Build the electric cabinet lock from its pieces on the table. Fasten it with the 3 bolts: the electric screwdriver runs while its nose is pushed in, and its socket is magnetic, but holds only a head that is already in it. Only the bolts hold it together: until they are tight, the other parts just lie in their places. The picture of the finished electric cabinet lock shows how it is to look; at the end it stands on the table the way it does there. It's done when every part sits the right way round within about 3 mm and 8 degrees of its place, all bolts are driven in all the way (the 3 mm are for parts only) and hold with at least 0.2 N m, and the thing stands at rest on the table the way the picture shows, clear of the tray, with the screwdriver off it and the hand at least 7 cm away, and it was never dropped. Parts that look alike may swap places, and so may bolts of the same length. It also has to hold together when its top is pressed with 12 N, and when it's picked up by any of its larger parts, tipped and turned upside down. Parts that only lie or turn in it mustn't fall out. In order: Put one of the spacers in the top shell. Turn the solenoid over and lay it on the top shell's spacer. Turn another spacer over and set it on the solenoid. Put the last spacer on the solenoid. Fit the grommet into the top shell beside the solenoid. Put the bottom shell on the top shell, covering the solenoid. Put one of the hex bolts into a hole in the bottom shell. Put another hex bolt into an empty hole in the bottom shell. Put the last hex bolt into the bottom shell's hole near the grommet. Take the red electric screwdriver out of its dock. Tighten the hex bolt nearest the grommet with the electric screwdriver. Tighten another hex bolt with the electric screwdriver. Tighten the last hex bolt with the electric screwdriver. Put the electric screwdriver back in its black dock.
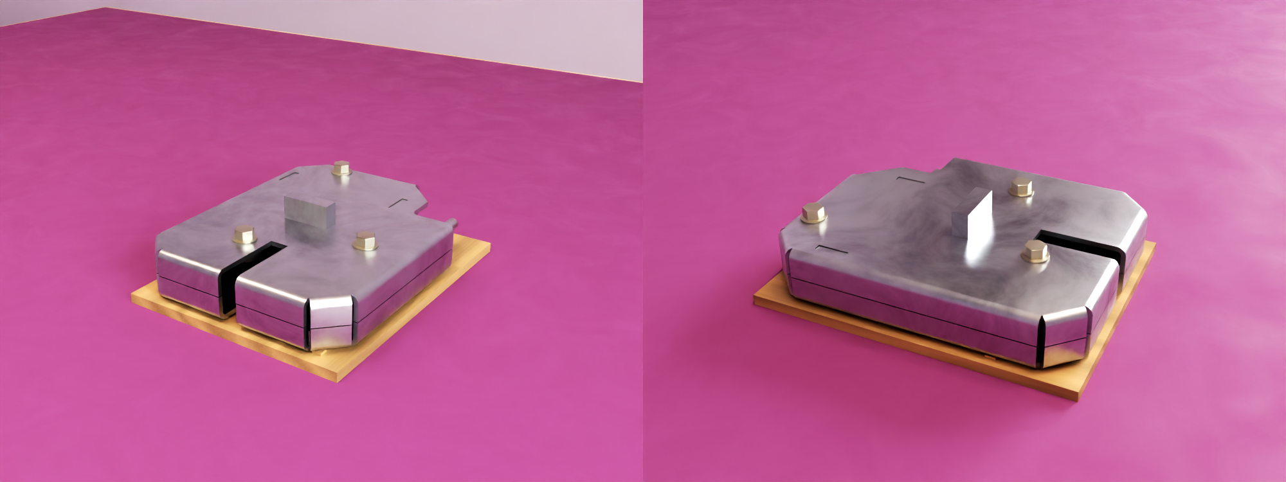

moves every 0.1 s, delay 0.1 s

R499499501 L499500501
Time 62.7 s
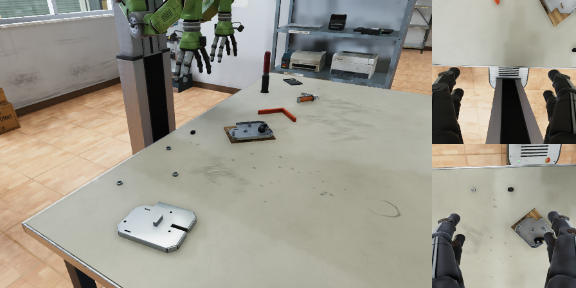C529 R477569508500600501552499585126t518426647i518574647m482574647r482426647e425533559 L507570586500600500449500414126t518574647i518426647m482426647r482574647e471530651

hold
hold
R500500500 L500499500
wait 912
R499501501 L499501501
R499505501 L499505501
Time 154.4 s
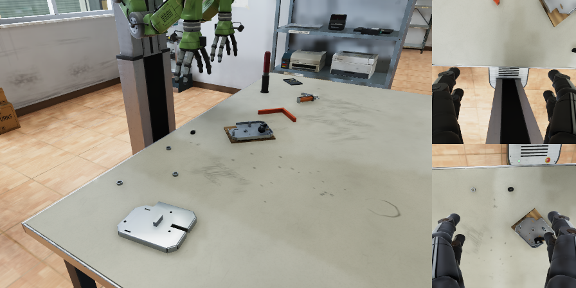C529 R477570508500600501552499585126t518426647i518574647m482574647r482426647e425533559 L507570586500600500449500414126t518574647i518426647m482426647r482574647e471530651

R499511501 L499512501e500513500
R500519501e500520500 L500519501
R500526501e500528500 L500526501e500527500
R500529500e500531500 L500529500e500530500
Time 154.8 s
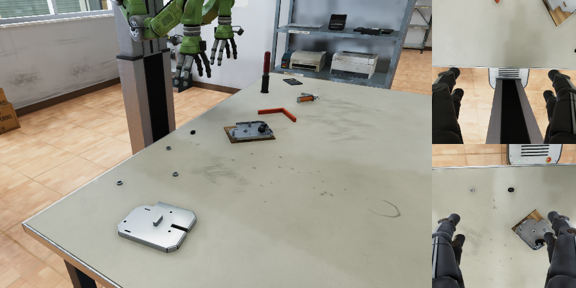C529 R477576508500600501552499585126t518426647i518574647m482574647r482426647e425541559 L507576586500600500449500414126t518574647i518426647m482426647r482574647e471538651

R500532500e500533500 L499532500e500533500
R499534500e500535500 L499534500e500535500
R499534501e500535500 L499534501e500534500
R499531501e500532500 L500531501e500532500
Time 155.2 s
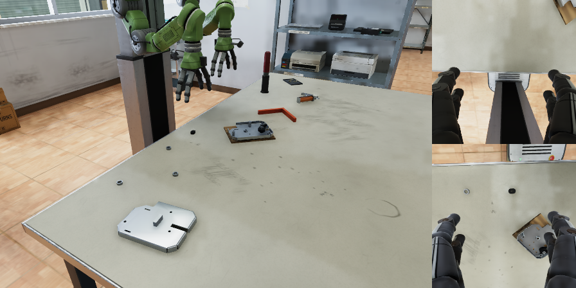C529 R477590508500600501552499585126t518426647i518574647m482574647r482426647e425555559 L507590586500600500449500414126t518574647i518426647m482426647r482574647e471552651

R500527501 L500528501e500528500
R500522500 L500522500
R499516501e500517500 L499516501e500517500
R499508501 L499508501
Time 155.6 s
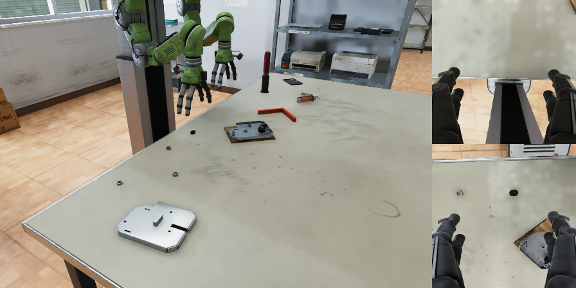C529 R477600508499600501552499585126t518426647i518574647m482574647r482426647e425564559 L507601586500600500449500414126t518574647i518426647m482426647r482574647e471561651

hold
hold
hold
hold
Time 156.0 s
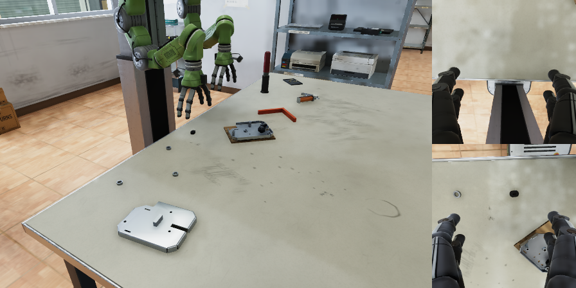C529 R477602508500600501552499585126t518426647i518574647m482574647r482426647e425565559 L507602586500600500449500414126t518574647i518426647m482426647r482574647e471562651

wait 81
R498500499499500500500t500503500i500498500m500498500r500502500 L501500501500500499500t500497500i500503500m500503500r500497500
R493503491496499502500t500508500i500492500m500492500r500508500 L509502503501498496500t500492500i500509500m500509500r500491500
R487505481493499505500t500512500i500488500m500488500r500512500e500499500 L519505505502496492500t500488500i500512500m500512500r500488500e500499500
R480506473490498509500t500510500i500489500m500489500r500511500 L530506508503494488500t500489500i500511500m500511500r500489500
R475505468487497511500t500508500i500489500m500489500r500511500 L537506510504492485500t500492500i500511500m500511500r500489500
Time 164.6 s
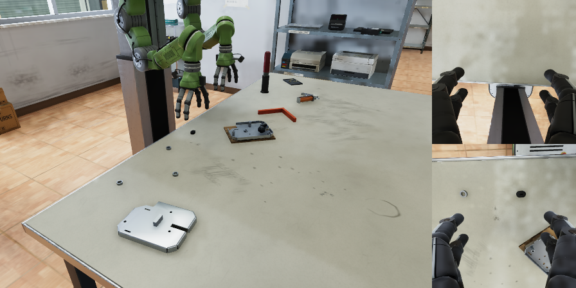C529 R473603502495600495551507586111t518436647i518564647m482564647r482436647e425565559 L512604587507600502453505412111t518564647i518437647m482437647r482563647e471562651

R473504465485496513500t500506500i500489500m500489500r500511500 L541506511505491483500t500494500i500511500m500511500r500489500
R474501463485496514500t500505500i500489500m500489500r500511500 L541504510505492482500t500495500i500511500m500511500r500489500
R473499464485495514500t500505500i500489500m500489500r500511500 L541502511504493481500t500495500i500511500m500511500r500489500
R473495465485495514500t500507499i500489496m500489496r500511496 L541499511504493481500t500493500i500511500m500511500r500489500
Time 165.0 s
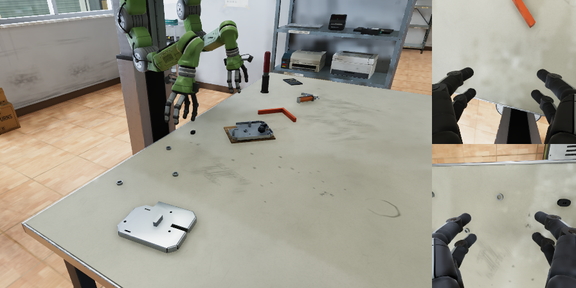C529 R462604487478594475543532584090t518444647i518551647m482551647r482449647e425567558 L530606592529595511466521408090t518555647i518449647m482449647r482551647e472565649

R473491466485495515500t500508500i500489492m500489492r500511492 L542494510504493481500t500492500i500511500m500511500r500489500
R474488467486494515500t500509499i500488486m500488486r500512486 L542490508504494480500t500491500i500512500m500512500r500488500
R477485468486494515500t500509496i500489487m500489487r500511487 L543488508504495480500t500491500i500510500m500510500r500490500
R479483469486494515500t500509492i500489491m500489491r500511491 L543487509504496480500t500491500i500505500m500505500r500495500
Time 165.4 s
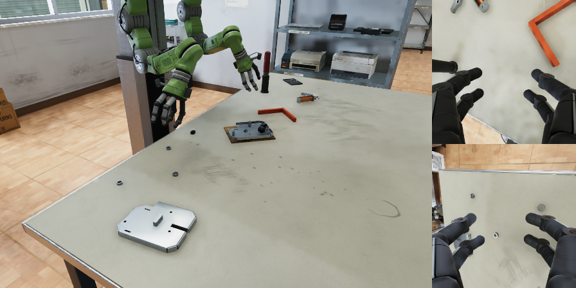C529 R451601472463582456527555579065t518454646i518535636m482535636r482465636e425568558 L548603595551584519482532407067t518546647i518463647m482463647r482537647e474567646

R480481470487493515500t500509489i500490496m500490496r500510496 L542484509504497479500t500491500i500504500m500504500r500496500
R481480471487493516500t500512488i500494499m500494499r500506499 L540481507504498479500t500500499
R484478472488493516500t500510492i500495500m500495500r500505500 L539478505505498479500t500491498i500516496m500516496r500484496
R486477473488492516500t500508495i500496500m500496500r500504500 L538476503505499480500t500479495i500532489m500532489r500468489
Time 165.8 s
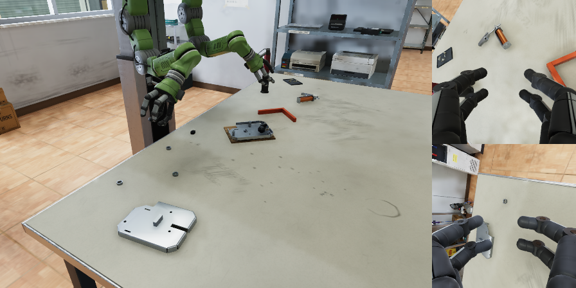C529 R443593459452563439507572569040t518468633i518525630m482525630r482475630e426569557 L566595599571566526496541409055t518538646i518468647m482468647r482532647e476569643

R489477475488492516500t500506499 L537475501505501480500t500466489i500544479m500544479r500456479
R492477478489492516500t500505500 L535474500505502480500t500503501i500487503m500487503r500513503
R494476480489491516500t500504500 L534471498505503479500t500515505
R496475480490491516500t500506498i500495498m500495498r500505498 L534470497505504480500
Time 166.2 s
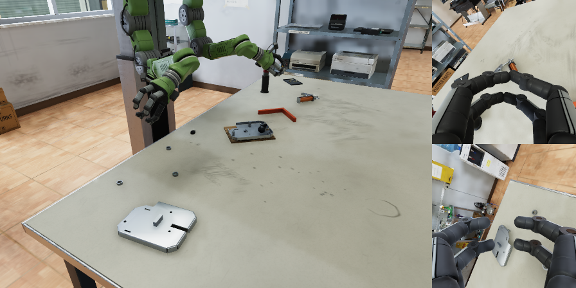C529 R439583449448542426483580558029t518476631i518521630m482521630r482479630e426570557 L582584599586542530508547412014t518520643i518491641m482487642r482513642e479570639

R498475481490491515500t500509496i500488495m500488495r500512495 L531469494506505481500
R499475482490491516500t500512494i500483491m500483491r500517491 L529469491506506481500
R502477483491490516500t500498502i500504502m500504502r500496502 L526468487507508481500
R505478483492490516500 L524468484508509482500
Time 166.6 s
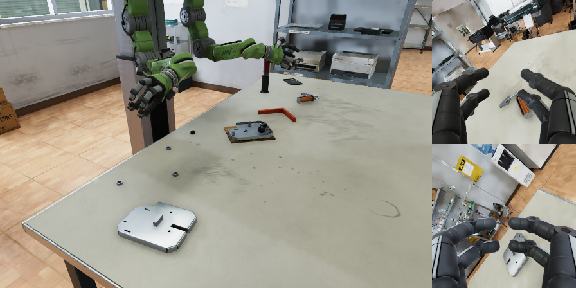C529 R439573440451520415458580543006t518487626i518509624m482509624r482491624e426571557 L595571595595516526515551415048t518532647i518469646m482469646r482531646e483571636

R508479484492489516500 L523470482508510484500
R511480486492489516500 L522472481509511485500
R513482488493489516500 L520474478510511486500
R515484488493489516500 L517476475510512487500
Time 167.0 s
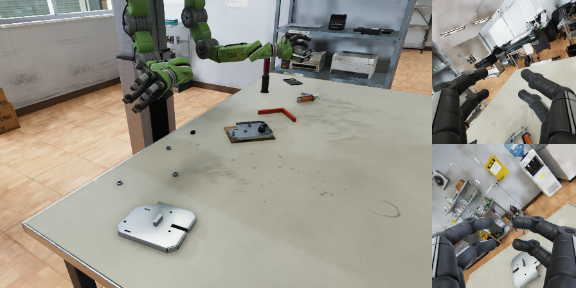C529 R443564433462501408435571528025t518480631i518520630m482520630r482480630e426571557 L604558587599492513515557420048t518532647i518468646m482468646r482532646e487570632

R517486490494488515500 L517479473511513488500
R518487491495488515500 L516483473512514490500
R520488492495488516500 L515488471513514492500
R521490491495488516500 L514491470513514493500
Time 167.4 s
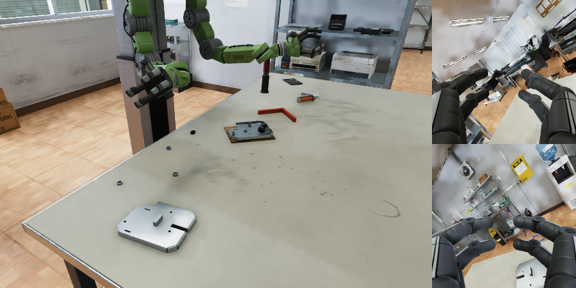C529 R451558428478487403418556511025t518479631i518521630m482521630r482479630e426572556 L611550575597476494512567427048t518532647i518468646m482468646r482532646e492570630

R522492492496488515500 L513496470514515494500
R522494494497487515500 L512501471514515496500
R523497497497487516500 L512506472515514498500
R523500499497487516500 L511507473515514499500
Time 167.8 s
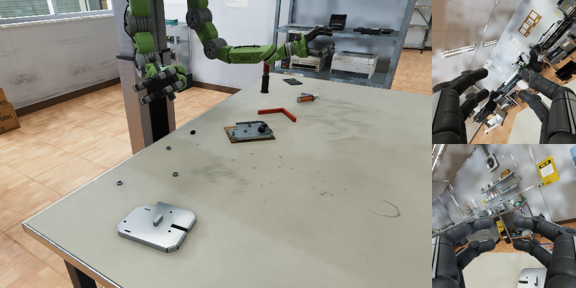C529 R461555425499480402407537493025t518479631i518521630m482521630r482479630e426572555 L616549561592473470504580440048t518532647i518468646m482468646r482532646e498569627

R525503500498486515500 L510511476516513500500
R526504500499486515500 L510515479516513501500
R524507501499486515500 L509519482517512502500
R523509503499486515500 L508521484517512503500
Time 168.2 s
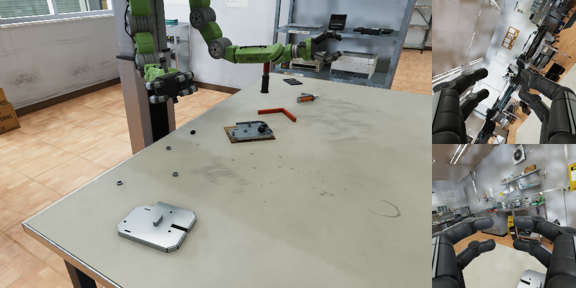C529 R472557424522480405404515475025t518479631i518521630m482521630r482479630e426572554 L620555550584481450496591459048t518532647i518468646m482468646r482532646e504569626

R522512506500486514500 L506524487517512504500
R522514508501486514500 L505524489516511505500
R521517509501486515500 L505526494517510506500
R518518510502486515500 L505526498517509506500
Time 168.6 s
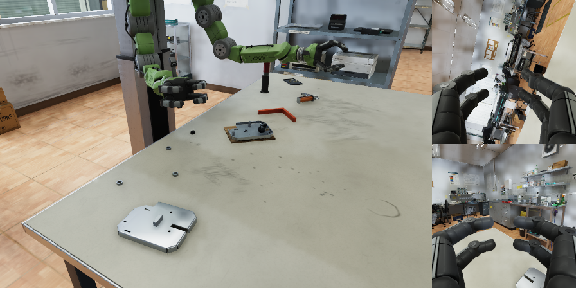C529 R482563427543487411410496457025t518479631i518521630m482521630r482479630e426572554 L623565544576500435486597483048t518532647i518468646m482468646r482532646e509567625

R516521510502486514500 L505527503517509506500
R514522511503485514500 L505528506517508507500
R512523513503485514500 L503529509517508508500
R509523516504486514500 L502528512518507508500
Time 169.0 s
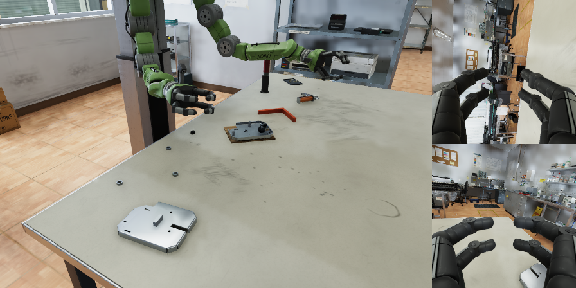C529 R489572431562500421423480440025t518479631i518521630m482521630r482479630e425572553 L625578545567522429477597509048t518532647i518468646m482468646r482532646e515564625

R508524517504486514500 L500529516518507508500
R508524517504485514500 L499529520517507508500
R506525517504485514500 L498528522517506509500
R502526518505486514500 L497527524517506509500
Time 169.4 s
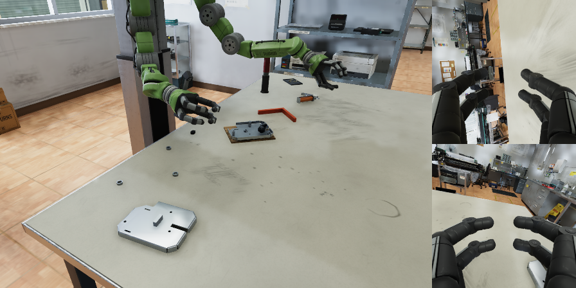C529 R493583438574518436442470424025t518479631i518521630m482521630r482479630e425571552 L624592552556546431469589534048t518532647i518468646m482468646r482532646e519562626

R498526520505486514500 L497524525517505509500
R496526521506486513500 L496523527517505509500
R492525522506486513500 L495521530518505509500
R490524524506485514500 L495519534518506509500
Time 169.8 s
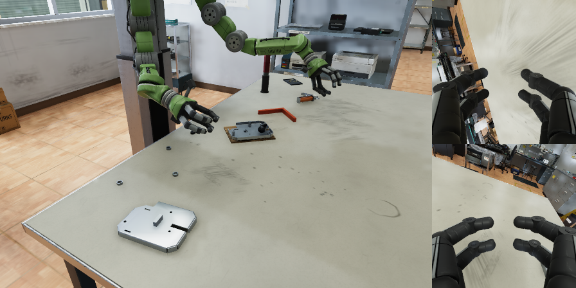C529 R493595447580537453464467413025t518479631i518521630m482521630r482479630e425570551 L623603562544568441462573557048t518532647i518468646m482468646r482532646e524559627

R487523526506485514500 L493518537517505510500
R485522526506486513500 L492515539517505510500
R482522527506486513500 L490513542517505510500
R480520527507485513500e500491496 L489511543517506510500
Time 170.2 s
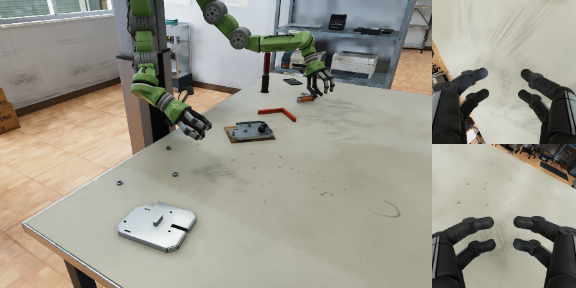C529 R487605458579555472488469406025t518479631i518521630m482521630r482479630e425569551 L620611578530585457459552575048t518532647i518468646m482468646r482532646e528556629

R477519527507485514500 L489509545517505510500e512488505
R474518526506486514500e499491495 L488507545516505511500
R471518528507486513500 L486508544516505511500e511494504
R470513527507485513500e499493496 L489503538514506509500
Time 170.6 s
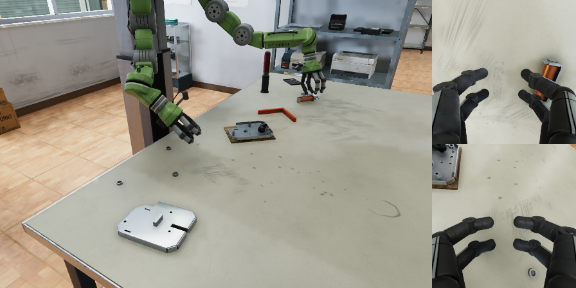C529 R477613469570571493513478403025t518479631i518521630m482521630r482479630e424567550 L614615597514596477459527587048t518532647i518468646m482468646r482532646e532551631

R466514528507485513500 L489507530511505508500e507498502
R464511526506485513500e499492497 L494505520507503505500
R463513524506486513500 L494507511504501503500e503501500
R466510520505487511500
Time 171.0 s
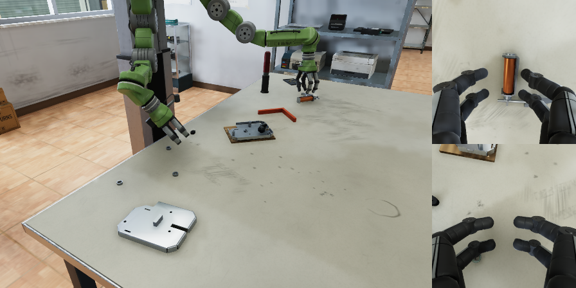C529 R463619481556582513535490407025t518479631i518521630m482521630r482479630e424565550 L611618609504599489463511592048t518532647i518468646m482468646r482532646e534549632

R474513516505490508500
R484511510503493505500
R492508505
R497503502500499502500
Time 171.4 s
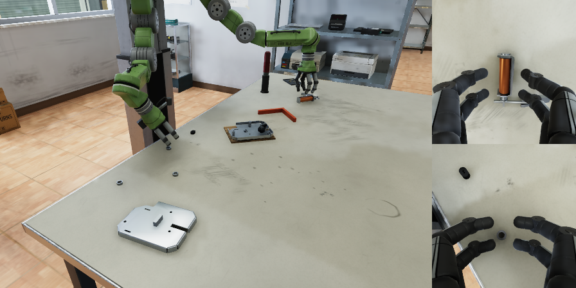C529 R453624487546586523547499412025t518479631i518521630m482521630r482479630e423565549 L611618609504599490463511592048t518532647i518468646m482468646r482532646e534550632

hold
hold
hold
hold
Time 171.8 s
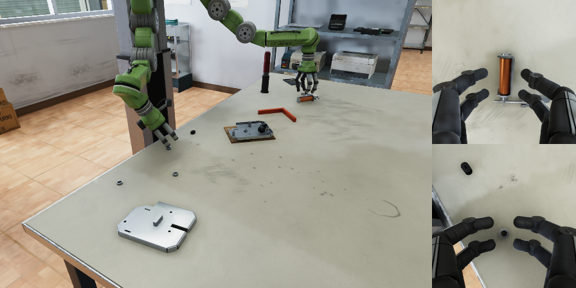C529 R453625487544587523547500412025t518479631i518521630m482521630r482479630e423565549 L611618609504599490463511592048t518532647i518468646m482468646r482532646e534550632

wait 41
R501504501
R505510503
R507513504
R505512503
R502509502
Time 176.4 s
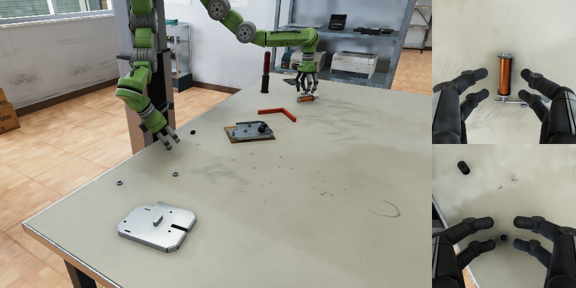C529 R455629488544586524548500412025t518479631i518521630m482521630r482479630e424567550 L611618609504599490463511592048t518532647i518468646m482468646r482532646e534550632

R500507502
R500505501
hold
hold
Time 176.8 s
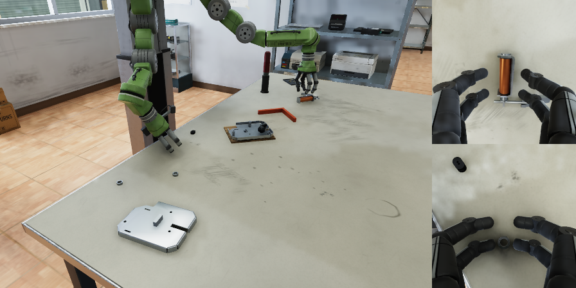C529 R456632488544586524547500412025t518479631i518521630m482521630r482479630e424567550 L611618609504599490463511592048t518532647i518468646m482468646r482532646e534550632

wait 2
Rt500504500i500498500m500499500r500502500
R499500501t500507500i500495500m500495500r500505500
hold
R499500501i500495500m500495500r500505500
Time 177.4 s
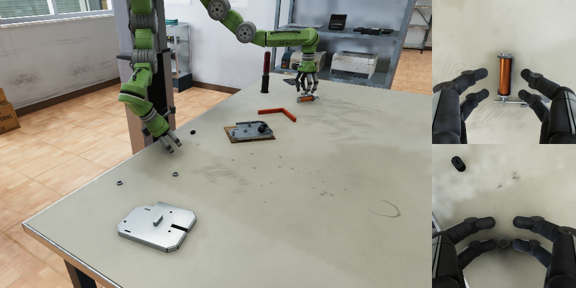C529 R456632488544587523547500412018t518484631i518518630m482518631r482482631e424567550 L611618609504599490463511592048t518532647i518468646m482468646r482532646e534550632

Rt500502500i500495500m500495500r500505500
Rt500502500i500495500m500499500r500501500
Rt500503500i500495500m500501500r500499500
Rt500503500m500501500
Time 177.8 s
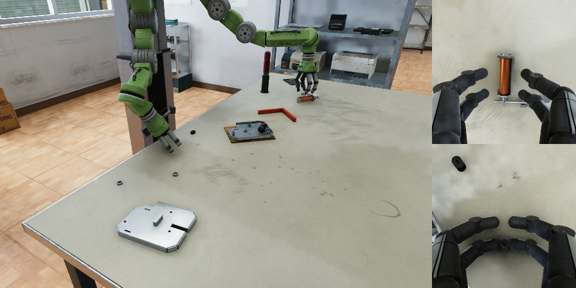C529 R456632488544587523547500412009t518487631i518512631m482516631r482484631e424567550 L611618609504599490463511592048t518532647i518468646m482468646r482532646e534550632

Rt500500499i500498499m500495498r500505498
Rt500502497i500494496m500490496r500510496
Rt500505495i500489492m500485492r500515492
Rt500507495i500489492m500484491r500516491
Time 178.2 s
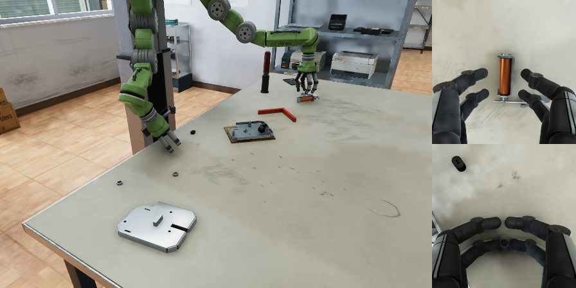C529 R456632488544587523547500412000t518491628i518505627m482515630r482486630e424567550 L611618609504599490463511592048t518532647i518468646m482468646r482532646e534550632

Rt500505497i500493495
Rt500504498i500494497
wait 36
R499497500
R499492500
R499485500
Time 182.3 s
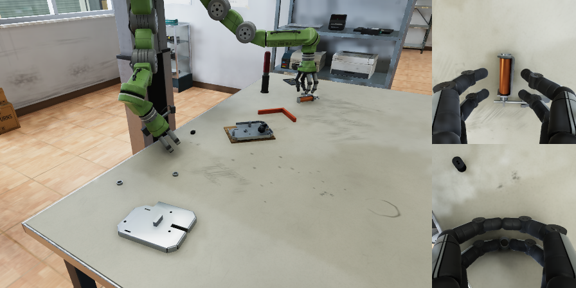C529 R456631488544587523547500412000t518492627i518504626m482515630r482486630e424567550 L611618609504599490463511592048t518532647i518468646m482468646r482532646e534550632

R499478500
R502470502500498500500
R507463505500496500500
R521468512499491501500
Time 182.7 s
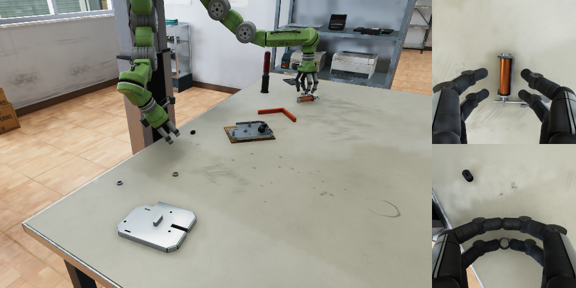C529 R457619489544587524549499413000t518492627i518504626m482515630r482486630e424564551 L611618609504599490463511592048t518532647i518468646m482468646r482532646e534550632

R536480519499486502500
R546491523499482502500
R548495522499481502500
R547496522499480501500
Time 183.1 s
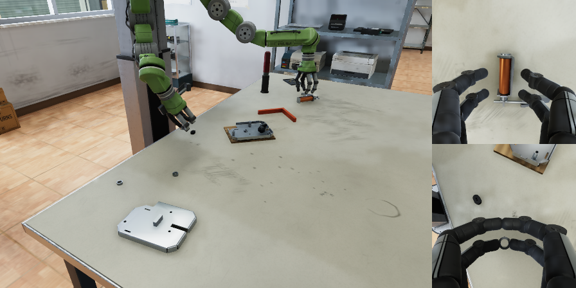C529 R474613497534589531568499426000t518492627i518504626m482515630r482486630e427561551 L611618609504599490463511592048t518532647i518468646m482468646r482532646e534550632

R547496523499480501500
R548497524500481500500e519500487
R550497524501481500500
R550497524501480500500
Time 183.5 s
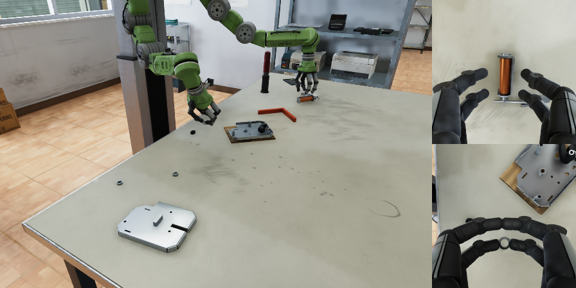C529 R493613506523590538585501448000t518492627i518504626m482515630r482486630e434561546 L611618609504599490463511592048t518532647i518468646m482468646r482532646e533551632

R552496524501480499500
R551497524502481499500
R549497524503481499500
R547496522504481498500
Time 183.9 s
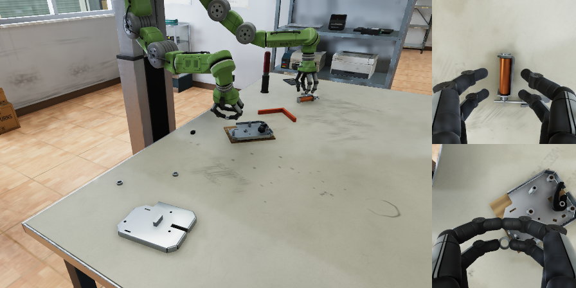C529 R514612516511589545596502473000t518492627i518504626m482515630r482486630e449557539 L611618609504599490463511592048t518532647i518468646m482468646r482532646e533551632

R546497521504481498500
R539505522503484498500
R529515524502489498500
R515521520501494498500
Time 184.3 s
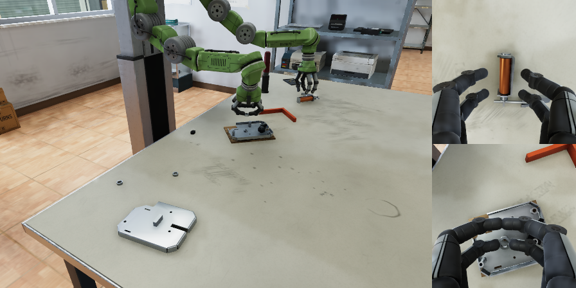C529 R530614525501586551600501496000t518492627i518504626m482515630r482486630e464552535 L611618609504599490463511592048t518532647i518468646m482468646r482532646e533551632

R505519514
R499513507 L498498500
R498505502
hold
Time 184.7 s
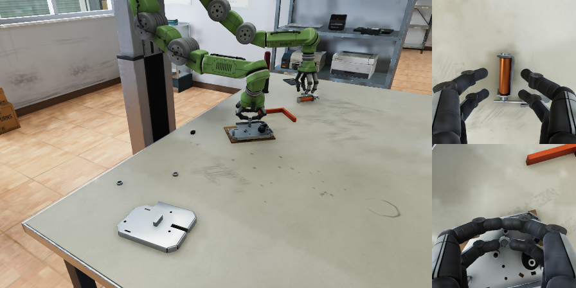C529 R531620529501586551600500498000t518492627i518504626m482515630r482486630e465554537 L611618609504599490463511592048t518532647i518468646m482468646r482532646e533551632

hold
hold
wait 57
R499499501
R499500505
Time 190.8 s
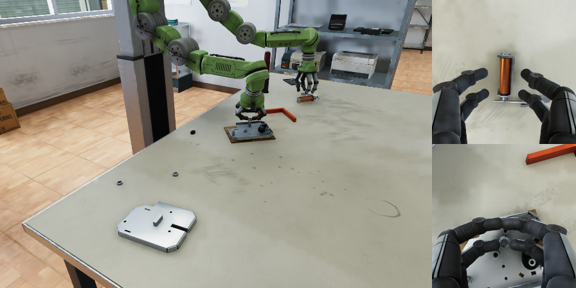C529 R532620529501586551600500497000t518492627i518504626m482515630r482486630e465554537 L611618609504599490463511592048t518532647i518468646m482468646r482532646e533551632

R500502510
R500503511
R500503508
R500503504
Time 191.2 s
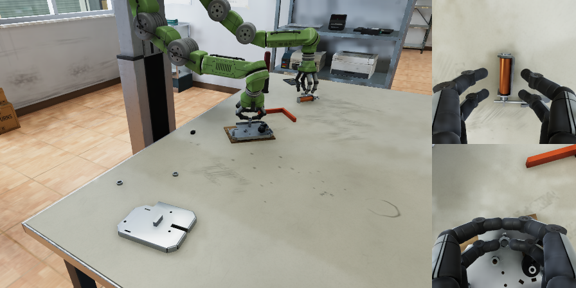C529 R532621532501586551600500498000t518492627i518504626m482515630r482486630e464555539 L611618609504599490463511592048t518532647i518468646m482468646r482532646e533551632

R500503501
R500501500
hold
hold
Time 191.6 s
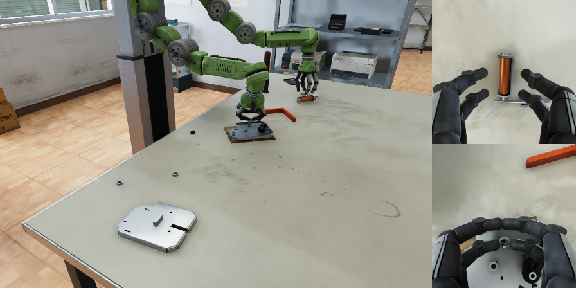C529 R533622533501586551600500497000t518492627i518504626m482515630r482486630e465555538 L611618609504599490463511592048t518532647i518468646m482468646r482532646e533551632

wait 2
R498500500
R497501501
R497502501
R498502501
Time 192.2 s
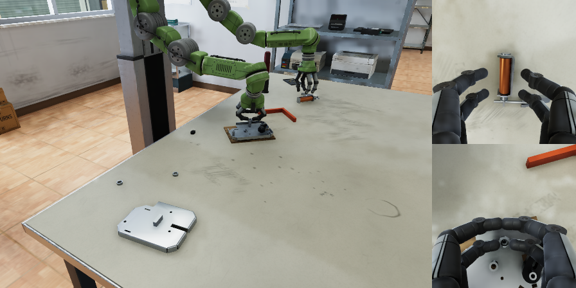C529 R532622533501586551600500497000t518492627i518504626m482515630r482486630e464556539 L611618609504599490463511592048t518532647i518468646m482468646r482532646e533551632

R499502500
R499502500
R499504500
R498505500
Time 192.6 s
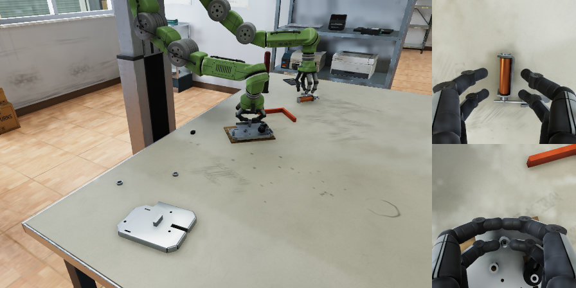C529 R532623533501586551600500498000t518492627i518504626m482515630r482486630e464556539 L611618609504599490463511592048t518532647i518468646m482468646r482532646e533551632

R498506501
R498506501
R498505501
R498505501
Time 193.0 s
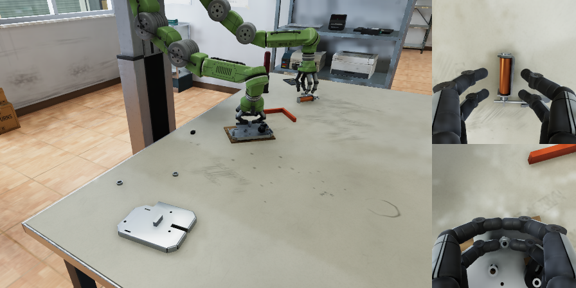C529 R532626533501586551600500498000t518492627i518504626m482515631r482486630e465557538 L611618609504599490463511592048t518532647i518468646m482468646r482532646e533551632

R498506501
R498507500
R498506500
hold
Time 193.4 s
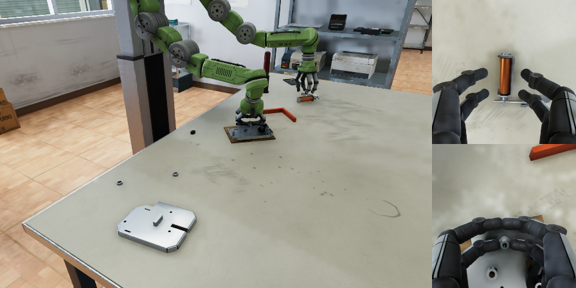C529 R532629533501586551600500498000t518492627i518504626m482515631r482486630e465557538 L611618609504599490463511592048t518532647i518468646m482468646r482532646e533551632

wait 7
Rt500503498r500515492
Rt500500499i500499499m500489494r500510495
Rt500492503i500509502m500498498r500500498
Rt500487504i500516504m500505500r500494500
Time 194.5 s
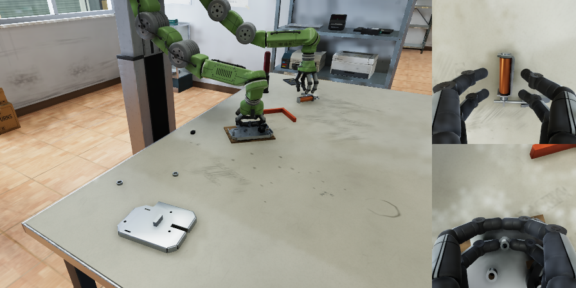C529 R532629533501586551600500498000t518491627i518504626m482515631r482486630e465557538 L611618609504599490463511592048t518532647i518468646m482468646r482532646e533551632

Rt500489503i500516504m500506500r500492501
Rm500507501r500492502
Rr500496501
hold
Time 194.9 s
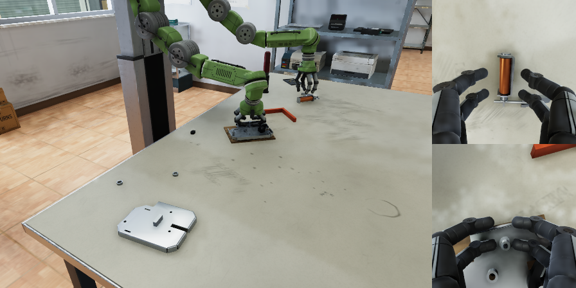C529 R532629533501586551600500498025t518479631i518520630m482521630r482479630e465557538 L611618609504599490463511592048t518532647i518468646m482468646r482532646e533551632

hold
hold
Rm500500501
Rm500500501r500501500
Rm500499500
R499500501
hold
hold
Rr500499500
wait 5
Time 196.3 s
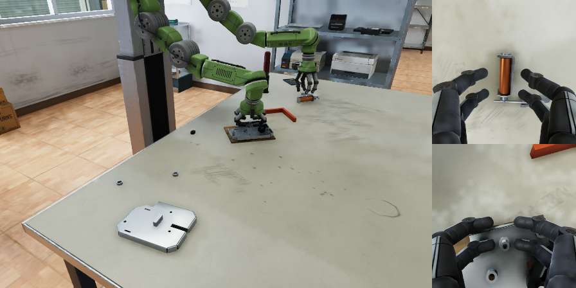C529 R532629533501586551600500498026t518479631i518521631m482521631r482479630e465557538 L611618609504599490463511592048t518532647i518468646m482468646r482532646e533551632

hold
hold
hold
Rm500499501
hold
hold
hold
R498500500
hold
Rm500499500
hold
hold
hold
hold
hold
hold
hold
hold
Rm500499499
hold
hold
hold
hold
Rm500500501r500500501
hold
hold
Rm500501500
hold
hold
hold
hold
hold
hold
hold
hold
hold
hold
hold
hold
hold
hold
hold
hold
Rr500499501
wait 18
Rr500499500
hold
hold
hold
hold
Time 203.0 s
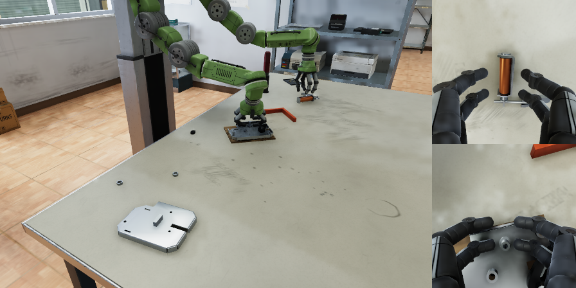C529 R532629533501586551600500497026t518479631i518521631m482521631r482479630e465557538 L611618609504599490463511592048t518532647i518468646m482468646r482532646e533551632

hold
Rm500500501r500500501
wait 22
Rm500501500
hold
hold
hold
hold
Rr500499500
hold
hold
hold
hold
hold
Rm500500501
hold
hold
hold
Rr500501500
hold
hold
hold
hold
hold
hold
hold
hold
Rr500499500
hold
hold
hold
hold
hold
hold
Rm500501500
hold
hold
hold
R499498500
R499491500r500500501
R499485500
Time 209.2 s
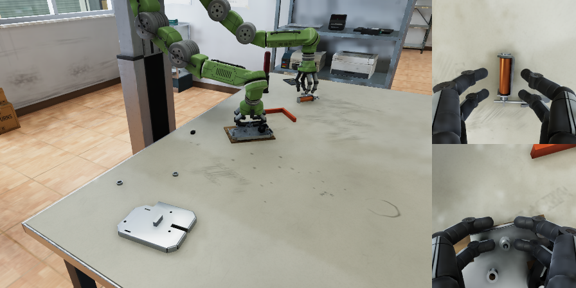C529 R532628533501586551600500497026t518479631i518521631m482522630r482479630e465557538 L611618609504599490463511592048t518532647i518468646m482468646r482532646e533551632

R499481500m500499500
R499481501
R499479501
R500476501501501500500t500497500i500503500m500503500r500497500
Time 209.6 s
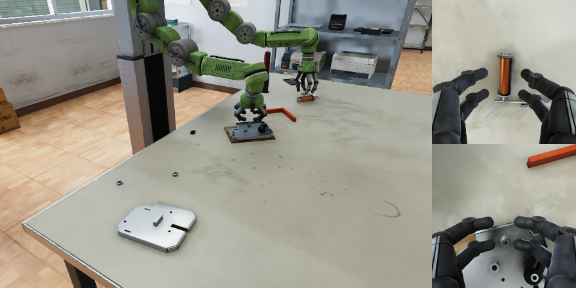C529 R532620533502586550600500497026t518479631i518521631m482521630r482479631e463555539 L611618609504599490463511592048t518532647i518468646m482468646r482532646e533551632

R500467499502503501500t500491500i500509500m500509500r500491499
R500463498504506501500t500489501i500510500m500511500r500490499
R500471496506511502500i500508500
R500484495508515503500r500496500
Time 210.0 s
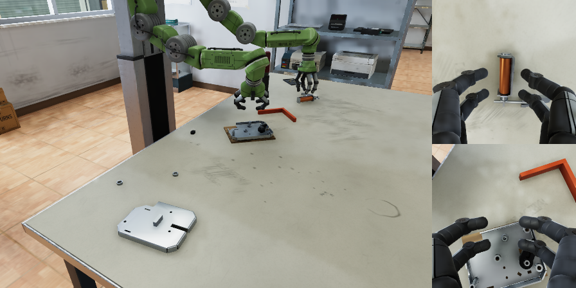C529 R532608533505584554599501488046t518469632i518530631m482530631r482470630e462551538 L611618609504599490463511592048t518532647i518468646m482468646r482532646e533551632

R502490494509517504500t500499499
R503491494510517504500
R503490494510517505500
R501490493510516505500
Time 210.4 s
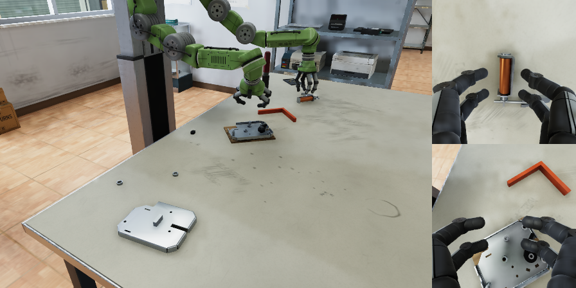C529 R534604531514577562593510466048t518468631i518532631m482532631r482468630e461549535 L611618609504599490463511592048t518532647i518468646m482468646r482532646e533551632

R501491494511516505500
R501491494511515505500
R502492494511515506500
R502492494512515506500
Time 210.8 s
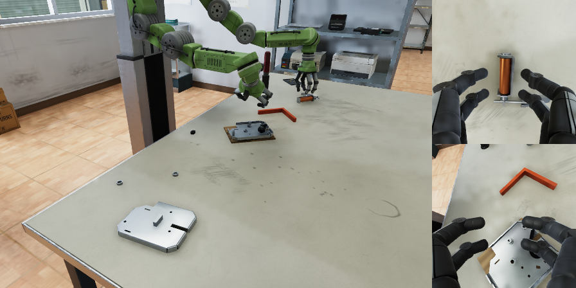C529 R535600528523568569582524449048t518468631i518532631m482532631r482468630e460547532 L611618609504599490463511592048t518532647i518468646m482468646r482532646e533551632

R501492494512514506500
R500491494512513506500e499499492
R501491495513513507500
R501491495514513507500
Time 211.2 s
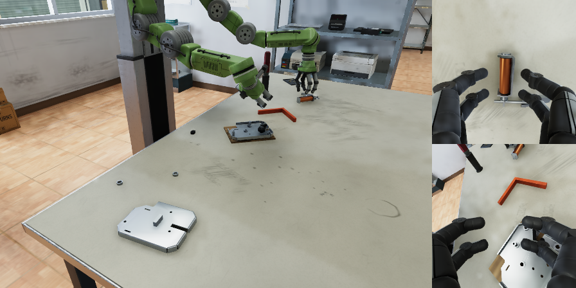C529 R536597526531558575568541440048t518468631i518532631m482532631r482468630e460546529 L611618609504599490463511592048t518532647i518468646m482468646r482532646e533552632

R502490494514512507500
R501490493514511508500
R501491494514511508500
R501492494514511508500
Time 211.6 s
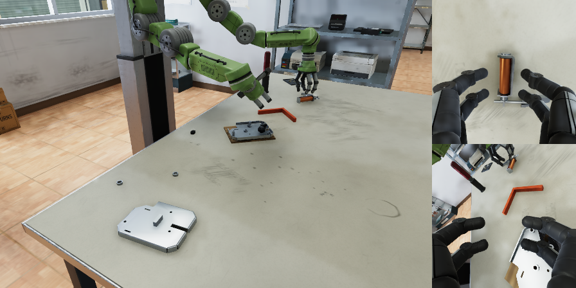C529 R538592524539546580552561440048t518468631i518532631m482532631r482468630e460544525 L611618609504599490463511592048t518532647i518468646m482468646r482532646e533552632

R501492495515510509500e502501492
R502491496515509509500 Le502497499
R502491496515508509500e503502492
R502490495515508508500e503503492 Le502494499
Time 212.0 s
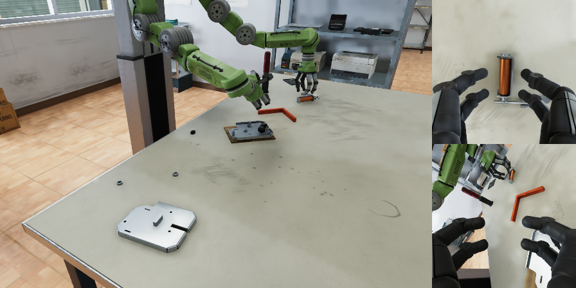C529 R539588522544534583536578449048t518468631i518532631m482532631r482468630e461543522 L611618609504599490463511592048t518532647i518468646m482468646r482532646e533552632

R501493495516507509500e502506492
R502490494516507509500e503502491
R501492496516506509500e503504492 Le501498499
R502490496516505509500e503503493
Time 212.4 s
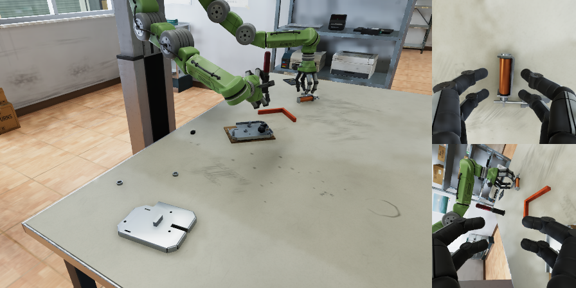C529 R540585520549521585520592466048t518468631i518532631m482532631r482468630e461545519 L611618609504599490463511592048t518532647i518468646m482468646r482532646e533552632

R502490496517505509500
R501493495517504510500e505502492
R501491495515503509500 Le502495499
R501492496514502507500e505500493
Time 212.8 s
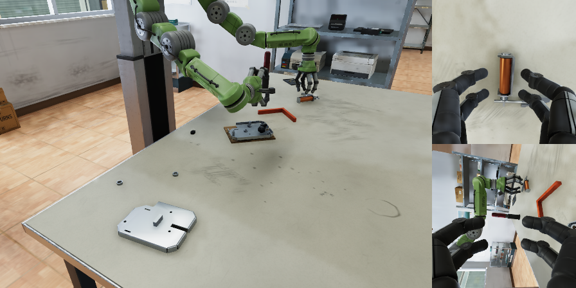C529 R541582517551508585506599488048t518468631i518532631m482532631r482468630e463545516 L610619609504599490463511592048t518532647i518468646m482468646r482532646e533553632

R502491497511502505500 Le502492499
R501496499508501505500e502505497
R501494499504501502500 Le502494499
hold
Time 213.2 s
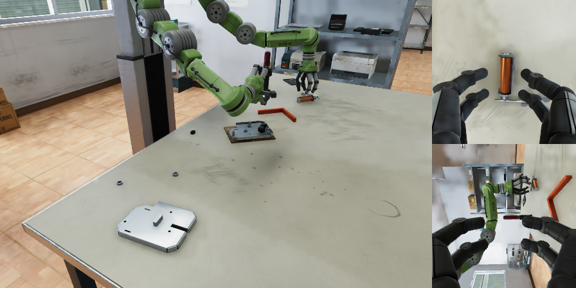C529 R542579516553501585499600500048t518468631i518532631m482532631r482468630e464545515 L610619609504599490463511592048t518532647i518468646m482468646r482532646e533552632

hold
hold
hold
Rt500499502i500502502m500502502r500498502
R498499501t500491509i500511510m500511510r500489510
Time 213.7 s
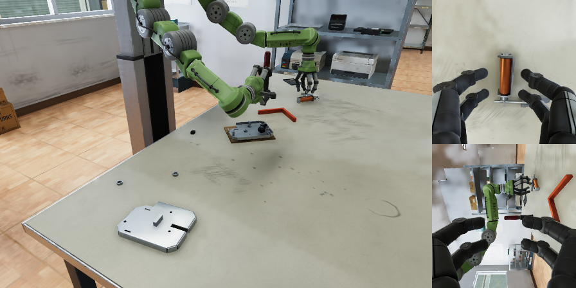C529 R543579516553500585499600500049t518467631i518532631m482532631r482468631e464545515 L611618609504599490463511592048t518532647i518468646m482468646r482532646e533552632

Rt500477516i500526516m500526516r500474516
Rt500468514i500531514m500531514r500469514
Rt500472507i500526507m500525507r500474507
Rt500482501i500518501m500517501r500482501
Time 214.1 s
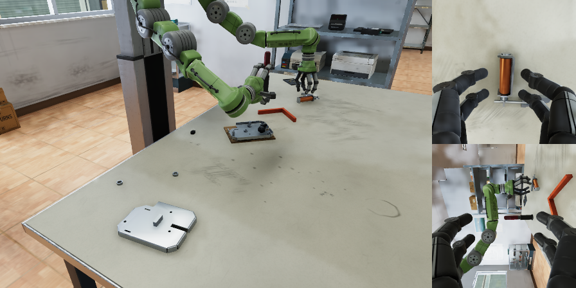C529 R542579516553500585499600500114t518435648i518565648m482565647r482435647e464545515 L611618609504599490463511592048t518532647i518468646m482468646r482532646e533552632

Rt500491499i500509499m500509499r500491499
hold
Rt500498499
hold
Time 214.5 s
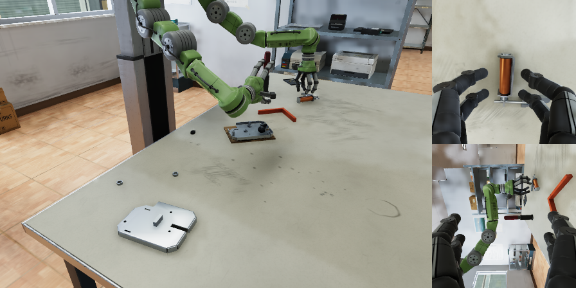C529 R542579516553500585499600500126t518427647i518574647m482574647r482426647e464545515 L611618609504599490463511592048t518532647i518468646m482468646r482532646e533552632

hold
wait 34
L499500500
L499506500
L499512501500501500500
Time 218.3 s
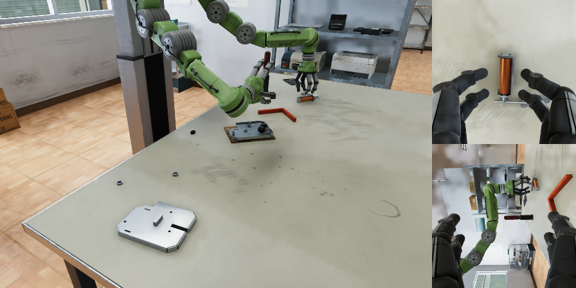C529 R542579516553500585499600500126t518426647i518574647m482574647r482426646e464545515 L611619609504599490463511592048t518532647i518468646m482468646r482532646e534551632

L500515501
L500513501
L499511501
L499509501500500499500
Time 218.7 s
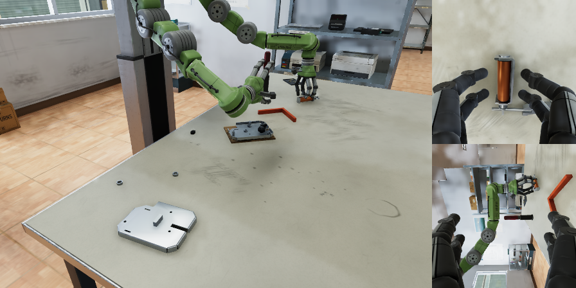C529 R542579516553500585499600500126t518426647i518574647m482574647r482426646e464545515 L611625609503599490463511592048t518532647i518468646m482468646r482532646e535551632

L498510501
L498510501t500497500i500502500m500502500r500498500
L499506500t500492500i500507500m500507500r500493500
L499503500t500488500i500512500m500512500r500488500
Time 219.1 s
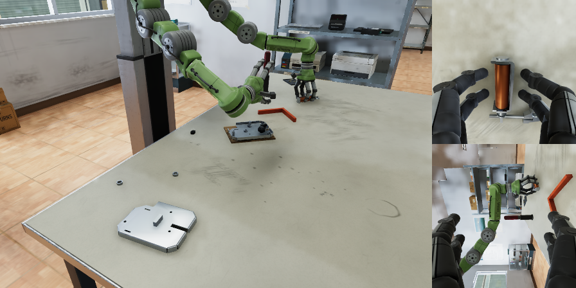C529 R542579516553500585499600500126t518426647i518574647m482574647r482426646e464545515 L611629609504599490464511592043t518529647i518470646m482470646r482530646e535551632

Lt500487500i500512500m500512500r500488500
Lt500494500i500511500m500511500r500489500
Lt500497500i500505500m500505500r500495500
Lt500493497i500507497m500507497r500493497
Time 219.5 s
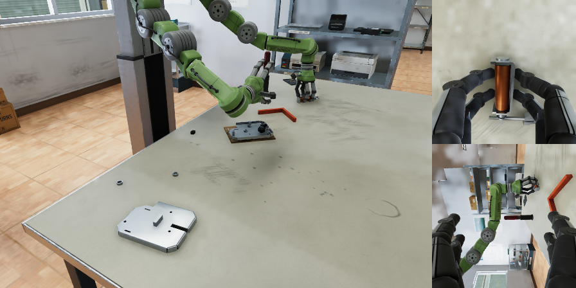C529 R542579516553500585499600500126t518426647i518574647m482574647r482426646e464545515 L611630609504599490464511592025t518520647i518480647m482480647r482520647e535551632

Lt500479491i500526488m500526488r500474488
L499499501t500468483i500542475m500542475r500459475
Lt500465479i500546469m500546469r500455470
Lt500466480r500456471
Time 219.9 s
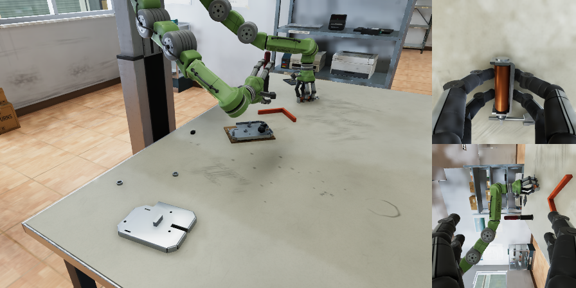C529 R542579516553500585499600500126t518426647i518574647m482574647r482426646e464545515 L611630609504599490464511593021t518517646i518481646m482481646r482518645e535551632

hold
Lt500467481
hold
hold
hold
hold
hold
hold
hold
hold
hold
hold
hold
hold
hold
Li500546469
hold
hold
hold
hold
hold
Lt500468482r500457472
hold
hold
hold
hold
hold
hold
hold
Lm500546469
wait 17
L498496500
L499492500
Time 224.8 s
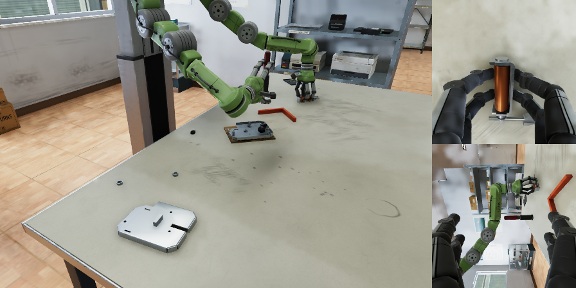C529 R542579516553500585499600500126t518426647i518574647m482574647r482426646e464545515 L611630610504599490463510592021t519517646i518481646m482481646r482517645e535551632

L499490500
L499487500
L498488500
L499488499
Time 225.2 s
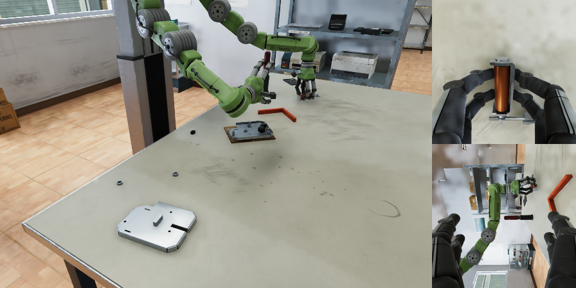C529 R543579516553500585499600500126t518426647i518574647m482574647r482426646e464545515 L611626609504599490463511592020t519517646i518481646m482481646r482518646e534551632

L498491500
hold
hold
hold
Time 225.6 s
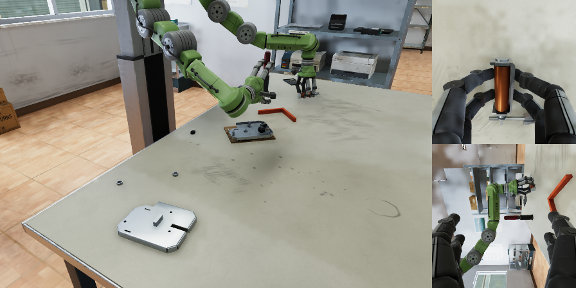C529 R543579516553500585499600500126t518426647i518574647m482574647r482426646e464545515 L611625609504599490463511592020t519517646i518481646m482481646r482518646e534551632

hold
hold
hold
hold
hold
hold
hold
hold
hold
hold
hold
hold
hold
hold
hold
hold
hold
Lt500468483
hold
hold
hold
hold
hold
hold
hold
hold
hold
hold
hold
Lr500456471
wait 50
R501499504t500506500i500494500m500494500r500506500 L499491500
R505499511500499500500t500512500i500489500m500489500r500511500e503507506 L499480500r501456471
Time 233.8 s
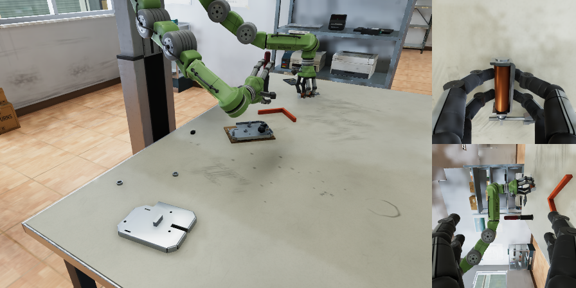C529 R543579517553500585499600500126t518427647i518573647m482572647r482428647e464545515 L611624609504599490463511592020t519517646i518481645m482481646r482518646e534551632

R509499518t500512500i500489500m500488500r500512500 L498468498499501500500r501456471
R512499524t500509500i500489500m500489500r500511500 L494460493497503502500r501456471
R511499524t500506500i500489500m500489500r500511500 L489461487494505504500i501545470m501546469r501456471
R509499521t500505500i500489500m500489500r500511500 L482473481490508506500i501545470r501456471
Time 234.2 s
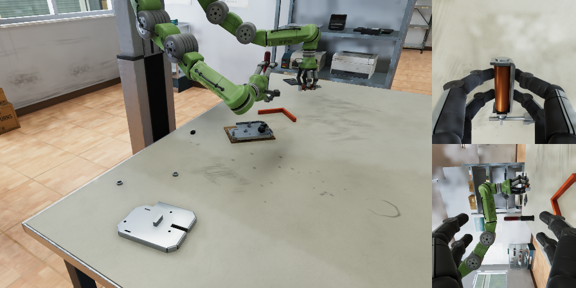C529 R548579525552500585499600500100t518441647i518558647m482557647r482443647e465549521 L609610606501599485467514593020t519517646i518481645m482481646r482518646e533551632

R506500513t500505500i500489500m500489500r500511500 L478483477487510507500i501545470r501456471
Rt500506500i500489500m500489500r500511500 L477486476485511507500i501545470r501456471
Rt500507500i500489500m500489500r500512500 L477486476485511507500i501545470
Rt500508500i500489500m500488500r500512500 L477486477485510506500i501545470
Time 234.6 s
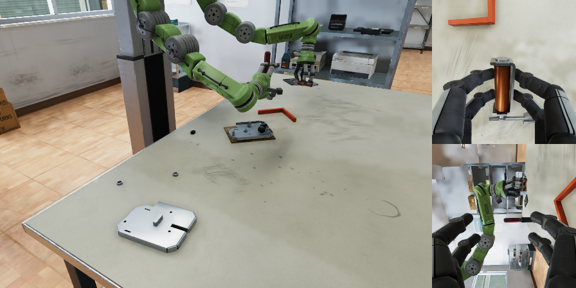C529 R550579528552500585499600500080t518449647i518544647m482544647r482456647e465549522 L600604596489594467478530593020t519517646i518481645m482481646r482518646e532550633

Rt500509500i500489500m500488500r500512500 L477485476484510506500i501545470m501545469
R498498501t500509500i500495500m500495500r500505500 L477485475484510506500i501545470m501545469
Rt500509500i500495500m500495500r500505500 L477485475484510505500i501545470m501545469r501456470
Rt500510500i500496500 L477487475483509504500i501545470m501545469r501456470
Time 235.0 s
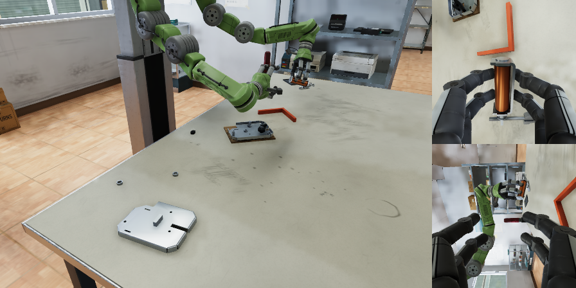C529 R550579528552500585499600500060t518460647i518536647m482535647r482466647e465550523 L591599586476583450488548587020t519518646i518481645m482482645r482518646e531550633

Rt500503500i500492499m500492499r500508499 L476487476483509504500i501545470m501545469r501456470
Rt500515496i500475493m500476493r500524493 L475487477482508504500i501545470r501456470
Rt500526492i500462485m500462485r500537485 L476487476482508503500i501545470r501456470
Rt500501500i500506501m500507501r500493501 L478488475482508503500i501545470r501456470
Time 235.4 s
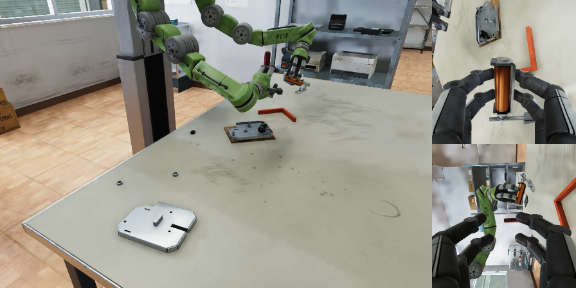C529 R550579528552500585499600500019t518477644i518513641m482512641r482488641e465550523 L581594575466568435494568573020t519518646i518481645m482482645r482518646e528553633

L479488474482507502500i501545470m501545470r501456470
L477488474482506502500i501545470m501545470r501456470
L476488474481506502500i501545470m501545470r501456470
L477488475481506502500m501545470r501455470
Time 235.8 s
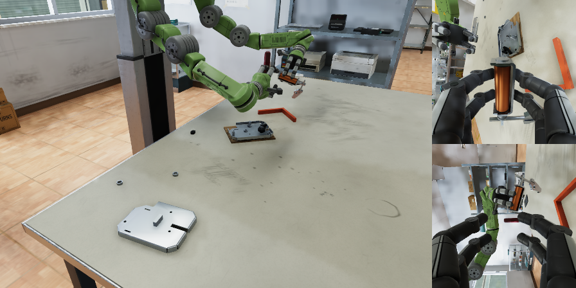C529 R550579528552500585499600500046t518468646i518531646m482531646r482469646e465550523 L572589564457548424498584554020t519518646i518481645m482482645r482518646e525555632

L477488475481505501500m501545470r501455470
L477488476481504501500m501545470r501455470
L476489476481503501500i501545471m501545470r501455470
L476489475481503500500i501545471m501545470r501455470
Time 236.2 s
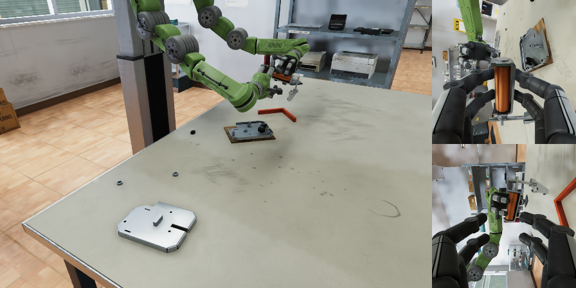C529 R550579528552500585499600500048t518468646i518532647m482532646r482468646e465550523 L563584554451526417499595530020t519518646i518481645m482482645r482518646e521559630

L477489474482502500500i501545471m501544470r501455470
L480490476483502500500m501544470r501455470
L483491481485501500500i501545470m501544470r501455470
L487493486488500500500i501545471m501544471r501455470
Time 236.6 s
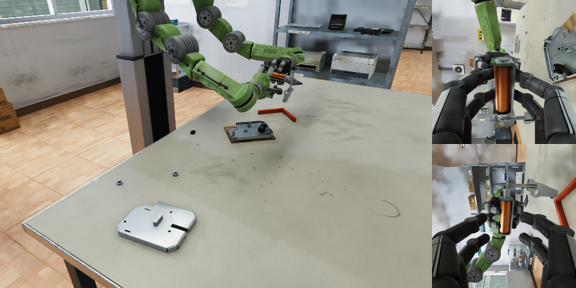C529 R550579528552500585499600500048t518468646i518532647m482532646r482468646e465550523 L555580543449506414499600507020t519518646i518481645m482482645r482518646e518561627

L491495492493500500500i501545471m501544471r501455470
Li501545471m501544471r501455470
Li501545471m501544471r501455470
Li501545471m501544471r501455470
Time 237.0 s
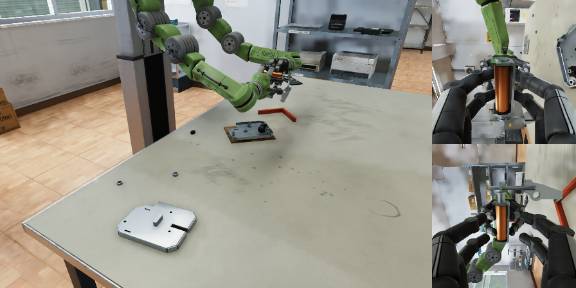C529 R550579528552500585499600500048t518468646i518532647m482532646r482468646e465550523 L553579541449500414499600501020t519518646i518481645m482482645r482518646e517562626

L499498501499500500500i501545471m501544471r501455470
Li501545471m501544471r501455470
Li501545471m501544471r501455470
Li501545471m501544471r501455470
Li501545471m501544471r501455470
Li501545471m501544471r501455470
Li501545471m501544471r501455470
Li501545471m501544471r501455470
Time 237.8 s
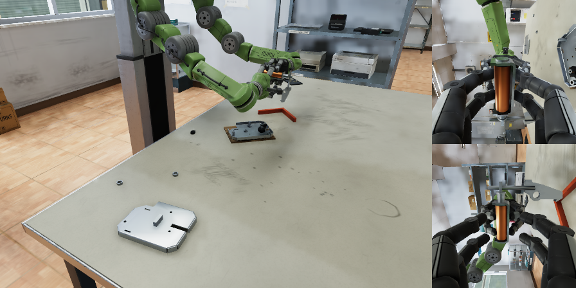C529 R550579528552500585499600500048t518468646i518532647m482532646r482468646e465550523 L553579541449500414498600501020t518518646i518481645m482482645r482518646e517562626

Li501545471m501544471r501455470
Li501545471m501544471r501455470
Li501545471m501544471r501455470
Li501545471m501544471r501455470
Li501545471m501544471r501455470
Li501545471m501544471r501455470
Li501545471m501544471r501455470
Li501545471m501544471r501455470
Li501545470m501544471r501455469
Li501545470m501544471r501455469
Li501545470m501544471r501455469
Li501545470m501544471r501455469
Li501545470m501544471r501455469
Li501545470m501544471r501455469
Li501545470m501544471r501455469
Lt499468482i501545470m501544471r501455469
Li501545470m501544471r501455469
Li501545470m501544471r501455469
Li501545471m501544471r501455469
Li501544471m501544471r501455469
Li501544471m501544471r501455469
Li501545471m501544471r501455469
Li501545471m501544471r501455469
Li501545471m501544471r501455469
Li501544471m501544471r501455469
Li501544471m501544471r501455469
Li501544471m501544471r501455469
Li501545471m501544471r501455469
Li501544471m501544471r501455469
Li501544471m501544471r501455469
Li501544471m501544471r501455469
Li501544471m501544471r501455469
Li501544471m501544471r501455469
Li501544471r501455469
Li501544471r501455469
Li501544471m501544472r501455469
Li501544471m501544472r501455469
Li501544471m501544472r501455469
Li501544471m501544472r501455469
Li501544471m501544472r501455469
Li501544471m501544472r501455469
Lm501544472r501455469
Lm501544472
hold
hold
hold
hold
hold
hold
hold
hold
hold
hold
hold
hold
hold
Lt500467482
hold
hold
Lr500455468
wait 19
Li500544472
hold
hold
hold
hold
hold
hold
hold
hold
hold
hold
hold
Lm500544473
hold
hold
hold
hold
hold
hold
hold
hold
hold
hold
hold
hold
hold
R499499502499500500500t500501500i500499500m500499500r500501500
R503497506497500502500t500504499i500494499m500494499r500506499
R507495512495500504500t500510498i500485497m500485497r500515497
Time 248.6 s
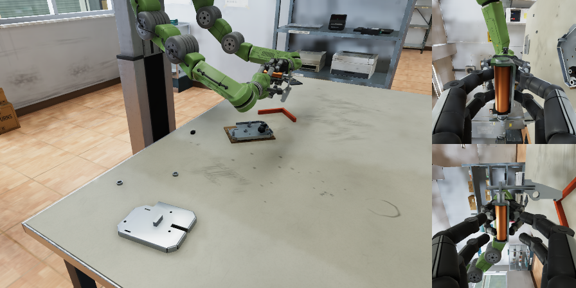C529 R550579528552501585499600499047t518468646i518531647m482532646r482469646e465550523 L553579541449500414498600501020t518518646i518481645m482482645r482518645e517562626

R508495515495500504500t500520494i500471490m500471490r500528490
R506496514495500503500t500499501i500503501m500503501r500497501
R505498512
R504500509
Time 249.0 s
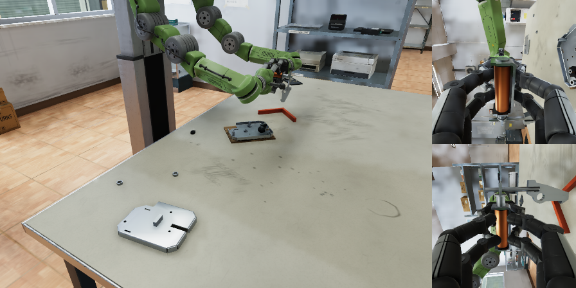C529 R554578534552510585494599492022t518478644i518517644m482517643r482483643e464550527 L553578541449500414498600500020t518518646i518481645m482482645r482518645e517562626

R504500509
R504500509 Lr500455467
R502499507
hold
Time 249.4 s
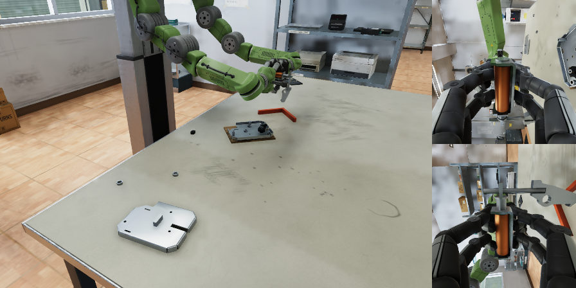C529 R556579537552510585494599492041t518471646i518528647m482529646r482471646e465551529 L553579541449500414498600501020t518518646i518481645m482482645r482518645e517562626

hold
hold
Lt501467482
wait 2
Lm500543473
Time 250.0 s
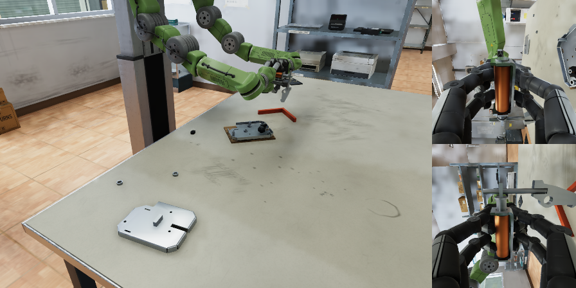C529 R556578537552510585494600492041t518471646i518529647m482529646r482471646e465551529 L553579541449500414498600501020t518517646i518481645m482482645r482518645e517562626

hold
Lt499467482
hold
hold
hold
hold
hold
hold
hold
hold
hold
Lt500467482
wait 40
Lt500467481
hold
hold
hold
hold
hold
hold
hold
hold
hold
hold
hold
hold
hold
hold
Lm500543474
hold
hold
hold
Rt500505500i500495500m500495500r500504500
R499500502t500510500i500490500m500490500r500510500
Rt500512500i500488500m500488500r500511500
Rt500504500i500496500m500496500r500505500
R499499501t500507497i500489496m500490496r500511496 L499498501
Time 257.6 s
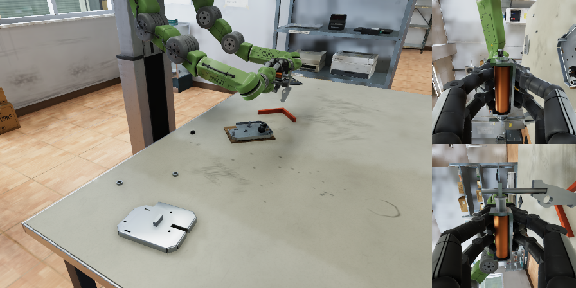C529 R556579537552510585494600492025t518480647i518520647m482520647r482479647e465551529 L553579541449500414498600501020t519518646i518481645m482482645r482518645e517562626

Rt500520490i500471485m500472486r500529486
Rt500532482i500457472m500458473r500543473
Rt500532482i500457472m500458473r500543472
Rt500531483m500459474r500542473
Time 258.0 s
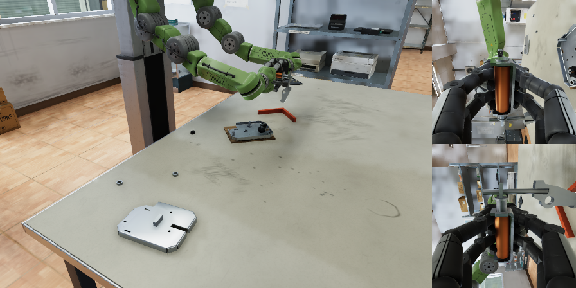C529 R556579538552510585494600492021t518482645i518519645m482518645r482481645e465551529 L553579541449500414498600501020t519517646i518481645m482482645r482518645e517562626

Rt500530483
hold
hold
hold
hold
hold
hold
Lr500454467
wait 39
Rm500459475
hold
hold
Lr500454466
hold
hold
hold
hold
hold
hold
hold
hold
hold
hold
hold
hold
hold
hold
Li500544473
hold
hold
hold
hold
hold
hold
Lm500543475
hold
hold
Lm500543474
hold
hold
hold
L499499501t500471485i500539478m500538479r500459473
Lt500487495i500518494m500517494r500480492
Lt500501500i500500501m500500501r500500501
Ri500457472 Lt500501500i500499500m500499500r500501500
Lt500501500i500499500m500498500
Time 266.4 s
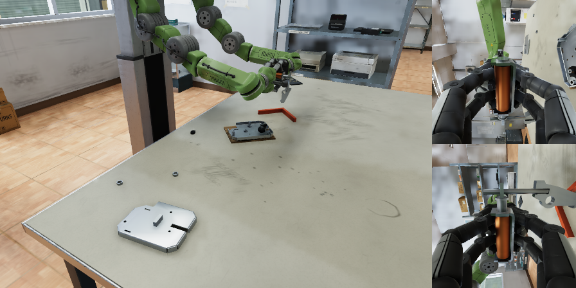C529 R556579537552510585494599492021t518482645i518519645m482518645r482481645e465551529 L553579541449499414498600500025t519521647i518480646m482480646r482522647e517562626

Lt500500499i500498499m500498499r500500499
Lt500503499i500496499m500496499r500502499
Lt500509499i500491500m500491500r500508499
L498499501t500510500m500492501r500509500
Rr500541474 Lt500506501m500494501r500507501
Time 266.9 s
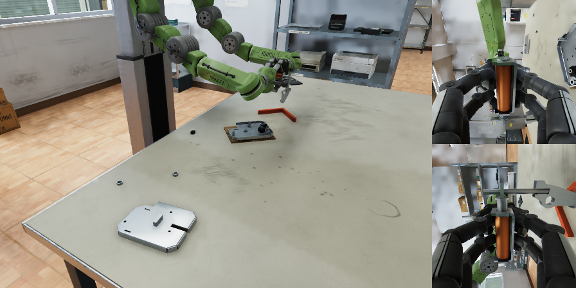C529 R556579538552510585493599492021t518482645i518519645m482518645r482482645e465551529 L553579541449499414499600500037t519527646i518474646m482475646r482526646e517562626

Lt500501501r500502501
hold
Lt500499500m500499500
L499499501
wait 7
Rt500529484
hold
hold
hold
hold
R496498498 L501499506
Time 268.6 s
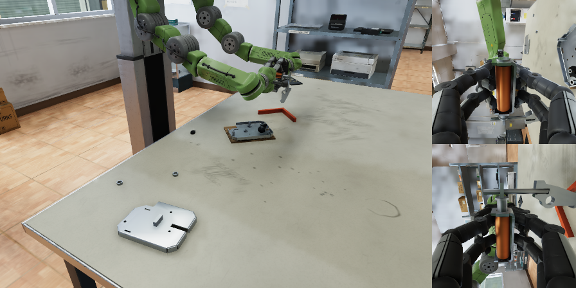C529 R556579538552510585494599492021t518482645i518519645m482518645r482482645e465551529 L553579541449500414499600500043t519530647i518471646m482470646r482530647e517562626

R493497492 L506500515
R491497487499500499500 L511501523
R490497487497500499500 L515502525
R491499491494500497500 L513503524501500503500t500495500i500504501m500505500r500495500
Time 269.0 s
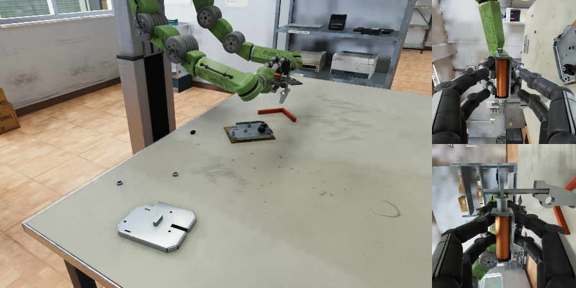C529 R553578533552511585494599491021t518482645i518519645m482518645r482482645e464550527 L557579549449499414499600500043t519530647i518471646m482470646r482530647e520561629

R491502495490499495500 L508503520503500508500
R491505498487498493500 L502502515505499512500t500495500i500504500r500495500
R490504498485497492500 L497500510506499515500t500495500i500505500m500504500r500495500
R489505498484496492500 L494500507507499518500t500499500i500502500m500501500r500499500
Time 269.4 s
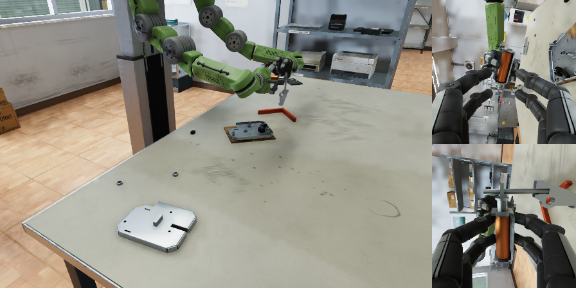C529 R550581531552521583503596474021t518482645i518519645m482518645r482481645e461552528 L560580555450497413483598506033t519524647i518475647m482475646r482525647e520561631

R490505498483496492500 L493500505507499519500t500490497i500514496m500513496r500487496
R490506498483495492500e494507504 L494500504506499519500t500479492i500529488m500529488r500471488
R490506498483495492500 L494501505506499519500t500472487i500538480m500538481r500462480
R490507498483494492500 L494500505506500519500t500507503i500491504m500491504r500509504
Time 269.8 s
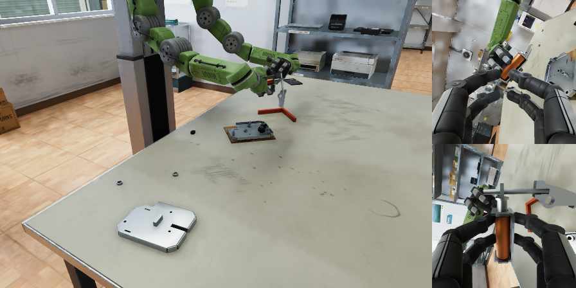C529 R546584530550535579516586452021t518482645i518519645m482518645r482481645e458554530 L558581557453492412457589515000t519507641i518496639m482495640r482505640e517563633

R490507498483493492500 L494500504506500519500m500484507
R490506498484493492500 L494501504506500519500r500515506
R491506498484492493500 L494501505506500519500
R492506499484492493500 L493500506506501519500t500502500
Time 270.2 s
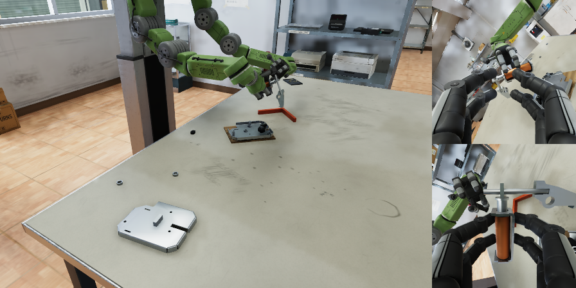C529 R542588529546548574530571436021t518482645i518519645m482518645r482481645e456556532 L556581559456488411435572523024t519520647i518480647m482480646r482520646e514565634

R492506500484492493500i500457471 L493500505505501519500
R491506500484491493500 L494500505505501519500
R490505499484490494500 L494501506505502519500
R490506498484490495500 L494500507505502519500
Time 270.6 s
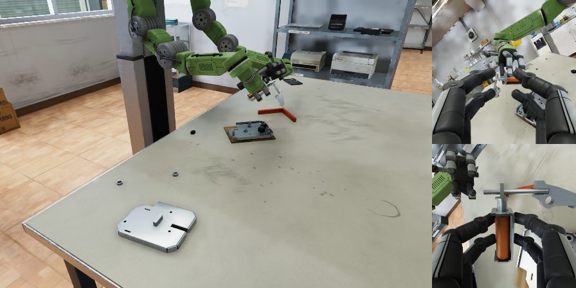C529 R539592528542560568544551426021t518482645i518519645m482518645r482481645e454557535 L554581561458483411418550529026t519521646i518479647m482479647r482521647e511566636

R490505497484489495500 L495500506505502519500
R490505497485489495500 L495501505505502519500
R491505498485489495500 L495501504505503519500
R492506499486488495500 L494501504504503519500
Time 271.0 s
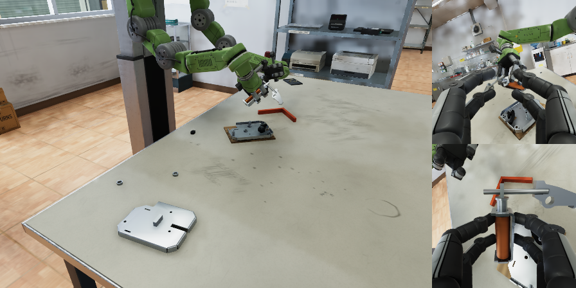C529 R535595526537572559559531425021t518482645i518519645m482518645r482481645e453559537 L553581562460479411409524535026t519521646i518479647m482479647r482521647e508567637

R492507499486487496500 L494500504504503518500
R492506498486487496500 L495499504503502515500
R491506499486487497500 L496499503502502511500
R491506499486487497500 L497500502501501507500
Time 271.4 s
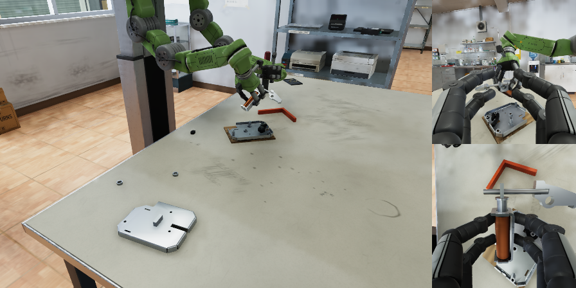C529 R532599525531581550573513433021t518482645i518519645m482518645r482481645e452560540 L551581564463474411408501538026t519521646i518479647m482479647r482521647e506568637

R491507499486487497500
R491507498487486498500
R490506498487486499500
R490506497487485499500
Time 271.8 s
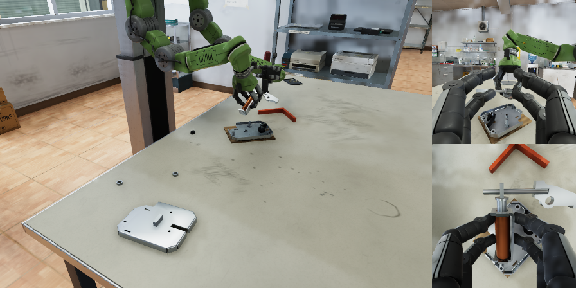C529 R529603524524589539585500448021t518482645i518519645m482518645r482481645e451562542 L551581564463474411408499539026t519521646i518479647m482479647r482521647e506568637

R491506498488485499500
R491506498488485500500
R492506499488485500500
R492506500488484501500
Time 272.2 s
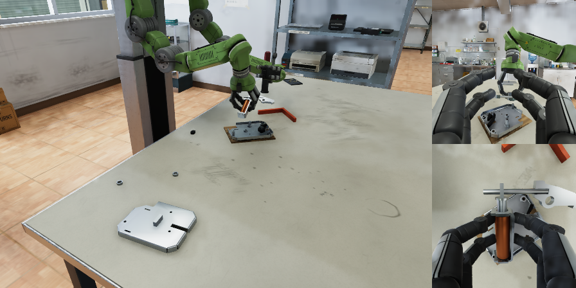C529 R526606523517595527594492468021t518482645i518519645m482518645r482481645e450564545 L551581564463474411408499539026t519521646i518479647m482479647r482521647e506568637

R491507499489484501500
R491507499489484502500
R491507499490485502500r500541475
R491506499490484503500
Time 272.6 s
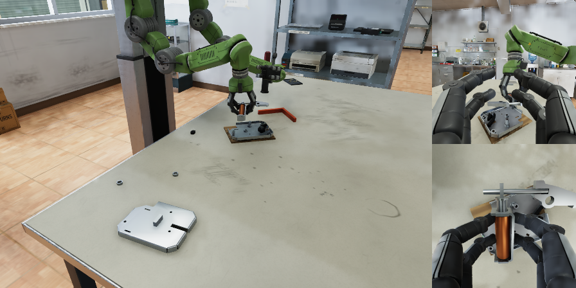C529 R522610522509598515599492491021t518482645i518519645m482518645r482481645e450566547 L551581564463474411408499539026t519521646i518479647m482479647r482521647e506568637

R491506498490484503500
R492508499491485503500
R493511499492486504500
R494514500494490503500
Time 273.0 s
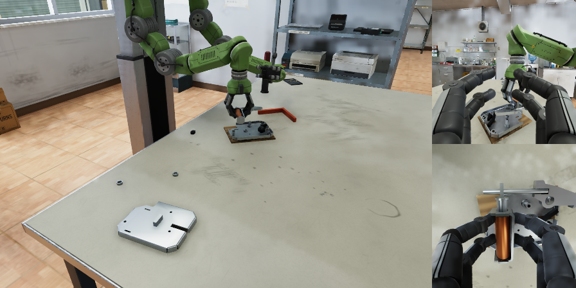C529 R519614521502600504599498514021t518482645i518519645m482518645r482481645e449568550 L551581564463474411408499539026t519521646i518479647m482479647r482521647e506568637

R496516500497495501500
R497514501
hold
R499500501
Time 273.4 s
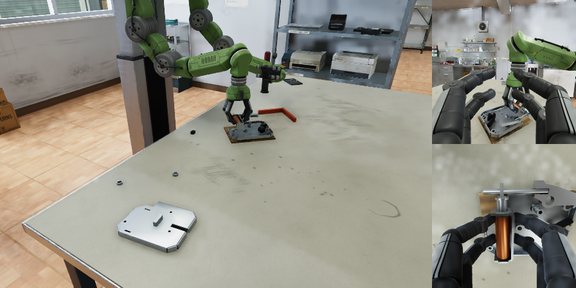C529 R518620521500600501598499518021t518482645i518519645m482518645r482481645e447570551 L551582564463474411408499539026t519521646i518479647m482479647r482521647e506568637

hold
hold
hold
hold
hold
hold
hold
hold
hold
hold
hold
hold
hold
hold
hold
hold
hold
hold
hold
hold
hold
hold
Ri500456471
hold
hold
hold
hold
hold
hold
hold
hold
hold
hold
hold
hold
hold
hold
hold
hold
Ri500456470
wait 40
R499498500
R500498494500500500500
R501498487
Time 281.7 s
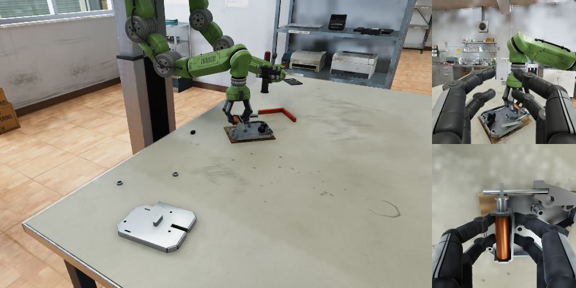C529 R518620520500600501598499518021t518482645i518519645m482518645r482481645e448570550 L551581564463474411408499539026t519521646i518479647m482479647r482521647e506568637

R502498485500500501500
R502498487
R501500493
R499502497
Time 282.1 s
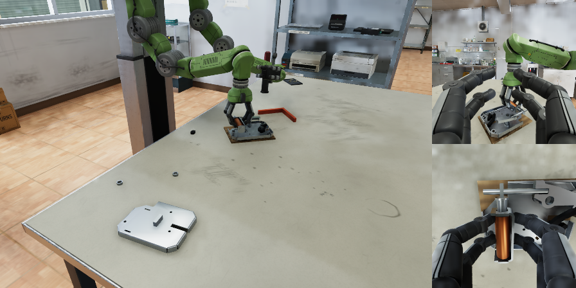C529 R519620515499600501598501518021t518482645i518519645m482518645r482481645e451569548 L551582564463474411408499539026t519521646i518479647m482479647r482521647e506568637

hold
hold
hold
R500498500
hold
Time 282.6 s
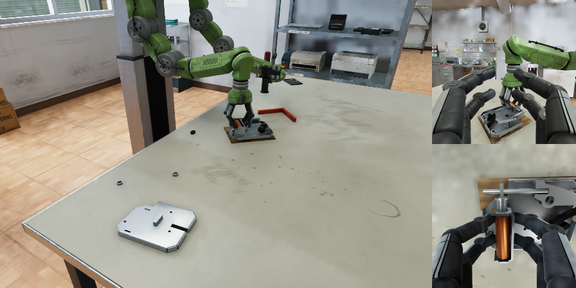C529 R519621515499600501598501518021t518482645i518519645m482518645r482481645e450569548 L551581564463474411408499539026t519521646i518479647m482479647r482521647e506568637

hold
hold
hold
hold
hold
hold
hold
hold
hold
hold
hold
hold
hold
hold
hold
hold
hold
hold
hold
hold
hold
hold
Ri500456469
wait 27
Rt500529485r501541476
Rr501541476
Rr501541476
hold
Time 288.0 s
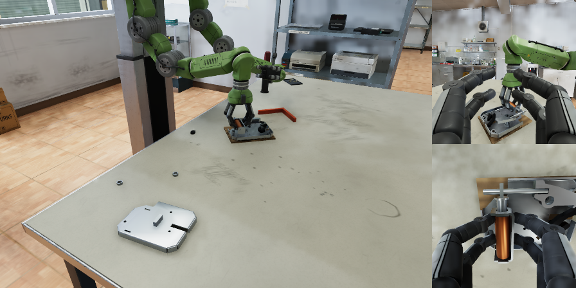C529 R519621515499600501598501518021t518482645i518519645m482518645r482481645e451569548 L551581564463474411408499539026t519521646i518479647m482479647r482521647e506568637

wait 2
Rr501541476
Rr501541476
Rr501541476
Rr501541476
Rr501541476
Rr501541476
Rr501541476
Rr501541476
Rr501541476
Rr501541476
Rr501541476
Rr501541476
Rr501541476
Rr501541476
Ri501456469r501541476
Ri501456469r501541476
Ri501456469r501541476
Ri501456469r501541476
Ri501456469r501541476
Ri501456469r501541476
Ri501456469r501541476
Ri501456469r501541476
Ri501456469r501541476
Ri501456469m501459475r501541476
Ri501456469m501459475r501541476
R499499501500499499500i501456469m501459475r501541476
R498500501500499497500i501456469m501459475r501541476
R498502501500500497500i501456469m501459475r501541476
R498502500i501456469m501459475r501541476
R498502500500500499500i501456469m501459475r501541476
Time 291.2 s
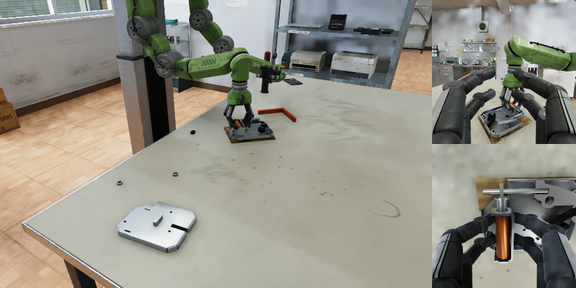C529 R519622515502600501598498519021t518482645i518519645m482518645r482481645e449570549 L551581564463474411408499539026t519521646i518479647m482479647r482521647e506568637

R499502501i501456469m501459475r501541476
R499504501i501456469m501459475r501541476
R498505500i501456469r501541475
R498505500i501456469r501541475
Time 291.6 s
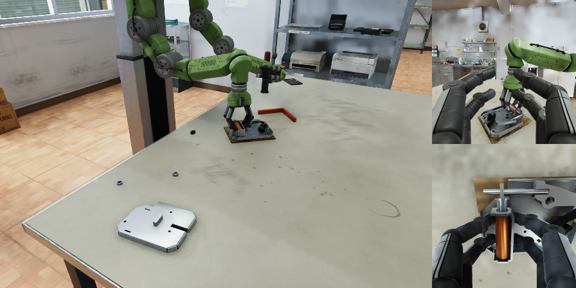C529 R519625515502600501598498519021t519482645i518519645m482518645r482481645e448570549 L551582564463474411408499539026t519521646i518479647m482479647r482521647e506568637

R498504500500500498500i501456469r501541475
R498504500i501456469r501541475
R499502500500499499500i501456469r501541475
R499501499500498500500i501456469r501541475
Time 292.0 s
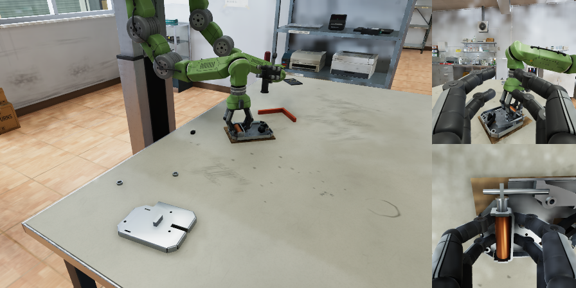C529 R519627515504600501598496519021t519482645i518519645m482518645r482481645e448571549 L551581564463474411408499539026t519521646i518479647m482479647r482521647e506568637

R499501500500498500500i501456469r501541475
Ri501456469r501541475
R498499500500500499500i501456469r501541475
R497499501500501499500i501456469r501541475
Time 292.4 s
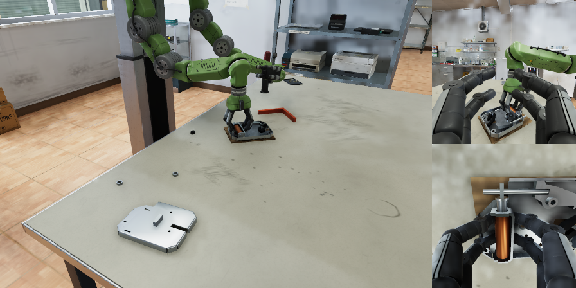C529 R519627515504600501598496520021t519482645i518519645m482518645r482481645e447571549 L551582564463474411408499539026t519521646i518479647m482479647r482521647e506568637

R497499501500502500500i501456469r501541475
R497500502500502500500i501456469
Ri501456469m501459474
Rr501540476
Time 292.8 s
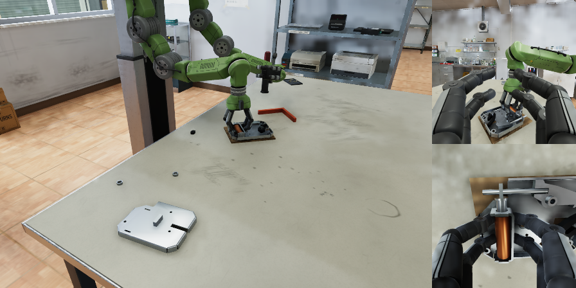C529 R519627515504600500598496518021t518482645i518518645m482518645r482482645e447571549 L551582564463474411408499539026t519521646i518479647m482479647r482521647e506568637

Ri501456469m501459474r501540476
R497500501500499500500i501456469m501459474r501540476
Ri501456469m501459474
R498500500i501456469m501459474
Ri501456469m501459474
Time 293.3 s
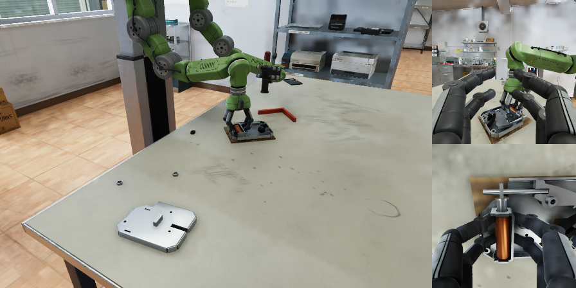C529 R519627515504600500598496519021t518482645i518518645m482518645r482481645e447571549 L551582564463474411408499539026t519521646i518479647m482479647r482521647e506568637

Ri501456469m501459474
Ri501456469m501459474
Ri501456469m501459474
Ri501456469m501459474
Ri501456469m501459474
Ri501456469m501459474
Ri501456469m501459474
Ri501456469m501459474
Ri501456469m501459474
Ri501456469m501459474
Ri501456469m501459474
Ri501456469m501459474
Ri501456469m501459474
Ri501456469m501459474
Ri501456469m501459474
Ri501456469m501459474
Rm501459474
Rm501459474
Rm501459474
Rm501459474
Rm501459474
Rm501459474
Rm501459474
Rm501459474
Rm501459474
Rm501459474
Rm501459474
Rm501459474
Rm501459474
Rm501459474
Rm501459474
Rm501459474
Rm501459474
Rm501459474
Ri501456470m501459475r501541476
Ri501456470m501459475r501541476
Rm501459474r501541475
Rm501459474r501541475
Rm501459474
Rm501459474
Rm501459474
Rm501459474
Rm501459474
Rm501459474
Rm501459474
Rm501459474
Rm501459474
Rm501459474
Rm501459474
Rm501459474
Rm501459474
Rm501459474
Rt500529484m501459474
Rm501459474
Ri501456470r501541476
Ri501456470r501541476
Ri501456470r501541476
Ri501456470r501541476
Ri501456470r501541476
Ri501456470r501541476
Ri501456470
Ri501456470
Ri501456470
Ri501456470
Ri501456470
Ri501456470
Ri501456470
Ri501456470
Ri501456470
Ri501456470
Ri501456470
Ri501456470
Ri501456470
Ri501456470
Ri501456470
Ri501456470
Ri501456470
Ri501456470
Ri501456470
Ri501456470
Ri501456470
Ri501456470
Ri501456470
Ri501456470
Ri501456470
Ri501456470
Ri501456470
Ri501456470m501459474r501541475
Rt500524488i501463478m501465481r501534482
Rt500510497i500484494m500485495r500514495
Rt500499500i500500501m500500501r500500501
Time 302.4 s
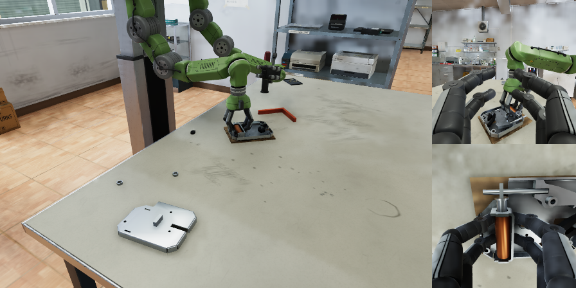C529 R519627515504600500598496518021t518482645i518519645m482518645r482481645e447571549 L551581564463474411408499539026t519521646i518479647m482479647r482521647e506568637

Rt500499500i500501500m500501500r500499500
Rt500498500i500501500r500498500
R498501500t500498500i500501499m500501499r500498500
Rt500497500r500498500
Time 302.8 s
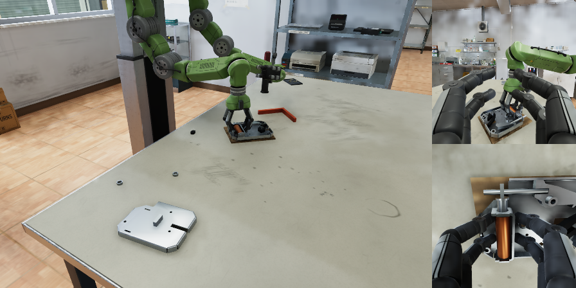C529 R519627515504600500598496518027t518479645i518522646m482522646r482479645e447571549 L551581564463474411408499539026t519521646i518479647m482479647r482521647e506568637

Rt500499500r500498500
Rr500498500
Rr500498500
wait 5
Rm500499499
hold
hold
hold
Ri500499500
Rm500498500r500500499
hold
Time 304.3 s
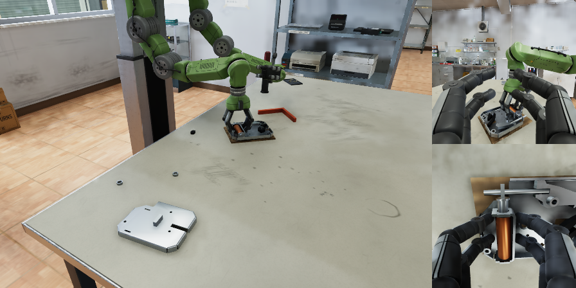C529 R519627515504600501598496518029t518478645i518523646m482522645r482478645e447571549 L551581564463474411408499539026t519521646i518479647m482479647r482521647e506568637

Ri500498500
Ri500498499
hold
Rr500500501
hold
hold
hold
Rr500501500
Ri500499500
hold
hold
hold
hold
Ri500498500
hold
hold
Rr500499500
hold
hold
hold
Rm500498500
hold
hold
hold
hold
hold
hold
hold
hold
hold
Rr500501500
hold
Ri500499499
hold
hold
hold
Rm500499499
Rr500499500
hold
Ri500498500
hold
hold
Rm500498500
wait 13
Rr500501500
hold
hold
hold
hold
hold
hold
Rr500499500
Ri500499500
hold
hold
hold
hold
hold
hold
hold
hold
hold
Ri500498500
hold
hold
hold
hold
Ri500499499
hold
hold
hold
hold
hold
Rr500501500
hold
hold
hold
hold
Rm500499500
Rr500499500
hold
hold
Ri500498500
hold
hold
hold
hold
hold
Rm500498499
hold
hold
hold
hold
hold
hold
hold
hold
Rm500499500
hold
Rr500501500
hold
hold
hold
Ri500499499
hold
Rr500499500
hold
Rm500498500
hold
hold
Ri500499500
hold
hold
hold
hold
Ri500498500
hold
hold
Rm500499499
hold
hold
hold
hold
Ri500499500
hold
Rr500501500
Rm500498500
hold
hold
R499493500
R498485500
R499479500r500499500
R499477500
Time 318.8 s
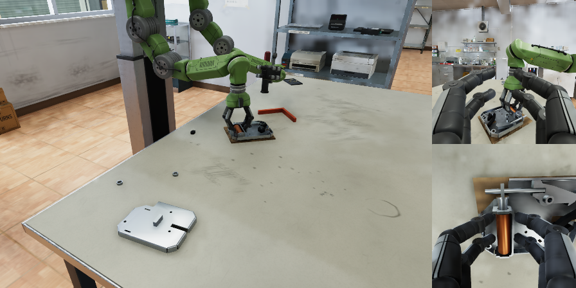C529 R519622515504600500598496518028t518478645i518522646m482522645r482478645e447570549 L551581564463474411408499539026t519521646i518479647m482479647r482521647e506568637

R499474500t500499500i500501500m500501500r500498500
R500471501t500498501i500503501m500503501r500498501e507496497
R500473501t500497501m500504501r500498501
R500479502t500497501i500503501r500498501
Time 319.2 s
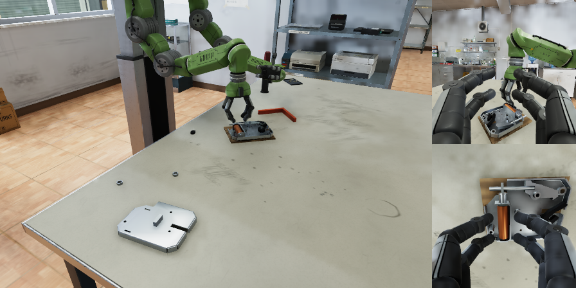C529 R519612515505600500598495518032t518476646i518524646m482523646r482476646e449569548 L551582564463474411408499539026t519521646i518479647m482479647r482521647e506569637

R499488501
Rm500502500r500499500
hold
Rr500499500
hold
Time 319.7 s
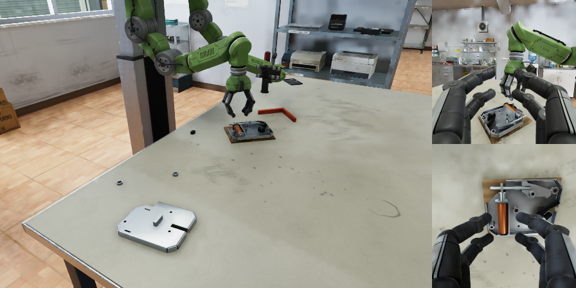C529 R519609515504600501598496518035t518474647i518525647m482526646r482474646e449567548 L551581564463474411408499539026t519521646i518479647m482479647r482521647e506569637

hold
Rt500495502i500505501m500505502r500495502
Rt500481504i500519504m500519504r500481504
Rt500469503i500536503m500535503r500465503
Rt500460499i500541499m500540499r500459499
Rt500470496i500531496m500530496r500469496
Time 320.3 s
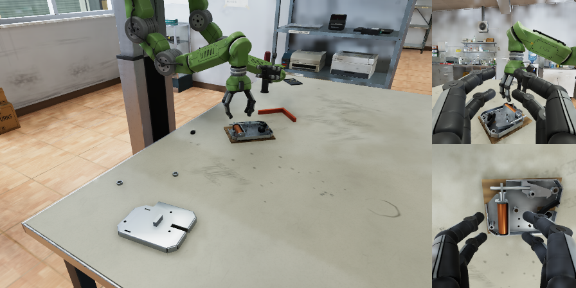C529 R519609515504600501598496518085t518450651i518551651m482551651r482449651e449567548 L551581564463474411408499539026t519521646i518479647m482479647r482521647e506569637

Rt500483496
Rt500494498
hold
hold
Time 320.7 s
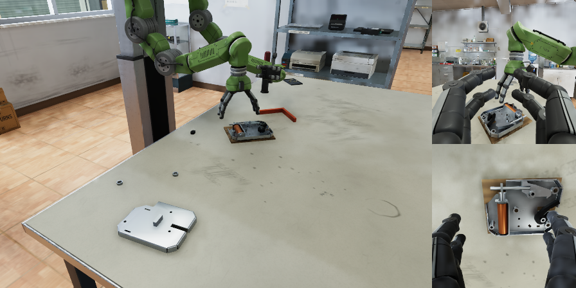C529 R519609515504600501598496518126t518426647i518574647m482573647r482426647e449567548 L551581564463474411408499539026t519521646i518479647m482479647r482521647e506569637

Rm500501500
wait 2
R499499500t500501500i500499500m500498500r500501500
R493499495500503499500t500507500i500493500m500493500r500507500
R484499488501507498500t500512500i500488500m500488500r500512500
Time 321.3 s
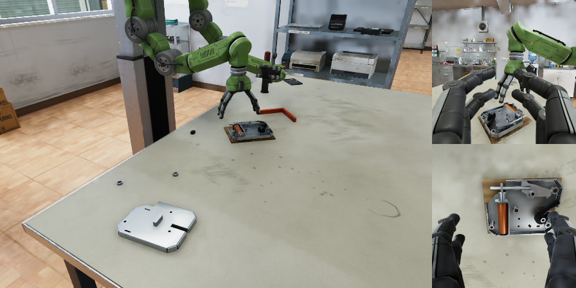C529 R519609515504600501598496518126t518427647i518573647m482573647r482427647e449568548 L551581564463474411408499539026t519521646i518479647m482479647r482521647e506569637

R475499479501512497500t500511500m500488500r500511500
R469498473501516496500t500509499i500490499m500489499r500510499
R466498469501518495500t500506500i500490500m500489500r500511500
R465499468502519494500t500505500i500489500m500488500r500511500
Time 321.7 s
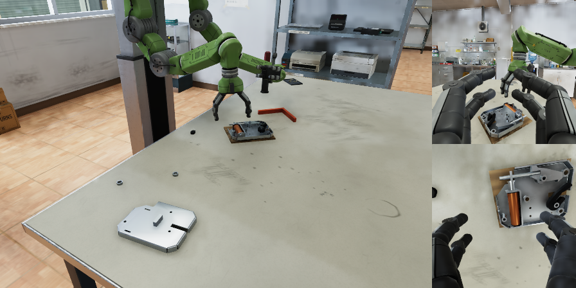C529 R508608506510600501600490500102t518441647i518559647m482557646r482442647e441569548 L551581564463474411408499539026t519521646i518479647m482479647r482521647e506569637

R464500468502519495500t500506500i500489500m500487499r500512500
R463501469502519495500t500507500i500489499m500488495r500511497
R462501469502519495500t500508500i500489494m500488490r500511493
R462502469503519495500t500508500i500488489m500487486r500512487
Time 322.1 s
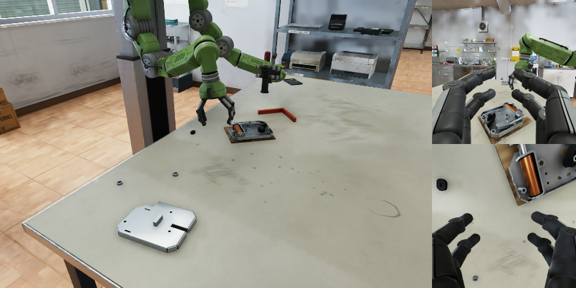C529 R494609493518598501595483473081t518448647i518545646m482542644r482456645e433570548 L551581564463474411408499539026t519521646i518479647m482479647r482521647e506569637

R464501469503519495500t500509497i500488485m500489489r500512487
R464501469504519495500t500509493i500489489m500490494r500511491e493503493
R462500469504519495500t500509490i500490494m500490498r500510496
R461499469504519496500t500512487i500490498m500494499r500509498
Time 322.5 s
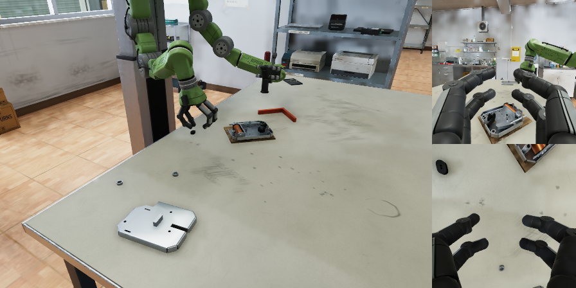C529 R479609480526597501582478447054t518460642i518530631m482528631r482471632e430571546 L551582564463474411408499539026t519521646i518479647m482479647r482521647e505569637

R462499469504519496500t500511490i500495499m500495499r500506499
R463501468505519495500t500509495i500495500r500504500
R464503469505519495500t500506498m500498500r500502500
R464502470506518495500t500505500
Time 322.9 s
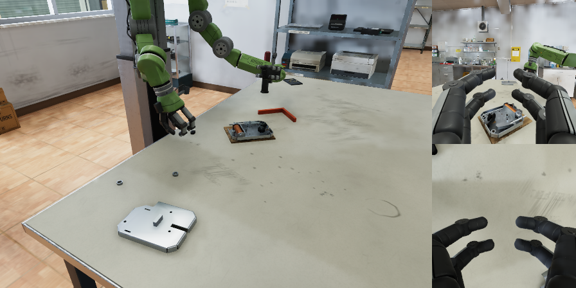C529 R463610467533594500563478426034t518473631i518522630m482522630r482478631e427569539 L551581564463474411408499539026t519521646i518479647m482479647r482521647e505569637

R463501471506518495500t500505500
R462500471506518495500t500505499i500497499m500497499r500503499
R462500469507518495500t500507497i500492496m500492496r500509496 L499499501
R462500467507518495500t500501500i500501500m500501500r500499500
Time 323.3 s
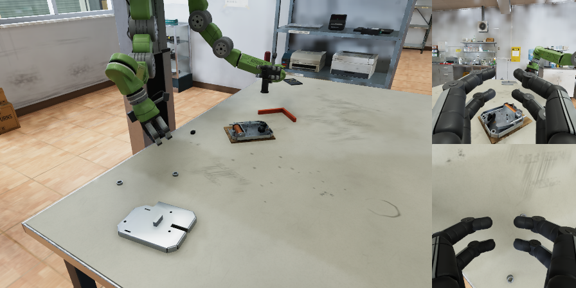C529 R448611454540592500540482410024t518479630i518520630m482520630r482480630e423566529 L551581564463474411408499539026t519521646i518479647m482479647r482521647e505569637

R463499467507518496500i500503501m500503501r500497501
R464499469507518496500m500504502
R464499469508518495500e482487468
R464502471508517495500 Le503496499
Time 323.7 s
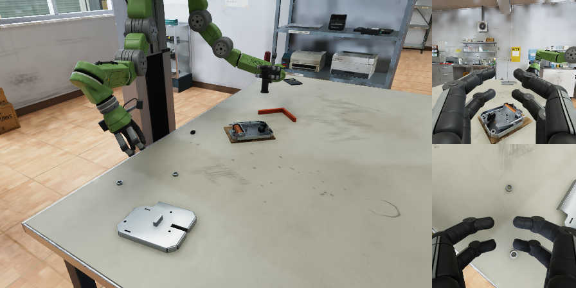C529 R433611441547588499515491402025t518480631i518521630m482521630r482479630e415560515 L551581564463474411408499539026t519521646i518479647m482479647r482521647e505570638

R470513477506514497500
R479527486504509498500
R489535495
R496527499
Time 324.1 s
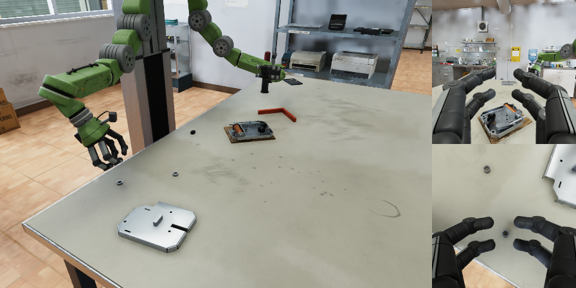C529 R422618432552586499498501400026t518479631i518521630m482521630r482479630e409555506 L551581564463474411408499539026t519521646i518479647m482479647r482521647e506568637

R500516501499501501500
R501506502
hold
hold
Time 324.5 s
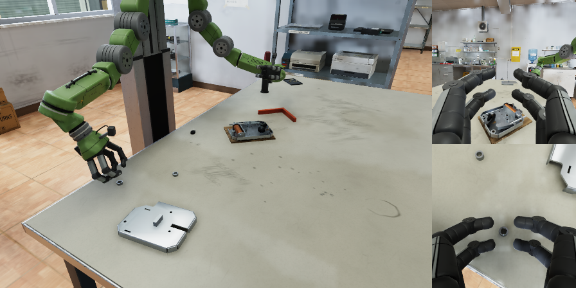C529 R422624432551586499497500400026t518479631i518521630m482521630r482479630e409555506 L551581564463474411408499539026t519521646i518479647m482479647r482521647e506568637

R500499501
hold
hold
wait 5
R503503501
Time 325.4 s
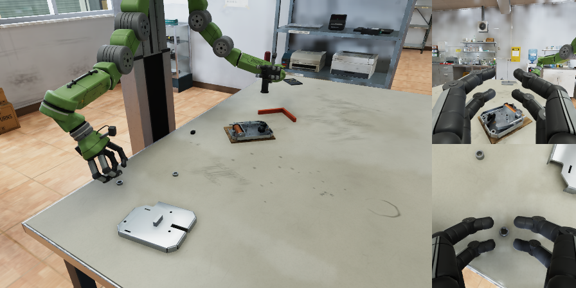C529 R422624432551586498497500400026t518479631i518521630m482521630r482479630e409556506 L551581564463474411408499539026t519521646i518479647m482479647r482521647e506568637

R508509501
R511513502
R509513502
R505510502
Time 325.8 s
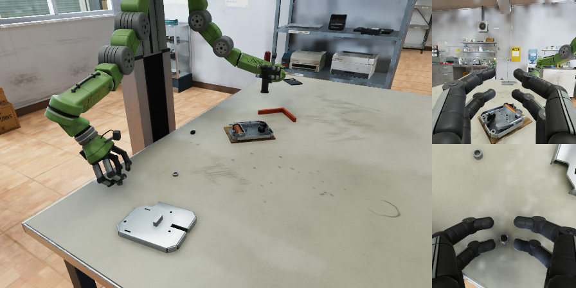C529 R426629432551586499497500400026t518479631i518521630m482521630r482479630e411556506 L551581564463474411408499539026t519521646i518479647m482479647r482521647e506568637

R501507502
R499504501
hold
R500500501
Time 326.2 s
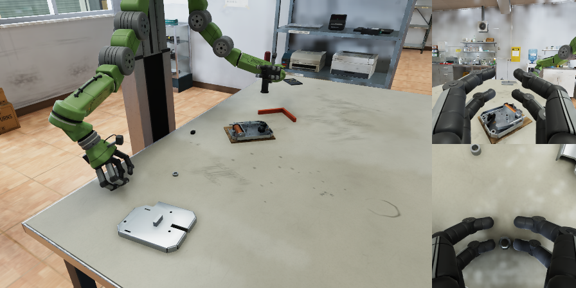C529 R426632432551586498497500400026t518479631i518521630m482521630r482479630e411556505 L551581564463474411408499539026t519521646i518479647m482479647r482521647e506568637

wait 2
Rt500503500i500498500m500498500r500502500
Rt500506500i500495500m500495500r500505500
R499500501
Ri500495500m500495500r500505500
Rt500502500i500495500m500495500r500505500
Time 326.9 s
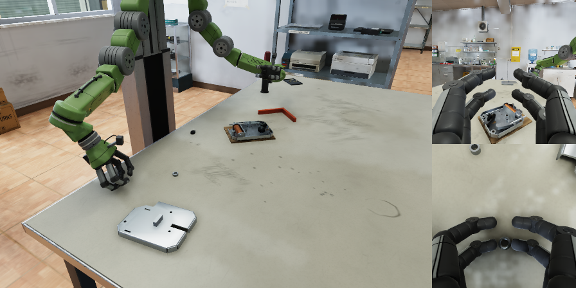C529 R426632432551586498497500400016t518485631i518517630m482517630r482483630e411556505 L551581564463474411408499539026t519521646i518479647m482479647r482521647e506568637

Rt500502500i500495500m500498500r500505500
Rt500503500i500495500m500501500r500499500
Rt500503500i500496500
Rt500501500i500499500m500499500r500501500
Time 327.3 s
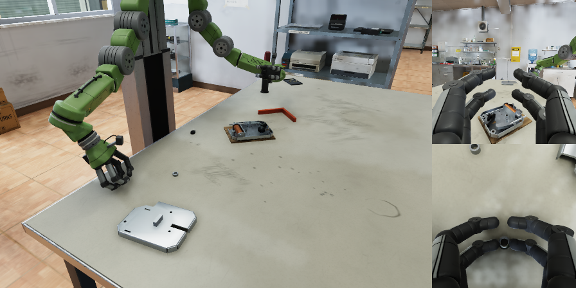C529 R426632432551586498497500400008t518487631i518511630m482516631r482484631e411556505 L551581564463474411408499539026t519521646i518479647m482479647r482521647e506568637

Rt500500498i500497498m500495498r500505498
Rt500503496i500493495m500490495r500511495
Rt500507495i500488492m500485492r500515492
Rt500507496i500489493m500485492r500515492
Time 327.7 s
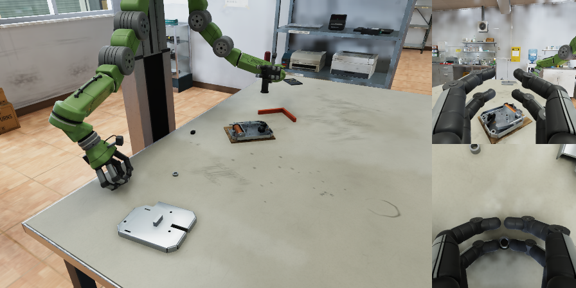C529 R426632432551586498497500400000t518491627i518505626m482515630r482486630e411556505 L551581564463474411408499539026t519521646i518479647m482479647r482521647e506568637

Ri500493496
Rt500504498
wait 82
Lt500502501i500498501m500498501r500502501
Lt500513504i500486504m500486504r500514504
Lt500529505i500468504m500468504r500533504
Lt500544500i500455500m500455500r500545500
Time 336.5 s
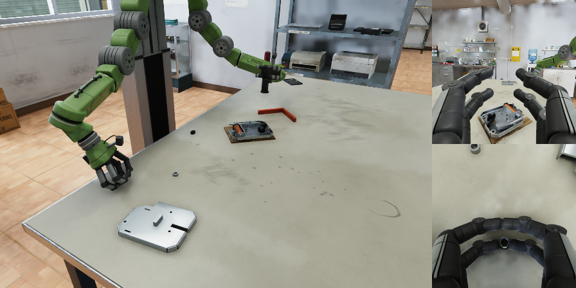C529 R426632432551586498497500400000t518492627i518504626m482515630r482486630e411556505 L551581564463474411408499539053t519535651i518466651m482466651r482534651e506568637

Lt500539496i500460496m500460496r500540496
Lt500525495
Lt500511497
hold
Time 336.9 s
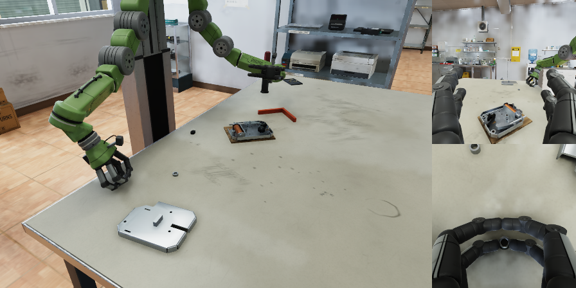C529 R426632432551586498497500400000t518492627i518504626m482515630r482486630e411556505 L551581564463474411408499539126t519574647i518427647m482427647r482573647e506568637

hold
Lt500499500
hold
hold
R500496501 L497501497t500494500i500505500m500506500r500495500
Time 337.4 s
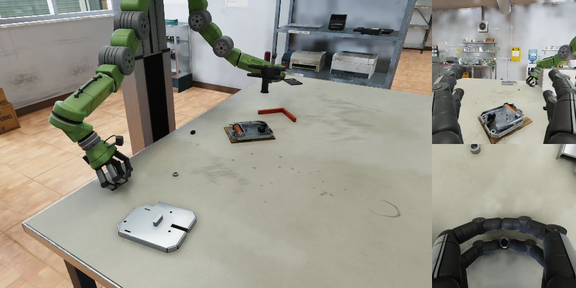C529 R426632432551586498497500400000t518492627i518504626m482515630r482486630e411556505 L551581564463474411408499539126t519574647i518426647m482426647r482574647e506568637

R500492501 L494502491501501500500t500489500i500511500m500511500r500489500
R500485500 L490504484t500488500i500511500m500511500r500488500
R500479500m500485492 L488506479t500491499i500510499m500511499r500489499
R502469502e502503506 L488508478t500494500i500510500m500511500r500489500
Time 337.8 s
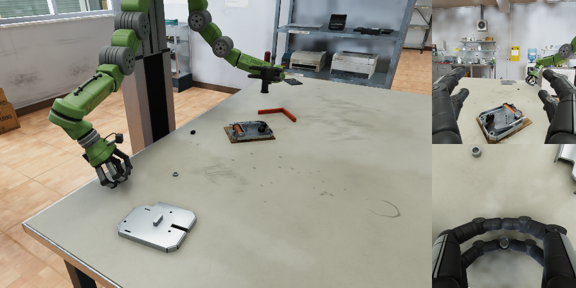C529 R426628432551586498497500400000t518492627i518504626m482515630r482486630e411556506 L548583558462475411408499540109t519562647i518437647m482437647r482562647e505569635

R506460508502501499500 L492506483t500495500i500510500m500511500r500489500
R516461516506502496500 L496504491t500495500i500511500m500512500r500488500
R528472525511504493500 L498501497t500494500i500511500m500512498r500489498
R537484533515505492500 Lt500492500i500511496m500512493r500488493
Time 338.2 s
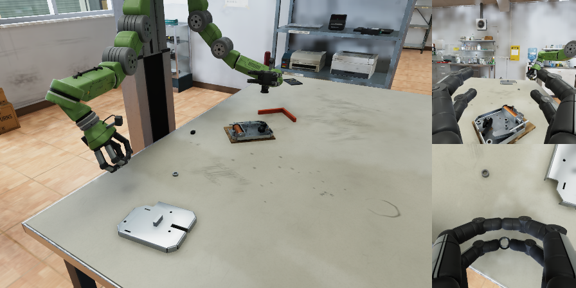C529 R430614436553585501494504400000t518492627i518504626m482515630r482486630e414557512 L545585552462475411408499540089t519555647i518450647m482451647r482548647e504569634

R541490537516505491500r500515492e512505515 Lt500491500i500511491m500513487r500487487
R541492538517504491500 Lt500491498i500512485m500512486r500488486
R539492538517504491500 Lt500491494i500511487m500510490r500490490
R538493538517504492500 Lt500491491i500510492m500510496r500490496
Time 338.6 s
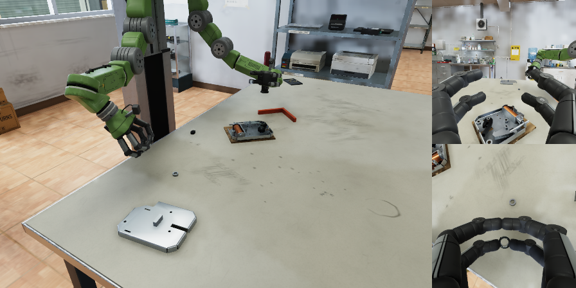C529 R447610450563577514489527404000t518492627i518504626m482515630r482486630e418559519 L545585552462475411408499540062t519544646i518466636m482468633r482532633e504569634

R538494538518505492500 Lt500490488i500510497m500506499r500490499
R538494537518504492500e509504516 Lt500489490i500506500m500505500r500495500
R539495537518504492500 Lt500491493i500505500m500504500r500496500
R539495538518503493500 Lt500493497i500504500
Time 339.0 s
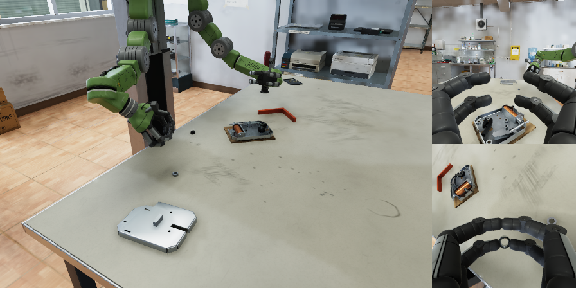C529 R463607466571565526487549414000t518492627i518504626m482515630r482486630e422560526 L545585552462475411408499539039t519530633i518476631m482476631r482523631e504569634

R540494539518503493500 Lt500493499
R540494539518503493500 Lt500496499i500503499m500503499r500497499
R538494540518503494500 Lt500491496i500512494m500513494r500487494
R538494540518502494500 Lt500485493i500521488m500522488r500478488
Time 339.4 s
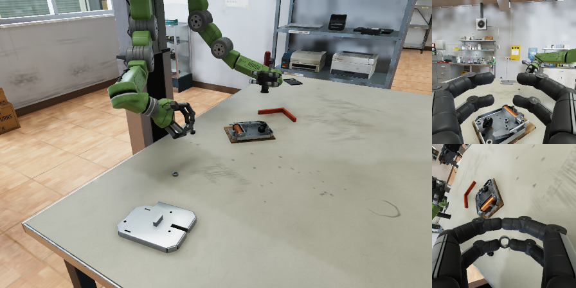C529 R479604481578551537488570429000t518492627i518504626m482515630r482486630e425561534 L545585552462475411408499539027t519523630i518480630m482480630r482520630e504569634

R540494539518502494500 Lt500486494i500520489m500520489r500481489
R541495538519501494500e507508515 Lt500505504i500490505m500490505r500511505
R541495538519501494500 Le502498499
R540494538519501494500
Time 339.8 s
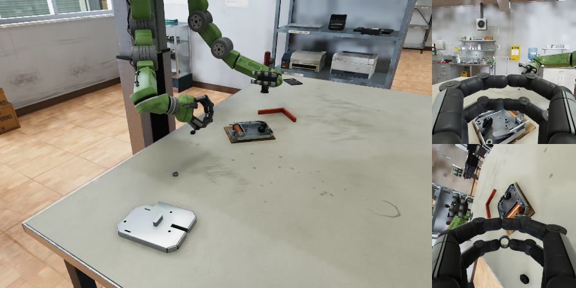C529 R496602497582535546492586449000t518492627i518504626m482515630r482486630e428563541 L545585552462475411408499539008t519515628i518491626m482490626r482511626e504570634

R539493538518501495500
R539495539518500495500
R539494540518500495500
R539495539519500496500
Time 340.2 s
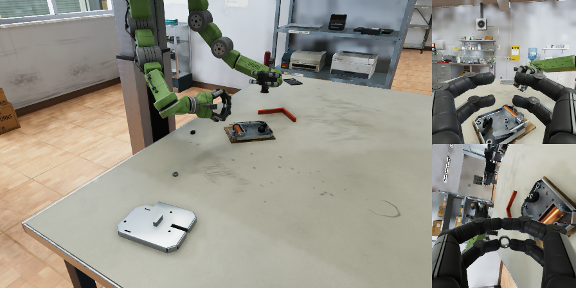C529 R512599513583517553498596472000t518492627i518504626m482515630r482486630e430564546 L545585552462475411408499539026t519521631i518479630m482480630r482521630e504569634

R540495537519499496500
R541495537518498495500
R541495538518498496500
R539494537517498496500
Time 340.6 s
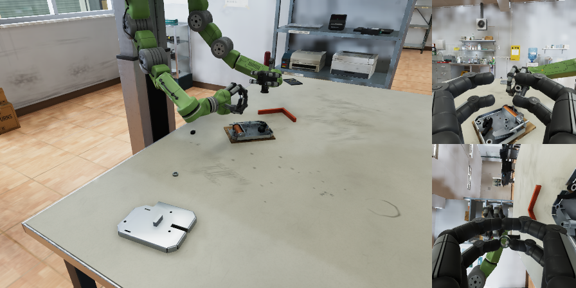C529 R529596528582498557504600498000t518492627i518504626m482515630r482486630e435566546 L545585552462475411408499539026t519521631i518479630m482480630r482521630e504569634

R536494535516498496500
R531495530514498497500
R524497524511499498500
R515498515507499499500
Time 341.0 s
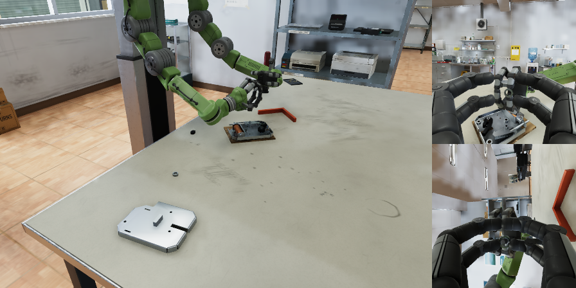C529 R544593541580481558509598519000t518492627i518504626m482514630r482486630e442567546 L545585552462475411408498539026t519521631i518479630m482480630r482521630e504569634

R506500507
hold
hold
hold
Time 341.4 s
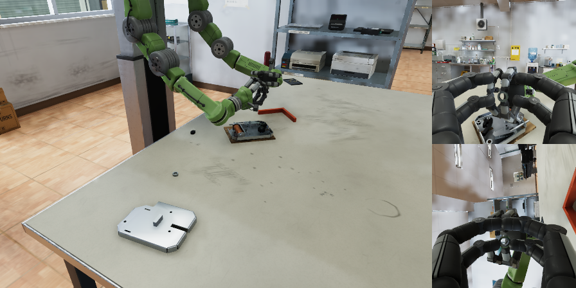C529 R546593544579479557509597524000t518492627i518504626m482514630r482486630e444567546 L545585552462475411408499539026t519521631i518479630m482480630r482521630e504569634

R499499501
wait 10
R499499500
hold
hold
hold
L499500499500502500500
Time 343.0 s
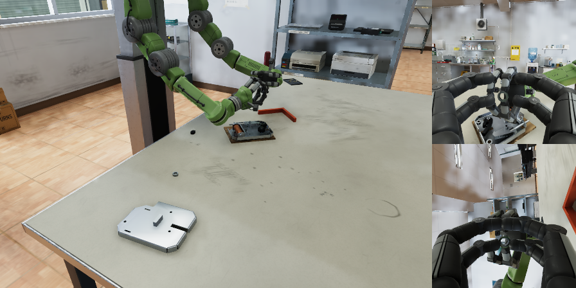C529 R546593544579479557509597524000t518492627i518504626m482514630r482486630e444567546 L545585552462475411408499539026t519521631i518479630m482480630r482521630e504569634

L499501496501505501500
L499501493501508502500
L498501491502510502500
L498500492502509502500
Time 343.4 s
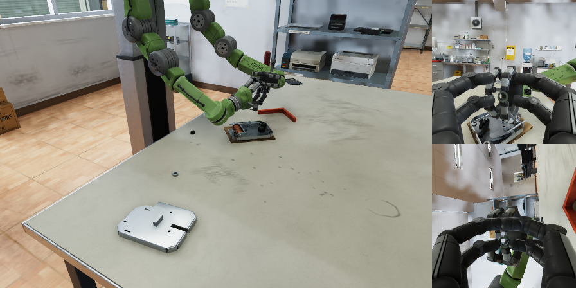C529 R546593544579479557509597524000t518492627i518504626m482514630r482486630e444567546 L545586550454475415413496548026t519521631i518479630m482480630r482521630e511566630

L497500494501507501500
L496500495500504501500
L496501495
L497501496
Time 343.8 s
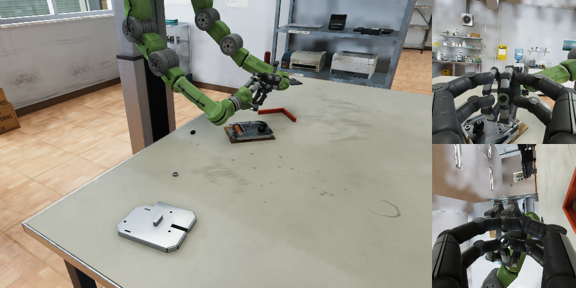C529 R546593544579479557509597524000t518492627i518504626m482514630r482486630e444567546 L544586547449474418416494554026t519521631i518479630m482480630r482521630e516564626

hold
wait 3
Lt500497499i500501500m500501500r500499500
L498500500t500493499i500505500m500505500r500495500
Lt500494500
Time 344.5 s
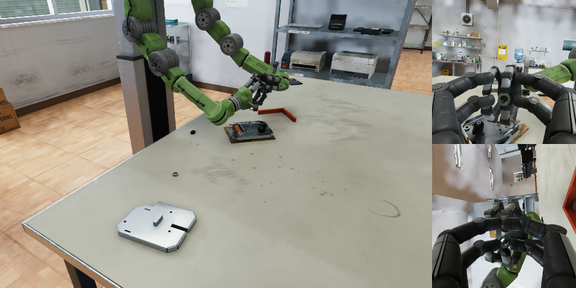C529 R546593544579479557509597524000t518492627i518504626m482514630r482486630e444567546 L544587546449475418416494554024t519520630i518479630m482480630r482520630e516564626

Li500505500m500505500r500495500
L499499500t500498500i500505500m500505500r500495500
Lt500498500i500505500m500500501r500499500
L499499500t500497500i500505500m500499500r500501500
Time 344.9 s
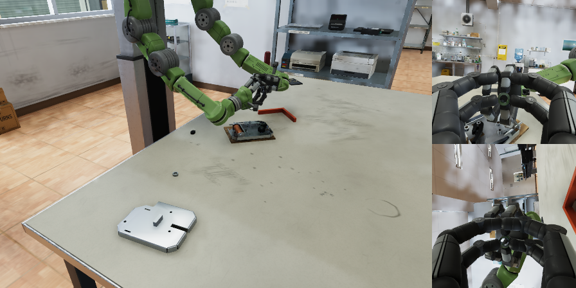C529 R546593544579479557509597524000t518492627i518504626m482514630r482486630e444567546 L543587546449475418416494554013t519514631i518486630m482485631r482516631e516564626

Lt500497500i500504500
Lt500496500
Lt500500499i500502499m500505498r500495498
Lt500498497i500506496m500510495r500490495
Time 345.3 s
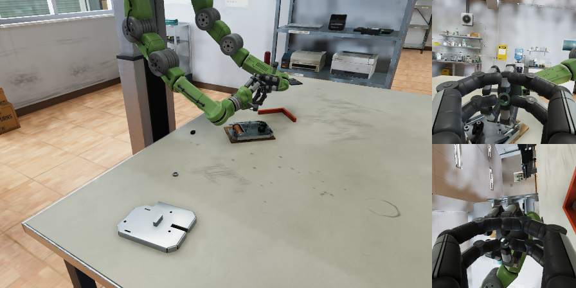C529 R546593544579479557509597524000t518492627i518504626m482514630r482486630e444567546 L543587546449475418416494554004t519510631i518490630m482484631r482517631e516564626

Lt500495495i500511492m500515492r500485492
Lt500493495i500511492m500515491r500484491
Li500507496m500515492r500485492
Lt500496498
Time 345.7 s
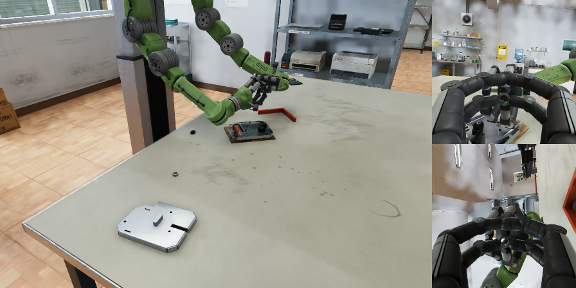C529 R546593544579479557509597524000t518492627i518504626m482514630r482486630e444567546 L543587546449474418416494554000t519508627i518496626m482486630r482515630e516564626

Rt500499500i500500499m500491495r500509495
Rt500492503i500510503m500500499r500499499
Rt500488503i500516504m500506500r500493500
Rt500489503i500515504m500507501r500492501
Rm500507501r500493501
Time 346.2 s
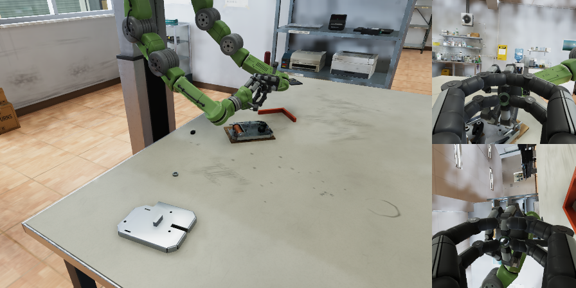C529 R546593544579479557509597524019t518481630i518517630m482518630r482482630e444567546 L543587546449474418416494554000t519508627i518496626m482486630r482515630e516564626

Rm500503501
Rm500501500r500499500
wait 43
R498500498 L500499502
R493502490 L503497507
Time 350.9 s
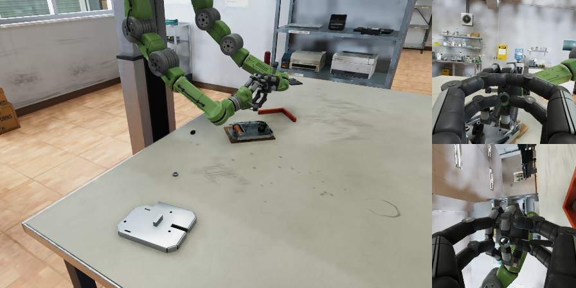C529 R546593544579479557509597524026t518479631i518520631m482521631r482479631e444567546 L543587546449475418416494554000t519508627i518496626m482486630r482515630e516564626

R489505482 L506495512501500499500
R487506478 L506495512503500499500
R486506476498500500500 L504497509505500498500
R483505475496501500500 L500501502508500495500
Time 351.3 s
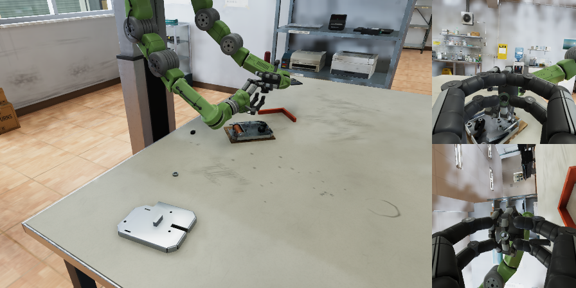C529 R542595536579479557509597523026t518479631i518520631m482521631r482479631e444567542 L546586550449477417416493554000t519508627i518496626m482486630r482515630e515564629

R480504475493502500500 L496507496512500493500
R477503476488502500500 L492510493514500492500
R476502475483502501500 L492510492516499491500
R474501474481501501500 L492510491517499491500
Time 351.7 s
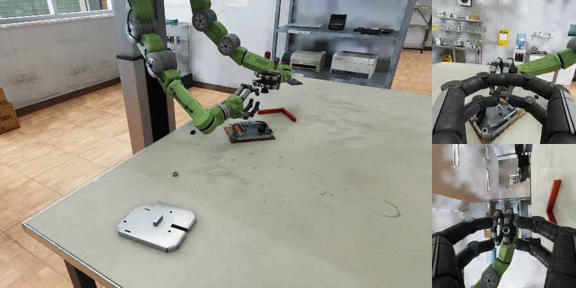C529 R534598526581487557509599510026t518479631i518520631m482521631r482479631e440567540 L544590548448497415415493552000t519508627i518496626m482486630r482515630e510565630

R474501472481501501500 L491510491517498491500
R474501470480501500500 L491510490517498491500
R475502470480500500500 L492509490517498491500
R476503470480499501500 L493508490516498491500
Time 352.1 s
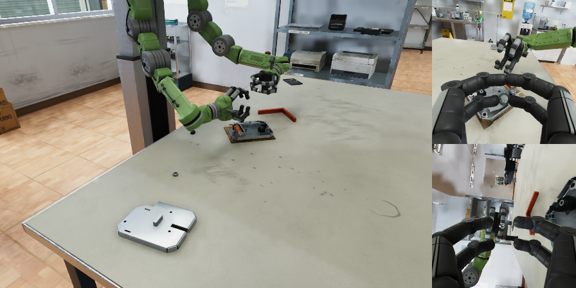C529 R523599514582503557508598482026t518479631i518520631m482521631r482479631e436566537 L541595544451524416413491548000t519508627i518496626m482486630r482515630e504566630

R477503471480498501500 L493509490516498491500
R475503472480498501500 L494509490517498490500
R474503472480497501500 L493509490517498490500
R474503472481496501500 L492508491516498490500
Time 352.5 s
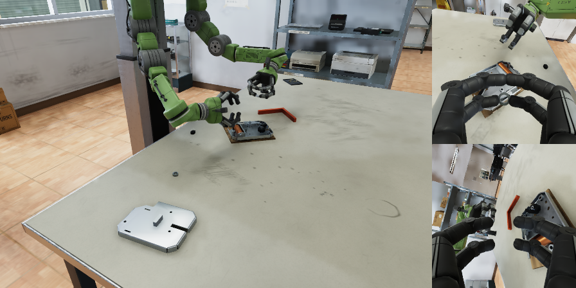C529 R513601501581520555508589456026t518479631i518520631m482521631r482479631e434564533 L539600539458549424411492544000t519508627i518496626m482486630r482515630e500565629

R475502472481496501500 L491509491516498491500
R477502472481496502500 L491510491516497491500
R478503472480495502500 L492510491516497490500
R478503473481494502500 L492510491517497490500
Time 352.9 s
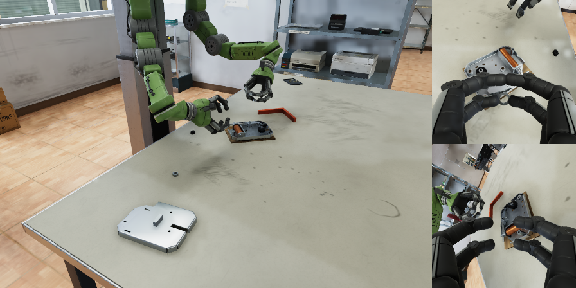C529 R503603489577537552509575434026t518479631i518520631m482521631r482479631e433562527 L536605535468570436408494539000t519508627i518496626m482486630r482515630e497564625

R477502473481494502500 L492511490516497490500
R476502473481493503500 L492517488512498492500
R476502472481493503500 L492523486508499494500
R476501473482492503500 L494523488504499497500
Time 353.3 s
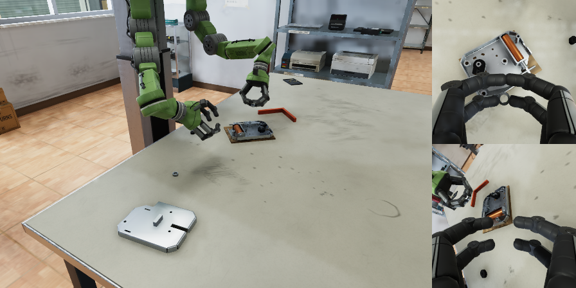C529 R493605477571552547515555418026t518479631i518520631m482521631r482479631e432559521 L533612531480585451407498536000t519508627i518496626m482486630r482515630e496563620

R476501474482492503500 L496519491
R476502475482491503500 L498510496
R475502475483491504500
R475503474483491504500
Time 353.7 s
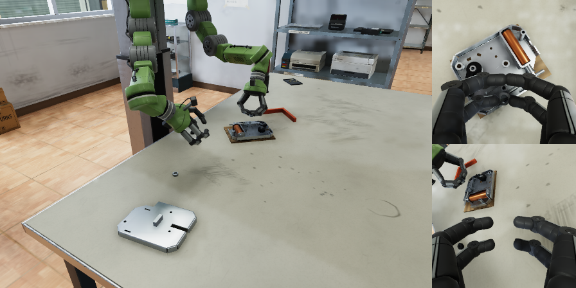C529 R483607465564565540523533409026t518479631i518520631m482521631r482479631e430557515 L532619527482586453406499535000t519508627i518496626m482486630r482515630e496564618

R476503473483490504500 L500499502500500500500
R476503473484489505500
R476503473484489505500
R477505474484489505500
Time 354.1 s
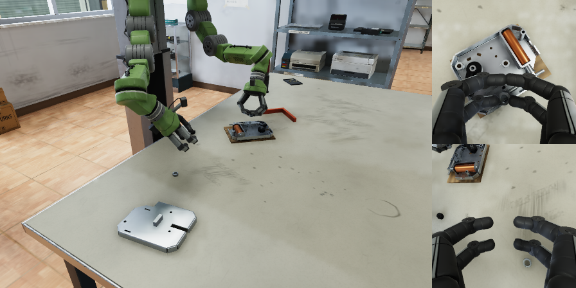C529 R472609453554577533536514408026t518479631i518520631m482521631r482479631e429555509 L532619527482586453406499535000t519508627i518496626m482486630r482515630e496563618

R479510477485490505500
R486523484489492504500
R492534491494496503500
R497533497497499502500
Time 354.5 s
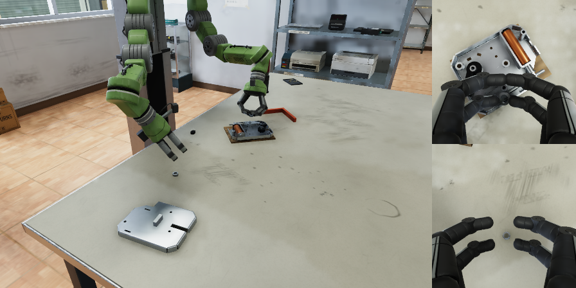C529 R465616444546585526548501412026t518479631i518520631m482521631r482479631e429555505 L532619527482586453406499535000t519508627i518496626m482486630r482515630e496563618

R499523500498500501500
R500511502
R500503502
hold
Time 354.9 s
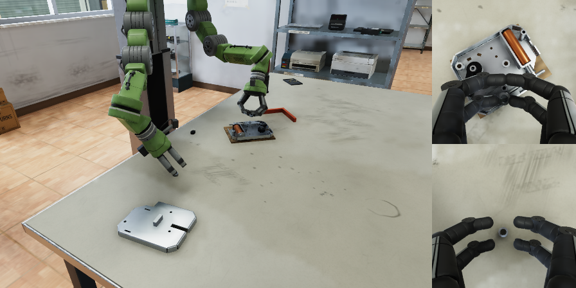C529 R464625443545586525548500412026t518479631i518520631m482521631r482479631e429556504 L532619527481586453406499535000t519508627i518496626m482486630r482515630e496563618

hold
hold
hold
hold
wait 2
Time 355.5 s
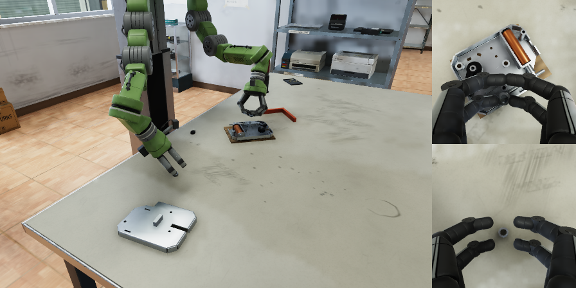C529 R464625443545586524548500412026t518479631i518520631m482521631r482479631e429556504 L532619527482586453406499535000t519508627i518496626m482486630r482515630e496563618

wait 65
L498501498499500498500
L497504494497500496500
L496506493496500495500
L495506494496500495500
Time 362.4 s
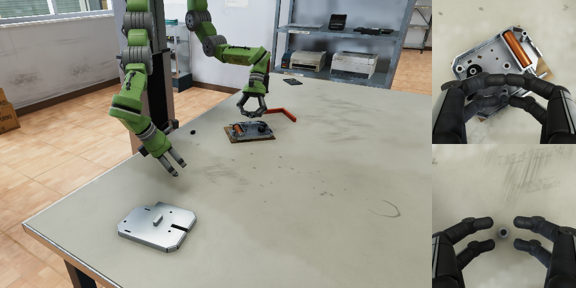C529 R464625443545586524548500412026t518479631i518520631m482521631r482479631e429556504 L531620525485586450406504535000t519508627i518496626m482486630r482515630e494565619

L497505497
L499505500
L500503501
hold
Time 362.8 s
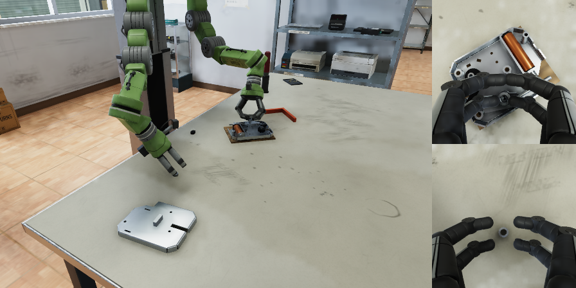C529 R464625443545586524548500412026t518479631i518520631m482521631r482479631e429556504 L530623524487585449407507535000t519508627i518496626m482486630r482515630e493566619

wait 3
L500500501
L500501501
L500502501
L499502501
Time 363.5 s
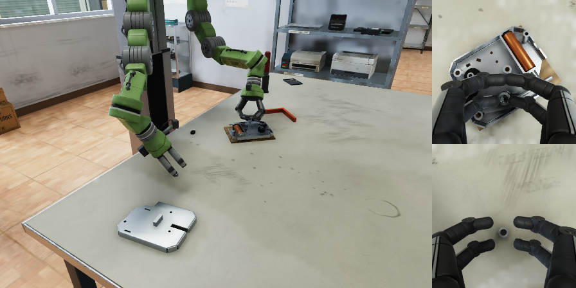C529 R464625443545586524548500412026t518479631i518520631m482521631r482479631e429556504 L530623523487585449407507535000t519508627i518496626m482486630r482515630e493566619

L499503501
L499504501
L499505502
L499504502
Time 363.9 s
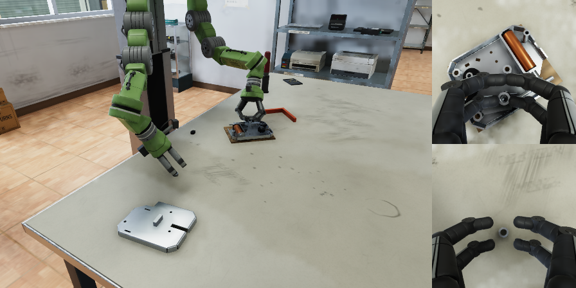C529 R464625444545586524548500412026t518479631i518520631m482521631r482479631e429556504 L530624524487585449407507535000t519508627i518496626m482486630r482515630e493566619

hold
hold
hold
hold
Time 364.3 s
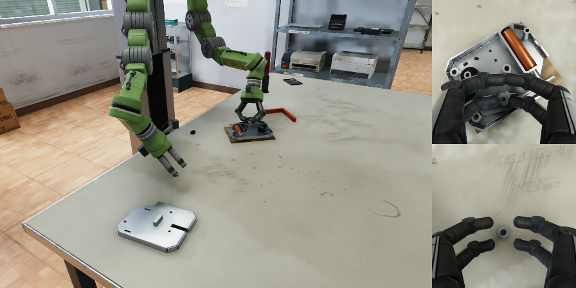C529 R464625443545586524548500412026t518479631i518520631m482521631r482479631e429556504 L530625524487585449407507535000t519508627i518496626m482486630r482514630e493566619

Lt500497498m500514492
Lt500502500i500499499m500508495r500492495
Lt500509503i500489503m500499499r500501499
L500500501t500513505i500483504m500493501r500506501
Lt500510503m500493501r500508502
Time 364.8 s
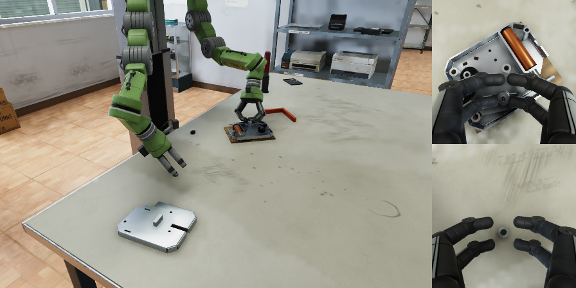C529 R464625443545586524548500412026t518479631i518520631m482521631r482479631e429556504 L530625524487585449407507535012t519516630i518488629m482483630r482515629e493566619

Lm500494501r500508502
Lm500497500r500507502
Lm500499500
Lm500501500r500504502
hold
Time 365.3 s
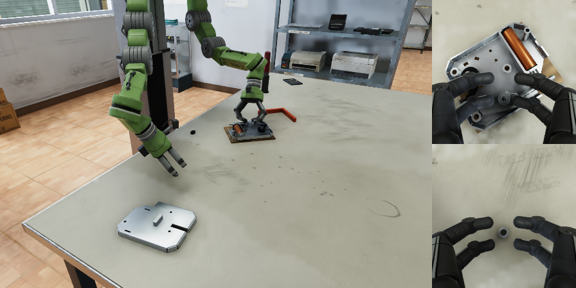C529 R464625443545586524548500412026t518479631i518520631m482521631r482479631e429556504 L530625524487585449407507535026t519521631i518479630m482479631r482521630e493566619

hold
hold
Lr500503503
hold
hold
hold
L499501501
hold
hold
hold
hold
hold
hold
hold
hold
hold
hold
hold
Lr500503502
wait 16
Lr500502502
hold
hold
hold
hold
hold
Lr500503502
hold
hold
hold
hold
hold
hold
hold
hold
hold
hold
hold
hold
hold
hold
hold
L499500501
L499495501
L498489500
L498480500
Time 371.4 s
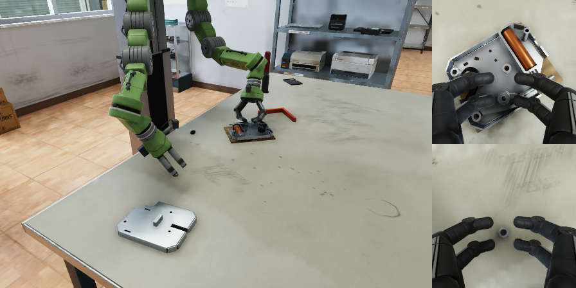C529 R464625443545586524548500412026t518479631i518520631m482521631r482479631e429556504 L530624524487585449407507535026t519521631i518479630m482479631r482523632e493566619

L500474502r500499499
L505470510r500498499
L512471521500499500500r500498499
L520478533500498501500r500498499
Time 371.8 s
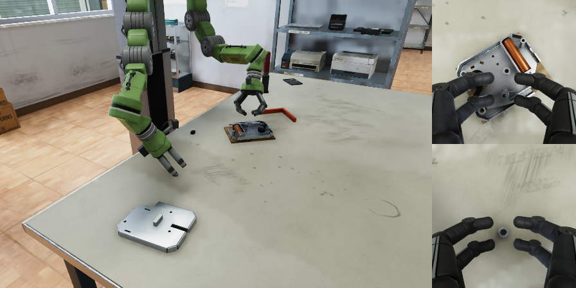C529 R464625443545586524548500412026t518479631i518520631m482521631r482479631e429556504 L531613526488585449407507535026t519521631i518479630m482479631r482522632e493564621

L526488543501498501500r500499499e503503516
L529494546501498501500
L531496546501498501500
L530497545501497501500
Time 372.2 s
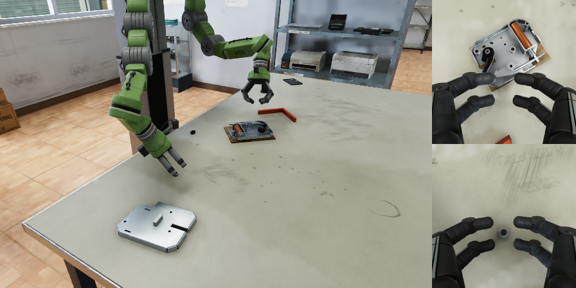C529 R464625444545586524548500412026t518479631i518520631m482521631r482479631e429557504 L542609542488585449405506532026t519521631i518479630m482479631r482521631e493565628

L528498545501497501500
L527497546501498501500
L528495548501498501500
L528495549502497501500
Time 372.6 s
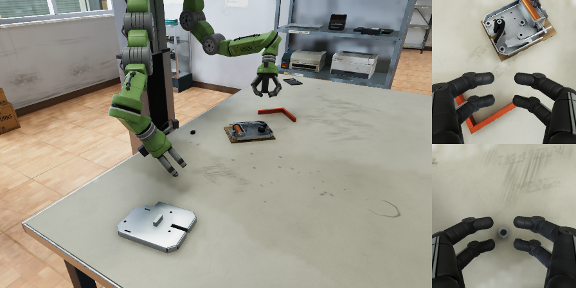C529 R464625443545586524548500412026t518479631i518520631m482521631r482479631e429556504 L554607561489585449404505528026t519521631i518479630m482479631r482521631e495564633

L527497549502497501500
L527498548501498501500
L527498547501498501500
L529497546501497501500e519497508
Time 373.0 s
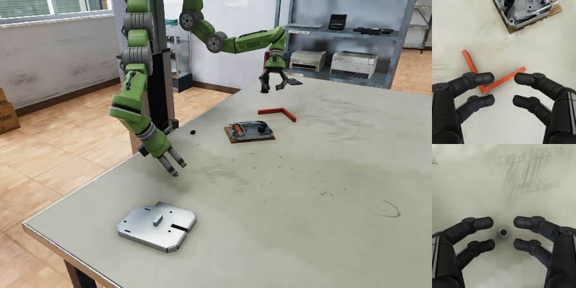C529 R464625444545586524548500412026t518479631i518520631m482521631r482479631e429556504 L565606580489586450403503525026t519521631i518479630m482479631r482521631e500562638

Re500498499 L531497545502497501500
L531497546502498501500
L530496546501498501500
L528497544501497500500
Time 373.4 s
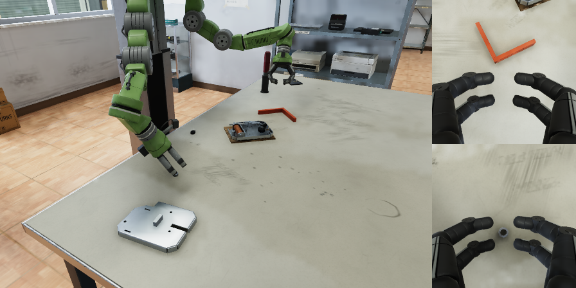C529 R464625443545586524548500412026t518479631i518520631m482521631r482479631e429556504 L578605598490586450402501522026t519521631i518479630m482479631r482521631e510559642

L526496541501497500500
L519497534501498500500
L513498525501499500500e514497508
L506500514
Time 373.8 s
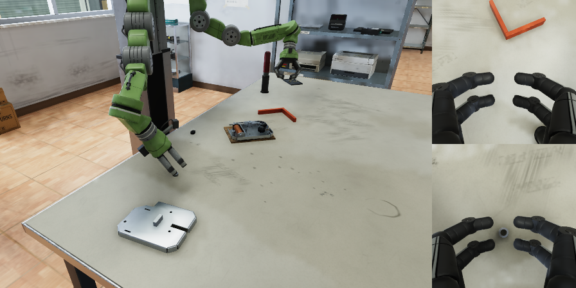C529 R464625444545586524548500412026t518479631i518520631m482521631r482479631e429556504 L587604614491586450402500519026t519521631i518479630m482479631r482521631e517555646

L502500505
hold
hold
hold
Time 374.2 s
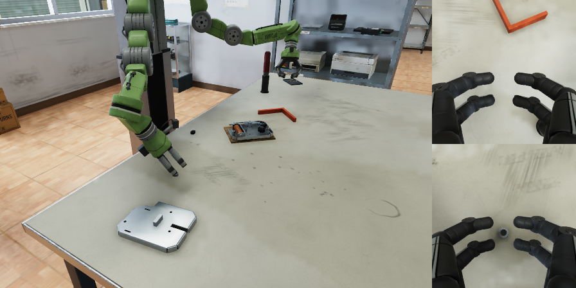C529 R464625444545586524548500412026t518479631i518520631m482521631r482479631e429557504 L589604616491587451402500518026t519521631i518479630m482479631r482521631e518556646

hold
hold
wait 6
R502502502
R506508504
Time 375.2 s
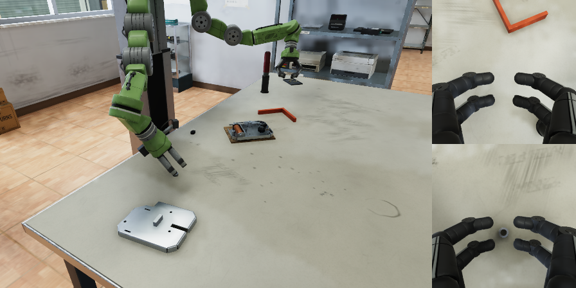C529 R465625444545586524548500412026t518479631i518520631m482521631r482479631e429557504 L589604616491587451402500518026t519521631i518479630m482479631r482521631e518556646

R508512506
R506511506
R503508504
R501507502
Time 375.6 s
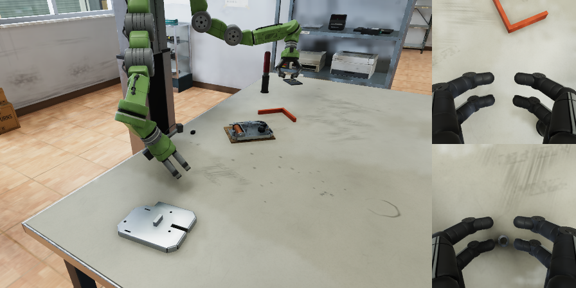C529 R467630446545586524548500412026t518479631i518520631m482521631r482479631e430558505 L589604616491587451402500518026t519521631i518479630m482479631r482521631e518556646

R500505500
hold
hold
hold
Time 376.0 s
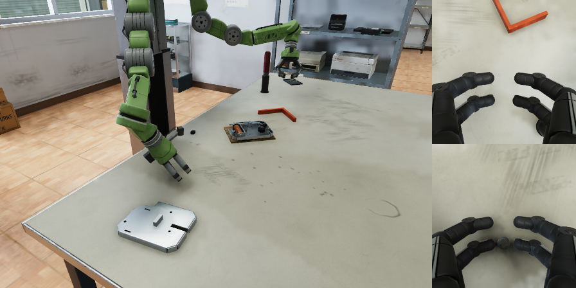C529 R467632445545586524548500412026t518479631i518520631m482521631r482479631e430558505 L589604616491587451402500518026t519521631i518479630m482479631r482521631e518556646

hold
Rt500502500i500499500m500499500r500501500
R499500501t500506500i500495500m500495500r500505500
R499501502
Ri500495500m500495500r500505500
Rt500502500i500495500m500495500r500505500
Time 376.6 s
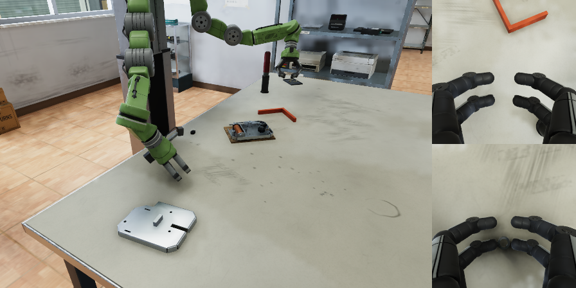C529 R467632445545586524548500412016t518484631i518516631m482517631r482483630e430558505 L589604616491587451402500518026t519521631i518479630m482479631r482521631e518556646

Rt500502500i500495500m500495500r500505500
Rt500503500i500495500m500500499r500499500
Rt500503500m500501500r500499500
Rt500504500
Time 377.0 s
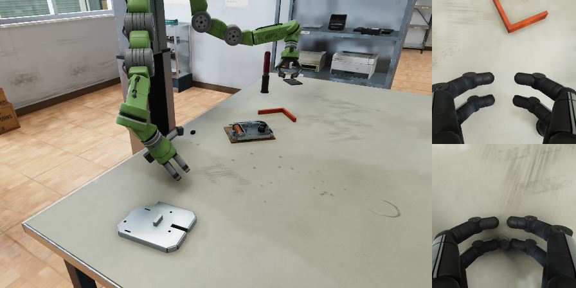C529 R467632445545586524548500412007t518487631i518511631m482516631r482484631e430558505 L589604616491587451402500518026t519521631i518479630m482479631r482521631e518556646

Rt500500499i500498499m500496499r500503499
Rt500502497i500494496m500491496r500509496
Rt500505495i500489493m500486493r500514493
Rt500507495i500488492m500484491r500516491
Ri500492495r500515492
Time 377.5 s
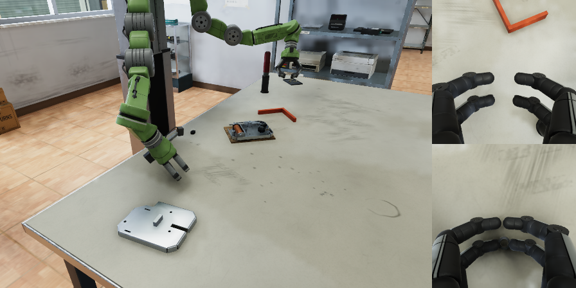C529 R467632446545586524548500412000t518491628i518504626m482515630r482485630e430558505 L589604616491587451402500518026t519521631i518479630m482479631r482521631e518556646

Rt500504498
hold
hold
hold
hold
Ri500493496
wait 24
R499497501
R499493501
R500487501
R500481501
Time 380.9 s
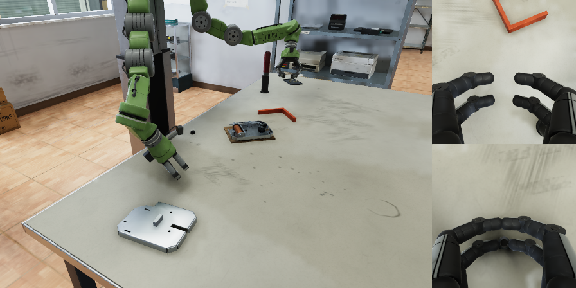C529 R467630446545586524548500412000t518492627i518503627m482514630r482485630e430558506 L589604616491587451402500518026t519521631i518479630m482479631r482521631e518556646

R502473503
R506463507
R515463515
R528476526
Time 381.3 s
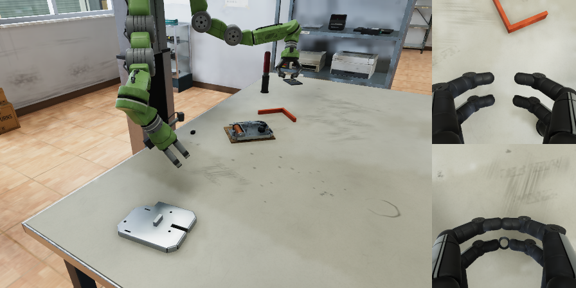C529 R470617448545586523548499412000t518492627i518503627m482514630r482485630e431559510 L589604616491587451402500518026t519521631i518479630m482479631r482521631e518556646

R537490535
R539496539
R538496540
R538497540 L499499501
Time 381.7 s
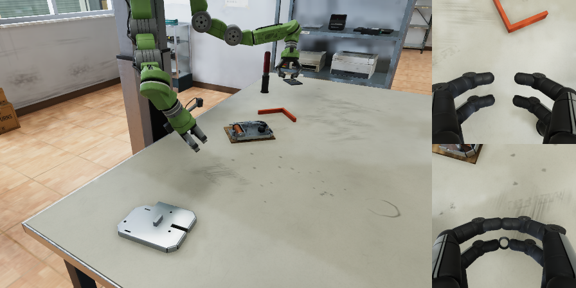C529 R485614463544587523548499412000t518492627i518503627m482514630r482485630e435563522 L589604616491587451402500518026t519521631i518479630m482479631r482521631e518556646

R539497539e509511523
R539496538
R539496537
R539496536
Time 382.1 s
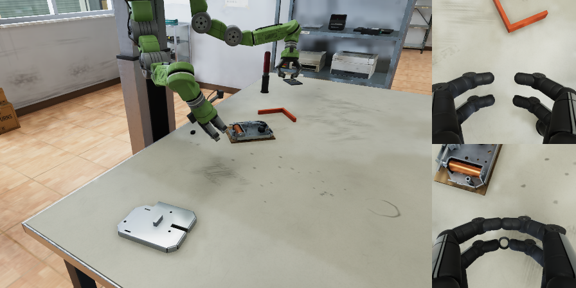C529 R502612478544586523548499412000t518492627i518503627m482514630r482485630e439566531 L589604616491587451402500518026t519521631i518479630m482479631r482521631e518556646

R539498537501500499500
R539497537
R539497537
R537497537
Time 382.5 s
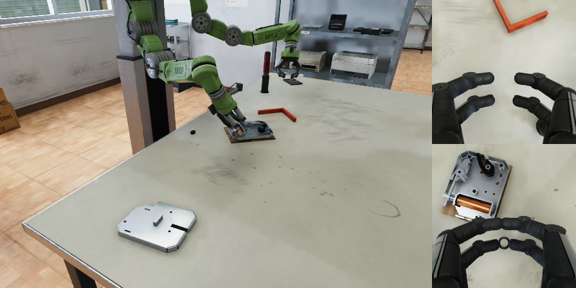C529 R518612493545586524548500412000t518492627i518503627m482514630r482485630e442567537 L589604616491587451402500518026t519521631i518479630m482479631r482521631e518556646

R537498537
R538497537
R538501535
R535511530
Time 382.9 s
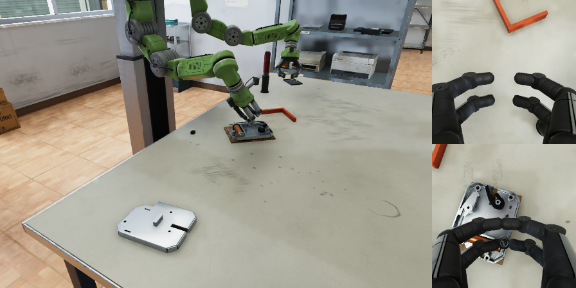C529 R535611509545586524548500412000t518492627i518503627m482514630r482485630e448567541 L589604616491587451402500518026t519521631i518479630m482479631r482521631e518556646

R528519522
R518520513
R508515506
R501508502
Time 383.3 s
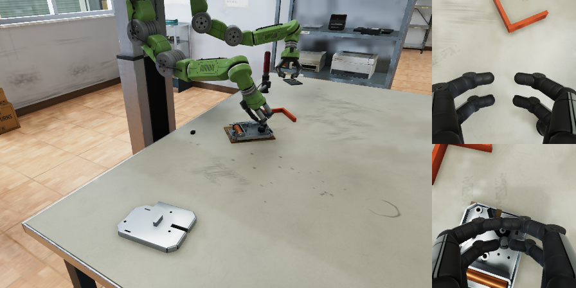C529 R544619515545586524548500412000t518492627i518503627m482514630r482485630e452567542 L589604616491587451402500518026t519521631i518479630m482479631r482521631e518556646

hold
hold
hold
hold
hold
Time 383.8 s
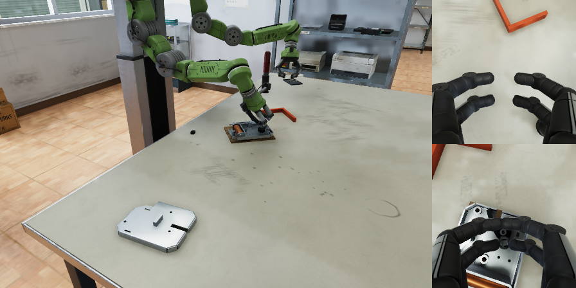C529 R543619515545586524548500412000t518492627i518503627m482514630r482485630e451568542 L589604616491587451402500518026t519521631i518479630m482479631r482521631e518556646

hold
hold
R499499500
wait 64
R502500502
R506502505
R507503506
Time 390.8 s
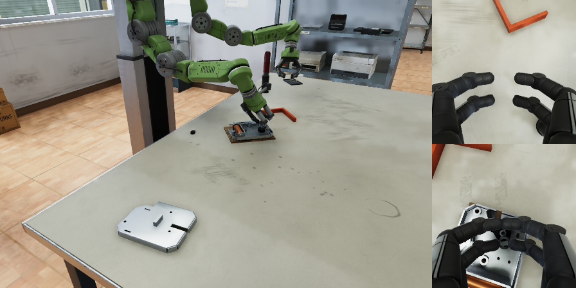C529 R545620516545586524548500412000t518492627i518503627m482514630r482485630e452567542 L589604616491587451402500518026t519521631i518479630m482479631r482521631e518556646

R505503505
R502503503
R500504502
hold
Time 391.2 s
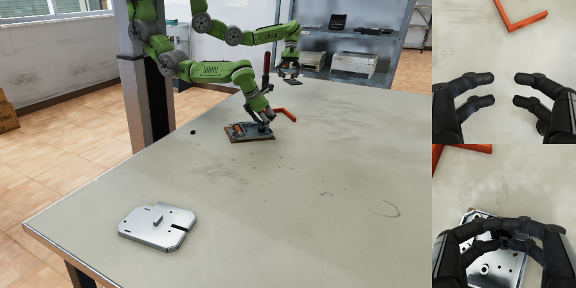C529 R547622518545586524548500412000t518492627i518503627m482514630r482485630e453567543 L589604616491587451402500518026t519521631i518479630m482479631r482521631e518556646

hold
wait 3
R499500500
R498501500
R498502499
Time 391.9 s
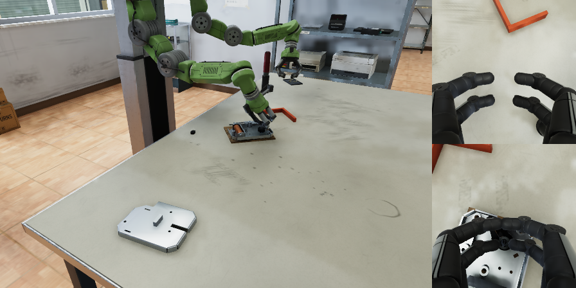C529 R546622518545586524548500412000t518492627i518503627m482514630r482485630e453568543 L589604616491587451402500518026t519521631i518479630m482479631r482521631e518556646

R498503500
R499503500
R499504500
R499505500
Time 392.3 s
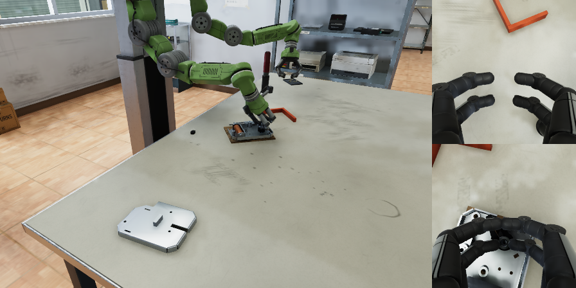C529 R546624518545586524548500412000t518492627i518503627m482514630r482485630e453568543 L589604616491587451402500518026t519521631i518479630m482479631r482521631e518556646

hold
hold
R498499500
hold
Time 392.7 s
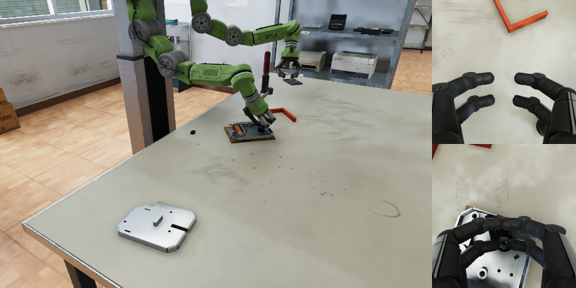C529 R546625518545586524548500412000t518492627i518503627m482514630r482486630e453568543 L589604616491587451402500518026t519521631i518479630m482479631r482521631e518556646

hold
Rt500503498i500494496m500486492r500514492
Rt500498501i500502500m500492496r500507496
Rt500491502i500512503m500502499r500498499
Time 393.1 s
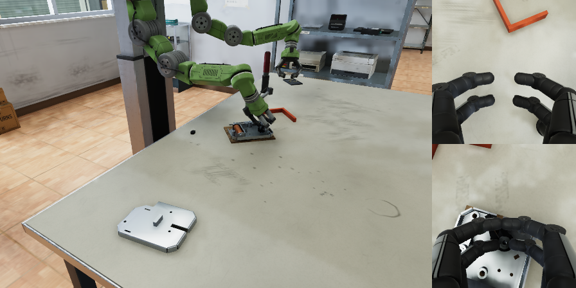C529 R546625518545586524548500412000t518491628i518504627m482514630r482486630e453568543 L589604616491587451402500518026t519521631i518479630m482479631r482521631e518556646

Rt500488503i500517504m500506500r500494500
Rm500507500r500493501
Rm500506501
Rm500503501
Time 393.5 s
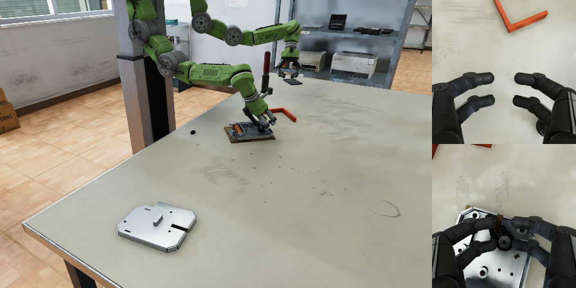C529 R546625518545586524548500412024t518480630i518519630m482520630r482480630e453568543 L589604616491587451402500518026t519521631i518479630m482479631r482521631e518556646

Ri500502500m500501500r500499500
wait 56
R499498500
R498493500
R498487500
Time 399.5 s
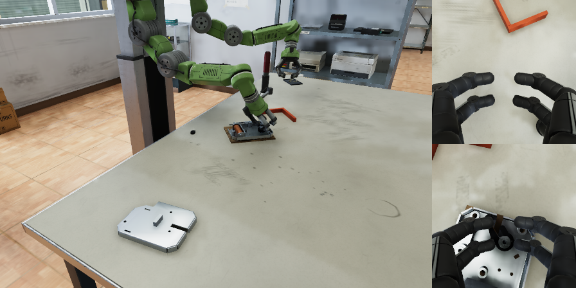C529 R546624518545586524548500412026t518479631i518521630m482521630r482479630e453568543 L589604616491587451402500518026t519521631i518479630m482479631r482521631e518556646

R499483500
R500480501
R500476501
R500474501e503497498
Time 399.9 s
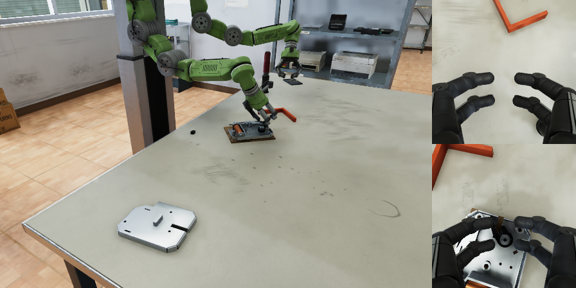C529 R546616518545586524548500412026t518479631i518521630m482521630r482479630e453566543 L589604616491587451402500518026t519521631i518479630m482479631r482521631e518556646

R499477501
R498484500
R499491500
hold
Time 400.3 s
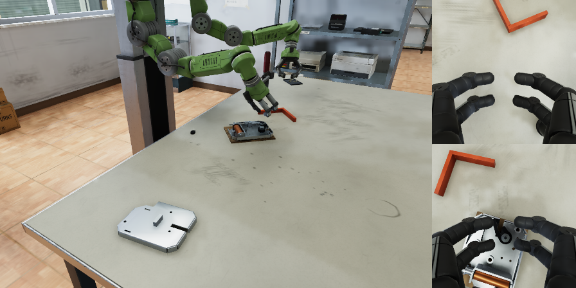C529 R546609518545586524548500412026t518479631i518521630m482521630r482479630e453566543 L589604616491587451402500518026t519521631i518479630m482479631r482521631e518557646

hold
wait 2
B500497500
B500489500
B500478501
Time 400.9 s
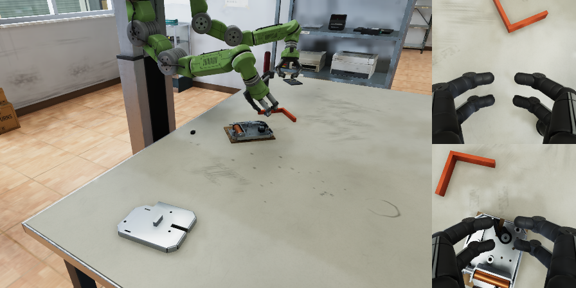C529 R546609518545586524548500412026t518479631i518521630m482521630r482479630e453566541 L589604616491587451402500518026t519521631i518479630m482479631r482521631e517557645

B500467501
B500457501
B499448501
B499441501
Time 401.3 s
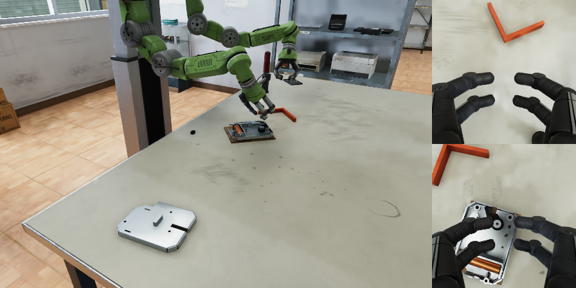C529 R539609505545586524548500412026t518479631i518521630m482521630r482479630e444566527 L581604603491587451402500518026t519521631i518479630m482479631r482521631e508557631

B499436501
B500433501
B500431502
B500430502
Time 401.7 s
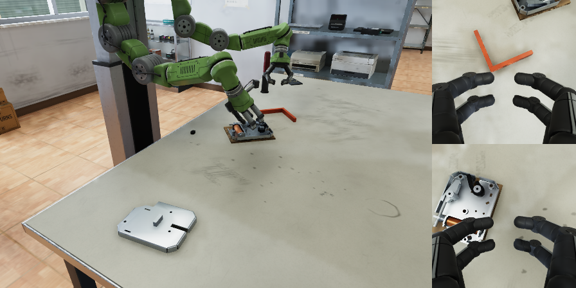C529 R525609483545586525548500412026t518479631i518521630m482521630r482479630e430566504 L567604581491587451402500518026t519521631i518479630m482479631r482521631e494557608

B500432502
B500435501
B500440501
B499446501
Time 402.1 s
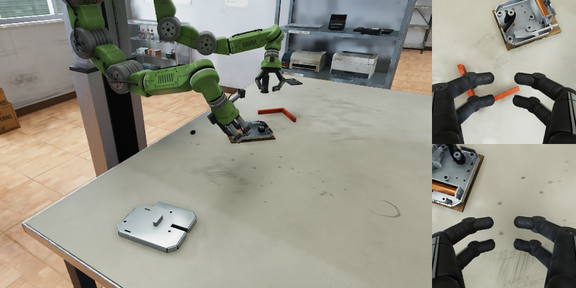C529 R511609460545586525549500413026t518479631i518521630m482521630r482479630e417566481 L553604558491587451402500517026t519521631i518479630m482479631r482521631e480557585

L500500502 B499455501
B500464501
R500499503 B500474501
B500484500
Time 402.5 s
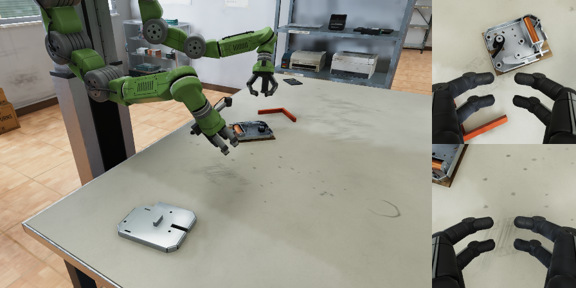C529 R502609444545586525549500413026t518479631i518521630m482521630r482479630e409566467 L543604543492587451401500517026t519521631i518479630m482479631r482521631e472557572

hold
hold
hold
hold
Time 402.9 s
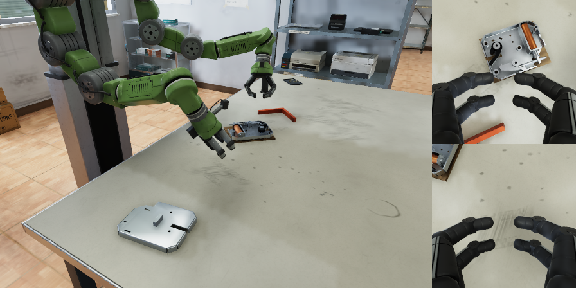C529 R501609443545586525549500413026t518479631i518521630m482521630r482479630e408566466 L542604541491587451401500517026t519521631i518479630m482479631r482521631e471557571

hold
hold
hold
hold
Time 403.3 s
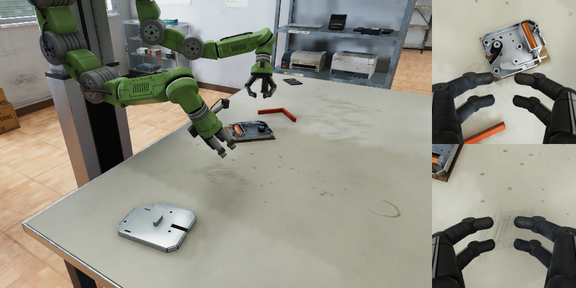C529 R501609443545586525549500413026t518479631i518521630m482521630r482479630e408566466 L542604541491587451401500517026t519521631i518479630m482479631r482521631e471557571

hold
hold
hold
hold
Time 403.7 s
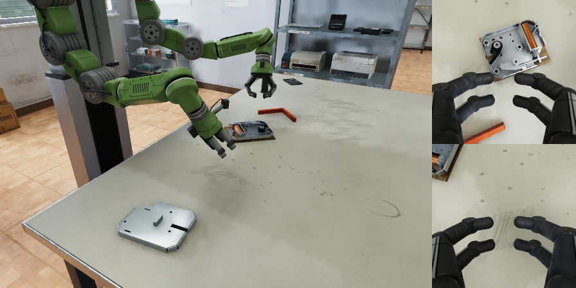C529 R501609443545586525549500413026t518479631i518521630m482521630r482479630e408566466 L542604541491587451401500517026t519521631i518479630m482479631r482521631e471557571

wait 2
R497499503499498500500t500495500i500505500m500505500r500495500 L494496495500501500500
R495498509496494500500 L486490487500503500500
R492498515494490499500m500504500 L477484477500506500500
R490499519492487499500 L471480470500508500500
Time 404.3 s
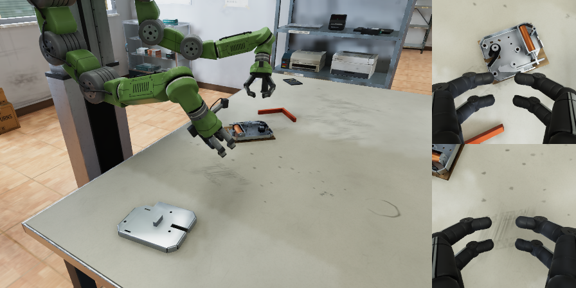C529 R500609445543587524554497416034t518475631i518525631m482525630r482475631e407566468 L539602538490587451402500520026t519521631i518479630m482479631r482521631e468556569

R489501522491484500500 L468479466500509500500
R489500524490483500500 L466481465500509501500
R488501524491483500500 L471485470500507501500
R488501524491483500500 L479488479500506501500
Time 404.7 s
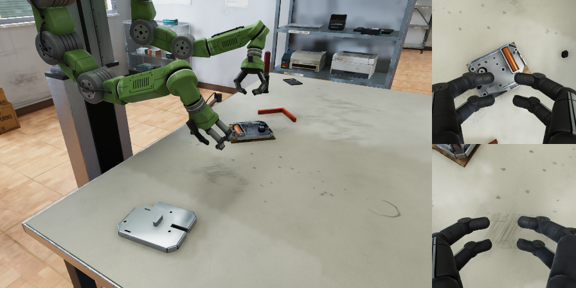C529 R496609454539590521571486431036t518474631i518526631m482526630r482474631e403568473 L526594525485587453405500531026t519521631i518479630m482479631r482521631e460554564

R488501524491482500500 L488491488
R489501524491482501500 L495496495
R489501525492482501500
R490500525492483501500
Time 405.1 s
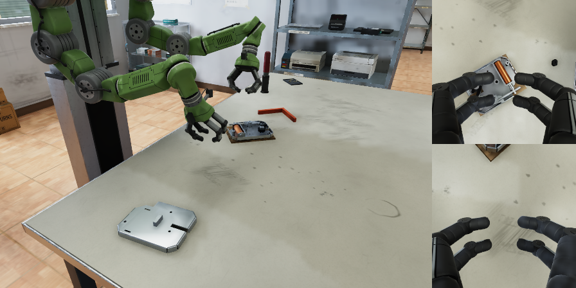C529 R491610464533592519586479453036t518474631i518526631m482526630r482474631e399569477 L522591520483587454406500535026t519521631i518479630m482479631r482521631e459553563

R490501525493482501500
R491499524493482501500
R490501524493482501500
R491501524493482501500
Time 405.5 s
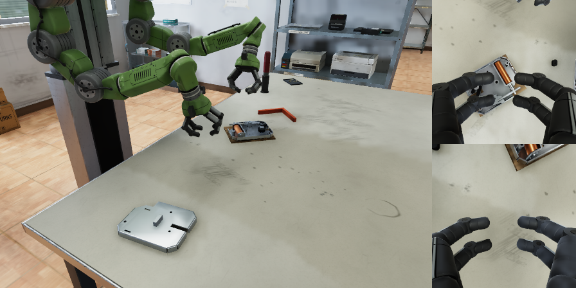C529 R488610474528595516595476478036t518474631i518526631m482526630r482474631e397570480 L522592520482587454406499535026t519521631i518479630m482479631r482521631e459553564

R490502524493482502500
R490502525494482502500
R490501525494482502500
R489500525494481502500
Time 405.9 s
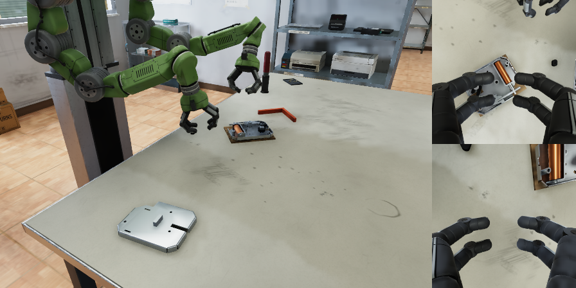C529 R484611484522597513597477506036t518474631i518526631m482526630r482474631e396570483 L522592520482587454406499535026t519521631i518479630m482479631r482521631e459553563

R489499525494481502500
R488500525495481502500
R488500524495481503500
R488500523496481503500
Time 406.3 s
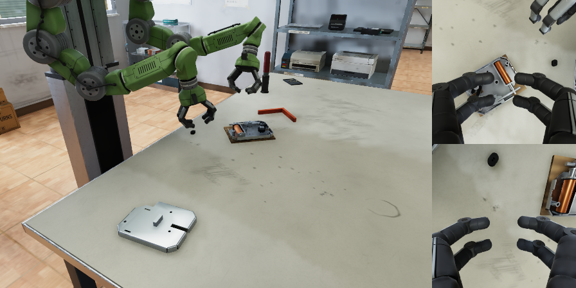C529 R480611494516598510592481534036t518474631i518526631m482526630r482474631e395570485 L522592520482587454406499535026t519521631i518479630m482479631r482521631e459553563

R489500523496482503500
R489501525496482503500
R489501526496481503500e505502507
R489501526496481503500
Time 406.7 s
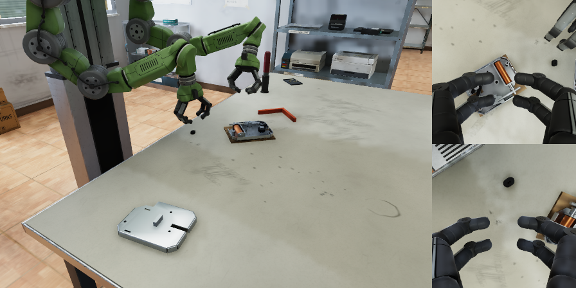C529 R475611504510599506581488558036t518474631i518526631m482526630r482474631e396570488 L522592520482587454406499535026t519521631i518479630m482479631r482521631e459553563

R489501525497481504500
R489500524497481504500
R489503523497481504500
R489507522498481504500
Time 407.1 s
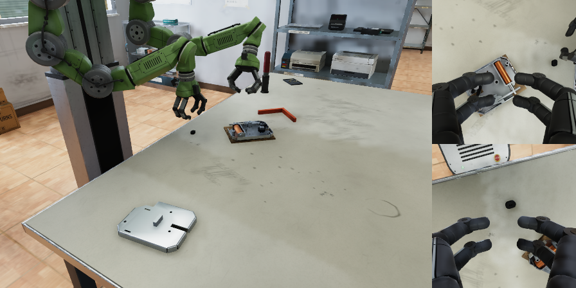C529 R471612514503600503562496578036t518474631i518526631m482526630r482474631e398569491 L522592520482587454406499535026t519521631i518479630m482479631r482521631e459553563

R490517518499485503500
R492531513499492502500
R494536507500497500500
R495530503
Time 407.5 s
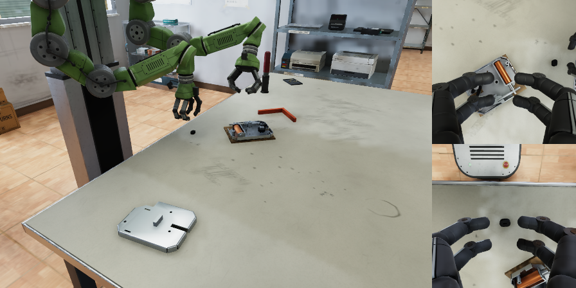C529 R468621521499600500548500588036t518474631i518526631m482526630r482474631e397572492 L522592520482587454406499535026t519521631i518479630m482479631r482521631e459553563

R496518501
hold
R499501500500500500500
hold
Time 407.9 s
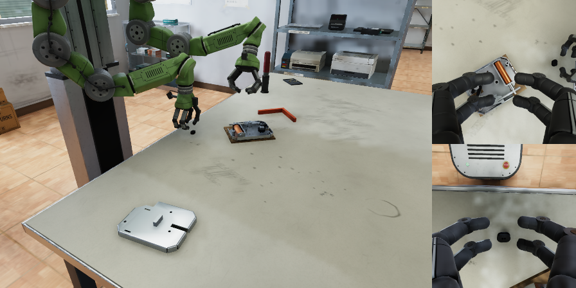C529 R467628522500600501547499588036t518474631i518526631m482526630r482474631e396573492 L522592520482587454406499535026t519521631i518479630m482479631r482521631e459553563

hold
hold
hold
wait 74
R504501496
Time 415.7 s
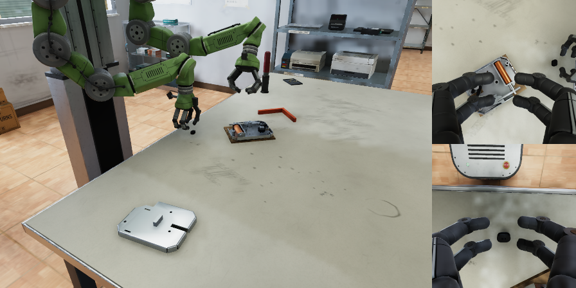C529 R467628522499600501547500588036t518474631i518526631m482526630r482474631e396573492 L522592520482587454406499535026t519521631i518479630m482479631r482521631e459553563

R512503492
R518505489
R520506488
R516506490500499499500
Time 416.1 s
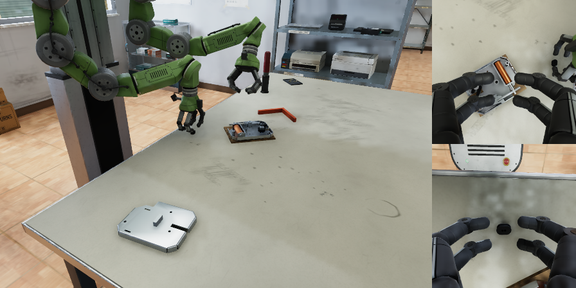C529 R474630518499600501547500588036t518474631i518526631m482526630r482474631e401573493 L522592520482587454406499535026t519521631i518479630m482479631r482521631e459553563

R511505494
R504505496
R501505498
R499504499
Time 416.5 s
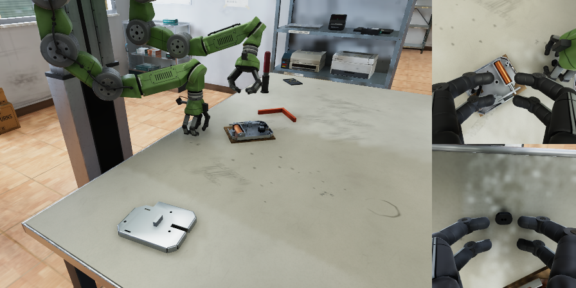C529 R477633516499600501547499589036t518474631i518526631m482526630r482474631e403573493 L522592520482587454406499535026t519521631i518479630m482479631r482521631e459553563

hold
hold
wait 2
Rt500503500i500498500m500498500r500502500
R499500501t500509500i500492500m500492500r500508500
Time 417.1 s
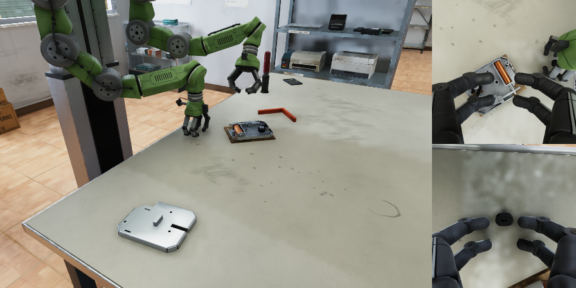C529 R477633516500600501546499589035t518475631i518526631m482526630r482474631e403573492 L522592520482587454406499535026t519521631i518479630m482479631r482521631e459553563

R499501501t500512500i500488500m500488500r500512500
Rt500510500i500488500m500488500r500512500
Rt500503500i500495500m500495500r500505500
Rt500495499i500498499
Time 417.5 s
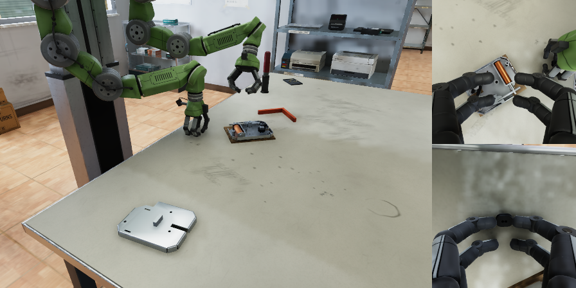C529 R477633517500600501546499589019t518483632i518518632m482514631r482486631e403573493 L522592520482587454406499535026t519521631i518479630m482479631r482521631e459553563

Rt500498498i500494497m500497498r500503498
Rt500499498i500494496r500504497
Rt500504499i500493498m500494498r500506498
Rt500505499
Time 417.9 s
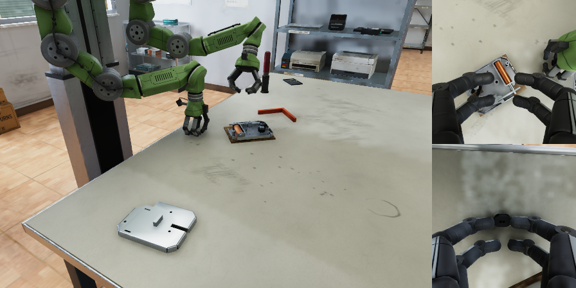C529 R477633517500600501547499589019t518480630i518516630m482511629r482489628e403573493 L522592520482587454406499535026t519521631i518479630m482479631r482521631e459553563

hold
Ri500494498
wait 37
Lt500502501i500498502m500498501r500502501
Lt500511510i500489511m500488510r500511510
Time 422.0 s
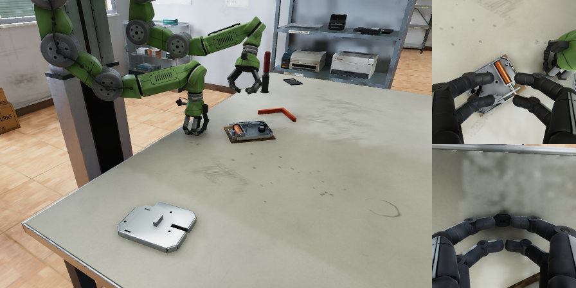C529 R477633517500600501546499589019t518481630i518516631m482508628r482492628e403573493 L522592520482587454406499535026t519521631i518479631m482479631r482521631e459553563

Lt500528516i500470517m500470517r500530517
Lt500540514i500456514m500455514r500545514
Lt500539506i500460506m500460506r500540506
Lt500527500i500475499m500475499r500525499
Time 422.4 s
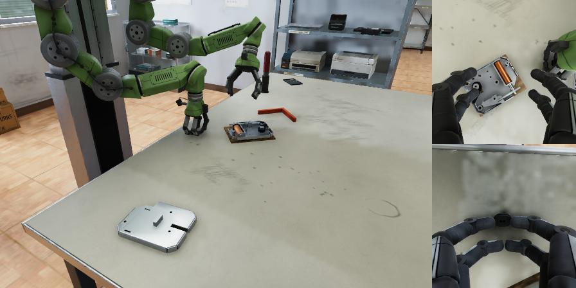C529 R477633517500600501546499589019t518481630i518516631m482508628r482492628e403573493 L522592520482587454406499535109t519561648i518436649m482436648r482564648e459553563

hold
hold
hold
hold
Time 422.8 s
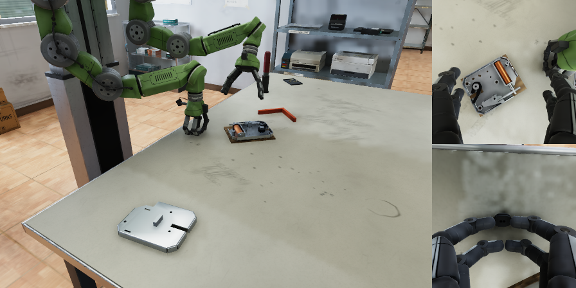C529 R477633517500600501546499589019t518481630i518516631m482508628r482492628e403573493 L522592520482587454406499535126t519575647i518426647m482427647r482574646e459553563

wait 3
R499499500 L499499499499501499500t500496500i500504500m500504500r500496500
R499494500 L499498495499505498500t500491500i500509500m500509500r500491500
R499487499i500493497 L500497490498508497500t500488500i500512500m500512500r500488500
R499479499 L501496485497512496500t500490500i500511500m500511500r500488500
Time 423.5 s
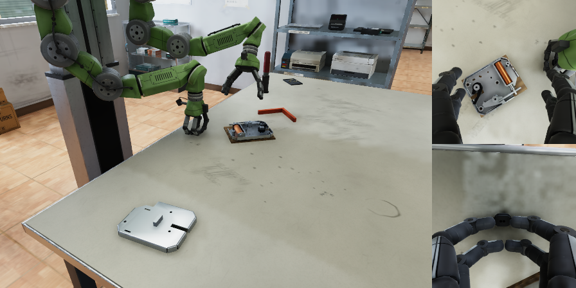C529 R477632517500600501547499589018t518481631i518515631m482508628r482492628e403573493 L522591519482587453408501539119t519568647i518433647m482433647r482567647e460553563

R500472497501501500500 L501496483496515495500t500492500i500511500m500511500r500489500
R501464494502504499500 L501495482496518494500t500494500i500511500m500511500r500488500
R502461491504507498500 L501495482496518494500t500495500i500511500m500511500r500488500
R503472486506512497500 L501494481495517494500t500494500i500511500m500511500r500488500
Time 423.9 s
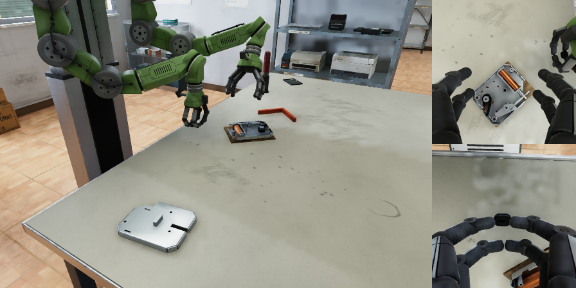C529 R478619515501600503550497587018t518481631i518515631m482508628r482492628e403570492 L523590512477586454419510558094t519557647i518447647m482447647r482552647e465552560

R505485482508516497500 L500493480495517494500t500493500i500512500m500511500r500488500
R506492479510517497500e496505489 L500494481495518494500t500492500i500512500m500512500r500488500
R507492477510517497500 L500495481494518494500t500491500i500512500m500512500r500488500
R508493477510517497500 L498495482494517495500t500491500i500512500m500512500r500488500
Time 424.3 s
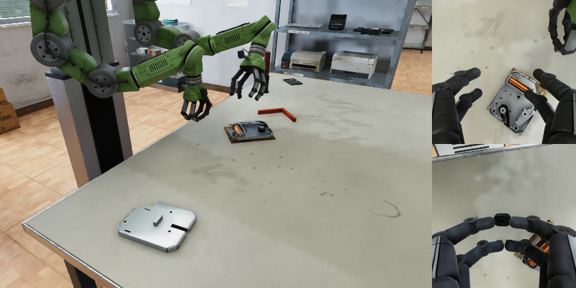C529 R480613508508599514566484573018t518481631i518515631m482508628r482492628e401571487 L523588505472584454437521575072t519548647i518461647m482460647r482538647e470551556

R508493478511517498500t500505497m500499499r500501499 L495493483494517494500t500491500i500512500m500512500r500488500
R506495479511517498500t500508497i500491497m500496499r500504499 L492494486494517494500t500491500i500512500m500512500r500488500
R506494478511517499500i500490496m500495498r500505498 L490495486493517494500t500488500i500512500m500513500r500489500
R507494478511516499500t500509496i500489495m500495498r500505498 L489495487493517495500t500488500i500506500m500506500r500494500
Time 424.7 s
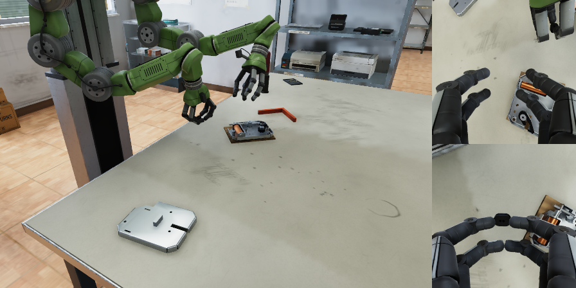C529 R484611499515595526581473551018t518482631i518515631m482507628r482493628e399571483 L521586498467583454460532586046t519537647i518475647m482474647r482524647e471550553

R508493478512516500500i500487494m500495498r500505498 L488495488493517495500t500487500i500506500m500506500r500495500
R508494479512516500500m500495498r500506498 L486495489493516495500t500490500i500501500m500502500r500499500e496495496
R508494480512516500500i500488494r500505498e502500491 L483496491492516494500t500490497i500516495m500517495r500484495
R506495480513515501500t500507495i500490495m500497498r500503498 L480495493492517494500t500480491i500531485m500531485r500469485e491495499
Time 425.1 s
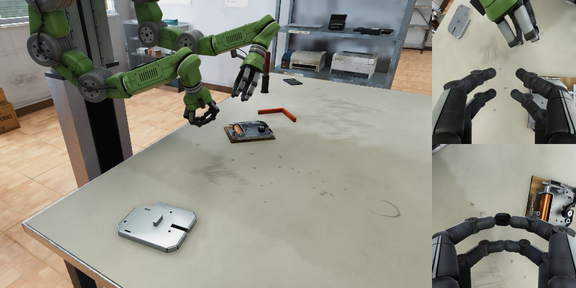C529 R487608490523590538590466526017t518482632i518515631m482506628r482494628e399569480 L516584493463581454483543589025t519522647i518481647m482481647r482519647e470549551

R505495479513515502500t500506496i500492496m500498499r500501499e503501490 L478495494492517495500t500474487i500538478m500537478r500463478
R506493478513515502500t500505497i500493497m500499500r500499500 L479492494492516495500t500503503i500488504m500488504r500512504e491491500
R505496478513515503500i500494498m500501501e505502489 L479497495492516495500
R507493479514514503500t500504497 L480494494491517494500e491492500
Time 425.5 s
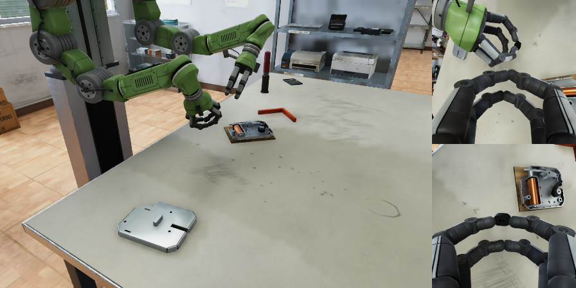C529 R490605482529582549594467500017t518481632i518515631m482506629r482493629e400568476 L507582491458578454508553584001t519512644i518496641m482492643r482508643e465547551

R506497480514514503500e507502488 L479497495491517495500
R508493479514514503500 L480494493491516495500i500497501e491492500
R507496479514513505500t500505497m500499499r500501500e509500486 L479502492492515495500
R508492480514511504500t500507496i500492497m500497498r500503499 L483510485494511496500e494505496
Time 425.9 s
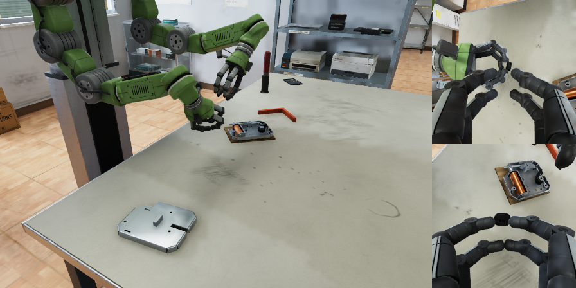C529 R494603473536573558593474475017t518481632i518514631m482507629r482493629e403567471 L499580488454576455531562572020t519518647i518482646m482482646r482518646e461546551

R506498483513510504500t500508496i500492496 L485523481496506499500
R506495486510508503500r500503498 L491520480498503499500
R503497491507506503500t500507496r500502499 L494516485
R500497496m500498499 L497508492
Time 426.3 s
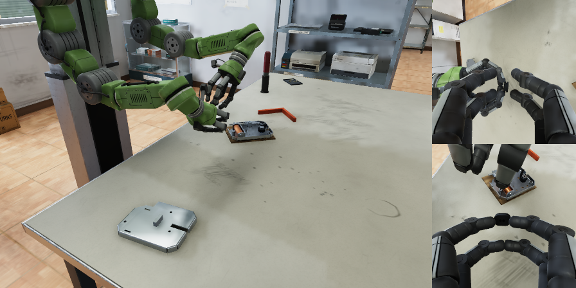C529 R497602467540564565590485459017t518482632i518515632m482507629r482494628e406566466 L494588481452575455539564566020t519518647i518482646m482482646r482518646e460551549

Rt500506497i500492497r500501500
Ri500493497m500499500
Rt500505497
Rr500500499
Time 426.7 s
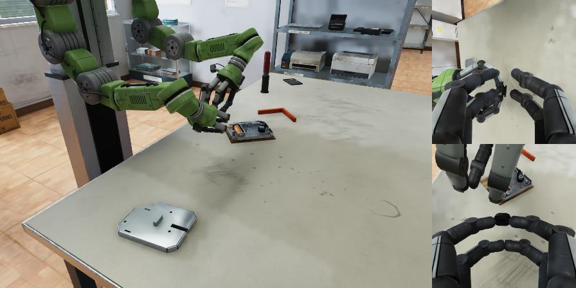C529 R496601466541564566590486458017t518482632i518515632m482507629r482493629e406566466 L494589480452575455539564566020t519518647i518482646m482482646r482518646e460552549

R500500500i500494497m500500499
Rr500499500
Rr500501500
Rt500506497i500492497m500498500
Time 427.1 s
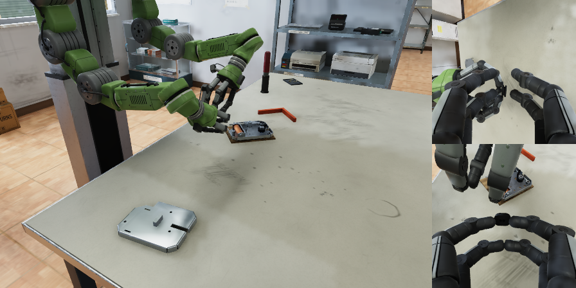C529 R497602466541564566590486458017t518482632i518515632m482507628r482493629e406566466 L494590480452575455539564566020t519518647i518482646m482482646r482518646e460552549

Rt500507496i500491496m500497499r500503499
hold
Rt500506496i500492496m500498499
Rt500506497m500499500r500501500
Rt500505497i500493497
Rm500500499
Rm500501500r500500499
Rt500504498i500494498
Ri500494497
Rt500506497i500493497m500498500r500501500
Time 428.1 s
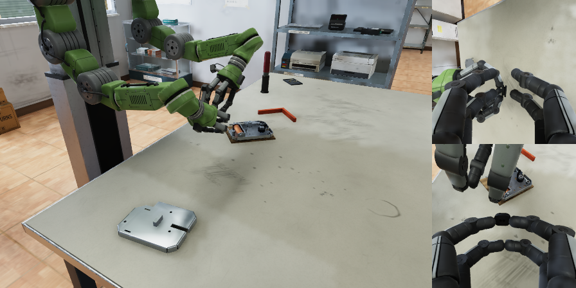C529 R497602466541564566590486458017t518481632i518515632m482508629r482493628e406566466 L494590480452575455539564566020t519518647i518482646m482482646r482518646e460552549

Rt500507496i500492496m500497499r500502499
hold
Rt500506496
Rt500505497i500493497m500499499r500501500
hold
hold
Rm500500499
hold
Ri500494497
Ri500493497m500499500
Rm500498500
Rt500506497
Rr500501499
Rt500505497m500499499
hold
Ri500494497r500501500
hold
Ri500493497
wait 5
Ri500494497
L498504497498502500500
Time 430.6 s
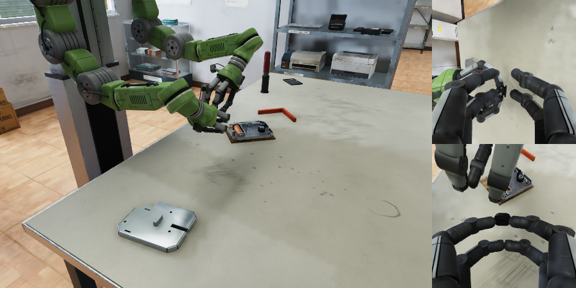C529 R497602466541564566590486458017t518482632i518515632m482507629r482493629e406566466 L494590480452575455539564566020t519518647i518482646m482482646r482518646e460552549

L498510493497505499500
L498512491497505499500
L498509492497504499500
L498506494498502499500
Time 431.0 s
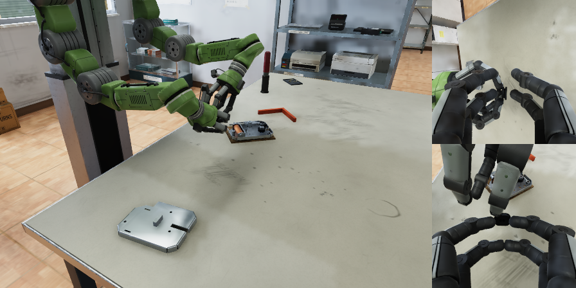C529 R497602466541564566590486458017t518482632i518515632m482507629r482493629e406566466 L493594476450574455543566561020t519518647i518482646m482482646r482518646e461553547

L498505496
L498503498
hold
hold
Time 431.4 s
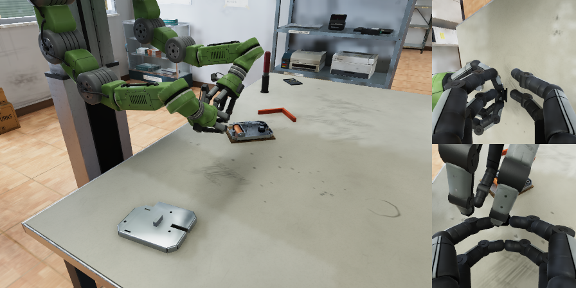C529 R497602466541564566590486458017t518482632i518515632m482507629r482493629e406566466 L493595475450574455544567560020t519518647i518482646m482482646r482518646e461554546

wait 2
Lt500496500i500502500m500503500r500498500
L499500500t500494500i500505500m500505500r500496500
L500500499t500494500r500495500
Lt500494500i500505500m500500499r500495500
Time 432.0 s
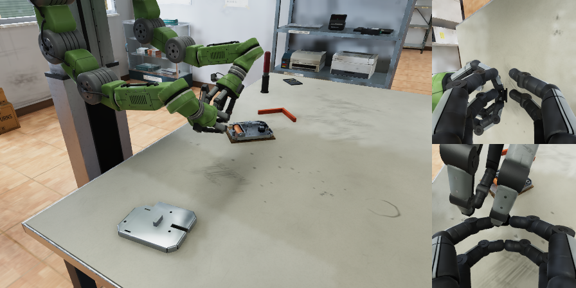C529 R497602466541564566590486458017t518482632i518515632m482507629r482493629e406566466 L493596475450574455544567560011t519512647i518485647m482484647r482515646e461554546

Rr500500499 Lt500494500i500505500m500499500r500495500
L499500501t500494500i500505500r500498500
Lt500495500i500505500r500501500
Ri500493497r500502500 Li500505500
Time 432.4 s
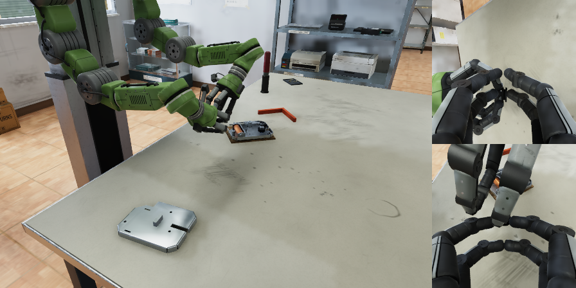C529 R497602466541564566590486458017t518482632i518515632m482507628r482493628e406566466 L493596475450574455544567560000t519505647i518491647m482483647r482513647e462554546

Rt500506496i500492496m500498499r500503499 Li500505500r500501500
Rt500507496 Lt500496498i500504498m500505498r500495498
Rt500506496 Lt500492496i500509495m500511496r500489496
Lt500489494i500513493m500515494r500485494
Rt500506497i500493497r500501500
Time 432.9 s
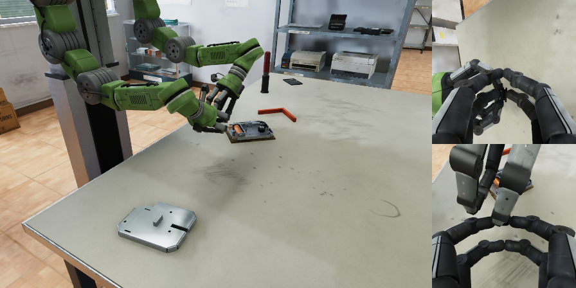C529 R497602466541564566590486458017t518481632i518514631m482507628r482494629e406566466 L493596475450574455544566560000t519504646i518492646m482488645r482510646e462554546

Li500513494m500511496
hold
Rr500501499
Rt500504498i500496499m500499500
Rt500501500i500499500m500499500r500501500
Rt500499500i500501500m500501500r500499500
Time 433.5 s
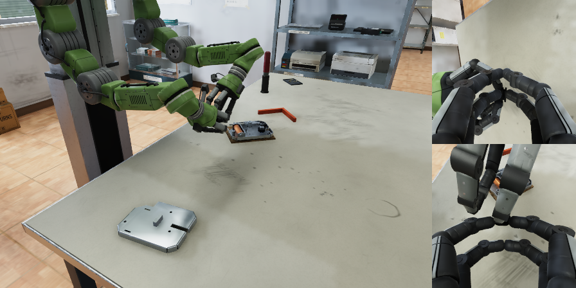C529 R497602466541564566590486458017t518481632i518514631m482507629r482493629e406566466 L493596475450574455544566560000t519503646i518492646m482489645r482510646e462554546

Rt500498500i500502500m500502500r500498500
Rt500497500i500503500m500503500r500497500
Rt500497500i500504500m500503500r500497500
Rt500494499i500508500m500512501r500488501
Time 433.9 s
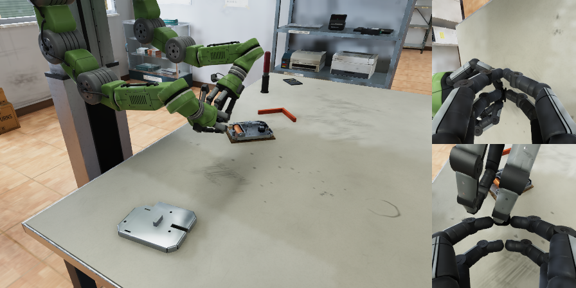C529 R497602466541564566590486458023t518478632i518517631m482510629r482491629e406566466 L493596475450574455544567560000t519503646i518492646m482489645r482510646e461554546

Rm500513501r500486501
Rt500499499m500512501r500488501
hold
hold
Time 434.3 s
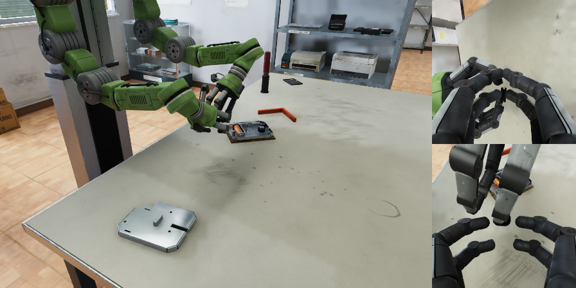C529 R497602466541564566590486458033t518475631i518524631m482523630r482477630e406566466 L493596475450574455544567560000t519503646i518492646m482489645r482510646e462554546

hold
Ri500500499
hold
Rt500501500
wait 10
R499499500 L499499501
R496494495 L500495504
R492489488 L501491508
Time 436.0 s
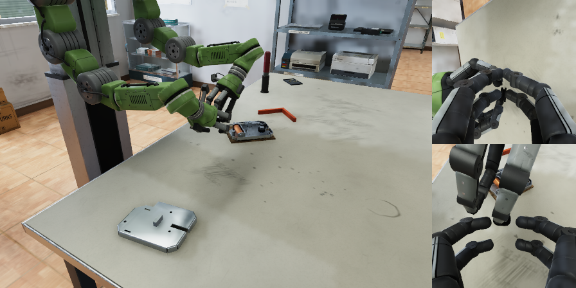C529 R496601466541564566590486458031t518476631i518524630m482524630r482476630e406566466 L493596475450574455544566560000t519503646i518492646m482489645r482510646e461554546

R489484484 L502489511
R487483482t500502499i500499500m500499500r500501500 L502489512501501499500
R487484478498500502500t500505499i500495500m500496500r500505500 L503494513502503496500
R485488473496500503500t500504500 L505500514504506493500
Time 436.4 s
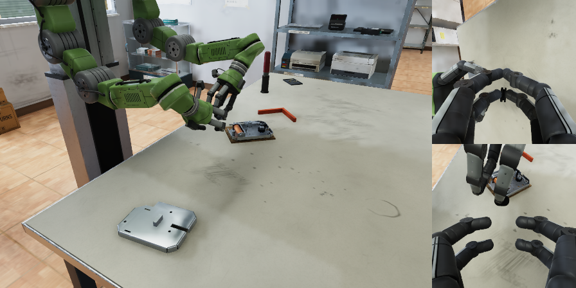C529 R492595459541564565589486457030t518477630i518523630m482523630r482477630e405564463 L494591479451575456545565560000t519503646i518492646m482489645r482509646e461552548

R483495466492500505500t500501499i500498499m500498499r500502499 L506506515506508491500
R481501460488500508500t500503499i500494498m500494498r500505498 L506508516508510490500
R479506455486500510500t500506497i500491495m500490495r500509495 L507510517509511489500
R478510454485500510500t500507498i500490496m500490496r500510496 L508511517509512488500
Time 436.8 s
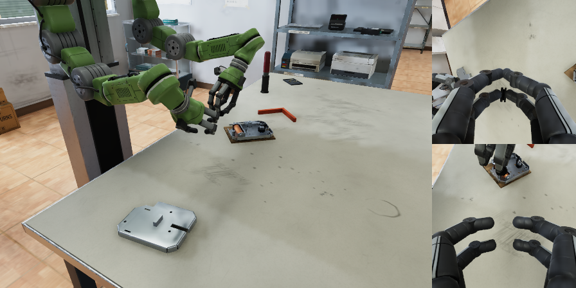C529 R485594444535575556590489459020t518481629i518517629m482518629r482482629e406559458 L497595486457584468560553559000t519503646i518492646m482489645r482509645e461551547

R478512453484500510500t500498502i500503503m500503503r500497503 L508510517510513488500e499495495
R478513453483501510500i500507504e506499488 L507509518510513489500
R479513453483501510500m500507504r500493504 L507509519510513490500e499494495
R479513454483501511500 L507510519511513491500
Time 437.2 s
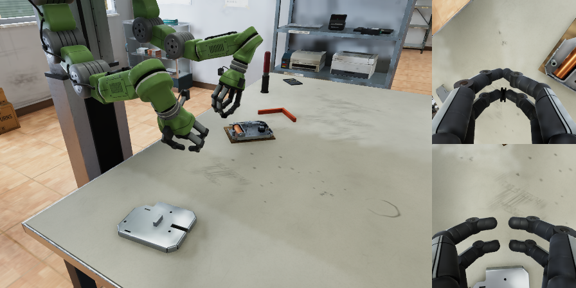C529 R476600423524589538591493460019t518482631i518517630m482517630r482483630e408559453 L501600494467593487577535553000t519503646i518492646m482489645r482509645e460550545

R480509454483500510500 L507509518511513491500e498495495
R479511455483500510500 L507513519512513491500
R480511455483501510500 L507513518512513492500e497502495
R480511456484501510500 L507512518512513493500
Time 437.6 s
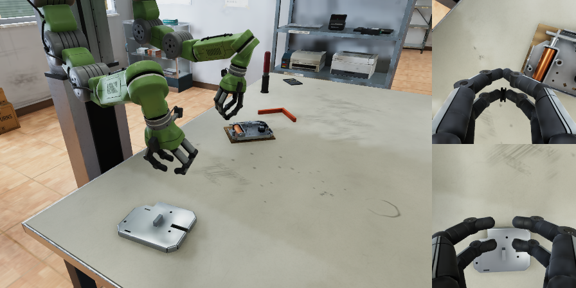C529 R467605404511598518592497461022t518481631i518519630m482519631r482481631e410559449 L505604502478597508589517541000t519503646i518492646m482489645r482509645e459550544

R483519465487501508500 L507512518512514494500e498504495
R488529477490500505500e499508499 L508512518513513494500
R493533490494500503500 L505519520511511495500
R499525498 L502526520507508497500
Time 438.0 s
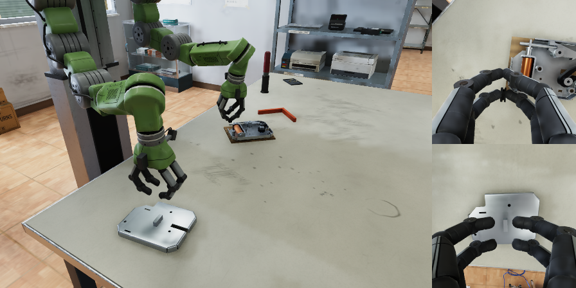C529 R461614390501600503592500460022t518481631i518519630m482519631r482481631e410562447 L509610510489596528597503526000t519503646i518492646m482489645r482509645e458553543

R501516503 L499528518504504498500
L499521513
L499512507
L499505503500500500500
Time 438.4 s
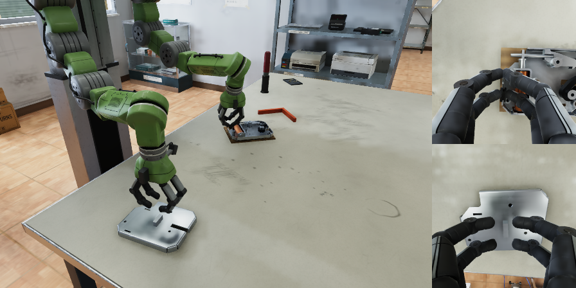C529 R461620390501600501592500460022t518481631i518519630m482519631r482481631e410563448 L510620516493594533598500521000t519503646i518492646m482489645r482509645e455560545

hold
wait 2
R499499501
hold
hold
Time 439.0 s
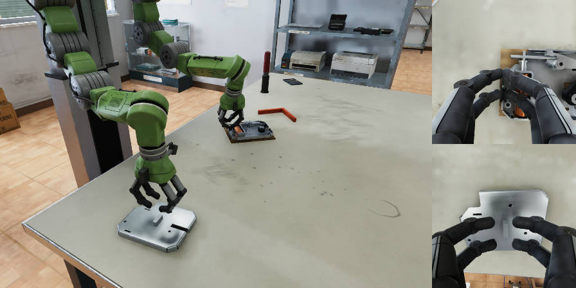C529 R461620390501600501592500460022t518481631i518519630m482519631r482481631e410564448 L510620516493594533598500520000t519503646i518492646m482489645r482509645e455560545

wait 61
L499501502
L498502503
L498503503500499500500
L498503503
L498504503
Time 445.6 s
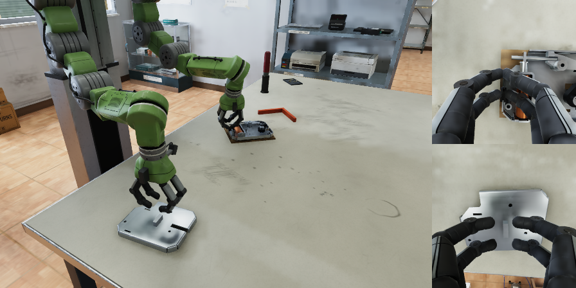C529 R461620390501600501592500460022t518481631i518519630m482519631r482481631e410564448 L509621517493594533598500521000t519503646i518492646m482489645r482509645e455560545

L497504502
hold
hold
hold
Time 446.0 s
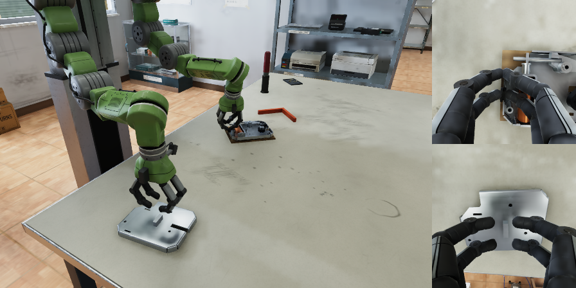C529 R461620390501600501592500460022t518481631i518519630m482519631r482481631e410564448 L508623517493594533598500521000t519503646i518492646m482489645r482509645e455561546

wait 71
L500500501499499501500
L500502501
L501503501500500501500
L500503501
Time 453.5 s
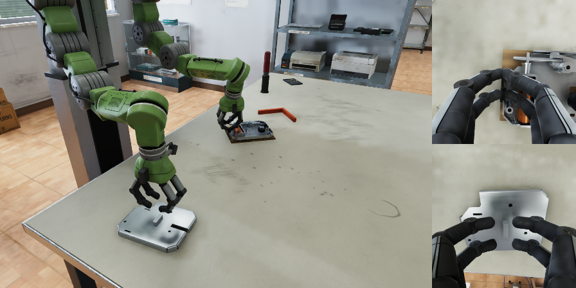C529 R461620390501600501592500460022t518481631i518519630m482519631r482481631e410564448 L509623517491594532598501522000t519503646i518492646m482489645r482509645e455561546

L500503501
hold
hold
hold
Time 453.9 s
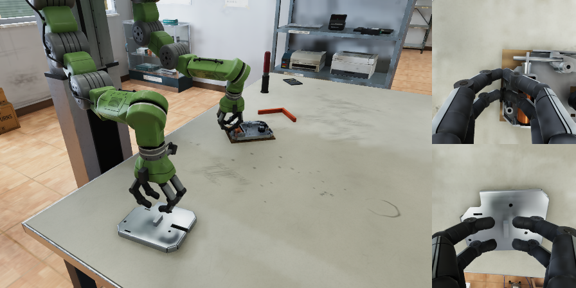C529 R461620390501600501592500460022t518481631i518519630m482519631r482481631e410564448 L509623517491594532598502522000t519503646i518492646m482488645r482508645e456561545

hold
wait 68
L500501501500500502500
L501499502499500504500
L502498502499500504500
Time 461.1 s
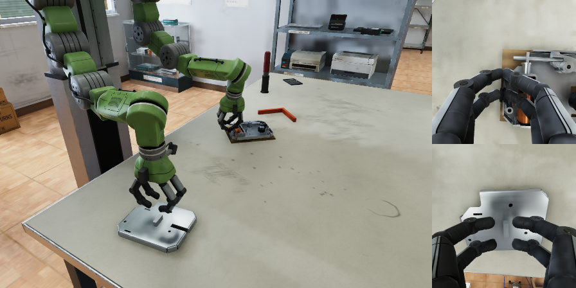C529 R461620390501600501592500460022t518481631i518519630m482519631r482481631e410564448 L509623517489594532598504522000t519503646i518492646m482488645r482509645e457560545

hold
L500500501
L499501501
L498502501
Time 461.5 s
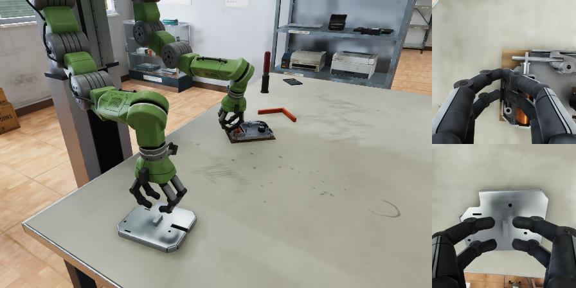C529 R461620390501600501592500460022t518481631i518519630m482519631r482481631e410564448 L509623517487594532597506522000t519503646i518492646m482488645r482509645e457560545

L499502501
L499502501
hold
hold
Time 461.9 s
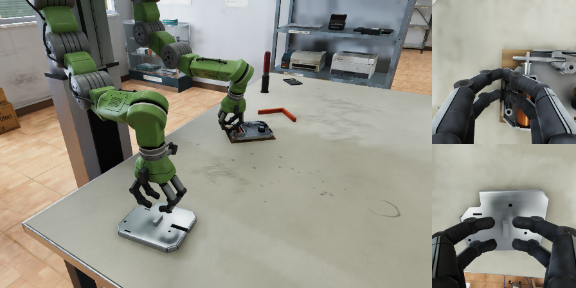C529 R461620390501600501592500460022t518481631i518519630m482519631r482481631e410564448 L509624517487594532597506522000t519503646i518492646m482489645r482509645e457560545

hold
hold
hold
hold
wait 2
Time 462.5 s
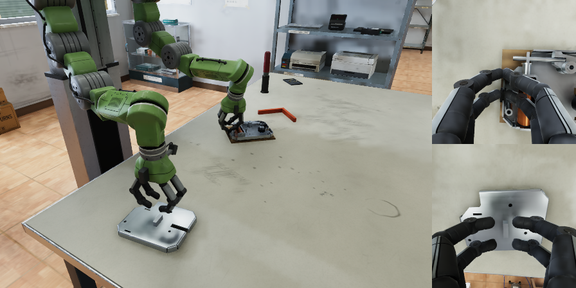C529 R461620390501600501592500460022t518481631i518519630m482519631r482481631e410564448 L509624517487594532597506522000t519503646i518492646m482489645r482509645e457560545

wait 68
L499501501
L499501500
L499502500
hold
L499503501m500510496
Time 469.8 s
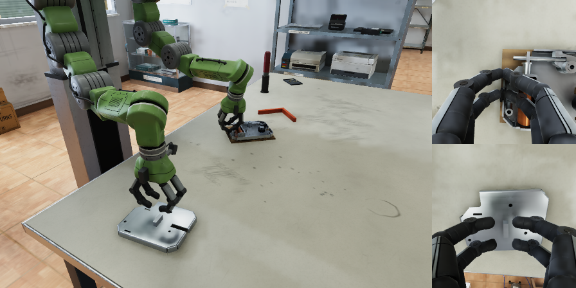C529 R461620390501600501592500460022t518481631i518519630m482519631r482481631e410564448 L509624517488594532597506522000t519503646i518492646m482488645r482509645e457560545

hold
hold
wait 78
L499502501t500496498i500508496m500507498r500493498
L499501501t500504500i500500499m500502500r500501500
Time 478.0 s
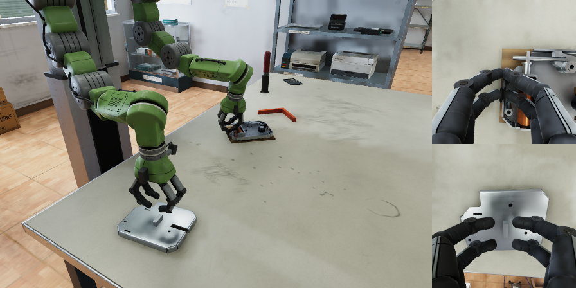C529 R461620390501600501592500460022t518481631i518519630m482519631r482481631e410564448 L509625517488594531598505521000t519504646i518492646m482488645r482508645e457560545

Lt500510500i500494500m500498501r500505501
Lt500509500i500493500m500497501r500506501
Li500494501r500507502
Lr500507502
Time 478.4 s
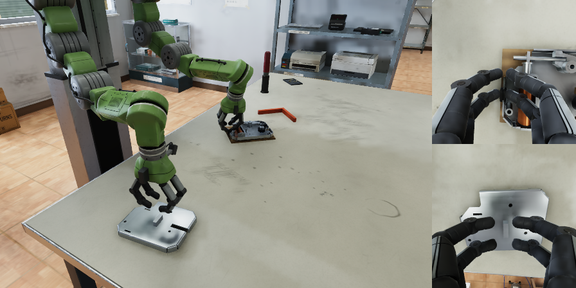C529 R461620390501600501592500460022t518481631i518519630m482519631r482481631e410564448 L509624517488594531598506521009t519513646i518488646m482486646r482510645e457560545

Lr500508502
Lr500508502
Lr500509502
hold
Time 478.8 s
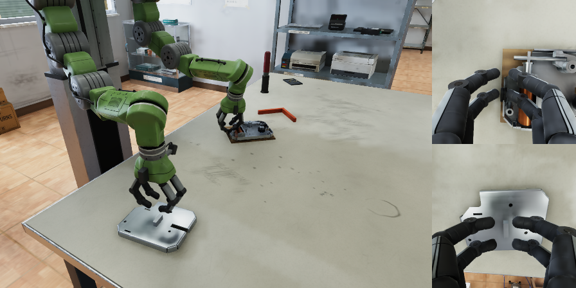C529 R461620390501600501592500460022t518481631i518519630m482519631r482481631e410564448 L509624517488594532598506521012t519514646i518486647m482485646r482511645e457560545

Lr500510503
Lr500510503
Lr500511503
hold
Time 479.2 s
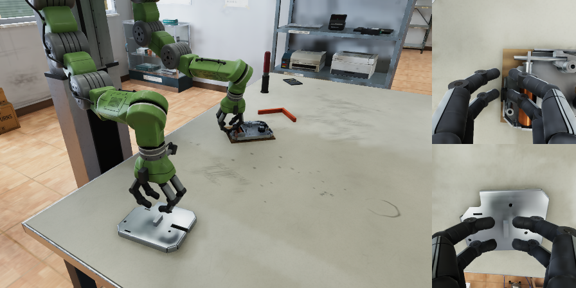C529 R461620390501600501592500460022t518481631i518519630m482519631r482481631e410564448 L509624517488594531598506521012t519514646i518486647m482485646r482512646e457560545

Lr500511503
hold
Lr500512503
hold
Lr500512503
hold
Lr500513503
hold
hold
hold
Lr500513502
hold
hold
Lr500514503
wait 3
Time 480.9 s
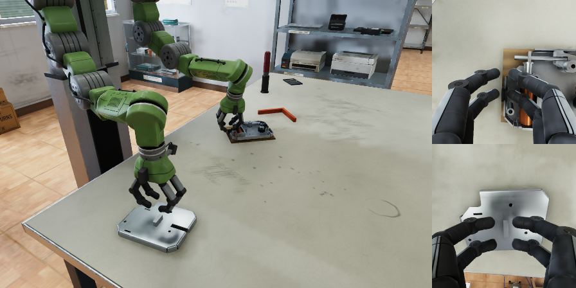C529 R460620390501600501592500460022t518481631i518519630m482519631r482481631e410564448 L509624517488594531598505521012t519514646i518486647m482485646r482514647e457560545

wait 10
Lr500514503
hold
hold
hold
hold
hold
hold
hold
Lr500514502
hold
hold
hold
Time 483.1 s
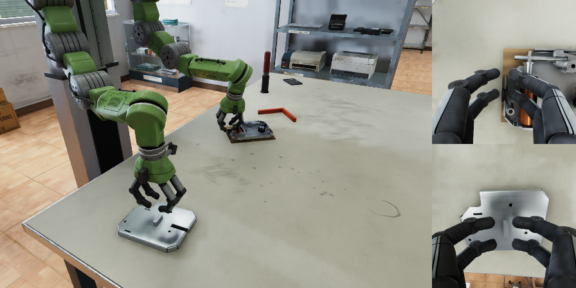C529 R460620390501600501592500460022t518481631i518519630m482519631r482481631e410564448 L509624517488594531598505521012t519514646i518486647m482485646r482514647e457560545

hold
hold
hold
hold
hold
Lr500513503
hold
hold
hold
Lr500513503
hold
hold
hold
hold
hold
hold
Lr500512503
hold
hold
hold
hold
Lr500512502
hold
hold
hold
Lr500512502
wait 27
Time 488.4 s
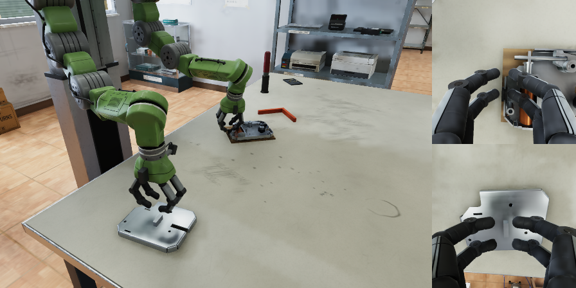C529 R460620390501600501592500460022t518481631i518519630m482519631r482481631e410564448 L509624517488594531598505521012t519514646i518486647m482485646r482514647e457560545

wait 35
L501500502
L501494502
L501487502
R500499501 L501481501r500508502
L501476502500499500500r500502501
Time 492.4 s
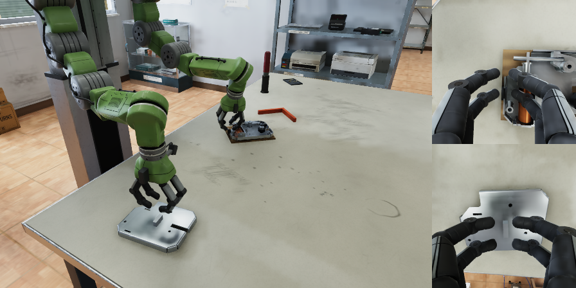C529 R461620390501600501592500460022t518481631i518519630m482519631r482481631e410564448 L509621517488594531598506521012t519514646i518486647m482485646r482524649e457558545

L501468505500497499500r500493498e502476501
Re501500500 L503465510500493498500r500490498e501469504
L507475517500488496500r500491498e502474507
L511491524501484495500
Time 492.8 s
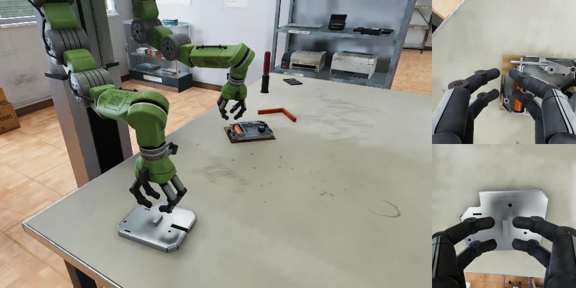C529 R461620390501600501592500460022t518481631i518519630m482519631r482481631e410563448 L510609519488595530596503528012t519514646i518486647m482485646r482518648e457548547

L515496526501481493500
L514498526500481493500
L513496525500481493500
L512496525501481494500
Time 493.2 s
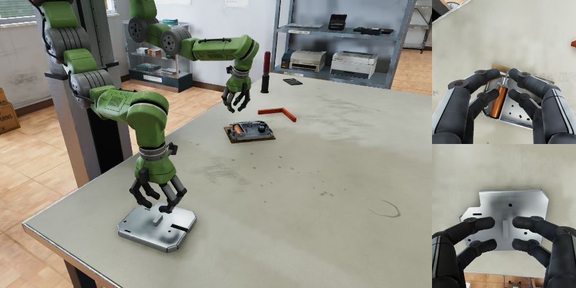C529 R461620390501600501592500460022t518481631i518519630m482519631r482481631e410563448 L516607529489596527585495552012t519514646i518486647m482485646r482515647e457548552

L511496526501481494500
L511497527500481494500
L512498526500481493500
L513497525500481493500
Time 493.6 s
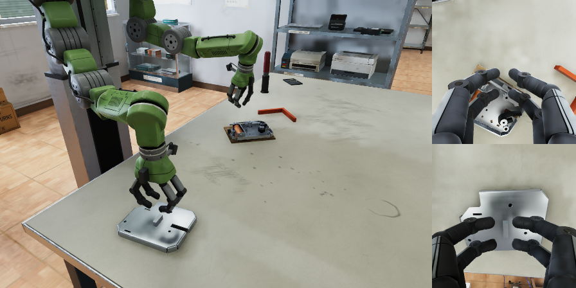C529 R461620390501600501592500460022t518481631i518519630m482519631r482481631e410563448 L521606540490596525567488573012t519514646i518486647m482485646r482515647e458547556

L513498525500481494500
L514498525500481495500
L514498525500481495500
L513497524500481494500
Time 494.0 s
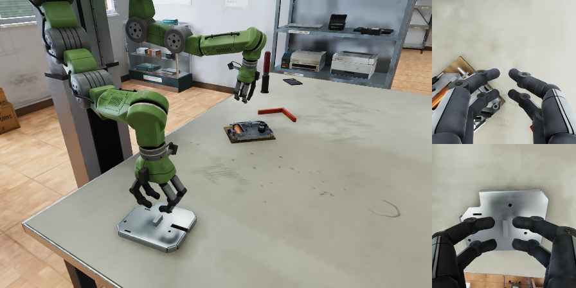C529 R461620390501600501592500460022t518481631i518519630m482519631r482481631e410563448 L527605549491597522544484589012t519514646i518486647m482485646r482515647e460547559

L512498524500481494500
L512498524500480494500
L511498525500480495500
L512498526500481495500
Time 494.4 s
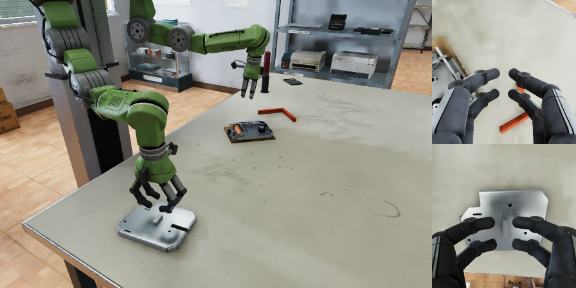C529 R461620390501600501592500460022t518481631i518519630m482519631r482481631e410563448 L532605559493598519516482597012t519514646i518486647m482485646r482515647e462546562

L512499527500481495500
L512499526499481495500
L513498525499480495500
L513497525499480496500
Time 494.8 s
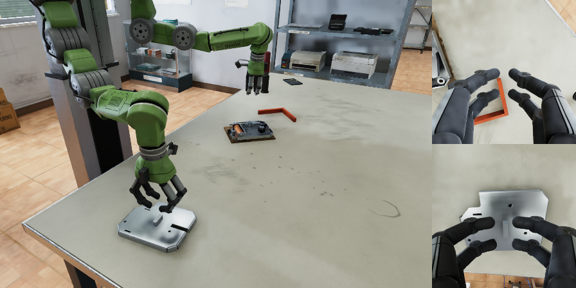C529 R461620390501600501592500460022t518481631i518519630m482519631r482481631e410563448 L538605569494598516488483598012t519514646i518486647m482485646r482515647e466545566

L512497525500481496500
L511497525500481496500
L512498526499480496500
L512498527499480496500
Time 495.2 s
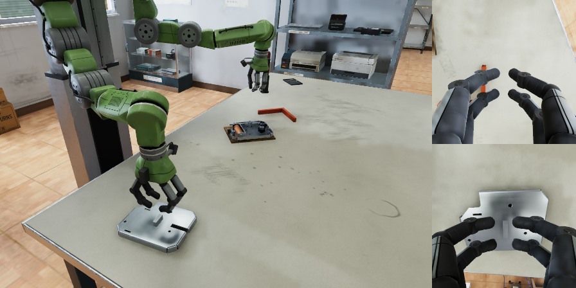C529 R461620390501600501592500460022t518481631i518519630m482519631r482481631e410563448 L543604579494599514460485590012t519514646i518486647m482485646r482515647e471543570

L512498527499481496500e512500511
L511497526499481496500
L511498525499480496500
L511497524499480497500
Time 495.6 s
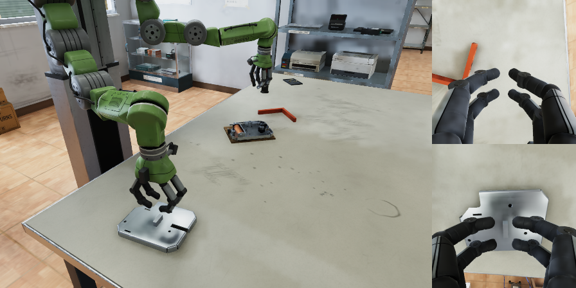C529 R461620390501600501592500460022t518481631i518519630m482519631r482481631e410564448 L549603590496599511435489576012t519514646i518486647m482485646r482515647e476542575

L512498524499480497500
L513498523499480497500
L512499524499480497500
L512498526499481497500e514499514
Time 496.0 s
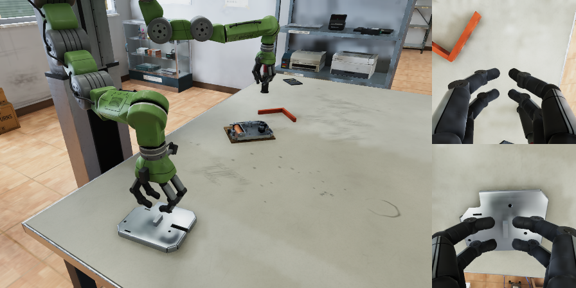C529 R461620390501600501592500460022t518481631i518519630m482519631r482481631e410564448 L555603599496600508416493554012t519514646i518486647m482485646r482515647e482538581

Re501499499 L512497527499481497500
L512497526499480497500e516495515
Re501495499 L513495526499480497500
L511499525498480498500e515498516
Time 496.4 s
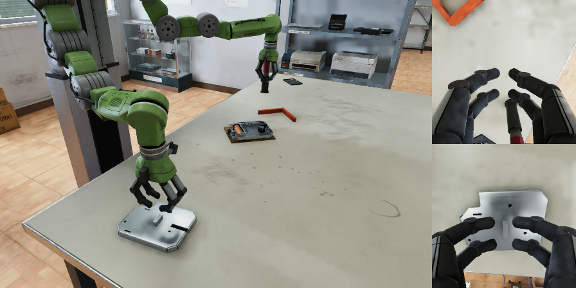C529 R461620390501600501592500460022t518481631i518519630m482519631r482481631e410564448 L560602610498600505404496528012t519514646i518486647m482485646r482515647e488535587

Re501497499 L512495525499480497500
L510499524499481498500e514493516
Re501494499 L510495522499483498500
L507500519498485499500e512496514
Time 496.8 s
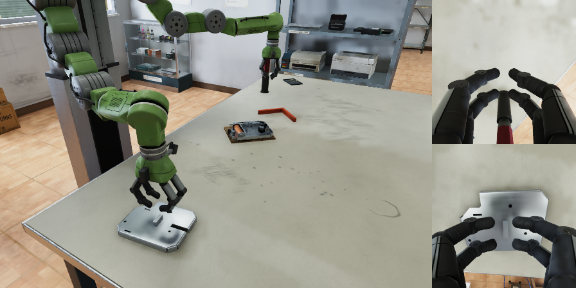C529 R461620390501600501592500460022t518481631i518519630m482519631r482481631e410565448 L566602620499600502400499501012t519514646i518486647m482485646r482515647e495531594

Re501496499 L507495516499487498500
L504498512499490499500e508497508
Re501494499 L504494507500494499500
hold
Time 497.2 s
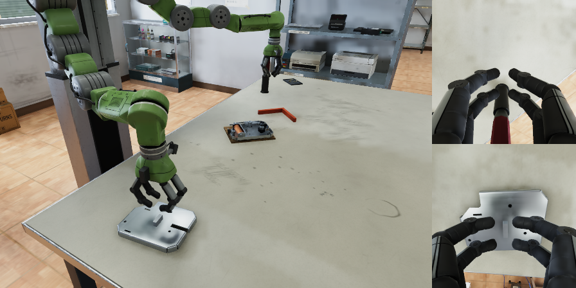C529 R461620390501600501592500460022t518481631i518519630m482519631r482481631e410565448 L569601626500600500401500484012t519514646i518486647m482485646r482515647e498529598

L499497500501500499500
hold
hold
hold
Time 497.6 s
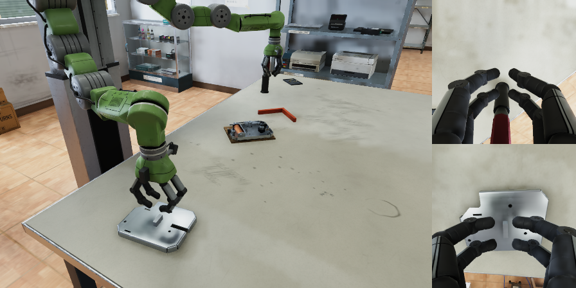C529 R461620390501600501592500460022t518481631i518519630m482519631r482481631e410564448 L569601626500600501401500483012t519514646i518486647m482485646r482515647e498529598

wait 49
R499501500
R499509500
R499518500500499500500
R499520500
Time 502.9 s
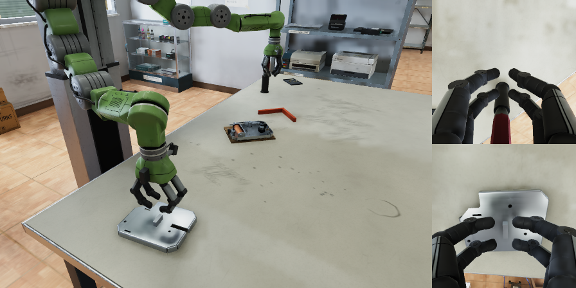C529 R461622390501600501592500460022t518481631i518519630m482519631r482481631e410564448 L569601626500600501401500483012t519514646i518486647m482485646r482515647e498529598

R500516500500499499500
R500511499
R499507499
R498504500
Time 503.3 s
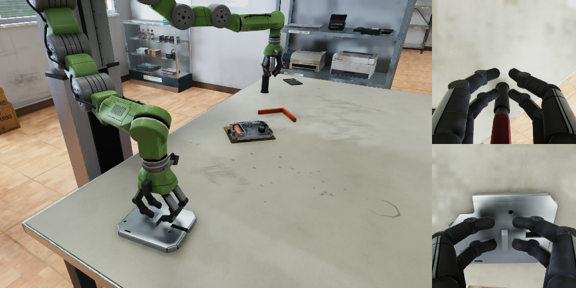C529 R461629390501600501592500461022t518481631i518519630m482519631r482481631e410566448 L569601626500600501401500483012t519514646i518486647m482485646r482515647e498529598

hold
R499500500
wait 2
Rt500505500i500497500m500497500r500504500
R499500500t500507500i500495500m500495500r500505500
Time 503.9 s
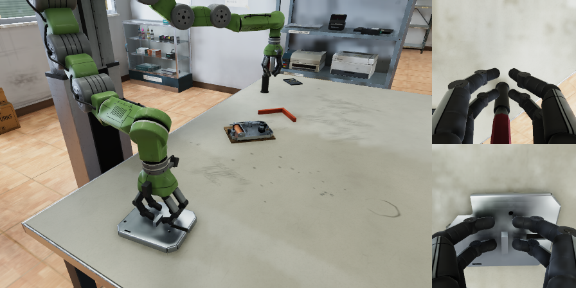C529 R461629390501600501592499461022t518481631i518519630m482519631r482481631e410566448 L569601626500600501401500483012t519514646i518486647m482485646r482515647e498529598

R500501500m500495500r500505500
Rt500504500i500495500m500495500r500505500
Rt500503500i500495500m500495500r500505500
Ri500495500m500495500r500505500
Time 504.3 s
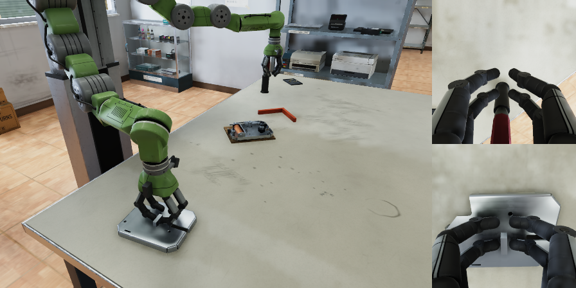C529 R462630390501600501592499461009t518488631i518513630m482513631r482487631e410566448 L569601626500600501401500483012t519514646i518486647m482485646r482515647e498529598

Rt500503500i500495500m500495500r500501500
Rt500504499i500495500m500500499r500500499
Ri500495500m500500499
Rt500504500i500496500
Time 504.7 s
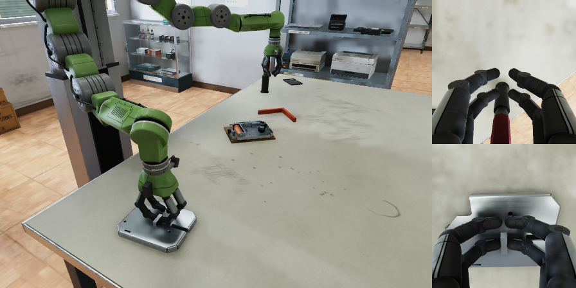C529 R462630390501600501592499461000t518492631i518508631m482511631r482488631e410566448 L569601626500600501401500483012t519514646i518486647m482485646r482515647e498529598

Rt500499500i500499499m500498499r500502499
Rt500504496i500492494m500490494r500510494
Rt500511491i500482486m500480487r500520487
Rt500517486i500475478m500472478r500528478
Rt500517486i500475478m500472477r500528477
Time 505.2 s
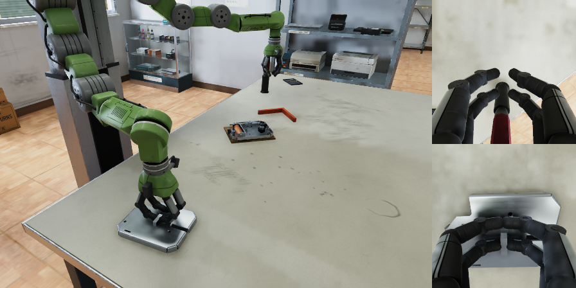C529 R462630390501600501592499461000t518494628i518504629m482510630r482489630e410566448 L569601626500600501401500483012t519514646i518486647m482485646r482515647e498529598

Rt500516487
Ri500475479
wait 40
R498496499 L499492499
R498493499 L500483499e501499499
R499490499 L500471499
R500489500 L499462499
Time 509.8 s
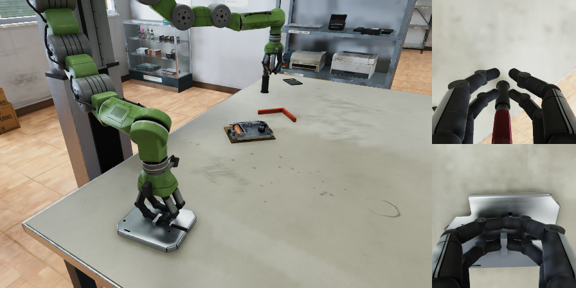C529 R461629390501600501592499461000t518494628i518504629m482510630r482489630e410566448 L570596626500600501401500483012t519514646i518486647m482485646r482515647e497528598

R500484500 L498454500e502482500
R499479500 L497453500e502485500
R498474500 L498455500
R499471501 L499459499
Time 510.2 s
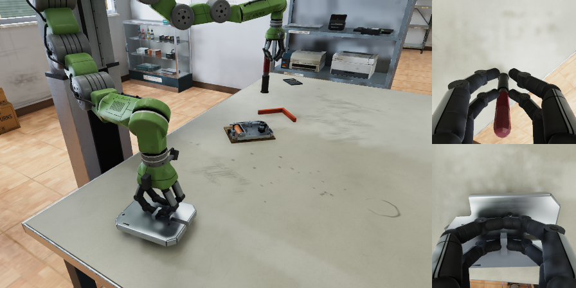C529 R462621390501600501592499461000t518494628i518504629m482510630r482489630e410563448 L570577626501600501401501483012t519514646i518486647m482485646r482515647e498521598

R499473501 L499468499e505481501
R500478500e504496497 L499475500e504490501
R499486499 L498486500
hold
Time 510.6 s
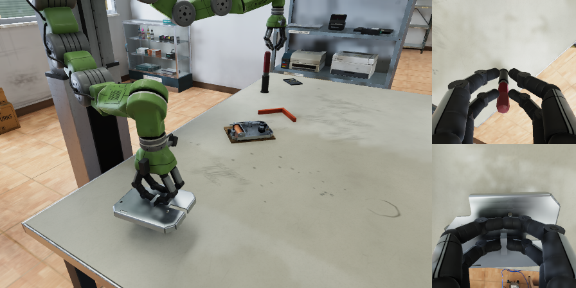C529 R462614390501600501592499461000t518494628i518504629m482510630r482489630e410562447 L570567626500600501401500483012t519514646i518486647m482485646r482515647e499516598

hold
hold
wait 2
B500504500
B500511500
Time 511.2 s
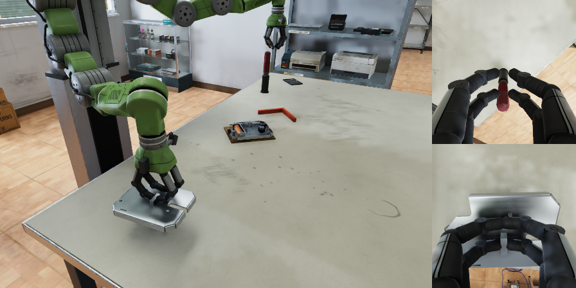C529 R462613390501600501592499461000t518494628i518504629m482510630r482489630e410561448 L570567626500600501401500483012t519514646i518486647m482485646r482515647e499516599

B500520499
R500496503 B500528499
L500502504 B500536499
B500544499
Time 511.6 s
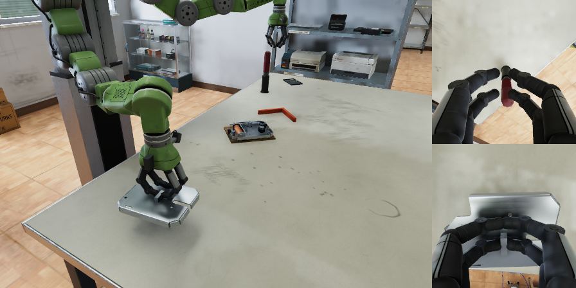C529 R465613397501600502592499461000t518494628i518504629m482510630r482489630e416561457 L574566632500600501401500483012t519514646i518486647m482485646r482515647e504516607

B501550498
B501555498
B501559498
B500562498
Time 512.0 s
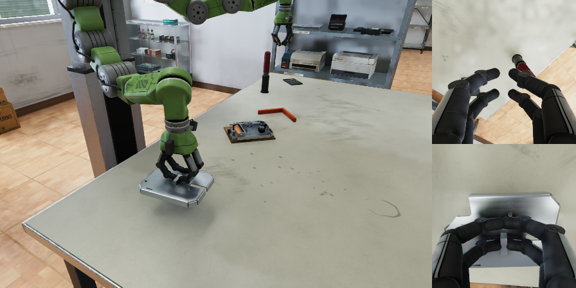C529 R476613415501600501592499461000t518494628i518504629m482510630r482489630e427561475 L586566650500600501401500484012t519514646i518486647m482485646r482515647e516516626

B500563498
B500563498
B500562498
B500560498
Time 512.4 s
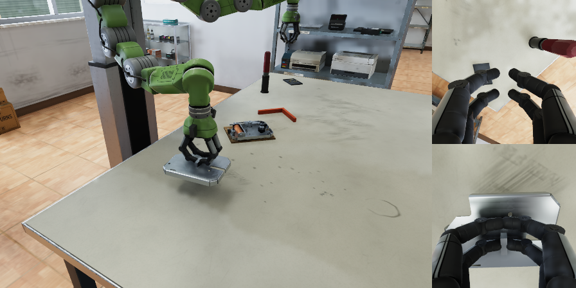C529 R489613437501600501592499460000t518494628i518504629m482510630r482489630e439562497 L600567672500600501401500484012t519514646i518486647m482485646r482515647e530516647

B501556498
B501551498
B500545498
B500539499
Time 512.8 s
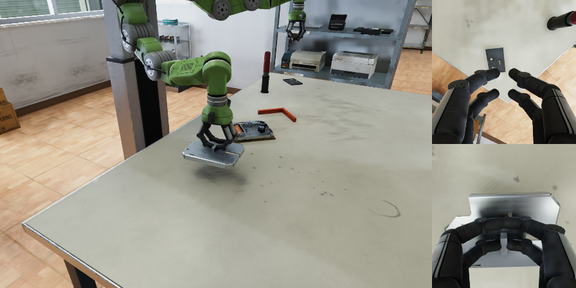C529 R500613456501600501591499460000t518494628i518504629m482510630r482489630e450561515 L612567690500600500401500485012t519514646i518486647m482485646r482515647e541516665

B500532499
B500523499
B500514499
hold
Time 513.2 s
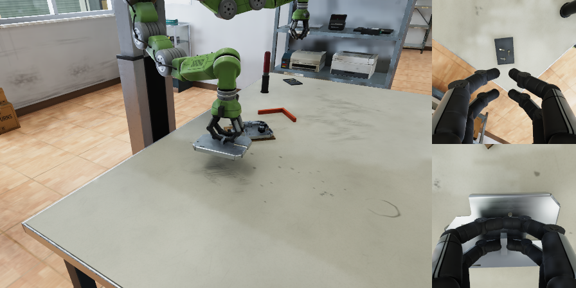C529 R505613466501600501591499459000t518494628i518504629m482510630r482489630e455562524 L619567700500600500401500485012t519514646i518486647m482485646r482515647e547516673

hold
hold
hold
hold
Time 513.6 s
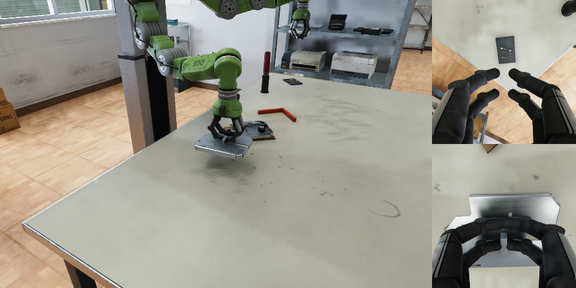C529 R505613466501600501591499459000t518494628i518504629m482510630r482489630e455562524 L619566699500600501401500485012t519514646i518486647m482485646r482515647e547516673

hold
hold
hold
hold
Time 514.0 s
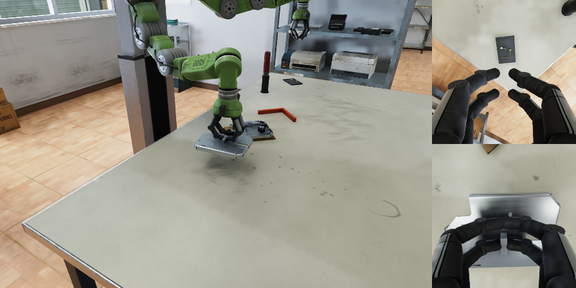C529 R506613467501600501591499459000t518494628i518504629m482510630r482489630e455562525 L619567700500600501401500485012t519514646i518486647m482485646r482515647e547516673

hold
R498499500
hold
hold
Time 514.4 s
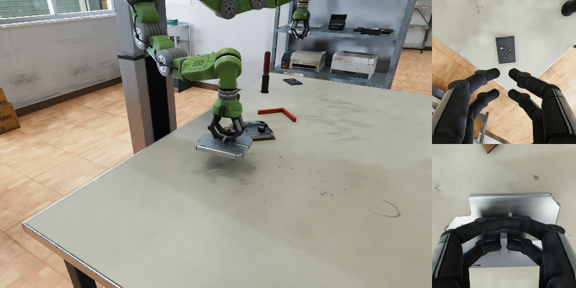C529 R505614466501600501591499459000t518494628i518504629m482510630r482489630e455562525 L619567699500600501401500485012t519514646i518486647m482485646r482515647e547516673

R500497501
R503498507500497500500 L498507501
R508498516500494500500 L498517501
R515498528500490500500 L498528502
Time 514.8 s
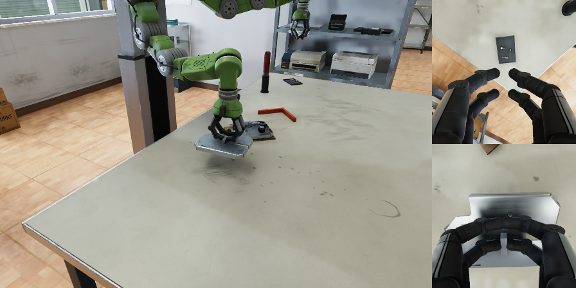C529 R507614468501600502592499462000t518494628i518504629m482510630r482489630e456562526 L619569700500600501401500485012t519514646i518486647m482485646r482515647e547518674

R520499538499487500500 L499535503500499500500
R522499542499485500500 L498542504
R521499543500485500500 L497544505500499499500
R522497543500485500500 L495543505
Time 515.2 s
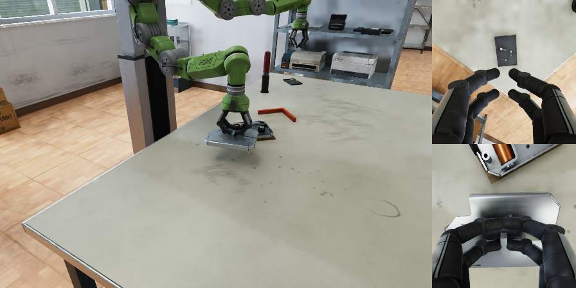C529 R515614483501600501598499479000t518494628i518504629m482510630r482489630e457564534 L619584701499600500401499484012t519514646i518486647m482485646r482515647e547526674

R522498545500484500500 L495539504
R522498544500484500500 L495530502
R521499543500484500500 L496521502500499499500
R521499539500486499500 L497511501
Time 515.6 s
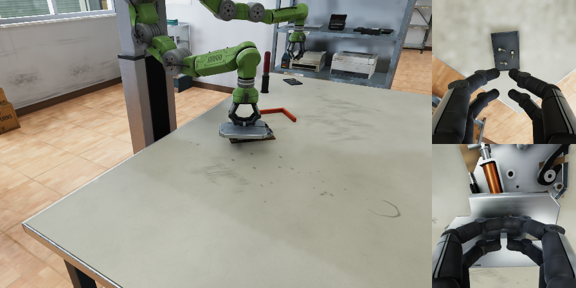C529 R525614501500600501600500502000t518494628i518504629m482510630r482489630e460565542 L618599702500600500401500484012t519514646i518486647m482485646r482515647e546532675

R519500535500487499500
R512505524501491500500e508504507 L498499499
R505510512501495500500
R500509503
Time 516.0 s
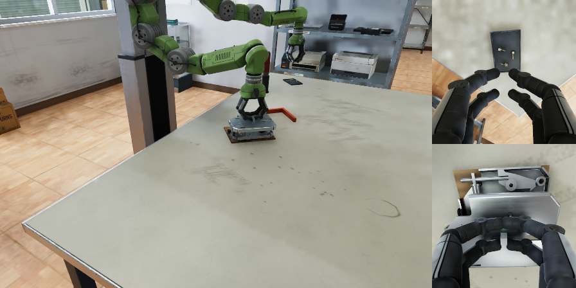C529 R532616514500600501598500518000t518494628i518504629m482510630r482489630e462567545 L618602703500600500401500483012t519514646i518486647m482485646r482515647e545534675

hold
hold
hold
hold
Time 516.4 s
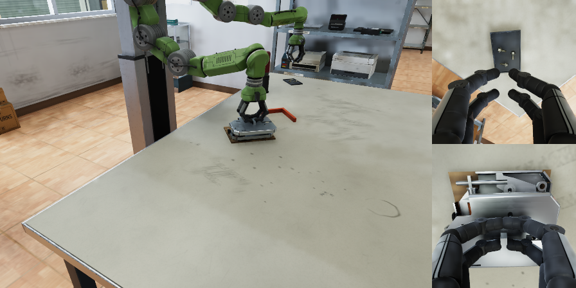C529 R532618514500600502598499518000t518494628i518504629m482510630r482489630e462567545 L618601703500600500401500483012t519514646i518486647m482485646r482515647e545534675

hold
R499498500
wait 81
R498498505499500499500
R497500512
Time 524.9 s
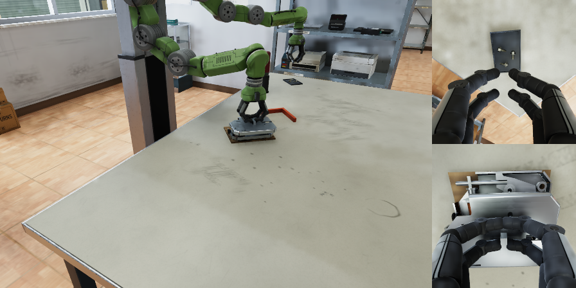C529 R532618515501600501598499518000t518494628i518504629m482510630r482489630e462567545 L618601703500600500401500483012t519514646i518486647m482485646r482515647e545534675

R495501517498500499500
R496500517498500498500
R496501513
R497502507
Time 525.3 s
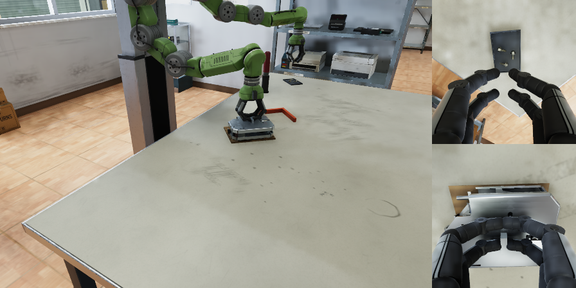C529 R531620521502600500598498518000t518494628i518504629m482510630r482489630e458569549 L618601703500600500401500483012t519514646i518486647m482485646r482515647e545534675

R498503502
R499504500
hold
R499499500
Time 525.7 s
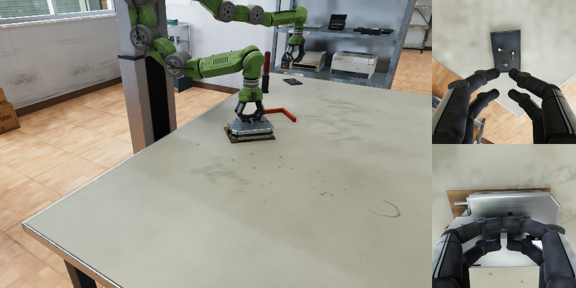C529 R531622522502600500598498518000t518494628i518504629m482510630r482489630e458570549 L618602703500600500401500483012t519514646i518486647m482485646r482515647e545534675

hold
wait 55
R498498500
R498498499501500500500
R498498499502500500500
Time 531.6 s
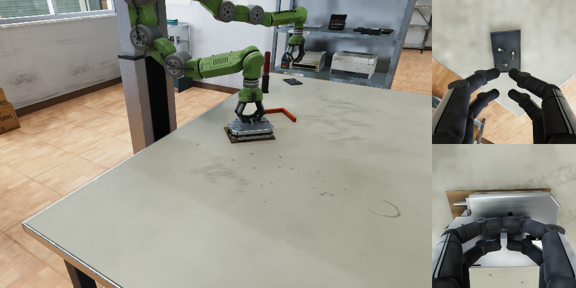C529 R531622522502600500598498518000t518494628i518504629m482510630r482489630e458570549 L618601703500600500401500483012t519514646i518486647m482485646r482515647e545534675

R499498499
R498499499
R498499499
R498499500
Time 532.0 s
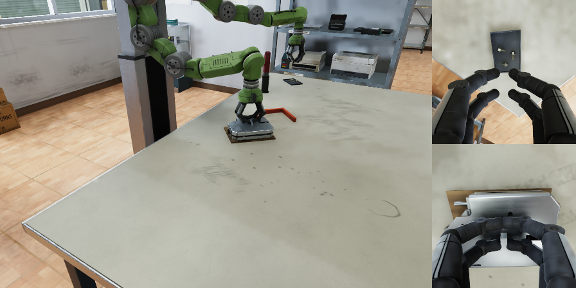C529 R531623522502600502598498518000t518494628i518504629m482510630r482489630e458570549 L618601703500600500401500483012t519514646i518486647m482485646r482515647e545534675

R499499501
R500499501
R499499500
R498499500
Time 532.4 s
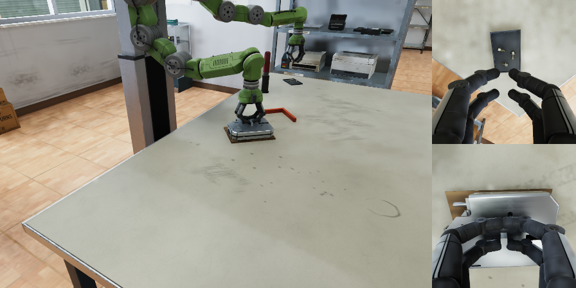C529 R531623522502600502598498518000t518494628i518504629m482510630r482490630e458570549 L618601703500600500401500483012t519514646i518486647m482485646r482515647e545534675

R497499499
hold
R498499498
hold
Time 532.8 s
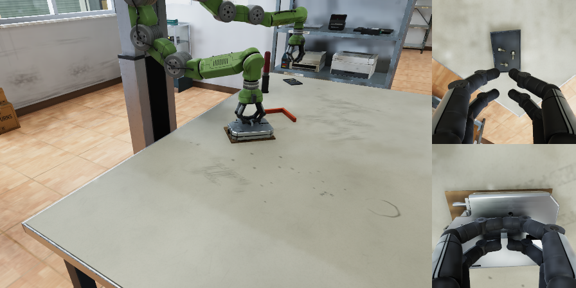C529 R531623522502600502598498518000t518494628i518504629m482510630r482490630e458570549 L618602703500600500401500483012t519514646i518486647m482485646r482515647e545534675

R499499499
R499499500
R500499501
hold
R499499501
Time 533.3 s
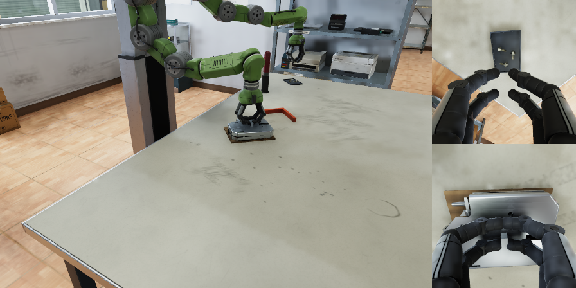C529 R531624522502600502598498518000t518496627i518502627m482509630r482490630e458570549 L618601703500600500401500483012t519514646i518486647m482485646r482515647e545534675

Rt501515489i500478481
R497498500
hold
R497499499r500527477
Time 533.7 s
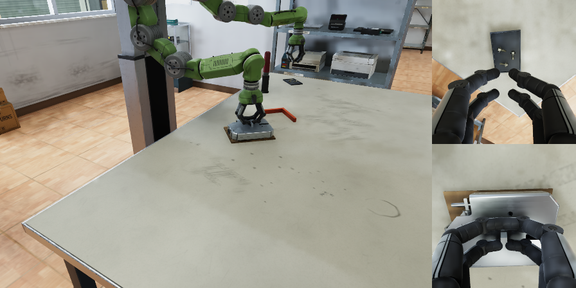C529 R531624522502600502598498518000t519496628i518502627m482509630r482491630e458570549 L618602703500600500401500483012t519514646i518486647m482485646r482515647e545534675

R498499499
Rt499514489
R499499499
R499501499
hold
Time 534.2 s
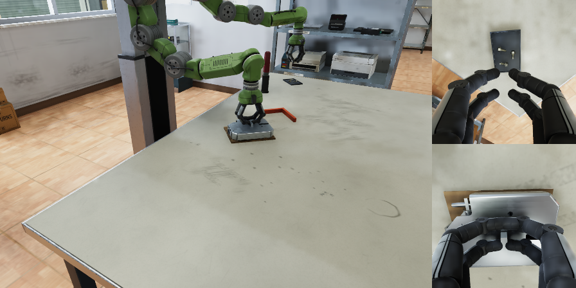C529 R531624522502600501598498518000t518496628i518502628m482509630r482490630e458570549 L618601703500600500401500483012t519514646i518486647m482485646r482515647e545534675

R498502500
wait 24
R498501500
R498500500
R497499501
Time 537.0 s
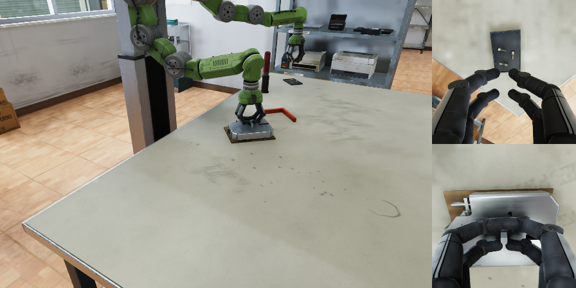C529 R531624522502600501598497518000t518496628i518502628m482509630r482490630e458570549 L618601703500600500401500483012t519514646i518486647m482485646r482515647e545534675

hold
R497499501
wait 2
R497500501
R498501501
R498502501
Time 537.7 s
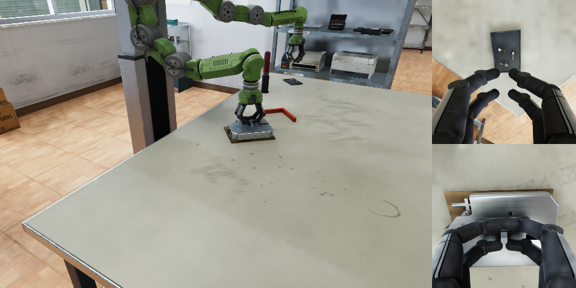C529 R531624522502600501598497518000t518496628i518502628m482509630r482491630e457570549 L618601703500600500401500483012t519514646i518486647m482485646r482515647e545534675

hold
hold
hold
hold
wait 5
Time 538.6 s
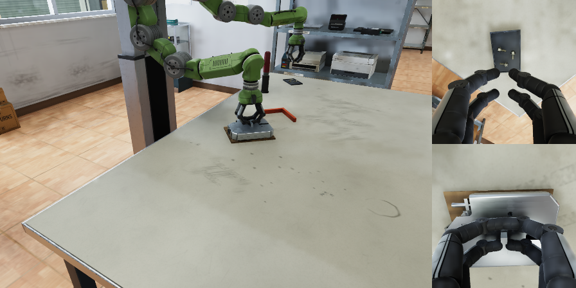C529 R531624522502600501598497518000t518496628i518502628m482509630r482490630e458570549 L618601703500600500401500483012t519514646i518486647m482485646r482515647e545534675

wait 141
Rr500527478
Rt500509492i500484487m500479483r500521484
Rt500497499i500501497m500494494r500506494
Rt500486504i500515503m500508500r500493500
R498501500t500486505i500517504m500510501r500490501
Rt500490503m500511502r500488503
Rt500496500i500507501m500506501r500494502
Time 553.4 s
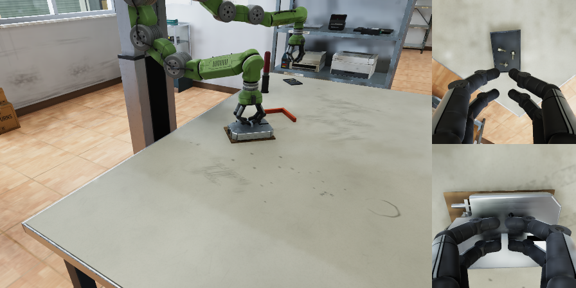C529 R531625522502600501598498518016t518483632i518515630m482516630r482484630e457570549 L618601703500600500401500483012t519514646i518486647m482485646r482515647e545534675

Rm500502500r500498500
hold
Rm500499500
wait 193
R499497500
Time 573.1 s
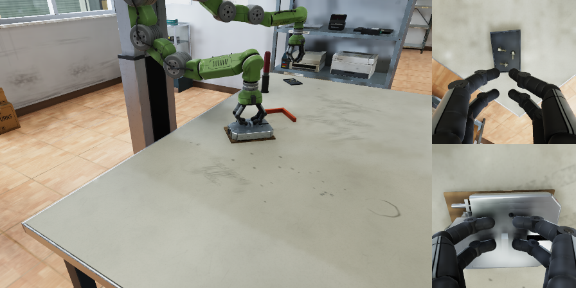C529 R531624522502600501598498518022t518481631i518519631m482519631r482481630e457570549 L618601703500600500401500483012t519514646i518486647m482485646r482515647e545534675

R499491500
R499485500
R499483500
R501483497
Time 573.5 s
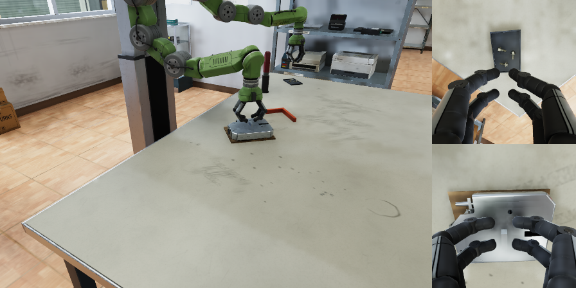C529 R531619522502600501598497518022t518481631i518519631m482519631r482481630e458569549 L618601703500600500401500483012t519514646i518486647m482485646r482515647e545534675

R506484489
R513486479
R519491469
R523496462
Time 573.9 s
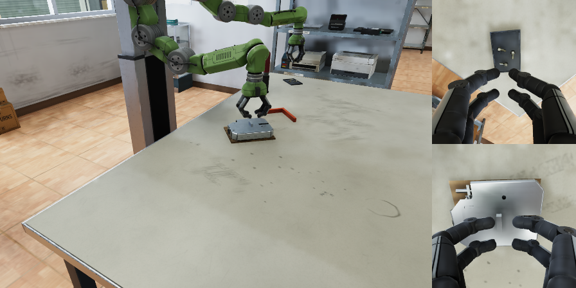C529 R536614515502600502598498518022t518481631i518519631m482519631r482481630e465564544 L618601703500600500401500483012t519514646i518486647m482485646r482515647e545534675

R524497460
R522496463
R517496471
R511497481
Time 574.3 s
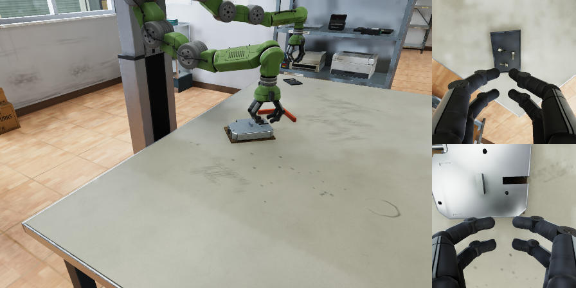C529 R545613500501600502598498518022t518481631i518519631m482519631r482481630e476556535 L618602703500600500401500483012t519514646i518486647m482485646r482515647e545534675

R504499491
hold
hold
hold
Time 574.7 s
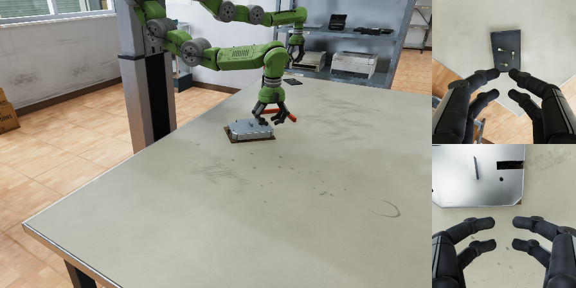C529 R547613498502600502598498518022t518481631i518519631m482519631r482481630e477555534 L618601703500600500401500483012t519514646i518486647m482485646r482515647e545534675

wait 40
Rt500499501i500501501m500501501r500500501
Rt500487507i500512508m500513508r500488508
Rt500460512i500541514m500541514r500460514
Rt500438504i500568504m500568504r500432504
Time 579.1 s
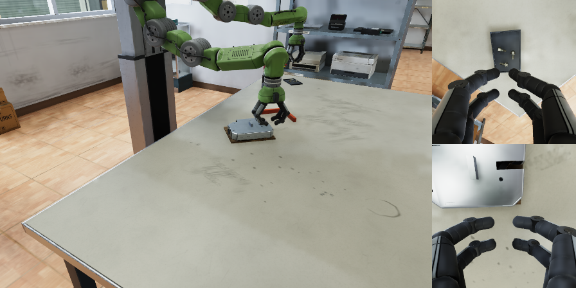C529 R547613498502600501598498518036t518473636i518525636m482526636r482475636e477555534 L618601703500600500401500483012t519514646i518486647m482485646r482515647e545534675

Rt500436490i500565492m500564492r500435492
Ri500546484m500546484r500454484
Rt500479488i500522487m500522487
Rr500491494
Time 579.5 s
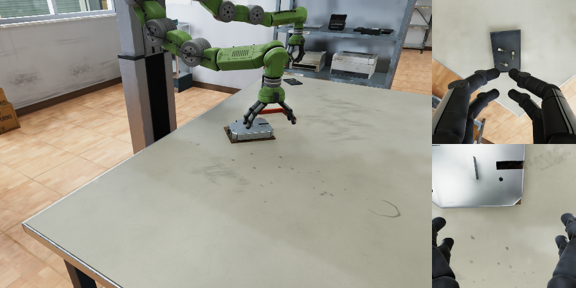C529 R547613498502600501598498518126t518404631i518598632m482598632r482403632e477555534 L618601703500600500401500483012t519514646i518486647m482485646r482515647e545534675

hold
Rt501500500i500500499m500500499r500500499
R498499501500503500500t500507505i500493504m500494504r500507504
R498500502500507500500t500512510i500488507m500488507r500513508
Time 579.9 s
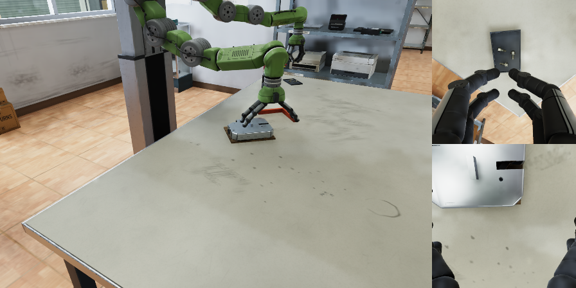C529 R547613498502600501599498517126t518401628i518598631m482598631r482401631e477555534 L618601703500600500401500483012t519514646i518486647m482485646r482515647e545534675

R496500505500511500500t500512510i500487509m500487509r500513509
R495500507500515500500t500511509i500489508m500489508r500511508
R495499508500518500500t500508505i500485508m500487507r500514507
R495499509500519500500t500522509i500464511m500465511r500535511
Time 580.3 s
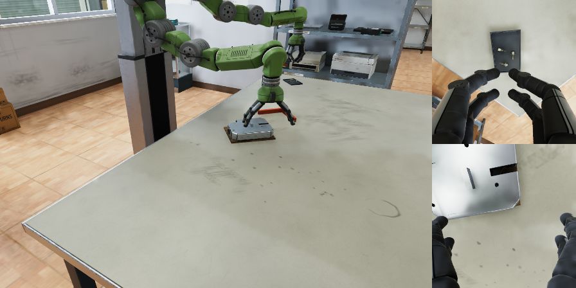C529 R545614500502600501600498497126t518415640i518584641m482585640r482416641e475556536 L618601703500600500401500483012t519514646i518486647m482485646r482515647e545534675

R495499509500519500500t500534510i500447510m500448510r500552510e497505505
R495499510501519500500t500496498i500510496m500508496r500491496
R495499509501519500500m500526492r500474492
R495498509500519500500
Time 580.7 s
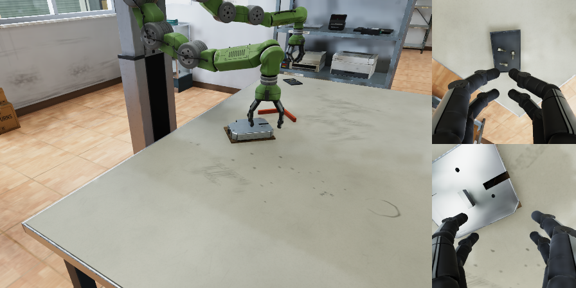C529 R544613504503600501595498470126t518423644i518571646m482571646r482429646e473558538 L618601703500600500401500483012t519514646i518486647m482485646r482515647e545534675

R495500509500519501500
R496499509500519501500t500497499
R496500508501519500500
R496500508501519500500
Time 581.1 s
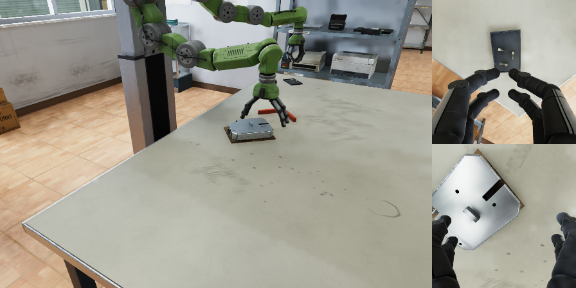C529 R542613508502600500583498445126t518415640i518584641m482583641r482417641e472558540 L618601703500600500401500483012t519514646i518486647m482485646r482515647e545534675

R495500509500519500500t500501500
R496499509500519500500
R495501509500519500500
R495500509500519500500
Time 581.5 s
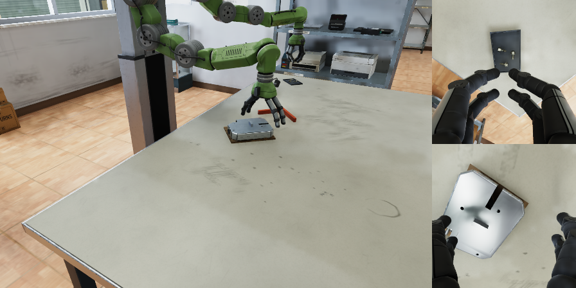C529 R541613512502600500565498424126t518416641i518584641m482583641r482417641e470558542 L618601703500600500401500483012t519514646i518486647m482485646r482515647e545534675

R495500510500519500500
R495500510501519500500e498503504
R495500509501519501500
R495499509500519501500
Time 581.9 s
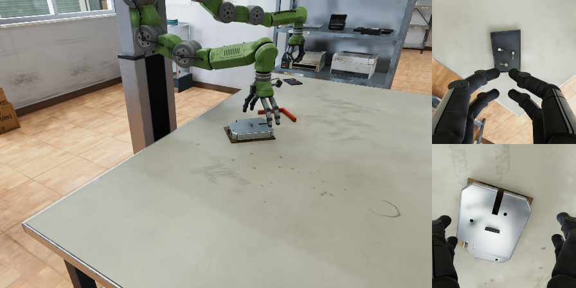C529 R539614516501600500542499409126t518416640i518584641m482583641r482417641e468559544 L618602703500600500401500483012t519514646i518486647m482485646r482515647e545535675

R496500509500518500500
R495504509500517500500
R496509506500512500500
R498513503500506500500
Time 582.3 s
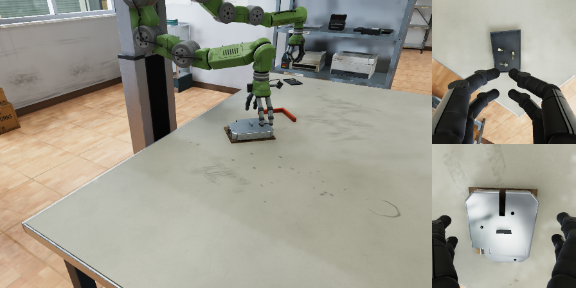C529 R538615520501600499520499402126t518416640i518584641m482583641r482417641e466559546 L618601703500600500401500483012t519514646i518486647m482485646r482515647e545535675

R499513500
hold
hold
hold
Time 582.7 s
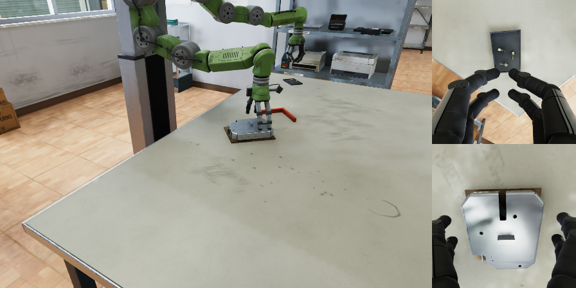C529 R538619520501600499518499402126t518416640i518584641m482583641r482417641e466560546 L618601703500600500401500483012t519514646i518486647m482485646r482515647e545535675

hold
hold
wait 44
R499500500
R498506500
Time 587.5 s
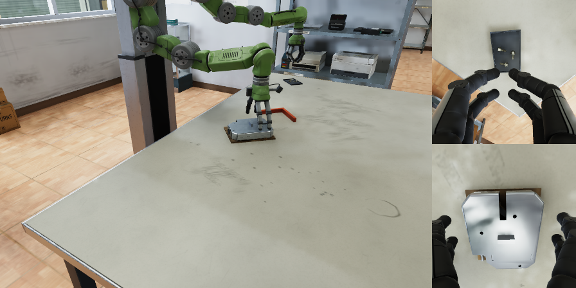C529 R538619520501600499518499402126t518416640i518584641m482583641r482417641e466560546 L618601703500600500401500483012t519514646i518486647m482485646r482515647e545535675

R498514501
R498517501
R498514500
R498510499
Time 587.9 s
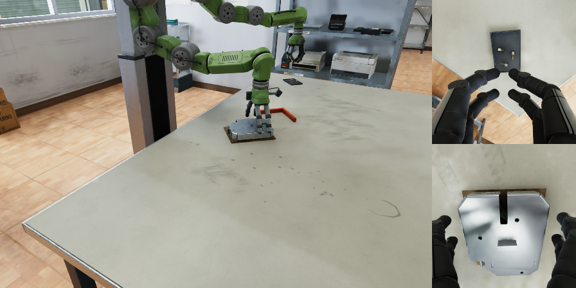C529 R538624520501600499518499402126t518416640i518584641m482583641r482417641e466562546 L618601703500600500401500483012t519514646i518486647m482485646r482515647e545535675

R498508498t500501501i500498501m500499501r500501501
R499505499t500507504i500493504m500493504r500506504
R498503500t500512506i500488506m500488506r500511506
Rt500511505i500489505m500488505r500512505
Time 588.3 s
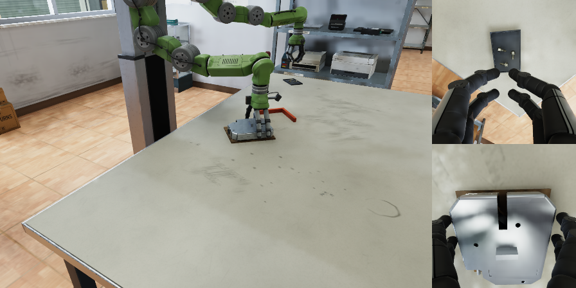C529 R538627520501600499518499402126t518420643i518580643m482580643r482419643e466563546 L618601703500600500401500483012t519514646i518486647m482485646r482515647e545535675

Rt500506502i500492503m500496502r500501500
Rt500501500m500492503r500509503
Rt500509503i500480506m500478506r500522507
Rt500519505i500467507m500465507r500536508
Rm500467507
R499500500
hold
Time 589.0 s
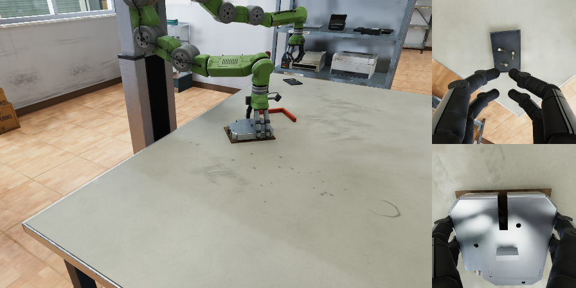C529 R538627520501600499518499402126t518425645i518574645m482574645r482425645e466563546 L618601703500600500401500483012t519514646i518486647m482485646r482515647e545535675

Rr500533507
Ri500470507
Rt500517505i500471507m500469507r500532507
hold
Rm500470507r500531507
hold
hold
hold
hold
hold
hold
hold
hold
hold
Ri500472507
hold
hold
Ri500471507
hold
Rm500469507r500532507
hold
Rt500518505
hold
hold
hold
hold
hold
hold
hold
hold
hold
hold
hold
hold
hold
hold
hold
hold
hold
hold
hold
hold
Ri500472506
hold
hold
hold
hold
Ri500473506m500470507r500531507
hold
hold
Rt500517505
hold
Ri500474506m500471507r500530507
hold
Rt500518505i500473506m500470507r500531507
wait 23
Rt500509503i500487504m500485505r500515505
Rt500501500i500500501m500500501r500500501
Rt500499500i500501500m500501500r500499500
Rt500498500i500501500m500501500r500499500
Rt500498500r500499500
Rt500498499i500501500m500501499r500498499
Rt500494496i500507496m500506496r500494496
Rt500493496i500509495m500508495r500493495
Rt500495497i500506496m500506496r500495497
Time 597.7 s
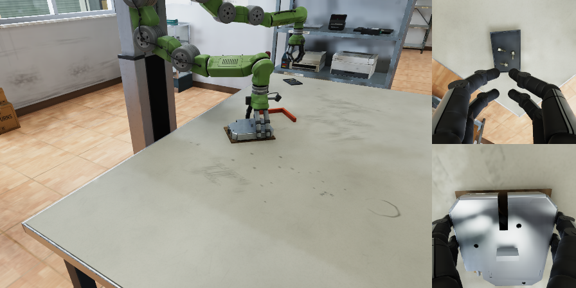C529 R538628520501600499518499402126t518419642i518581643m482581642r482419642e466563546 L618601703500600500401500483012t519514646i518486647m482485646r482515647e545535675

Ri500502499m500502499r500498499
Ri500499500
hold
Rr500501500
Rm500499500
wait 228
R498493500
R498486499
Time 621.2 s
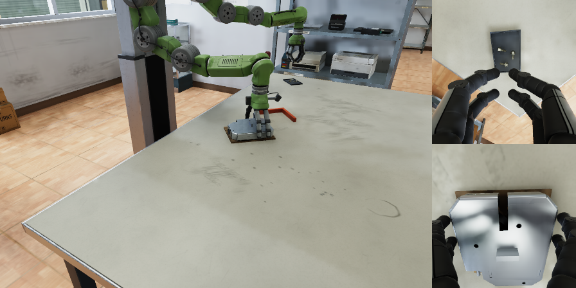C529 R538627520501600499518499402126t518415640i518584640m482584640r482416640e466563546 L618601703500600500401500483012t519514646i518486647m482485646r482515647e545535675

R498480499
R498479500
R499476500
R501472500
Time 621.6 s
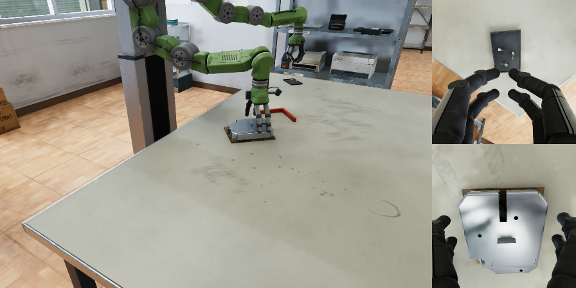C529 R538620520501600499518499402126t518415640i518584640m482584640r482416640e465560547 L618601703500600500401500483012t519514646i518486647m482485646r482515647e545535675

R501472500
R500477501
R499486501
R499494501
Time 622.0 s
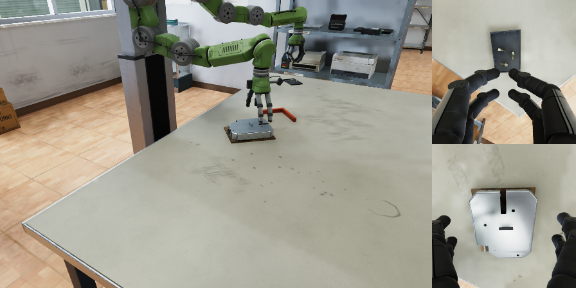C529 R538609520501600499518499402126t518415640i518584640m482584640r482416640e466556546 L618601703500600500401500483012t519514646i518486647m482485646r482515647e545535675

hold
hold
hold
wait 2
Re502504499
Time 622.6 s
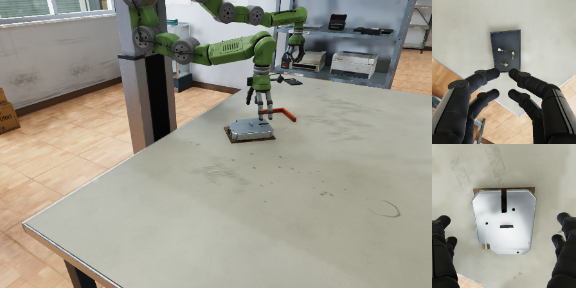C529 R538609520501600499518499402126t518415640i518584640m482584640r482416640e467556546 L618601703500600500401500483012t519514646i518486647m482485646r482515647e545535675

hold
Re503507499 L498498499e501506500
R499498500
R498499500e503508499 Le502509500
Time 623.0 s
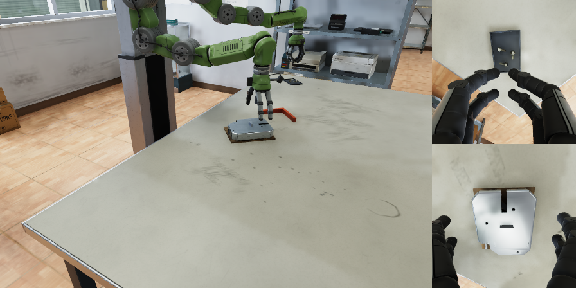C529 R538609520501600499518499402126t518415640i518584640m482584640r482416640e467558546 L618601703500600500401500483012t519514646i518486647m482485646r482515647e545537674

Re504508499 L499497500e502509501
Re504511499 Le502512501
Re504508499
Re504509499 Le502509500
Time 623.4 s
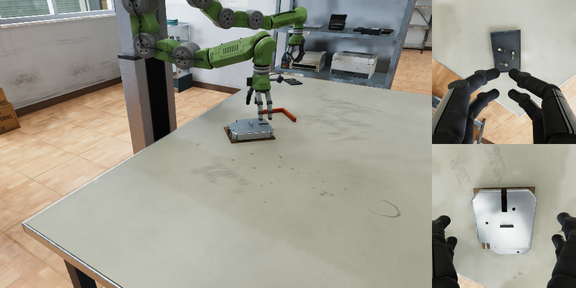C529 R538609520501600499518499402126t518415640i518584640m482584640r482416640e468562546 L618601703500600500401500483012t519514646i518486647m482485646r482515647e545542675

Re505508499 Le502510500
Re505509499
Le502508501
Re504507499
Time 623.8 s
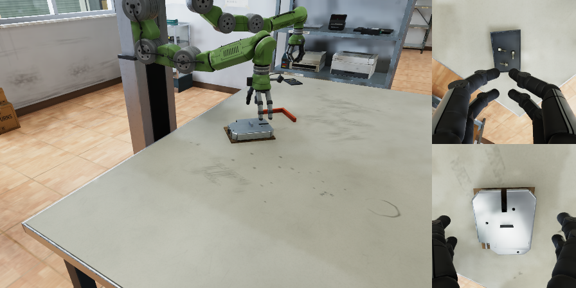C529 R538609520501600499518499402126t518415640i518584640m482584640r482416640e468566546 L618601703501600500401501483012t519514646i518486647m482485646r482515647e546546675

Le502509501
Re504507499
hold
Re504505499 Le502505500
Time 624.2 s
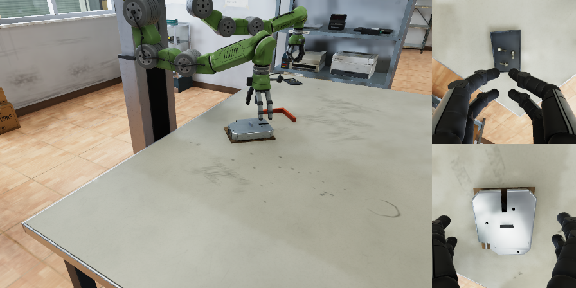C529 R538609520501600499518499402126t518415640i518584640m482584640r482416640e469569545 L618601703500600500401500483012t519514646i518486647m482485646r482515647e546549675

L498499499
hold
Re503503499 Le502503500
R499501500 L498500500
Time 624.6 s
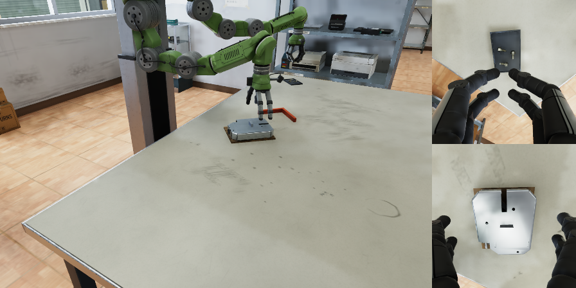C529 R538608520501600499518499402126t518415640i518584640m482584640r482416640e470570545 L618601703500600500401500483012t519514646i518486647m482485646r482515647e546551675

R499501500 L498500500
hold
hold
hold
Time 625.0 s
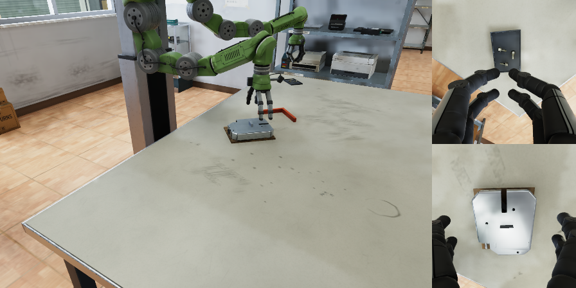C529 R538609520501600499518499402126t518415640i518584640m482584640r482416640e470571545 L618601703500600500401500483012t519514646i518486647m482485646r482515647e546552675

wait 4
Lt500502500i500499500r500501500
Lt500512504i500488504m500489504r500511503
Lt500529505i500468505m500468505r500532505
Lt500546503i500451502m500451502r500549502
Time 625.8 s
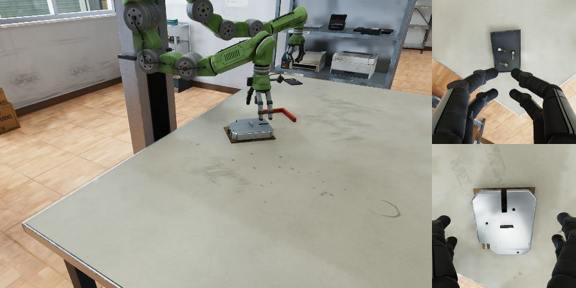C529 R538609520501600499518499402126t518415640i518584640m482584640r482416640e470571545 L618601703500600500401500483037t519527650i518474650m482474650r482526650e546552675

Lt500544497i500452496m500452496r500548496
Lt500529495
Lt500516496
hold
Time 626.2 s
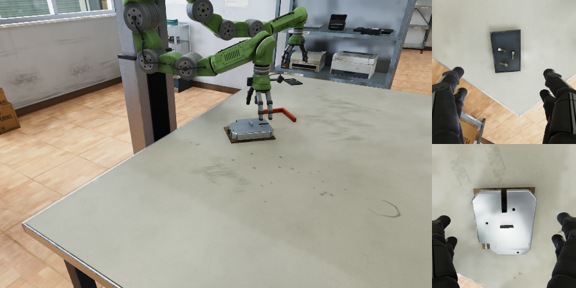C529 R538609520501600499518499402126t518415640i518584640m482584640r482416640e470571545 L618601703500600500401500483126t519572647i518428647m482428647r482572647e546552675

hold
Lt499500500
hold
hold
L498499499500501500500t500497500i500503500m500503500r500497500
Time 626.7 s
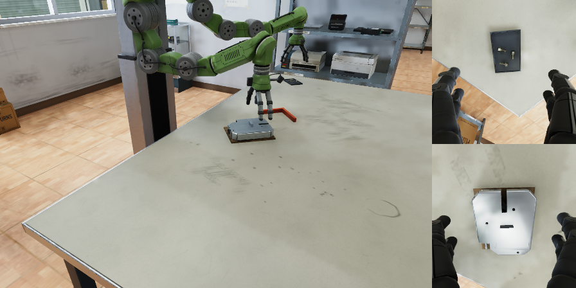C529 R538609520501600499518499402126t518415640i518584640m482584640r482416640e470571545 L618601703500600500401500483126t518574647i518426647m482426647r482574646e546552675

L498500499500504500500t500491500i500508500m500509500r500491500
L497502499500508500500t500488499i500512500m500512500r500488500
L496503500500513500500t500490500i500511500m500511500r500488500
L495504500500516501500t500492500i500511500m500511500r500488500
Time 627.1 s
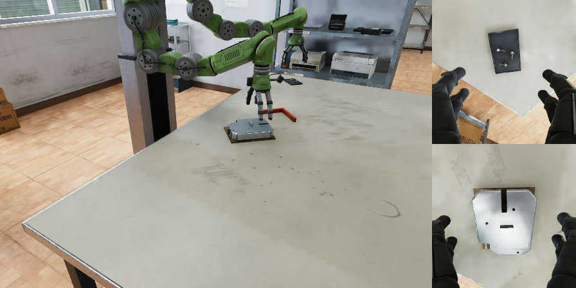C529 R538609520501600499518499402126t518415640i518584640m482584640r482416640e470571545 L617603703500600500400500494108t518562647i518438647m482438647r482561647e546553675

L495505500500518501500t500494500i500511500m500511500r500488500
L496505500500518501500t500495500i500511500m500511500r500488500
L496505500499519500500t500494500i500511500m500511500r500488498
L496504500499519500500t500493500i500511496m500511495r500488493
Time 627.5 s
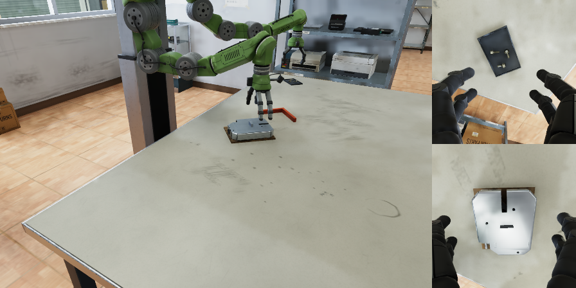C529 R538609520501600499518499402126t518415640i518584640m482584640r482416640e470571545 L616605703499600500402499520088t518555647i518451647m482451647r482547646e546555675

L495506499499519501500t500492499i500511491m500512490r500487487
L496506499500518501500t500491499i500512486m500512485r500488486
L497506499500518501500t500491495i500511487m500511488r500489490
L496506499500519500500t500491492i500511492m500511493r500490496
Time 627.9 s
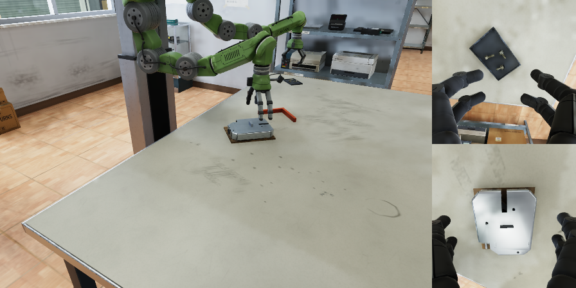C529 R538609520501600499518499402126t518415640i518584640m482584640r482416640e470571545 L614608703497600500411498545061t518544645i518467634m482468633r482530632e546557675

L496505499499519500500t500491489i500511497m500511498r500490499
L495504499499519501500t500488489i500510500m500511500r500489500
L496504499499518501500t500489492i500510500m500505500r500495500
L496505499499518501500t500491496i500505500m500505500r500495500
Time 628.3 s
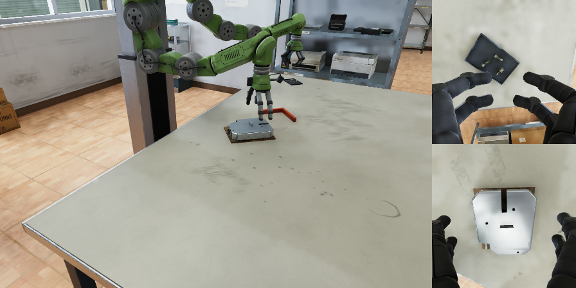C529 R538609520501600499518499402126t518415640i518584640m482584640r482416640e470571545 L613610703496600499426498568035t518530632i518479631m482479631r482519631e545559675

L496505499499518500500t500492499i500504500m500504500
L495505499499519500500t500494500
L495505499499519500500t500495500i500502500
L495505499499519501500t500495500
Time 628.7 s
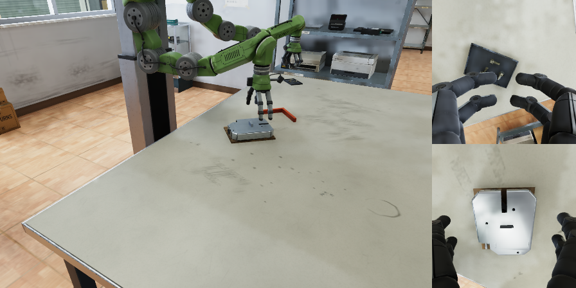C529 R538609520501600499518499402126t518415640i518584640m482584640r482416640e470571545 L612613703496600499447499585023t518521631i518483631m482483631r482517631e545561675

L495505499499518501500t500498500
L495505499499518500500t500496498i500506497m500507497r500494497
L495506499499519500500t500493495i500512493m500513493r500488493
L496509500499518501500t500498500i500499500m500499500r500501500
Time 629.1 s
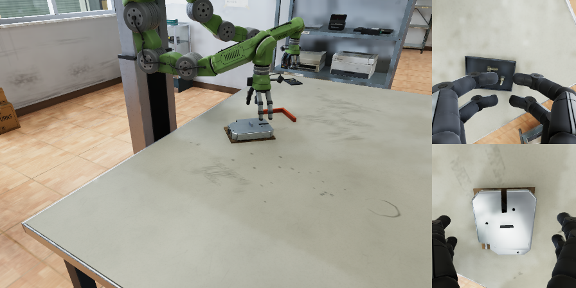C529 R538609520501600499518499402126t518415640i518584640m482584640r482416640e470571545 L610616703494600499471500596012t518516629i518488628m482489628r482512628e544563675

L497519499499514501500
L498529499500509500500r500507504
L497530499500505500500
L498521500
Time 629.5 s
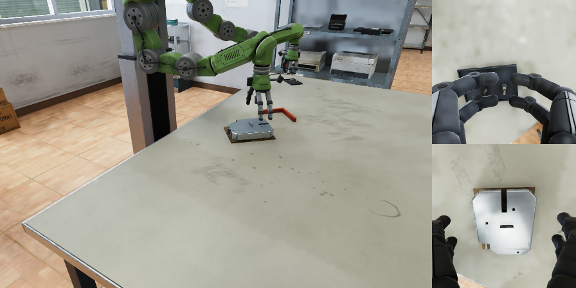C529 R538609520501600499518499402126t518415640i518584640m482584640r482416640e470571545 L610626703493600498486500599016t518516631i518484630m482484630r482516630e544566674

L498510500
hold
L498499499
hold
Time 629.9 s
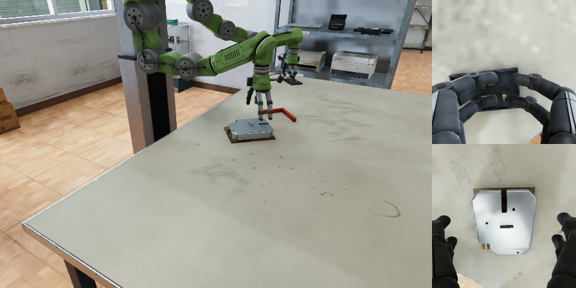C529 R538609520501600499518499402126t518415640i518584640m482584640r482416640e470571545 L610629703493600499486500599017t518516631i518484630m482483630r482516630e543566674

hold
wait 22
L498500500
L499505501500500499500
L500508501
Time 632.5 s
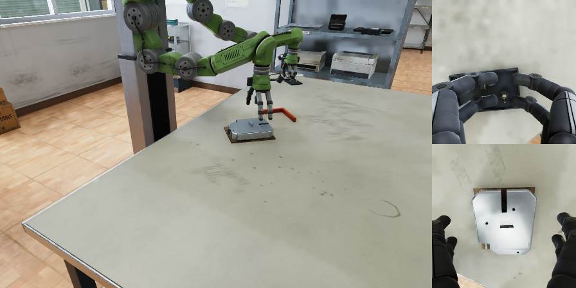C529 R538609520501600499518499402126t518415640i518584640m482584640r482416640e470571545 L610630703493600499486500599017t518516631i518484630m482483630r482516630e543567674

L499508501
L499505500
hold
hold
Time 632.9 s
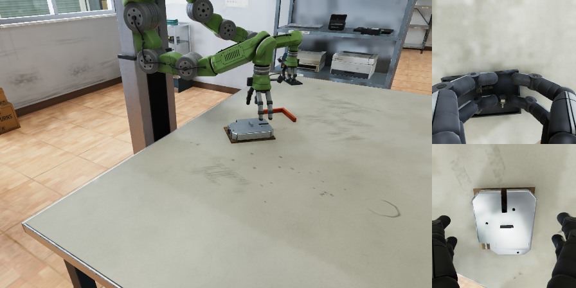C529 R538609520501600499518499402126t518415640i518584640m482584640r482416640e470571545 L610633704494600499486501599017t518516631i518484630m482483630r482516630e544566675

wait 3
L498499500t500494500i500505500m500505500r500495500
L497500499
L497500499t500494500r500495500
Lt500496500i500505500m500499500r500499500
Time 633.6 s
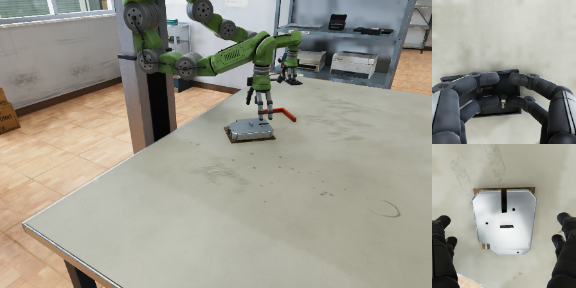C529 R538609520501600499518499402126t518415640i518584640m482584640r482416640e470571545 L610633704494600499486500599008t518511631i518487630m482487631r482513631e543567674

Lt500497500i500505500m500499500r500501500
Lt500497500i500505500r500501500
Lt500496500i500505500
Lt500501499i500500499m500501499r500498499
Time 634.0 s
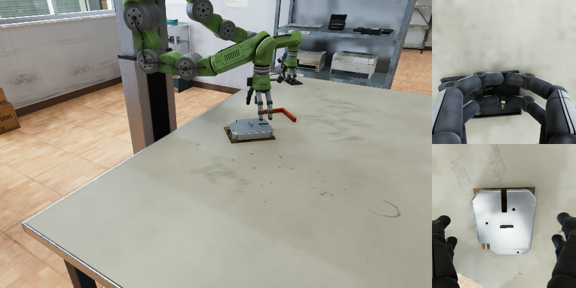C529 R538609520501600499518499402126t518415640i518584640m482584640r482416640e470571545 L610633703494600499486500599000t518507631i518492631m482486631r482514631e543567674

Lt500499498i500503498m500504498r500495498
Lt500497497i500506496m500507497r500492496
Lt500496497i500507496m500508496r500492496
Lt500496497i500507496m500508496r500493496
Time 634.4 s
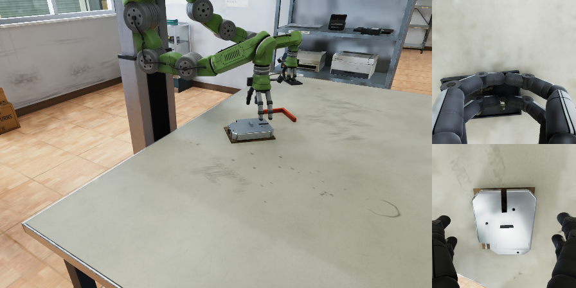C529 R538609520501600499518499402126t518415640i518584640m482584640r482416640e470571545 L610634703494600499486500599000t518507630i518494629m482487630r482511630e543567674

hold
Li500506497
L498497500
L498495499
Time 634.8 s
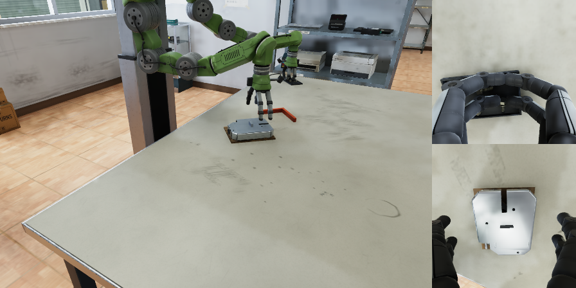C529 R538609520501600499518499402126t518415640i518584640m482584640r482416640e470571545 L610634703494600499486500599000t518506629i518495629m482488630r482511629e543567675

L498492499
L499490498
L499486499
L499480498
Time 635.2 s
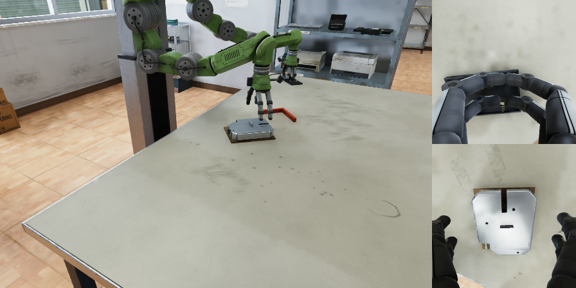C529 R538609520501600499518499402126t518415640i518584640m482584640r482416640e470571545 L610631703494600499486500599000t518506629i518495629m482488630r482511629e543567674

L498478498
L498480499t500496498
L498485500
L498492500500501500500
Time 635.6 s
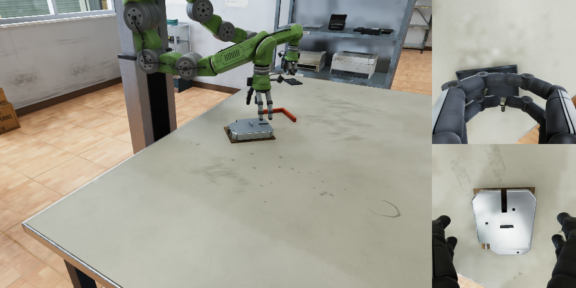C529 R538609520501600499518499402126t518415640i518584640m482584640r482416640e470571545 L610623703494600499486500599000t518506629i518495629m482488630r482511629e543566674

hold
L498499499500500500500
hold
hold
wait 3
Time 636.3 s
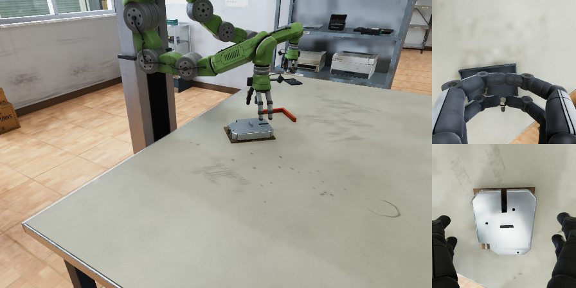C529 R538609520501600499518499402126t518415640i518584640m482584640r482416640e470571545 L610622703494600499487500599000t518506629i518495629m482488630r482511629e543566674

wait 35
R494499496501499499500 L498493499
R486498490501497498500 L499481499e503497501
R476497481502495497500e481498494 L499473491499499501500
R468495474503492496500 L499475474496497503500e507489493
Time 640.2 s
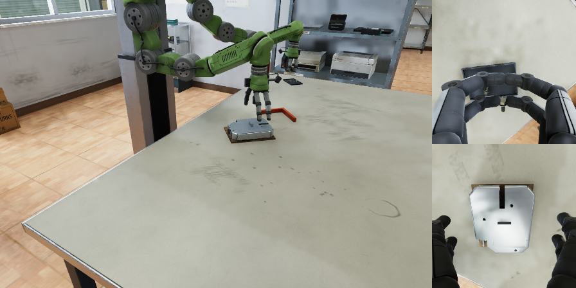C529 R534609516503600501522500402126t518415640i518584640m482584640r482416640e465571544 L610616702493600498486501599000t518506629i518495629m482488630r482511629e544564674

R463493468504491494500e470491491 L497483459493496506500
R460498466505490494500 L494494451492495508500
R460495466504490494500 L495494448492494508500e504481483
R457497469504490495500 L494499446492494508500e504479482
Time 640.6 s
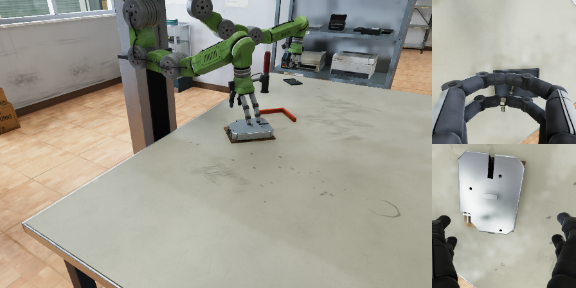C529 R518607503511599508536503407126t518415640i518584640m482584640r482416640e453570541 L608612683485598488479508597000t518506629i518495629m482488630r482511629e545559668

R457493469503490494500e477500492 L497495446492494508500
R457497468503490494500 L496498445491494509500
R458498467503491493500 L496497444492494509500
R459495468503491493500 L496495444492495508500
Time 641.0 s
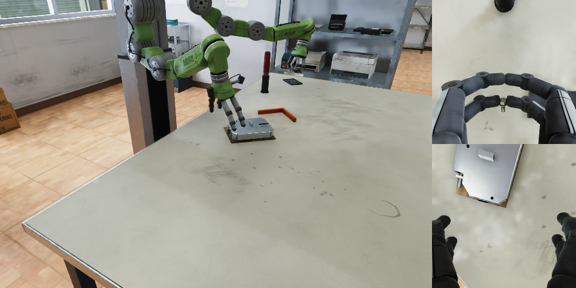C529 R502605490519597514549503413126t518415640i518584640m482584640r482416640e444570537 L607611660474594476469516594000t518506629i518495629m482488629r482511629e548551660

R460495471503491494500 L495495445492495508500e508491482
R462495472502491494500 L497494446492494509500e510493483
R467496475501492494500 L496494446492494509500
R475498481501494496500 L494496446492495510500e509496481
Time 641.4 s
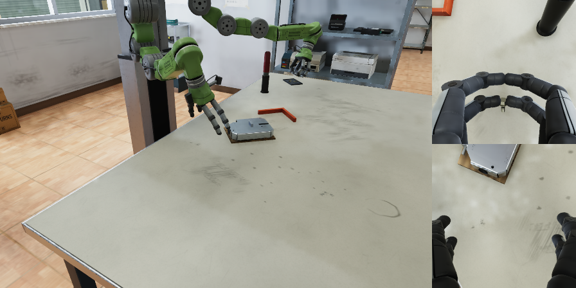C529 R487603479527594520560500420126t518415640i518584640m482584640r482416640e438568532 L606609637465587464460521589000t518506629i518495629m482489629r482511629e552547653

R484498488501497498500 L490497446492495510500
R492499495 L486497447493495510500e501507482
L483495448493495510500
L480498448492495511500e495513482
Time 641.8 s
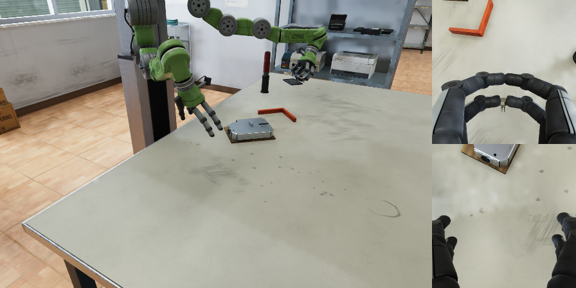C529 R483603476528594522562500421126t518415640i518584640m482584640r482416640e437567530 L601608614456577454451522584000t518506629i518495629m482489629r482511629e552548645

L478496449492495511500
L475495451492495512500e490514483
L473492452492495512500e488515484
L471495453493496512500
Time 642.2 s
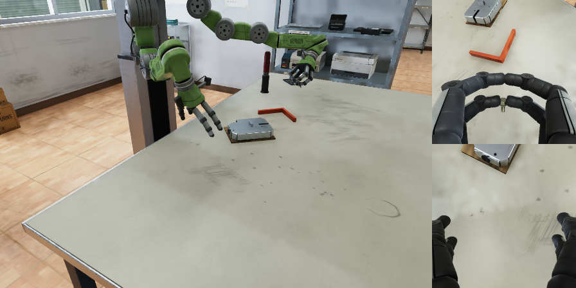C529 R483603476528594522562500421126t518415640i518584640m482584640r482416640e437567530 L591605593448564443441522578000t518506629i518495629m482489629r482511629e549554638

L469496455493496512500m500506497e484519485
L466497458493496512500
L464496460493496513500
L463495461493497513500
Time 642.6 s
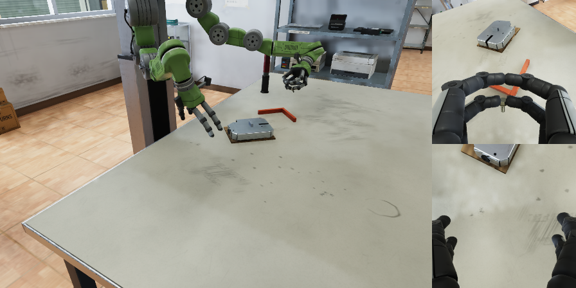C529 R483603476528594522562500421126t518415640i518584640m482584640r482416640e437567530 L578603575442549435434518573000t518506629i518495629m482489629r482510629e540561632

L462496462493497512500
L461497463493497512500
L460498464493497513500
L460497464493498513500
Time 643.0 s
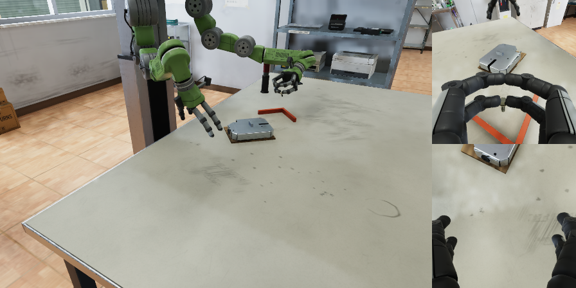C529 R483603476528594522562500421126t518415640i518584640m482584640r482416640e437567530 L562601559438533429428512569000t518506629i518495629m482489629r482510629e530568628

L460497463493498513500e476520490
L460497463493498513500
L460498463494499513500
L459498462494499512500
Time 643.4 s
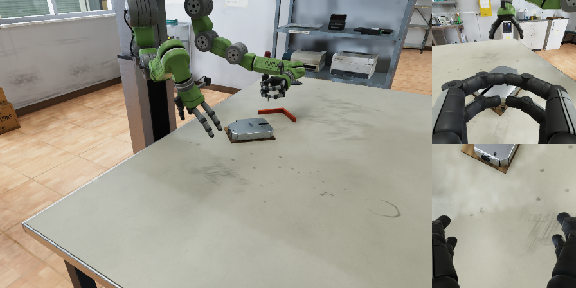C529 R483603476528594522562500421126t518415640i518584640m482584640r482416640e437567530 L546600543435515426425504566000t518506629i518495629m482489629r482510629e520576624

L462504463494499511500
L469515468496499508500
L478523475497499505500
L485524484e497510491
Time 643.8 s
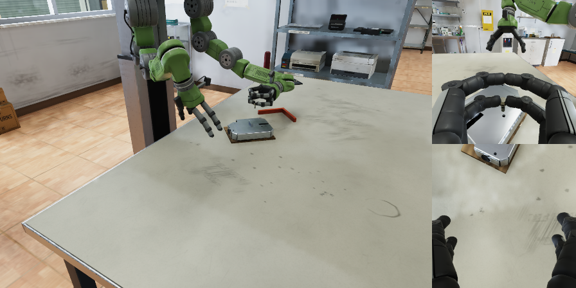C529 R482603476528594522562500421126t518415640i518584640m482584640r482416640e437567530 L533604529434503425425499566000t518506629i518495629m482489629r482510629e514580619

L490518492
L495509498
Lm500506497
hold
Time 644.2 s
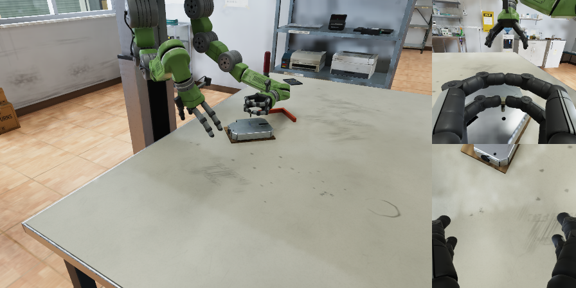C529 R483603476528594522562500421126t518415640i518584640m482584640r482416640e437567530 L531609527434502425425499566000t518506629i518495629m482489629r482510629e514582618

L500499501
hold
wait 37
L500502502
L500505502
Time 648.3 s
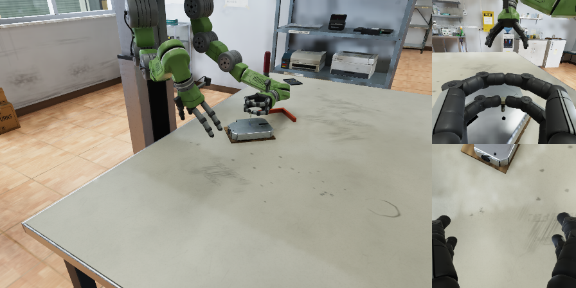C529 R483603476528594522562500421126t518415640i518584640m482584640r482416640e437567530 L531609527435502424424499565000t518506629i518495629m482489629r482510629e514582618

L500507502
L500507502
L500505502
L500502502
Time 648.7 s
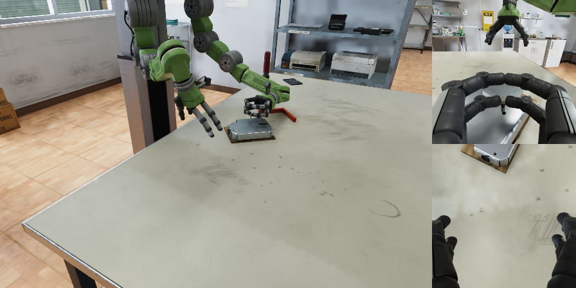C529 R483603476528594522562500421126t518415640i518584640m482584640r482416640e437567530 L531612527434502424424499565000t518506629i518495629m482489629r482510629e515583617

hold
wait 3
L499500501
hold
L498501501
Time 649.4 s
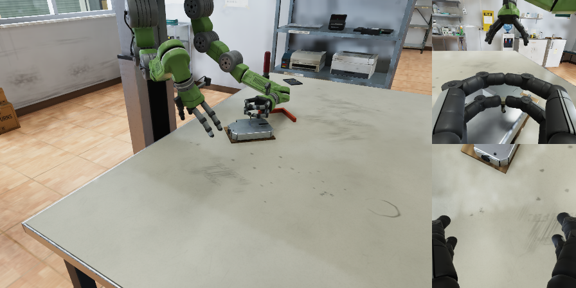C529 R483603476528594522562500421126t518415640i518584640m482584640r482416640e437567530 L531613527435502424424499565000t518506629i518495629m482489629r482510629e515583617

L498501501
L498501501
L498500501
L498500501
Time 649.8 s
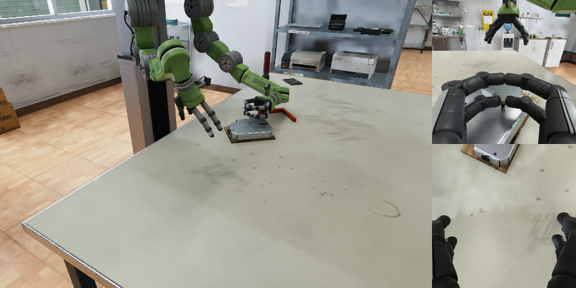C529 R483603476528594522562500421126t518415640i518584640m482584640r482416640e437567530 L531613527435502424424499565000t518506629i518495629m482489629r482510629e514583617

L498501501
hold
hold
L499500500
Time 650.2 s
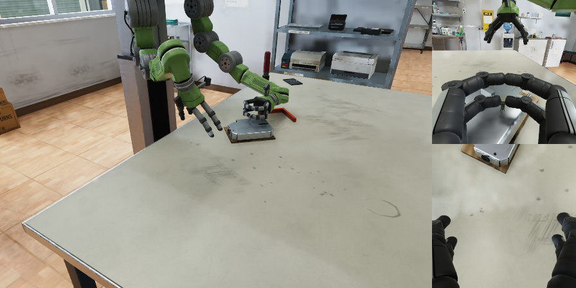C529 R483603476528594522562500421126t518415640i518584640m482584640r482416640e437567530 L530614527435502424424499565000t518506629i518495629m482489629r482510629e514583617

L499501500
L499501501
L500501502
hold
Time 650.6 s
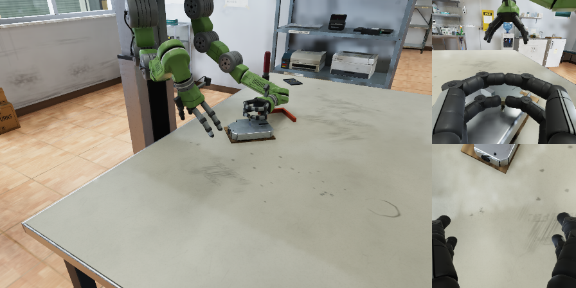C529 R483603476528594522562500421126t518415640i518584640m482584640r482416640e437567530 L530614527435502424424499565000t518506629i518495629m482489629r482510629e514583617

hold
L499499501
hold
hold
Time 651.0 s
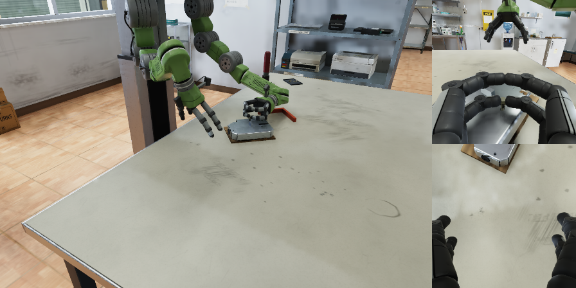C529 R483603476528594522562500421126t518415640i518584640m482584640r482416640e437567530 L530615527435502424424499565000t518506629i518495629m482489629r482510629e514583617

hold
L499500502
L499501502
hold
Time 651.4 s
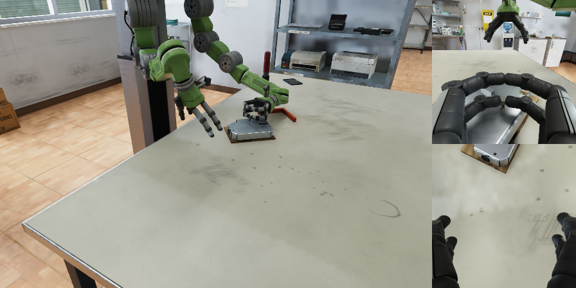C529 R483603476528594522562500421126t518415640i518584640m482584640r482416640e437567530 L530615527435502424424499565000t518506629i518495629m482489629r482510629e514583617

hold
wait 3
Lt500499499i500503498m500505498r500496498
Lt500505500i500496500m500499500r500502500
Lt500510502i500489501m500495501r500507501
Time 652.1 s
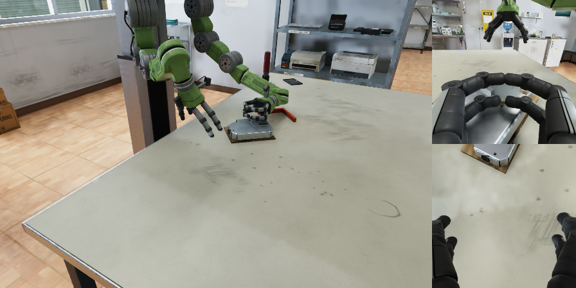C529 R483603476528594522562500421126t518415640i518584640m482584640r482416640e437567530 L530615527435502424424499565000t518507630i518495629m482489629r482510629e514583617

Lt500511502i500488501m500493501r500508501
Lt500507500
Lt500503500i500495501r500503501
Lm500499500
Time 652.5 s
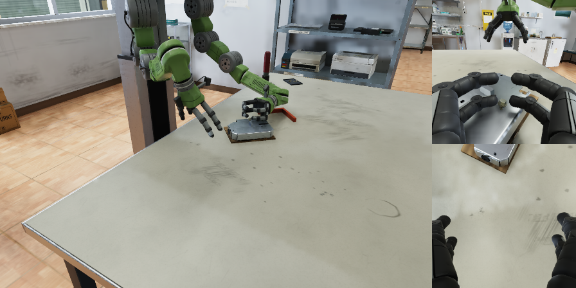C529 R483603476528594522562500421126t518415640i518584640m482584640r482416640e437567530 L530615527435502424424499565019t518518631i518483630m482482630r482517630e514583617

hold
hold
hold
hold
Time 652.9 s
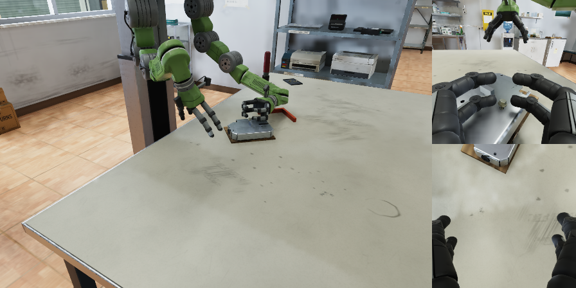C529 R483603476528594522562500421126t518415640i518584640m482584640r482416640e437567530 L530615527435502424424499565020t518518631i518482631m482482631r482518631e514583617

hold
hold
hold
hold
hold
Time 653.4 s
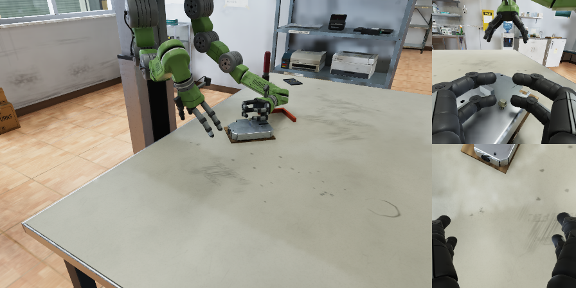C529 R483603476528594522562500421126t518415640i518584640m482584640r482416640e437567530 L530615527435502424424499565020t518518631i518482631m482482631r482518631e514583617

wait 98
L500496501
L500490501
L500484502
L500481503
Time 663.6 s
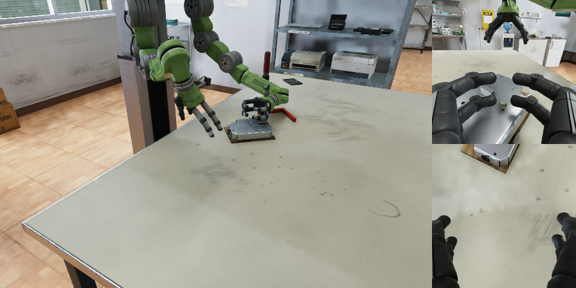C529 R483603476528594522562500421126t518415640i518584640m482584640r482416640e437567530 L530613527435502424424499565020t518518631i518482631m482482631r482518631e513583618

L504478506
L509475511
L516474518502500500500t500498499i500502499m500502499r500498499
L524476526506500500500t500495498i500506498m500505498r500495498
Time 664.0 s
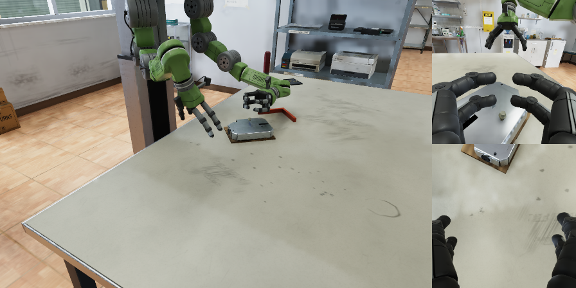C529 R483603476528594522562500421126t518415640i518584640m482584640r482416640e437567530 L533603530435503424424499565020t518518631i518482631m482482630r482518631e513581621

L532483532509500499500t500493497i500509496m500509496r500491496
L537494534512500499500t500500501i500500501m500500501r500500501
L540502535514499499500r500503502
L540504535515498498500
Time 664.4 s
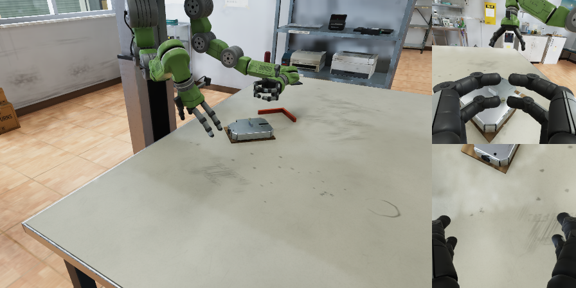C529 R483603476528594522562500421126t518415640i518584640m482584640r482416640e437567530 L546599543436514425424490564011t518514630i518487629m482487629r482513629e520576625

L540503534515498498500
L539503534515498498500i500499500
L539503534515497498500
L539504534516497497500
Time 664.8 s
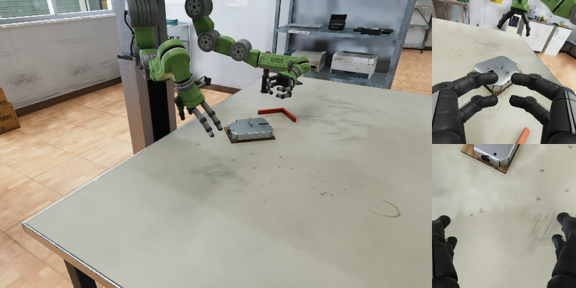C529 R483603476528594522562500421126t518415640i518584640m482584640r482416640e437567530 L563601556438531428421479558016t518516631i518484631m482484631r482516631e532567628

L540504535516497497500
L539503536515496497500
L538503537515495497500
L536504536515494496500
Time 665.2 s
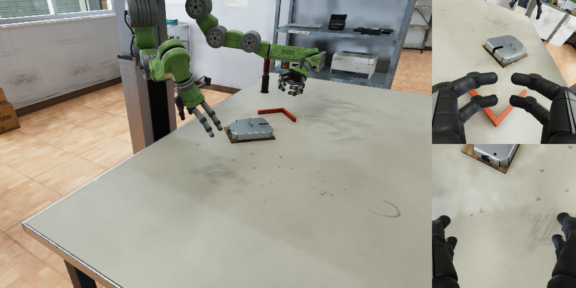C529 R483603476528594522562500421126t518415640i518584640m482584640r482416640e437567530 L580604571443548433418470548017t518516631i518484631m482484631r482516631e543558631

L534504536515494496500
L533504538515494496500e520486511
L531503542515494496500
L527503545515493496500
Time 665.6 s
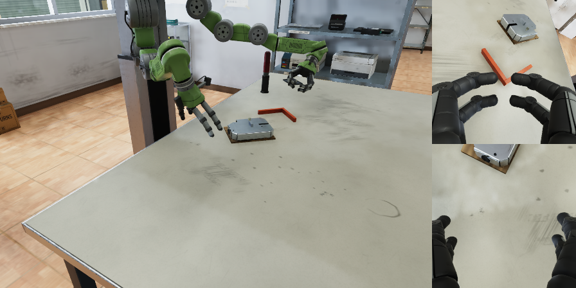C529 R483603476528594522562500421126t518415640i518584640m482584640r482416640e437567530 L595607586451563440413465535017t518516631i518484631m482484631r482516631e552551636

L523502547515493495500
L518503550515493495500
L516503551514492495500e500502517
L515504552513492495500
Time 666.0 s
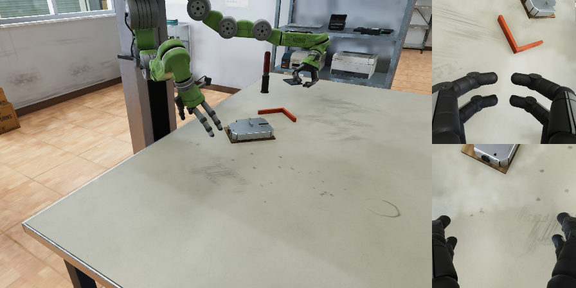C529 R483603476528594522562500421126t518415640i518584640m482584640r482416640e437567530 L605609606460577450408465518017t518516631i518484631m482484631r482516631e553549644

L512505552513492495500
L509504553513492495500e495509517
L505504553512492495500
L502503553511492495500
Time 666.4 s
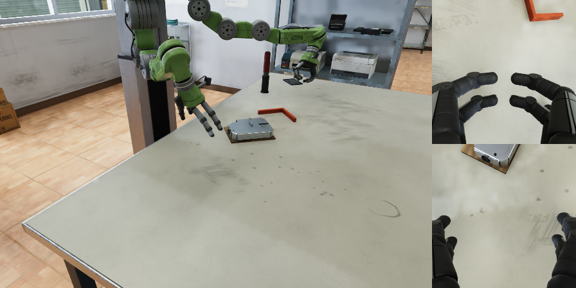C529 R483603476528594522562500421126t518415640i518584640m482584640r482416640e437567530 L611611629471587460405469501017t518516631i518484631m482484631r482516631e551552651

L500502551511492495500e490514516
L499502551511492495500
L500503551511492495500
L502504553511492494500
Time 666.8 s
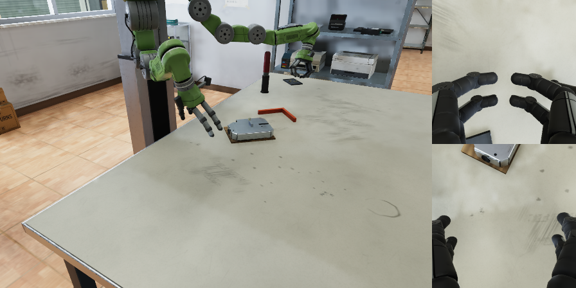C529 R483603476528594522562500421126t518415640i518584640m482584640r482416640e437567530 L612613650482594471404477486017t518516631i518484631m482484631r482516631e546558658

L502504553510492494500
L502503552510492493500
L501502551510491493500
L501503551510491493500
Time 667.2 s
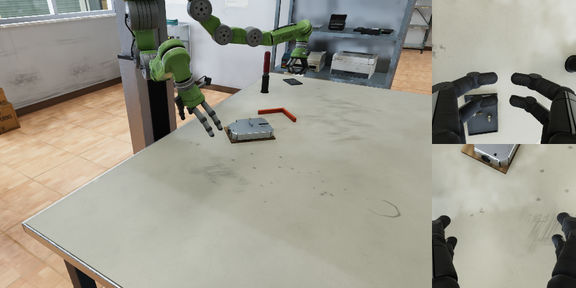C529 R483603476528594522562500421126t518415640i518584640m482584640r482416640e437567530 L614615673493598483405488472017t518516631i518484631m482484631r482516631e543562665

L501508546509492494500
L501522534506494495500
L501529520504497496500
L500529507
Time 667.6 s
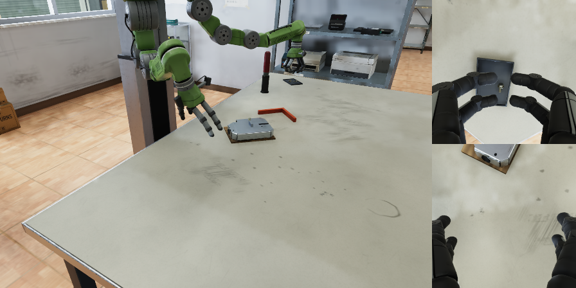C529 R483603476528594522562500421126t518415640i518584640m482584640r482416640e437567530 L615622690501600492408498461017t518516631i518484631m482484631r482516631e541567670

L500520500
L499510498
hold
hold
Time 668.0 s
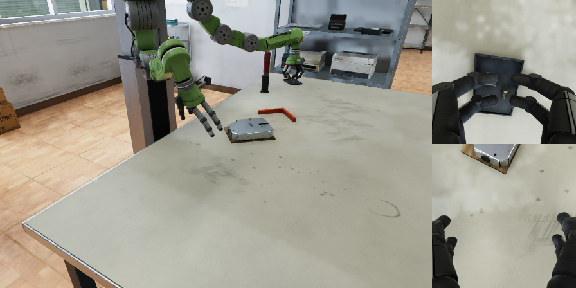C529 R483603476528594522562500421126t518415640i518584640m482584640r482416640e437567530 L615629691503600494408500461017t518516631i518484631m482484631r482516631e540569670

hold
hold
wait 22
L498504498
L498508496500501500500
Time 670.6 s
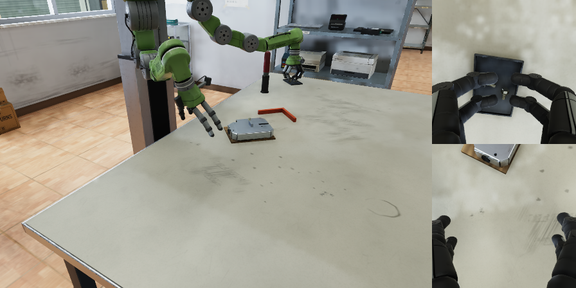C529 R483603476528594522562500421126t518415640i518584640m482584640r482416640e437567530 L615629691503600494408500461017t518516631i518484631m482484631r482516631e540569669

L498509496
L499506499
hold
hold
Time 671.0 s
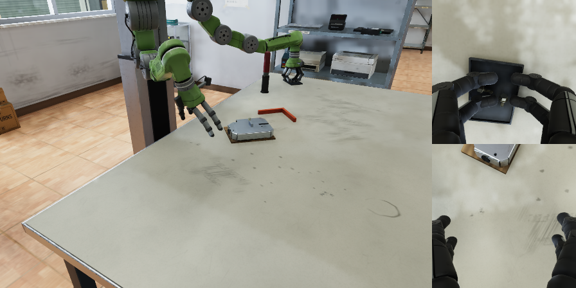C529 R483603476528594522562500421126t518415640i518584640m482584640r482416640e437567530 L615633690503600494408500462017t518516631i518484631m482484631r482516631e540570669

hold
L498499499
hold
hold
Lt500496499i500503500m500503500r500497500
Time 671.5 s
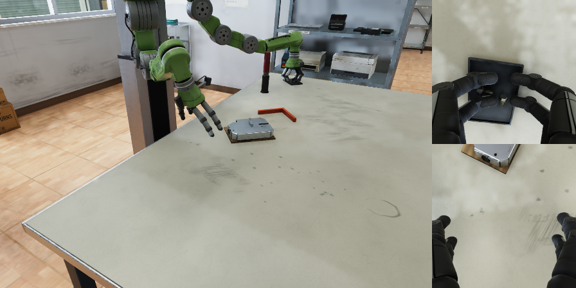C529 R483603476528594522562500421126t518415640i518584640m482584640r482416640e437567530 L615633690503600494408500462017t518516631i518484631m482484631r482516631e540570669

L499501500t500494499i500505500m500505500r500495500
L499502500i500505500m500505500r500495500
L499502499t500496500i500505500m500505500r500495500
Li500505500m500500499r500500499
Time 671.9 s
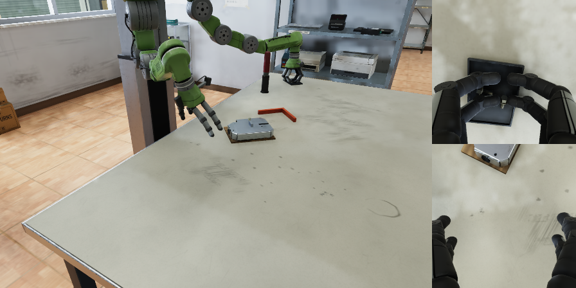C529 R483603476528594522562500421126t518415640i518584640m482584640r482416640e437567530 L615633690503600494408500462006t518510630i518489631m482487631r482513631e540570669

Lt500497501i500505500m500499500r500501500
Lt500497500i500505500r500501500
Lt500496500i500504500
Lt500500499i500501499m500502499r500499500
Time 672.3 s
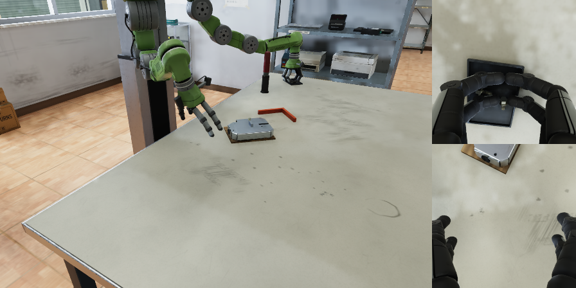C529 R483603476528594522562500421126t518415640i518584640m482584640r482416640e437567530 L615633689503600494408500462000t518507631i518493631m482487631r482513630e540570669

Lt500499498i500504497m500505498r500496498
Lt500497497i500507495m500508496r500493497
Lt500496497i500507495m500508496r500492496
hold
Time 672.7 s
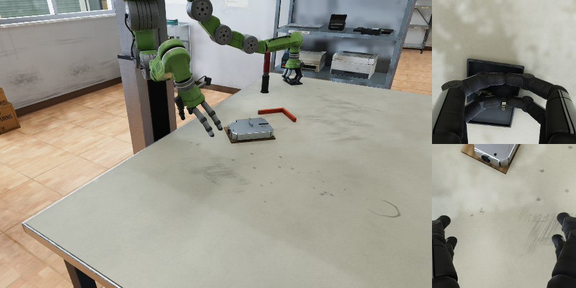C529 R483603476528594522562500421126t518415640i518584640m482584640r482416640e437567530 L615634690503600494408500462000t518507630i518495629m482489630r482512630e540571669

hold
L499498500
L499496500i500506497
L499494500
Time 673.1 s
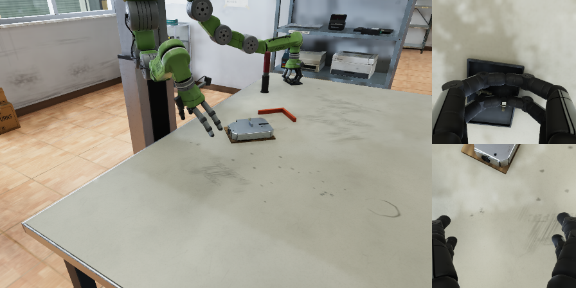C529 R483603476528594522562500421126t518415640i518584640m482584640r482416640e437567530 L615633690503600494408500462000t518507629i518495629m482489630r482512630e540570669

L498491500
L498489499
L498484499
L498479498
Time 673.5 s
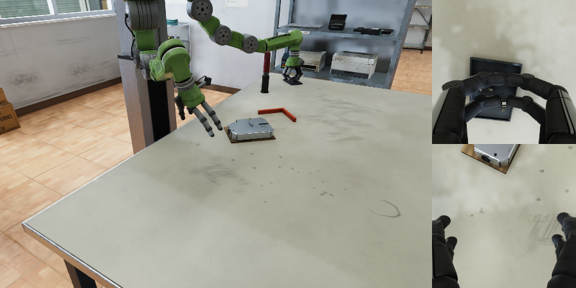C529 R483603476528594522562500421126t518415640i518584640m482584640r482416640e437567530 L615629689503600494408500462000t518507629i518495629m482489630r482512630e540570669

L499478499
L499482500
L498490500
hold
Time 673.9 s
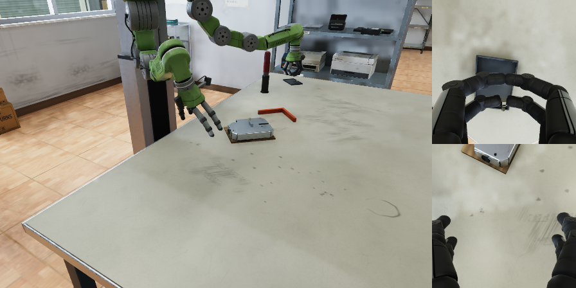C529 R483603476528594522562500421126t518415640i518584640m482584640r482416640e437567530 L615622689503600494408501462000t518507629i518495629m482489630r482512630e540568669

hold
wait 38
R499499500 L499498500
R504491499501501497500 L499491500
R511481499503502493500 L499481500
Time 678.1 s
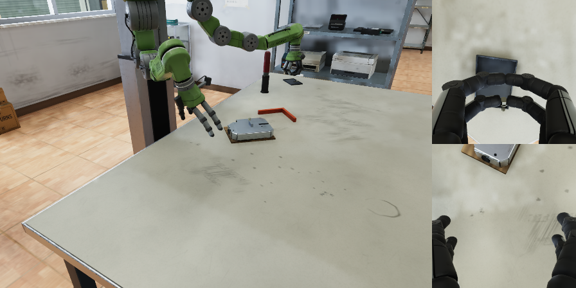C529 R484602476529593522561500421126t518415640i518584640m482584640r482416640e437566530 L615621689503600494407500462000t518507629i518495629m482489630r482512630e540567669

R518470500506503490500 L499477501
R524463502508504487500 L499480501
R528459502509505485500 L499487501
R529458500509505484500e504488486
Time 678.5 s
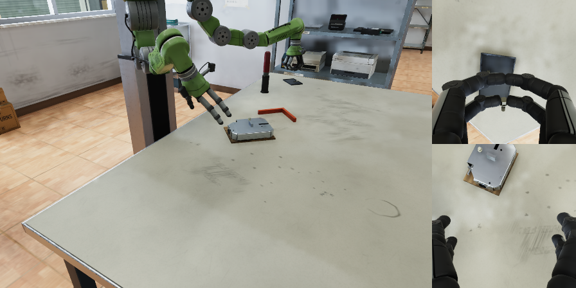C529 R494588477545584529557498418126t518415640i518584640m482584640r482416640e438558526 L615614690503600494407500462000t518507629i518495629m482489630r482512630e541564669

R528456500510505484500
R527456501510505485500e505492487
R526457502510504485500 L499498500
R525461501509504486500
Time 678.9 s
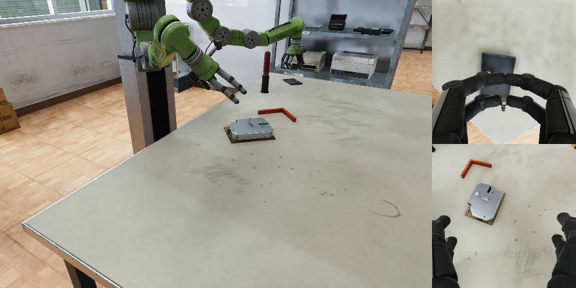C529 R506570477563569536551498414126t518415640i518584640m482584640r482416640e440554521 L615614690503600494408500462000t518507629i518495629m482489630r482512630e541564669

R521469500508503488500
R515478500506502491500
R508489500
R502496500501501498500
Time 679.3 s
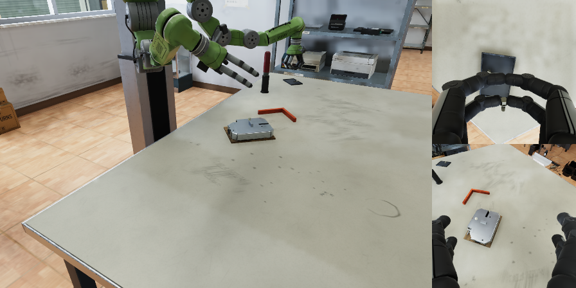C529 R514560477572557540548500412126t518415640i518584640m482584640r482416640e442552518 L615614690503600494408500462000t518507629i518495629m482489630r482512630e541564669

hold
hold
R498499500
hold
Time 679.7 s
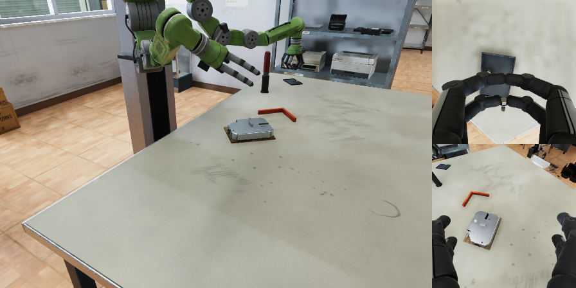C529 R514559477572557539548500412126t518415640i518584640m482584640r482416640e442553518 L615614690503600494408500462000t518507629i518495629m482489630r482512630e541564669

B500492500
B499478500
B498466500
R494502494501500499500 B498464500
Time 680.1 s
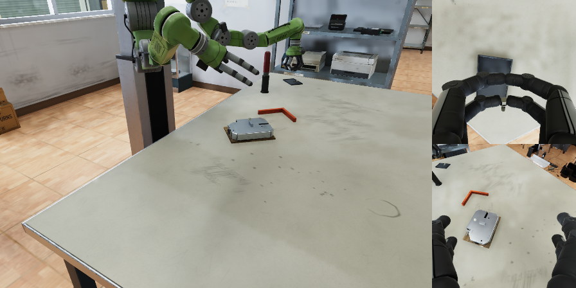C529 R511559472572557539548500412126t518415640i518584640m482584640r482416640e437553512 L611615685502600493408500462000t518507629i518495629m482489630r482511630e536564663

B498474500
hold
hold
hold
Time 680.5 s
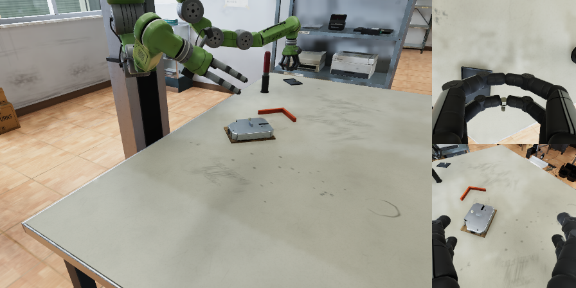C529 R504560464573556540548500412126t518415640i518584640m482584640r482416640e433553507 L606612677503600494407501462000t518507629i518495629m482489630r482512630e533564658

hold
hold
hold
hold
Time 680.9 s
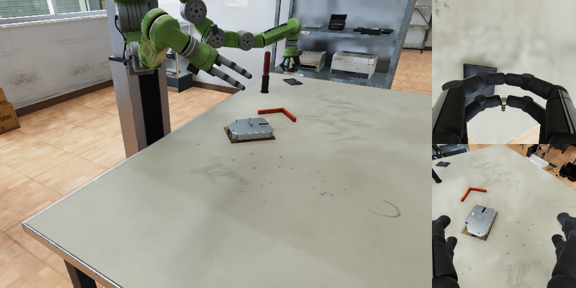C529 R506560466573556539548500412126t518415640i518584640m482584640r482416640e433553507 L607613679503600494408500462000t518507629i518495629m482489630r482512630e533564658

hold
hold
hold
hold
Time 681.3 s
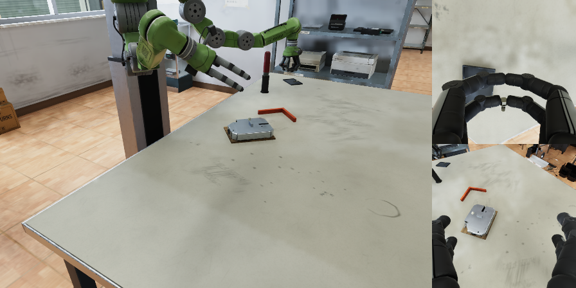C529 R506560466573557539548500412126t518415640i518584640m482584640r482416640e433553507 L607614679503600494408500462000t518507629i518495629m482489630r482512630e533564658

R498499499
L498497499
Re501503498 Le502504500
hold
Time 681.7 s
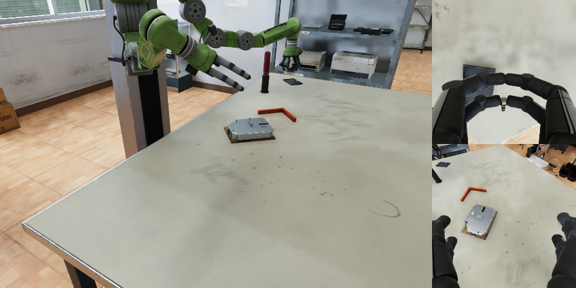C529 R506559466573556539548500412126t518415640i518584640m482584640r482416640e434553507 L607613678503600494408500462000t518507629i518495629m482489630r482512630e533564658

Re502508496 Le503509500
hold
Re502509496 Le503510500
hold
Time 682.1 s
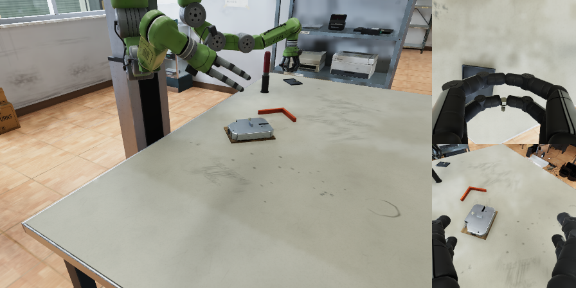C529 R506559466573556539548500412126t518415640i518584640m482584640r482416640e434556506 L607613679503600494408501462000t518507629i518495629m482489630r482511630e534568658

Re502509496 Le503509500
L499498500
R498501500
hold
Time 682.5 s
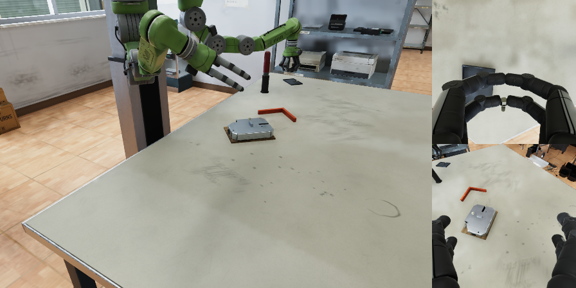C529 R506559466573556539548500412126t518415640i518584640m482584640r482416640e434558505 L607613678503600494408500462000t518507629i518495629m482489630r482511630e534570658

R498501500
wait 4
L499499500
hold
hold
hold
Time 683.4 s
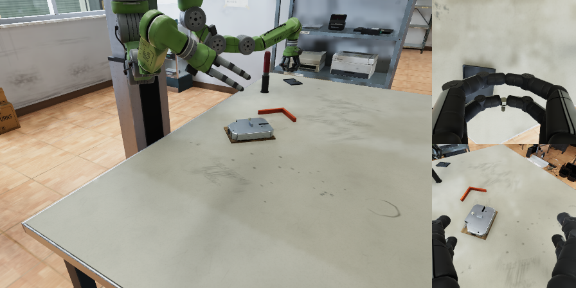C529 R506560466573556539548500412126t518415640i518584640m482584640r482416640e434558505 L607614678503600494408500462000t518507629i518495629m482489630r482511630e534570659

hold
L497499492499502501500
L495498480497504503500
L494497467494506505500
L492496459492507506500e502482487
L490495453490509507500
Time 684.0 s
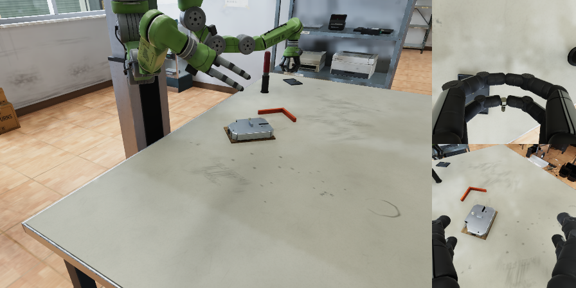C529 R506560466573556539548500412126t518415640i518584640m482584640r482416640e434557505 L605613669497599488405494468000t518507629i518495629m482489630r482511630e534567655

L489494448489509507500
L490497447489509507500
L493496449489509507500
L492496450488510507500
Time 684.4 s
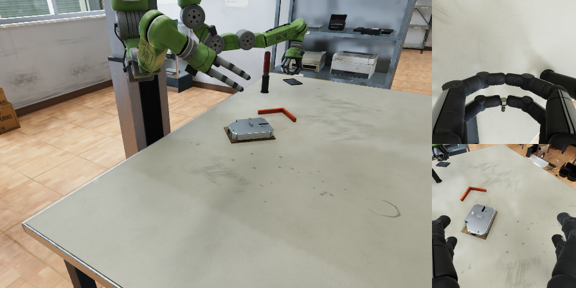C529 R506560466573556539548500412126t518415640i518584640m482584640r482416640e434557505 L601611648486596476403481482000t518507629i518495629m482489630r482511630e535560648

L489494450488509507500
L487494449487509506500e504492484
L489494449487509505500
L490495448487509505500e508498484
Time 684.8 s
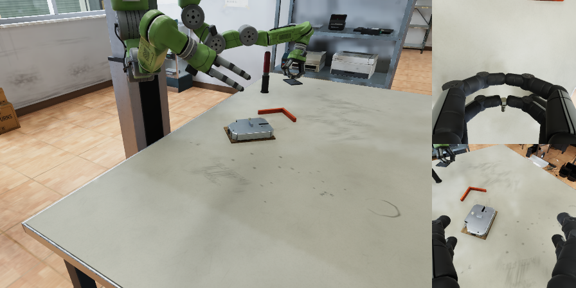C529 R506560466573556539548500412126t518415640i518584640m482584640r482416640e434557505 L596609626473589463404471499000t518507629i518495629m482489630r482511630e537555642

L491494447487508505500e509500483
L489496448486508505500
L487497448486508505500e505503483
L484498449485508505500e503510483
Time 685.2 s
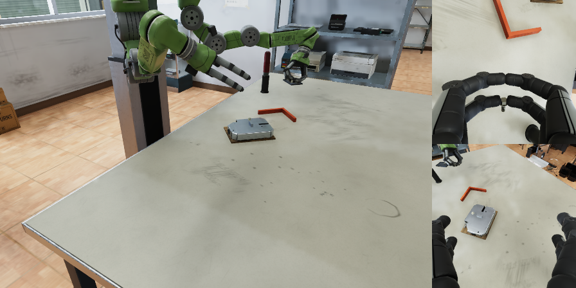C529 R506560466573556539548500412126t518415640i518584640m482584640r482416640e434558505 L592607604462579452408466516000t518507629i518495629m482489630r482511630e539555634

L483499449485507504500
L482497450485507504500
L481495452485507503500e498511483
L478494454484506503500e495519484
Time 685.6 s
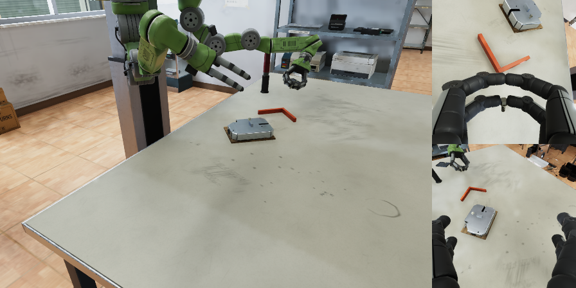C529 R506559466573556539548500412126t518415640i518584640m482584640r482416640e434558505 L585606583452565442412465533000t518507629i518495629m482489630r482511630e539559627

L475496454484505503500
L472497455484505504500
L471497457483505503500
L470498457483505503500e487523485
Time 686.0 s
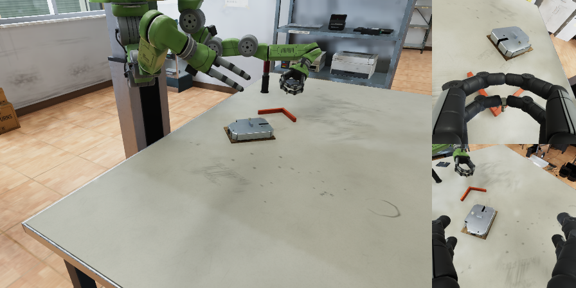C529 R506560466573556539548500412126t518415640i518584640m482584640r482416640e434559505 L575604564444549433417470547000t518507629i518495629m482489630r482511630e534567621

Re500497501 L471497457483505503500
L472496456483504503500
L472495456483503502500
L471498456483502502500
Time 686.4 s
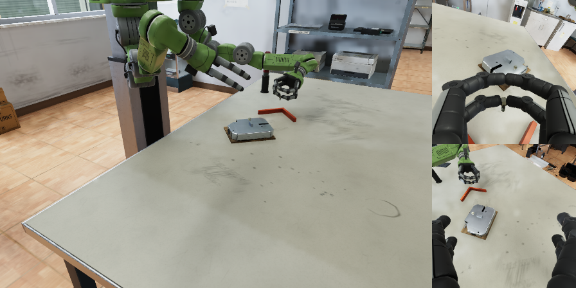C529 R506559466573556539548500412126t518415640i518584640m482584640r482416640e434558505 L563602545438531428422480559000t518507629i518495629m482489630r482511630e528576614

L471499454483502502500t500496498
L470499455483502502500m500507497r500493497
L470498458483501502500
L473505464486500502500e491509483
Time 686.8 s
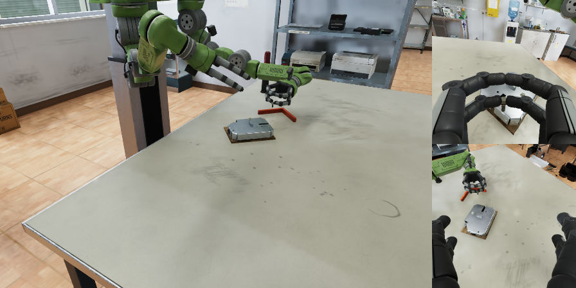C529 R506560466573556539548500412126t518415640i518584640m482584640r482416640e434558505 L551600526435512425424492565000t518507630i518495629m482490630r482510630e523583607

L479517470491500501500i500507496
L485523479495500501500
L490521488
L495513495500499500500
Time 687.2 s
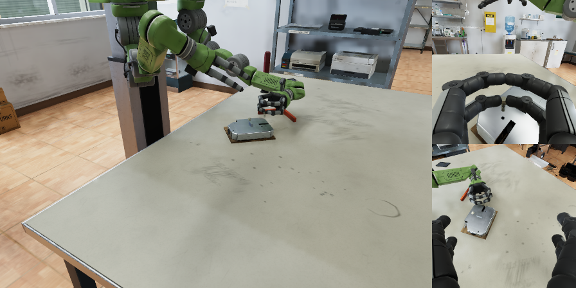C529 R505560466573556539548500412126t518415640i518584640m482584640r482416640e434558505 L543607515434501425425499566000t518507630i518495629m482490630r482510630e522584601

hold
L499500502
hold
hold
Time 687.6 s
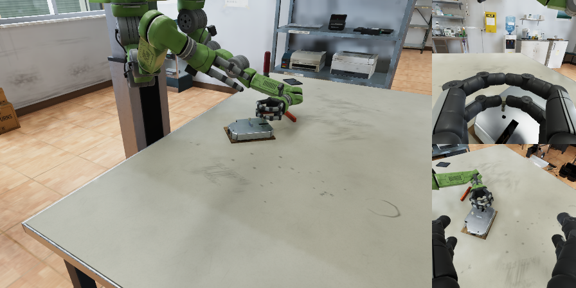C529 R505560466573556539548500412126t518415640i518584640m482584640r482416640e434558505 L542609514434502425425498566000t518507630i518495629m482490630r482510630e521585601

hold
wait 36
L500500501
L500503501
L500506501
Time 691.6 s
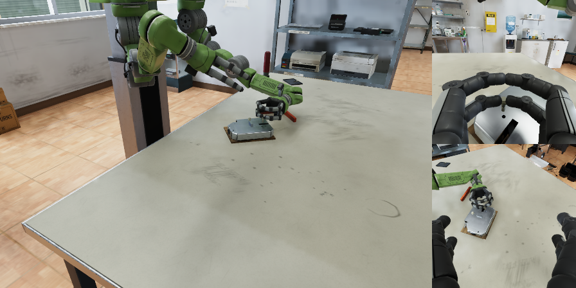C529 R505560466573556539548500412126t518415640i518584640m482584640r482416640e434558505 L542609514434502425424498566000t518507630i518495629m482490630r482510630e521585601

L500507501
L500506502
L499504502
hold
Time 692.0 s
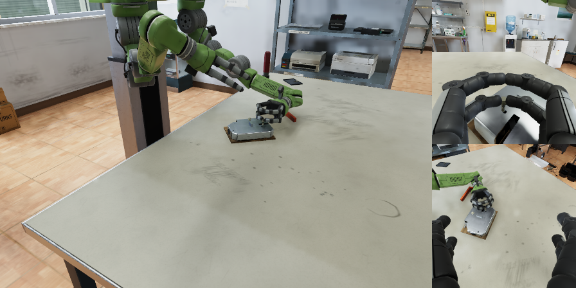C529 R506560466573556539548500412126t518415640i518584640m482584640r482416640e434558505 L542612514434502425425498566000t518507630i518495629m482490630r482510630e522585600

L499499501
hold
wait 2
L498500501
L497500501
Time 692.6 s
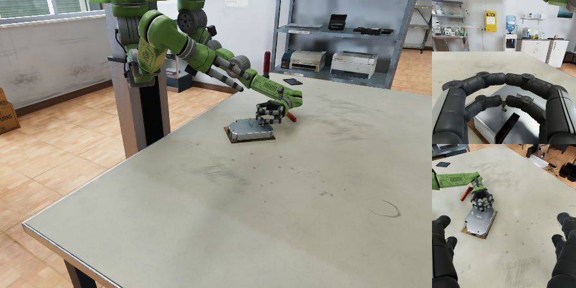C529 R506560466573556539548500412126t518415640i518584640m482584640r482416640e434558505 L542613514434502424424498565000t518507630i518495629m482490630r482510630e522585600

L497501501
hold
L498500500
L498500500
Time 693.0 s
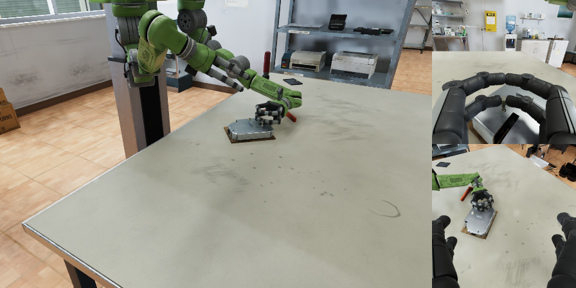C529 R505560466573556539548500412126t518415640i518584640m482584640r482416640e434558505 L542613514435502424424498565000t518507630i518495629m482490630r482510630e522585600

hold
L498501501r500493496
L497501501
L497501500
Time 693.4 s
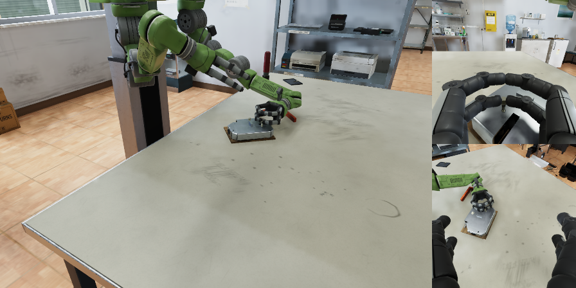C529 R505560466573556539548500412126t518415640i518584640m482584640r482416640e434558505 L541614513434502424424498566000t518507630i518495629m482490630r482510630e522586600

L498501500
L499501501
L500500502
hold
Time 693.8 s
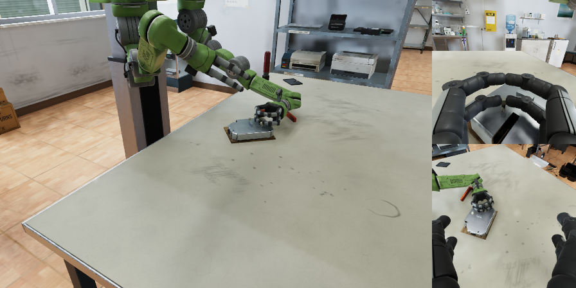C529 R505560466573556539548500412126t518415640i518584640m482584640r482416640e434558505 L541615513434502425424498566000t518507630i518495629m482490630r482510630e522586600

L499499502
L499499502
hold
hold
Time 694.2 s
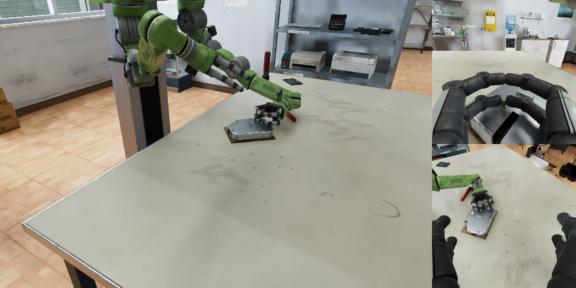C529 R505560466573556539548500412126t518415640i518584640m482584640r482416640e434558505 L541615513434502424424498566000t518507630i518495629m482490630r482510630e522586600

hold
L499500502
L500501502
L500501502
hold
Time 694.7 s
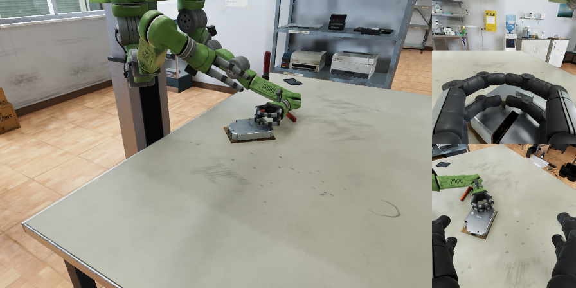C529 R505560466573556539548500412126t518415640i518584640m482584640r482416640e434558505 L541615514434502424424498566000t518507630i518495629m482490630r482510630e522585600

hold
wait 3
Lt500500499i500502498m500503498r500497498
Lt500506500i500493500m500497499r500503499
Lt500510501i500487501m500493501r500507501
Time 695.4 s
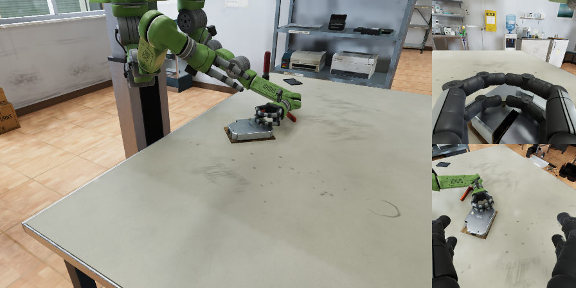C529 R506560466573556539548500412126t518415640i518584640m482584640r482416640e434558505 L541615514434502424424498566000t518508630i518495629m482490630r482511630e522586600

Lt500509501m500492501r500508501
Lr500506501
Lr500502500
Lm500499500
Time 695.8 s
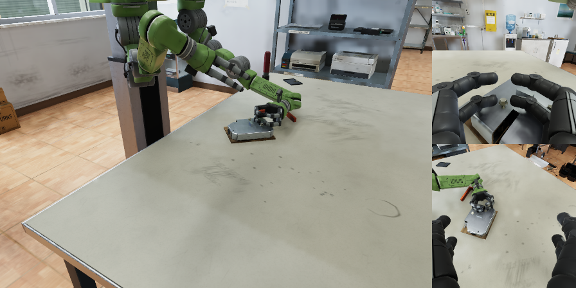C529 R506560466573556539548500412126t518415640i518584640m482584640r482416640e434558505 L541615514434502424424498566019t518517630i518483630m482482631r482518630e522586600

hold
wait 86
L499497502
L498490501
L499484501
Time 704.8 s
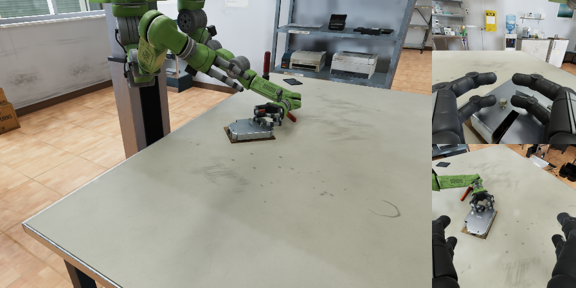C529 R506560466573556539548500412126t518415640i518584640m482584640r482416640e434558505 L541614514435502424424498565019t518518630i518482630m482482631r482518630e522586600

L500481502
L503479506
L509474512
L515468520501499499500
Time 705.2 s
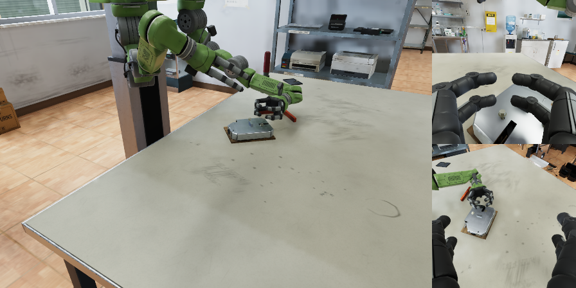C529 R505560466573556539548500412126t518415640i518584640m482584640r482416640e434558505 L543605516435502424424498565019t518518630i518482630m482482631r482518630e520585602

L519467531505498498500
L521468540508496497500
L522469545511494496500
L521471546512492496500
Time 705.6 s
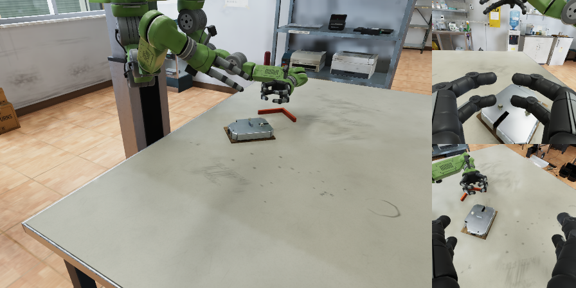C529 R506560466573556540548500412126t518415640i518584640m482584640r482416640e434558505 L552593530440513421420495560019t518518630i518482630m482482631r482518630e519582611

L520472546512491495500
L520473545512491495500
L520473545512490496500
L521474546511490496500
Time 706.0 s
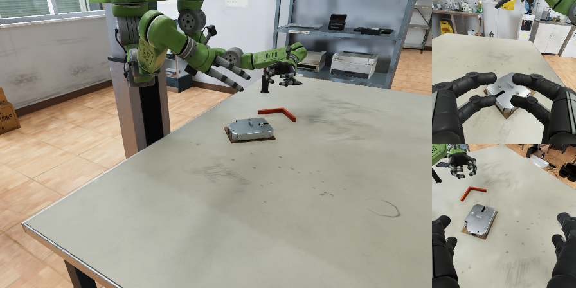C529 R506560466573556539548500412126t518415640i518584640m482584640r482416640e434558505 L561582548453531417412491547019t518518630i518482630m482482631r482518630e517578621

L521474546510489496500
L521474546510489495500
L520475547510488495500
L519475547509488495500
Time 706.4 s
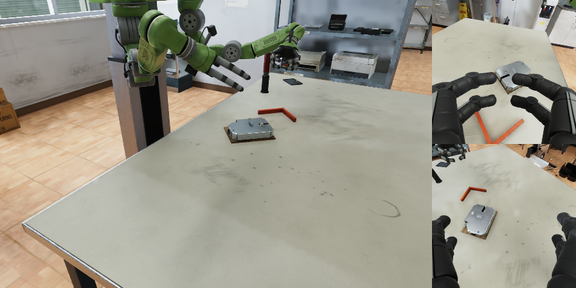C529 R506560466573556539548500412126t518415640i518584640m482584640r482416640e434558505 L570573567470545416405492530019t518518630i518482630m482482631r482518630e517570629

L518476547508487496500
L517477545507487496500
L517478542506487495500
L516479536505488495500
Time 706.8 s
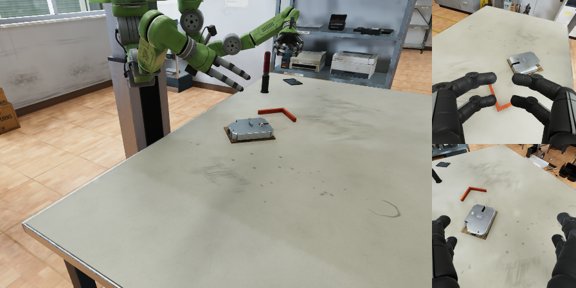C529 R506560466573556539548500412126t518415640i518584640m482584640r482416640e434558505 L578564585488555417401496511019t518518630i518482630m482482631r482518630e516564636

L513483528503491497500
L508488519502494498500
L504493510
hold
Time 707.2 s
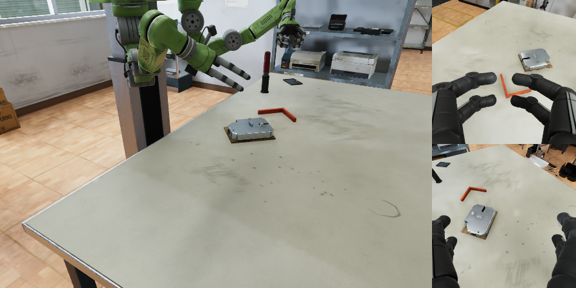C529 R506560466573556539548500412126t518415640i518584640m482584640r482416640e434558505 L583558593498558418400499501019t518518630i518482630m482482631r482518630e517560639

hold
L498499500500499500500
hold
hold
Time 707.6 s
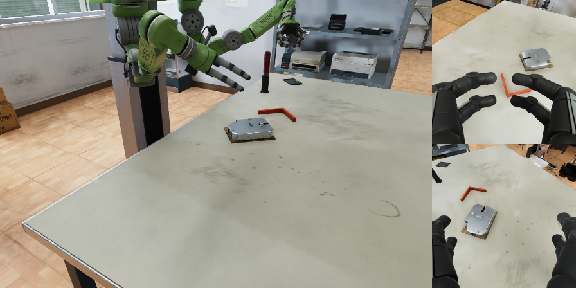C529 R506560466573556539548500412126t518415640i518584640m482584640r482416640e434558505 L583558593499558418400499501019t518518630i518482630m482482631r482518630e517560639

hold
B500502500
B500511500
B500525501
B500539501
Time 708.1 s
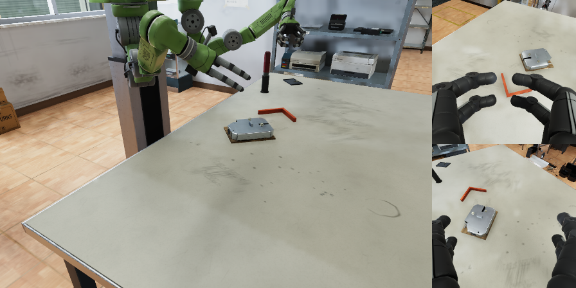C529 R506560467573556540548500412126t518415640i518584640m482584640r482416640e437558509 L584558594499558419400499501019t518518630i518482630m482482631r482518630e519560643

B499550502
B499557502
B499561502
B499561502
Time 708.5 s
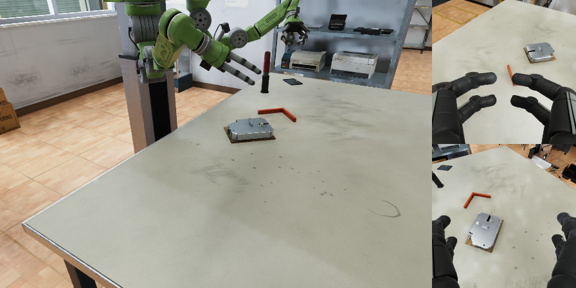C529 R519559487572557540548500412126t518415640i518584640m482584640r482416640e449558528 L595559615499558418400499500019t518518630i518482630m482482631r482518630e530560663

L498499498 B499557502
B500548502
B500538501
B500525501
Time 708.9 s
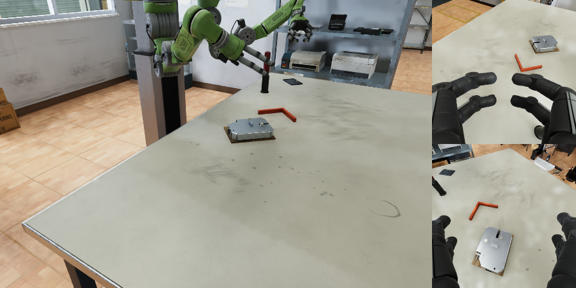C529 R531559507572557540549500413126t518415640i518584640m482584640r482416640e460558546 L607559635500557418400499500019t518518630i518482630m482482631r482518630e540560681

hold
hold
hold
hold
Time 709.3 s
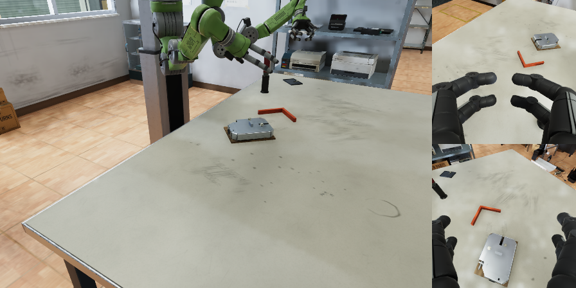C529 R533560510572556540549500413126t518415640i518584640m482584640r482416640e461558548 L609558638500558418400499499019t518518630i518482630m482482631r482518630e542560683

hold
hold
hold
hold
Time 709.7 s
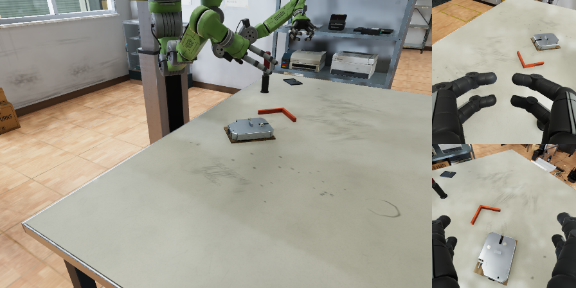C529 R533560510572556540549500413126t518415640i518584640m482584640r482416640e461558548 L609559638500558418400499499019t518518630i518482630m482482631r482518630e542560684

hold
hold
hold
hold
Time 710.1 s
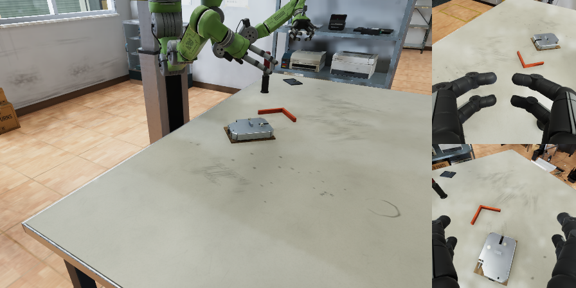C529 R533560510572556540549500413126t518415640i518584640m482584640r482416640e461558548 L609558638500558418400499499019t518518630i518482630m482482631r482518630e542560683

hold
hold
hold
L500502503501499501500t500499499i500502499m500502499r500498499
L501506508504496504500t500496498i500506497m500506497r500494497
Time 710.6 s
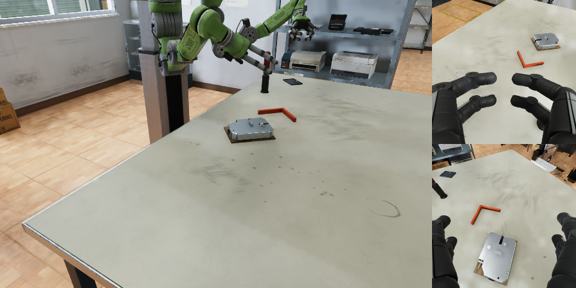C529 R533560510572556540549500413126t518415640i518584640m482584640r482416640e461558548 L609559638500558418400499499019t518518630i518482630m482482631r482518630e542560684

L503512513506494508500t500493497i500511495m500511495r500489495
L505517517508491510500t500491496i500512494m500513494r500488494
L506522521510489511500t500503502i500496503m500497503r500504503
L506523522511488511500
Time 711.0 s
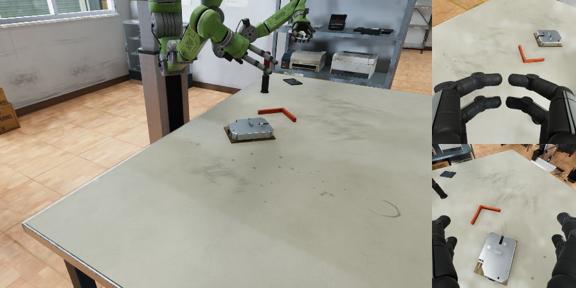C529 R533560510572556540549500413126t518415640i518584640m482584640r482416640e461558548 L611565644501565424401488489001t518510627i518493625m482493626r482507625e542559684

L506523522511488511500
L507523521511487511500
L507522521512487511500m500498500
L507521522512486510500
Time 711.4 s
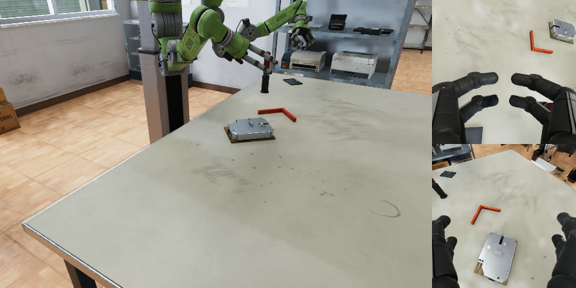C529 R533560510572556540549500413126t518415640i518584640m482584640r482416640e461558548 L614575653502576435408476469017t518517631i518484631m482484631r482516631e543557685

L506520522511486509500
L505521523511485508500
L504521523511485508500e504509501
L505521522511485507500
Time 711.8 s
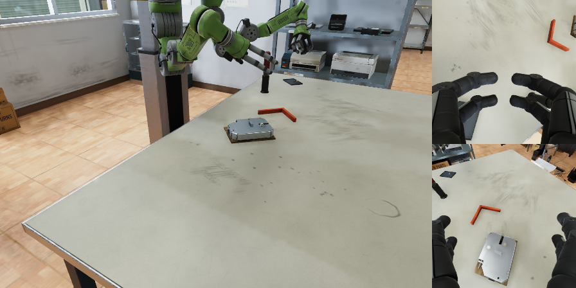C529 R533560510572556540549500413126t518415640i518584640m482584640r482416640e461558548 L617585663503586449420471447017t518517631i518484631m482483631r482516631e544559686

L506522520511485506500
L506521519511484506500e502505498
L505523520511483506500
L505523522511483505500
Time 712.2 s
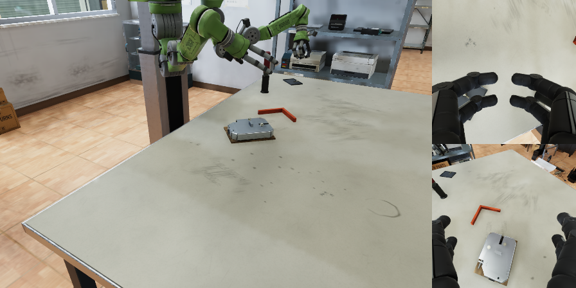C529 R533559510572556540549500413126t518415640i518584640m482584640r482416640e461558548 L620594672503593463438473427017t518517631i518484631m482483631r482516631e545562686

L506524523511484504500
L507523523511484503500e503509500
L507522522510483502500
L506522522510482502500
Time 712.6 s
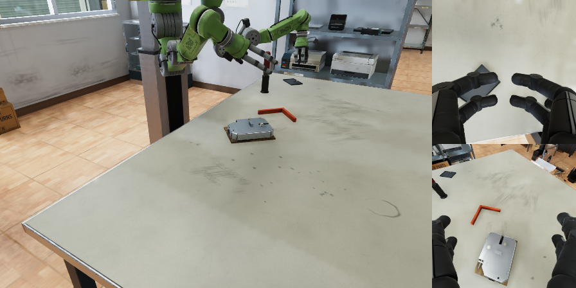C529 R533560510572556540549500413126t518415640i518584640m482584640r482416640e461558548 L623605682505597478458482411017t518517631i518484631m482483631r482516631e546565686

L505522522511482501500
L506522522511483500500
L505527519509485500500
L504534515507488500500
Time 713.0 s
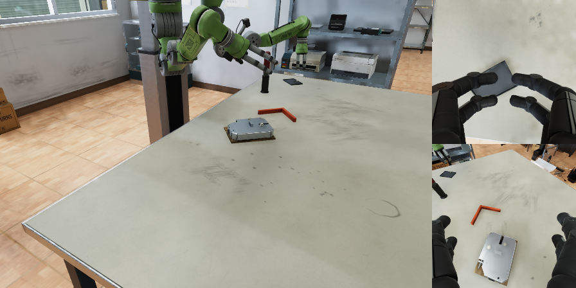C529 R533560510572556540549500413126t518415640i518584640m482584640r482416640e461558548 L626614691506600493482495402017t518517631i518484631m482483631r482516631e548571686

L503536509505493499500
L502531503
L500519499
L499508499500500499500
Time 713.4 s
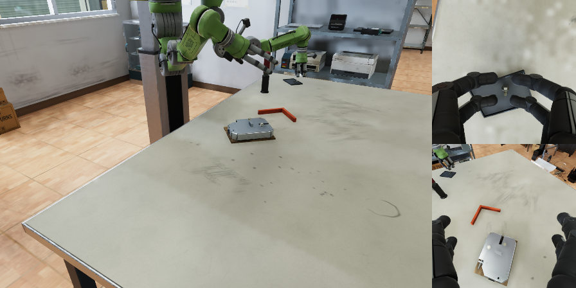C529 R533560510572556540549500413126t518415640i518584640m482584640r482416640e461558548 L628628695506600499491500400017t518517631i518484631m482483631r482516631e547577685

hold
L499499500
hold
hold
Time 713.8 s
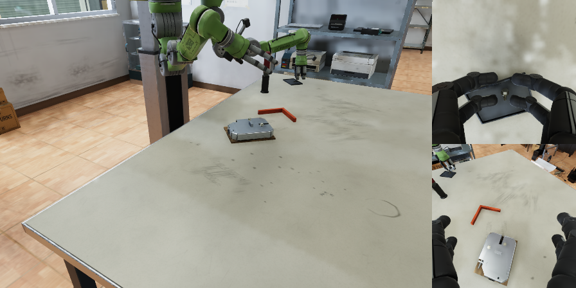C529 R533560510572556540549500413126t518415640i518584640m482584640r482416640e461558548 L628629695507600499491500400017t518517631i518484631m482483631r482516631e547578685

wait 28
L499501500500499500500
L500505499500498500500
L500509499500497500500e501508499
L500509499
L500507500
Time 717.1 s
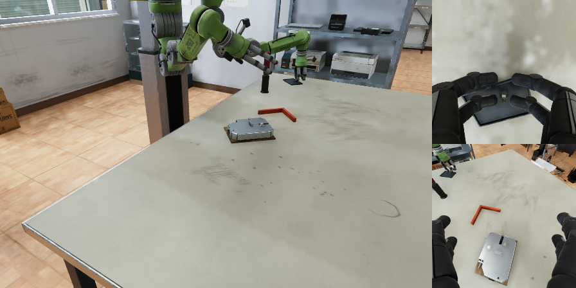C529 R533560510572556540549500413126t518415640i518584640m482584640r482416640e461558548 L628632694507600499494500400017t518517631i518484631m482483631r482516631e547580685

hold
hold
hold
hold
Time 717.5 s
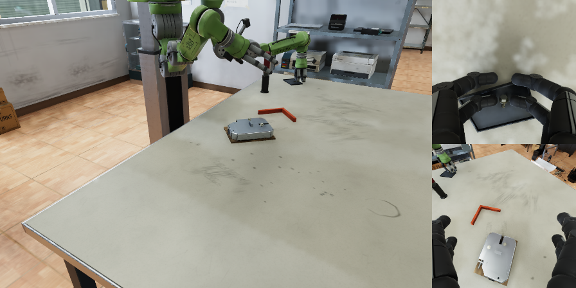C529 R533560510572556540549500413126t518415640i518584640m482584640r482416640e461558548 L628633694507600500494500400017t518517631i518484631m482483631r482516631e547581685

hold
L499500500t500495500i500505500m500504500r500495500
L499501500t500494500m500505500
Li500505500m500505500r500495500
L499500500t500496500i500505500m500505500r500495500
Li500505500m500499500r500500499
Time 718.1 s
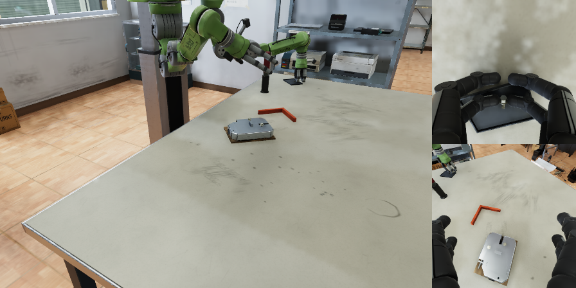C529 R533560510572556540549500413126t518415640i518584640m482584640r482416640e461558548 L628633694507600500494500400007t518511631i518489631m482487631r482513631e547581685

Lt500497500i500505500m500499500r500501500
Lt500496500i500505500
hold
Lt500496500
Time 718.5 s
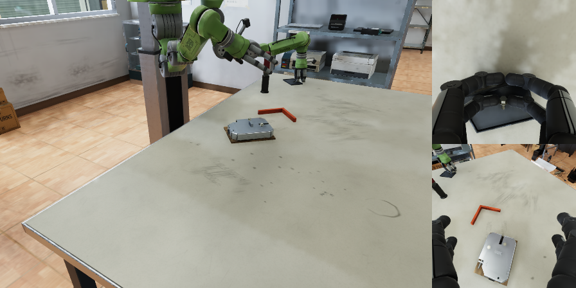C529 R533560510572556540549500413126t518415640i518584640m482584640r482416640e461558548 L628633694507600500494500400000t518508631i518494631m482486631r482513631e547581685

Lt500499498i500503497m500504498r500496498
Lt500498497i500507495m500507496r500493496
Lt501497496i500509494m500509495r500491495
Lm500508496
hold
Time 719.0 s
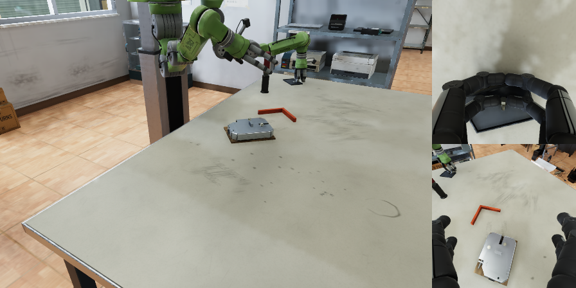C529 R533560510572556540549500413126t518415640i518584640m482584640r482416640e461558548 L628633694507600500494500400000t518507630i518496630m482488630r482511630e547581685

L499498500
L499496500
L499493500
L499491501
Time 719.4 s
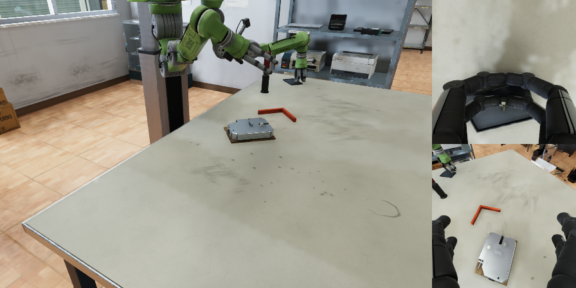C529 R533560510572556540549500413126t518415640i518584640m482584640r482416640e461558548 L628633694507600500494500400000t519507630i518496630m482488630r482511630e547580685

L499488501
L499483501
L500480500
L499482500
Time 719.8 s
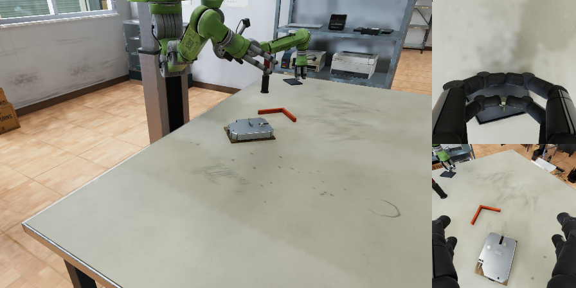C529 R533560510572556540549500413126t518415640i518584640m482584640r482416640e461558548 L628627694507600500494500400000t519507630i518496630m482488630r482511630e547577685

L499486501
hold
L499497500
hold
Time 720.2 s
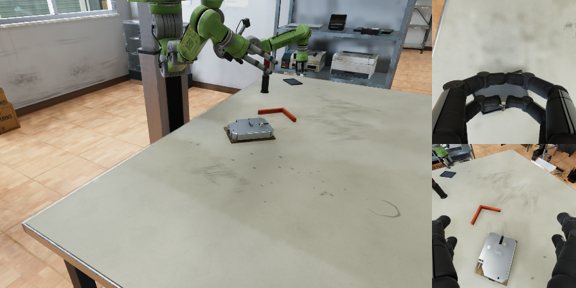C529 R533560510572556540549500413126t518415640i518584640m482584640r482416640e461558548 L628623694507600500494500400000t519507630i518496630m482488630r482511630e548575685

L499499500
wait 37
L499498500
L499488500
L498478499500501500500
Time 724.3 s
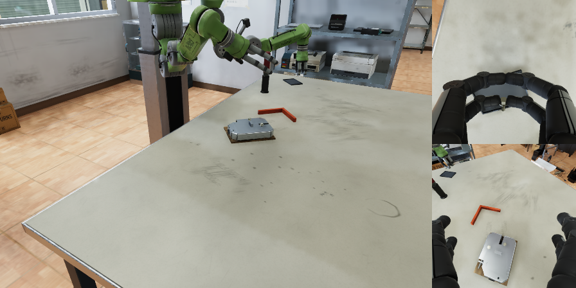C529 R533560510572556540549500413126t518415640i518584640m482584640r482416640e461558548 L628621694507600500494500400000t519507630i518496630m482488630r482511630e548574685

L496470495497505500500
L493469489494510500500
L493470484492514500500
L494474481491516500500
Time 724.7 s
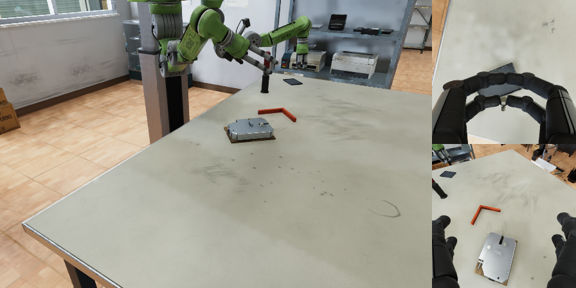C529 R533560510572556540549500413126t518415640i518584640m482584640r482416640e461558548 L626609690507599492482494402000t519507630i518496630m482488630r482511630e547567685

L495477480490517499500
L495479481490517498500
L493479481490517498500e500491501
L492479480490516498500
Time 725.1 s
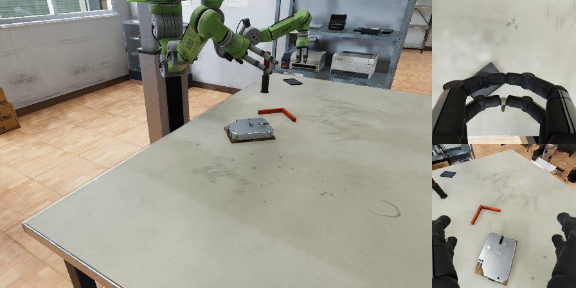C529 R533560510572556540549500413126t518415640i518584640m482584640r482416640e461558548 L624600681506597478459482411000t519507630i518496630m482488630r482511630e547562686

L493479480490516497500
L493480480490516496500
L493479480490516496500
L493479480490515495500e500495500
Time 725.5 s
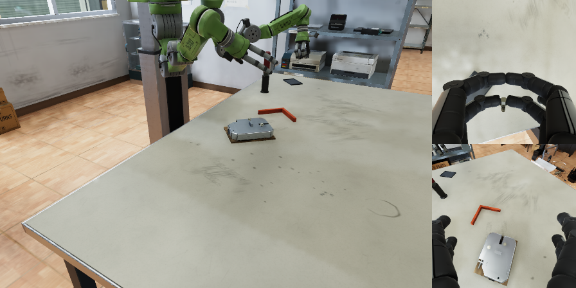C529 R533560510572556540549500413126t518415640i518584640m482584640r482416640e461558548 L621592672504593464439474425000t519507630i518496630m482488630r482511630e545558685

L493479480490515494500
L492482480490515494500
L492480479489515494500e500496500
L492480480489514494500
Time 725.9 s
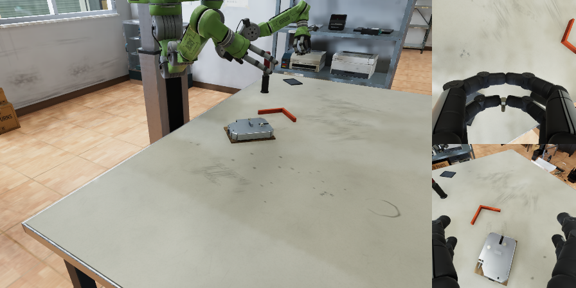C529 R533560510572556540549500413126t518415640i518584640m482584640r482416640e461559548 L618584663503587451422471444000t519507630i518496630m482488630r482511630e544556685

L493478480490514492500
L493478480490514492500e500499499
L493480480489514491500
L493481479489513491500
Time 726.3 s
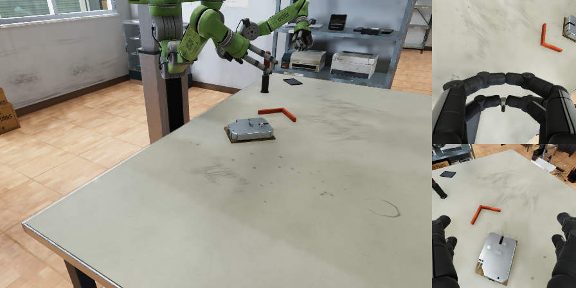C529 R533560510572556540549500413126t518415640i518584640m482584640r482416640e461559547 L616575654501579438410474465000t519507630i518496630m482488630r482511630e544556685

L493481480489513491500
L492481481490512490500
L492481481489512489500
L491482481489511489500
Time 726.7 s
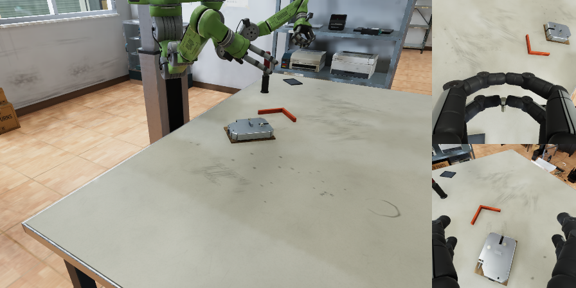C529 R533560510572556540549500413126t518415640i518584640m482584640r482416640e461559547 L613567645500569428402484485000t519507630i518496630m482488630r482511630e543557684

L492483482490510490500
L492484484491509491500
L494487487493507492500
L496491491495505494500
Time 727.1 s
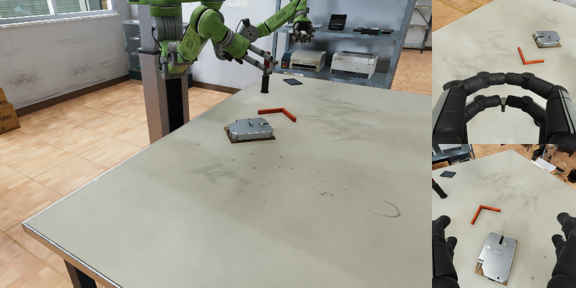C529 R533560510572556540549500413126t518415640i518584640m482584640r482416640e461559547 L610560638499559420400497499000t519507630i518496630m482488630r482511630e542559683

L498495495497503497500
Lt499495498
hold
hold
hold
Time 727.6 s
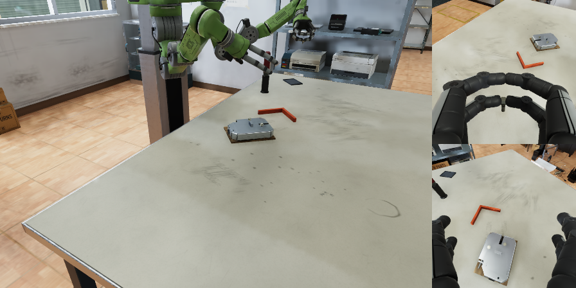C529 R533560510572556540549500413126t518415640i518584640m482584640r482416640e461559547 L609559636498557418400499501000t518507630i518496630m482489629r482510629e543560683

hold
B497496500
B492488500
B486478501
B480469501
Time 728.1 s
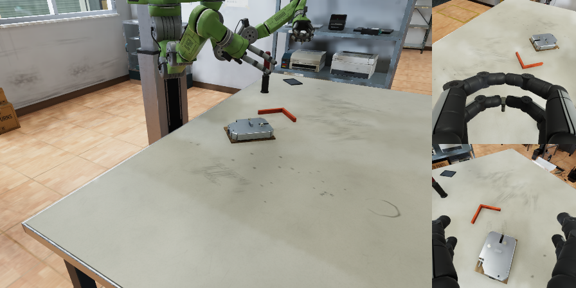C529 R529560508572557540549500413126t518415640i518584640m482584640r482416640e457559545 L606559635498557418400499501000t518507630i518496630m482489629r482510629e538560681

B474461501
B470454501
B467449501
B464444501
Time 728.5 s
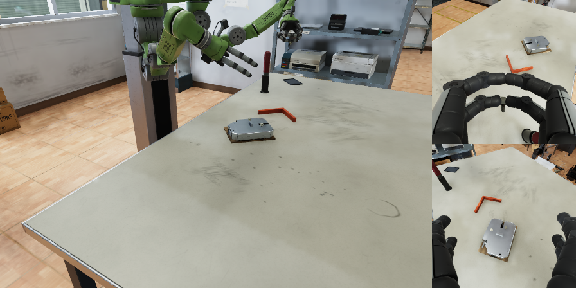C529 R509559498572556540549500413126t518415640i518584640m482584640r482416640e437559536 L585559626499557418400499501000t518507630i518496630m482489629r482510629e518560671

B462441501
B461440502
B461441501
B462442501
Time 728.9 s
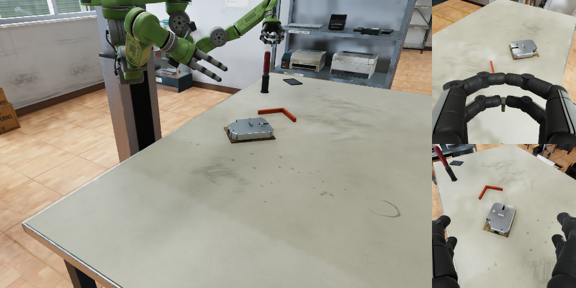C529 R483560486572556541550500413126t518415640i518584640m482584640r482416640e412559523 L559559613499557418400499500000t518507630i518496630m482489629r482510629e492560659

B465445501
L500500501 B468450502
B471456501
B475463501
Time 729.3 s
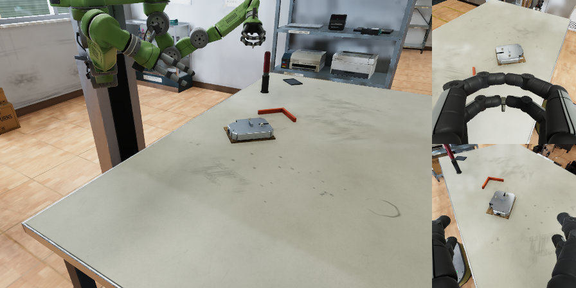C529 R461560474572556541550500413126t518415640i518584640m482584640r482416640e390559512 L536558602500558418400499500000t518507630i518496630m482489629r482510629e470560648

B481470500
B487479500
B493489500
hold
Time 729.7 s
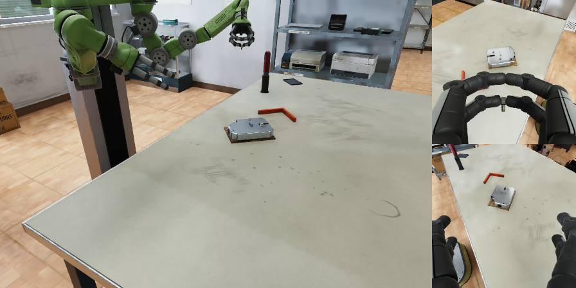C529 R451560469572556541550500413126t518415640i518584640m482584640r482416640e380559507 L526558597500558418400499500000t518507630i518496630m482489629r482510629e460560643

hold
hold
hold
hold
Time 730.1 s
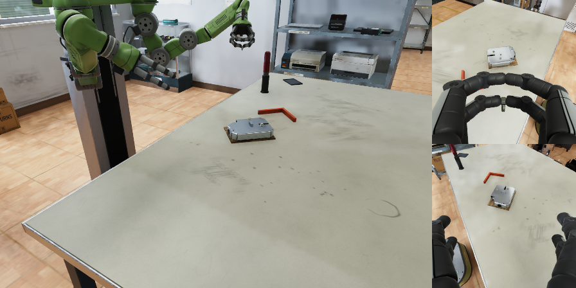C529 R453560470571557541550500413126t518415640i518584640m482584640r482416640e380559507 L527559598499557418400499500000t518507630i518496630m482489629r482510629e460560643

hold
hold
hold
hold
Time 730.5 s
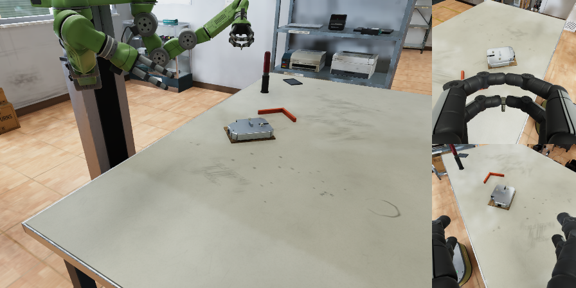C529 R452560470572556541550500413126t518415640i518584640m482584640r482416640e380559507 L527559598499557418400499500000t518507630i518496630m482489629r482510629e460560643

hold
hold
hold
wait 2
L497502493499499500500
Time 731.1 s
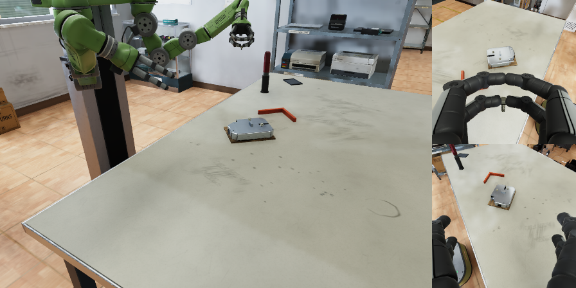C529 R452560470572556541550500413126t518415640i518584640m482584640r482416640e380559507 L527559598499557418400499500000t518507630i518496630m482489629r482510629e460560643

L495506483497499499500e498522494
L493513471494498499500
L493518462492498499500
L491519456491497499500
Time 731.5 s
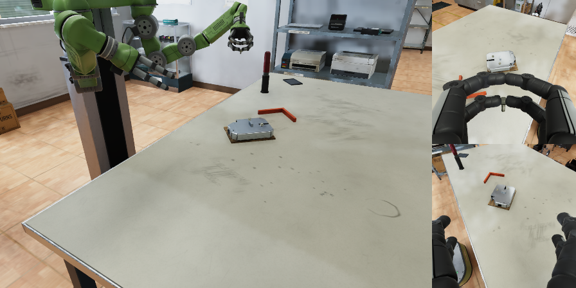C529 R452559470572556541550500413126t518415640i518584640m482584640r482416640e380560506 L525563587502552414400500498000t518507630i518496630m482489629r482510629e457571639

L489522454490497499500
L490523452490497499500
L491524451490497499500
L492524452490497499500
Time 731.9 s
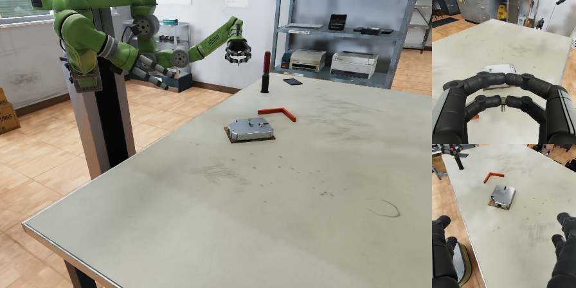C529 R452560470572556541550500413126t518415640i518584640m482584640r482416640e380560506 L521572567506540409400500493000t518507630i518496630m482489629r482510629e450584633

L491525452490497499500
L491525453490497499500
L490524453490497499500
L491524452489497499500
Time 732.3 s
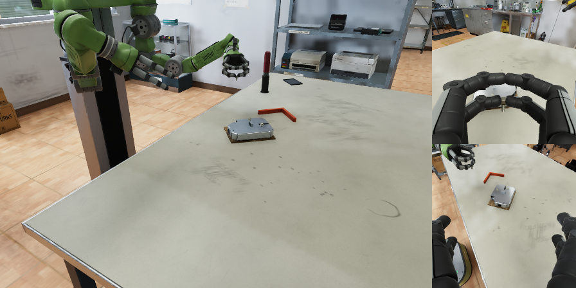C529 R452560470572556541550500413126t518415640i518584640m482584640r482416640e380560506 L518582547510527404401500490000t518507630i518496630m482489629r482510629e443594628

L492525451489498499500
L493525451490498499500
L494524452490497499500
L494524454490497499500
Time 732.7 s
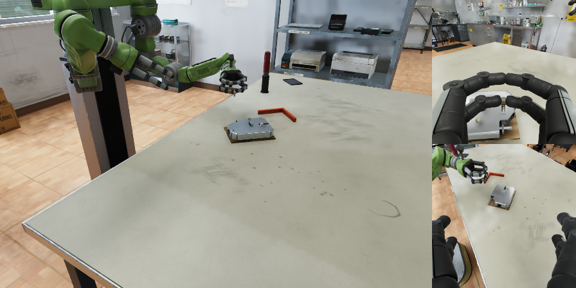C529 R452560470572556541550500413126t518415640i518584640m482584640r482416640e380560506 L515591526513514402401500487000t518507630i518496630m482489629r482510629e440600622

L493525456490498499500
L494528460492498499500
L496531466494498500500
L498529475
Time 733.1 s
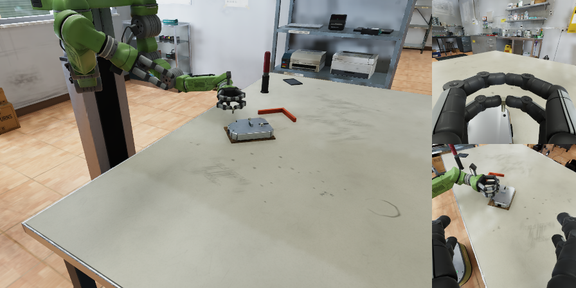C529 R452560470572556541550500413126t518415640i518584640m482584640r482416640e380560506 L513603509515503401401499485000t518507630i518496630m482489629r482510629e440605616

L499523485
L500513493
hold
hold
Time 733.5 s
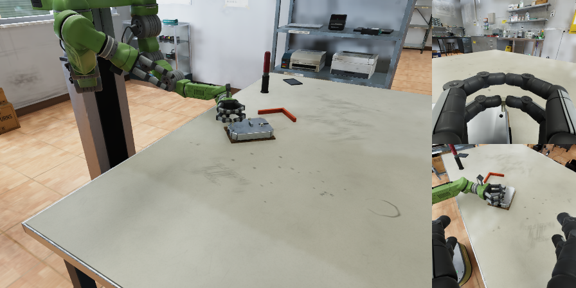C529 R452560470572556541550500413126t518415640i518584640m482584640r482416640e380560506 L513609504516502401401499484000t518507630i518496630m482489629r482510629e442606614

hold
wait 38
L500500501
L501503501
L501506501
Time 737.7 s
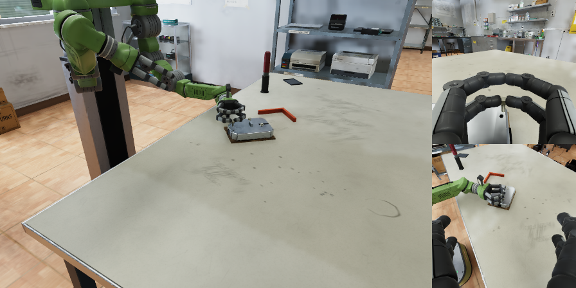C529 R452560470572556541550500413126t518415640i518584640m482584640r482416640e380560506 L513610504516502401401498484000t518507630i518496630m482489629r482510629e442606614

L501508501
L501507501
L500503501
hold
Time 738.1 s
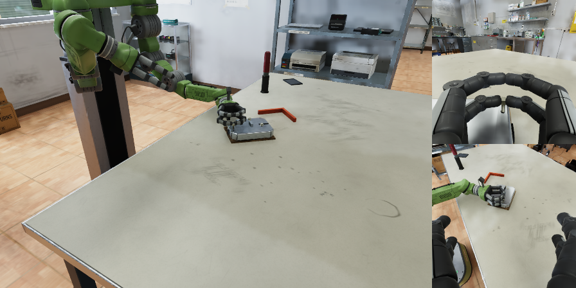C529 R452560470572556541550500413126t518415640i518584640m482584640r482416640e380560506 L514612504516502401401498484000t518507630i518496630m482489629r482510629e442607613

hold
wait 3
L500500501
L501501501
L501501501
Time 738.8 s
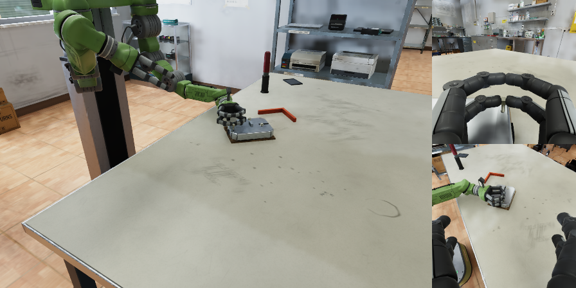C529 R452560470572556541550500413126t518415640i518584640m482584640r482416640e380560506 L514613504516502401401498484000t518507630i518496630m482489629r482510629e442607613

L500501501
L500501500
hold
L500501500
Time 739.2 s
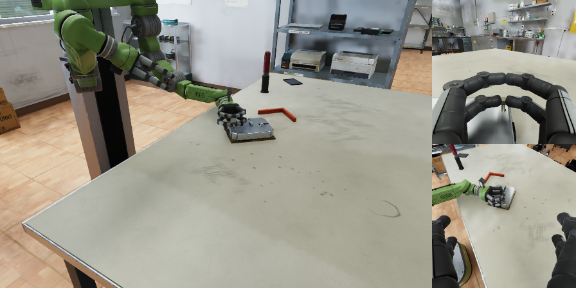C529 R452560470572556541550500413126t518415640i518584640m482584640r482416640e380560506 L514613504516502401401498484000t518507630i518496630m482490629r482510629e443607613

hold
L500501500
L500502500
hold
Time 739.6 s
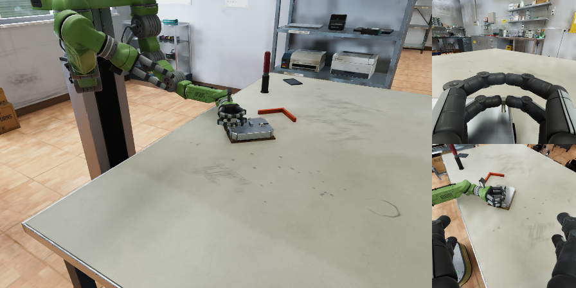C529 R452560470572556541550500413126t518415640i518584640m482584640r482416640e380560506 L514613504516502401401499484000t518507630i518496630m482490629r482510629e443606612

L500503501
L500503502
hold
L499503502
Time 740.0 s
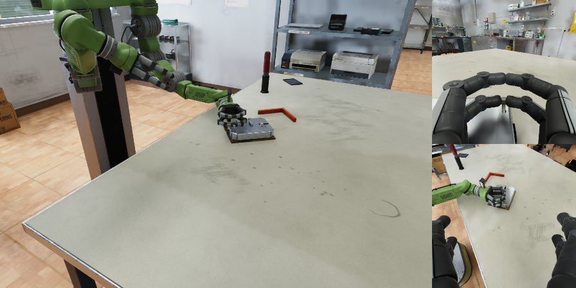C529 R452560470572556541550500413126t518415640i518584640m482584640r482416640e380560506 L514613504516502401401499484000t518507630i518496630m482490629r482510629e443606612

hold
hold
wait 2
L500502502
L500500502
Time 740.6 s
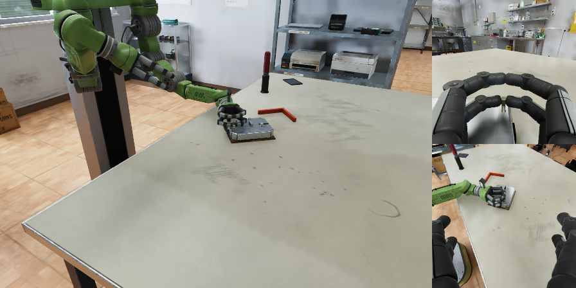C529 R452560470572556541550500413126t518415640i518584640m482584640r482416640e380560506 L514614504516502401401499484000t518507630i518496630m482490629r482510629e443607613

L499497502
L500494501
L500491501
L500488502
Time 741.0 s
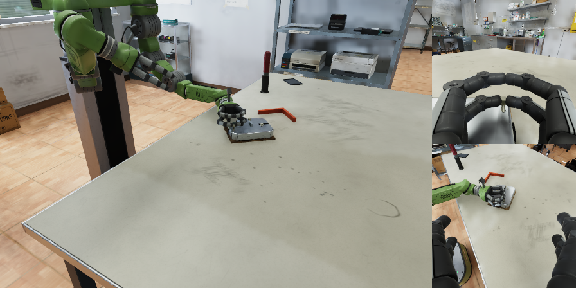C529 R452560470572556541550500413126t518415640i518584640m482584640r482416640e380560506 L515612504516502401401498484000t518507630i518496630m482490629r482510629e443606613

L500490503
L500494503
hold
hold
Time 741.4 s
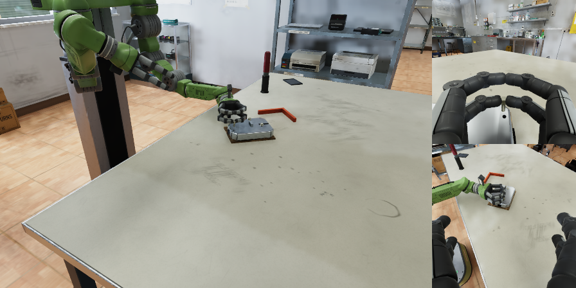C529 R452560470572556541550500413126t518415640i518584640m482584640r482416640e380560506 L515609504516502401401499484000t518507630i518496630m482490629r482510629e443606613

hold
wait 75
L499502501
L498505501
L498506502
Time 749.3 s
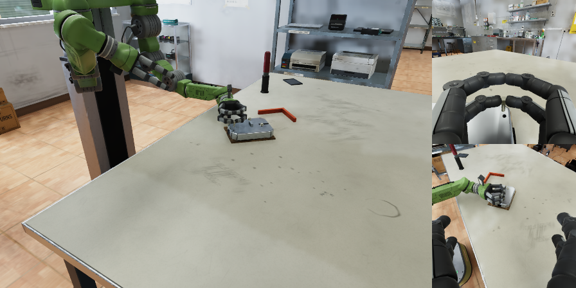C529 R452560470572556541550500413126t518415640i518584640m482584640r482416640e380560506 L514611504516502401401498484000t518507630i518496630m482490629r482510629e443606613

L498506503
hold
hold
L500499501
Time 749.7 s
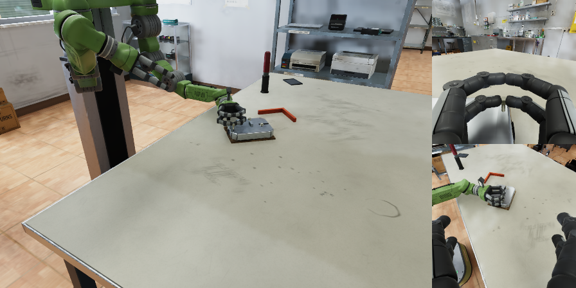C529 R452560470572556541550500413126t518415640i518584640m482584640r482416640e380560506 L514613505516502401401498484000t518507630i518496630m482490629r482510629e442607613

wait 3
L500499500
L500500500
L500501500
L500502500
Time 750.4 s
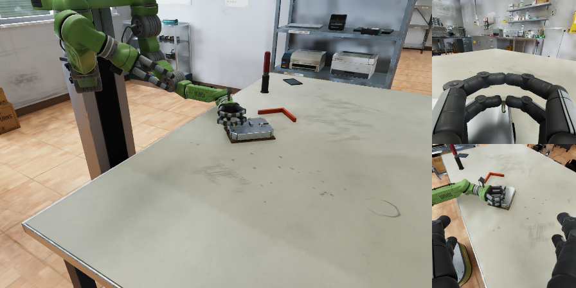C529 R452560470572556541550500413126t518415640i518584640m482584640r482416640e380560506 L514613504516502401401498484000t518507630i518496630m482490629r482510629e443607613

L500501500
L499501500
L499501500
L500501500
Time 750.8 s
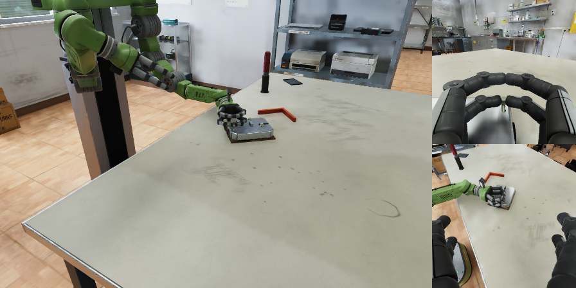C529 R452560470572556541550500413126t518415640i518584640m482584640r482416640e380560506 L514613504516502401401499484000t518507630i518496630m482490629r482510629e443607613

L500501499
hold
L499502500
hold
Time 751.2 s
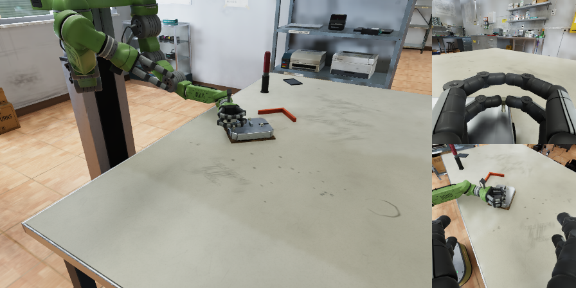C529 R452560470572556541550500413126t518415640i518584640m482584640r482416640e380560506 L514614503516502401401498484000t518507630i518496630m482490629r482510629e443607612

L499500502
hold
L500500502
hold
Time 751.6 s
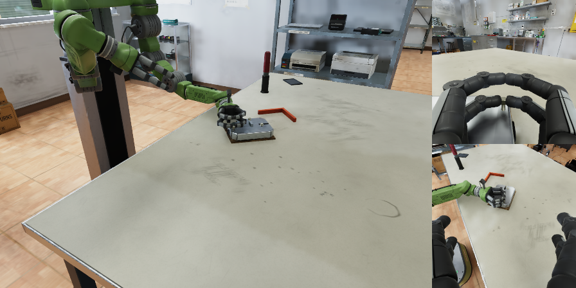C529 R452560470572556541550500413126t518415640i518584640m482584640r482416640e380560506 L514615504516502401401498484000t518507630i518496630m482490629r482510629e443607613

hold
hold
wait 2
L500500502
hold
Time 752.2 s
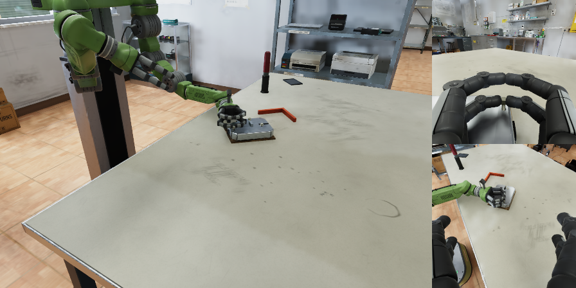C529 R452560470572556541550500413126t518415640i518584640m482584640r482416640e380560506 L514615504516502401401498484000t518507630i518496630m482490629r482510629e443607613

L499500502
hold
hold
L500499501
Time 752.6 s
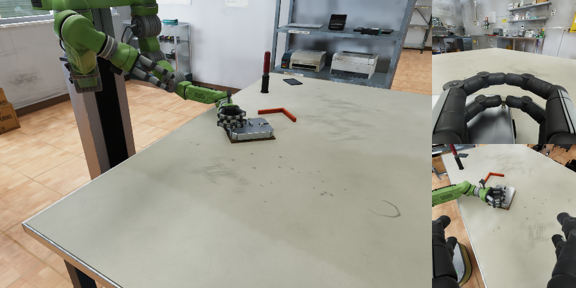C529 R452560470572556541550500413126t518415640i518584640m482584640r482416640e380560506 L514615504516502401401498484000t518507630i518496630m482490629r482510629e443607613

hold
Lt500498498i500504497m500504498r500496498
Lt500505500i500495500m500498500r500502500
Lt500510500i500488500m500493501r500507501
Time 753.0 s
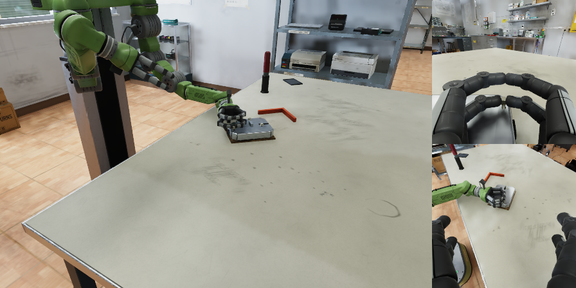C529 R452560470572556541550500413126t518415640i518584640m482584640r482416640e380560506 L514615504516502401401498484000t518508630i518495630m482489630r482511629e443607613

Lt500510501i500487501m500492501r500508501
Lm500494501
hold
Lr500501500
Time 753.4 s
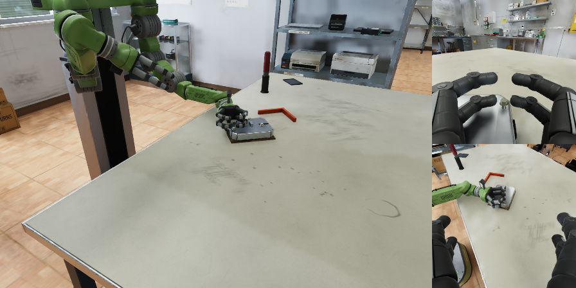C529 R452560470572556541550500413126t518415640i518584640m482584640r482416640e380560506 L514615504516502401401498484019t518518631i518483631m482482631r482518630e443607613

hold
hold
hold
hold
hold
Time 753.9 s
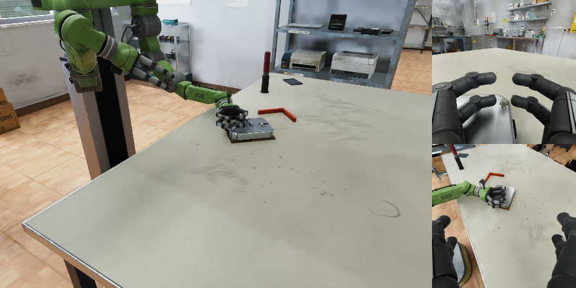C529 R452560470572556541550500413126t518415640i518584640m482584640r482416640e380560506 L514615504516502401401498484020t518518631i518482631m482482631r482518630e443607613

hold
hold
hold
hold
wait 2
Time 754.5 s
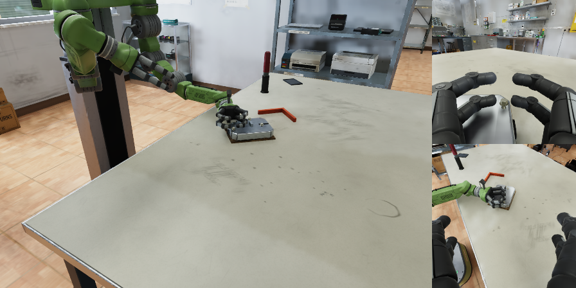C529 R452560470572556541550500413126t518415640i518584640m482584640r482416640e380560506 L514615504516502401401498484020t518518631i518482631m482482631r482518630e443607613

hold
hold
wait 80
L500496501
L500489502
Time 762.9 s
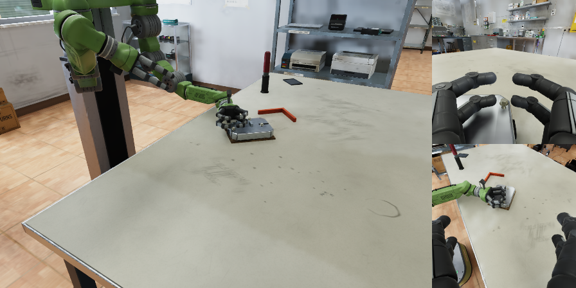C529 R452560470572556541550500413126t518415640i518584640m482584640r482416640e380560506 L514615504516502401401498484020t518518631i518482631m482482631r482518630e443607613

L500483503
L500481504
L499478508
L498474514
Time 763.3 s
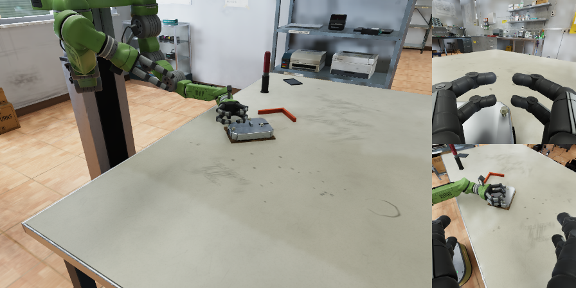C529 R452560470572556541550500413126t518415640i518584640m482584640r482416640e380560506 L514609505516502401401498484020t518518631i518482631m482482631r482518630e442606614

L497473518
L496476517
L497483512
L499491506
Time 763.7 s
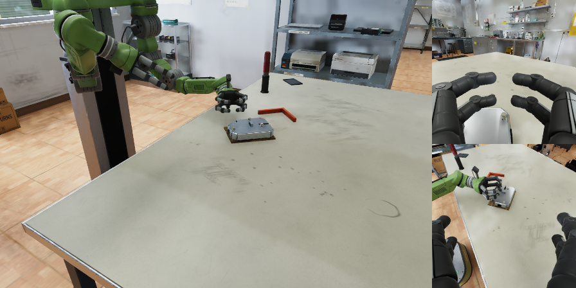C529 R452560470572556541550500413126t518415640i518584640m482584640r482416640e380560506 L513599511516502401401498484020t518518631i518482631m482482631r482518630e440605617

hold
hold
hold
L499499502
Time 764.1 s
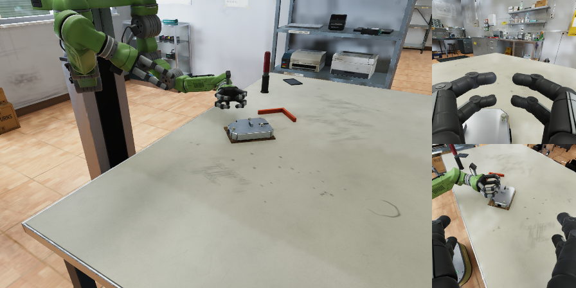C529 R452560470572556541550500413126t518415640i518584640m482584640r482416640e380560506 L513598511516502401401498484020t518518631i518482631m482482631r482518630e440605617

Lt501503503i500497503m500497503r500503503
Lt501515512i500485512m500485512r500515512
Lt500535517i500464517m500464517r500536517
Lt500547512i500454513m500454513r500546513
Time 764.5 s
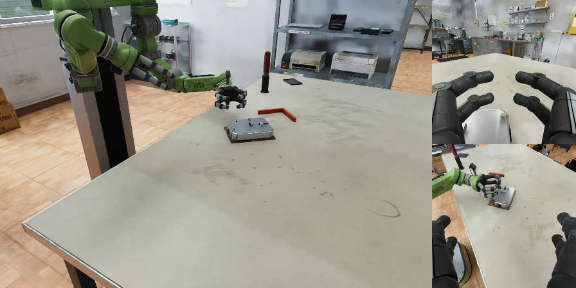C529 R452560470572556541550500413126t518415640i518584640m482584640r482416640e380560506 L513598512516502401401498484051t519534643i518467643m482467643r482533643e440605617

Lt500538504i500460504m500460504r500540504
Lt500522498i500476498m500476498
Lm500490498r500510498
Lt500503499
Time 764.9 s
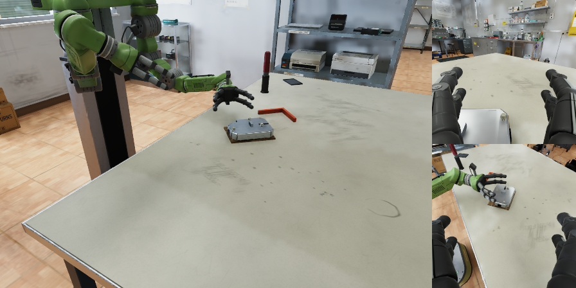C529 R452560470572556541550500413126t518415640i518584640m482584640r482416640e380560506 L513598512516502401401498484126t519573647i518427647m482427647r482573647e440605617

hold
hold
hold
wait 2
L500499504t500496500i500504500m500504500r500497500
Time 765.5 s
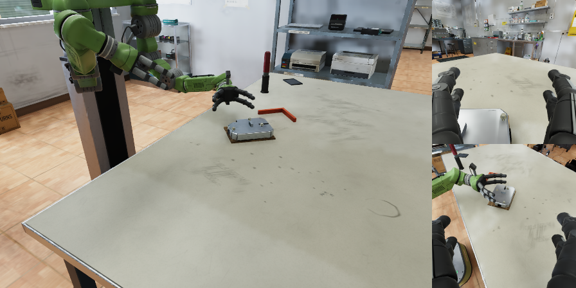C529 R452560470572556541550500413126t518415640i518584640m482584640r482416640e380560506 L513598512516502401401498484126t519574646i518426647m482426647r482574647e440605617

L502499513t500490500i500509500m500509500r500491500
L505498525501499500500t500488500i500512500m500512500r500488500
L507498538501498500500t500490500i500511500m500511500r500489500
L508497547501497500500t500493500i500511500m500511500r500489500
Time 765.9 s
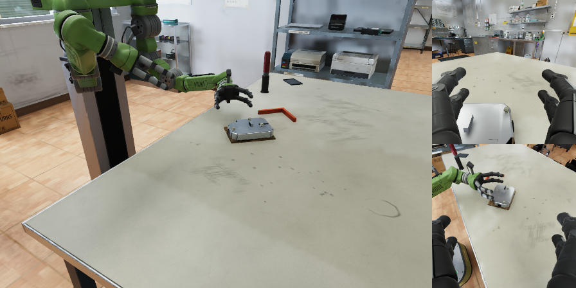C529 R452560470572556541550500413126t518415640i518584640m482584640r482416640e380560506 L515597521517503402402499483107t519561647i518438647m482438647r482562647e438606622

L508498552501497501500t500495500i500511500m500511500r500489500
L509497552501498501500t500495500i500511500m500511500r500489500
L510497551502498500500t500494500i500511500m500511500r500489500
L511498551502497500500t500493500i500511500m500511500r500489500
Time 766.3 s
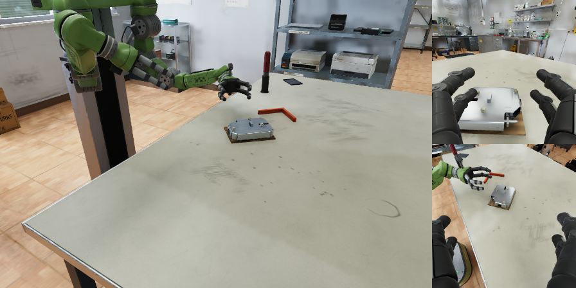C529 R452560470572556541550500413126t518415640i518584640m482584640r482416640e380560506 L519597542521505402402498479087t519554647i518451647m482451647r482549647e434607629

L512498552501497501500t500492500i500511500m500511500r500489500
L512498553501497501500t500491500i500505500m500505500r500495500
L513497554501497500500t500491500i500504500m500504500r500496500
L513497553501497500500t500491500
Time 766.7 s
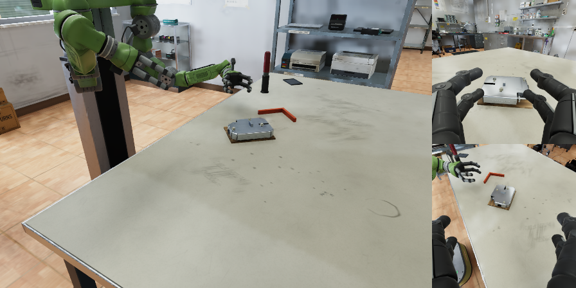C529 R452560470572556541550500413126t518415640i518584640m482584640r482416640e380560506 L524596563526507404403498474068t519544647i518460647m482460647r482540647e433607635

L513498553501498501500t500498500i500510499m500510499r500490499e506493512
L511498552501497501500t500486498i500526494m500527494r500473494
L509496552501497500500t500474494i500539487m500539487r500461487
L507497552501497500500t500501500i500492501m500491501r500508501
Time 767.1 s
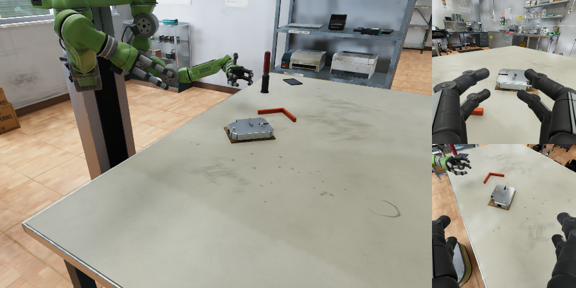C529 R452560470572556541550500413126t518415640i518584640m482584640r482416640e380559507 L529595584530509405405498470028t519528645i518484642m482484642r482516642e435605640

L509496554501497500500t500510502i500478505m500478505r500522505
L510498556502497501500
L512497555502497500500r500512501
L512497552501497500500
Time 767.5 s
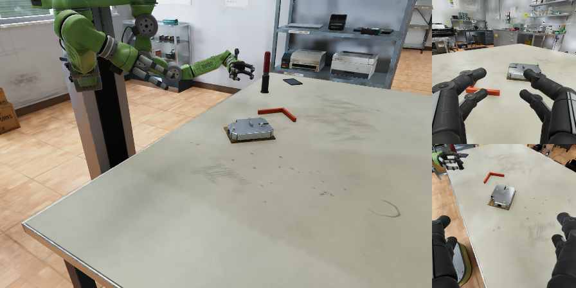C529 R452560470572556541550500413126t518415640i518584640m482584640r482416640e380559507 L533594606534511407406498466058t519537647i518463647m482463647r482537647e439602646

L511497551501497500500
L511497551501497501500
L511497551501497500500
L511497551501496500500
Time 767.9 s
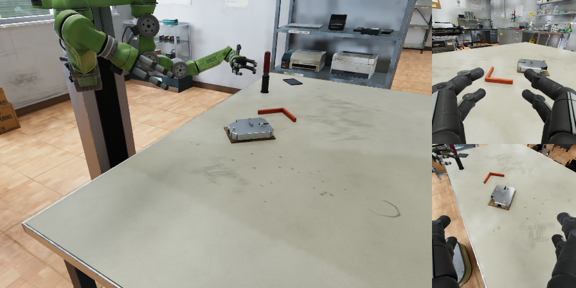C529 R452560470572556541550500413126t518415640i518584640m482584640r482416640e380559507 L538594627537512408407498462059t519537647i518462647m482462647r482538647e445599654

L511497550501496500500
L510497550501496500500
L510496550501497500500
L509496550501497500500
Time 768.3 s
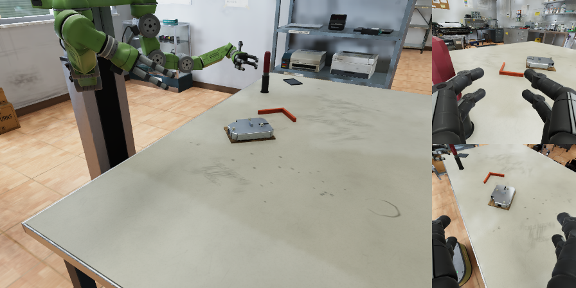C529 R452560470572556541550500413126t518415640i518584640m482584640r482416640e380559507 L543593648542513410409499458059t519537647i518462647m482462647r482538647e452593665

L509496550501496500500
L510497549501496501500
L515499544501496500500
L520502533501496500500
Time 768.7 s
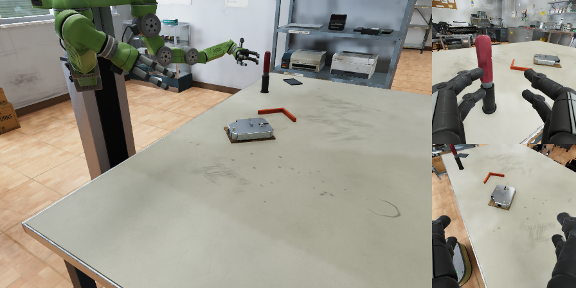C529 R452560470572556541550500413126t518415640i518584640m482584640r482416640e380559506 L549592668546513412411499454059t519537647i518462647m482462647r482538647e459585677

L522507506
L521510480
L516510472
L510506479
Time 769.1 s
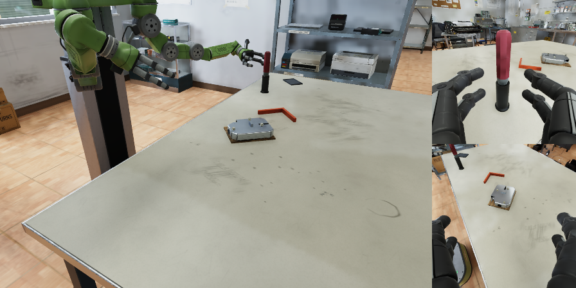C529 R452560470572557541550500413126t518415640i518584640m482584640r482416640e380559506 L557596665547514413412499452059t519537647i518462647m482462647r482538647e464583676

L504502490
hold
L499499500
hold
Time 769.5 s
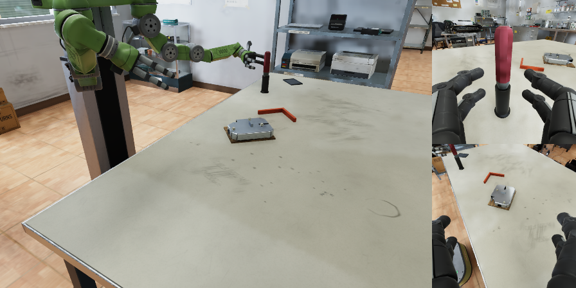C529 R452559470572556541550500413126t518415640i518584640m482584640r482416640e380559507 L559596663548514413412499452059t519537647i518462647m482462647r482538647e464584675

hold
L499499499
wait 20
L499499499
L504499493
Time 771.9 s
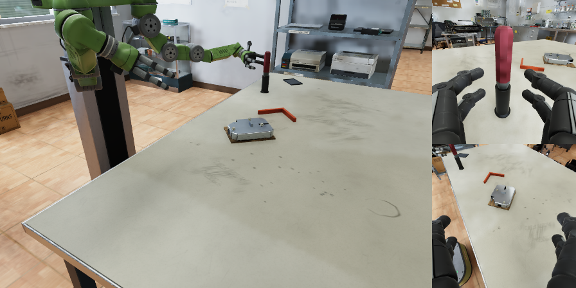C529 R452560470572556541550500413126t518415640i518584640m482584640r482416640e380559507 L559596663548514413412499452059t519537647i518462647m482462647r482538647e464584675

L510499485500499500500t500497500i500502500m500502500r500498500
L513499479t500495500i500505500m500505500r500495500
L512501478t500495500
L509502482t500496500i500505500m500505500r500495500
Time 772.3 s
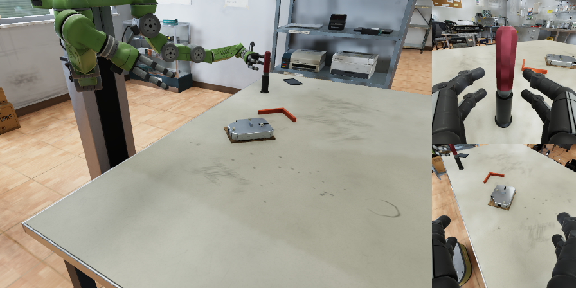C529 R452560470572556541550500413126t518415640i518584640m482584640r482416640e380559507 L564597656548514414413499451052t519533647i518465647m482466647r482535647e466584671

L506501487t500496499i500505499m500505499r500495499
L504500491t500488497i500517496m500517496r500484496
L503500492t500500499i500501500m500501500r500499500
Lt500503501
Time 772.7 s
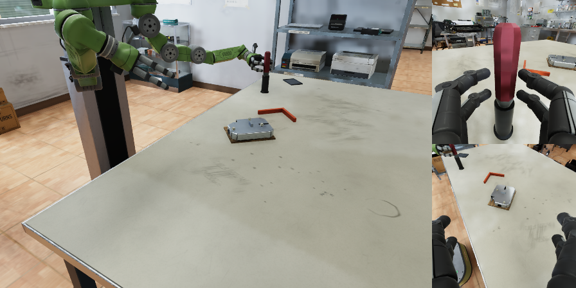C529 R452560470572556541550500413126t518415640i518584640m482584640r482416640e380559507 L566598651548514414413499451033t519525645i518476645m482477645r482525645e468585669

hold
hold
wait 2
Lt500496500i500503500m500504500r500497500
L498498499t500490500i500509500m500509500r500491500
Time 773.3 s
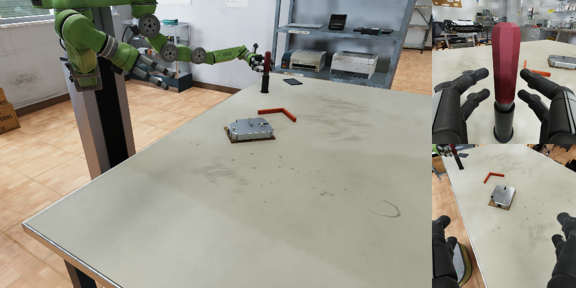C529 R452560470572556541550500413126t518415640i518584640m482584640r482416640e380559507 L566598651548514414413499451046t519531647i518469647m482470647r482531646e468585669

L498497499t500487500i500512500m500512500r500488500
Lt500489500i500512500m500511500r500488500
L498498500t500500499i500502500m500505500r500495500
Lt500491496i500513495m500513495r500489496
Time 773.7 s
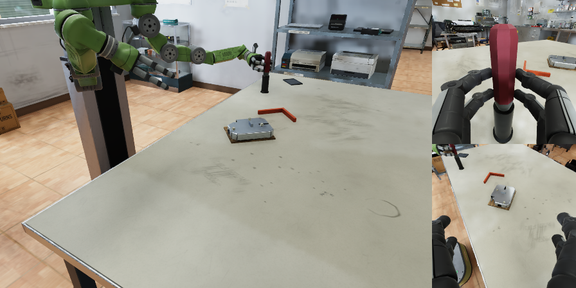C529 R452560470572556541550500413126t518415640i518584640m482584640r482416640e380559507 L566597651548514414413499451028t519521648i518477648m482478648r482522647e467585669

Lt500477489i500532484m500531484r500470485
Lt500465481i500545472m500545471r500456472
L499497500t500464480i500546470m500546469r500454470
L498493500t500465481i500546471m500546470r500455471
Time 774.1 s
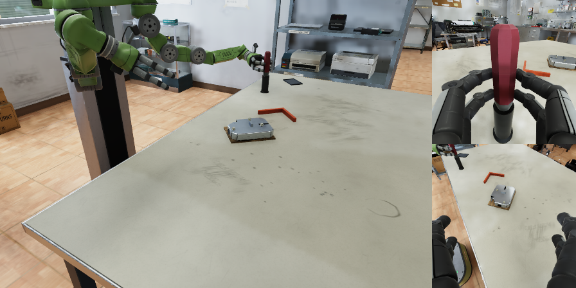C529 R452560470572557541550500413126t518415640i518584640m482584640r482416640e380559507 L566597650548514414413499451025t519520646i518479646m482480646r482521646e467585669

L498488500r500455472
L498485500
L499483500
L499479501
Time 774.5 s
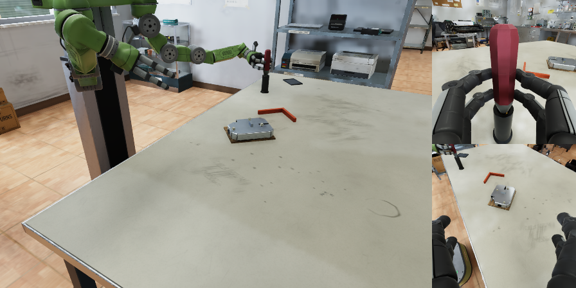C529 R452560470572557541550500413126t518415640i518584640m482584640r482416640e380559507 L566593651548514414413499451025t519520646i518479646m482480646r482521646e467584669

L499474501
L499469501
L499467501
L499467500
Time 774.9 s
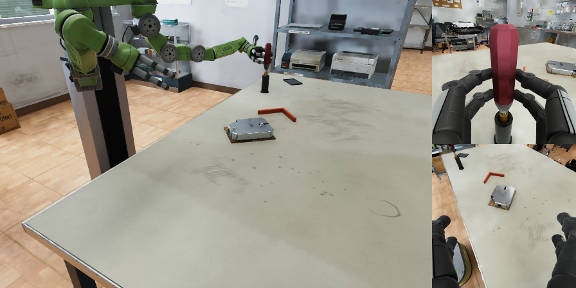C529 R452560470572557541550500413126t518415640i518584640m482584640r482416640e380559507 L566583651548514414413499451025t519520646i518479646m482480646r482521646e468580669

L498470498
L497473498499500500500
L496478499
L497487500
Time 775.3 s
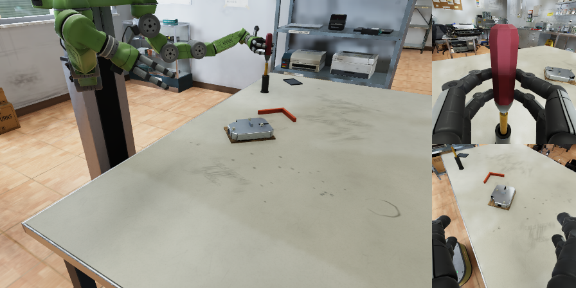C529 R452560470572557541550500413126t518415640i518584640m482584640r482416640e380559507 L566572651548514414413498451025t519520646i518479646m482480646r482521646e468577669

hold
Lt500466482
hold
hold
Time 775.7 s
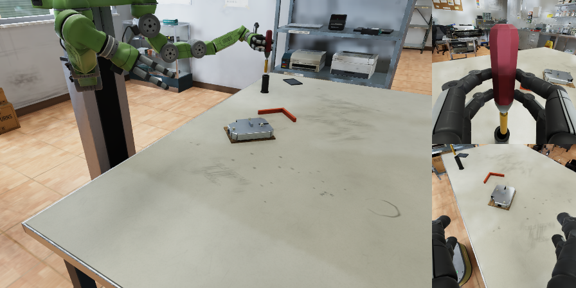C529 R452560470572557541550500413126t518415640i518584640m482584640r482416640e380559507 L566570651548514414413498451025t519520646i518479646m482480646r482521646e468577670

hold
hold
hold
hold
hold
hold
hold
hold
hold
hold
hold
hold
hold
hold
hold
hold
hold
hold
hold
hold
hold
hold
Lr500455471
hold
hold
hold
hold
hold
hold
hold
hold
hold
hold
hold
hold
hold
Lt500467482
hold
hold
hold
hold
hold
hold
hold
hold
hold
hold
Lm500546469
hold
hold
Lm500546470
hold
hold
hold
Lt500467483
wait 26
Lm500546469
hold
hold
hold
hold
hold
hold
hold
hold
hold
hold
hold
hold
hold
hold
hold
hold
hold
hold
hold
hold
hold
L498496498
L496490494
L494485486501501500500
L489490471501503500500
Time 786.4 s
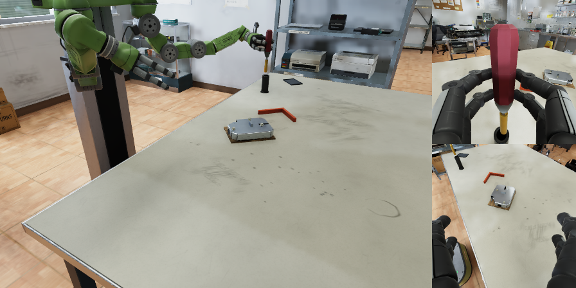C529 R452560470572557541550500413126t518415640i518584640m482584640r482416640e380559507 L565568649548514414413498451025t519520646i518479646m482480646r482521646e467577668

L485499458501504500500
L484504450501505500500
L483504447501505500500
L481504446501505500500
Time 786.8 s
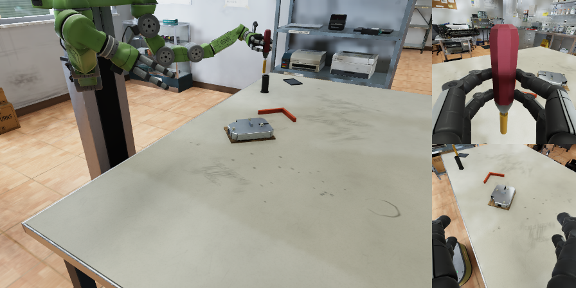C529 R452560470572557541550500413126t518415640i518584640m482584640r482416640e380559507 L560568632544516411410499456025t519520646i518479646m482480646r482521646e463583659

L479503447501505500500
L480501447501505500500
L481502446501505500500
L482503446500506500500
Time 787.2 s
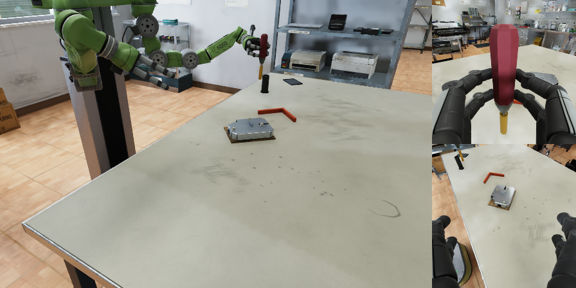C529 R452560470572556541550500413126t518415640i518584640m482584640r482416640e380559507 L552570609538517409408499461025t519520646i518479646m482480646r482521646e457589649

L483504448500506500500
L484504450500505499500
L484502450500505499500
L482501450500505500500
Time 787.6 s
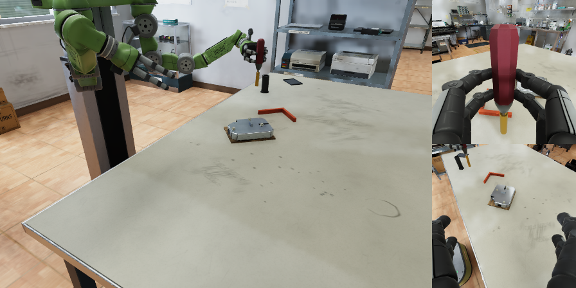C529 R452560470572556541550500413126t518415640i518584640m482584640r482416640e380559507 L545572588532518407405500468025t519520646i518479646m482480646r482521646e454592640

L481501451500505500500
L481502451500505499500
L482503451499505499500
L483504450499505500500
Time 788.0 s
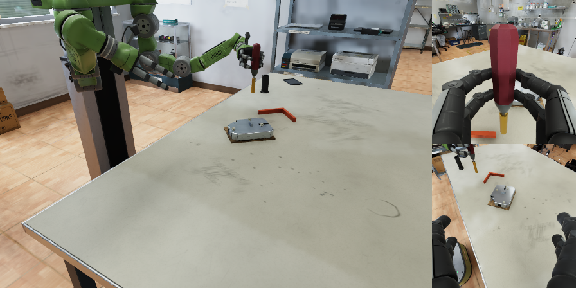C529 R452560470572556541550500413126t518415640i518584640m482584640r482416640e380559507 L538574567525518405403500475025t519520646i518479646m482480646r482521646e451594633

L484505449499505500500
L484505447500505500500
L483505448500504499500
L482504448499504499500
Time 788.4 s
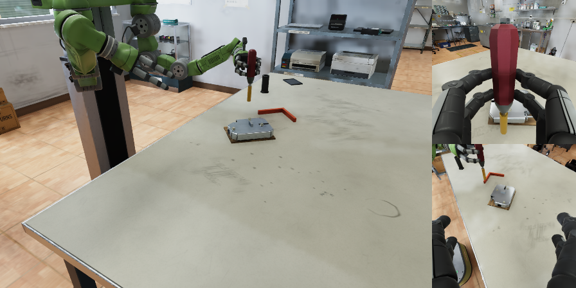C529 R452560470572556541550500413126t518415640i518584640m482584640r482416640e380559507 L531576545518517403402500482025t519520646i518479646m482480646r482521646e451595625

L482504449499504499500
L481503449499505500500
L480502449499505500500t500467484
L481501451498504500500
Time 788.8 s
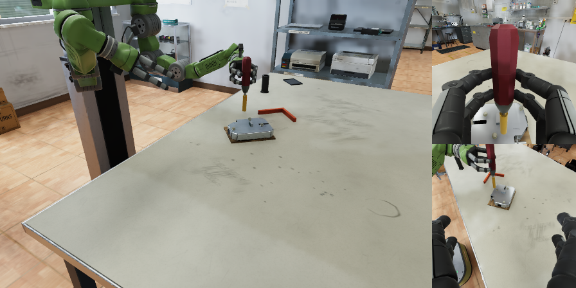C529 R452560470572556541550500413126t518415640i518584640m482584640r482416640e380559507 L524578523512516402401500488025t519520646i518479646m482480646r482521646e451594616

L484503458498503499500
L490508473499502499500r500455470
L495510487t500467483
L499507497
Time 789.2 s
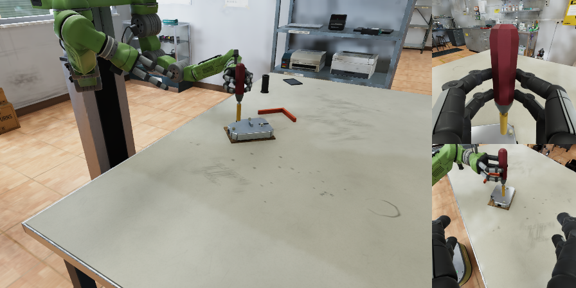C529 R452560470572556541550500413126t518415640i518584640m482584640r482416640e380559507 L518581507508515401400501492025t519520646i518479646m482480646r482521646e451594611

L500502501
hold
hold
hold
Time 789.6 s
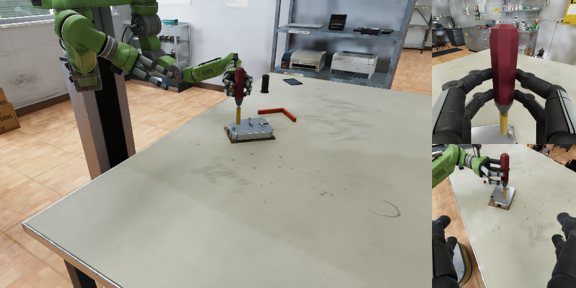C529 R452560470572556541550500413126t518415640i518584640m482584640r482416640e380559507 L518583507508515401400501492025t519520646i518479646m482480646r482521646e451594611

hold
Lm500546470
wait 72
L496499501
L491500500
L488502499
L490503498
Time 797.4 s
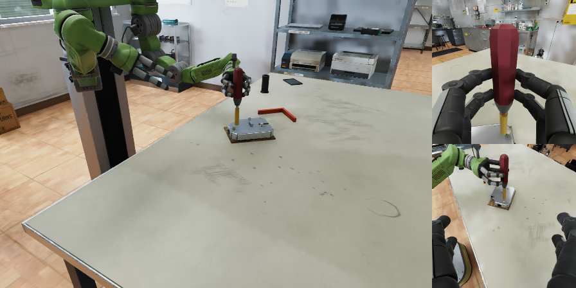C529 R452560470572556541550500413126t518415640i518584640m482584640r482416640e380559507 L515583506508515401400501492025t519520646i518479646m482480646r482521646e449595611

L494503499
L497501500
hold
hold
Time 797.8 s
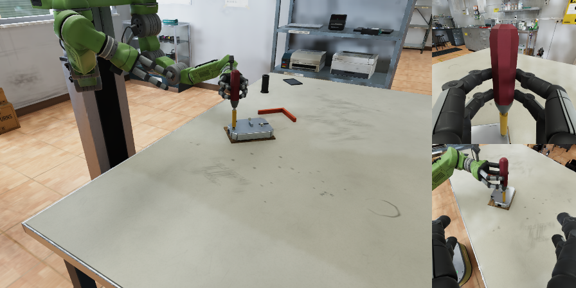C529 R452560470572556541550500413126t518415640i518584640m482584640r482416640e380559507 L514585505508515401400501492025t519520646i518479646m482480646r482521646e448596611

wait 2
L499499502
L499501502
L499504502
L499505501
L499505501
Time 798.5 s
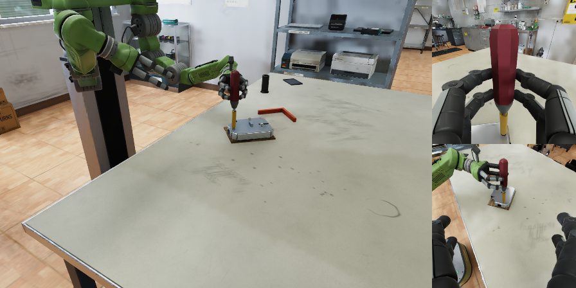C529 R452560470572556541550500413126t518415640i518584640m482584640r482416640e380559507 L514586506508515401400501492025t519520646i518479646m482480646r482521646e447597611

L499505501
L499506502
hold
L500505501
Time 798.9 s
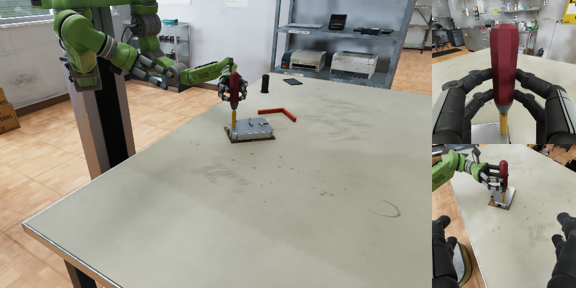C529 R452560470572556541550500413126t518415640i518584640m482584640r482416640e380559507 L513587506508514401400502492025t519520646i518479646m482480646r482520645e447597611

L500505501
hold
L500505501
L500506501
L500506502
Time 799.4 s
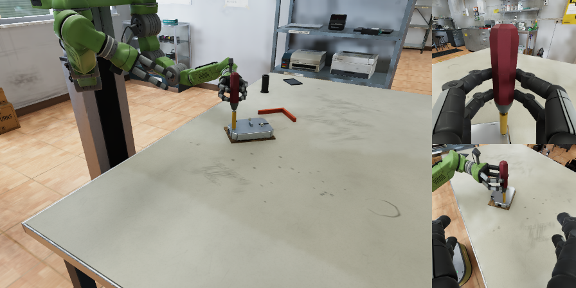C529 R452560470572556541550500413126t518415640i518584640m482584640r482416640e380559507 L513587505508514401400502492025t519520646i518479646m482480646r482521645e447597611

hold
L500505503
L500506503
hold
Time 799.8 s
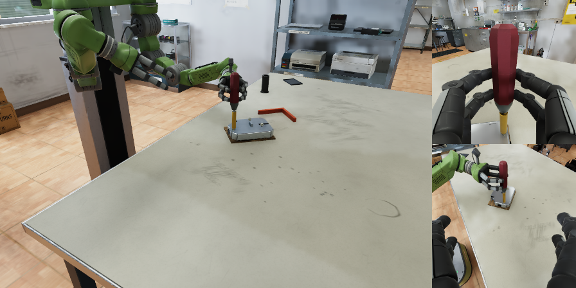C529 R452560470572556541550500413126t518415640i518584640m482584640r482416640e380559507 L513587506508513401400502492025t519520646i518479646m482480646r482521646e447597612

hold
L500506503
hold
hold
hold
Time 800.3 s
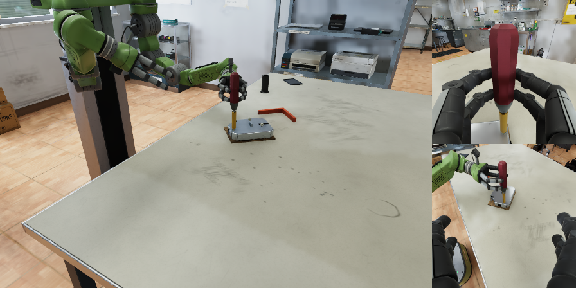C529 R452560470572556541550500413126t518415640i518584640m482584640r482416640e380559507 L513587506508513401400502492025t519520646i518479646m482480646r482521646e447598612

hold
L500506501
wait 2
L499505501
hold
L500506501
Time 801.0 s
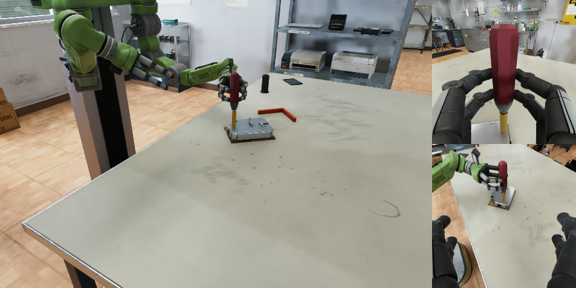C529 R452560470572556541550500413126t518415640i518584640m482584640r482416640e380559507 L513588506508514401400501492025t519520646i518479646m482480646r482521645e447598612

hold
L500504501
hold
L500505501
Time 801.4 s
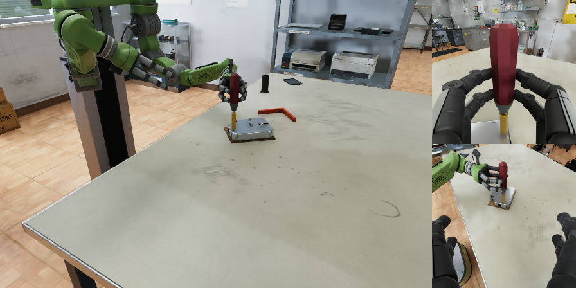C529 R452560470572556541550500413126t518415640i518584640m482584640r482416640e380559507 L513588506508514401400501492025t519520646i518479646m482480646r482521645e447598612

hold
L500505502
hold
L500505501
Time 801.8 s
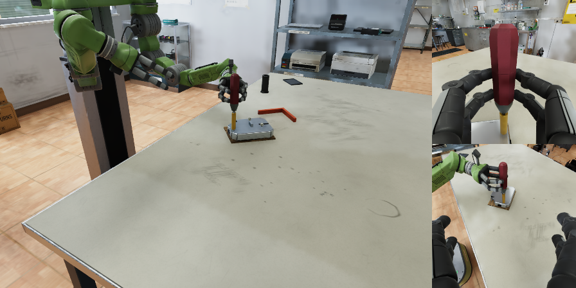C529 R452560470572556541550500413126t518415640i518584640m482584640r482416640e380559507 L513588506508514401400501492025t519520646i518479646m482480646r482521645e447598612

L500506501
hold
hold
hold
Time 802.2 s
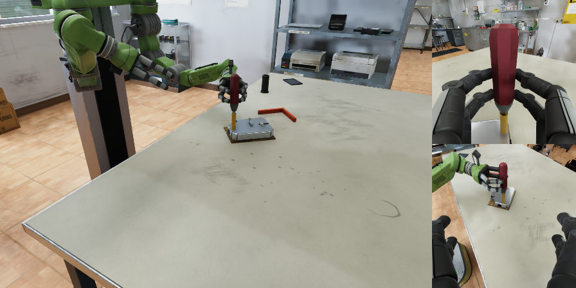C529 R452560470572556541550500413126t518415640i518584640m482584640r482416640e380559507 L513589506508514401400501492025t519520646i518479646m482480646r482521645e447598612

hold
hold
hold
hold
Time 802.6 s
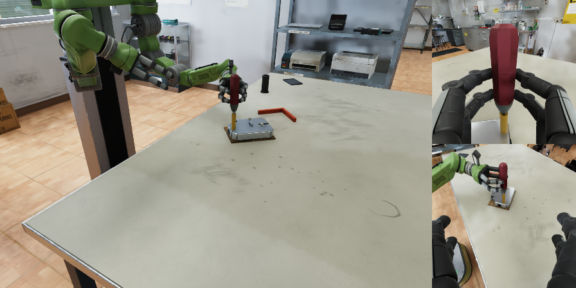C529 R452560470572556541550500413126t518415640i518584640m482584640r482416640e380559507 L514589506508514401400501492025t519520646i518479646m482480646r482521645e447598612

hold
L499505501
Lm500545471
L500505501
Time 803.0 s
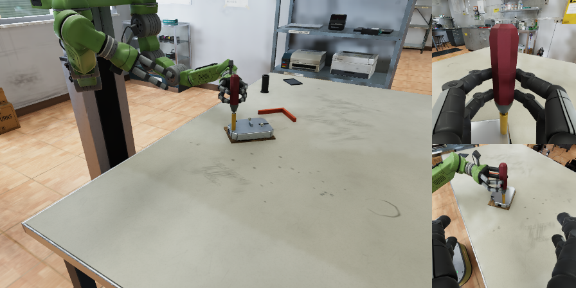C529 R452560470572556541550500413126t518415640i518584640m482584640r482416640e380559507 L513589506508514401400501492025t519520646i518479646m482480646r482521645e447598612

L500505501
hold
L500506501
hold
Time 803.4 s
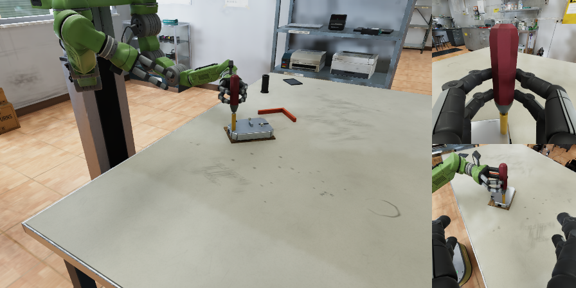C529 R452560470572556541550500413126t518415640i518584640m482584640r482416640e380559507 L513589506508514401400501492025t519520646i518479646m482480646r482521645e447598612

hold
L499505501
hold
hold
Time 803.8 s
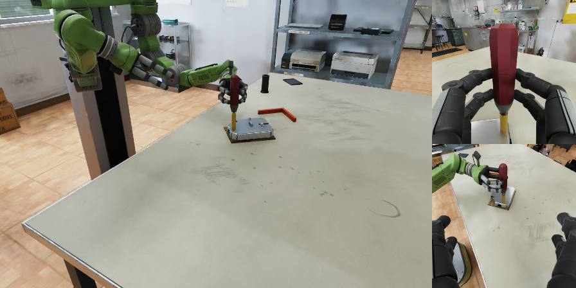C529 R452560470572556541550500413126t518415640i518584640m482584640r482416640e380559507 L513590506508514401400501492025t519520646i518479646m482480646r482521645e447598612

L500505501
Lm500544473r500453469
Lt500466482i500544473
hold
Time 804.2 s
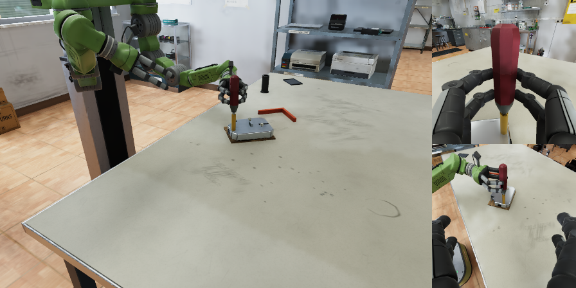C529 R452560470572556541550500413126t518415640i518584640m482584640r482416640e380559507 L513590506508514401400501492025t519521647i518480645m482481645r482521646e447598612

hold
hold
Lt499466482
hold
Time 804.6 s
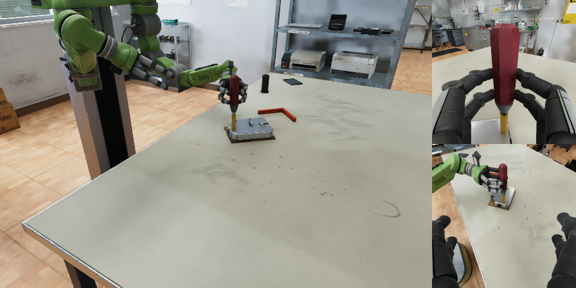C529 R452560470572556541550500413126t518415640i518584640m482584640r482416640e380559507 L514590506508514401400501492025t519520646i518480645m482481645r482521646e447598612

hold
hold
hold
hold
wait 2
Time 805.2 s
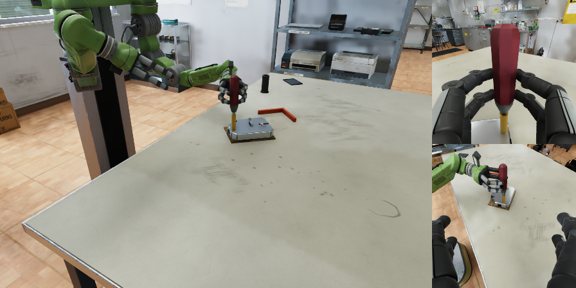C529 R452560470572556541550500413126t518415640i518584640m482584640r482416640e380559507 L513590506508514401400501492025t518520647i518480645m482481645r482521646e447598612

hold
hold
Lm500544473
hold
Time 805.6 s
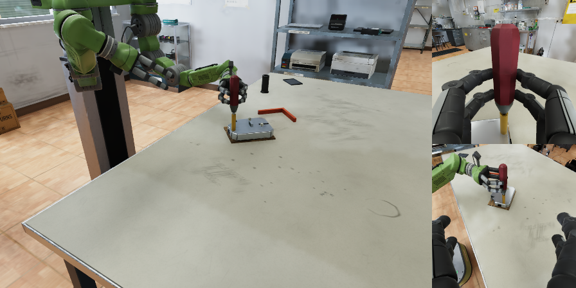C529 R452560470572556541550500413126t518415640i518584640m482584640r482416640e380559507 L513590506508514401400501492025t518520647i518480645m482481645r482521646e447598612

hold
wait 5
Lt500466481
hold
hold
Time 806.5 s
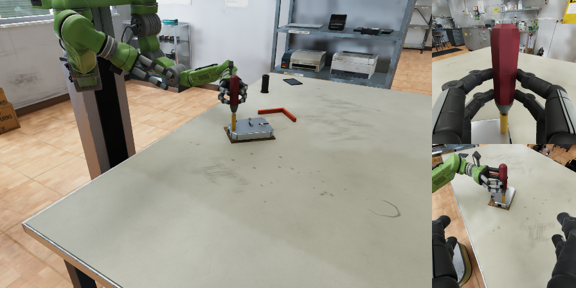C529 R452560470572556541550500413126t518415640i518584640m482584640r482416640e380559507 L514590506508514401400501492025t519520646i518480645m482481645r482521646e447598612

Lt500466482
hold
hold
hold
Lr500454469
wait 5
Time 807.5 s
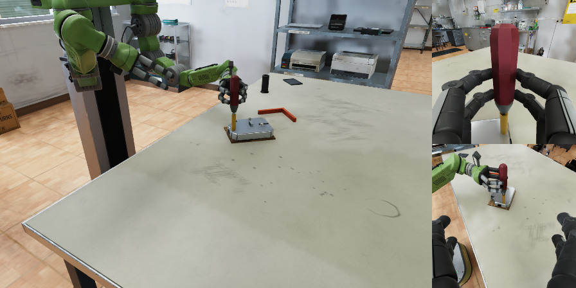C529 R452560470572556541550500413126t518415640i518584640m482584640r482416640e380559507 L514590506508514401400501492025t519520646i518479645m482480645r482521645e447598612

hold
hold
hold
hold
hold
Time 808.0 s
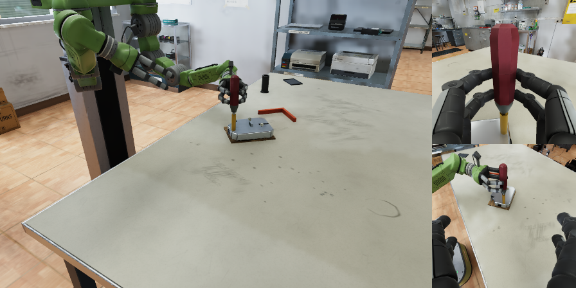C529 R452560470572556541550500413126t518415640i518584640m482584640r482416640e380559507 L514590506508514401400501492025t519520646i518479645m482480645r482521645e447598612

hold
hold
hold
hold
hold
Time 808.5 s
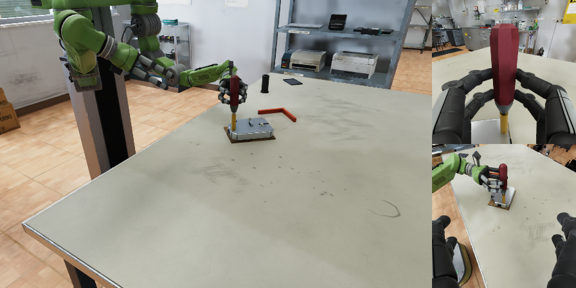C529 R452560470572556541550500413126t518415640i518584640m482584640r482416640e380559507 L514590506508514401400501492025t519520646i518479645m482480645r482521645e447598612

hold
hold
hold
hold
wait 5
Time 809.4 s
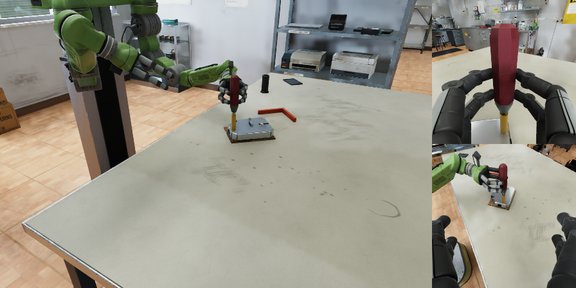C529 R452560470572556541550500413126t518415640i518584640m482584640r482416640e380559507 L514590506508514401400501492025t519520646i518479645m482480645r482521645e447598612

hold
hold
hold
hold
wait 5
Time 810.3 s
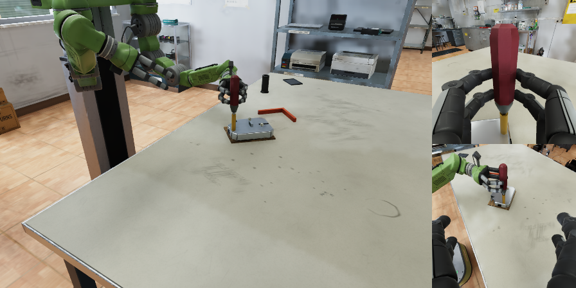C529 R452560470572556541550500413126t518415640i518584640m482584640r482416640e380559507 L514590506508514401400501492025t519520646i518479646m482480645r482521645e447598612

hold
hold
hold
hold
hold
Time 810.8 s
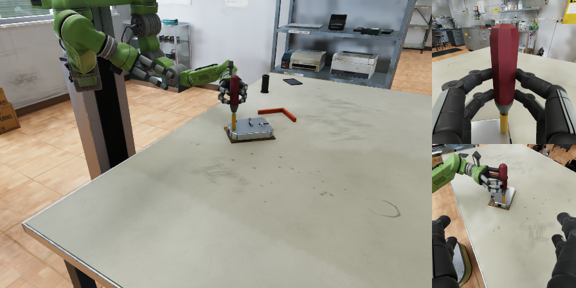C529 R452560470572556541550500413126t518415640i518584640m482584640r482416640e380559507 L514590506508514401400501492025t519520646i518479646m482480645r482521645e447598612

hold
Lm501544474
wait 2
Lt499466481m501544473
hold
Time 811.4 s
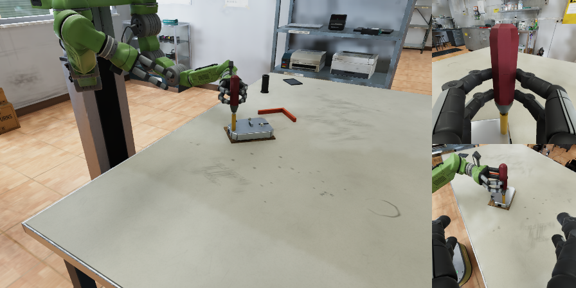C529 R452560470572556541550500413126t518415640i518584640m482584640r482416640e380559507 L514590506508514401400501492025t519520646i518479646m482480646r482521645e447598612

hold
hold
hold
hold
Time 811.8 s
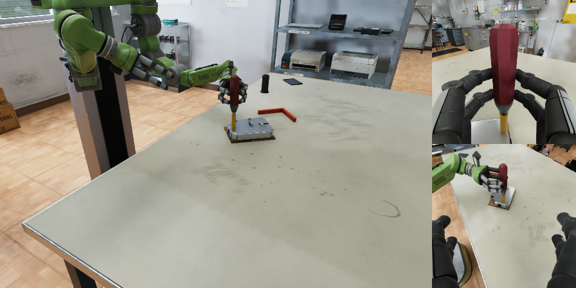C529 R452560470572556541550500413126t518415640i518584640m482584640r482416640e380559507 L513590506508514401400501492025t518520646i518479646m482480646r482521645e447598612

hold
hold
hold
hold
hold
hold
Lt500466482
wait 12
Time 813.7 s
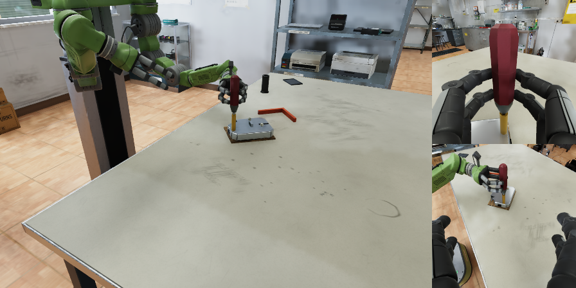C529 R452560470572556541550500413126t518415640i518584640m482584640r482416640e380559507 L514590506508514401400501492025t518520646i518479646m482480646r482521645e447598612

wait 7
Lt500466481
hold
hold
hold
hold
hold
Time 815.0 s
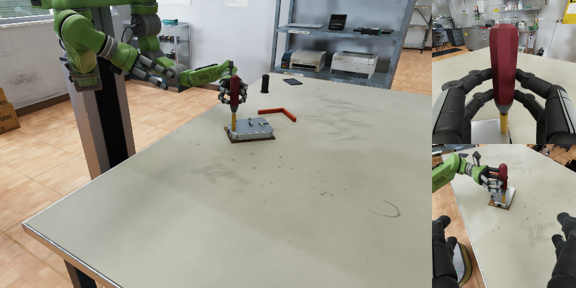C529 R452560470572556541550500413126t518415640i518584640m482584640r482416640e380559507 L514590506508514401400501492025t519520646i518479646m482480646r482521645e447598612

hold
hold
hold
hold
hold
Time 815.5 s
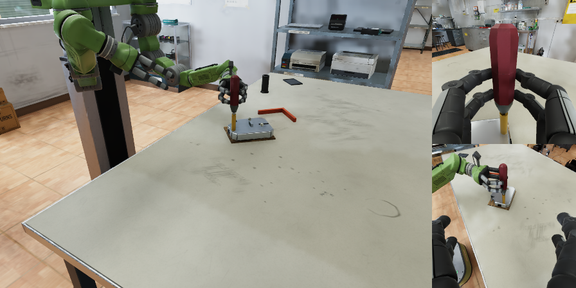C529 R452560470572556541550500413126t518415640i518584640m482584640r482416640e380559507 L514590506508514401400501492025t519520646i518479646m482480646r482521645e447598612

hold
hold
hold
hold
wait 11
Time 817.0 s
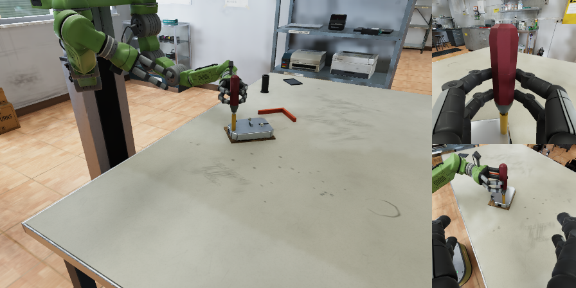C529 R452560470572556541550500413126t518415640i518584640m482584640r482416640e380559507 L514590506508514401400501492025t519520646i518479646m482480646r482521645e447598612

hold
hold
hold
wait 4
L500502501
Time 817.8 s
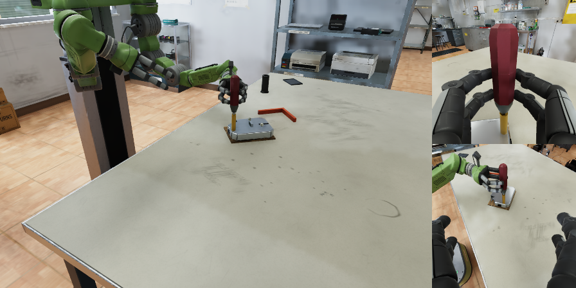C529 R452560470572556541550500413126t518415640i518584640m482584640r482416640e380559507 L514590506508514401400501492025t519520646i518479646m482480646r482521645e447598612

L500498501
L500495501
L500493501
L500489501
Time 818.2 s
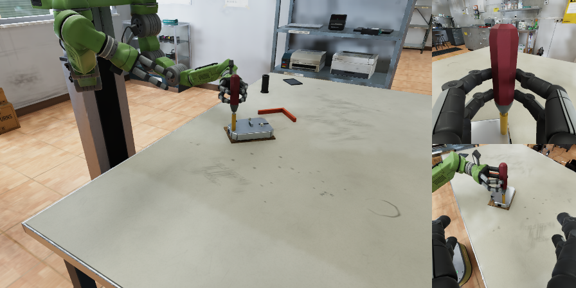C529 R452560470572556541550500413126t518415640i518584640m482584640r482416640e380559507 L514589506508515401400501492025t518520646i518479646m482480646r482521645e447598612

L499485501
L501480505499501499500i500546472
L506483509500502500500
L517485518500504500500
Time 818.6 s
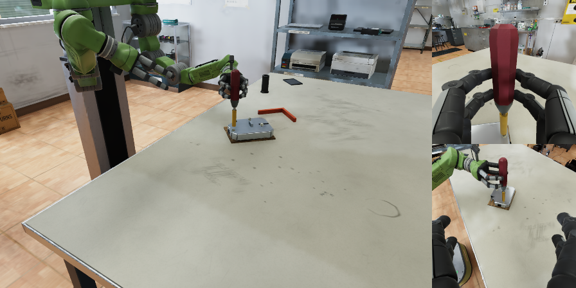C529 R452560470572556541550500413126t518415640i518584640m482584640r482416640e380559507 L515583507507514401400501493025t518520646i518479646m482480646r482520645e449595611

L527491526500506500500
L534495533500507500500r500455470
L537496537500508500500m500545472
L536495537500508500500i500546471
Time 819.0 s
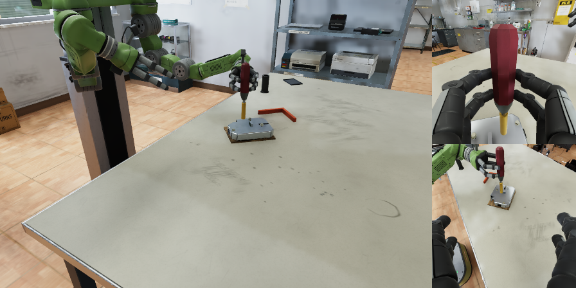C529 R452560470572556541550500413126t518415640i518584640m482584640r482416640e380559507 L527581519497515401400501503025t518519646i518479646m482480646r482520645e461589614

L532494534499507500500
L522499524499505500500
L511508513
L503510504
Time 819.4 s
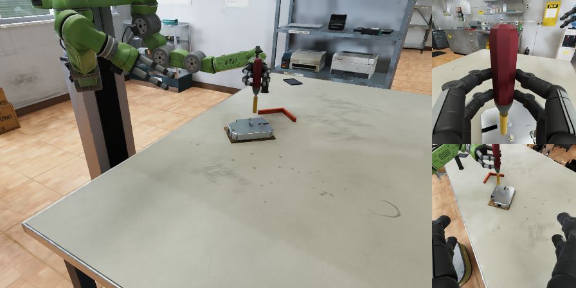C529 R452560470572556541550500413126t518415640i518584640m482584640r482416640e380559507 L537581529490513401401501511025t518519646i518479646m482480646r482520645e471582617

hold
hold
hold
hold
hold
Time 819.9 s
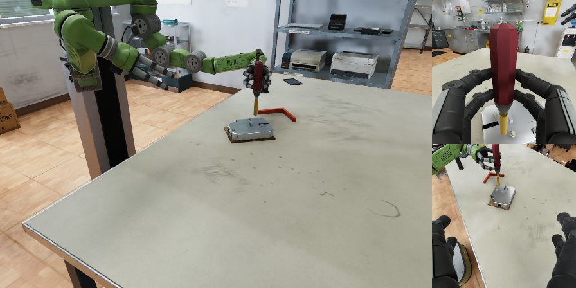C529 R452560470572556541550500413126t518415640i518584640m482584640r482416640e380559507 L537583529490514401401501510025t518520646i518479646m482480646r482520645e471583617

hold
hold
hold
hold
hold
hold
hold
hold
hold
hold
Lr500455471
hold
hold
hold
hold
hold
hold
Lt500467482
hold
hold
hold
hold
hold
hold
hold
hold
hold
hold
hold
hold
hold
hold
hold
hold
hold
hold
hold
hold
hold
hold
hold
hold
hold
hold
hold
hold
hold
Li500546470
hold
hold
hold
hold
hold
hold
hold
hold
hold
hold
hold
hold
hold
hold
hold
hold
hold
Lr500455472
hold
hold
hold
hold
hold
hold
hold
hold
hold
hold
hold
hold
hold
hold
hold
hold
hold
hold
hold
hold
hold
hold
hold
hold
hold
hold
hold
hold
hold
hold
hold
hold
hold
hold
hold
hold
hold
Lm500545471
hold
hold
hold
hold
hold
hold
hold
hold
hold
hold
hold
hold
hold
hold
hold
hold
hold
hold
hold
hold
hold
hold
hold
hold
hold
hold
hold
hold
hold
hold
hold
hold
Li500546469
hold
hold
hold
hold
hold
hold
hold
hold
hold
hold
hold
hold
hold
Lr500456473
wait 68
Lm500546471
hold
hold
hold
Lr500456474
hold
hold
Lr500456473
hold
hold
hold
hold
hold
hold
hold
L493499502
L486500502
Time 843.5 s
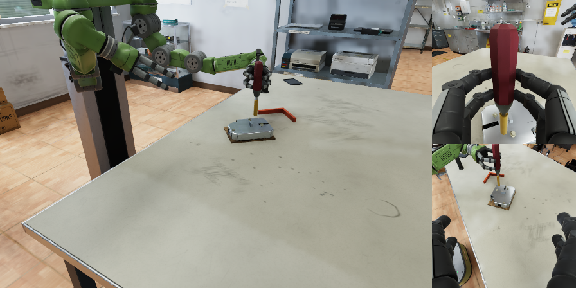C529 R452560470572556541550500413126t518415640i518584640m482584640r482416640e380559507 L537583529490514401401501510025t518520646i518479646m482480646r482521645e470583617

L484502501
L486503500
L491503501
hold
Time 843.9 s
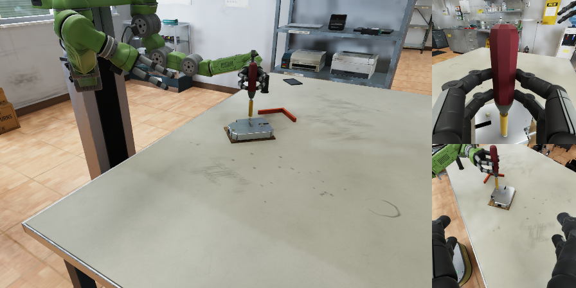C529 R452560470572556541550500413126t518415640i518584640m482584640r482416640e380559507 L531585529490514401401501510025t518520646i518479646m482480646r482521645e466587618

hold
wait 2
L499498501
L499499501
L499502501
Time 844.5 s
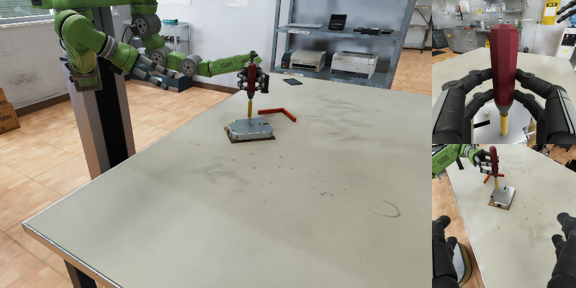C529 R452560470572556541550500413126t518415640i518584640m482584640r482416640e380559507 L531585529490514401401501510025t518520646i518479646m482480646r482521645e466587618

L499504501
L499505501
L499505501
L499506501
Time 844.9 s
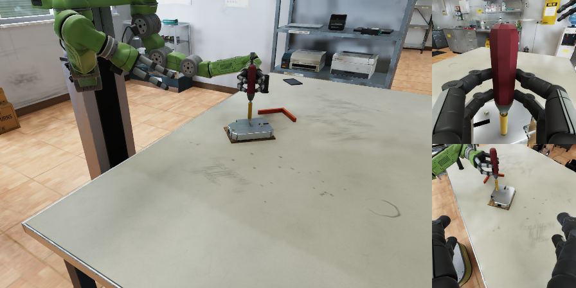C529 R452560470572556541550500413126t518415640i518584640m482584640r482416640e380559507 L531586529490513401401501510025t519520646i518479646m482480646r482521645e466588618

hold
hold
L500505501
hold
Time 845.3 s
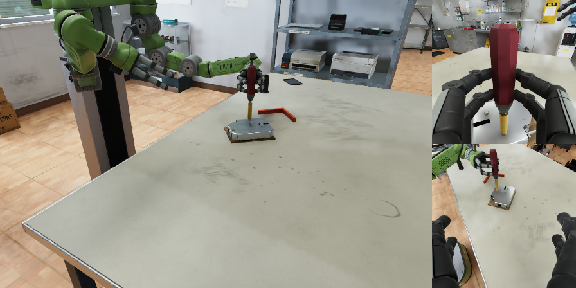C529 R452560470572556541550500413126t518415640i518584640m482584640r482416640e380559507 L531587529490513401401502510025t519520646i518479646m482480646r482521645e466588618

hold
hold
L499505501
L500502501500500501500m500546470
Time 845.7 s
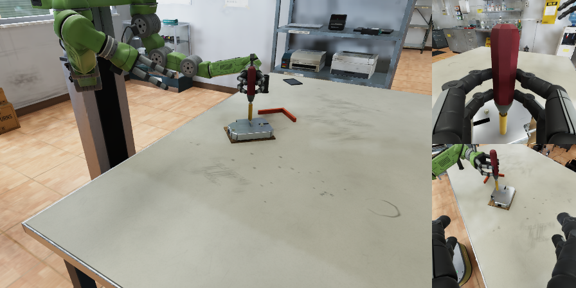C529 R452560470572556541550500413126t518415640i518584640m482584640r482416640e380559507 L532588529490513401401502510025t518520646i518479646m482480646r482521645e466588618

L500503501
L501503502
L501504502
hold
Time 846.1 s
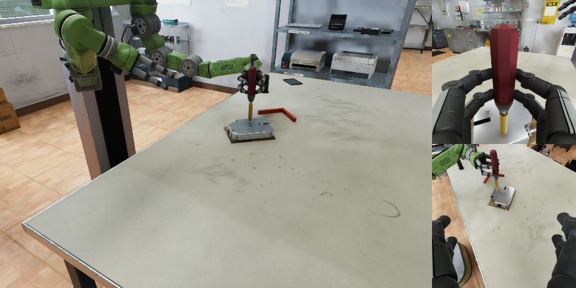C529 R452560470572556541550500413126t518415640i518584640m482584640r482416640e380559507 L532588529490513401401501510025t519520646i518479646m482480646r482521645e466588618

L501504501
L501504501
L501505502
hold
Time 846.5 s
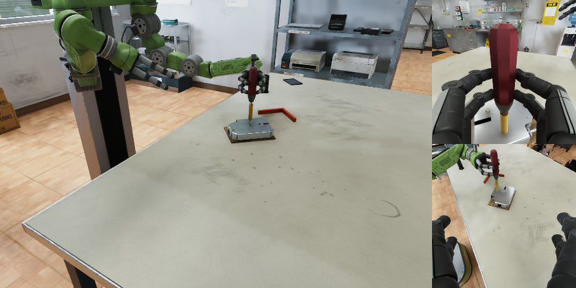C529 R452560470572556541550500413126t518415640i518584640m482584640r482416640e380559507 L533588529490513401401501510025t519520646i518479646m482480646r482521645e467588618

L499504501
hold
L498504500
L498504501
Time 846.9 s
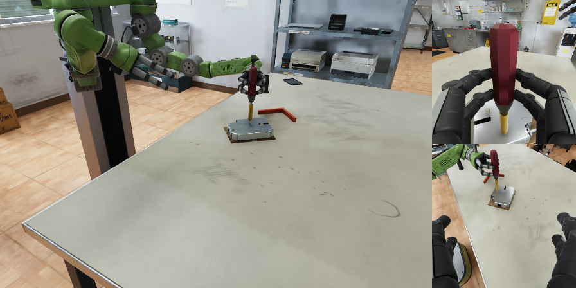C529 R452560470572556541550500413126t518415640i518584640m482584640r482416640e380559507 L532588529490513401401501510025t519520646i518479646m482480646r482521645e467588618

L498504501
hold
L499504501
L499505501
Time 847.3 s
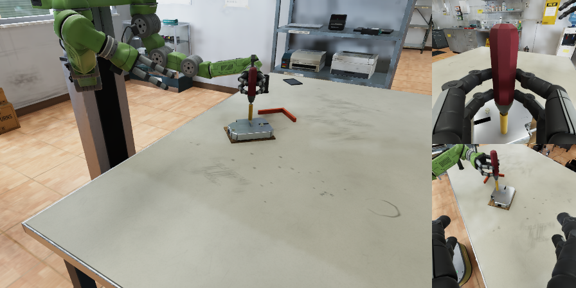C529 R452560470572556541550500413126t518415640i518584640m482584640r482416640e380559507 L532589529490513401401501510025t519520646i518479646m482480646r482521645e466588618

hold
hold
hold
L499505501
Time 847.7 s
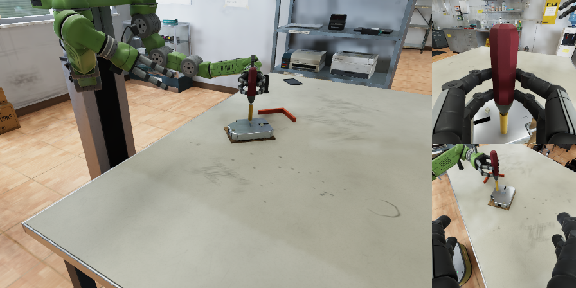C529 R452560470572556541550500413126t518415640i518584640m482584640r482416640e380559507 L532589529490513401401501510025t519520646i518479646m482480646r482521645e466588618

hold
hold
hold
L499505501
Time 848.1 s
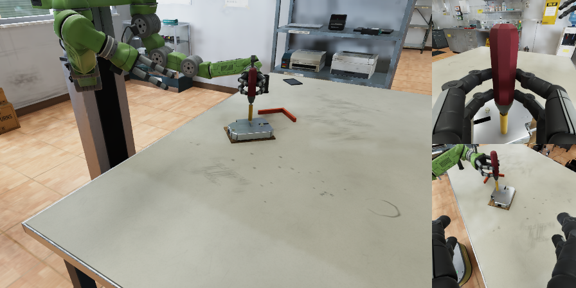C529 R452560470572556541550500413126t518415640i518584640m482584640r482416640e380559507 L532589529490513401401501510025t519520646i518479646m482480646r482521645e466588618

hold
hold
hold
hold
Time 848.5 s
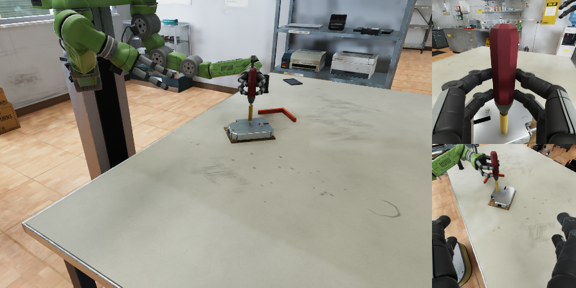C529 R452560470572556541550500413126t518415640i518584640m482584640r482416640e380559507 L532589529490513401401501510025t519520646i518479646m482480646r482521645e466589618

hold
hold
hold
Le501507499
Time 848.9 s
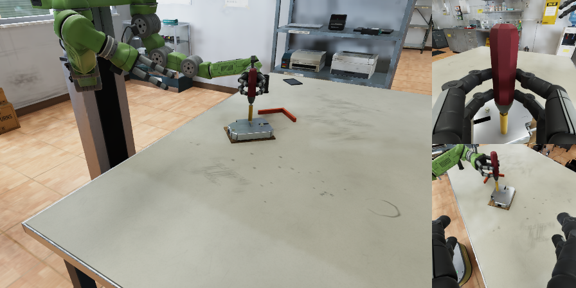C529 R452560470572556541550500413126t518415640i518584640m482584640r482416640e380559507 L532589529490513401401501510025t519520646i518480645m482481645r482522646e466589618

Li500545472m500544473r500454472
L498505501m500543474r500453471
hold
Li500544472m500543473
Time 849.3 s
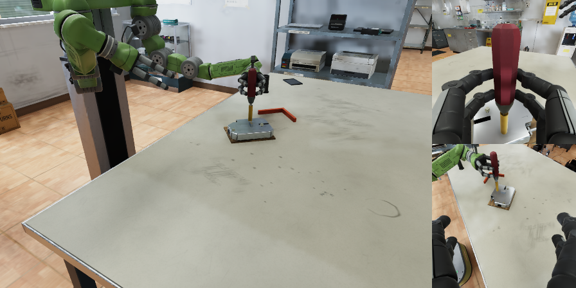C529 R452560470572556541550500413126t518415640i518584640m482584640r482416640e380560506 L532590529490513401401501510025t519521647i518480645m482481645r482522646e466590618

hold
hold
L499505501
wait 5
Lt500465481
hold
hold
Li500544473
hold
hold
Lr500453470
hold
hold
hold
Lm500543474
Lt499465480
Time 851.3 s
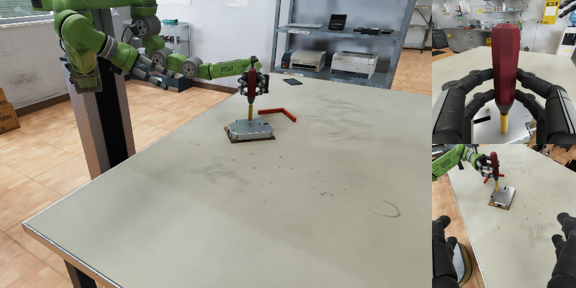C529 R452560470572556541550500413126t518415640i518584640m482584640r482416640e380560506 L532590529490513401401501510025t519521646i518480645m482481645r482522646e466590618

hold
hold
Lt500465481m500544473
Lt500466481i500545472r500454471
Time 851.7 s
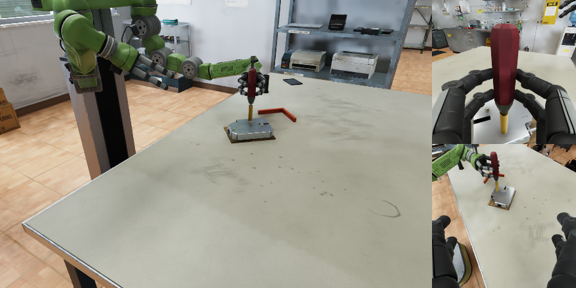C529 R452560470572556541550500413126t518415640i518584640m482584640r482416640e380560506 L532590529490513401401501510025t519520646i518480645m482480645r482521646e466590618

hold
hold
hold
hold
hold
hold
hold
hold
hold
hold
hold
hold
hold
hold
hold
hold
Lr500454470
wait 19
Li500545473
hold
hold
Lt500466481i500545472
hold
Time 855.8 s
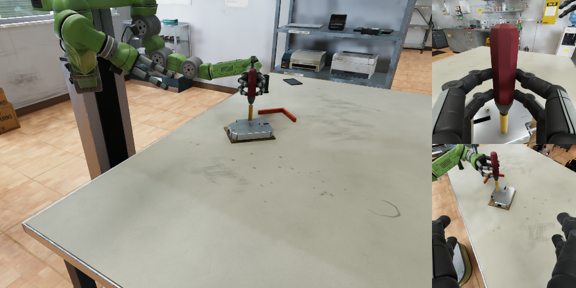C529 R452560470572556541550500413126t518415640i518584640m482584640r482416640e380560506 L532590529490513401401501510025t519520646i518479646m482480646r482521645e466590618

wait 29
Li501545472
Li501545472
Li501545472
Li501545472
Li501545472
Li501545472
Li501545472m501545473
Li501545472m501545473
Li501545472m501545473
Li501545472r501455470
Li501545472m501545472r501455470
Li501545472m501545472
Li501546472r501455471
Li501546472r501455471
Li501546472r501455471
Lm501545472
Li501546471m501545472
Li501546471m501545472
Li501546471m501545472
Li501546471m501545472
L499504501i501546471m501545472
L499501501i501546471m501545472
L498497501i501546471m501545472
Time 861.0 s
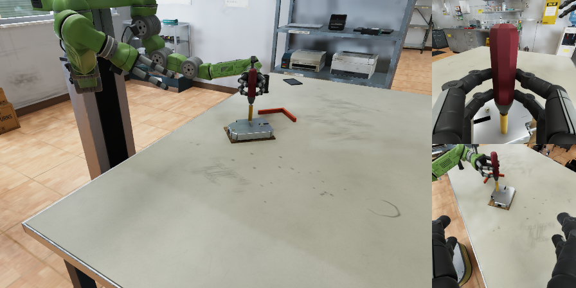C529 R452560470572556541550500413126t518415640i518584640m482584640r482416640e380560506 L532590529490513401401501510025t519520646i518479646m482480646r482521645e466590618

L498495501i501546471m501545472
L499493500i501546471m501545472
L499490500i501546472m501545472r501455471
L500485500i501546472m501545472r501455471
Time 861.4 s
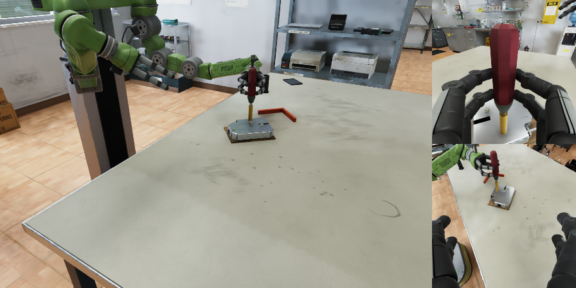C529 R452560470572556541550500413126t518415640i518584640m482584640r482416640e380560506 L532589529490514402401500510025t518520646i518479646m482480646r482521645e466590617

L501480499i501546471m501545472r501455471
L505479496500498500500i501546471m501545472r501455471
L516484487500494500500i501546471m501545472r501455471
L526491479500490500500i501546471m501545472r501455471
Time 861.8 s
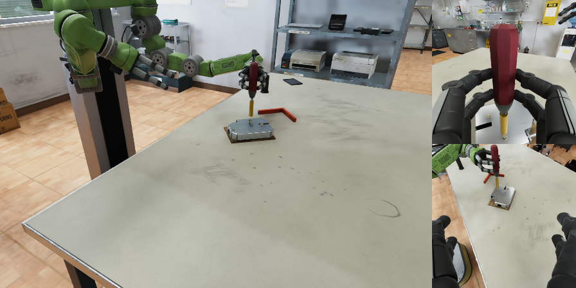C529 R452560470572556541550500413126t518415640i518584640m482584640r482416640e380560506 L534581527492514401400501508025t519520646i518479646m482480646r482521645e469586616

L530495475500489500500i501546471m501545472r501455471
L528496477500490499500i501546471m501545472r501455471
L518502485500493499500i501546471m501545472r501455471
L507508493500496500500i501546471m501545472r501455471
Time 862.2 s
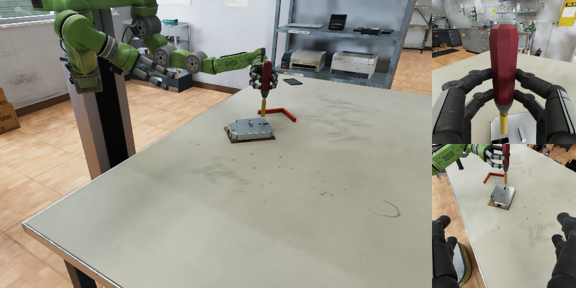C529 R452560470572556541550500413126t518415640i518584640m482584640r482416640e380560506 L546580517504514401400501496025t519520646i518479646m482480646r482521645e473580610

L501508499i501546471m501545472r501455471
Li501546471m501545472r501455471
L499499501i501546471m501545472r501455471
Li501546471m501545472r501455471
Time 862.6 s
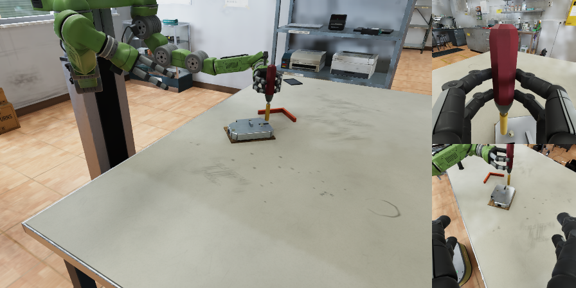C529 R452560470572556541550500413126t518415640i518584640m482584640r482416640e380560506 L548583516507514401400500493025t519520646i518479646m482480646r482521645e473581610

Li501546471m501545472r501455471
L499498501i501546471m501545472r501455471
Li501546471m501545472r501455471
Li501546471m501545472r501455471
Li501546471m501545472r501455471
Li501546471m501545472r501455471
Li501546471m501545472r501455471
Li501546471m501545472r501455471
Li501546471m501545472r501455471
Li501546471m501545472r501455471
Li501546471m501545472r501455471
Li501546471m501545472r501455471
Li501546471m501545472r501455471
Li501546471m501545472r501455471
Li501546471m501545472r501455471
Li501546471m501545472r501455471
Li501546471m501545472r501455471
Li501546471m501545472r501455471
Li501546471m501545472r501455471
Li501546471m501545472r501455471
Li501546471m501545472r501455471
Li501546471m501545472r501455471
Li501546471m501545472r501455471
Li501546471m501545472r501455471
Li501546471m501545472r501455471
Li501546471m501545472r501455471
Li501546471m501545472r501455471
Li501546471m501545472r501455471
Li501546471m501545472r501455471
Li501546471m501545472r501455471
Li501546471m501545472r501455471
Li501546471m501545472r501455471
Li501546471m501545472r501455471
Li501546471m501545472r501455471
Li501546471m501545472r501455471
Li501546471m501545472r501455471
Li501546471m501545472r501455471
Li501546471m501545472r501455471
Li501546471m501545472r501455471
Li501546471m501545472r501455471
Li501546471m501545472r501455471
Li501546471m501545472r501455472
Li501546471m501545472r501455472
Li501546471m501545472r501455471
Li501546471m501545472r501455471
Li501546471m501545472r501455472
Li501546471m501545472r501455472
Li501546471m501545472r501455472
Li501546471m501545472r501455472
Li501546471m501545472r501455472
Lt499466482i501546471m501545472r501455472
Li501546471m501545472r501455472
Li501546471m501545472r501455472
Li501546471m501545472r501455472
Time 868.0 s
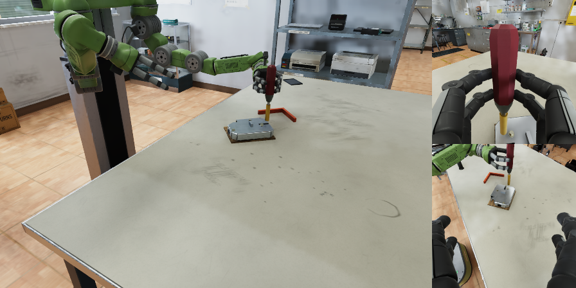C529 R452560470572556541550500413126t518415640i518584640m482584640r482416640e380560506 L548583516507514401400500493025t518520646i518479646m482480646r482520645e473581610

Lt500466482i501546471m501545472r501455472
Li501546471m501545472r501455472
Li501546471m501545472r501455472
Li501546471m501545472r501455472
Li501546471r501455472
Li501546471r501455472
Li501546471
Li501546471
Li501546471
Li501546471
Li501546471
Li501546471
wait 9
L495498501
L489499500m500545471
L486501500
L488503500
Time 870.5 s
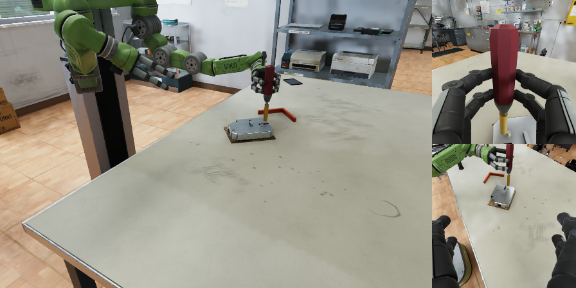C529 R452560470572556541550500413126t518415640i518584640m482584640r482416640e380560506 L544583515507514401400501493025t518520646i518479646m482480646r482520645e470584610

L492503500499500500500
hold
hold
Lt501466482
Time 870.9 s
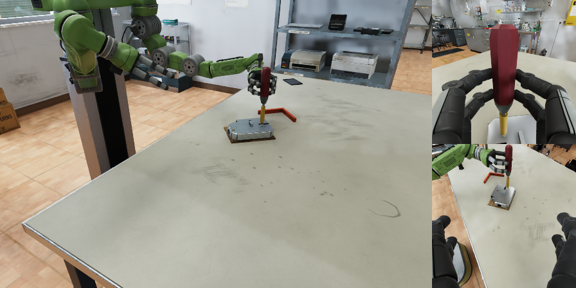C529 R452560470572556541550500413126t518415640i518584640m482584640r482416640e380560506 L543584515507514401400500493025t518520646i518479646m482480646r482520645e469586610

hold
hold
L499499501
L499502501
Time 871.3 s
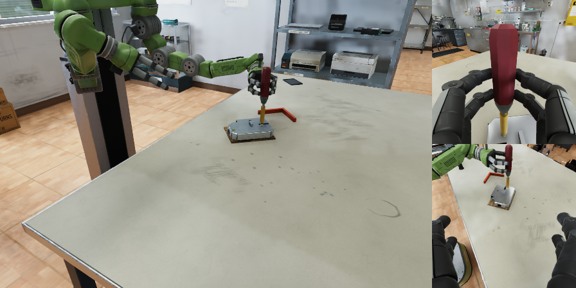C529 R452560470572556541550500413126t518415640i518584640m482584640r482416640e380560506 L543585515507514401400500493025t519520646i518479646m482480646r482521645e469586610

L499504501
L499504501
L499503501
L499503502
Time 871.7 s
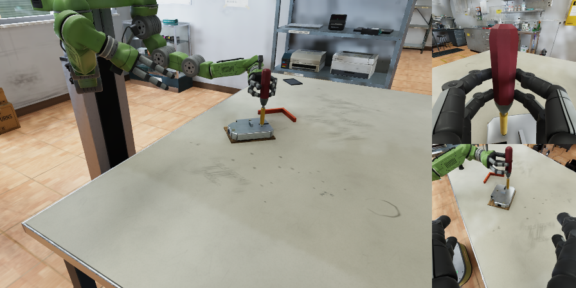C529 R452560470572556541550500413126t518415640i518584640m482584640r482416640e380560506 L543586515507513401400501493025t519520646i518479646m482480646r482521645e469586610

L499504502
hold
L499504501t499467482
L499504501
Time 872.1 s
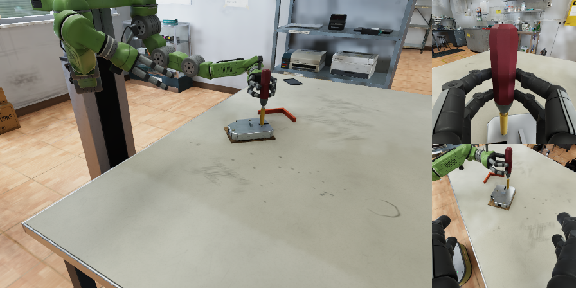C529 R452560470572556541550500413126t518415640i518584640m482584640r482416640e380560506 L543587515507513401400501493025t519520646i518479646m482480646r482521645e468586610

L499505501
hold
hold
L500504502
L501505502
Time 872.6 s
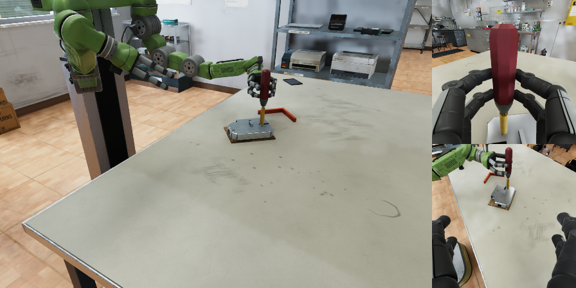C529 R452560470572556541550500413126t518415640i518584640m482584640r482416640e380560506 L543587515507513401400501493025t518520646i518479646m482480646r482521645e469586610

L501505503
hold
hold
L500505502
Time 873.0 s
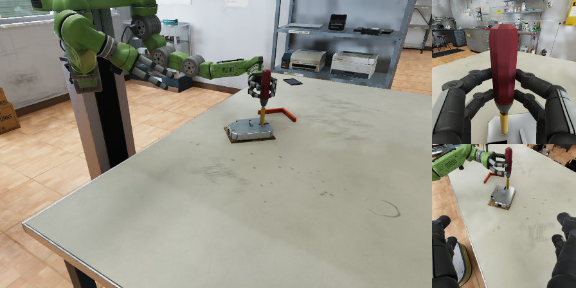C529 R452560470572556541550500413126t518415640i518584640m482584640r482416640e380560506 L543587516507513401400500493025t518520646i518479646m482480646r482521645e469586611

L501505503
hold
hold
hold
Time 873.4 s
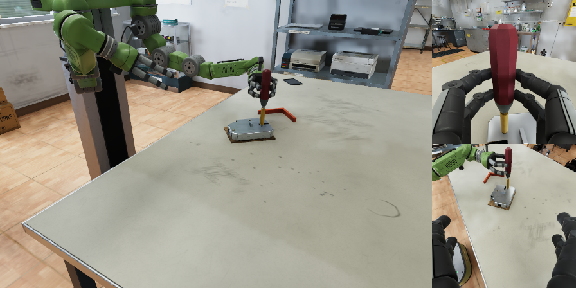C529 R452560470572556541550500413126t518415640i518584640m482584640r482416640e380560506 L543587516507512401400500493025t518520646i518479646m482480646r482521645e469586611

L499505501
hold
L499505500
Lm500545471
hold
hold
hold
hold
hold
Li500546470
hold
hold
hold
hold
hold
Lt500467482
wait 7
L500505502
hold
L500505503
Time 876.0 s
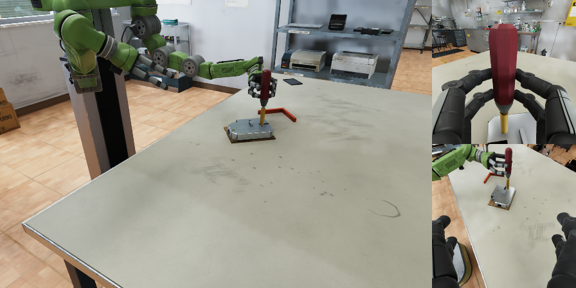C529 R452560470572556541550500413126t518415640i518584640m482584640r482416640e380560506 L543587516507513401400500493025t519520646i518479646m482480646r482521645e469586611

L501505503
hold
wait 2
L499505501
L498505500
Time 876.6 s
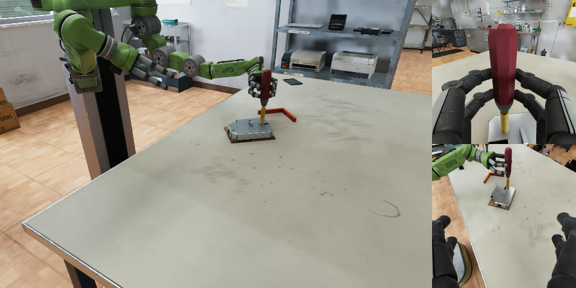C529 R452560470572556541550500413126t518415640i518584640m482584640r482416640e380560506 L543587516507512401400500493025t519519646i518479646m482480646r482521645e469586611

hold
L499505500
hold
L499505501
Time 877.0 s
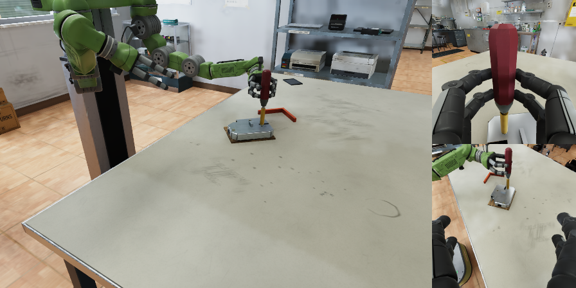C529 R452560470572556541550500413126t518415640i518584640m482584640r482416640e380560506 L543587516507513401400500493025t519520646i518479646m482480646r482521645e469586611

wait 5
L500505502
hold
L501505503
hold
hold
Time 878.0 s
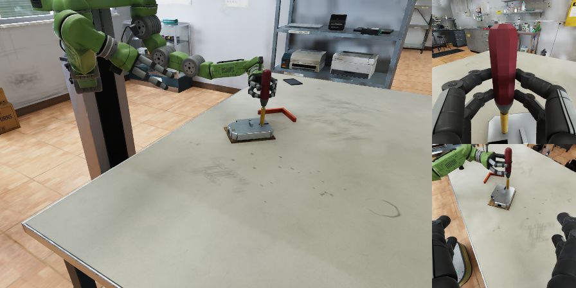C529 R452560470572556541550500413126t518415640i518584640m482584640r482416640e380560506 L543587516507512401400500493025t519519646i518479646m482480646r482521645e469586611

L500505502
hold
L499505501
L498505500
hold
L499505500
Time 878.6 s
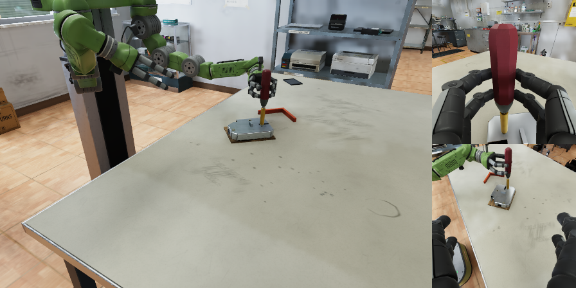C529 R452560470572556541550500413126t518415640i518584640m482584640r482416640e380560506 L543587516507512401400500493025t519520646i518479646m482480646r482521645e469587611

hold
hold
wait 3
Le500509499
Lt499467483
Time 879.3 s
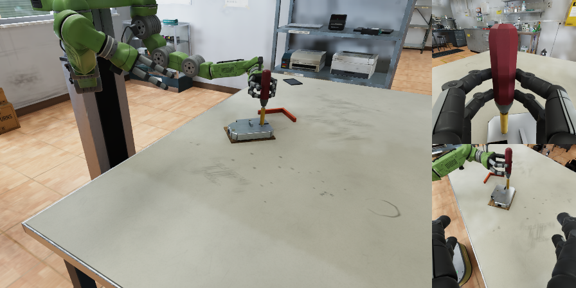C529 R452560470572556541550500413126t518415640i518584640m482584640r482416640e380560506 L543587516507513401400500493025t519520646i518479646m482480646r482521645e469587611

L500505502
L501504502
L501505503t500467483
L501505503
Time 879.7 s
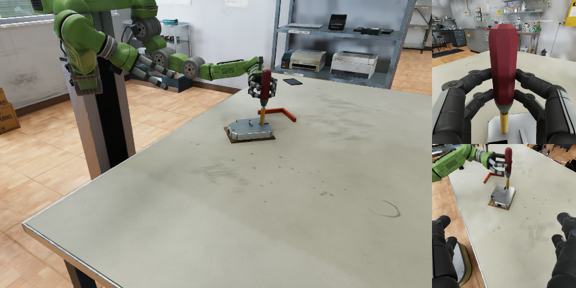C529 R452560470572556541550500413126t518415640i518584640m482584640r482416640e380560506 L543587516507513401400500493025t518520646i518479646m482480646r482521645e469588611

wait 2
L499505501
hold
L498505500
hold
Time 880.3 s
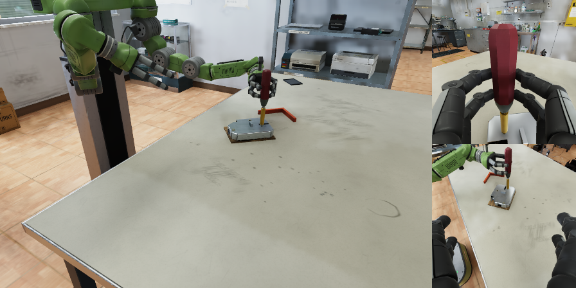C529 R452560470572556541550500413126t518415640i518584640m482584640r482416640e380560506 L543587516507512401400500493025t519520646i518479646m482480646r482521645e469589611

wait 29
Li501546470
Li501546470
Li501546470
Li501546470
Li501546470
Li501546470
Li501546470
Li501546470m501545470
Li501546470m501545470
Li501546470m501545470r501455471
Li501546470r501455471
Li501546470
Li501546470m501545470
Li501546470m501545470
L500503501i501546470m501545470
L500499500i501546470m501545470
L500496500i501546470m501545470
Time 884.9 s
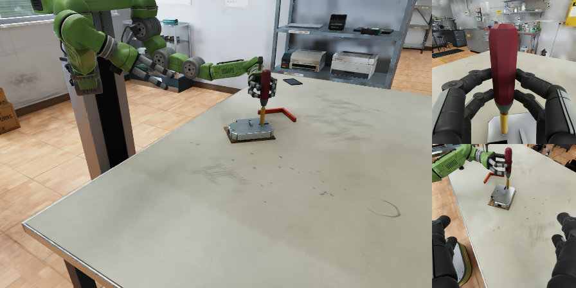C529 R452560470572556541550500413126t518415640i518584640m482584640r482416640e380561506 L543587516507513401400500493025t519520646i518479646m482480646r482521645e469588610

L499493501i501546470m501545471r501455472
L499491502i501546470m501545471r501455472
L499486502i501546470r501455472
L502483502500500499500i501546470r501455472
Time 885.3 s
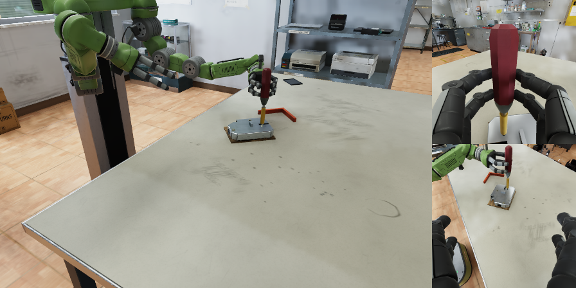C529 R452560470572556541550500413126t518415640i518584640m482584640r482416640e380560506 L543584515507514401400500493025t518520646i518479646m482480646r482521645e469587610

L508481503i501546470m501546470r501455472
L512487504500499499500i501546470r501455472
L511500504i501546470r501455472
L506509503i501546470r501455472
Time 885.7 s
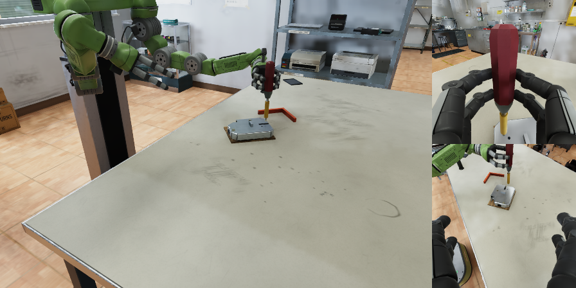C529 R452560470572556541550500413126t518415640i518584640m482584640r482416640e380560506 L547581516508514401400501492025t518520646i518479646m482480646r482521645e472583610

L502505502i501546470r501455472
Li501546470r501455472
Li501546470r501455472
Li501546470r501455472
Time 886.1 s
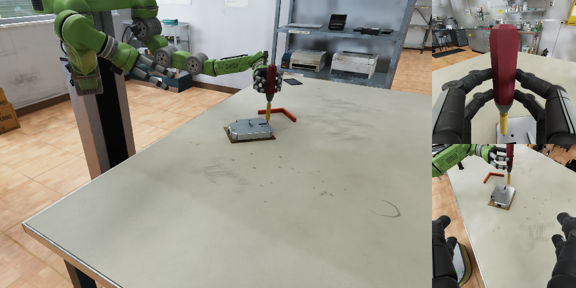C529 R452560470572556541550500413126t518415640i518584640m482584640r482416640e380560506 L548582516508514401400501492025t518520646i518479646m482480646r482521645e473584610

Li501546470r501455472
Li501546470r501455472
Li501546470r501455472
Li501546470r501455472
Li501546470r501455472
Li501546470r501455472
Li501546470r501455472
Li501546470r501455472
Li501546470r501455472
Li501546470r501455472
Li501546470r501455472
Li501546470r501455472
Li501546470r501455472
Li501546470r501455472
Li501546470r501455472
Li501546470r501455472
Li501546470r501455472
Li501546470r501455472
Li501546470r501455472
Li501546470r501455472
Lr501455472
Lr501455472
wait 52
L497499501
L492499500
L486499499
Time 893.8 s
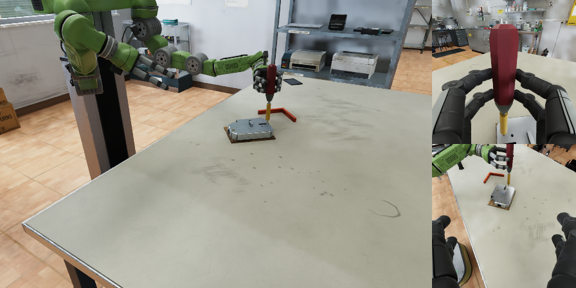C529 R452560470572556541550500413126t518415640i518584640m482584640r482416640e380560506 L548583516508514401400501492025t518520646i518479646m482480646r482521645e472584610

L485500499
L488502500
L493501501
L497500501
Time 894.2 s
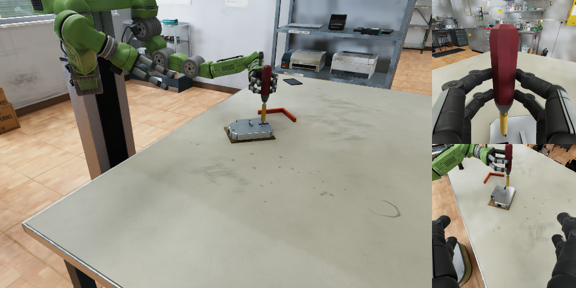C529 R452560470572556541550500413126t518415640i518584640m482584640r482416640e380560506 L543583516508514401400501492025t518520646i518479646m482480646r482521645e468588611

hold
hold
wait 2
L499500501
L500502501
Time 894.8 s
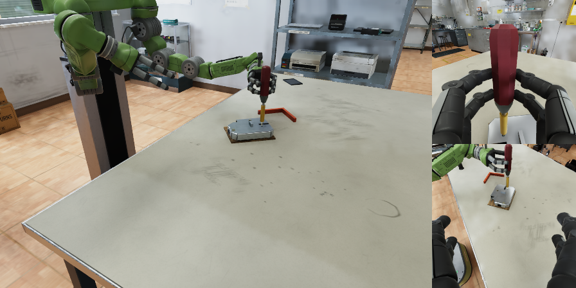C529 R452560470572556541550500413126t518415640i518584640m482584640r482416640e380560506 L542584516508514401400501492025t518520646i518479646m482480646r482521645e468588611

L500503501
L500502502499500500500
L499502502
L499502501
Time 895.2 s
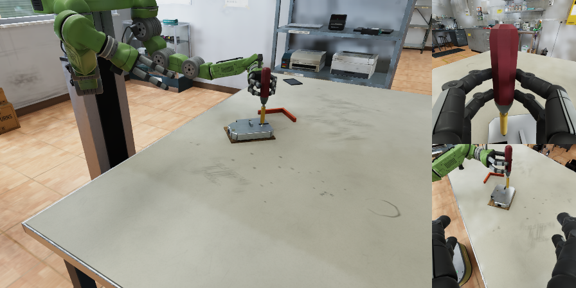C529 R452560470572556541550500413126t518415640i518584640m482584640r482416640e380560506 L543585516508513401400501492025t518520646i518479646m482480646r482521645e468589611

L499502501
L499502501
L499502502
L499502501
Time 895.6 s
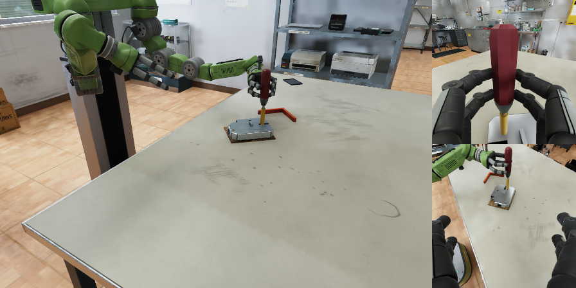C529 R452560470572556541550500413126t518415640i518584640m482584640r482416640e380560506 L543587516508513401400501492025t518520646i518479646m482480646r482521645e468589611

L499502501
L499503501
L499504501
L499505501
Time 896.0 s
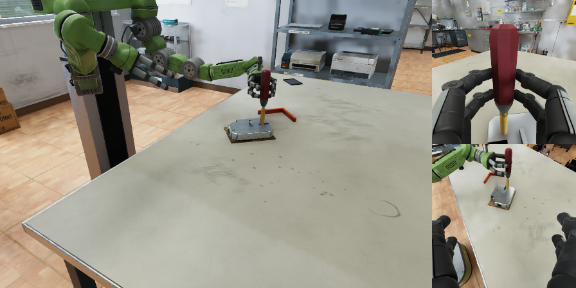C529 R452560470572556541550500413126t518415640i518584640m482584640r482416640e380560506 L543588516508513401400501492025t518520646i518479646m482480646r482521645e468589611

hold
hold
L499505501
hold
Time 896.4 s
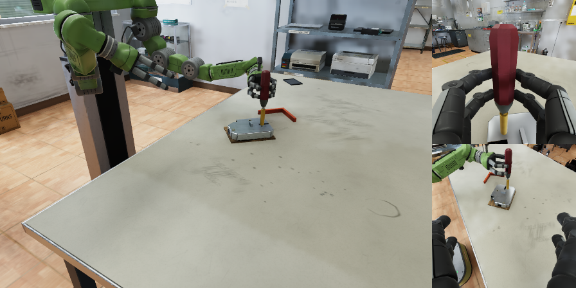C529 R452560470572556541550500413126t518415640i518584640m482584640r482416640e380561506 L543588516508513401400501492025t518520646i518479646m482480646r482521645e468590611

hold
hold
L499505501
hold
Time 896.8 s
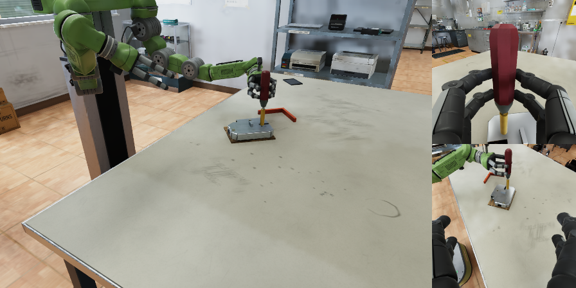C529 R452560470572556541550500413126t518415640i518584640m482584640r482416640e380561506 L543588516508513401400501492025t519520646i518479646m482480646r482521645e468590611

L499505501
L499505501
hold
L499506501
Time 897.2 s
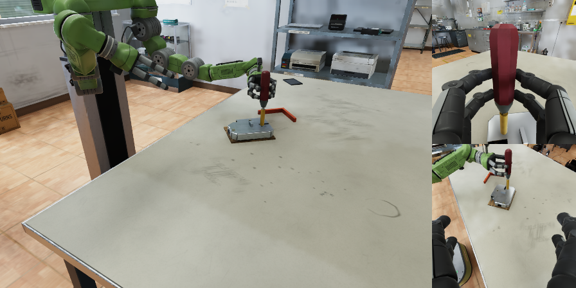C529 R452560470572556541550500413126t518415640i518584640m482584640r482416640e380561506 L543588516508513401400501492025t519520646i518479646m482480646r482521645e468590611

hold
hold
hold
hold
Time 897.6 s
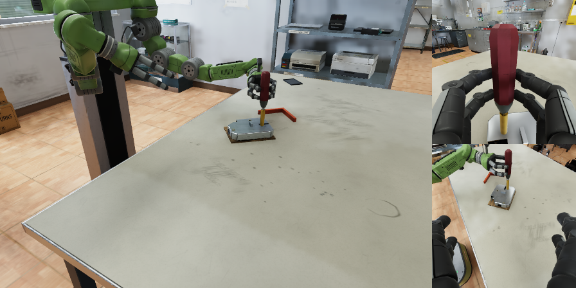C529 R452560470572556541550500413126t518415640i518584640m482584640r482416640e380561506 L543589516508513401400501492025t519520646i518479646m482480646r482521645e468590611

L499505501
hold
L499505501
hold
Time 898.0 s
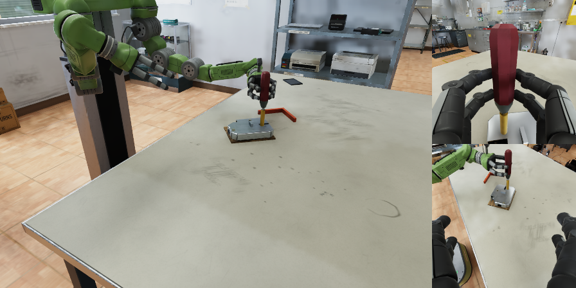C529 R452560470572556541550500413126t518415640i518584640m482584640r482416640e380561506 L543589516508513401400501492025t519520646i518479646m482480646r482521645e468590611

L499505501
L499505501
hold
L499505501
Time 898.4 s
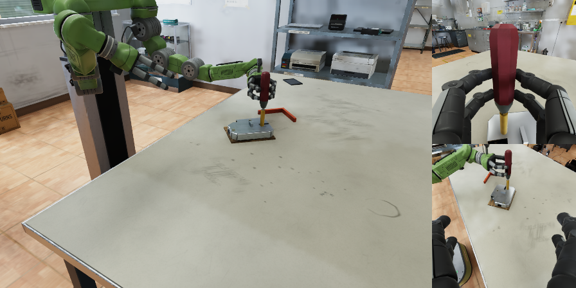C529 R452560470572556541550500413126t518415640i518584640m482584640r482416640e380561506 L543589516508513401400501492025t519520646i518479646m482480646r482521645e468590611

hold
L499505501
hold
hold
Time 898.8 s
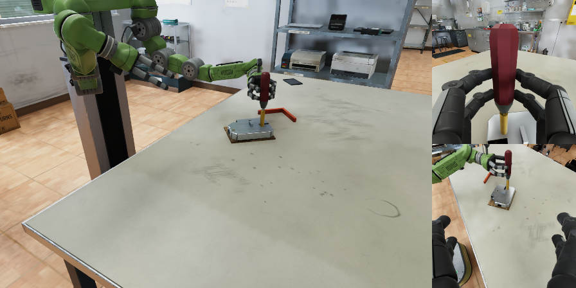C529 R452560470572556541550500413126t518415640i518584640m482584640r482416640e380560506 L543589516508513401400501492025t519520646i518479646m482480646r482521645e468590611

hold
hold
Li500544472m500543473r500453470e502505499
hold
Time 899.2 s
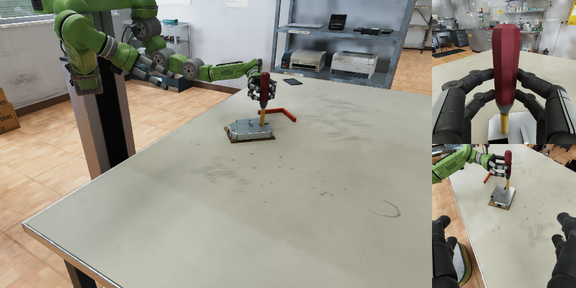C529 R452560470572556541550500413126t518415640i518584640m482584640r482416640e380561506 L543590516508513401400501492025t519521647i518481645m482482645r482522646e468591611

L499505501i500543473
hold
Lt500465481
L499505501
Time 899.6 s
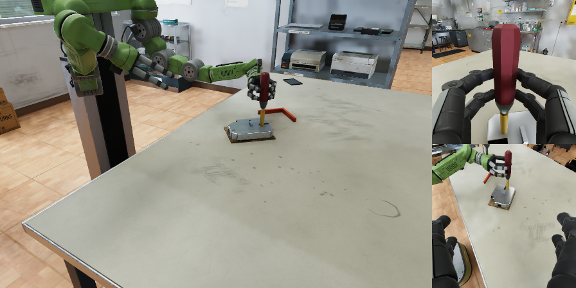C529 R452560470572556541550500413126t518415640i518584640m482584640r482416640e380561506 L543590516508513401400501492025t519521647i518480645m482481645r482522646e468591611

L499506501
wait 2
L499506501r500453469
hold
Lm500543474
L499506501
hold
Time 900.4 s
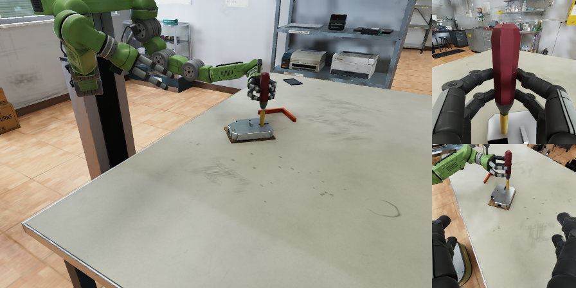C529 R452560470572556541550500413126t518415640i518584640m482584640r482416640e380561506 L543590516508512401400501492025t519521647i518480645m482481645r482522646e468591611

Li500544473
hold
Lm500544473
Lr500454470
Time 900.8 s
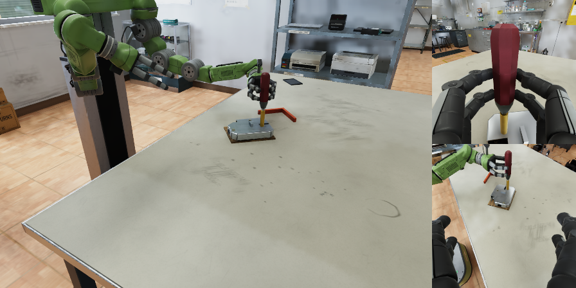C529 R452560470572556541550500413126t518415640i518584640m482584640r482416640e380561506 L543590516508512401400501492025t519520646i518480645m482481645r482521646e468591611

Li500545472
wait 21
Lm501544473
Lm501544473
Li501544473
hold
hold
hold
hold
Lm501544474r501454469
Li501544473m501544474r501454469
Li501545473m501544473r501454469
Li501545472m501544473r501454470
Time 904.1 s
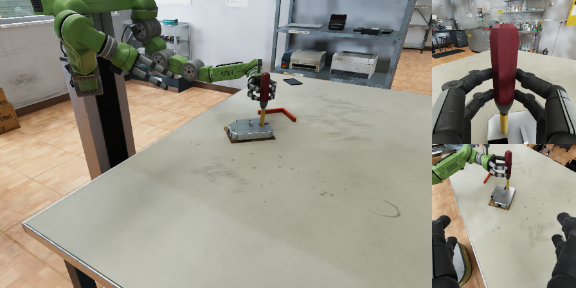C529 R452560470572556541550500413126t518415640i518584640m482584640r482416640e380561506 L543590516508512401400501492025t519520646i518479646m482480646r482521645e468591611

Lm501545472r501454470
Lm501545472
Lm501545472r501454470
Lm501545472r501454470
Lm501545472r501454470
Lm501545472r501454470
Lm501545472r501454470
Lm501545472r501454470
Lm501545472r501454470
Lm501545472r501454470
Li501546471m501545472r501455470
Li501546471m501545472r501455470
Li501546471m501545472r501454470
Li501546471m501545472r501454470
Li501546471m501545472r501454470
Li501546471m501545472r501454470
Li501546471m501545472r501455470
Li501546471m501545472r501455470
Li501546471m501545472r501455470
Li501546471m501545472r501454470
Li501546471m501545472r501454470
Li501546471m501545472r501455470
Li501546471m501545472r501455470
Li501546471m501545472r501455470
Li501546471m501545472r501455470
Li501546471m501545472r501455470
Li501546471m501545472r501455470
Li501546471m501545472r501455470
Li501546471m501545472r501455470
Li501546471m501545472r501455470
Li501546471m501545472r501455470
Li501546471m501545472r501455470
Li501546471m501545472r501455470
Li501546471m501545472r501455470
Li501546471m501545472r501455470
Lt499466481i501546471m501545472r501455470
Li501546471m501545472r501455470
Li501546471m501545472r501455470
Li501546472m501545473r501455471
Li501546472m501545473r501455471
Li501546472m501545473r501455471
Li501546471m501545472r501455471
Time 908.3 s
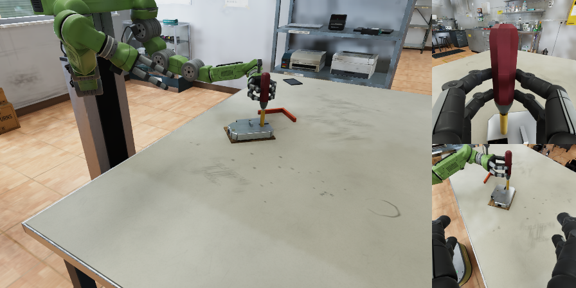C529 R452560470572556541550500413126t518415640i518584640m482584640r482416640e380561506 L543590516508512401400501492025t518520646i518479646m482480646r482521645e468591611

Li501546471m501545472r501455471
Li501546471m501545472r501455471
Li501546471m501545472r501455471
Li501546471m501545472r501455471
Li501546471m501545472r501455471
Li501546471m501545472r501455471
Li501546471m501545472r501455471
Li501546471m501545472r501455471
Li501546471m501545472r501455471
Li501546471m501545472r501455471
Li501546471m501545472r501455471
Li501546471m501545472r501455471
Lt500466482i501546471m501545472r501455471
Li501546471m501545472r501455471
Li501546471m501545472r501455471
Li501546471m501545472r501455471
Li501546471m501545472r501455471
Li501546471m501545472r501455471
Li501546471m501545472r501455471
Li501546471m501545472r501455471
Li501546471m501545472r501455471
Li501546471m501545472r501455471
Li501546471m501545472r501455471
Li501546471m501545472r501455471
L499505501i501546471m501545472r501455471
L499501501i501546471m501545472r501455471
L499498501i501546471m501545472r501455471
L499495501i501546471m501545472r501455471
L499492501i501546471m501545472r501455471
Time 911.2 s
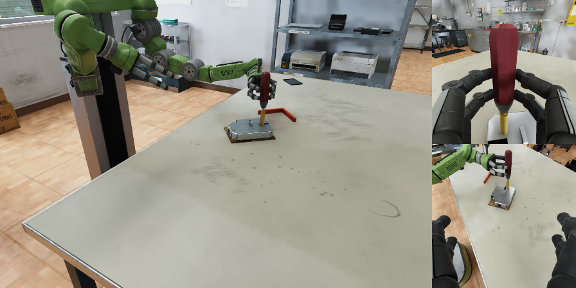C529 R452560470572556541550500413126t518415640i518584640m482584640r482416640e380561506 L543589516508513401400501492025t518520646i518479646m482480646r482521645e468591611

L498487502i501546471m501545472r501455471
L495481501i501546471m501545472r501455471
L487480499i501546471m501545472r501455471
L477484494i501546471m501545472r501455471
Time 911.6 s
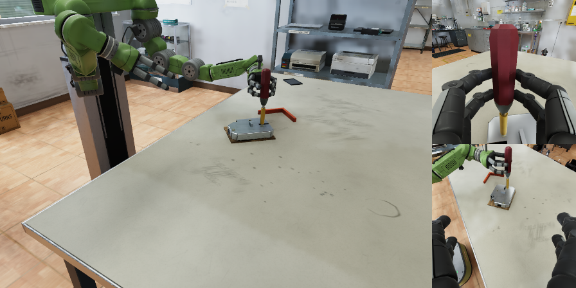C529 R452560470572556541550500413126t518415640i518584640m482584640r482416640e380561506 L542585515508513401400501492025t518520646i518479646m482480646r482520645e467591611

L465490489i501546471m501545472r501455471
L457495485i501546471m501545472r501455471
L454498485500501500500i501546471m501545472
L461500488i501546471m501545472
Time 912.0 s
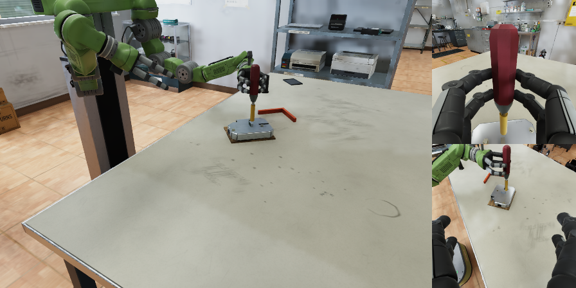C529 R452560470572556541550500413126t518415640i518584640m482584640r482416640e380561506 L527581510508513401400501492025t518520646i518479646m482480646r482520645e456597610

L475507493i501546471
L489511498i501546471
L498508501
hold
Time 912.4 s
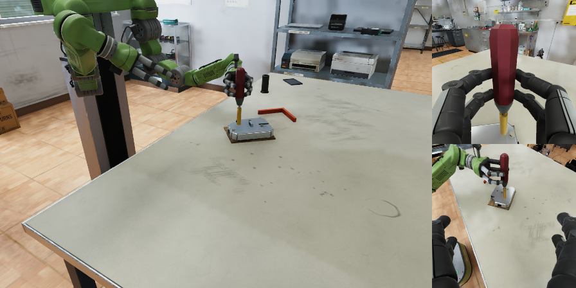C529 R452560470572556541550500413126t518415640i518584640m482584640r482416640e380561506 L518584507508514401400501493025t518520646i518479646m482480646r482520645e452600610

hold
hold
hold
hold
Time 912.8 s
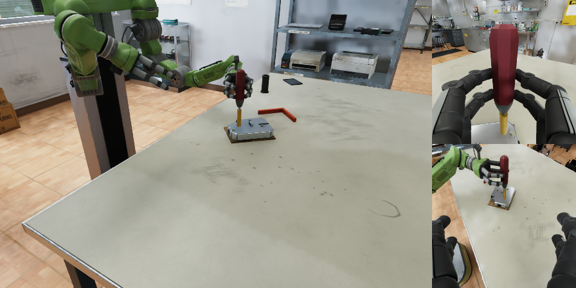C529 R452560470572556541550500413126t518415640i518584640m482584640r482416640e380561506 L519585507507513401400501493025t518520646i518479646m482480646r482520645e452600610

hold
hold
hold
hold
hold
hold
hold
hold
hold
hold
hold
hold
hold
L499498501
hold
hold
hold
Lr500455472
hold
hold
hold
hold
hold
hold
hold
hold
hold
hold
Lm500545471
hold
hold
Li500546470
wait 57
Li499546470
Li499546470
Li499546470
Lt501467482i499546470m499546471
L496499501i499546470m499546471
L490499500i499546470r499455472
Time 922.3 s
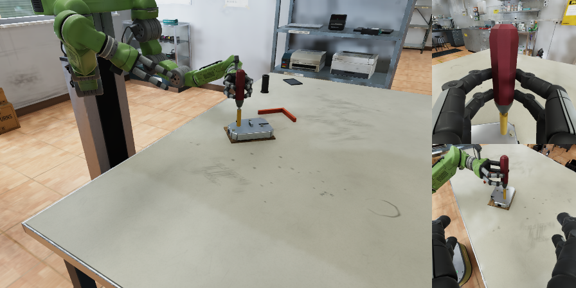C529 R452560470572556541550500413126t518415640i518584640m482584640r482416640e380561506 L518585507507513401400501493025t519520646i518479646m482480646r482521645e452600610

L485499499t500467482i499546470m499545471r499455472
L486500499i499546470m499545471r499455472
L490502500i499546470m499545471r499455472
L495501501r499455472
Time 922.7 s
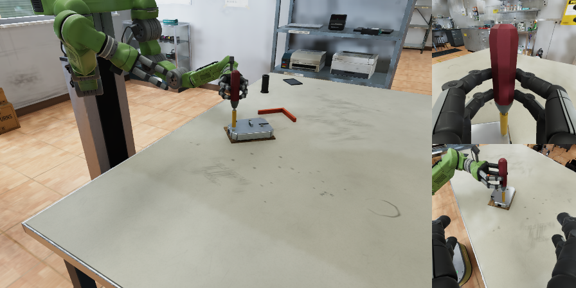C529 R452560470572556541550500413126t518415640i518584640m482584640r482416640e380561506 L513586507507514401400501493025t519520646i518479646m482480646r482521645e448602611

hold
hold
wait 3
L501501502
L502502502
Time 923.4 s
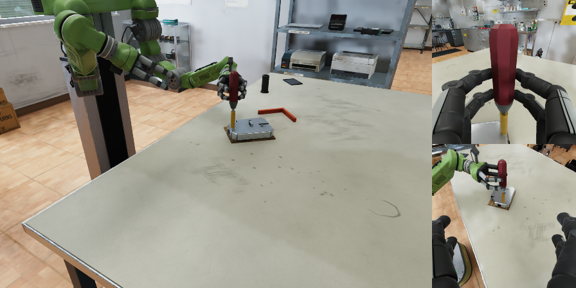C529 R452560470572556541550500413126t518415640i518584640m482584640r482416640e380561506 L513586506507513401400501493025t519520646i518479646m482480646r482521645e448602611

L502503502
L500501502
L499502502
L499502502
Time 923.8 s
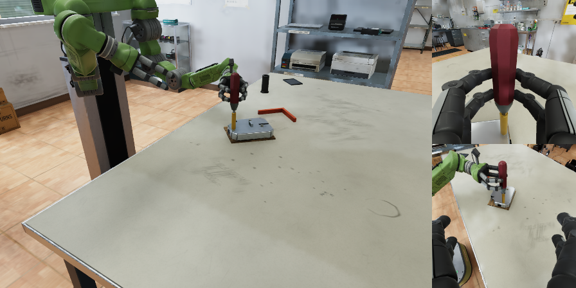C529 R452560470572556541550500413126t518415640i518584640m482584640r482416640e380561506 L514588507507513401400501493025t519520646i518479646m482480646r482521645e448603611

L500503501
L500504501
L500505501
hold
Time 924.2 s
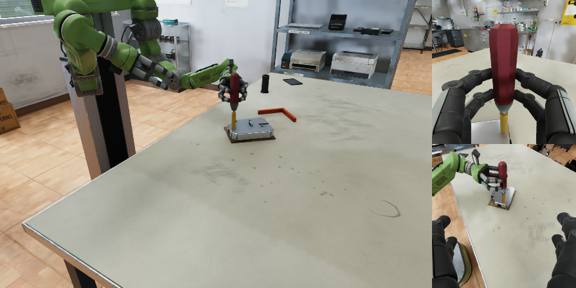C529 R452560470572556541550500413126t518415640i518584640m482584640r482416640e380561506 L513588507507513401400501493025t519520646i518479646m482480646r482521645e448603611

L500505501
hold
L499502502
L499503502
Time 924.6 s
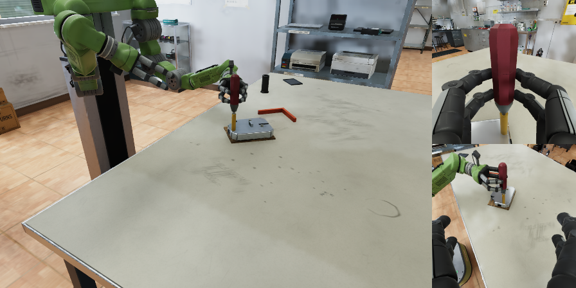C529 R452560470572556541550500413126t518415640i518584640m482584640r482416640e380561506 L514589507507513401400501493025t519520646i518479646m482480646r482521645e448603611

L499504502
L500504501
L500505501
hold
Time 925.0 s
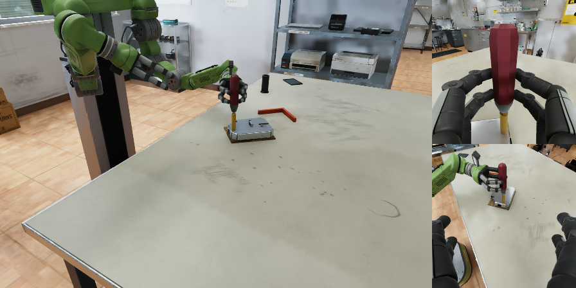C529 R452560470572556541550500413126t518415640i518584640m482584640r482416640e380561506 L514589507507513401400501493025t519520646i518479645m482480645r482521646e448604611

Lt499466482i500545472m500544473r500454471
Li500544473m500542474r500453470
L499505501m500543473
L500505501
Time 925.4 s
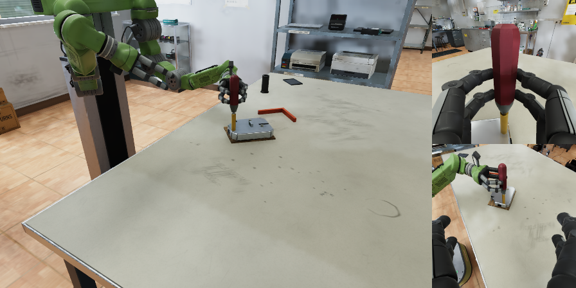C529 R452560470572556541550500413126t518415640i518584640m482584640r482416640e380561506 L513590507507513401400501493025t519521646i518480645m482481645r482522646e448604612

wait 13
Lt500465481
Lm500543473
hold
hold
hold
hold
Lm500543474
hold
Lr500454470
hold
hold
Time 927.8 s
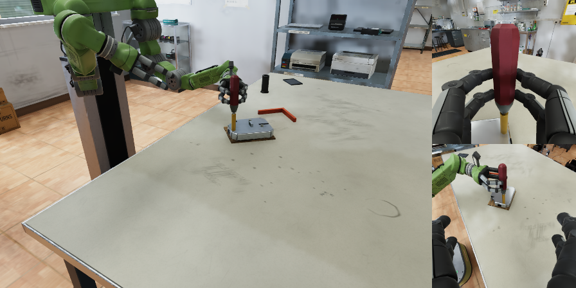C529 R452560470572556541550500413126t518415640i518584640m482584640r482416640e380561506 L514590507507513401400501493025t519520646i518480645m482481645r482521646e448604611

hold
hold
hold
hold
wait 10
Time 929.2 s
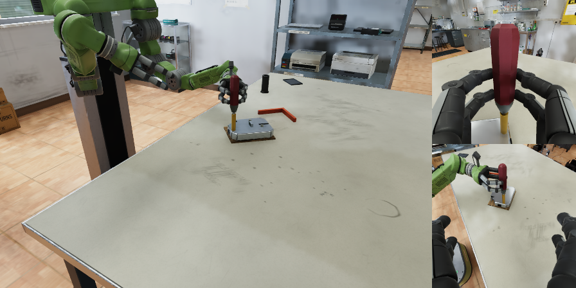C529 R452560470572556541550500413126t518415640i518584640m482584640r482416640e380561506 L514590507507513401400501493025t519520646i518480645m482481645r482521646e448604611

hold
Li500544473
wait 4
Lr500454469
hold
hold
Lr500454470
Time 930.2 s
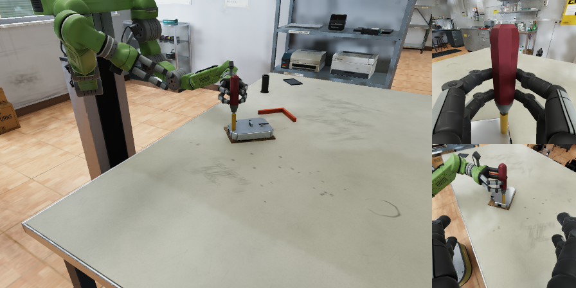C529 R452560470572556541550500413126t518415640i518584640m482584640r482416640e380561506 L514590507507513401400501493025t519520646i518479645m482480646r482521646e448604611

Li500545473
hold
hold
Li500545472m500544473
hold
hold
hold
hold
hold
hold
hold
hold
hold
hold
hold
hold
hold
hold
Lt499465481
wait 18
Lm500544474
hold
hold
L499502502m500544473
L499498502
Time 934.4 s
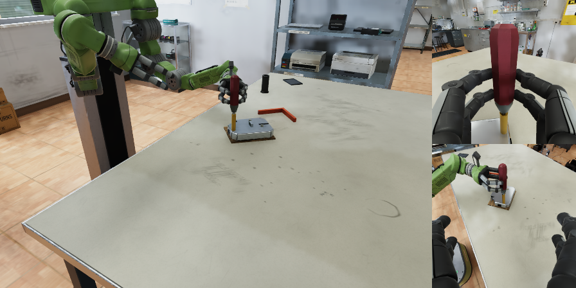C529 R452560470572556541550500413126t518415640i518584640m482584640r482416640e380561506 L513590507507513401400501493025t518520646i518479646m482480646r482521645e448604612

L500495502t500465480
L500492501
L500487501
L499480502t500466481
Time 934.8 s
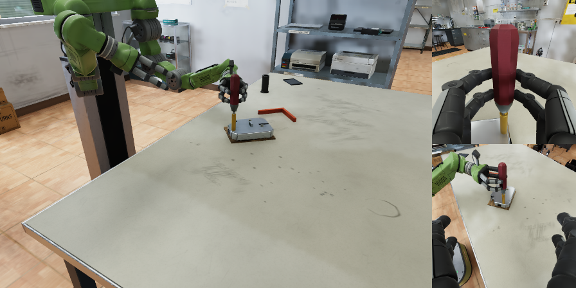C529 R452560470572556541550500413126t518415640i518584640m482584640r482416640e380561506 L514588506507514401400500493025t518520646i518479646m482480646r482521645e448603611

L501477510500499499500
L505483521503497501500
L511487533505494502500
L515490543506491502500
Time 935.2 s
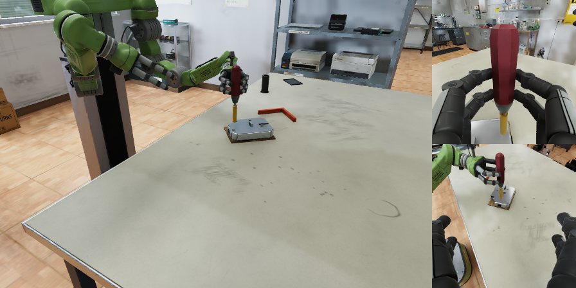C529 R452560470572556541550500413126t518415640i518584640m482584640r482416640e380561506 L516581514511517402401500488025t518520646i518479646m482480646r482521645e448601614

L518492550506490502500
L519491553506489502500
L518491554506489502500
L516493554506488502500
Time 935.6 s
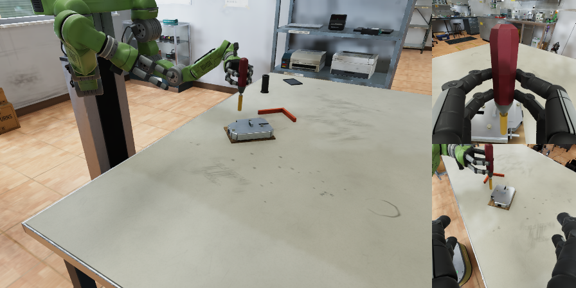C529 R452560470572556541550500413126t518415640i518584640m482584640r482416640e380561506 L524578535525526407404499474025t518520646i518479646m482480646r482521645e447600621

L515495553505488502500
L515495552504488501500
L516494552504488501500
L517493552503487500500
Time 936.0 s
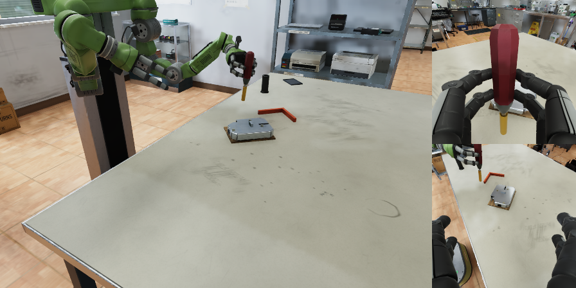C529 R452560470572556541550500413126t518415640i518584640m482584640r482416640e380561506 L531576556540533414410499457025t518520646i518479646m482480646r482521645e444599628

L517492552503487500500
L516492553502487500500
L516492554502487499500
L516493554501487499500
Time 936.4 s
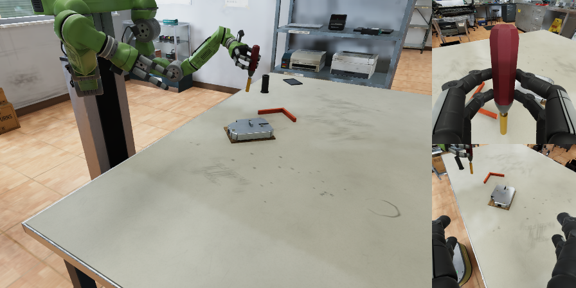C529 R452560470572556541550500413126t518415640i518584640m482584640r482416640e380561506 L539574578555535424419501442025t518520646i518479646m482480646r482521645e443599634

L517494553500487498500
L519495552500487498500e503504512
L519495551499487497500
L517493552499487497500
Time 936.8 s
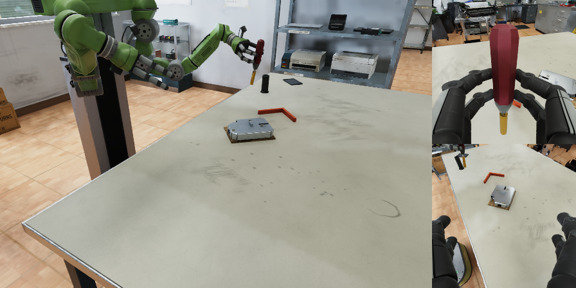C529 R452560470572556541550500413126t518415640i518584640m482584640r482416640e381561506 L547572599569533435431503428025t518520646i518479646m482480646r482521645e443600639

L515492553498487496500
L515492554498487496500
L515493552497488496500
L516494551496488495500
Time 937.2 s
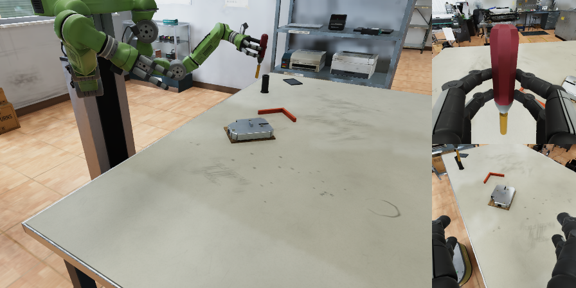C529 R452560470572556541550500413126t518415640i518584640m482584640r482416640e380561506 L554569621580528447444503417025t518520646i518479646m482480646r482521645e444600644

L516494550496488494500
L516494550496488494500
L515494548496489494500
L514497545496490494500
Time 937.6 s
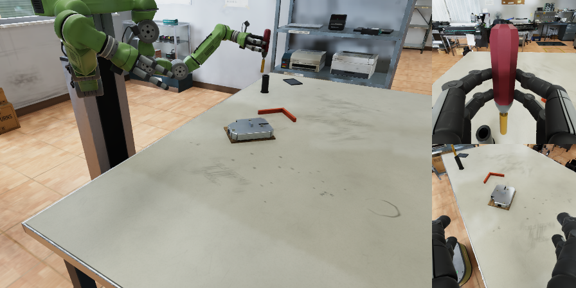C529 R452560470572556541550500413126t518415640i518584640m482584640r482416640e381561506 L562567642589518459458502409025t518520646i518479646m482480646r482521645e445601649

L510505531497493495500
L504514515
L499514503
hold
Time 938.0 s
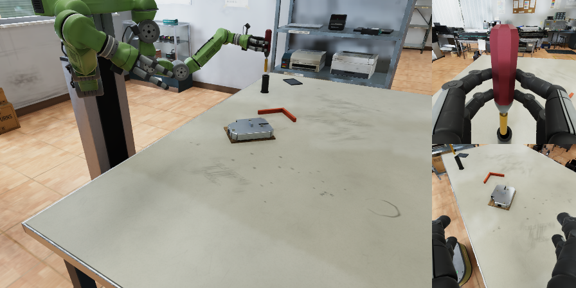C529 R452560470572556541550500413126t518415640i518584640m482584640r482416640e381561506 L565571651592513464464501407025t518520646i518479646m482480646r482521645e444603651

L498500499
hold
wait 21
Li499545473
Li499545473m499545473
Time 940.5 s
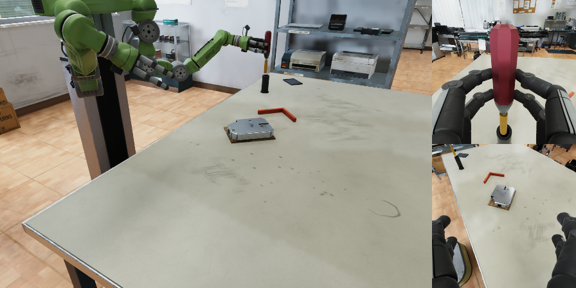C529 R452560470572556541550500413126t518415640i518584640m482584640r482416640e381561506 L565571651592513464464501407025t518520646i518479646m482480646r482521645e444603651

Lm499545473
Li499545472m499545472r499455470
Li499546472m499545472
Li499546472m499545472r499455471
Li499546472m499545472r499455471
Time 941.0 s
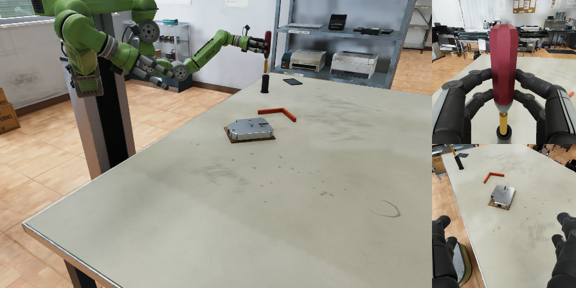C529 R452560470572556541550500413126t518415640i518584640m482584640r482416640e381561506 L565571651592513464464501407025t518519646i518479646m482480646r482520645e444603651

Li499546472m499545472r499455471
Li499546472m499545472r499455471
Li499546472m499545472r499455471
Li499546472m499545472r499455471
Li499546472m499546472r499455471
Li499546472m499546472r499455471
Lt501466481i499546472m499546472r499455471
Lm499546471r499455471
Li499546471m499546471r499455471
Li499546471m499546471r499455471
Li499546471m499545471r499455471
Li499546471m499545471r499455471
Li499546471m499546471r499455471
Li499546471m499546471r499455471
Li499546471m499546471r499455471
Li499546471r499455471
Li499546471r499455471
Li499546471r499455471
Li499546471r499455471
hold
L500502500
L502510498499500500500
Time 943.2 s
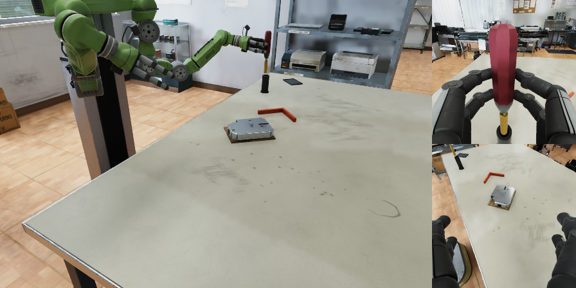C529 R452560470572556541550500413126t518415640i518584640m482584640r482416640e381561506 L565571651592513464464501407025t519519646i518479646m482480646r482520645e444604651

L503519497
L502526498
L500529500
L498529501
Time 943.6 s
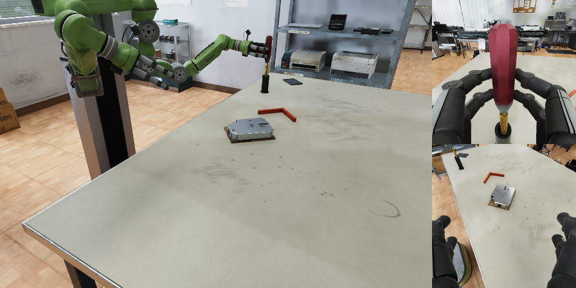C529 R452560470572556541550500413126t518415640i518584640m482584640r482416640e381561506 L566580650592513464464500407025t519519646i518479646m482480646r482520645e442607649

L498526501
L499521500
L500513500
L499506500t499467482
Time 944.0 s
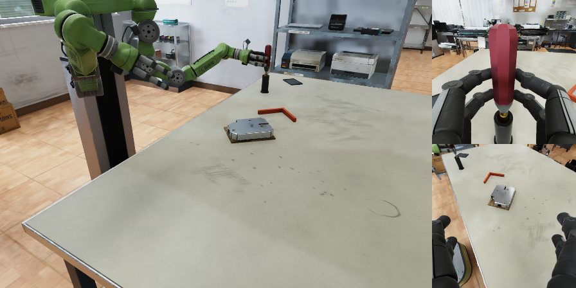C529 R452560470572556541550500413126t518415640i518584640m482584640r482416640e381561506 L566591650592513464464500407025t519519646i518479646m482480646r482520645e439611648

hold
hold
Lr500456472
hold
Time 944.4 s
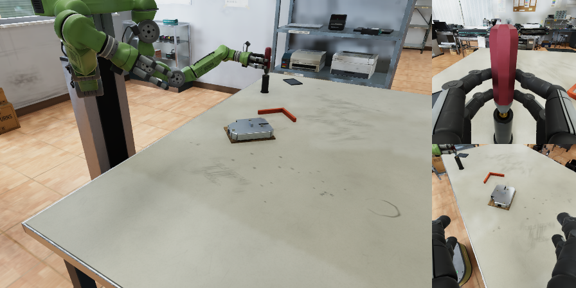C529 R452560470572556541550500413126t518415640i518584640m482584640r482416640e381561506 L566592650592513464464500407025t518519646i518479646m482480646r482520645e439611648

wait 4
L499499500
L499501500
L498503501t501467482
L498504500
L498505500
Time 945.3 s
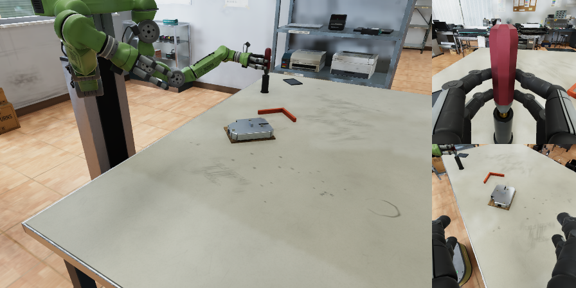C529 R452560470572556541550500413126t518415640i518584640m482584640r482416640e381561506 L566593650592513464464501407025t519519646i518479646m482480646r482520645e439611648

L498505499
L498505500
hold
L499501501t500474488i500537481m500537481r500464482
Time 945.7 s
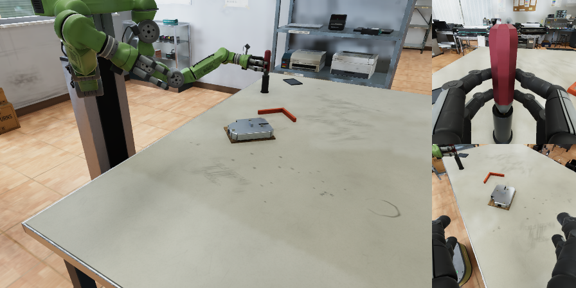C529 R452560470572556541550500413126t518415640i518584640m482584640r482416640e381561506 L566596650592513464464500407025t519519646i518479646m482480646r482520645e438612648

Lt500491497i500514496m500514496r500487496
Lt500501500i500500501m500500501r500500501
Lt500501500i500499500m500499500r500501500
Lt500501499i500499499m500499499r500501499
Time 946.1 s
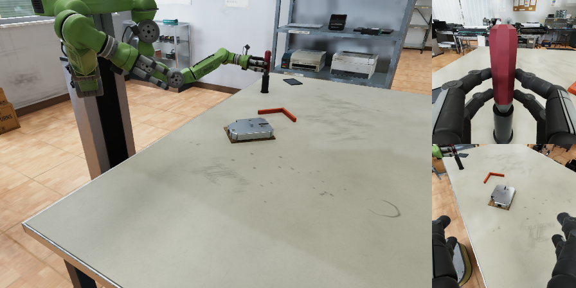C529 R452560470572556541550500413126t518415640i518584640m482584640r482416640e381561506 L566596650592513464464500407029t519522646i518476647m482477647r482522646e438612648

Lt500501499i500499499m500499499r500501499
Lt500505500i500495499m500495499r500505500
Lt500513501i500488500m500488500r500513501
Lt500513501m500487500
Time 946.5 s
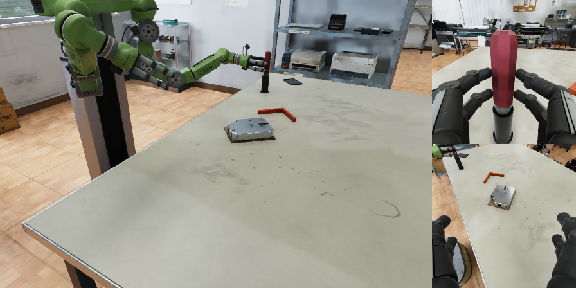C529 R452560470572556541550500413126t518415640i518584640m482584640r482416640e381561506 L566596650592513464464501407040t519528646i518472646m482472646r482527646e438612648

Lt500508500m500492500
Lt500503500
Li500499500
hold
hold
hold
L499499500
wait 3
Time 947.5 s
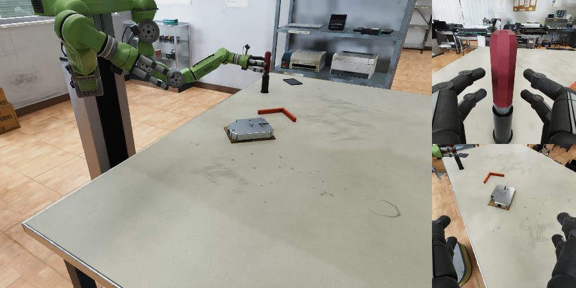C529 R452560470572556541550500413126t518415640i518584640m482584640r482416640e381561506 L566596650592513464464500407056t519536646i518464646m482464646r482536646e438612648

hold
L495499503
L485498506
L474498510
L466499513
L466500514
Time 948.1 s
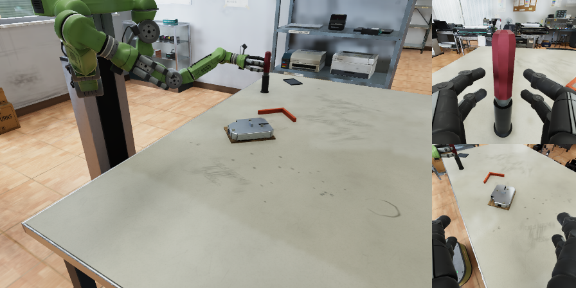C529 R452560470572556541550500413126t518415640i518584640m482584640r482416640e381561506 L559595652593513464464500407056t519536646i518464646m482464646r482536646e431614647

L473500511500500500500
L483500507
L492500503
hold
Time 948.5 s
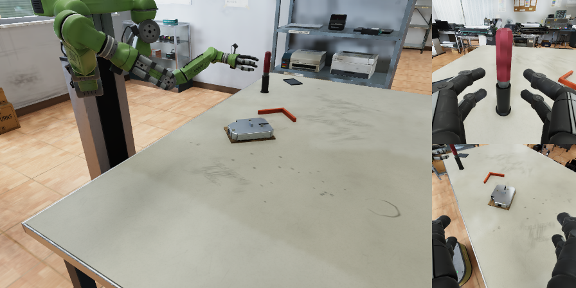C529 R452560470572556541550500413126t518415640i518584640m482584640r482416640e381561505 L549596656593513465464500407056t519536646i518464646m482464646r482536646e426615646

hold
hold
hold
hold
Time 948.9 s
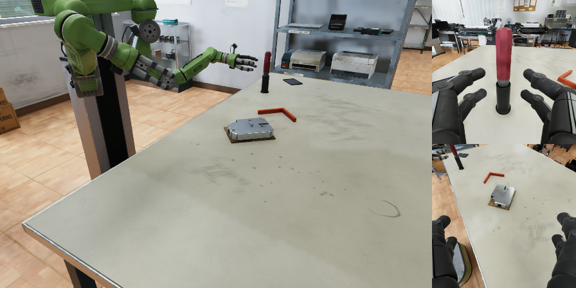C529 R452560470572556541550500413126t518415640i518584640m482584640r482416640e381561506 L549596656593513465464500407056t519536646i518464646m482464646r482536646e426615646

hold
hold
hold
hold
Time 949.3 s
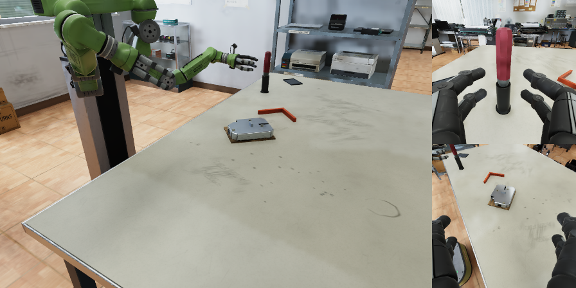C529 R452560470572556541550500413126t518415640i518584640m482584640r482416640e381561506 L549596656593513465464500407056t519536646i518464646m482464646r482536646e426615646

done
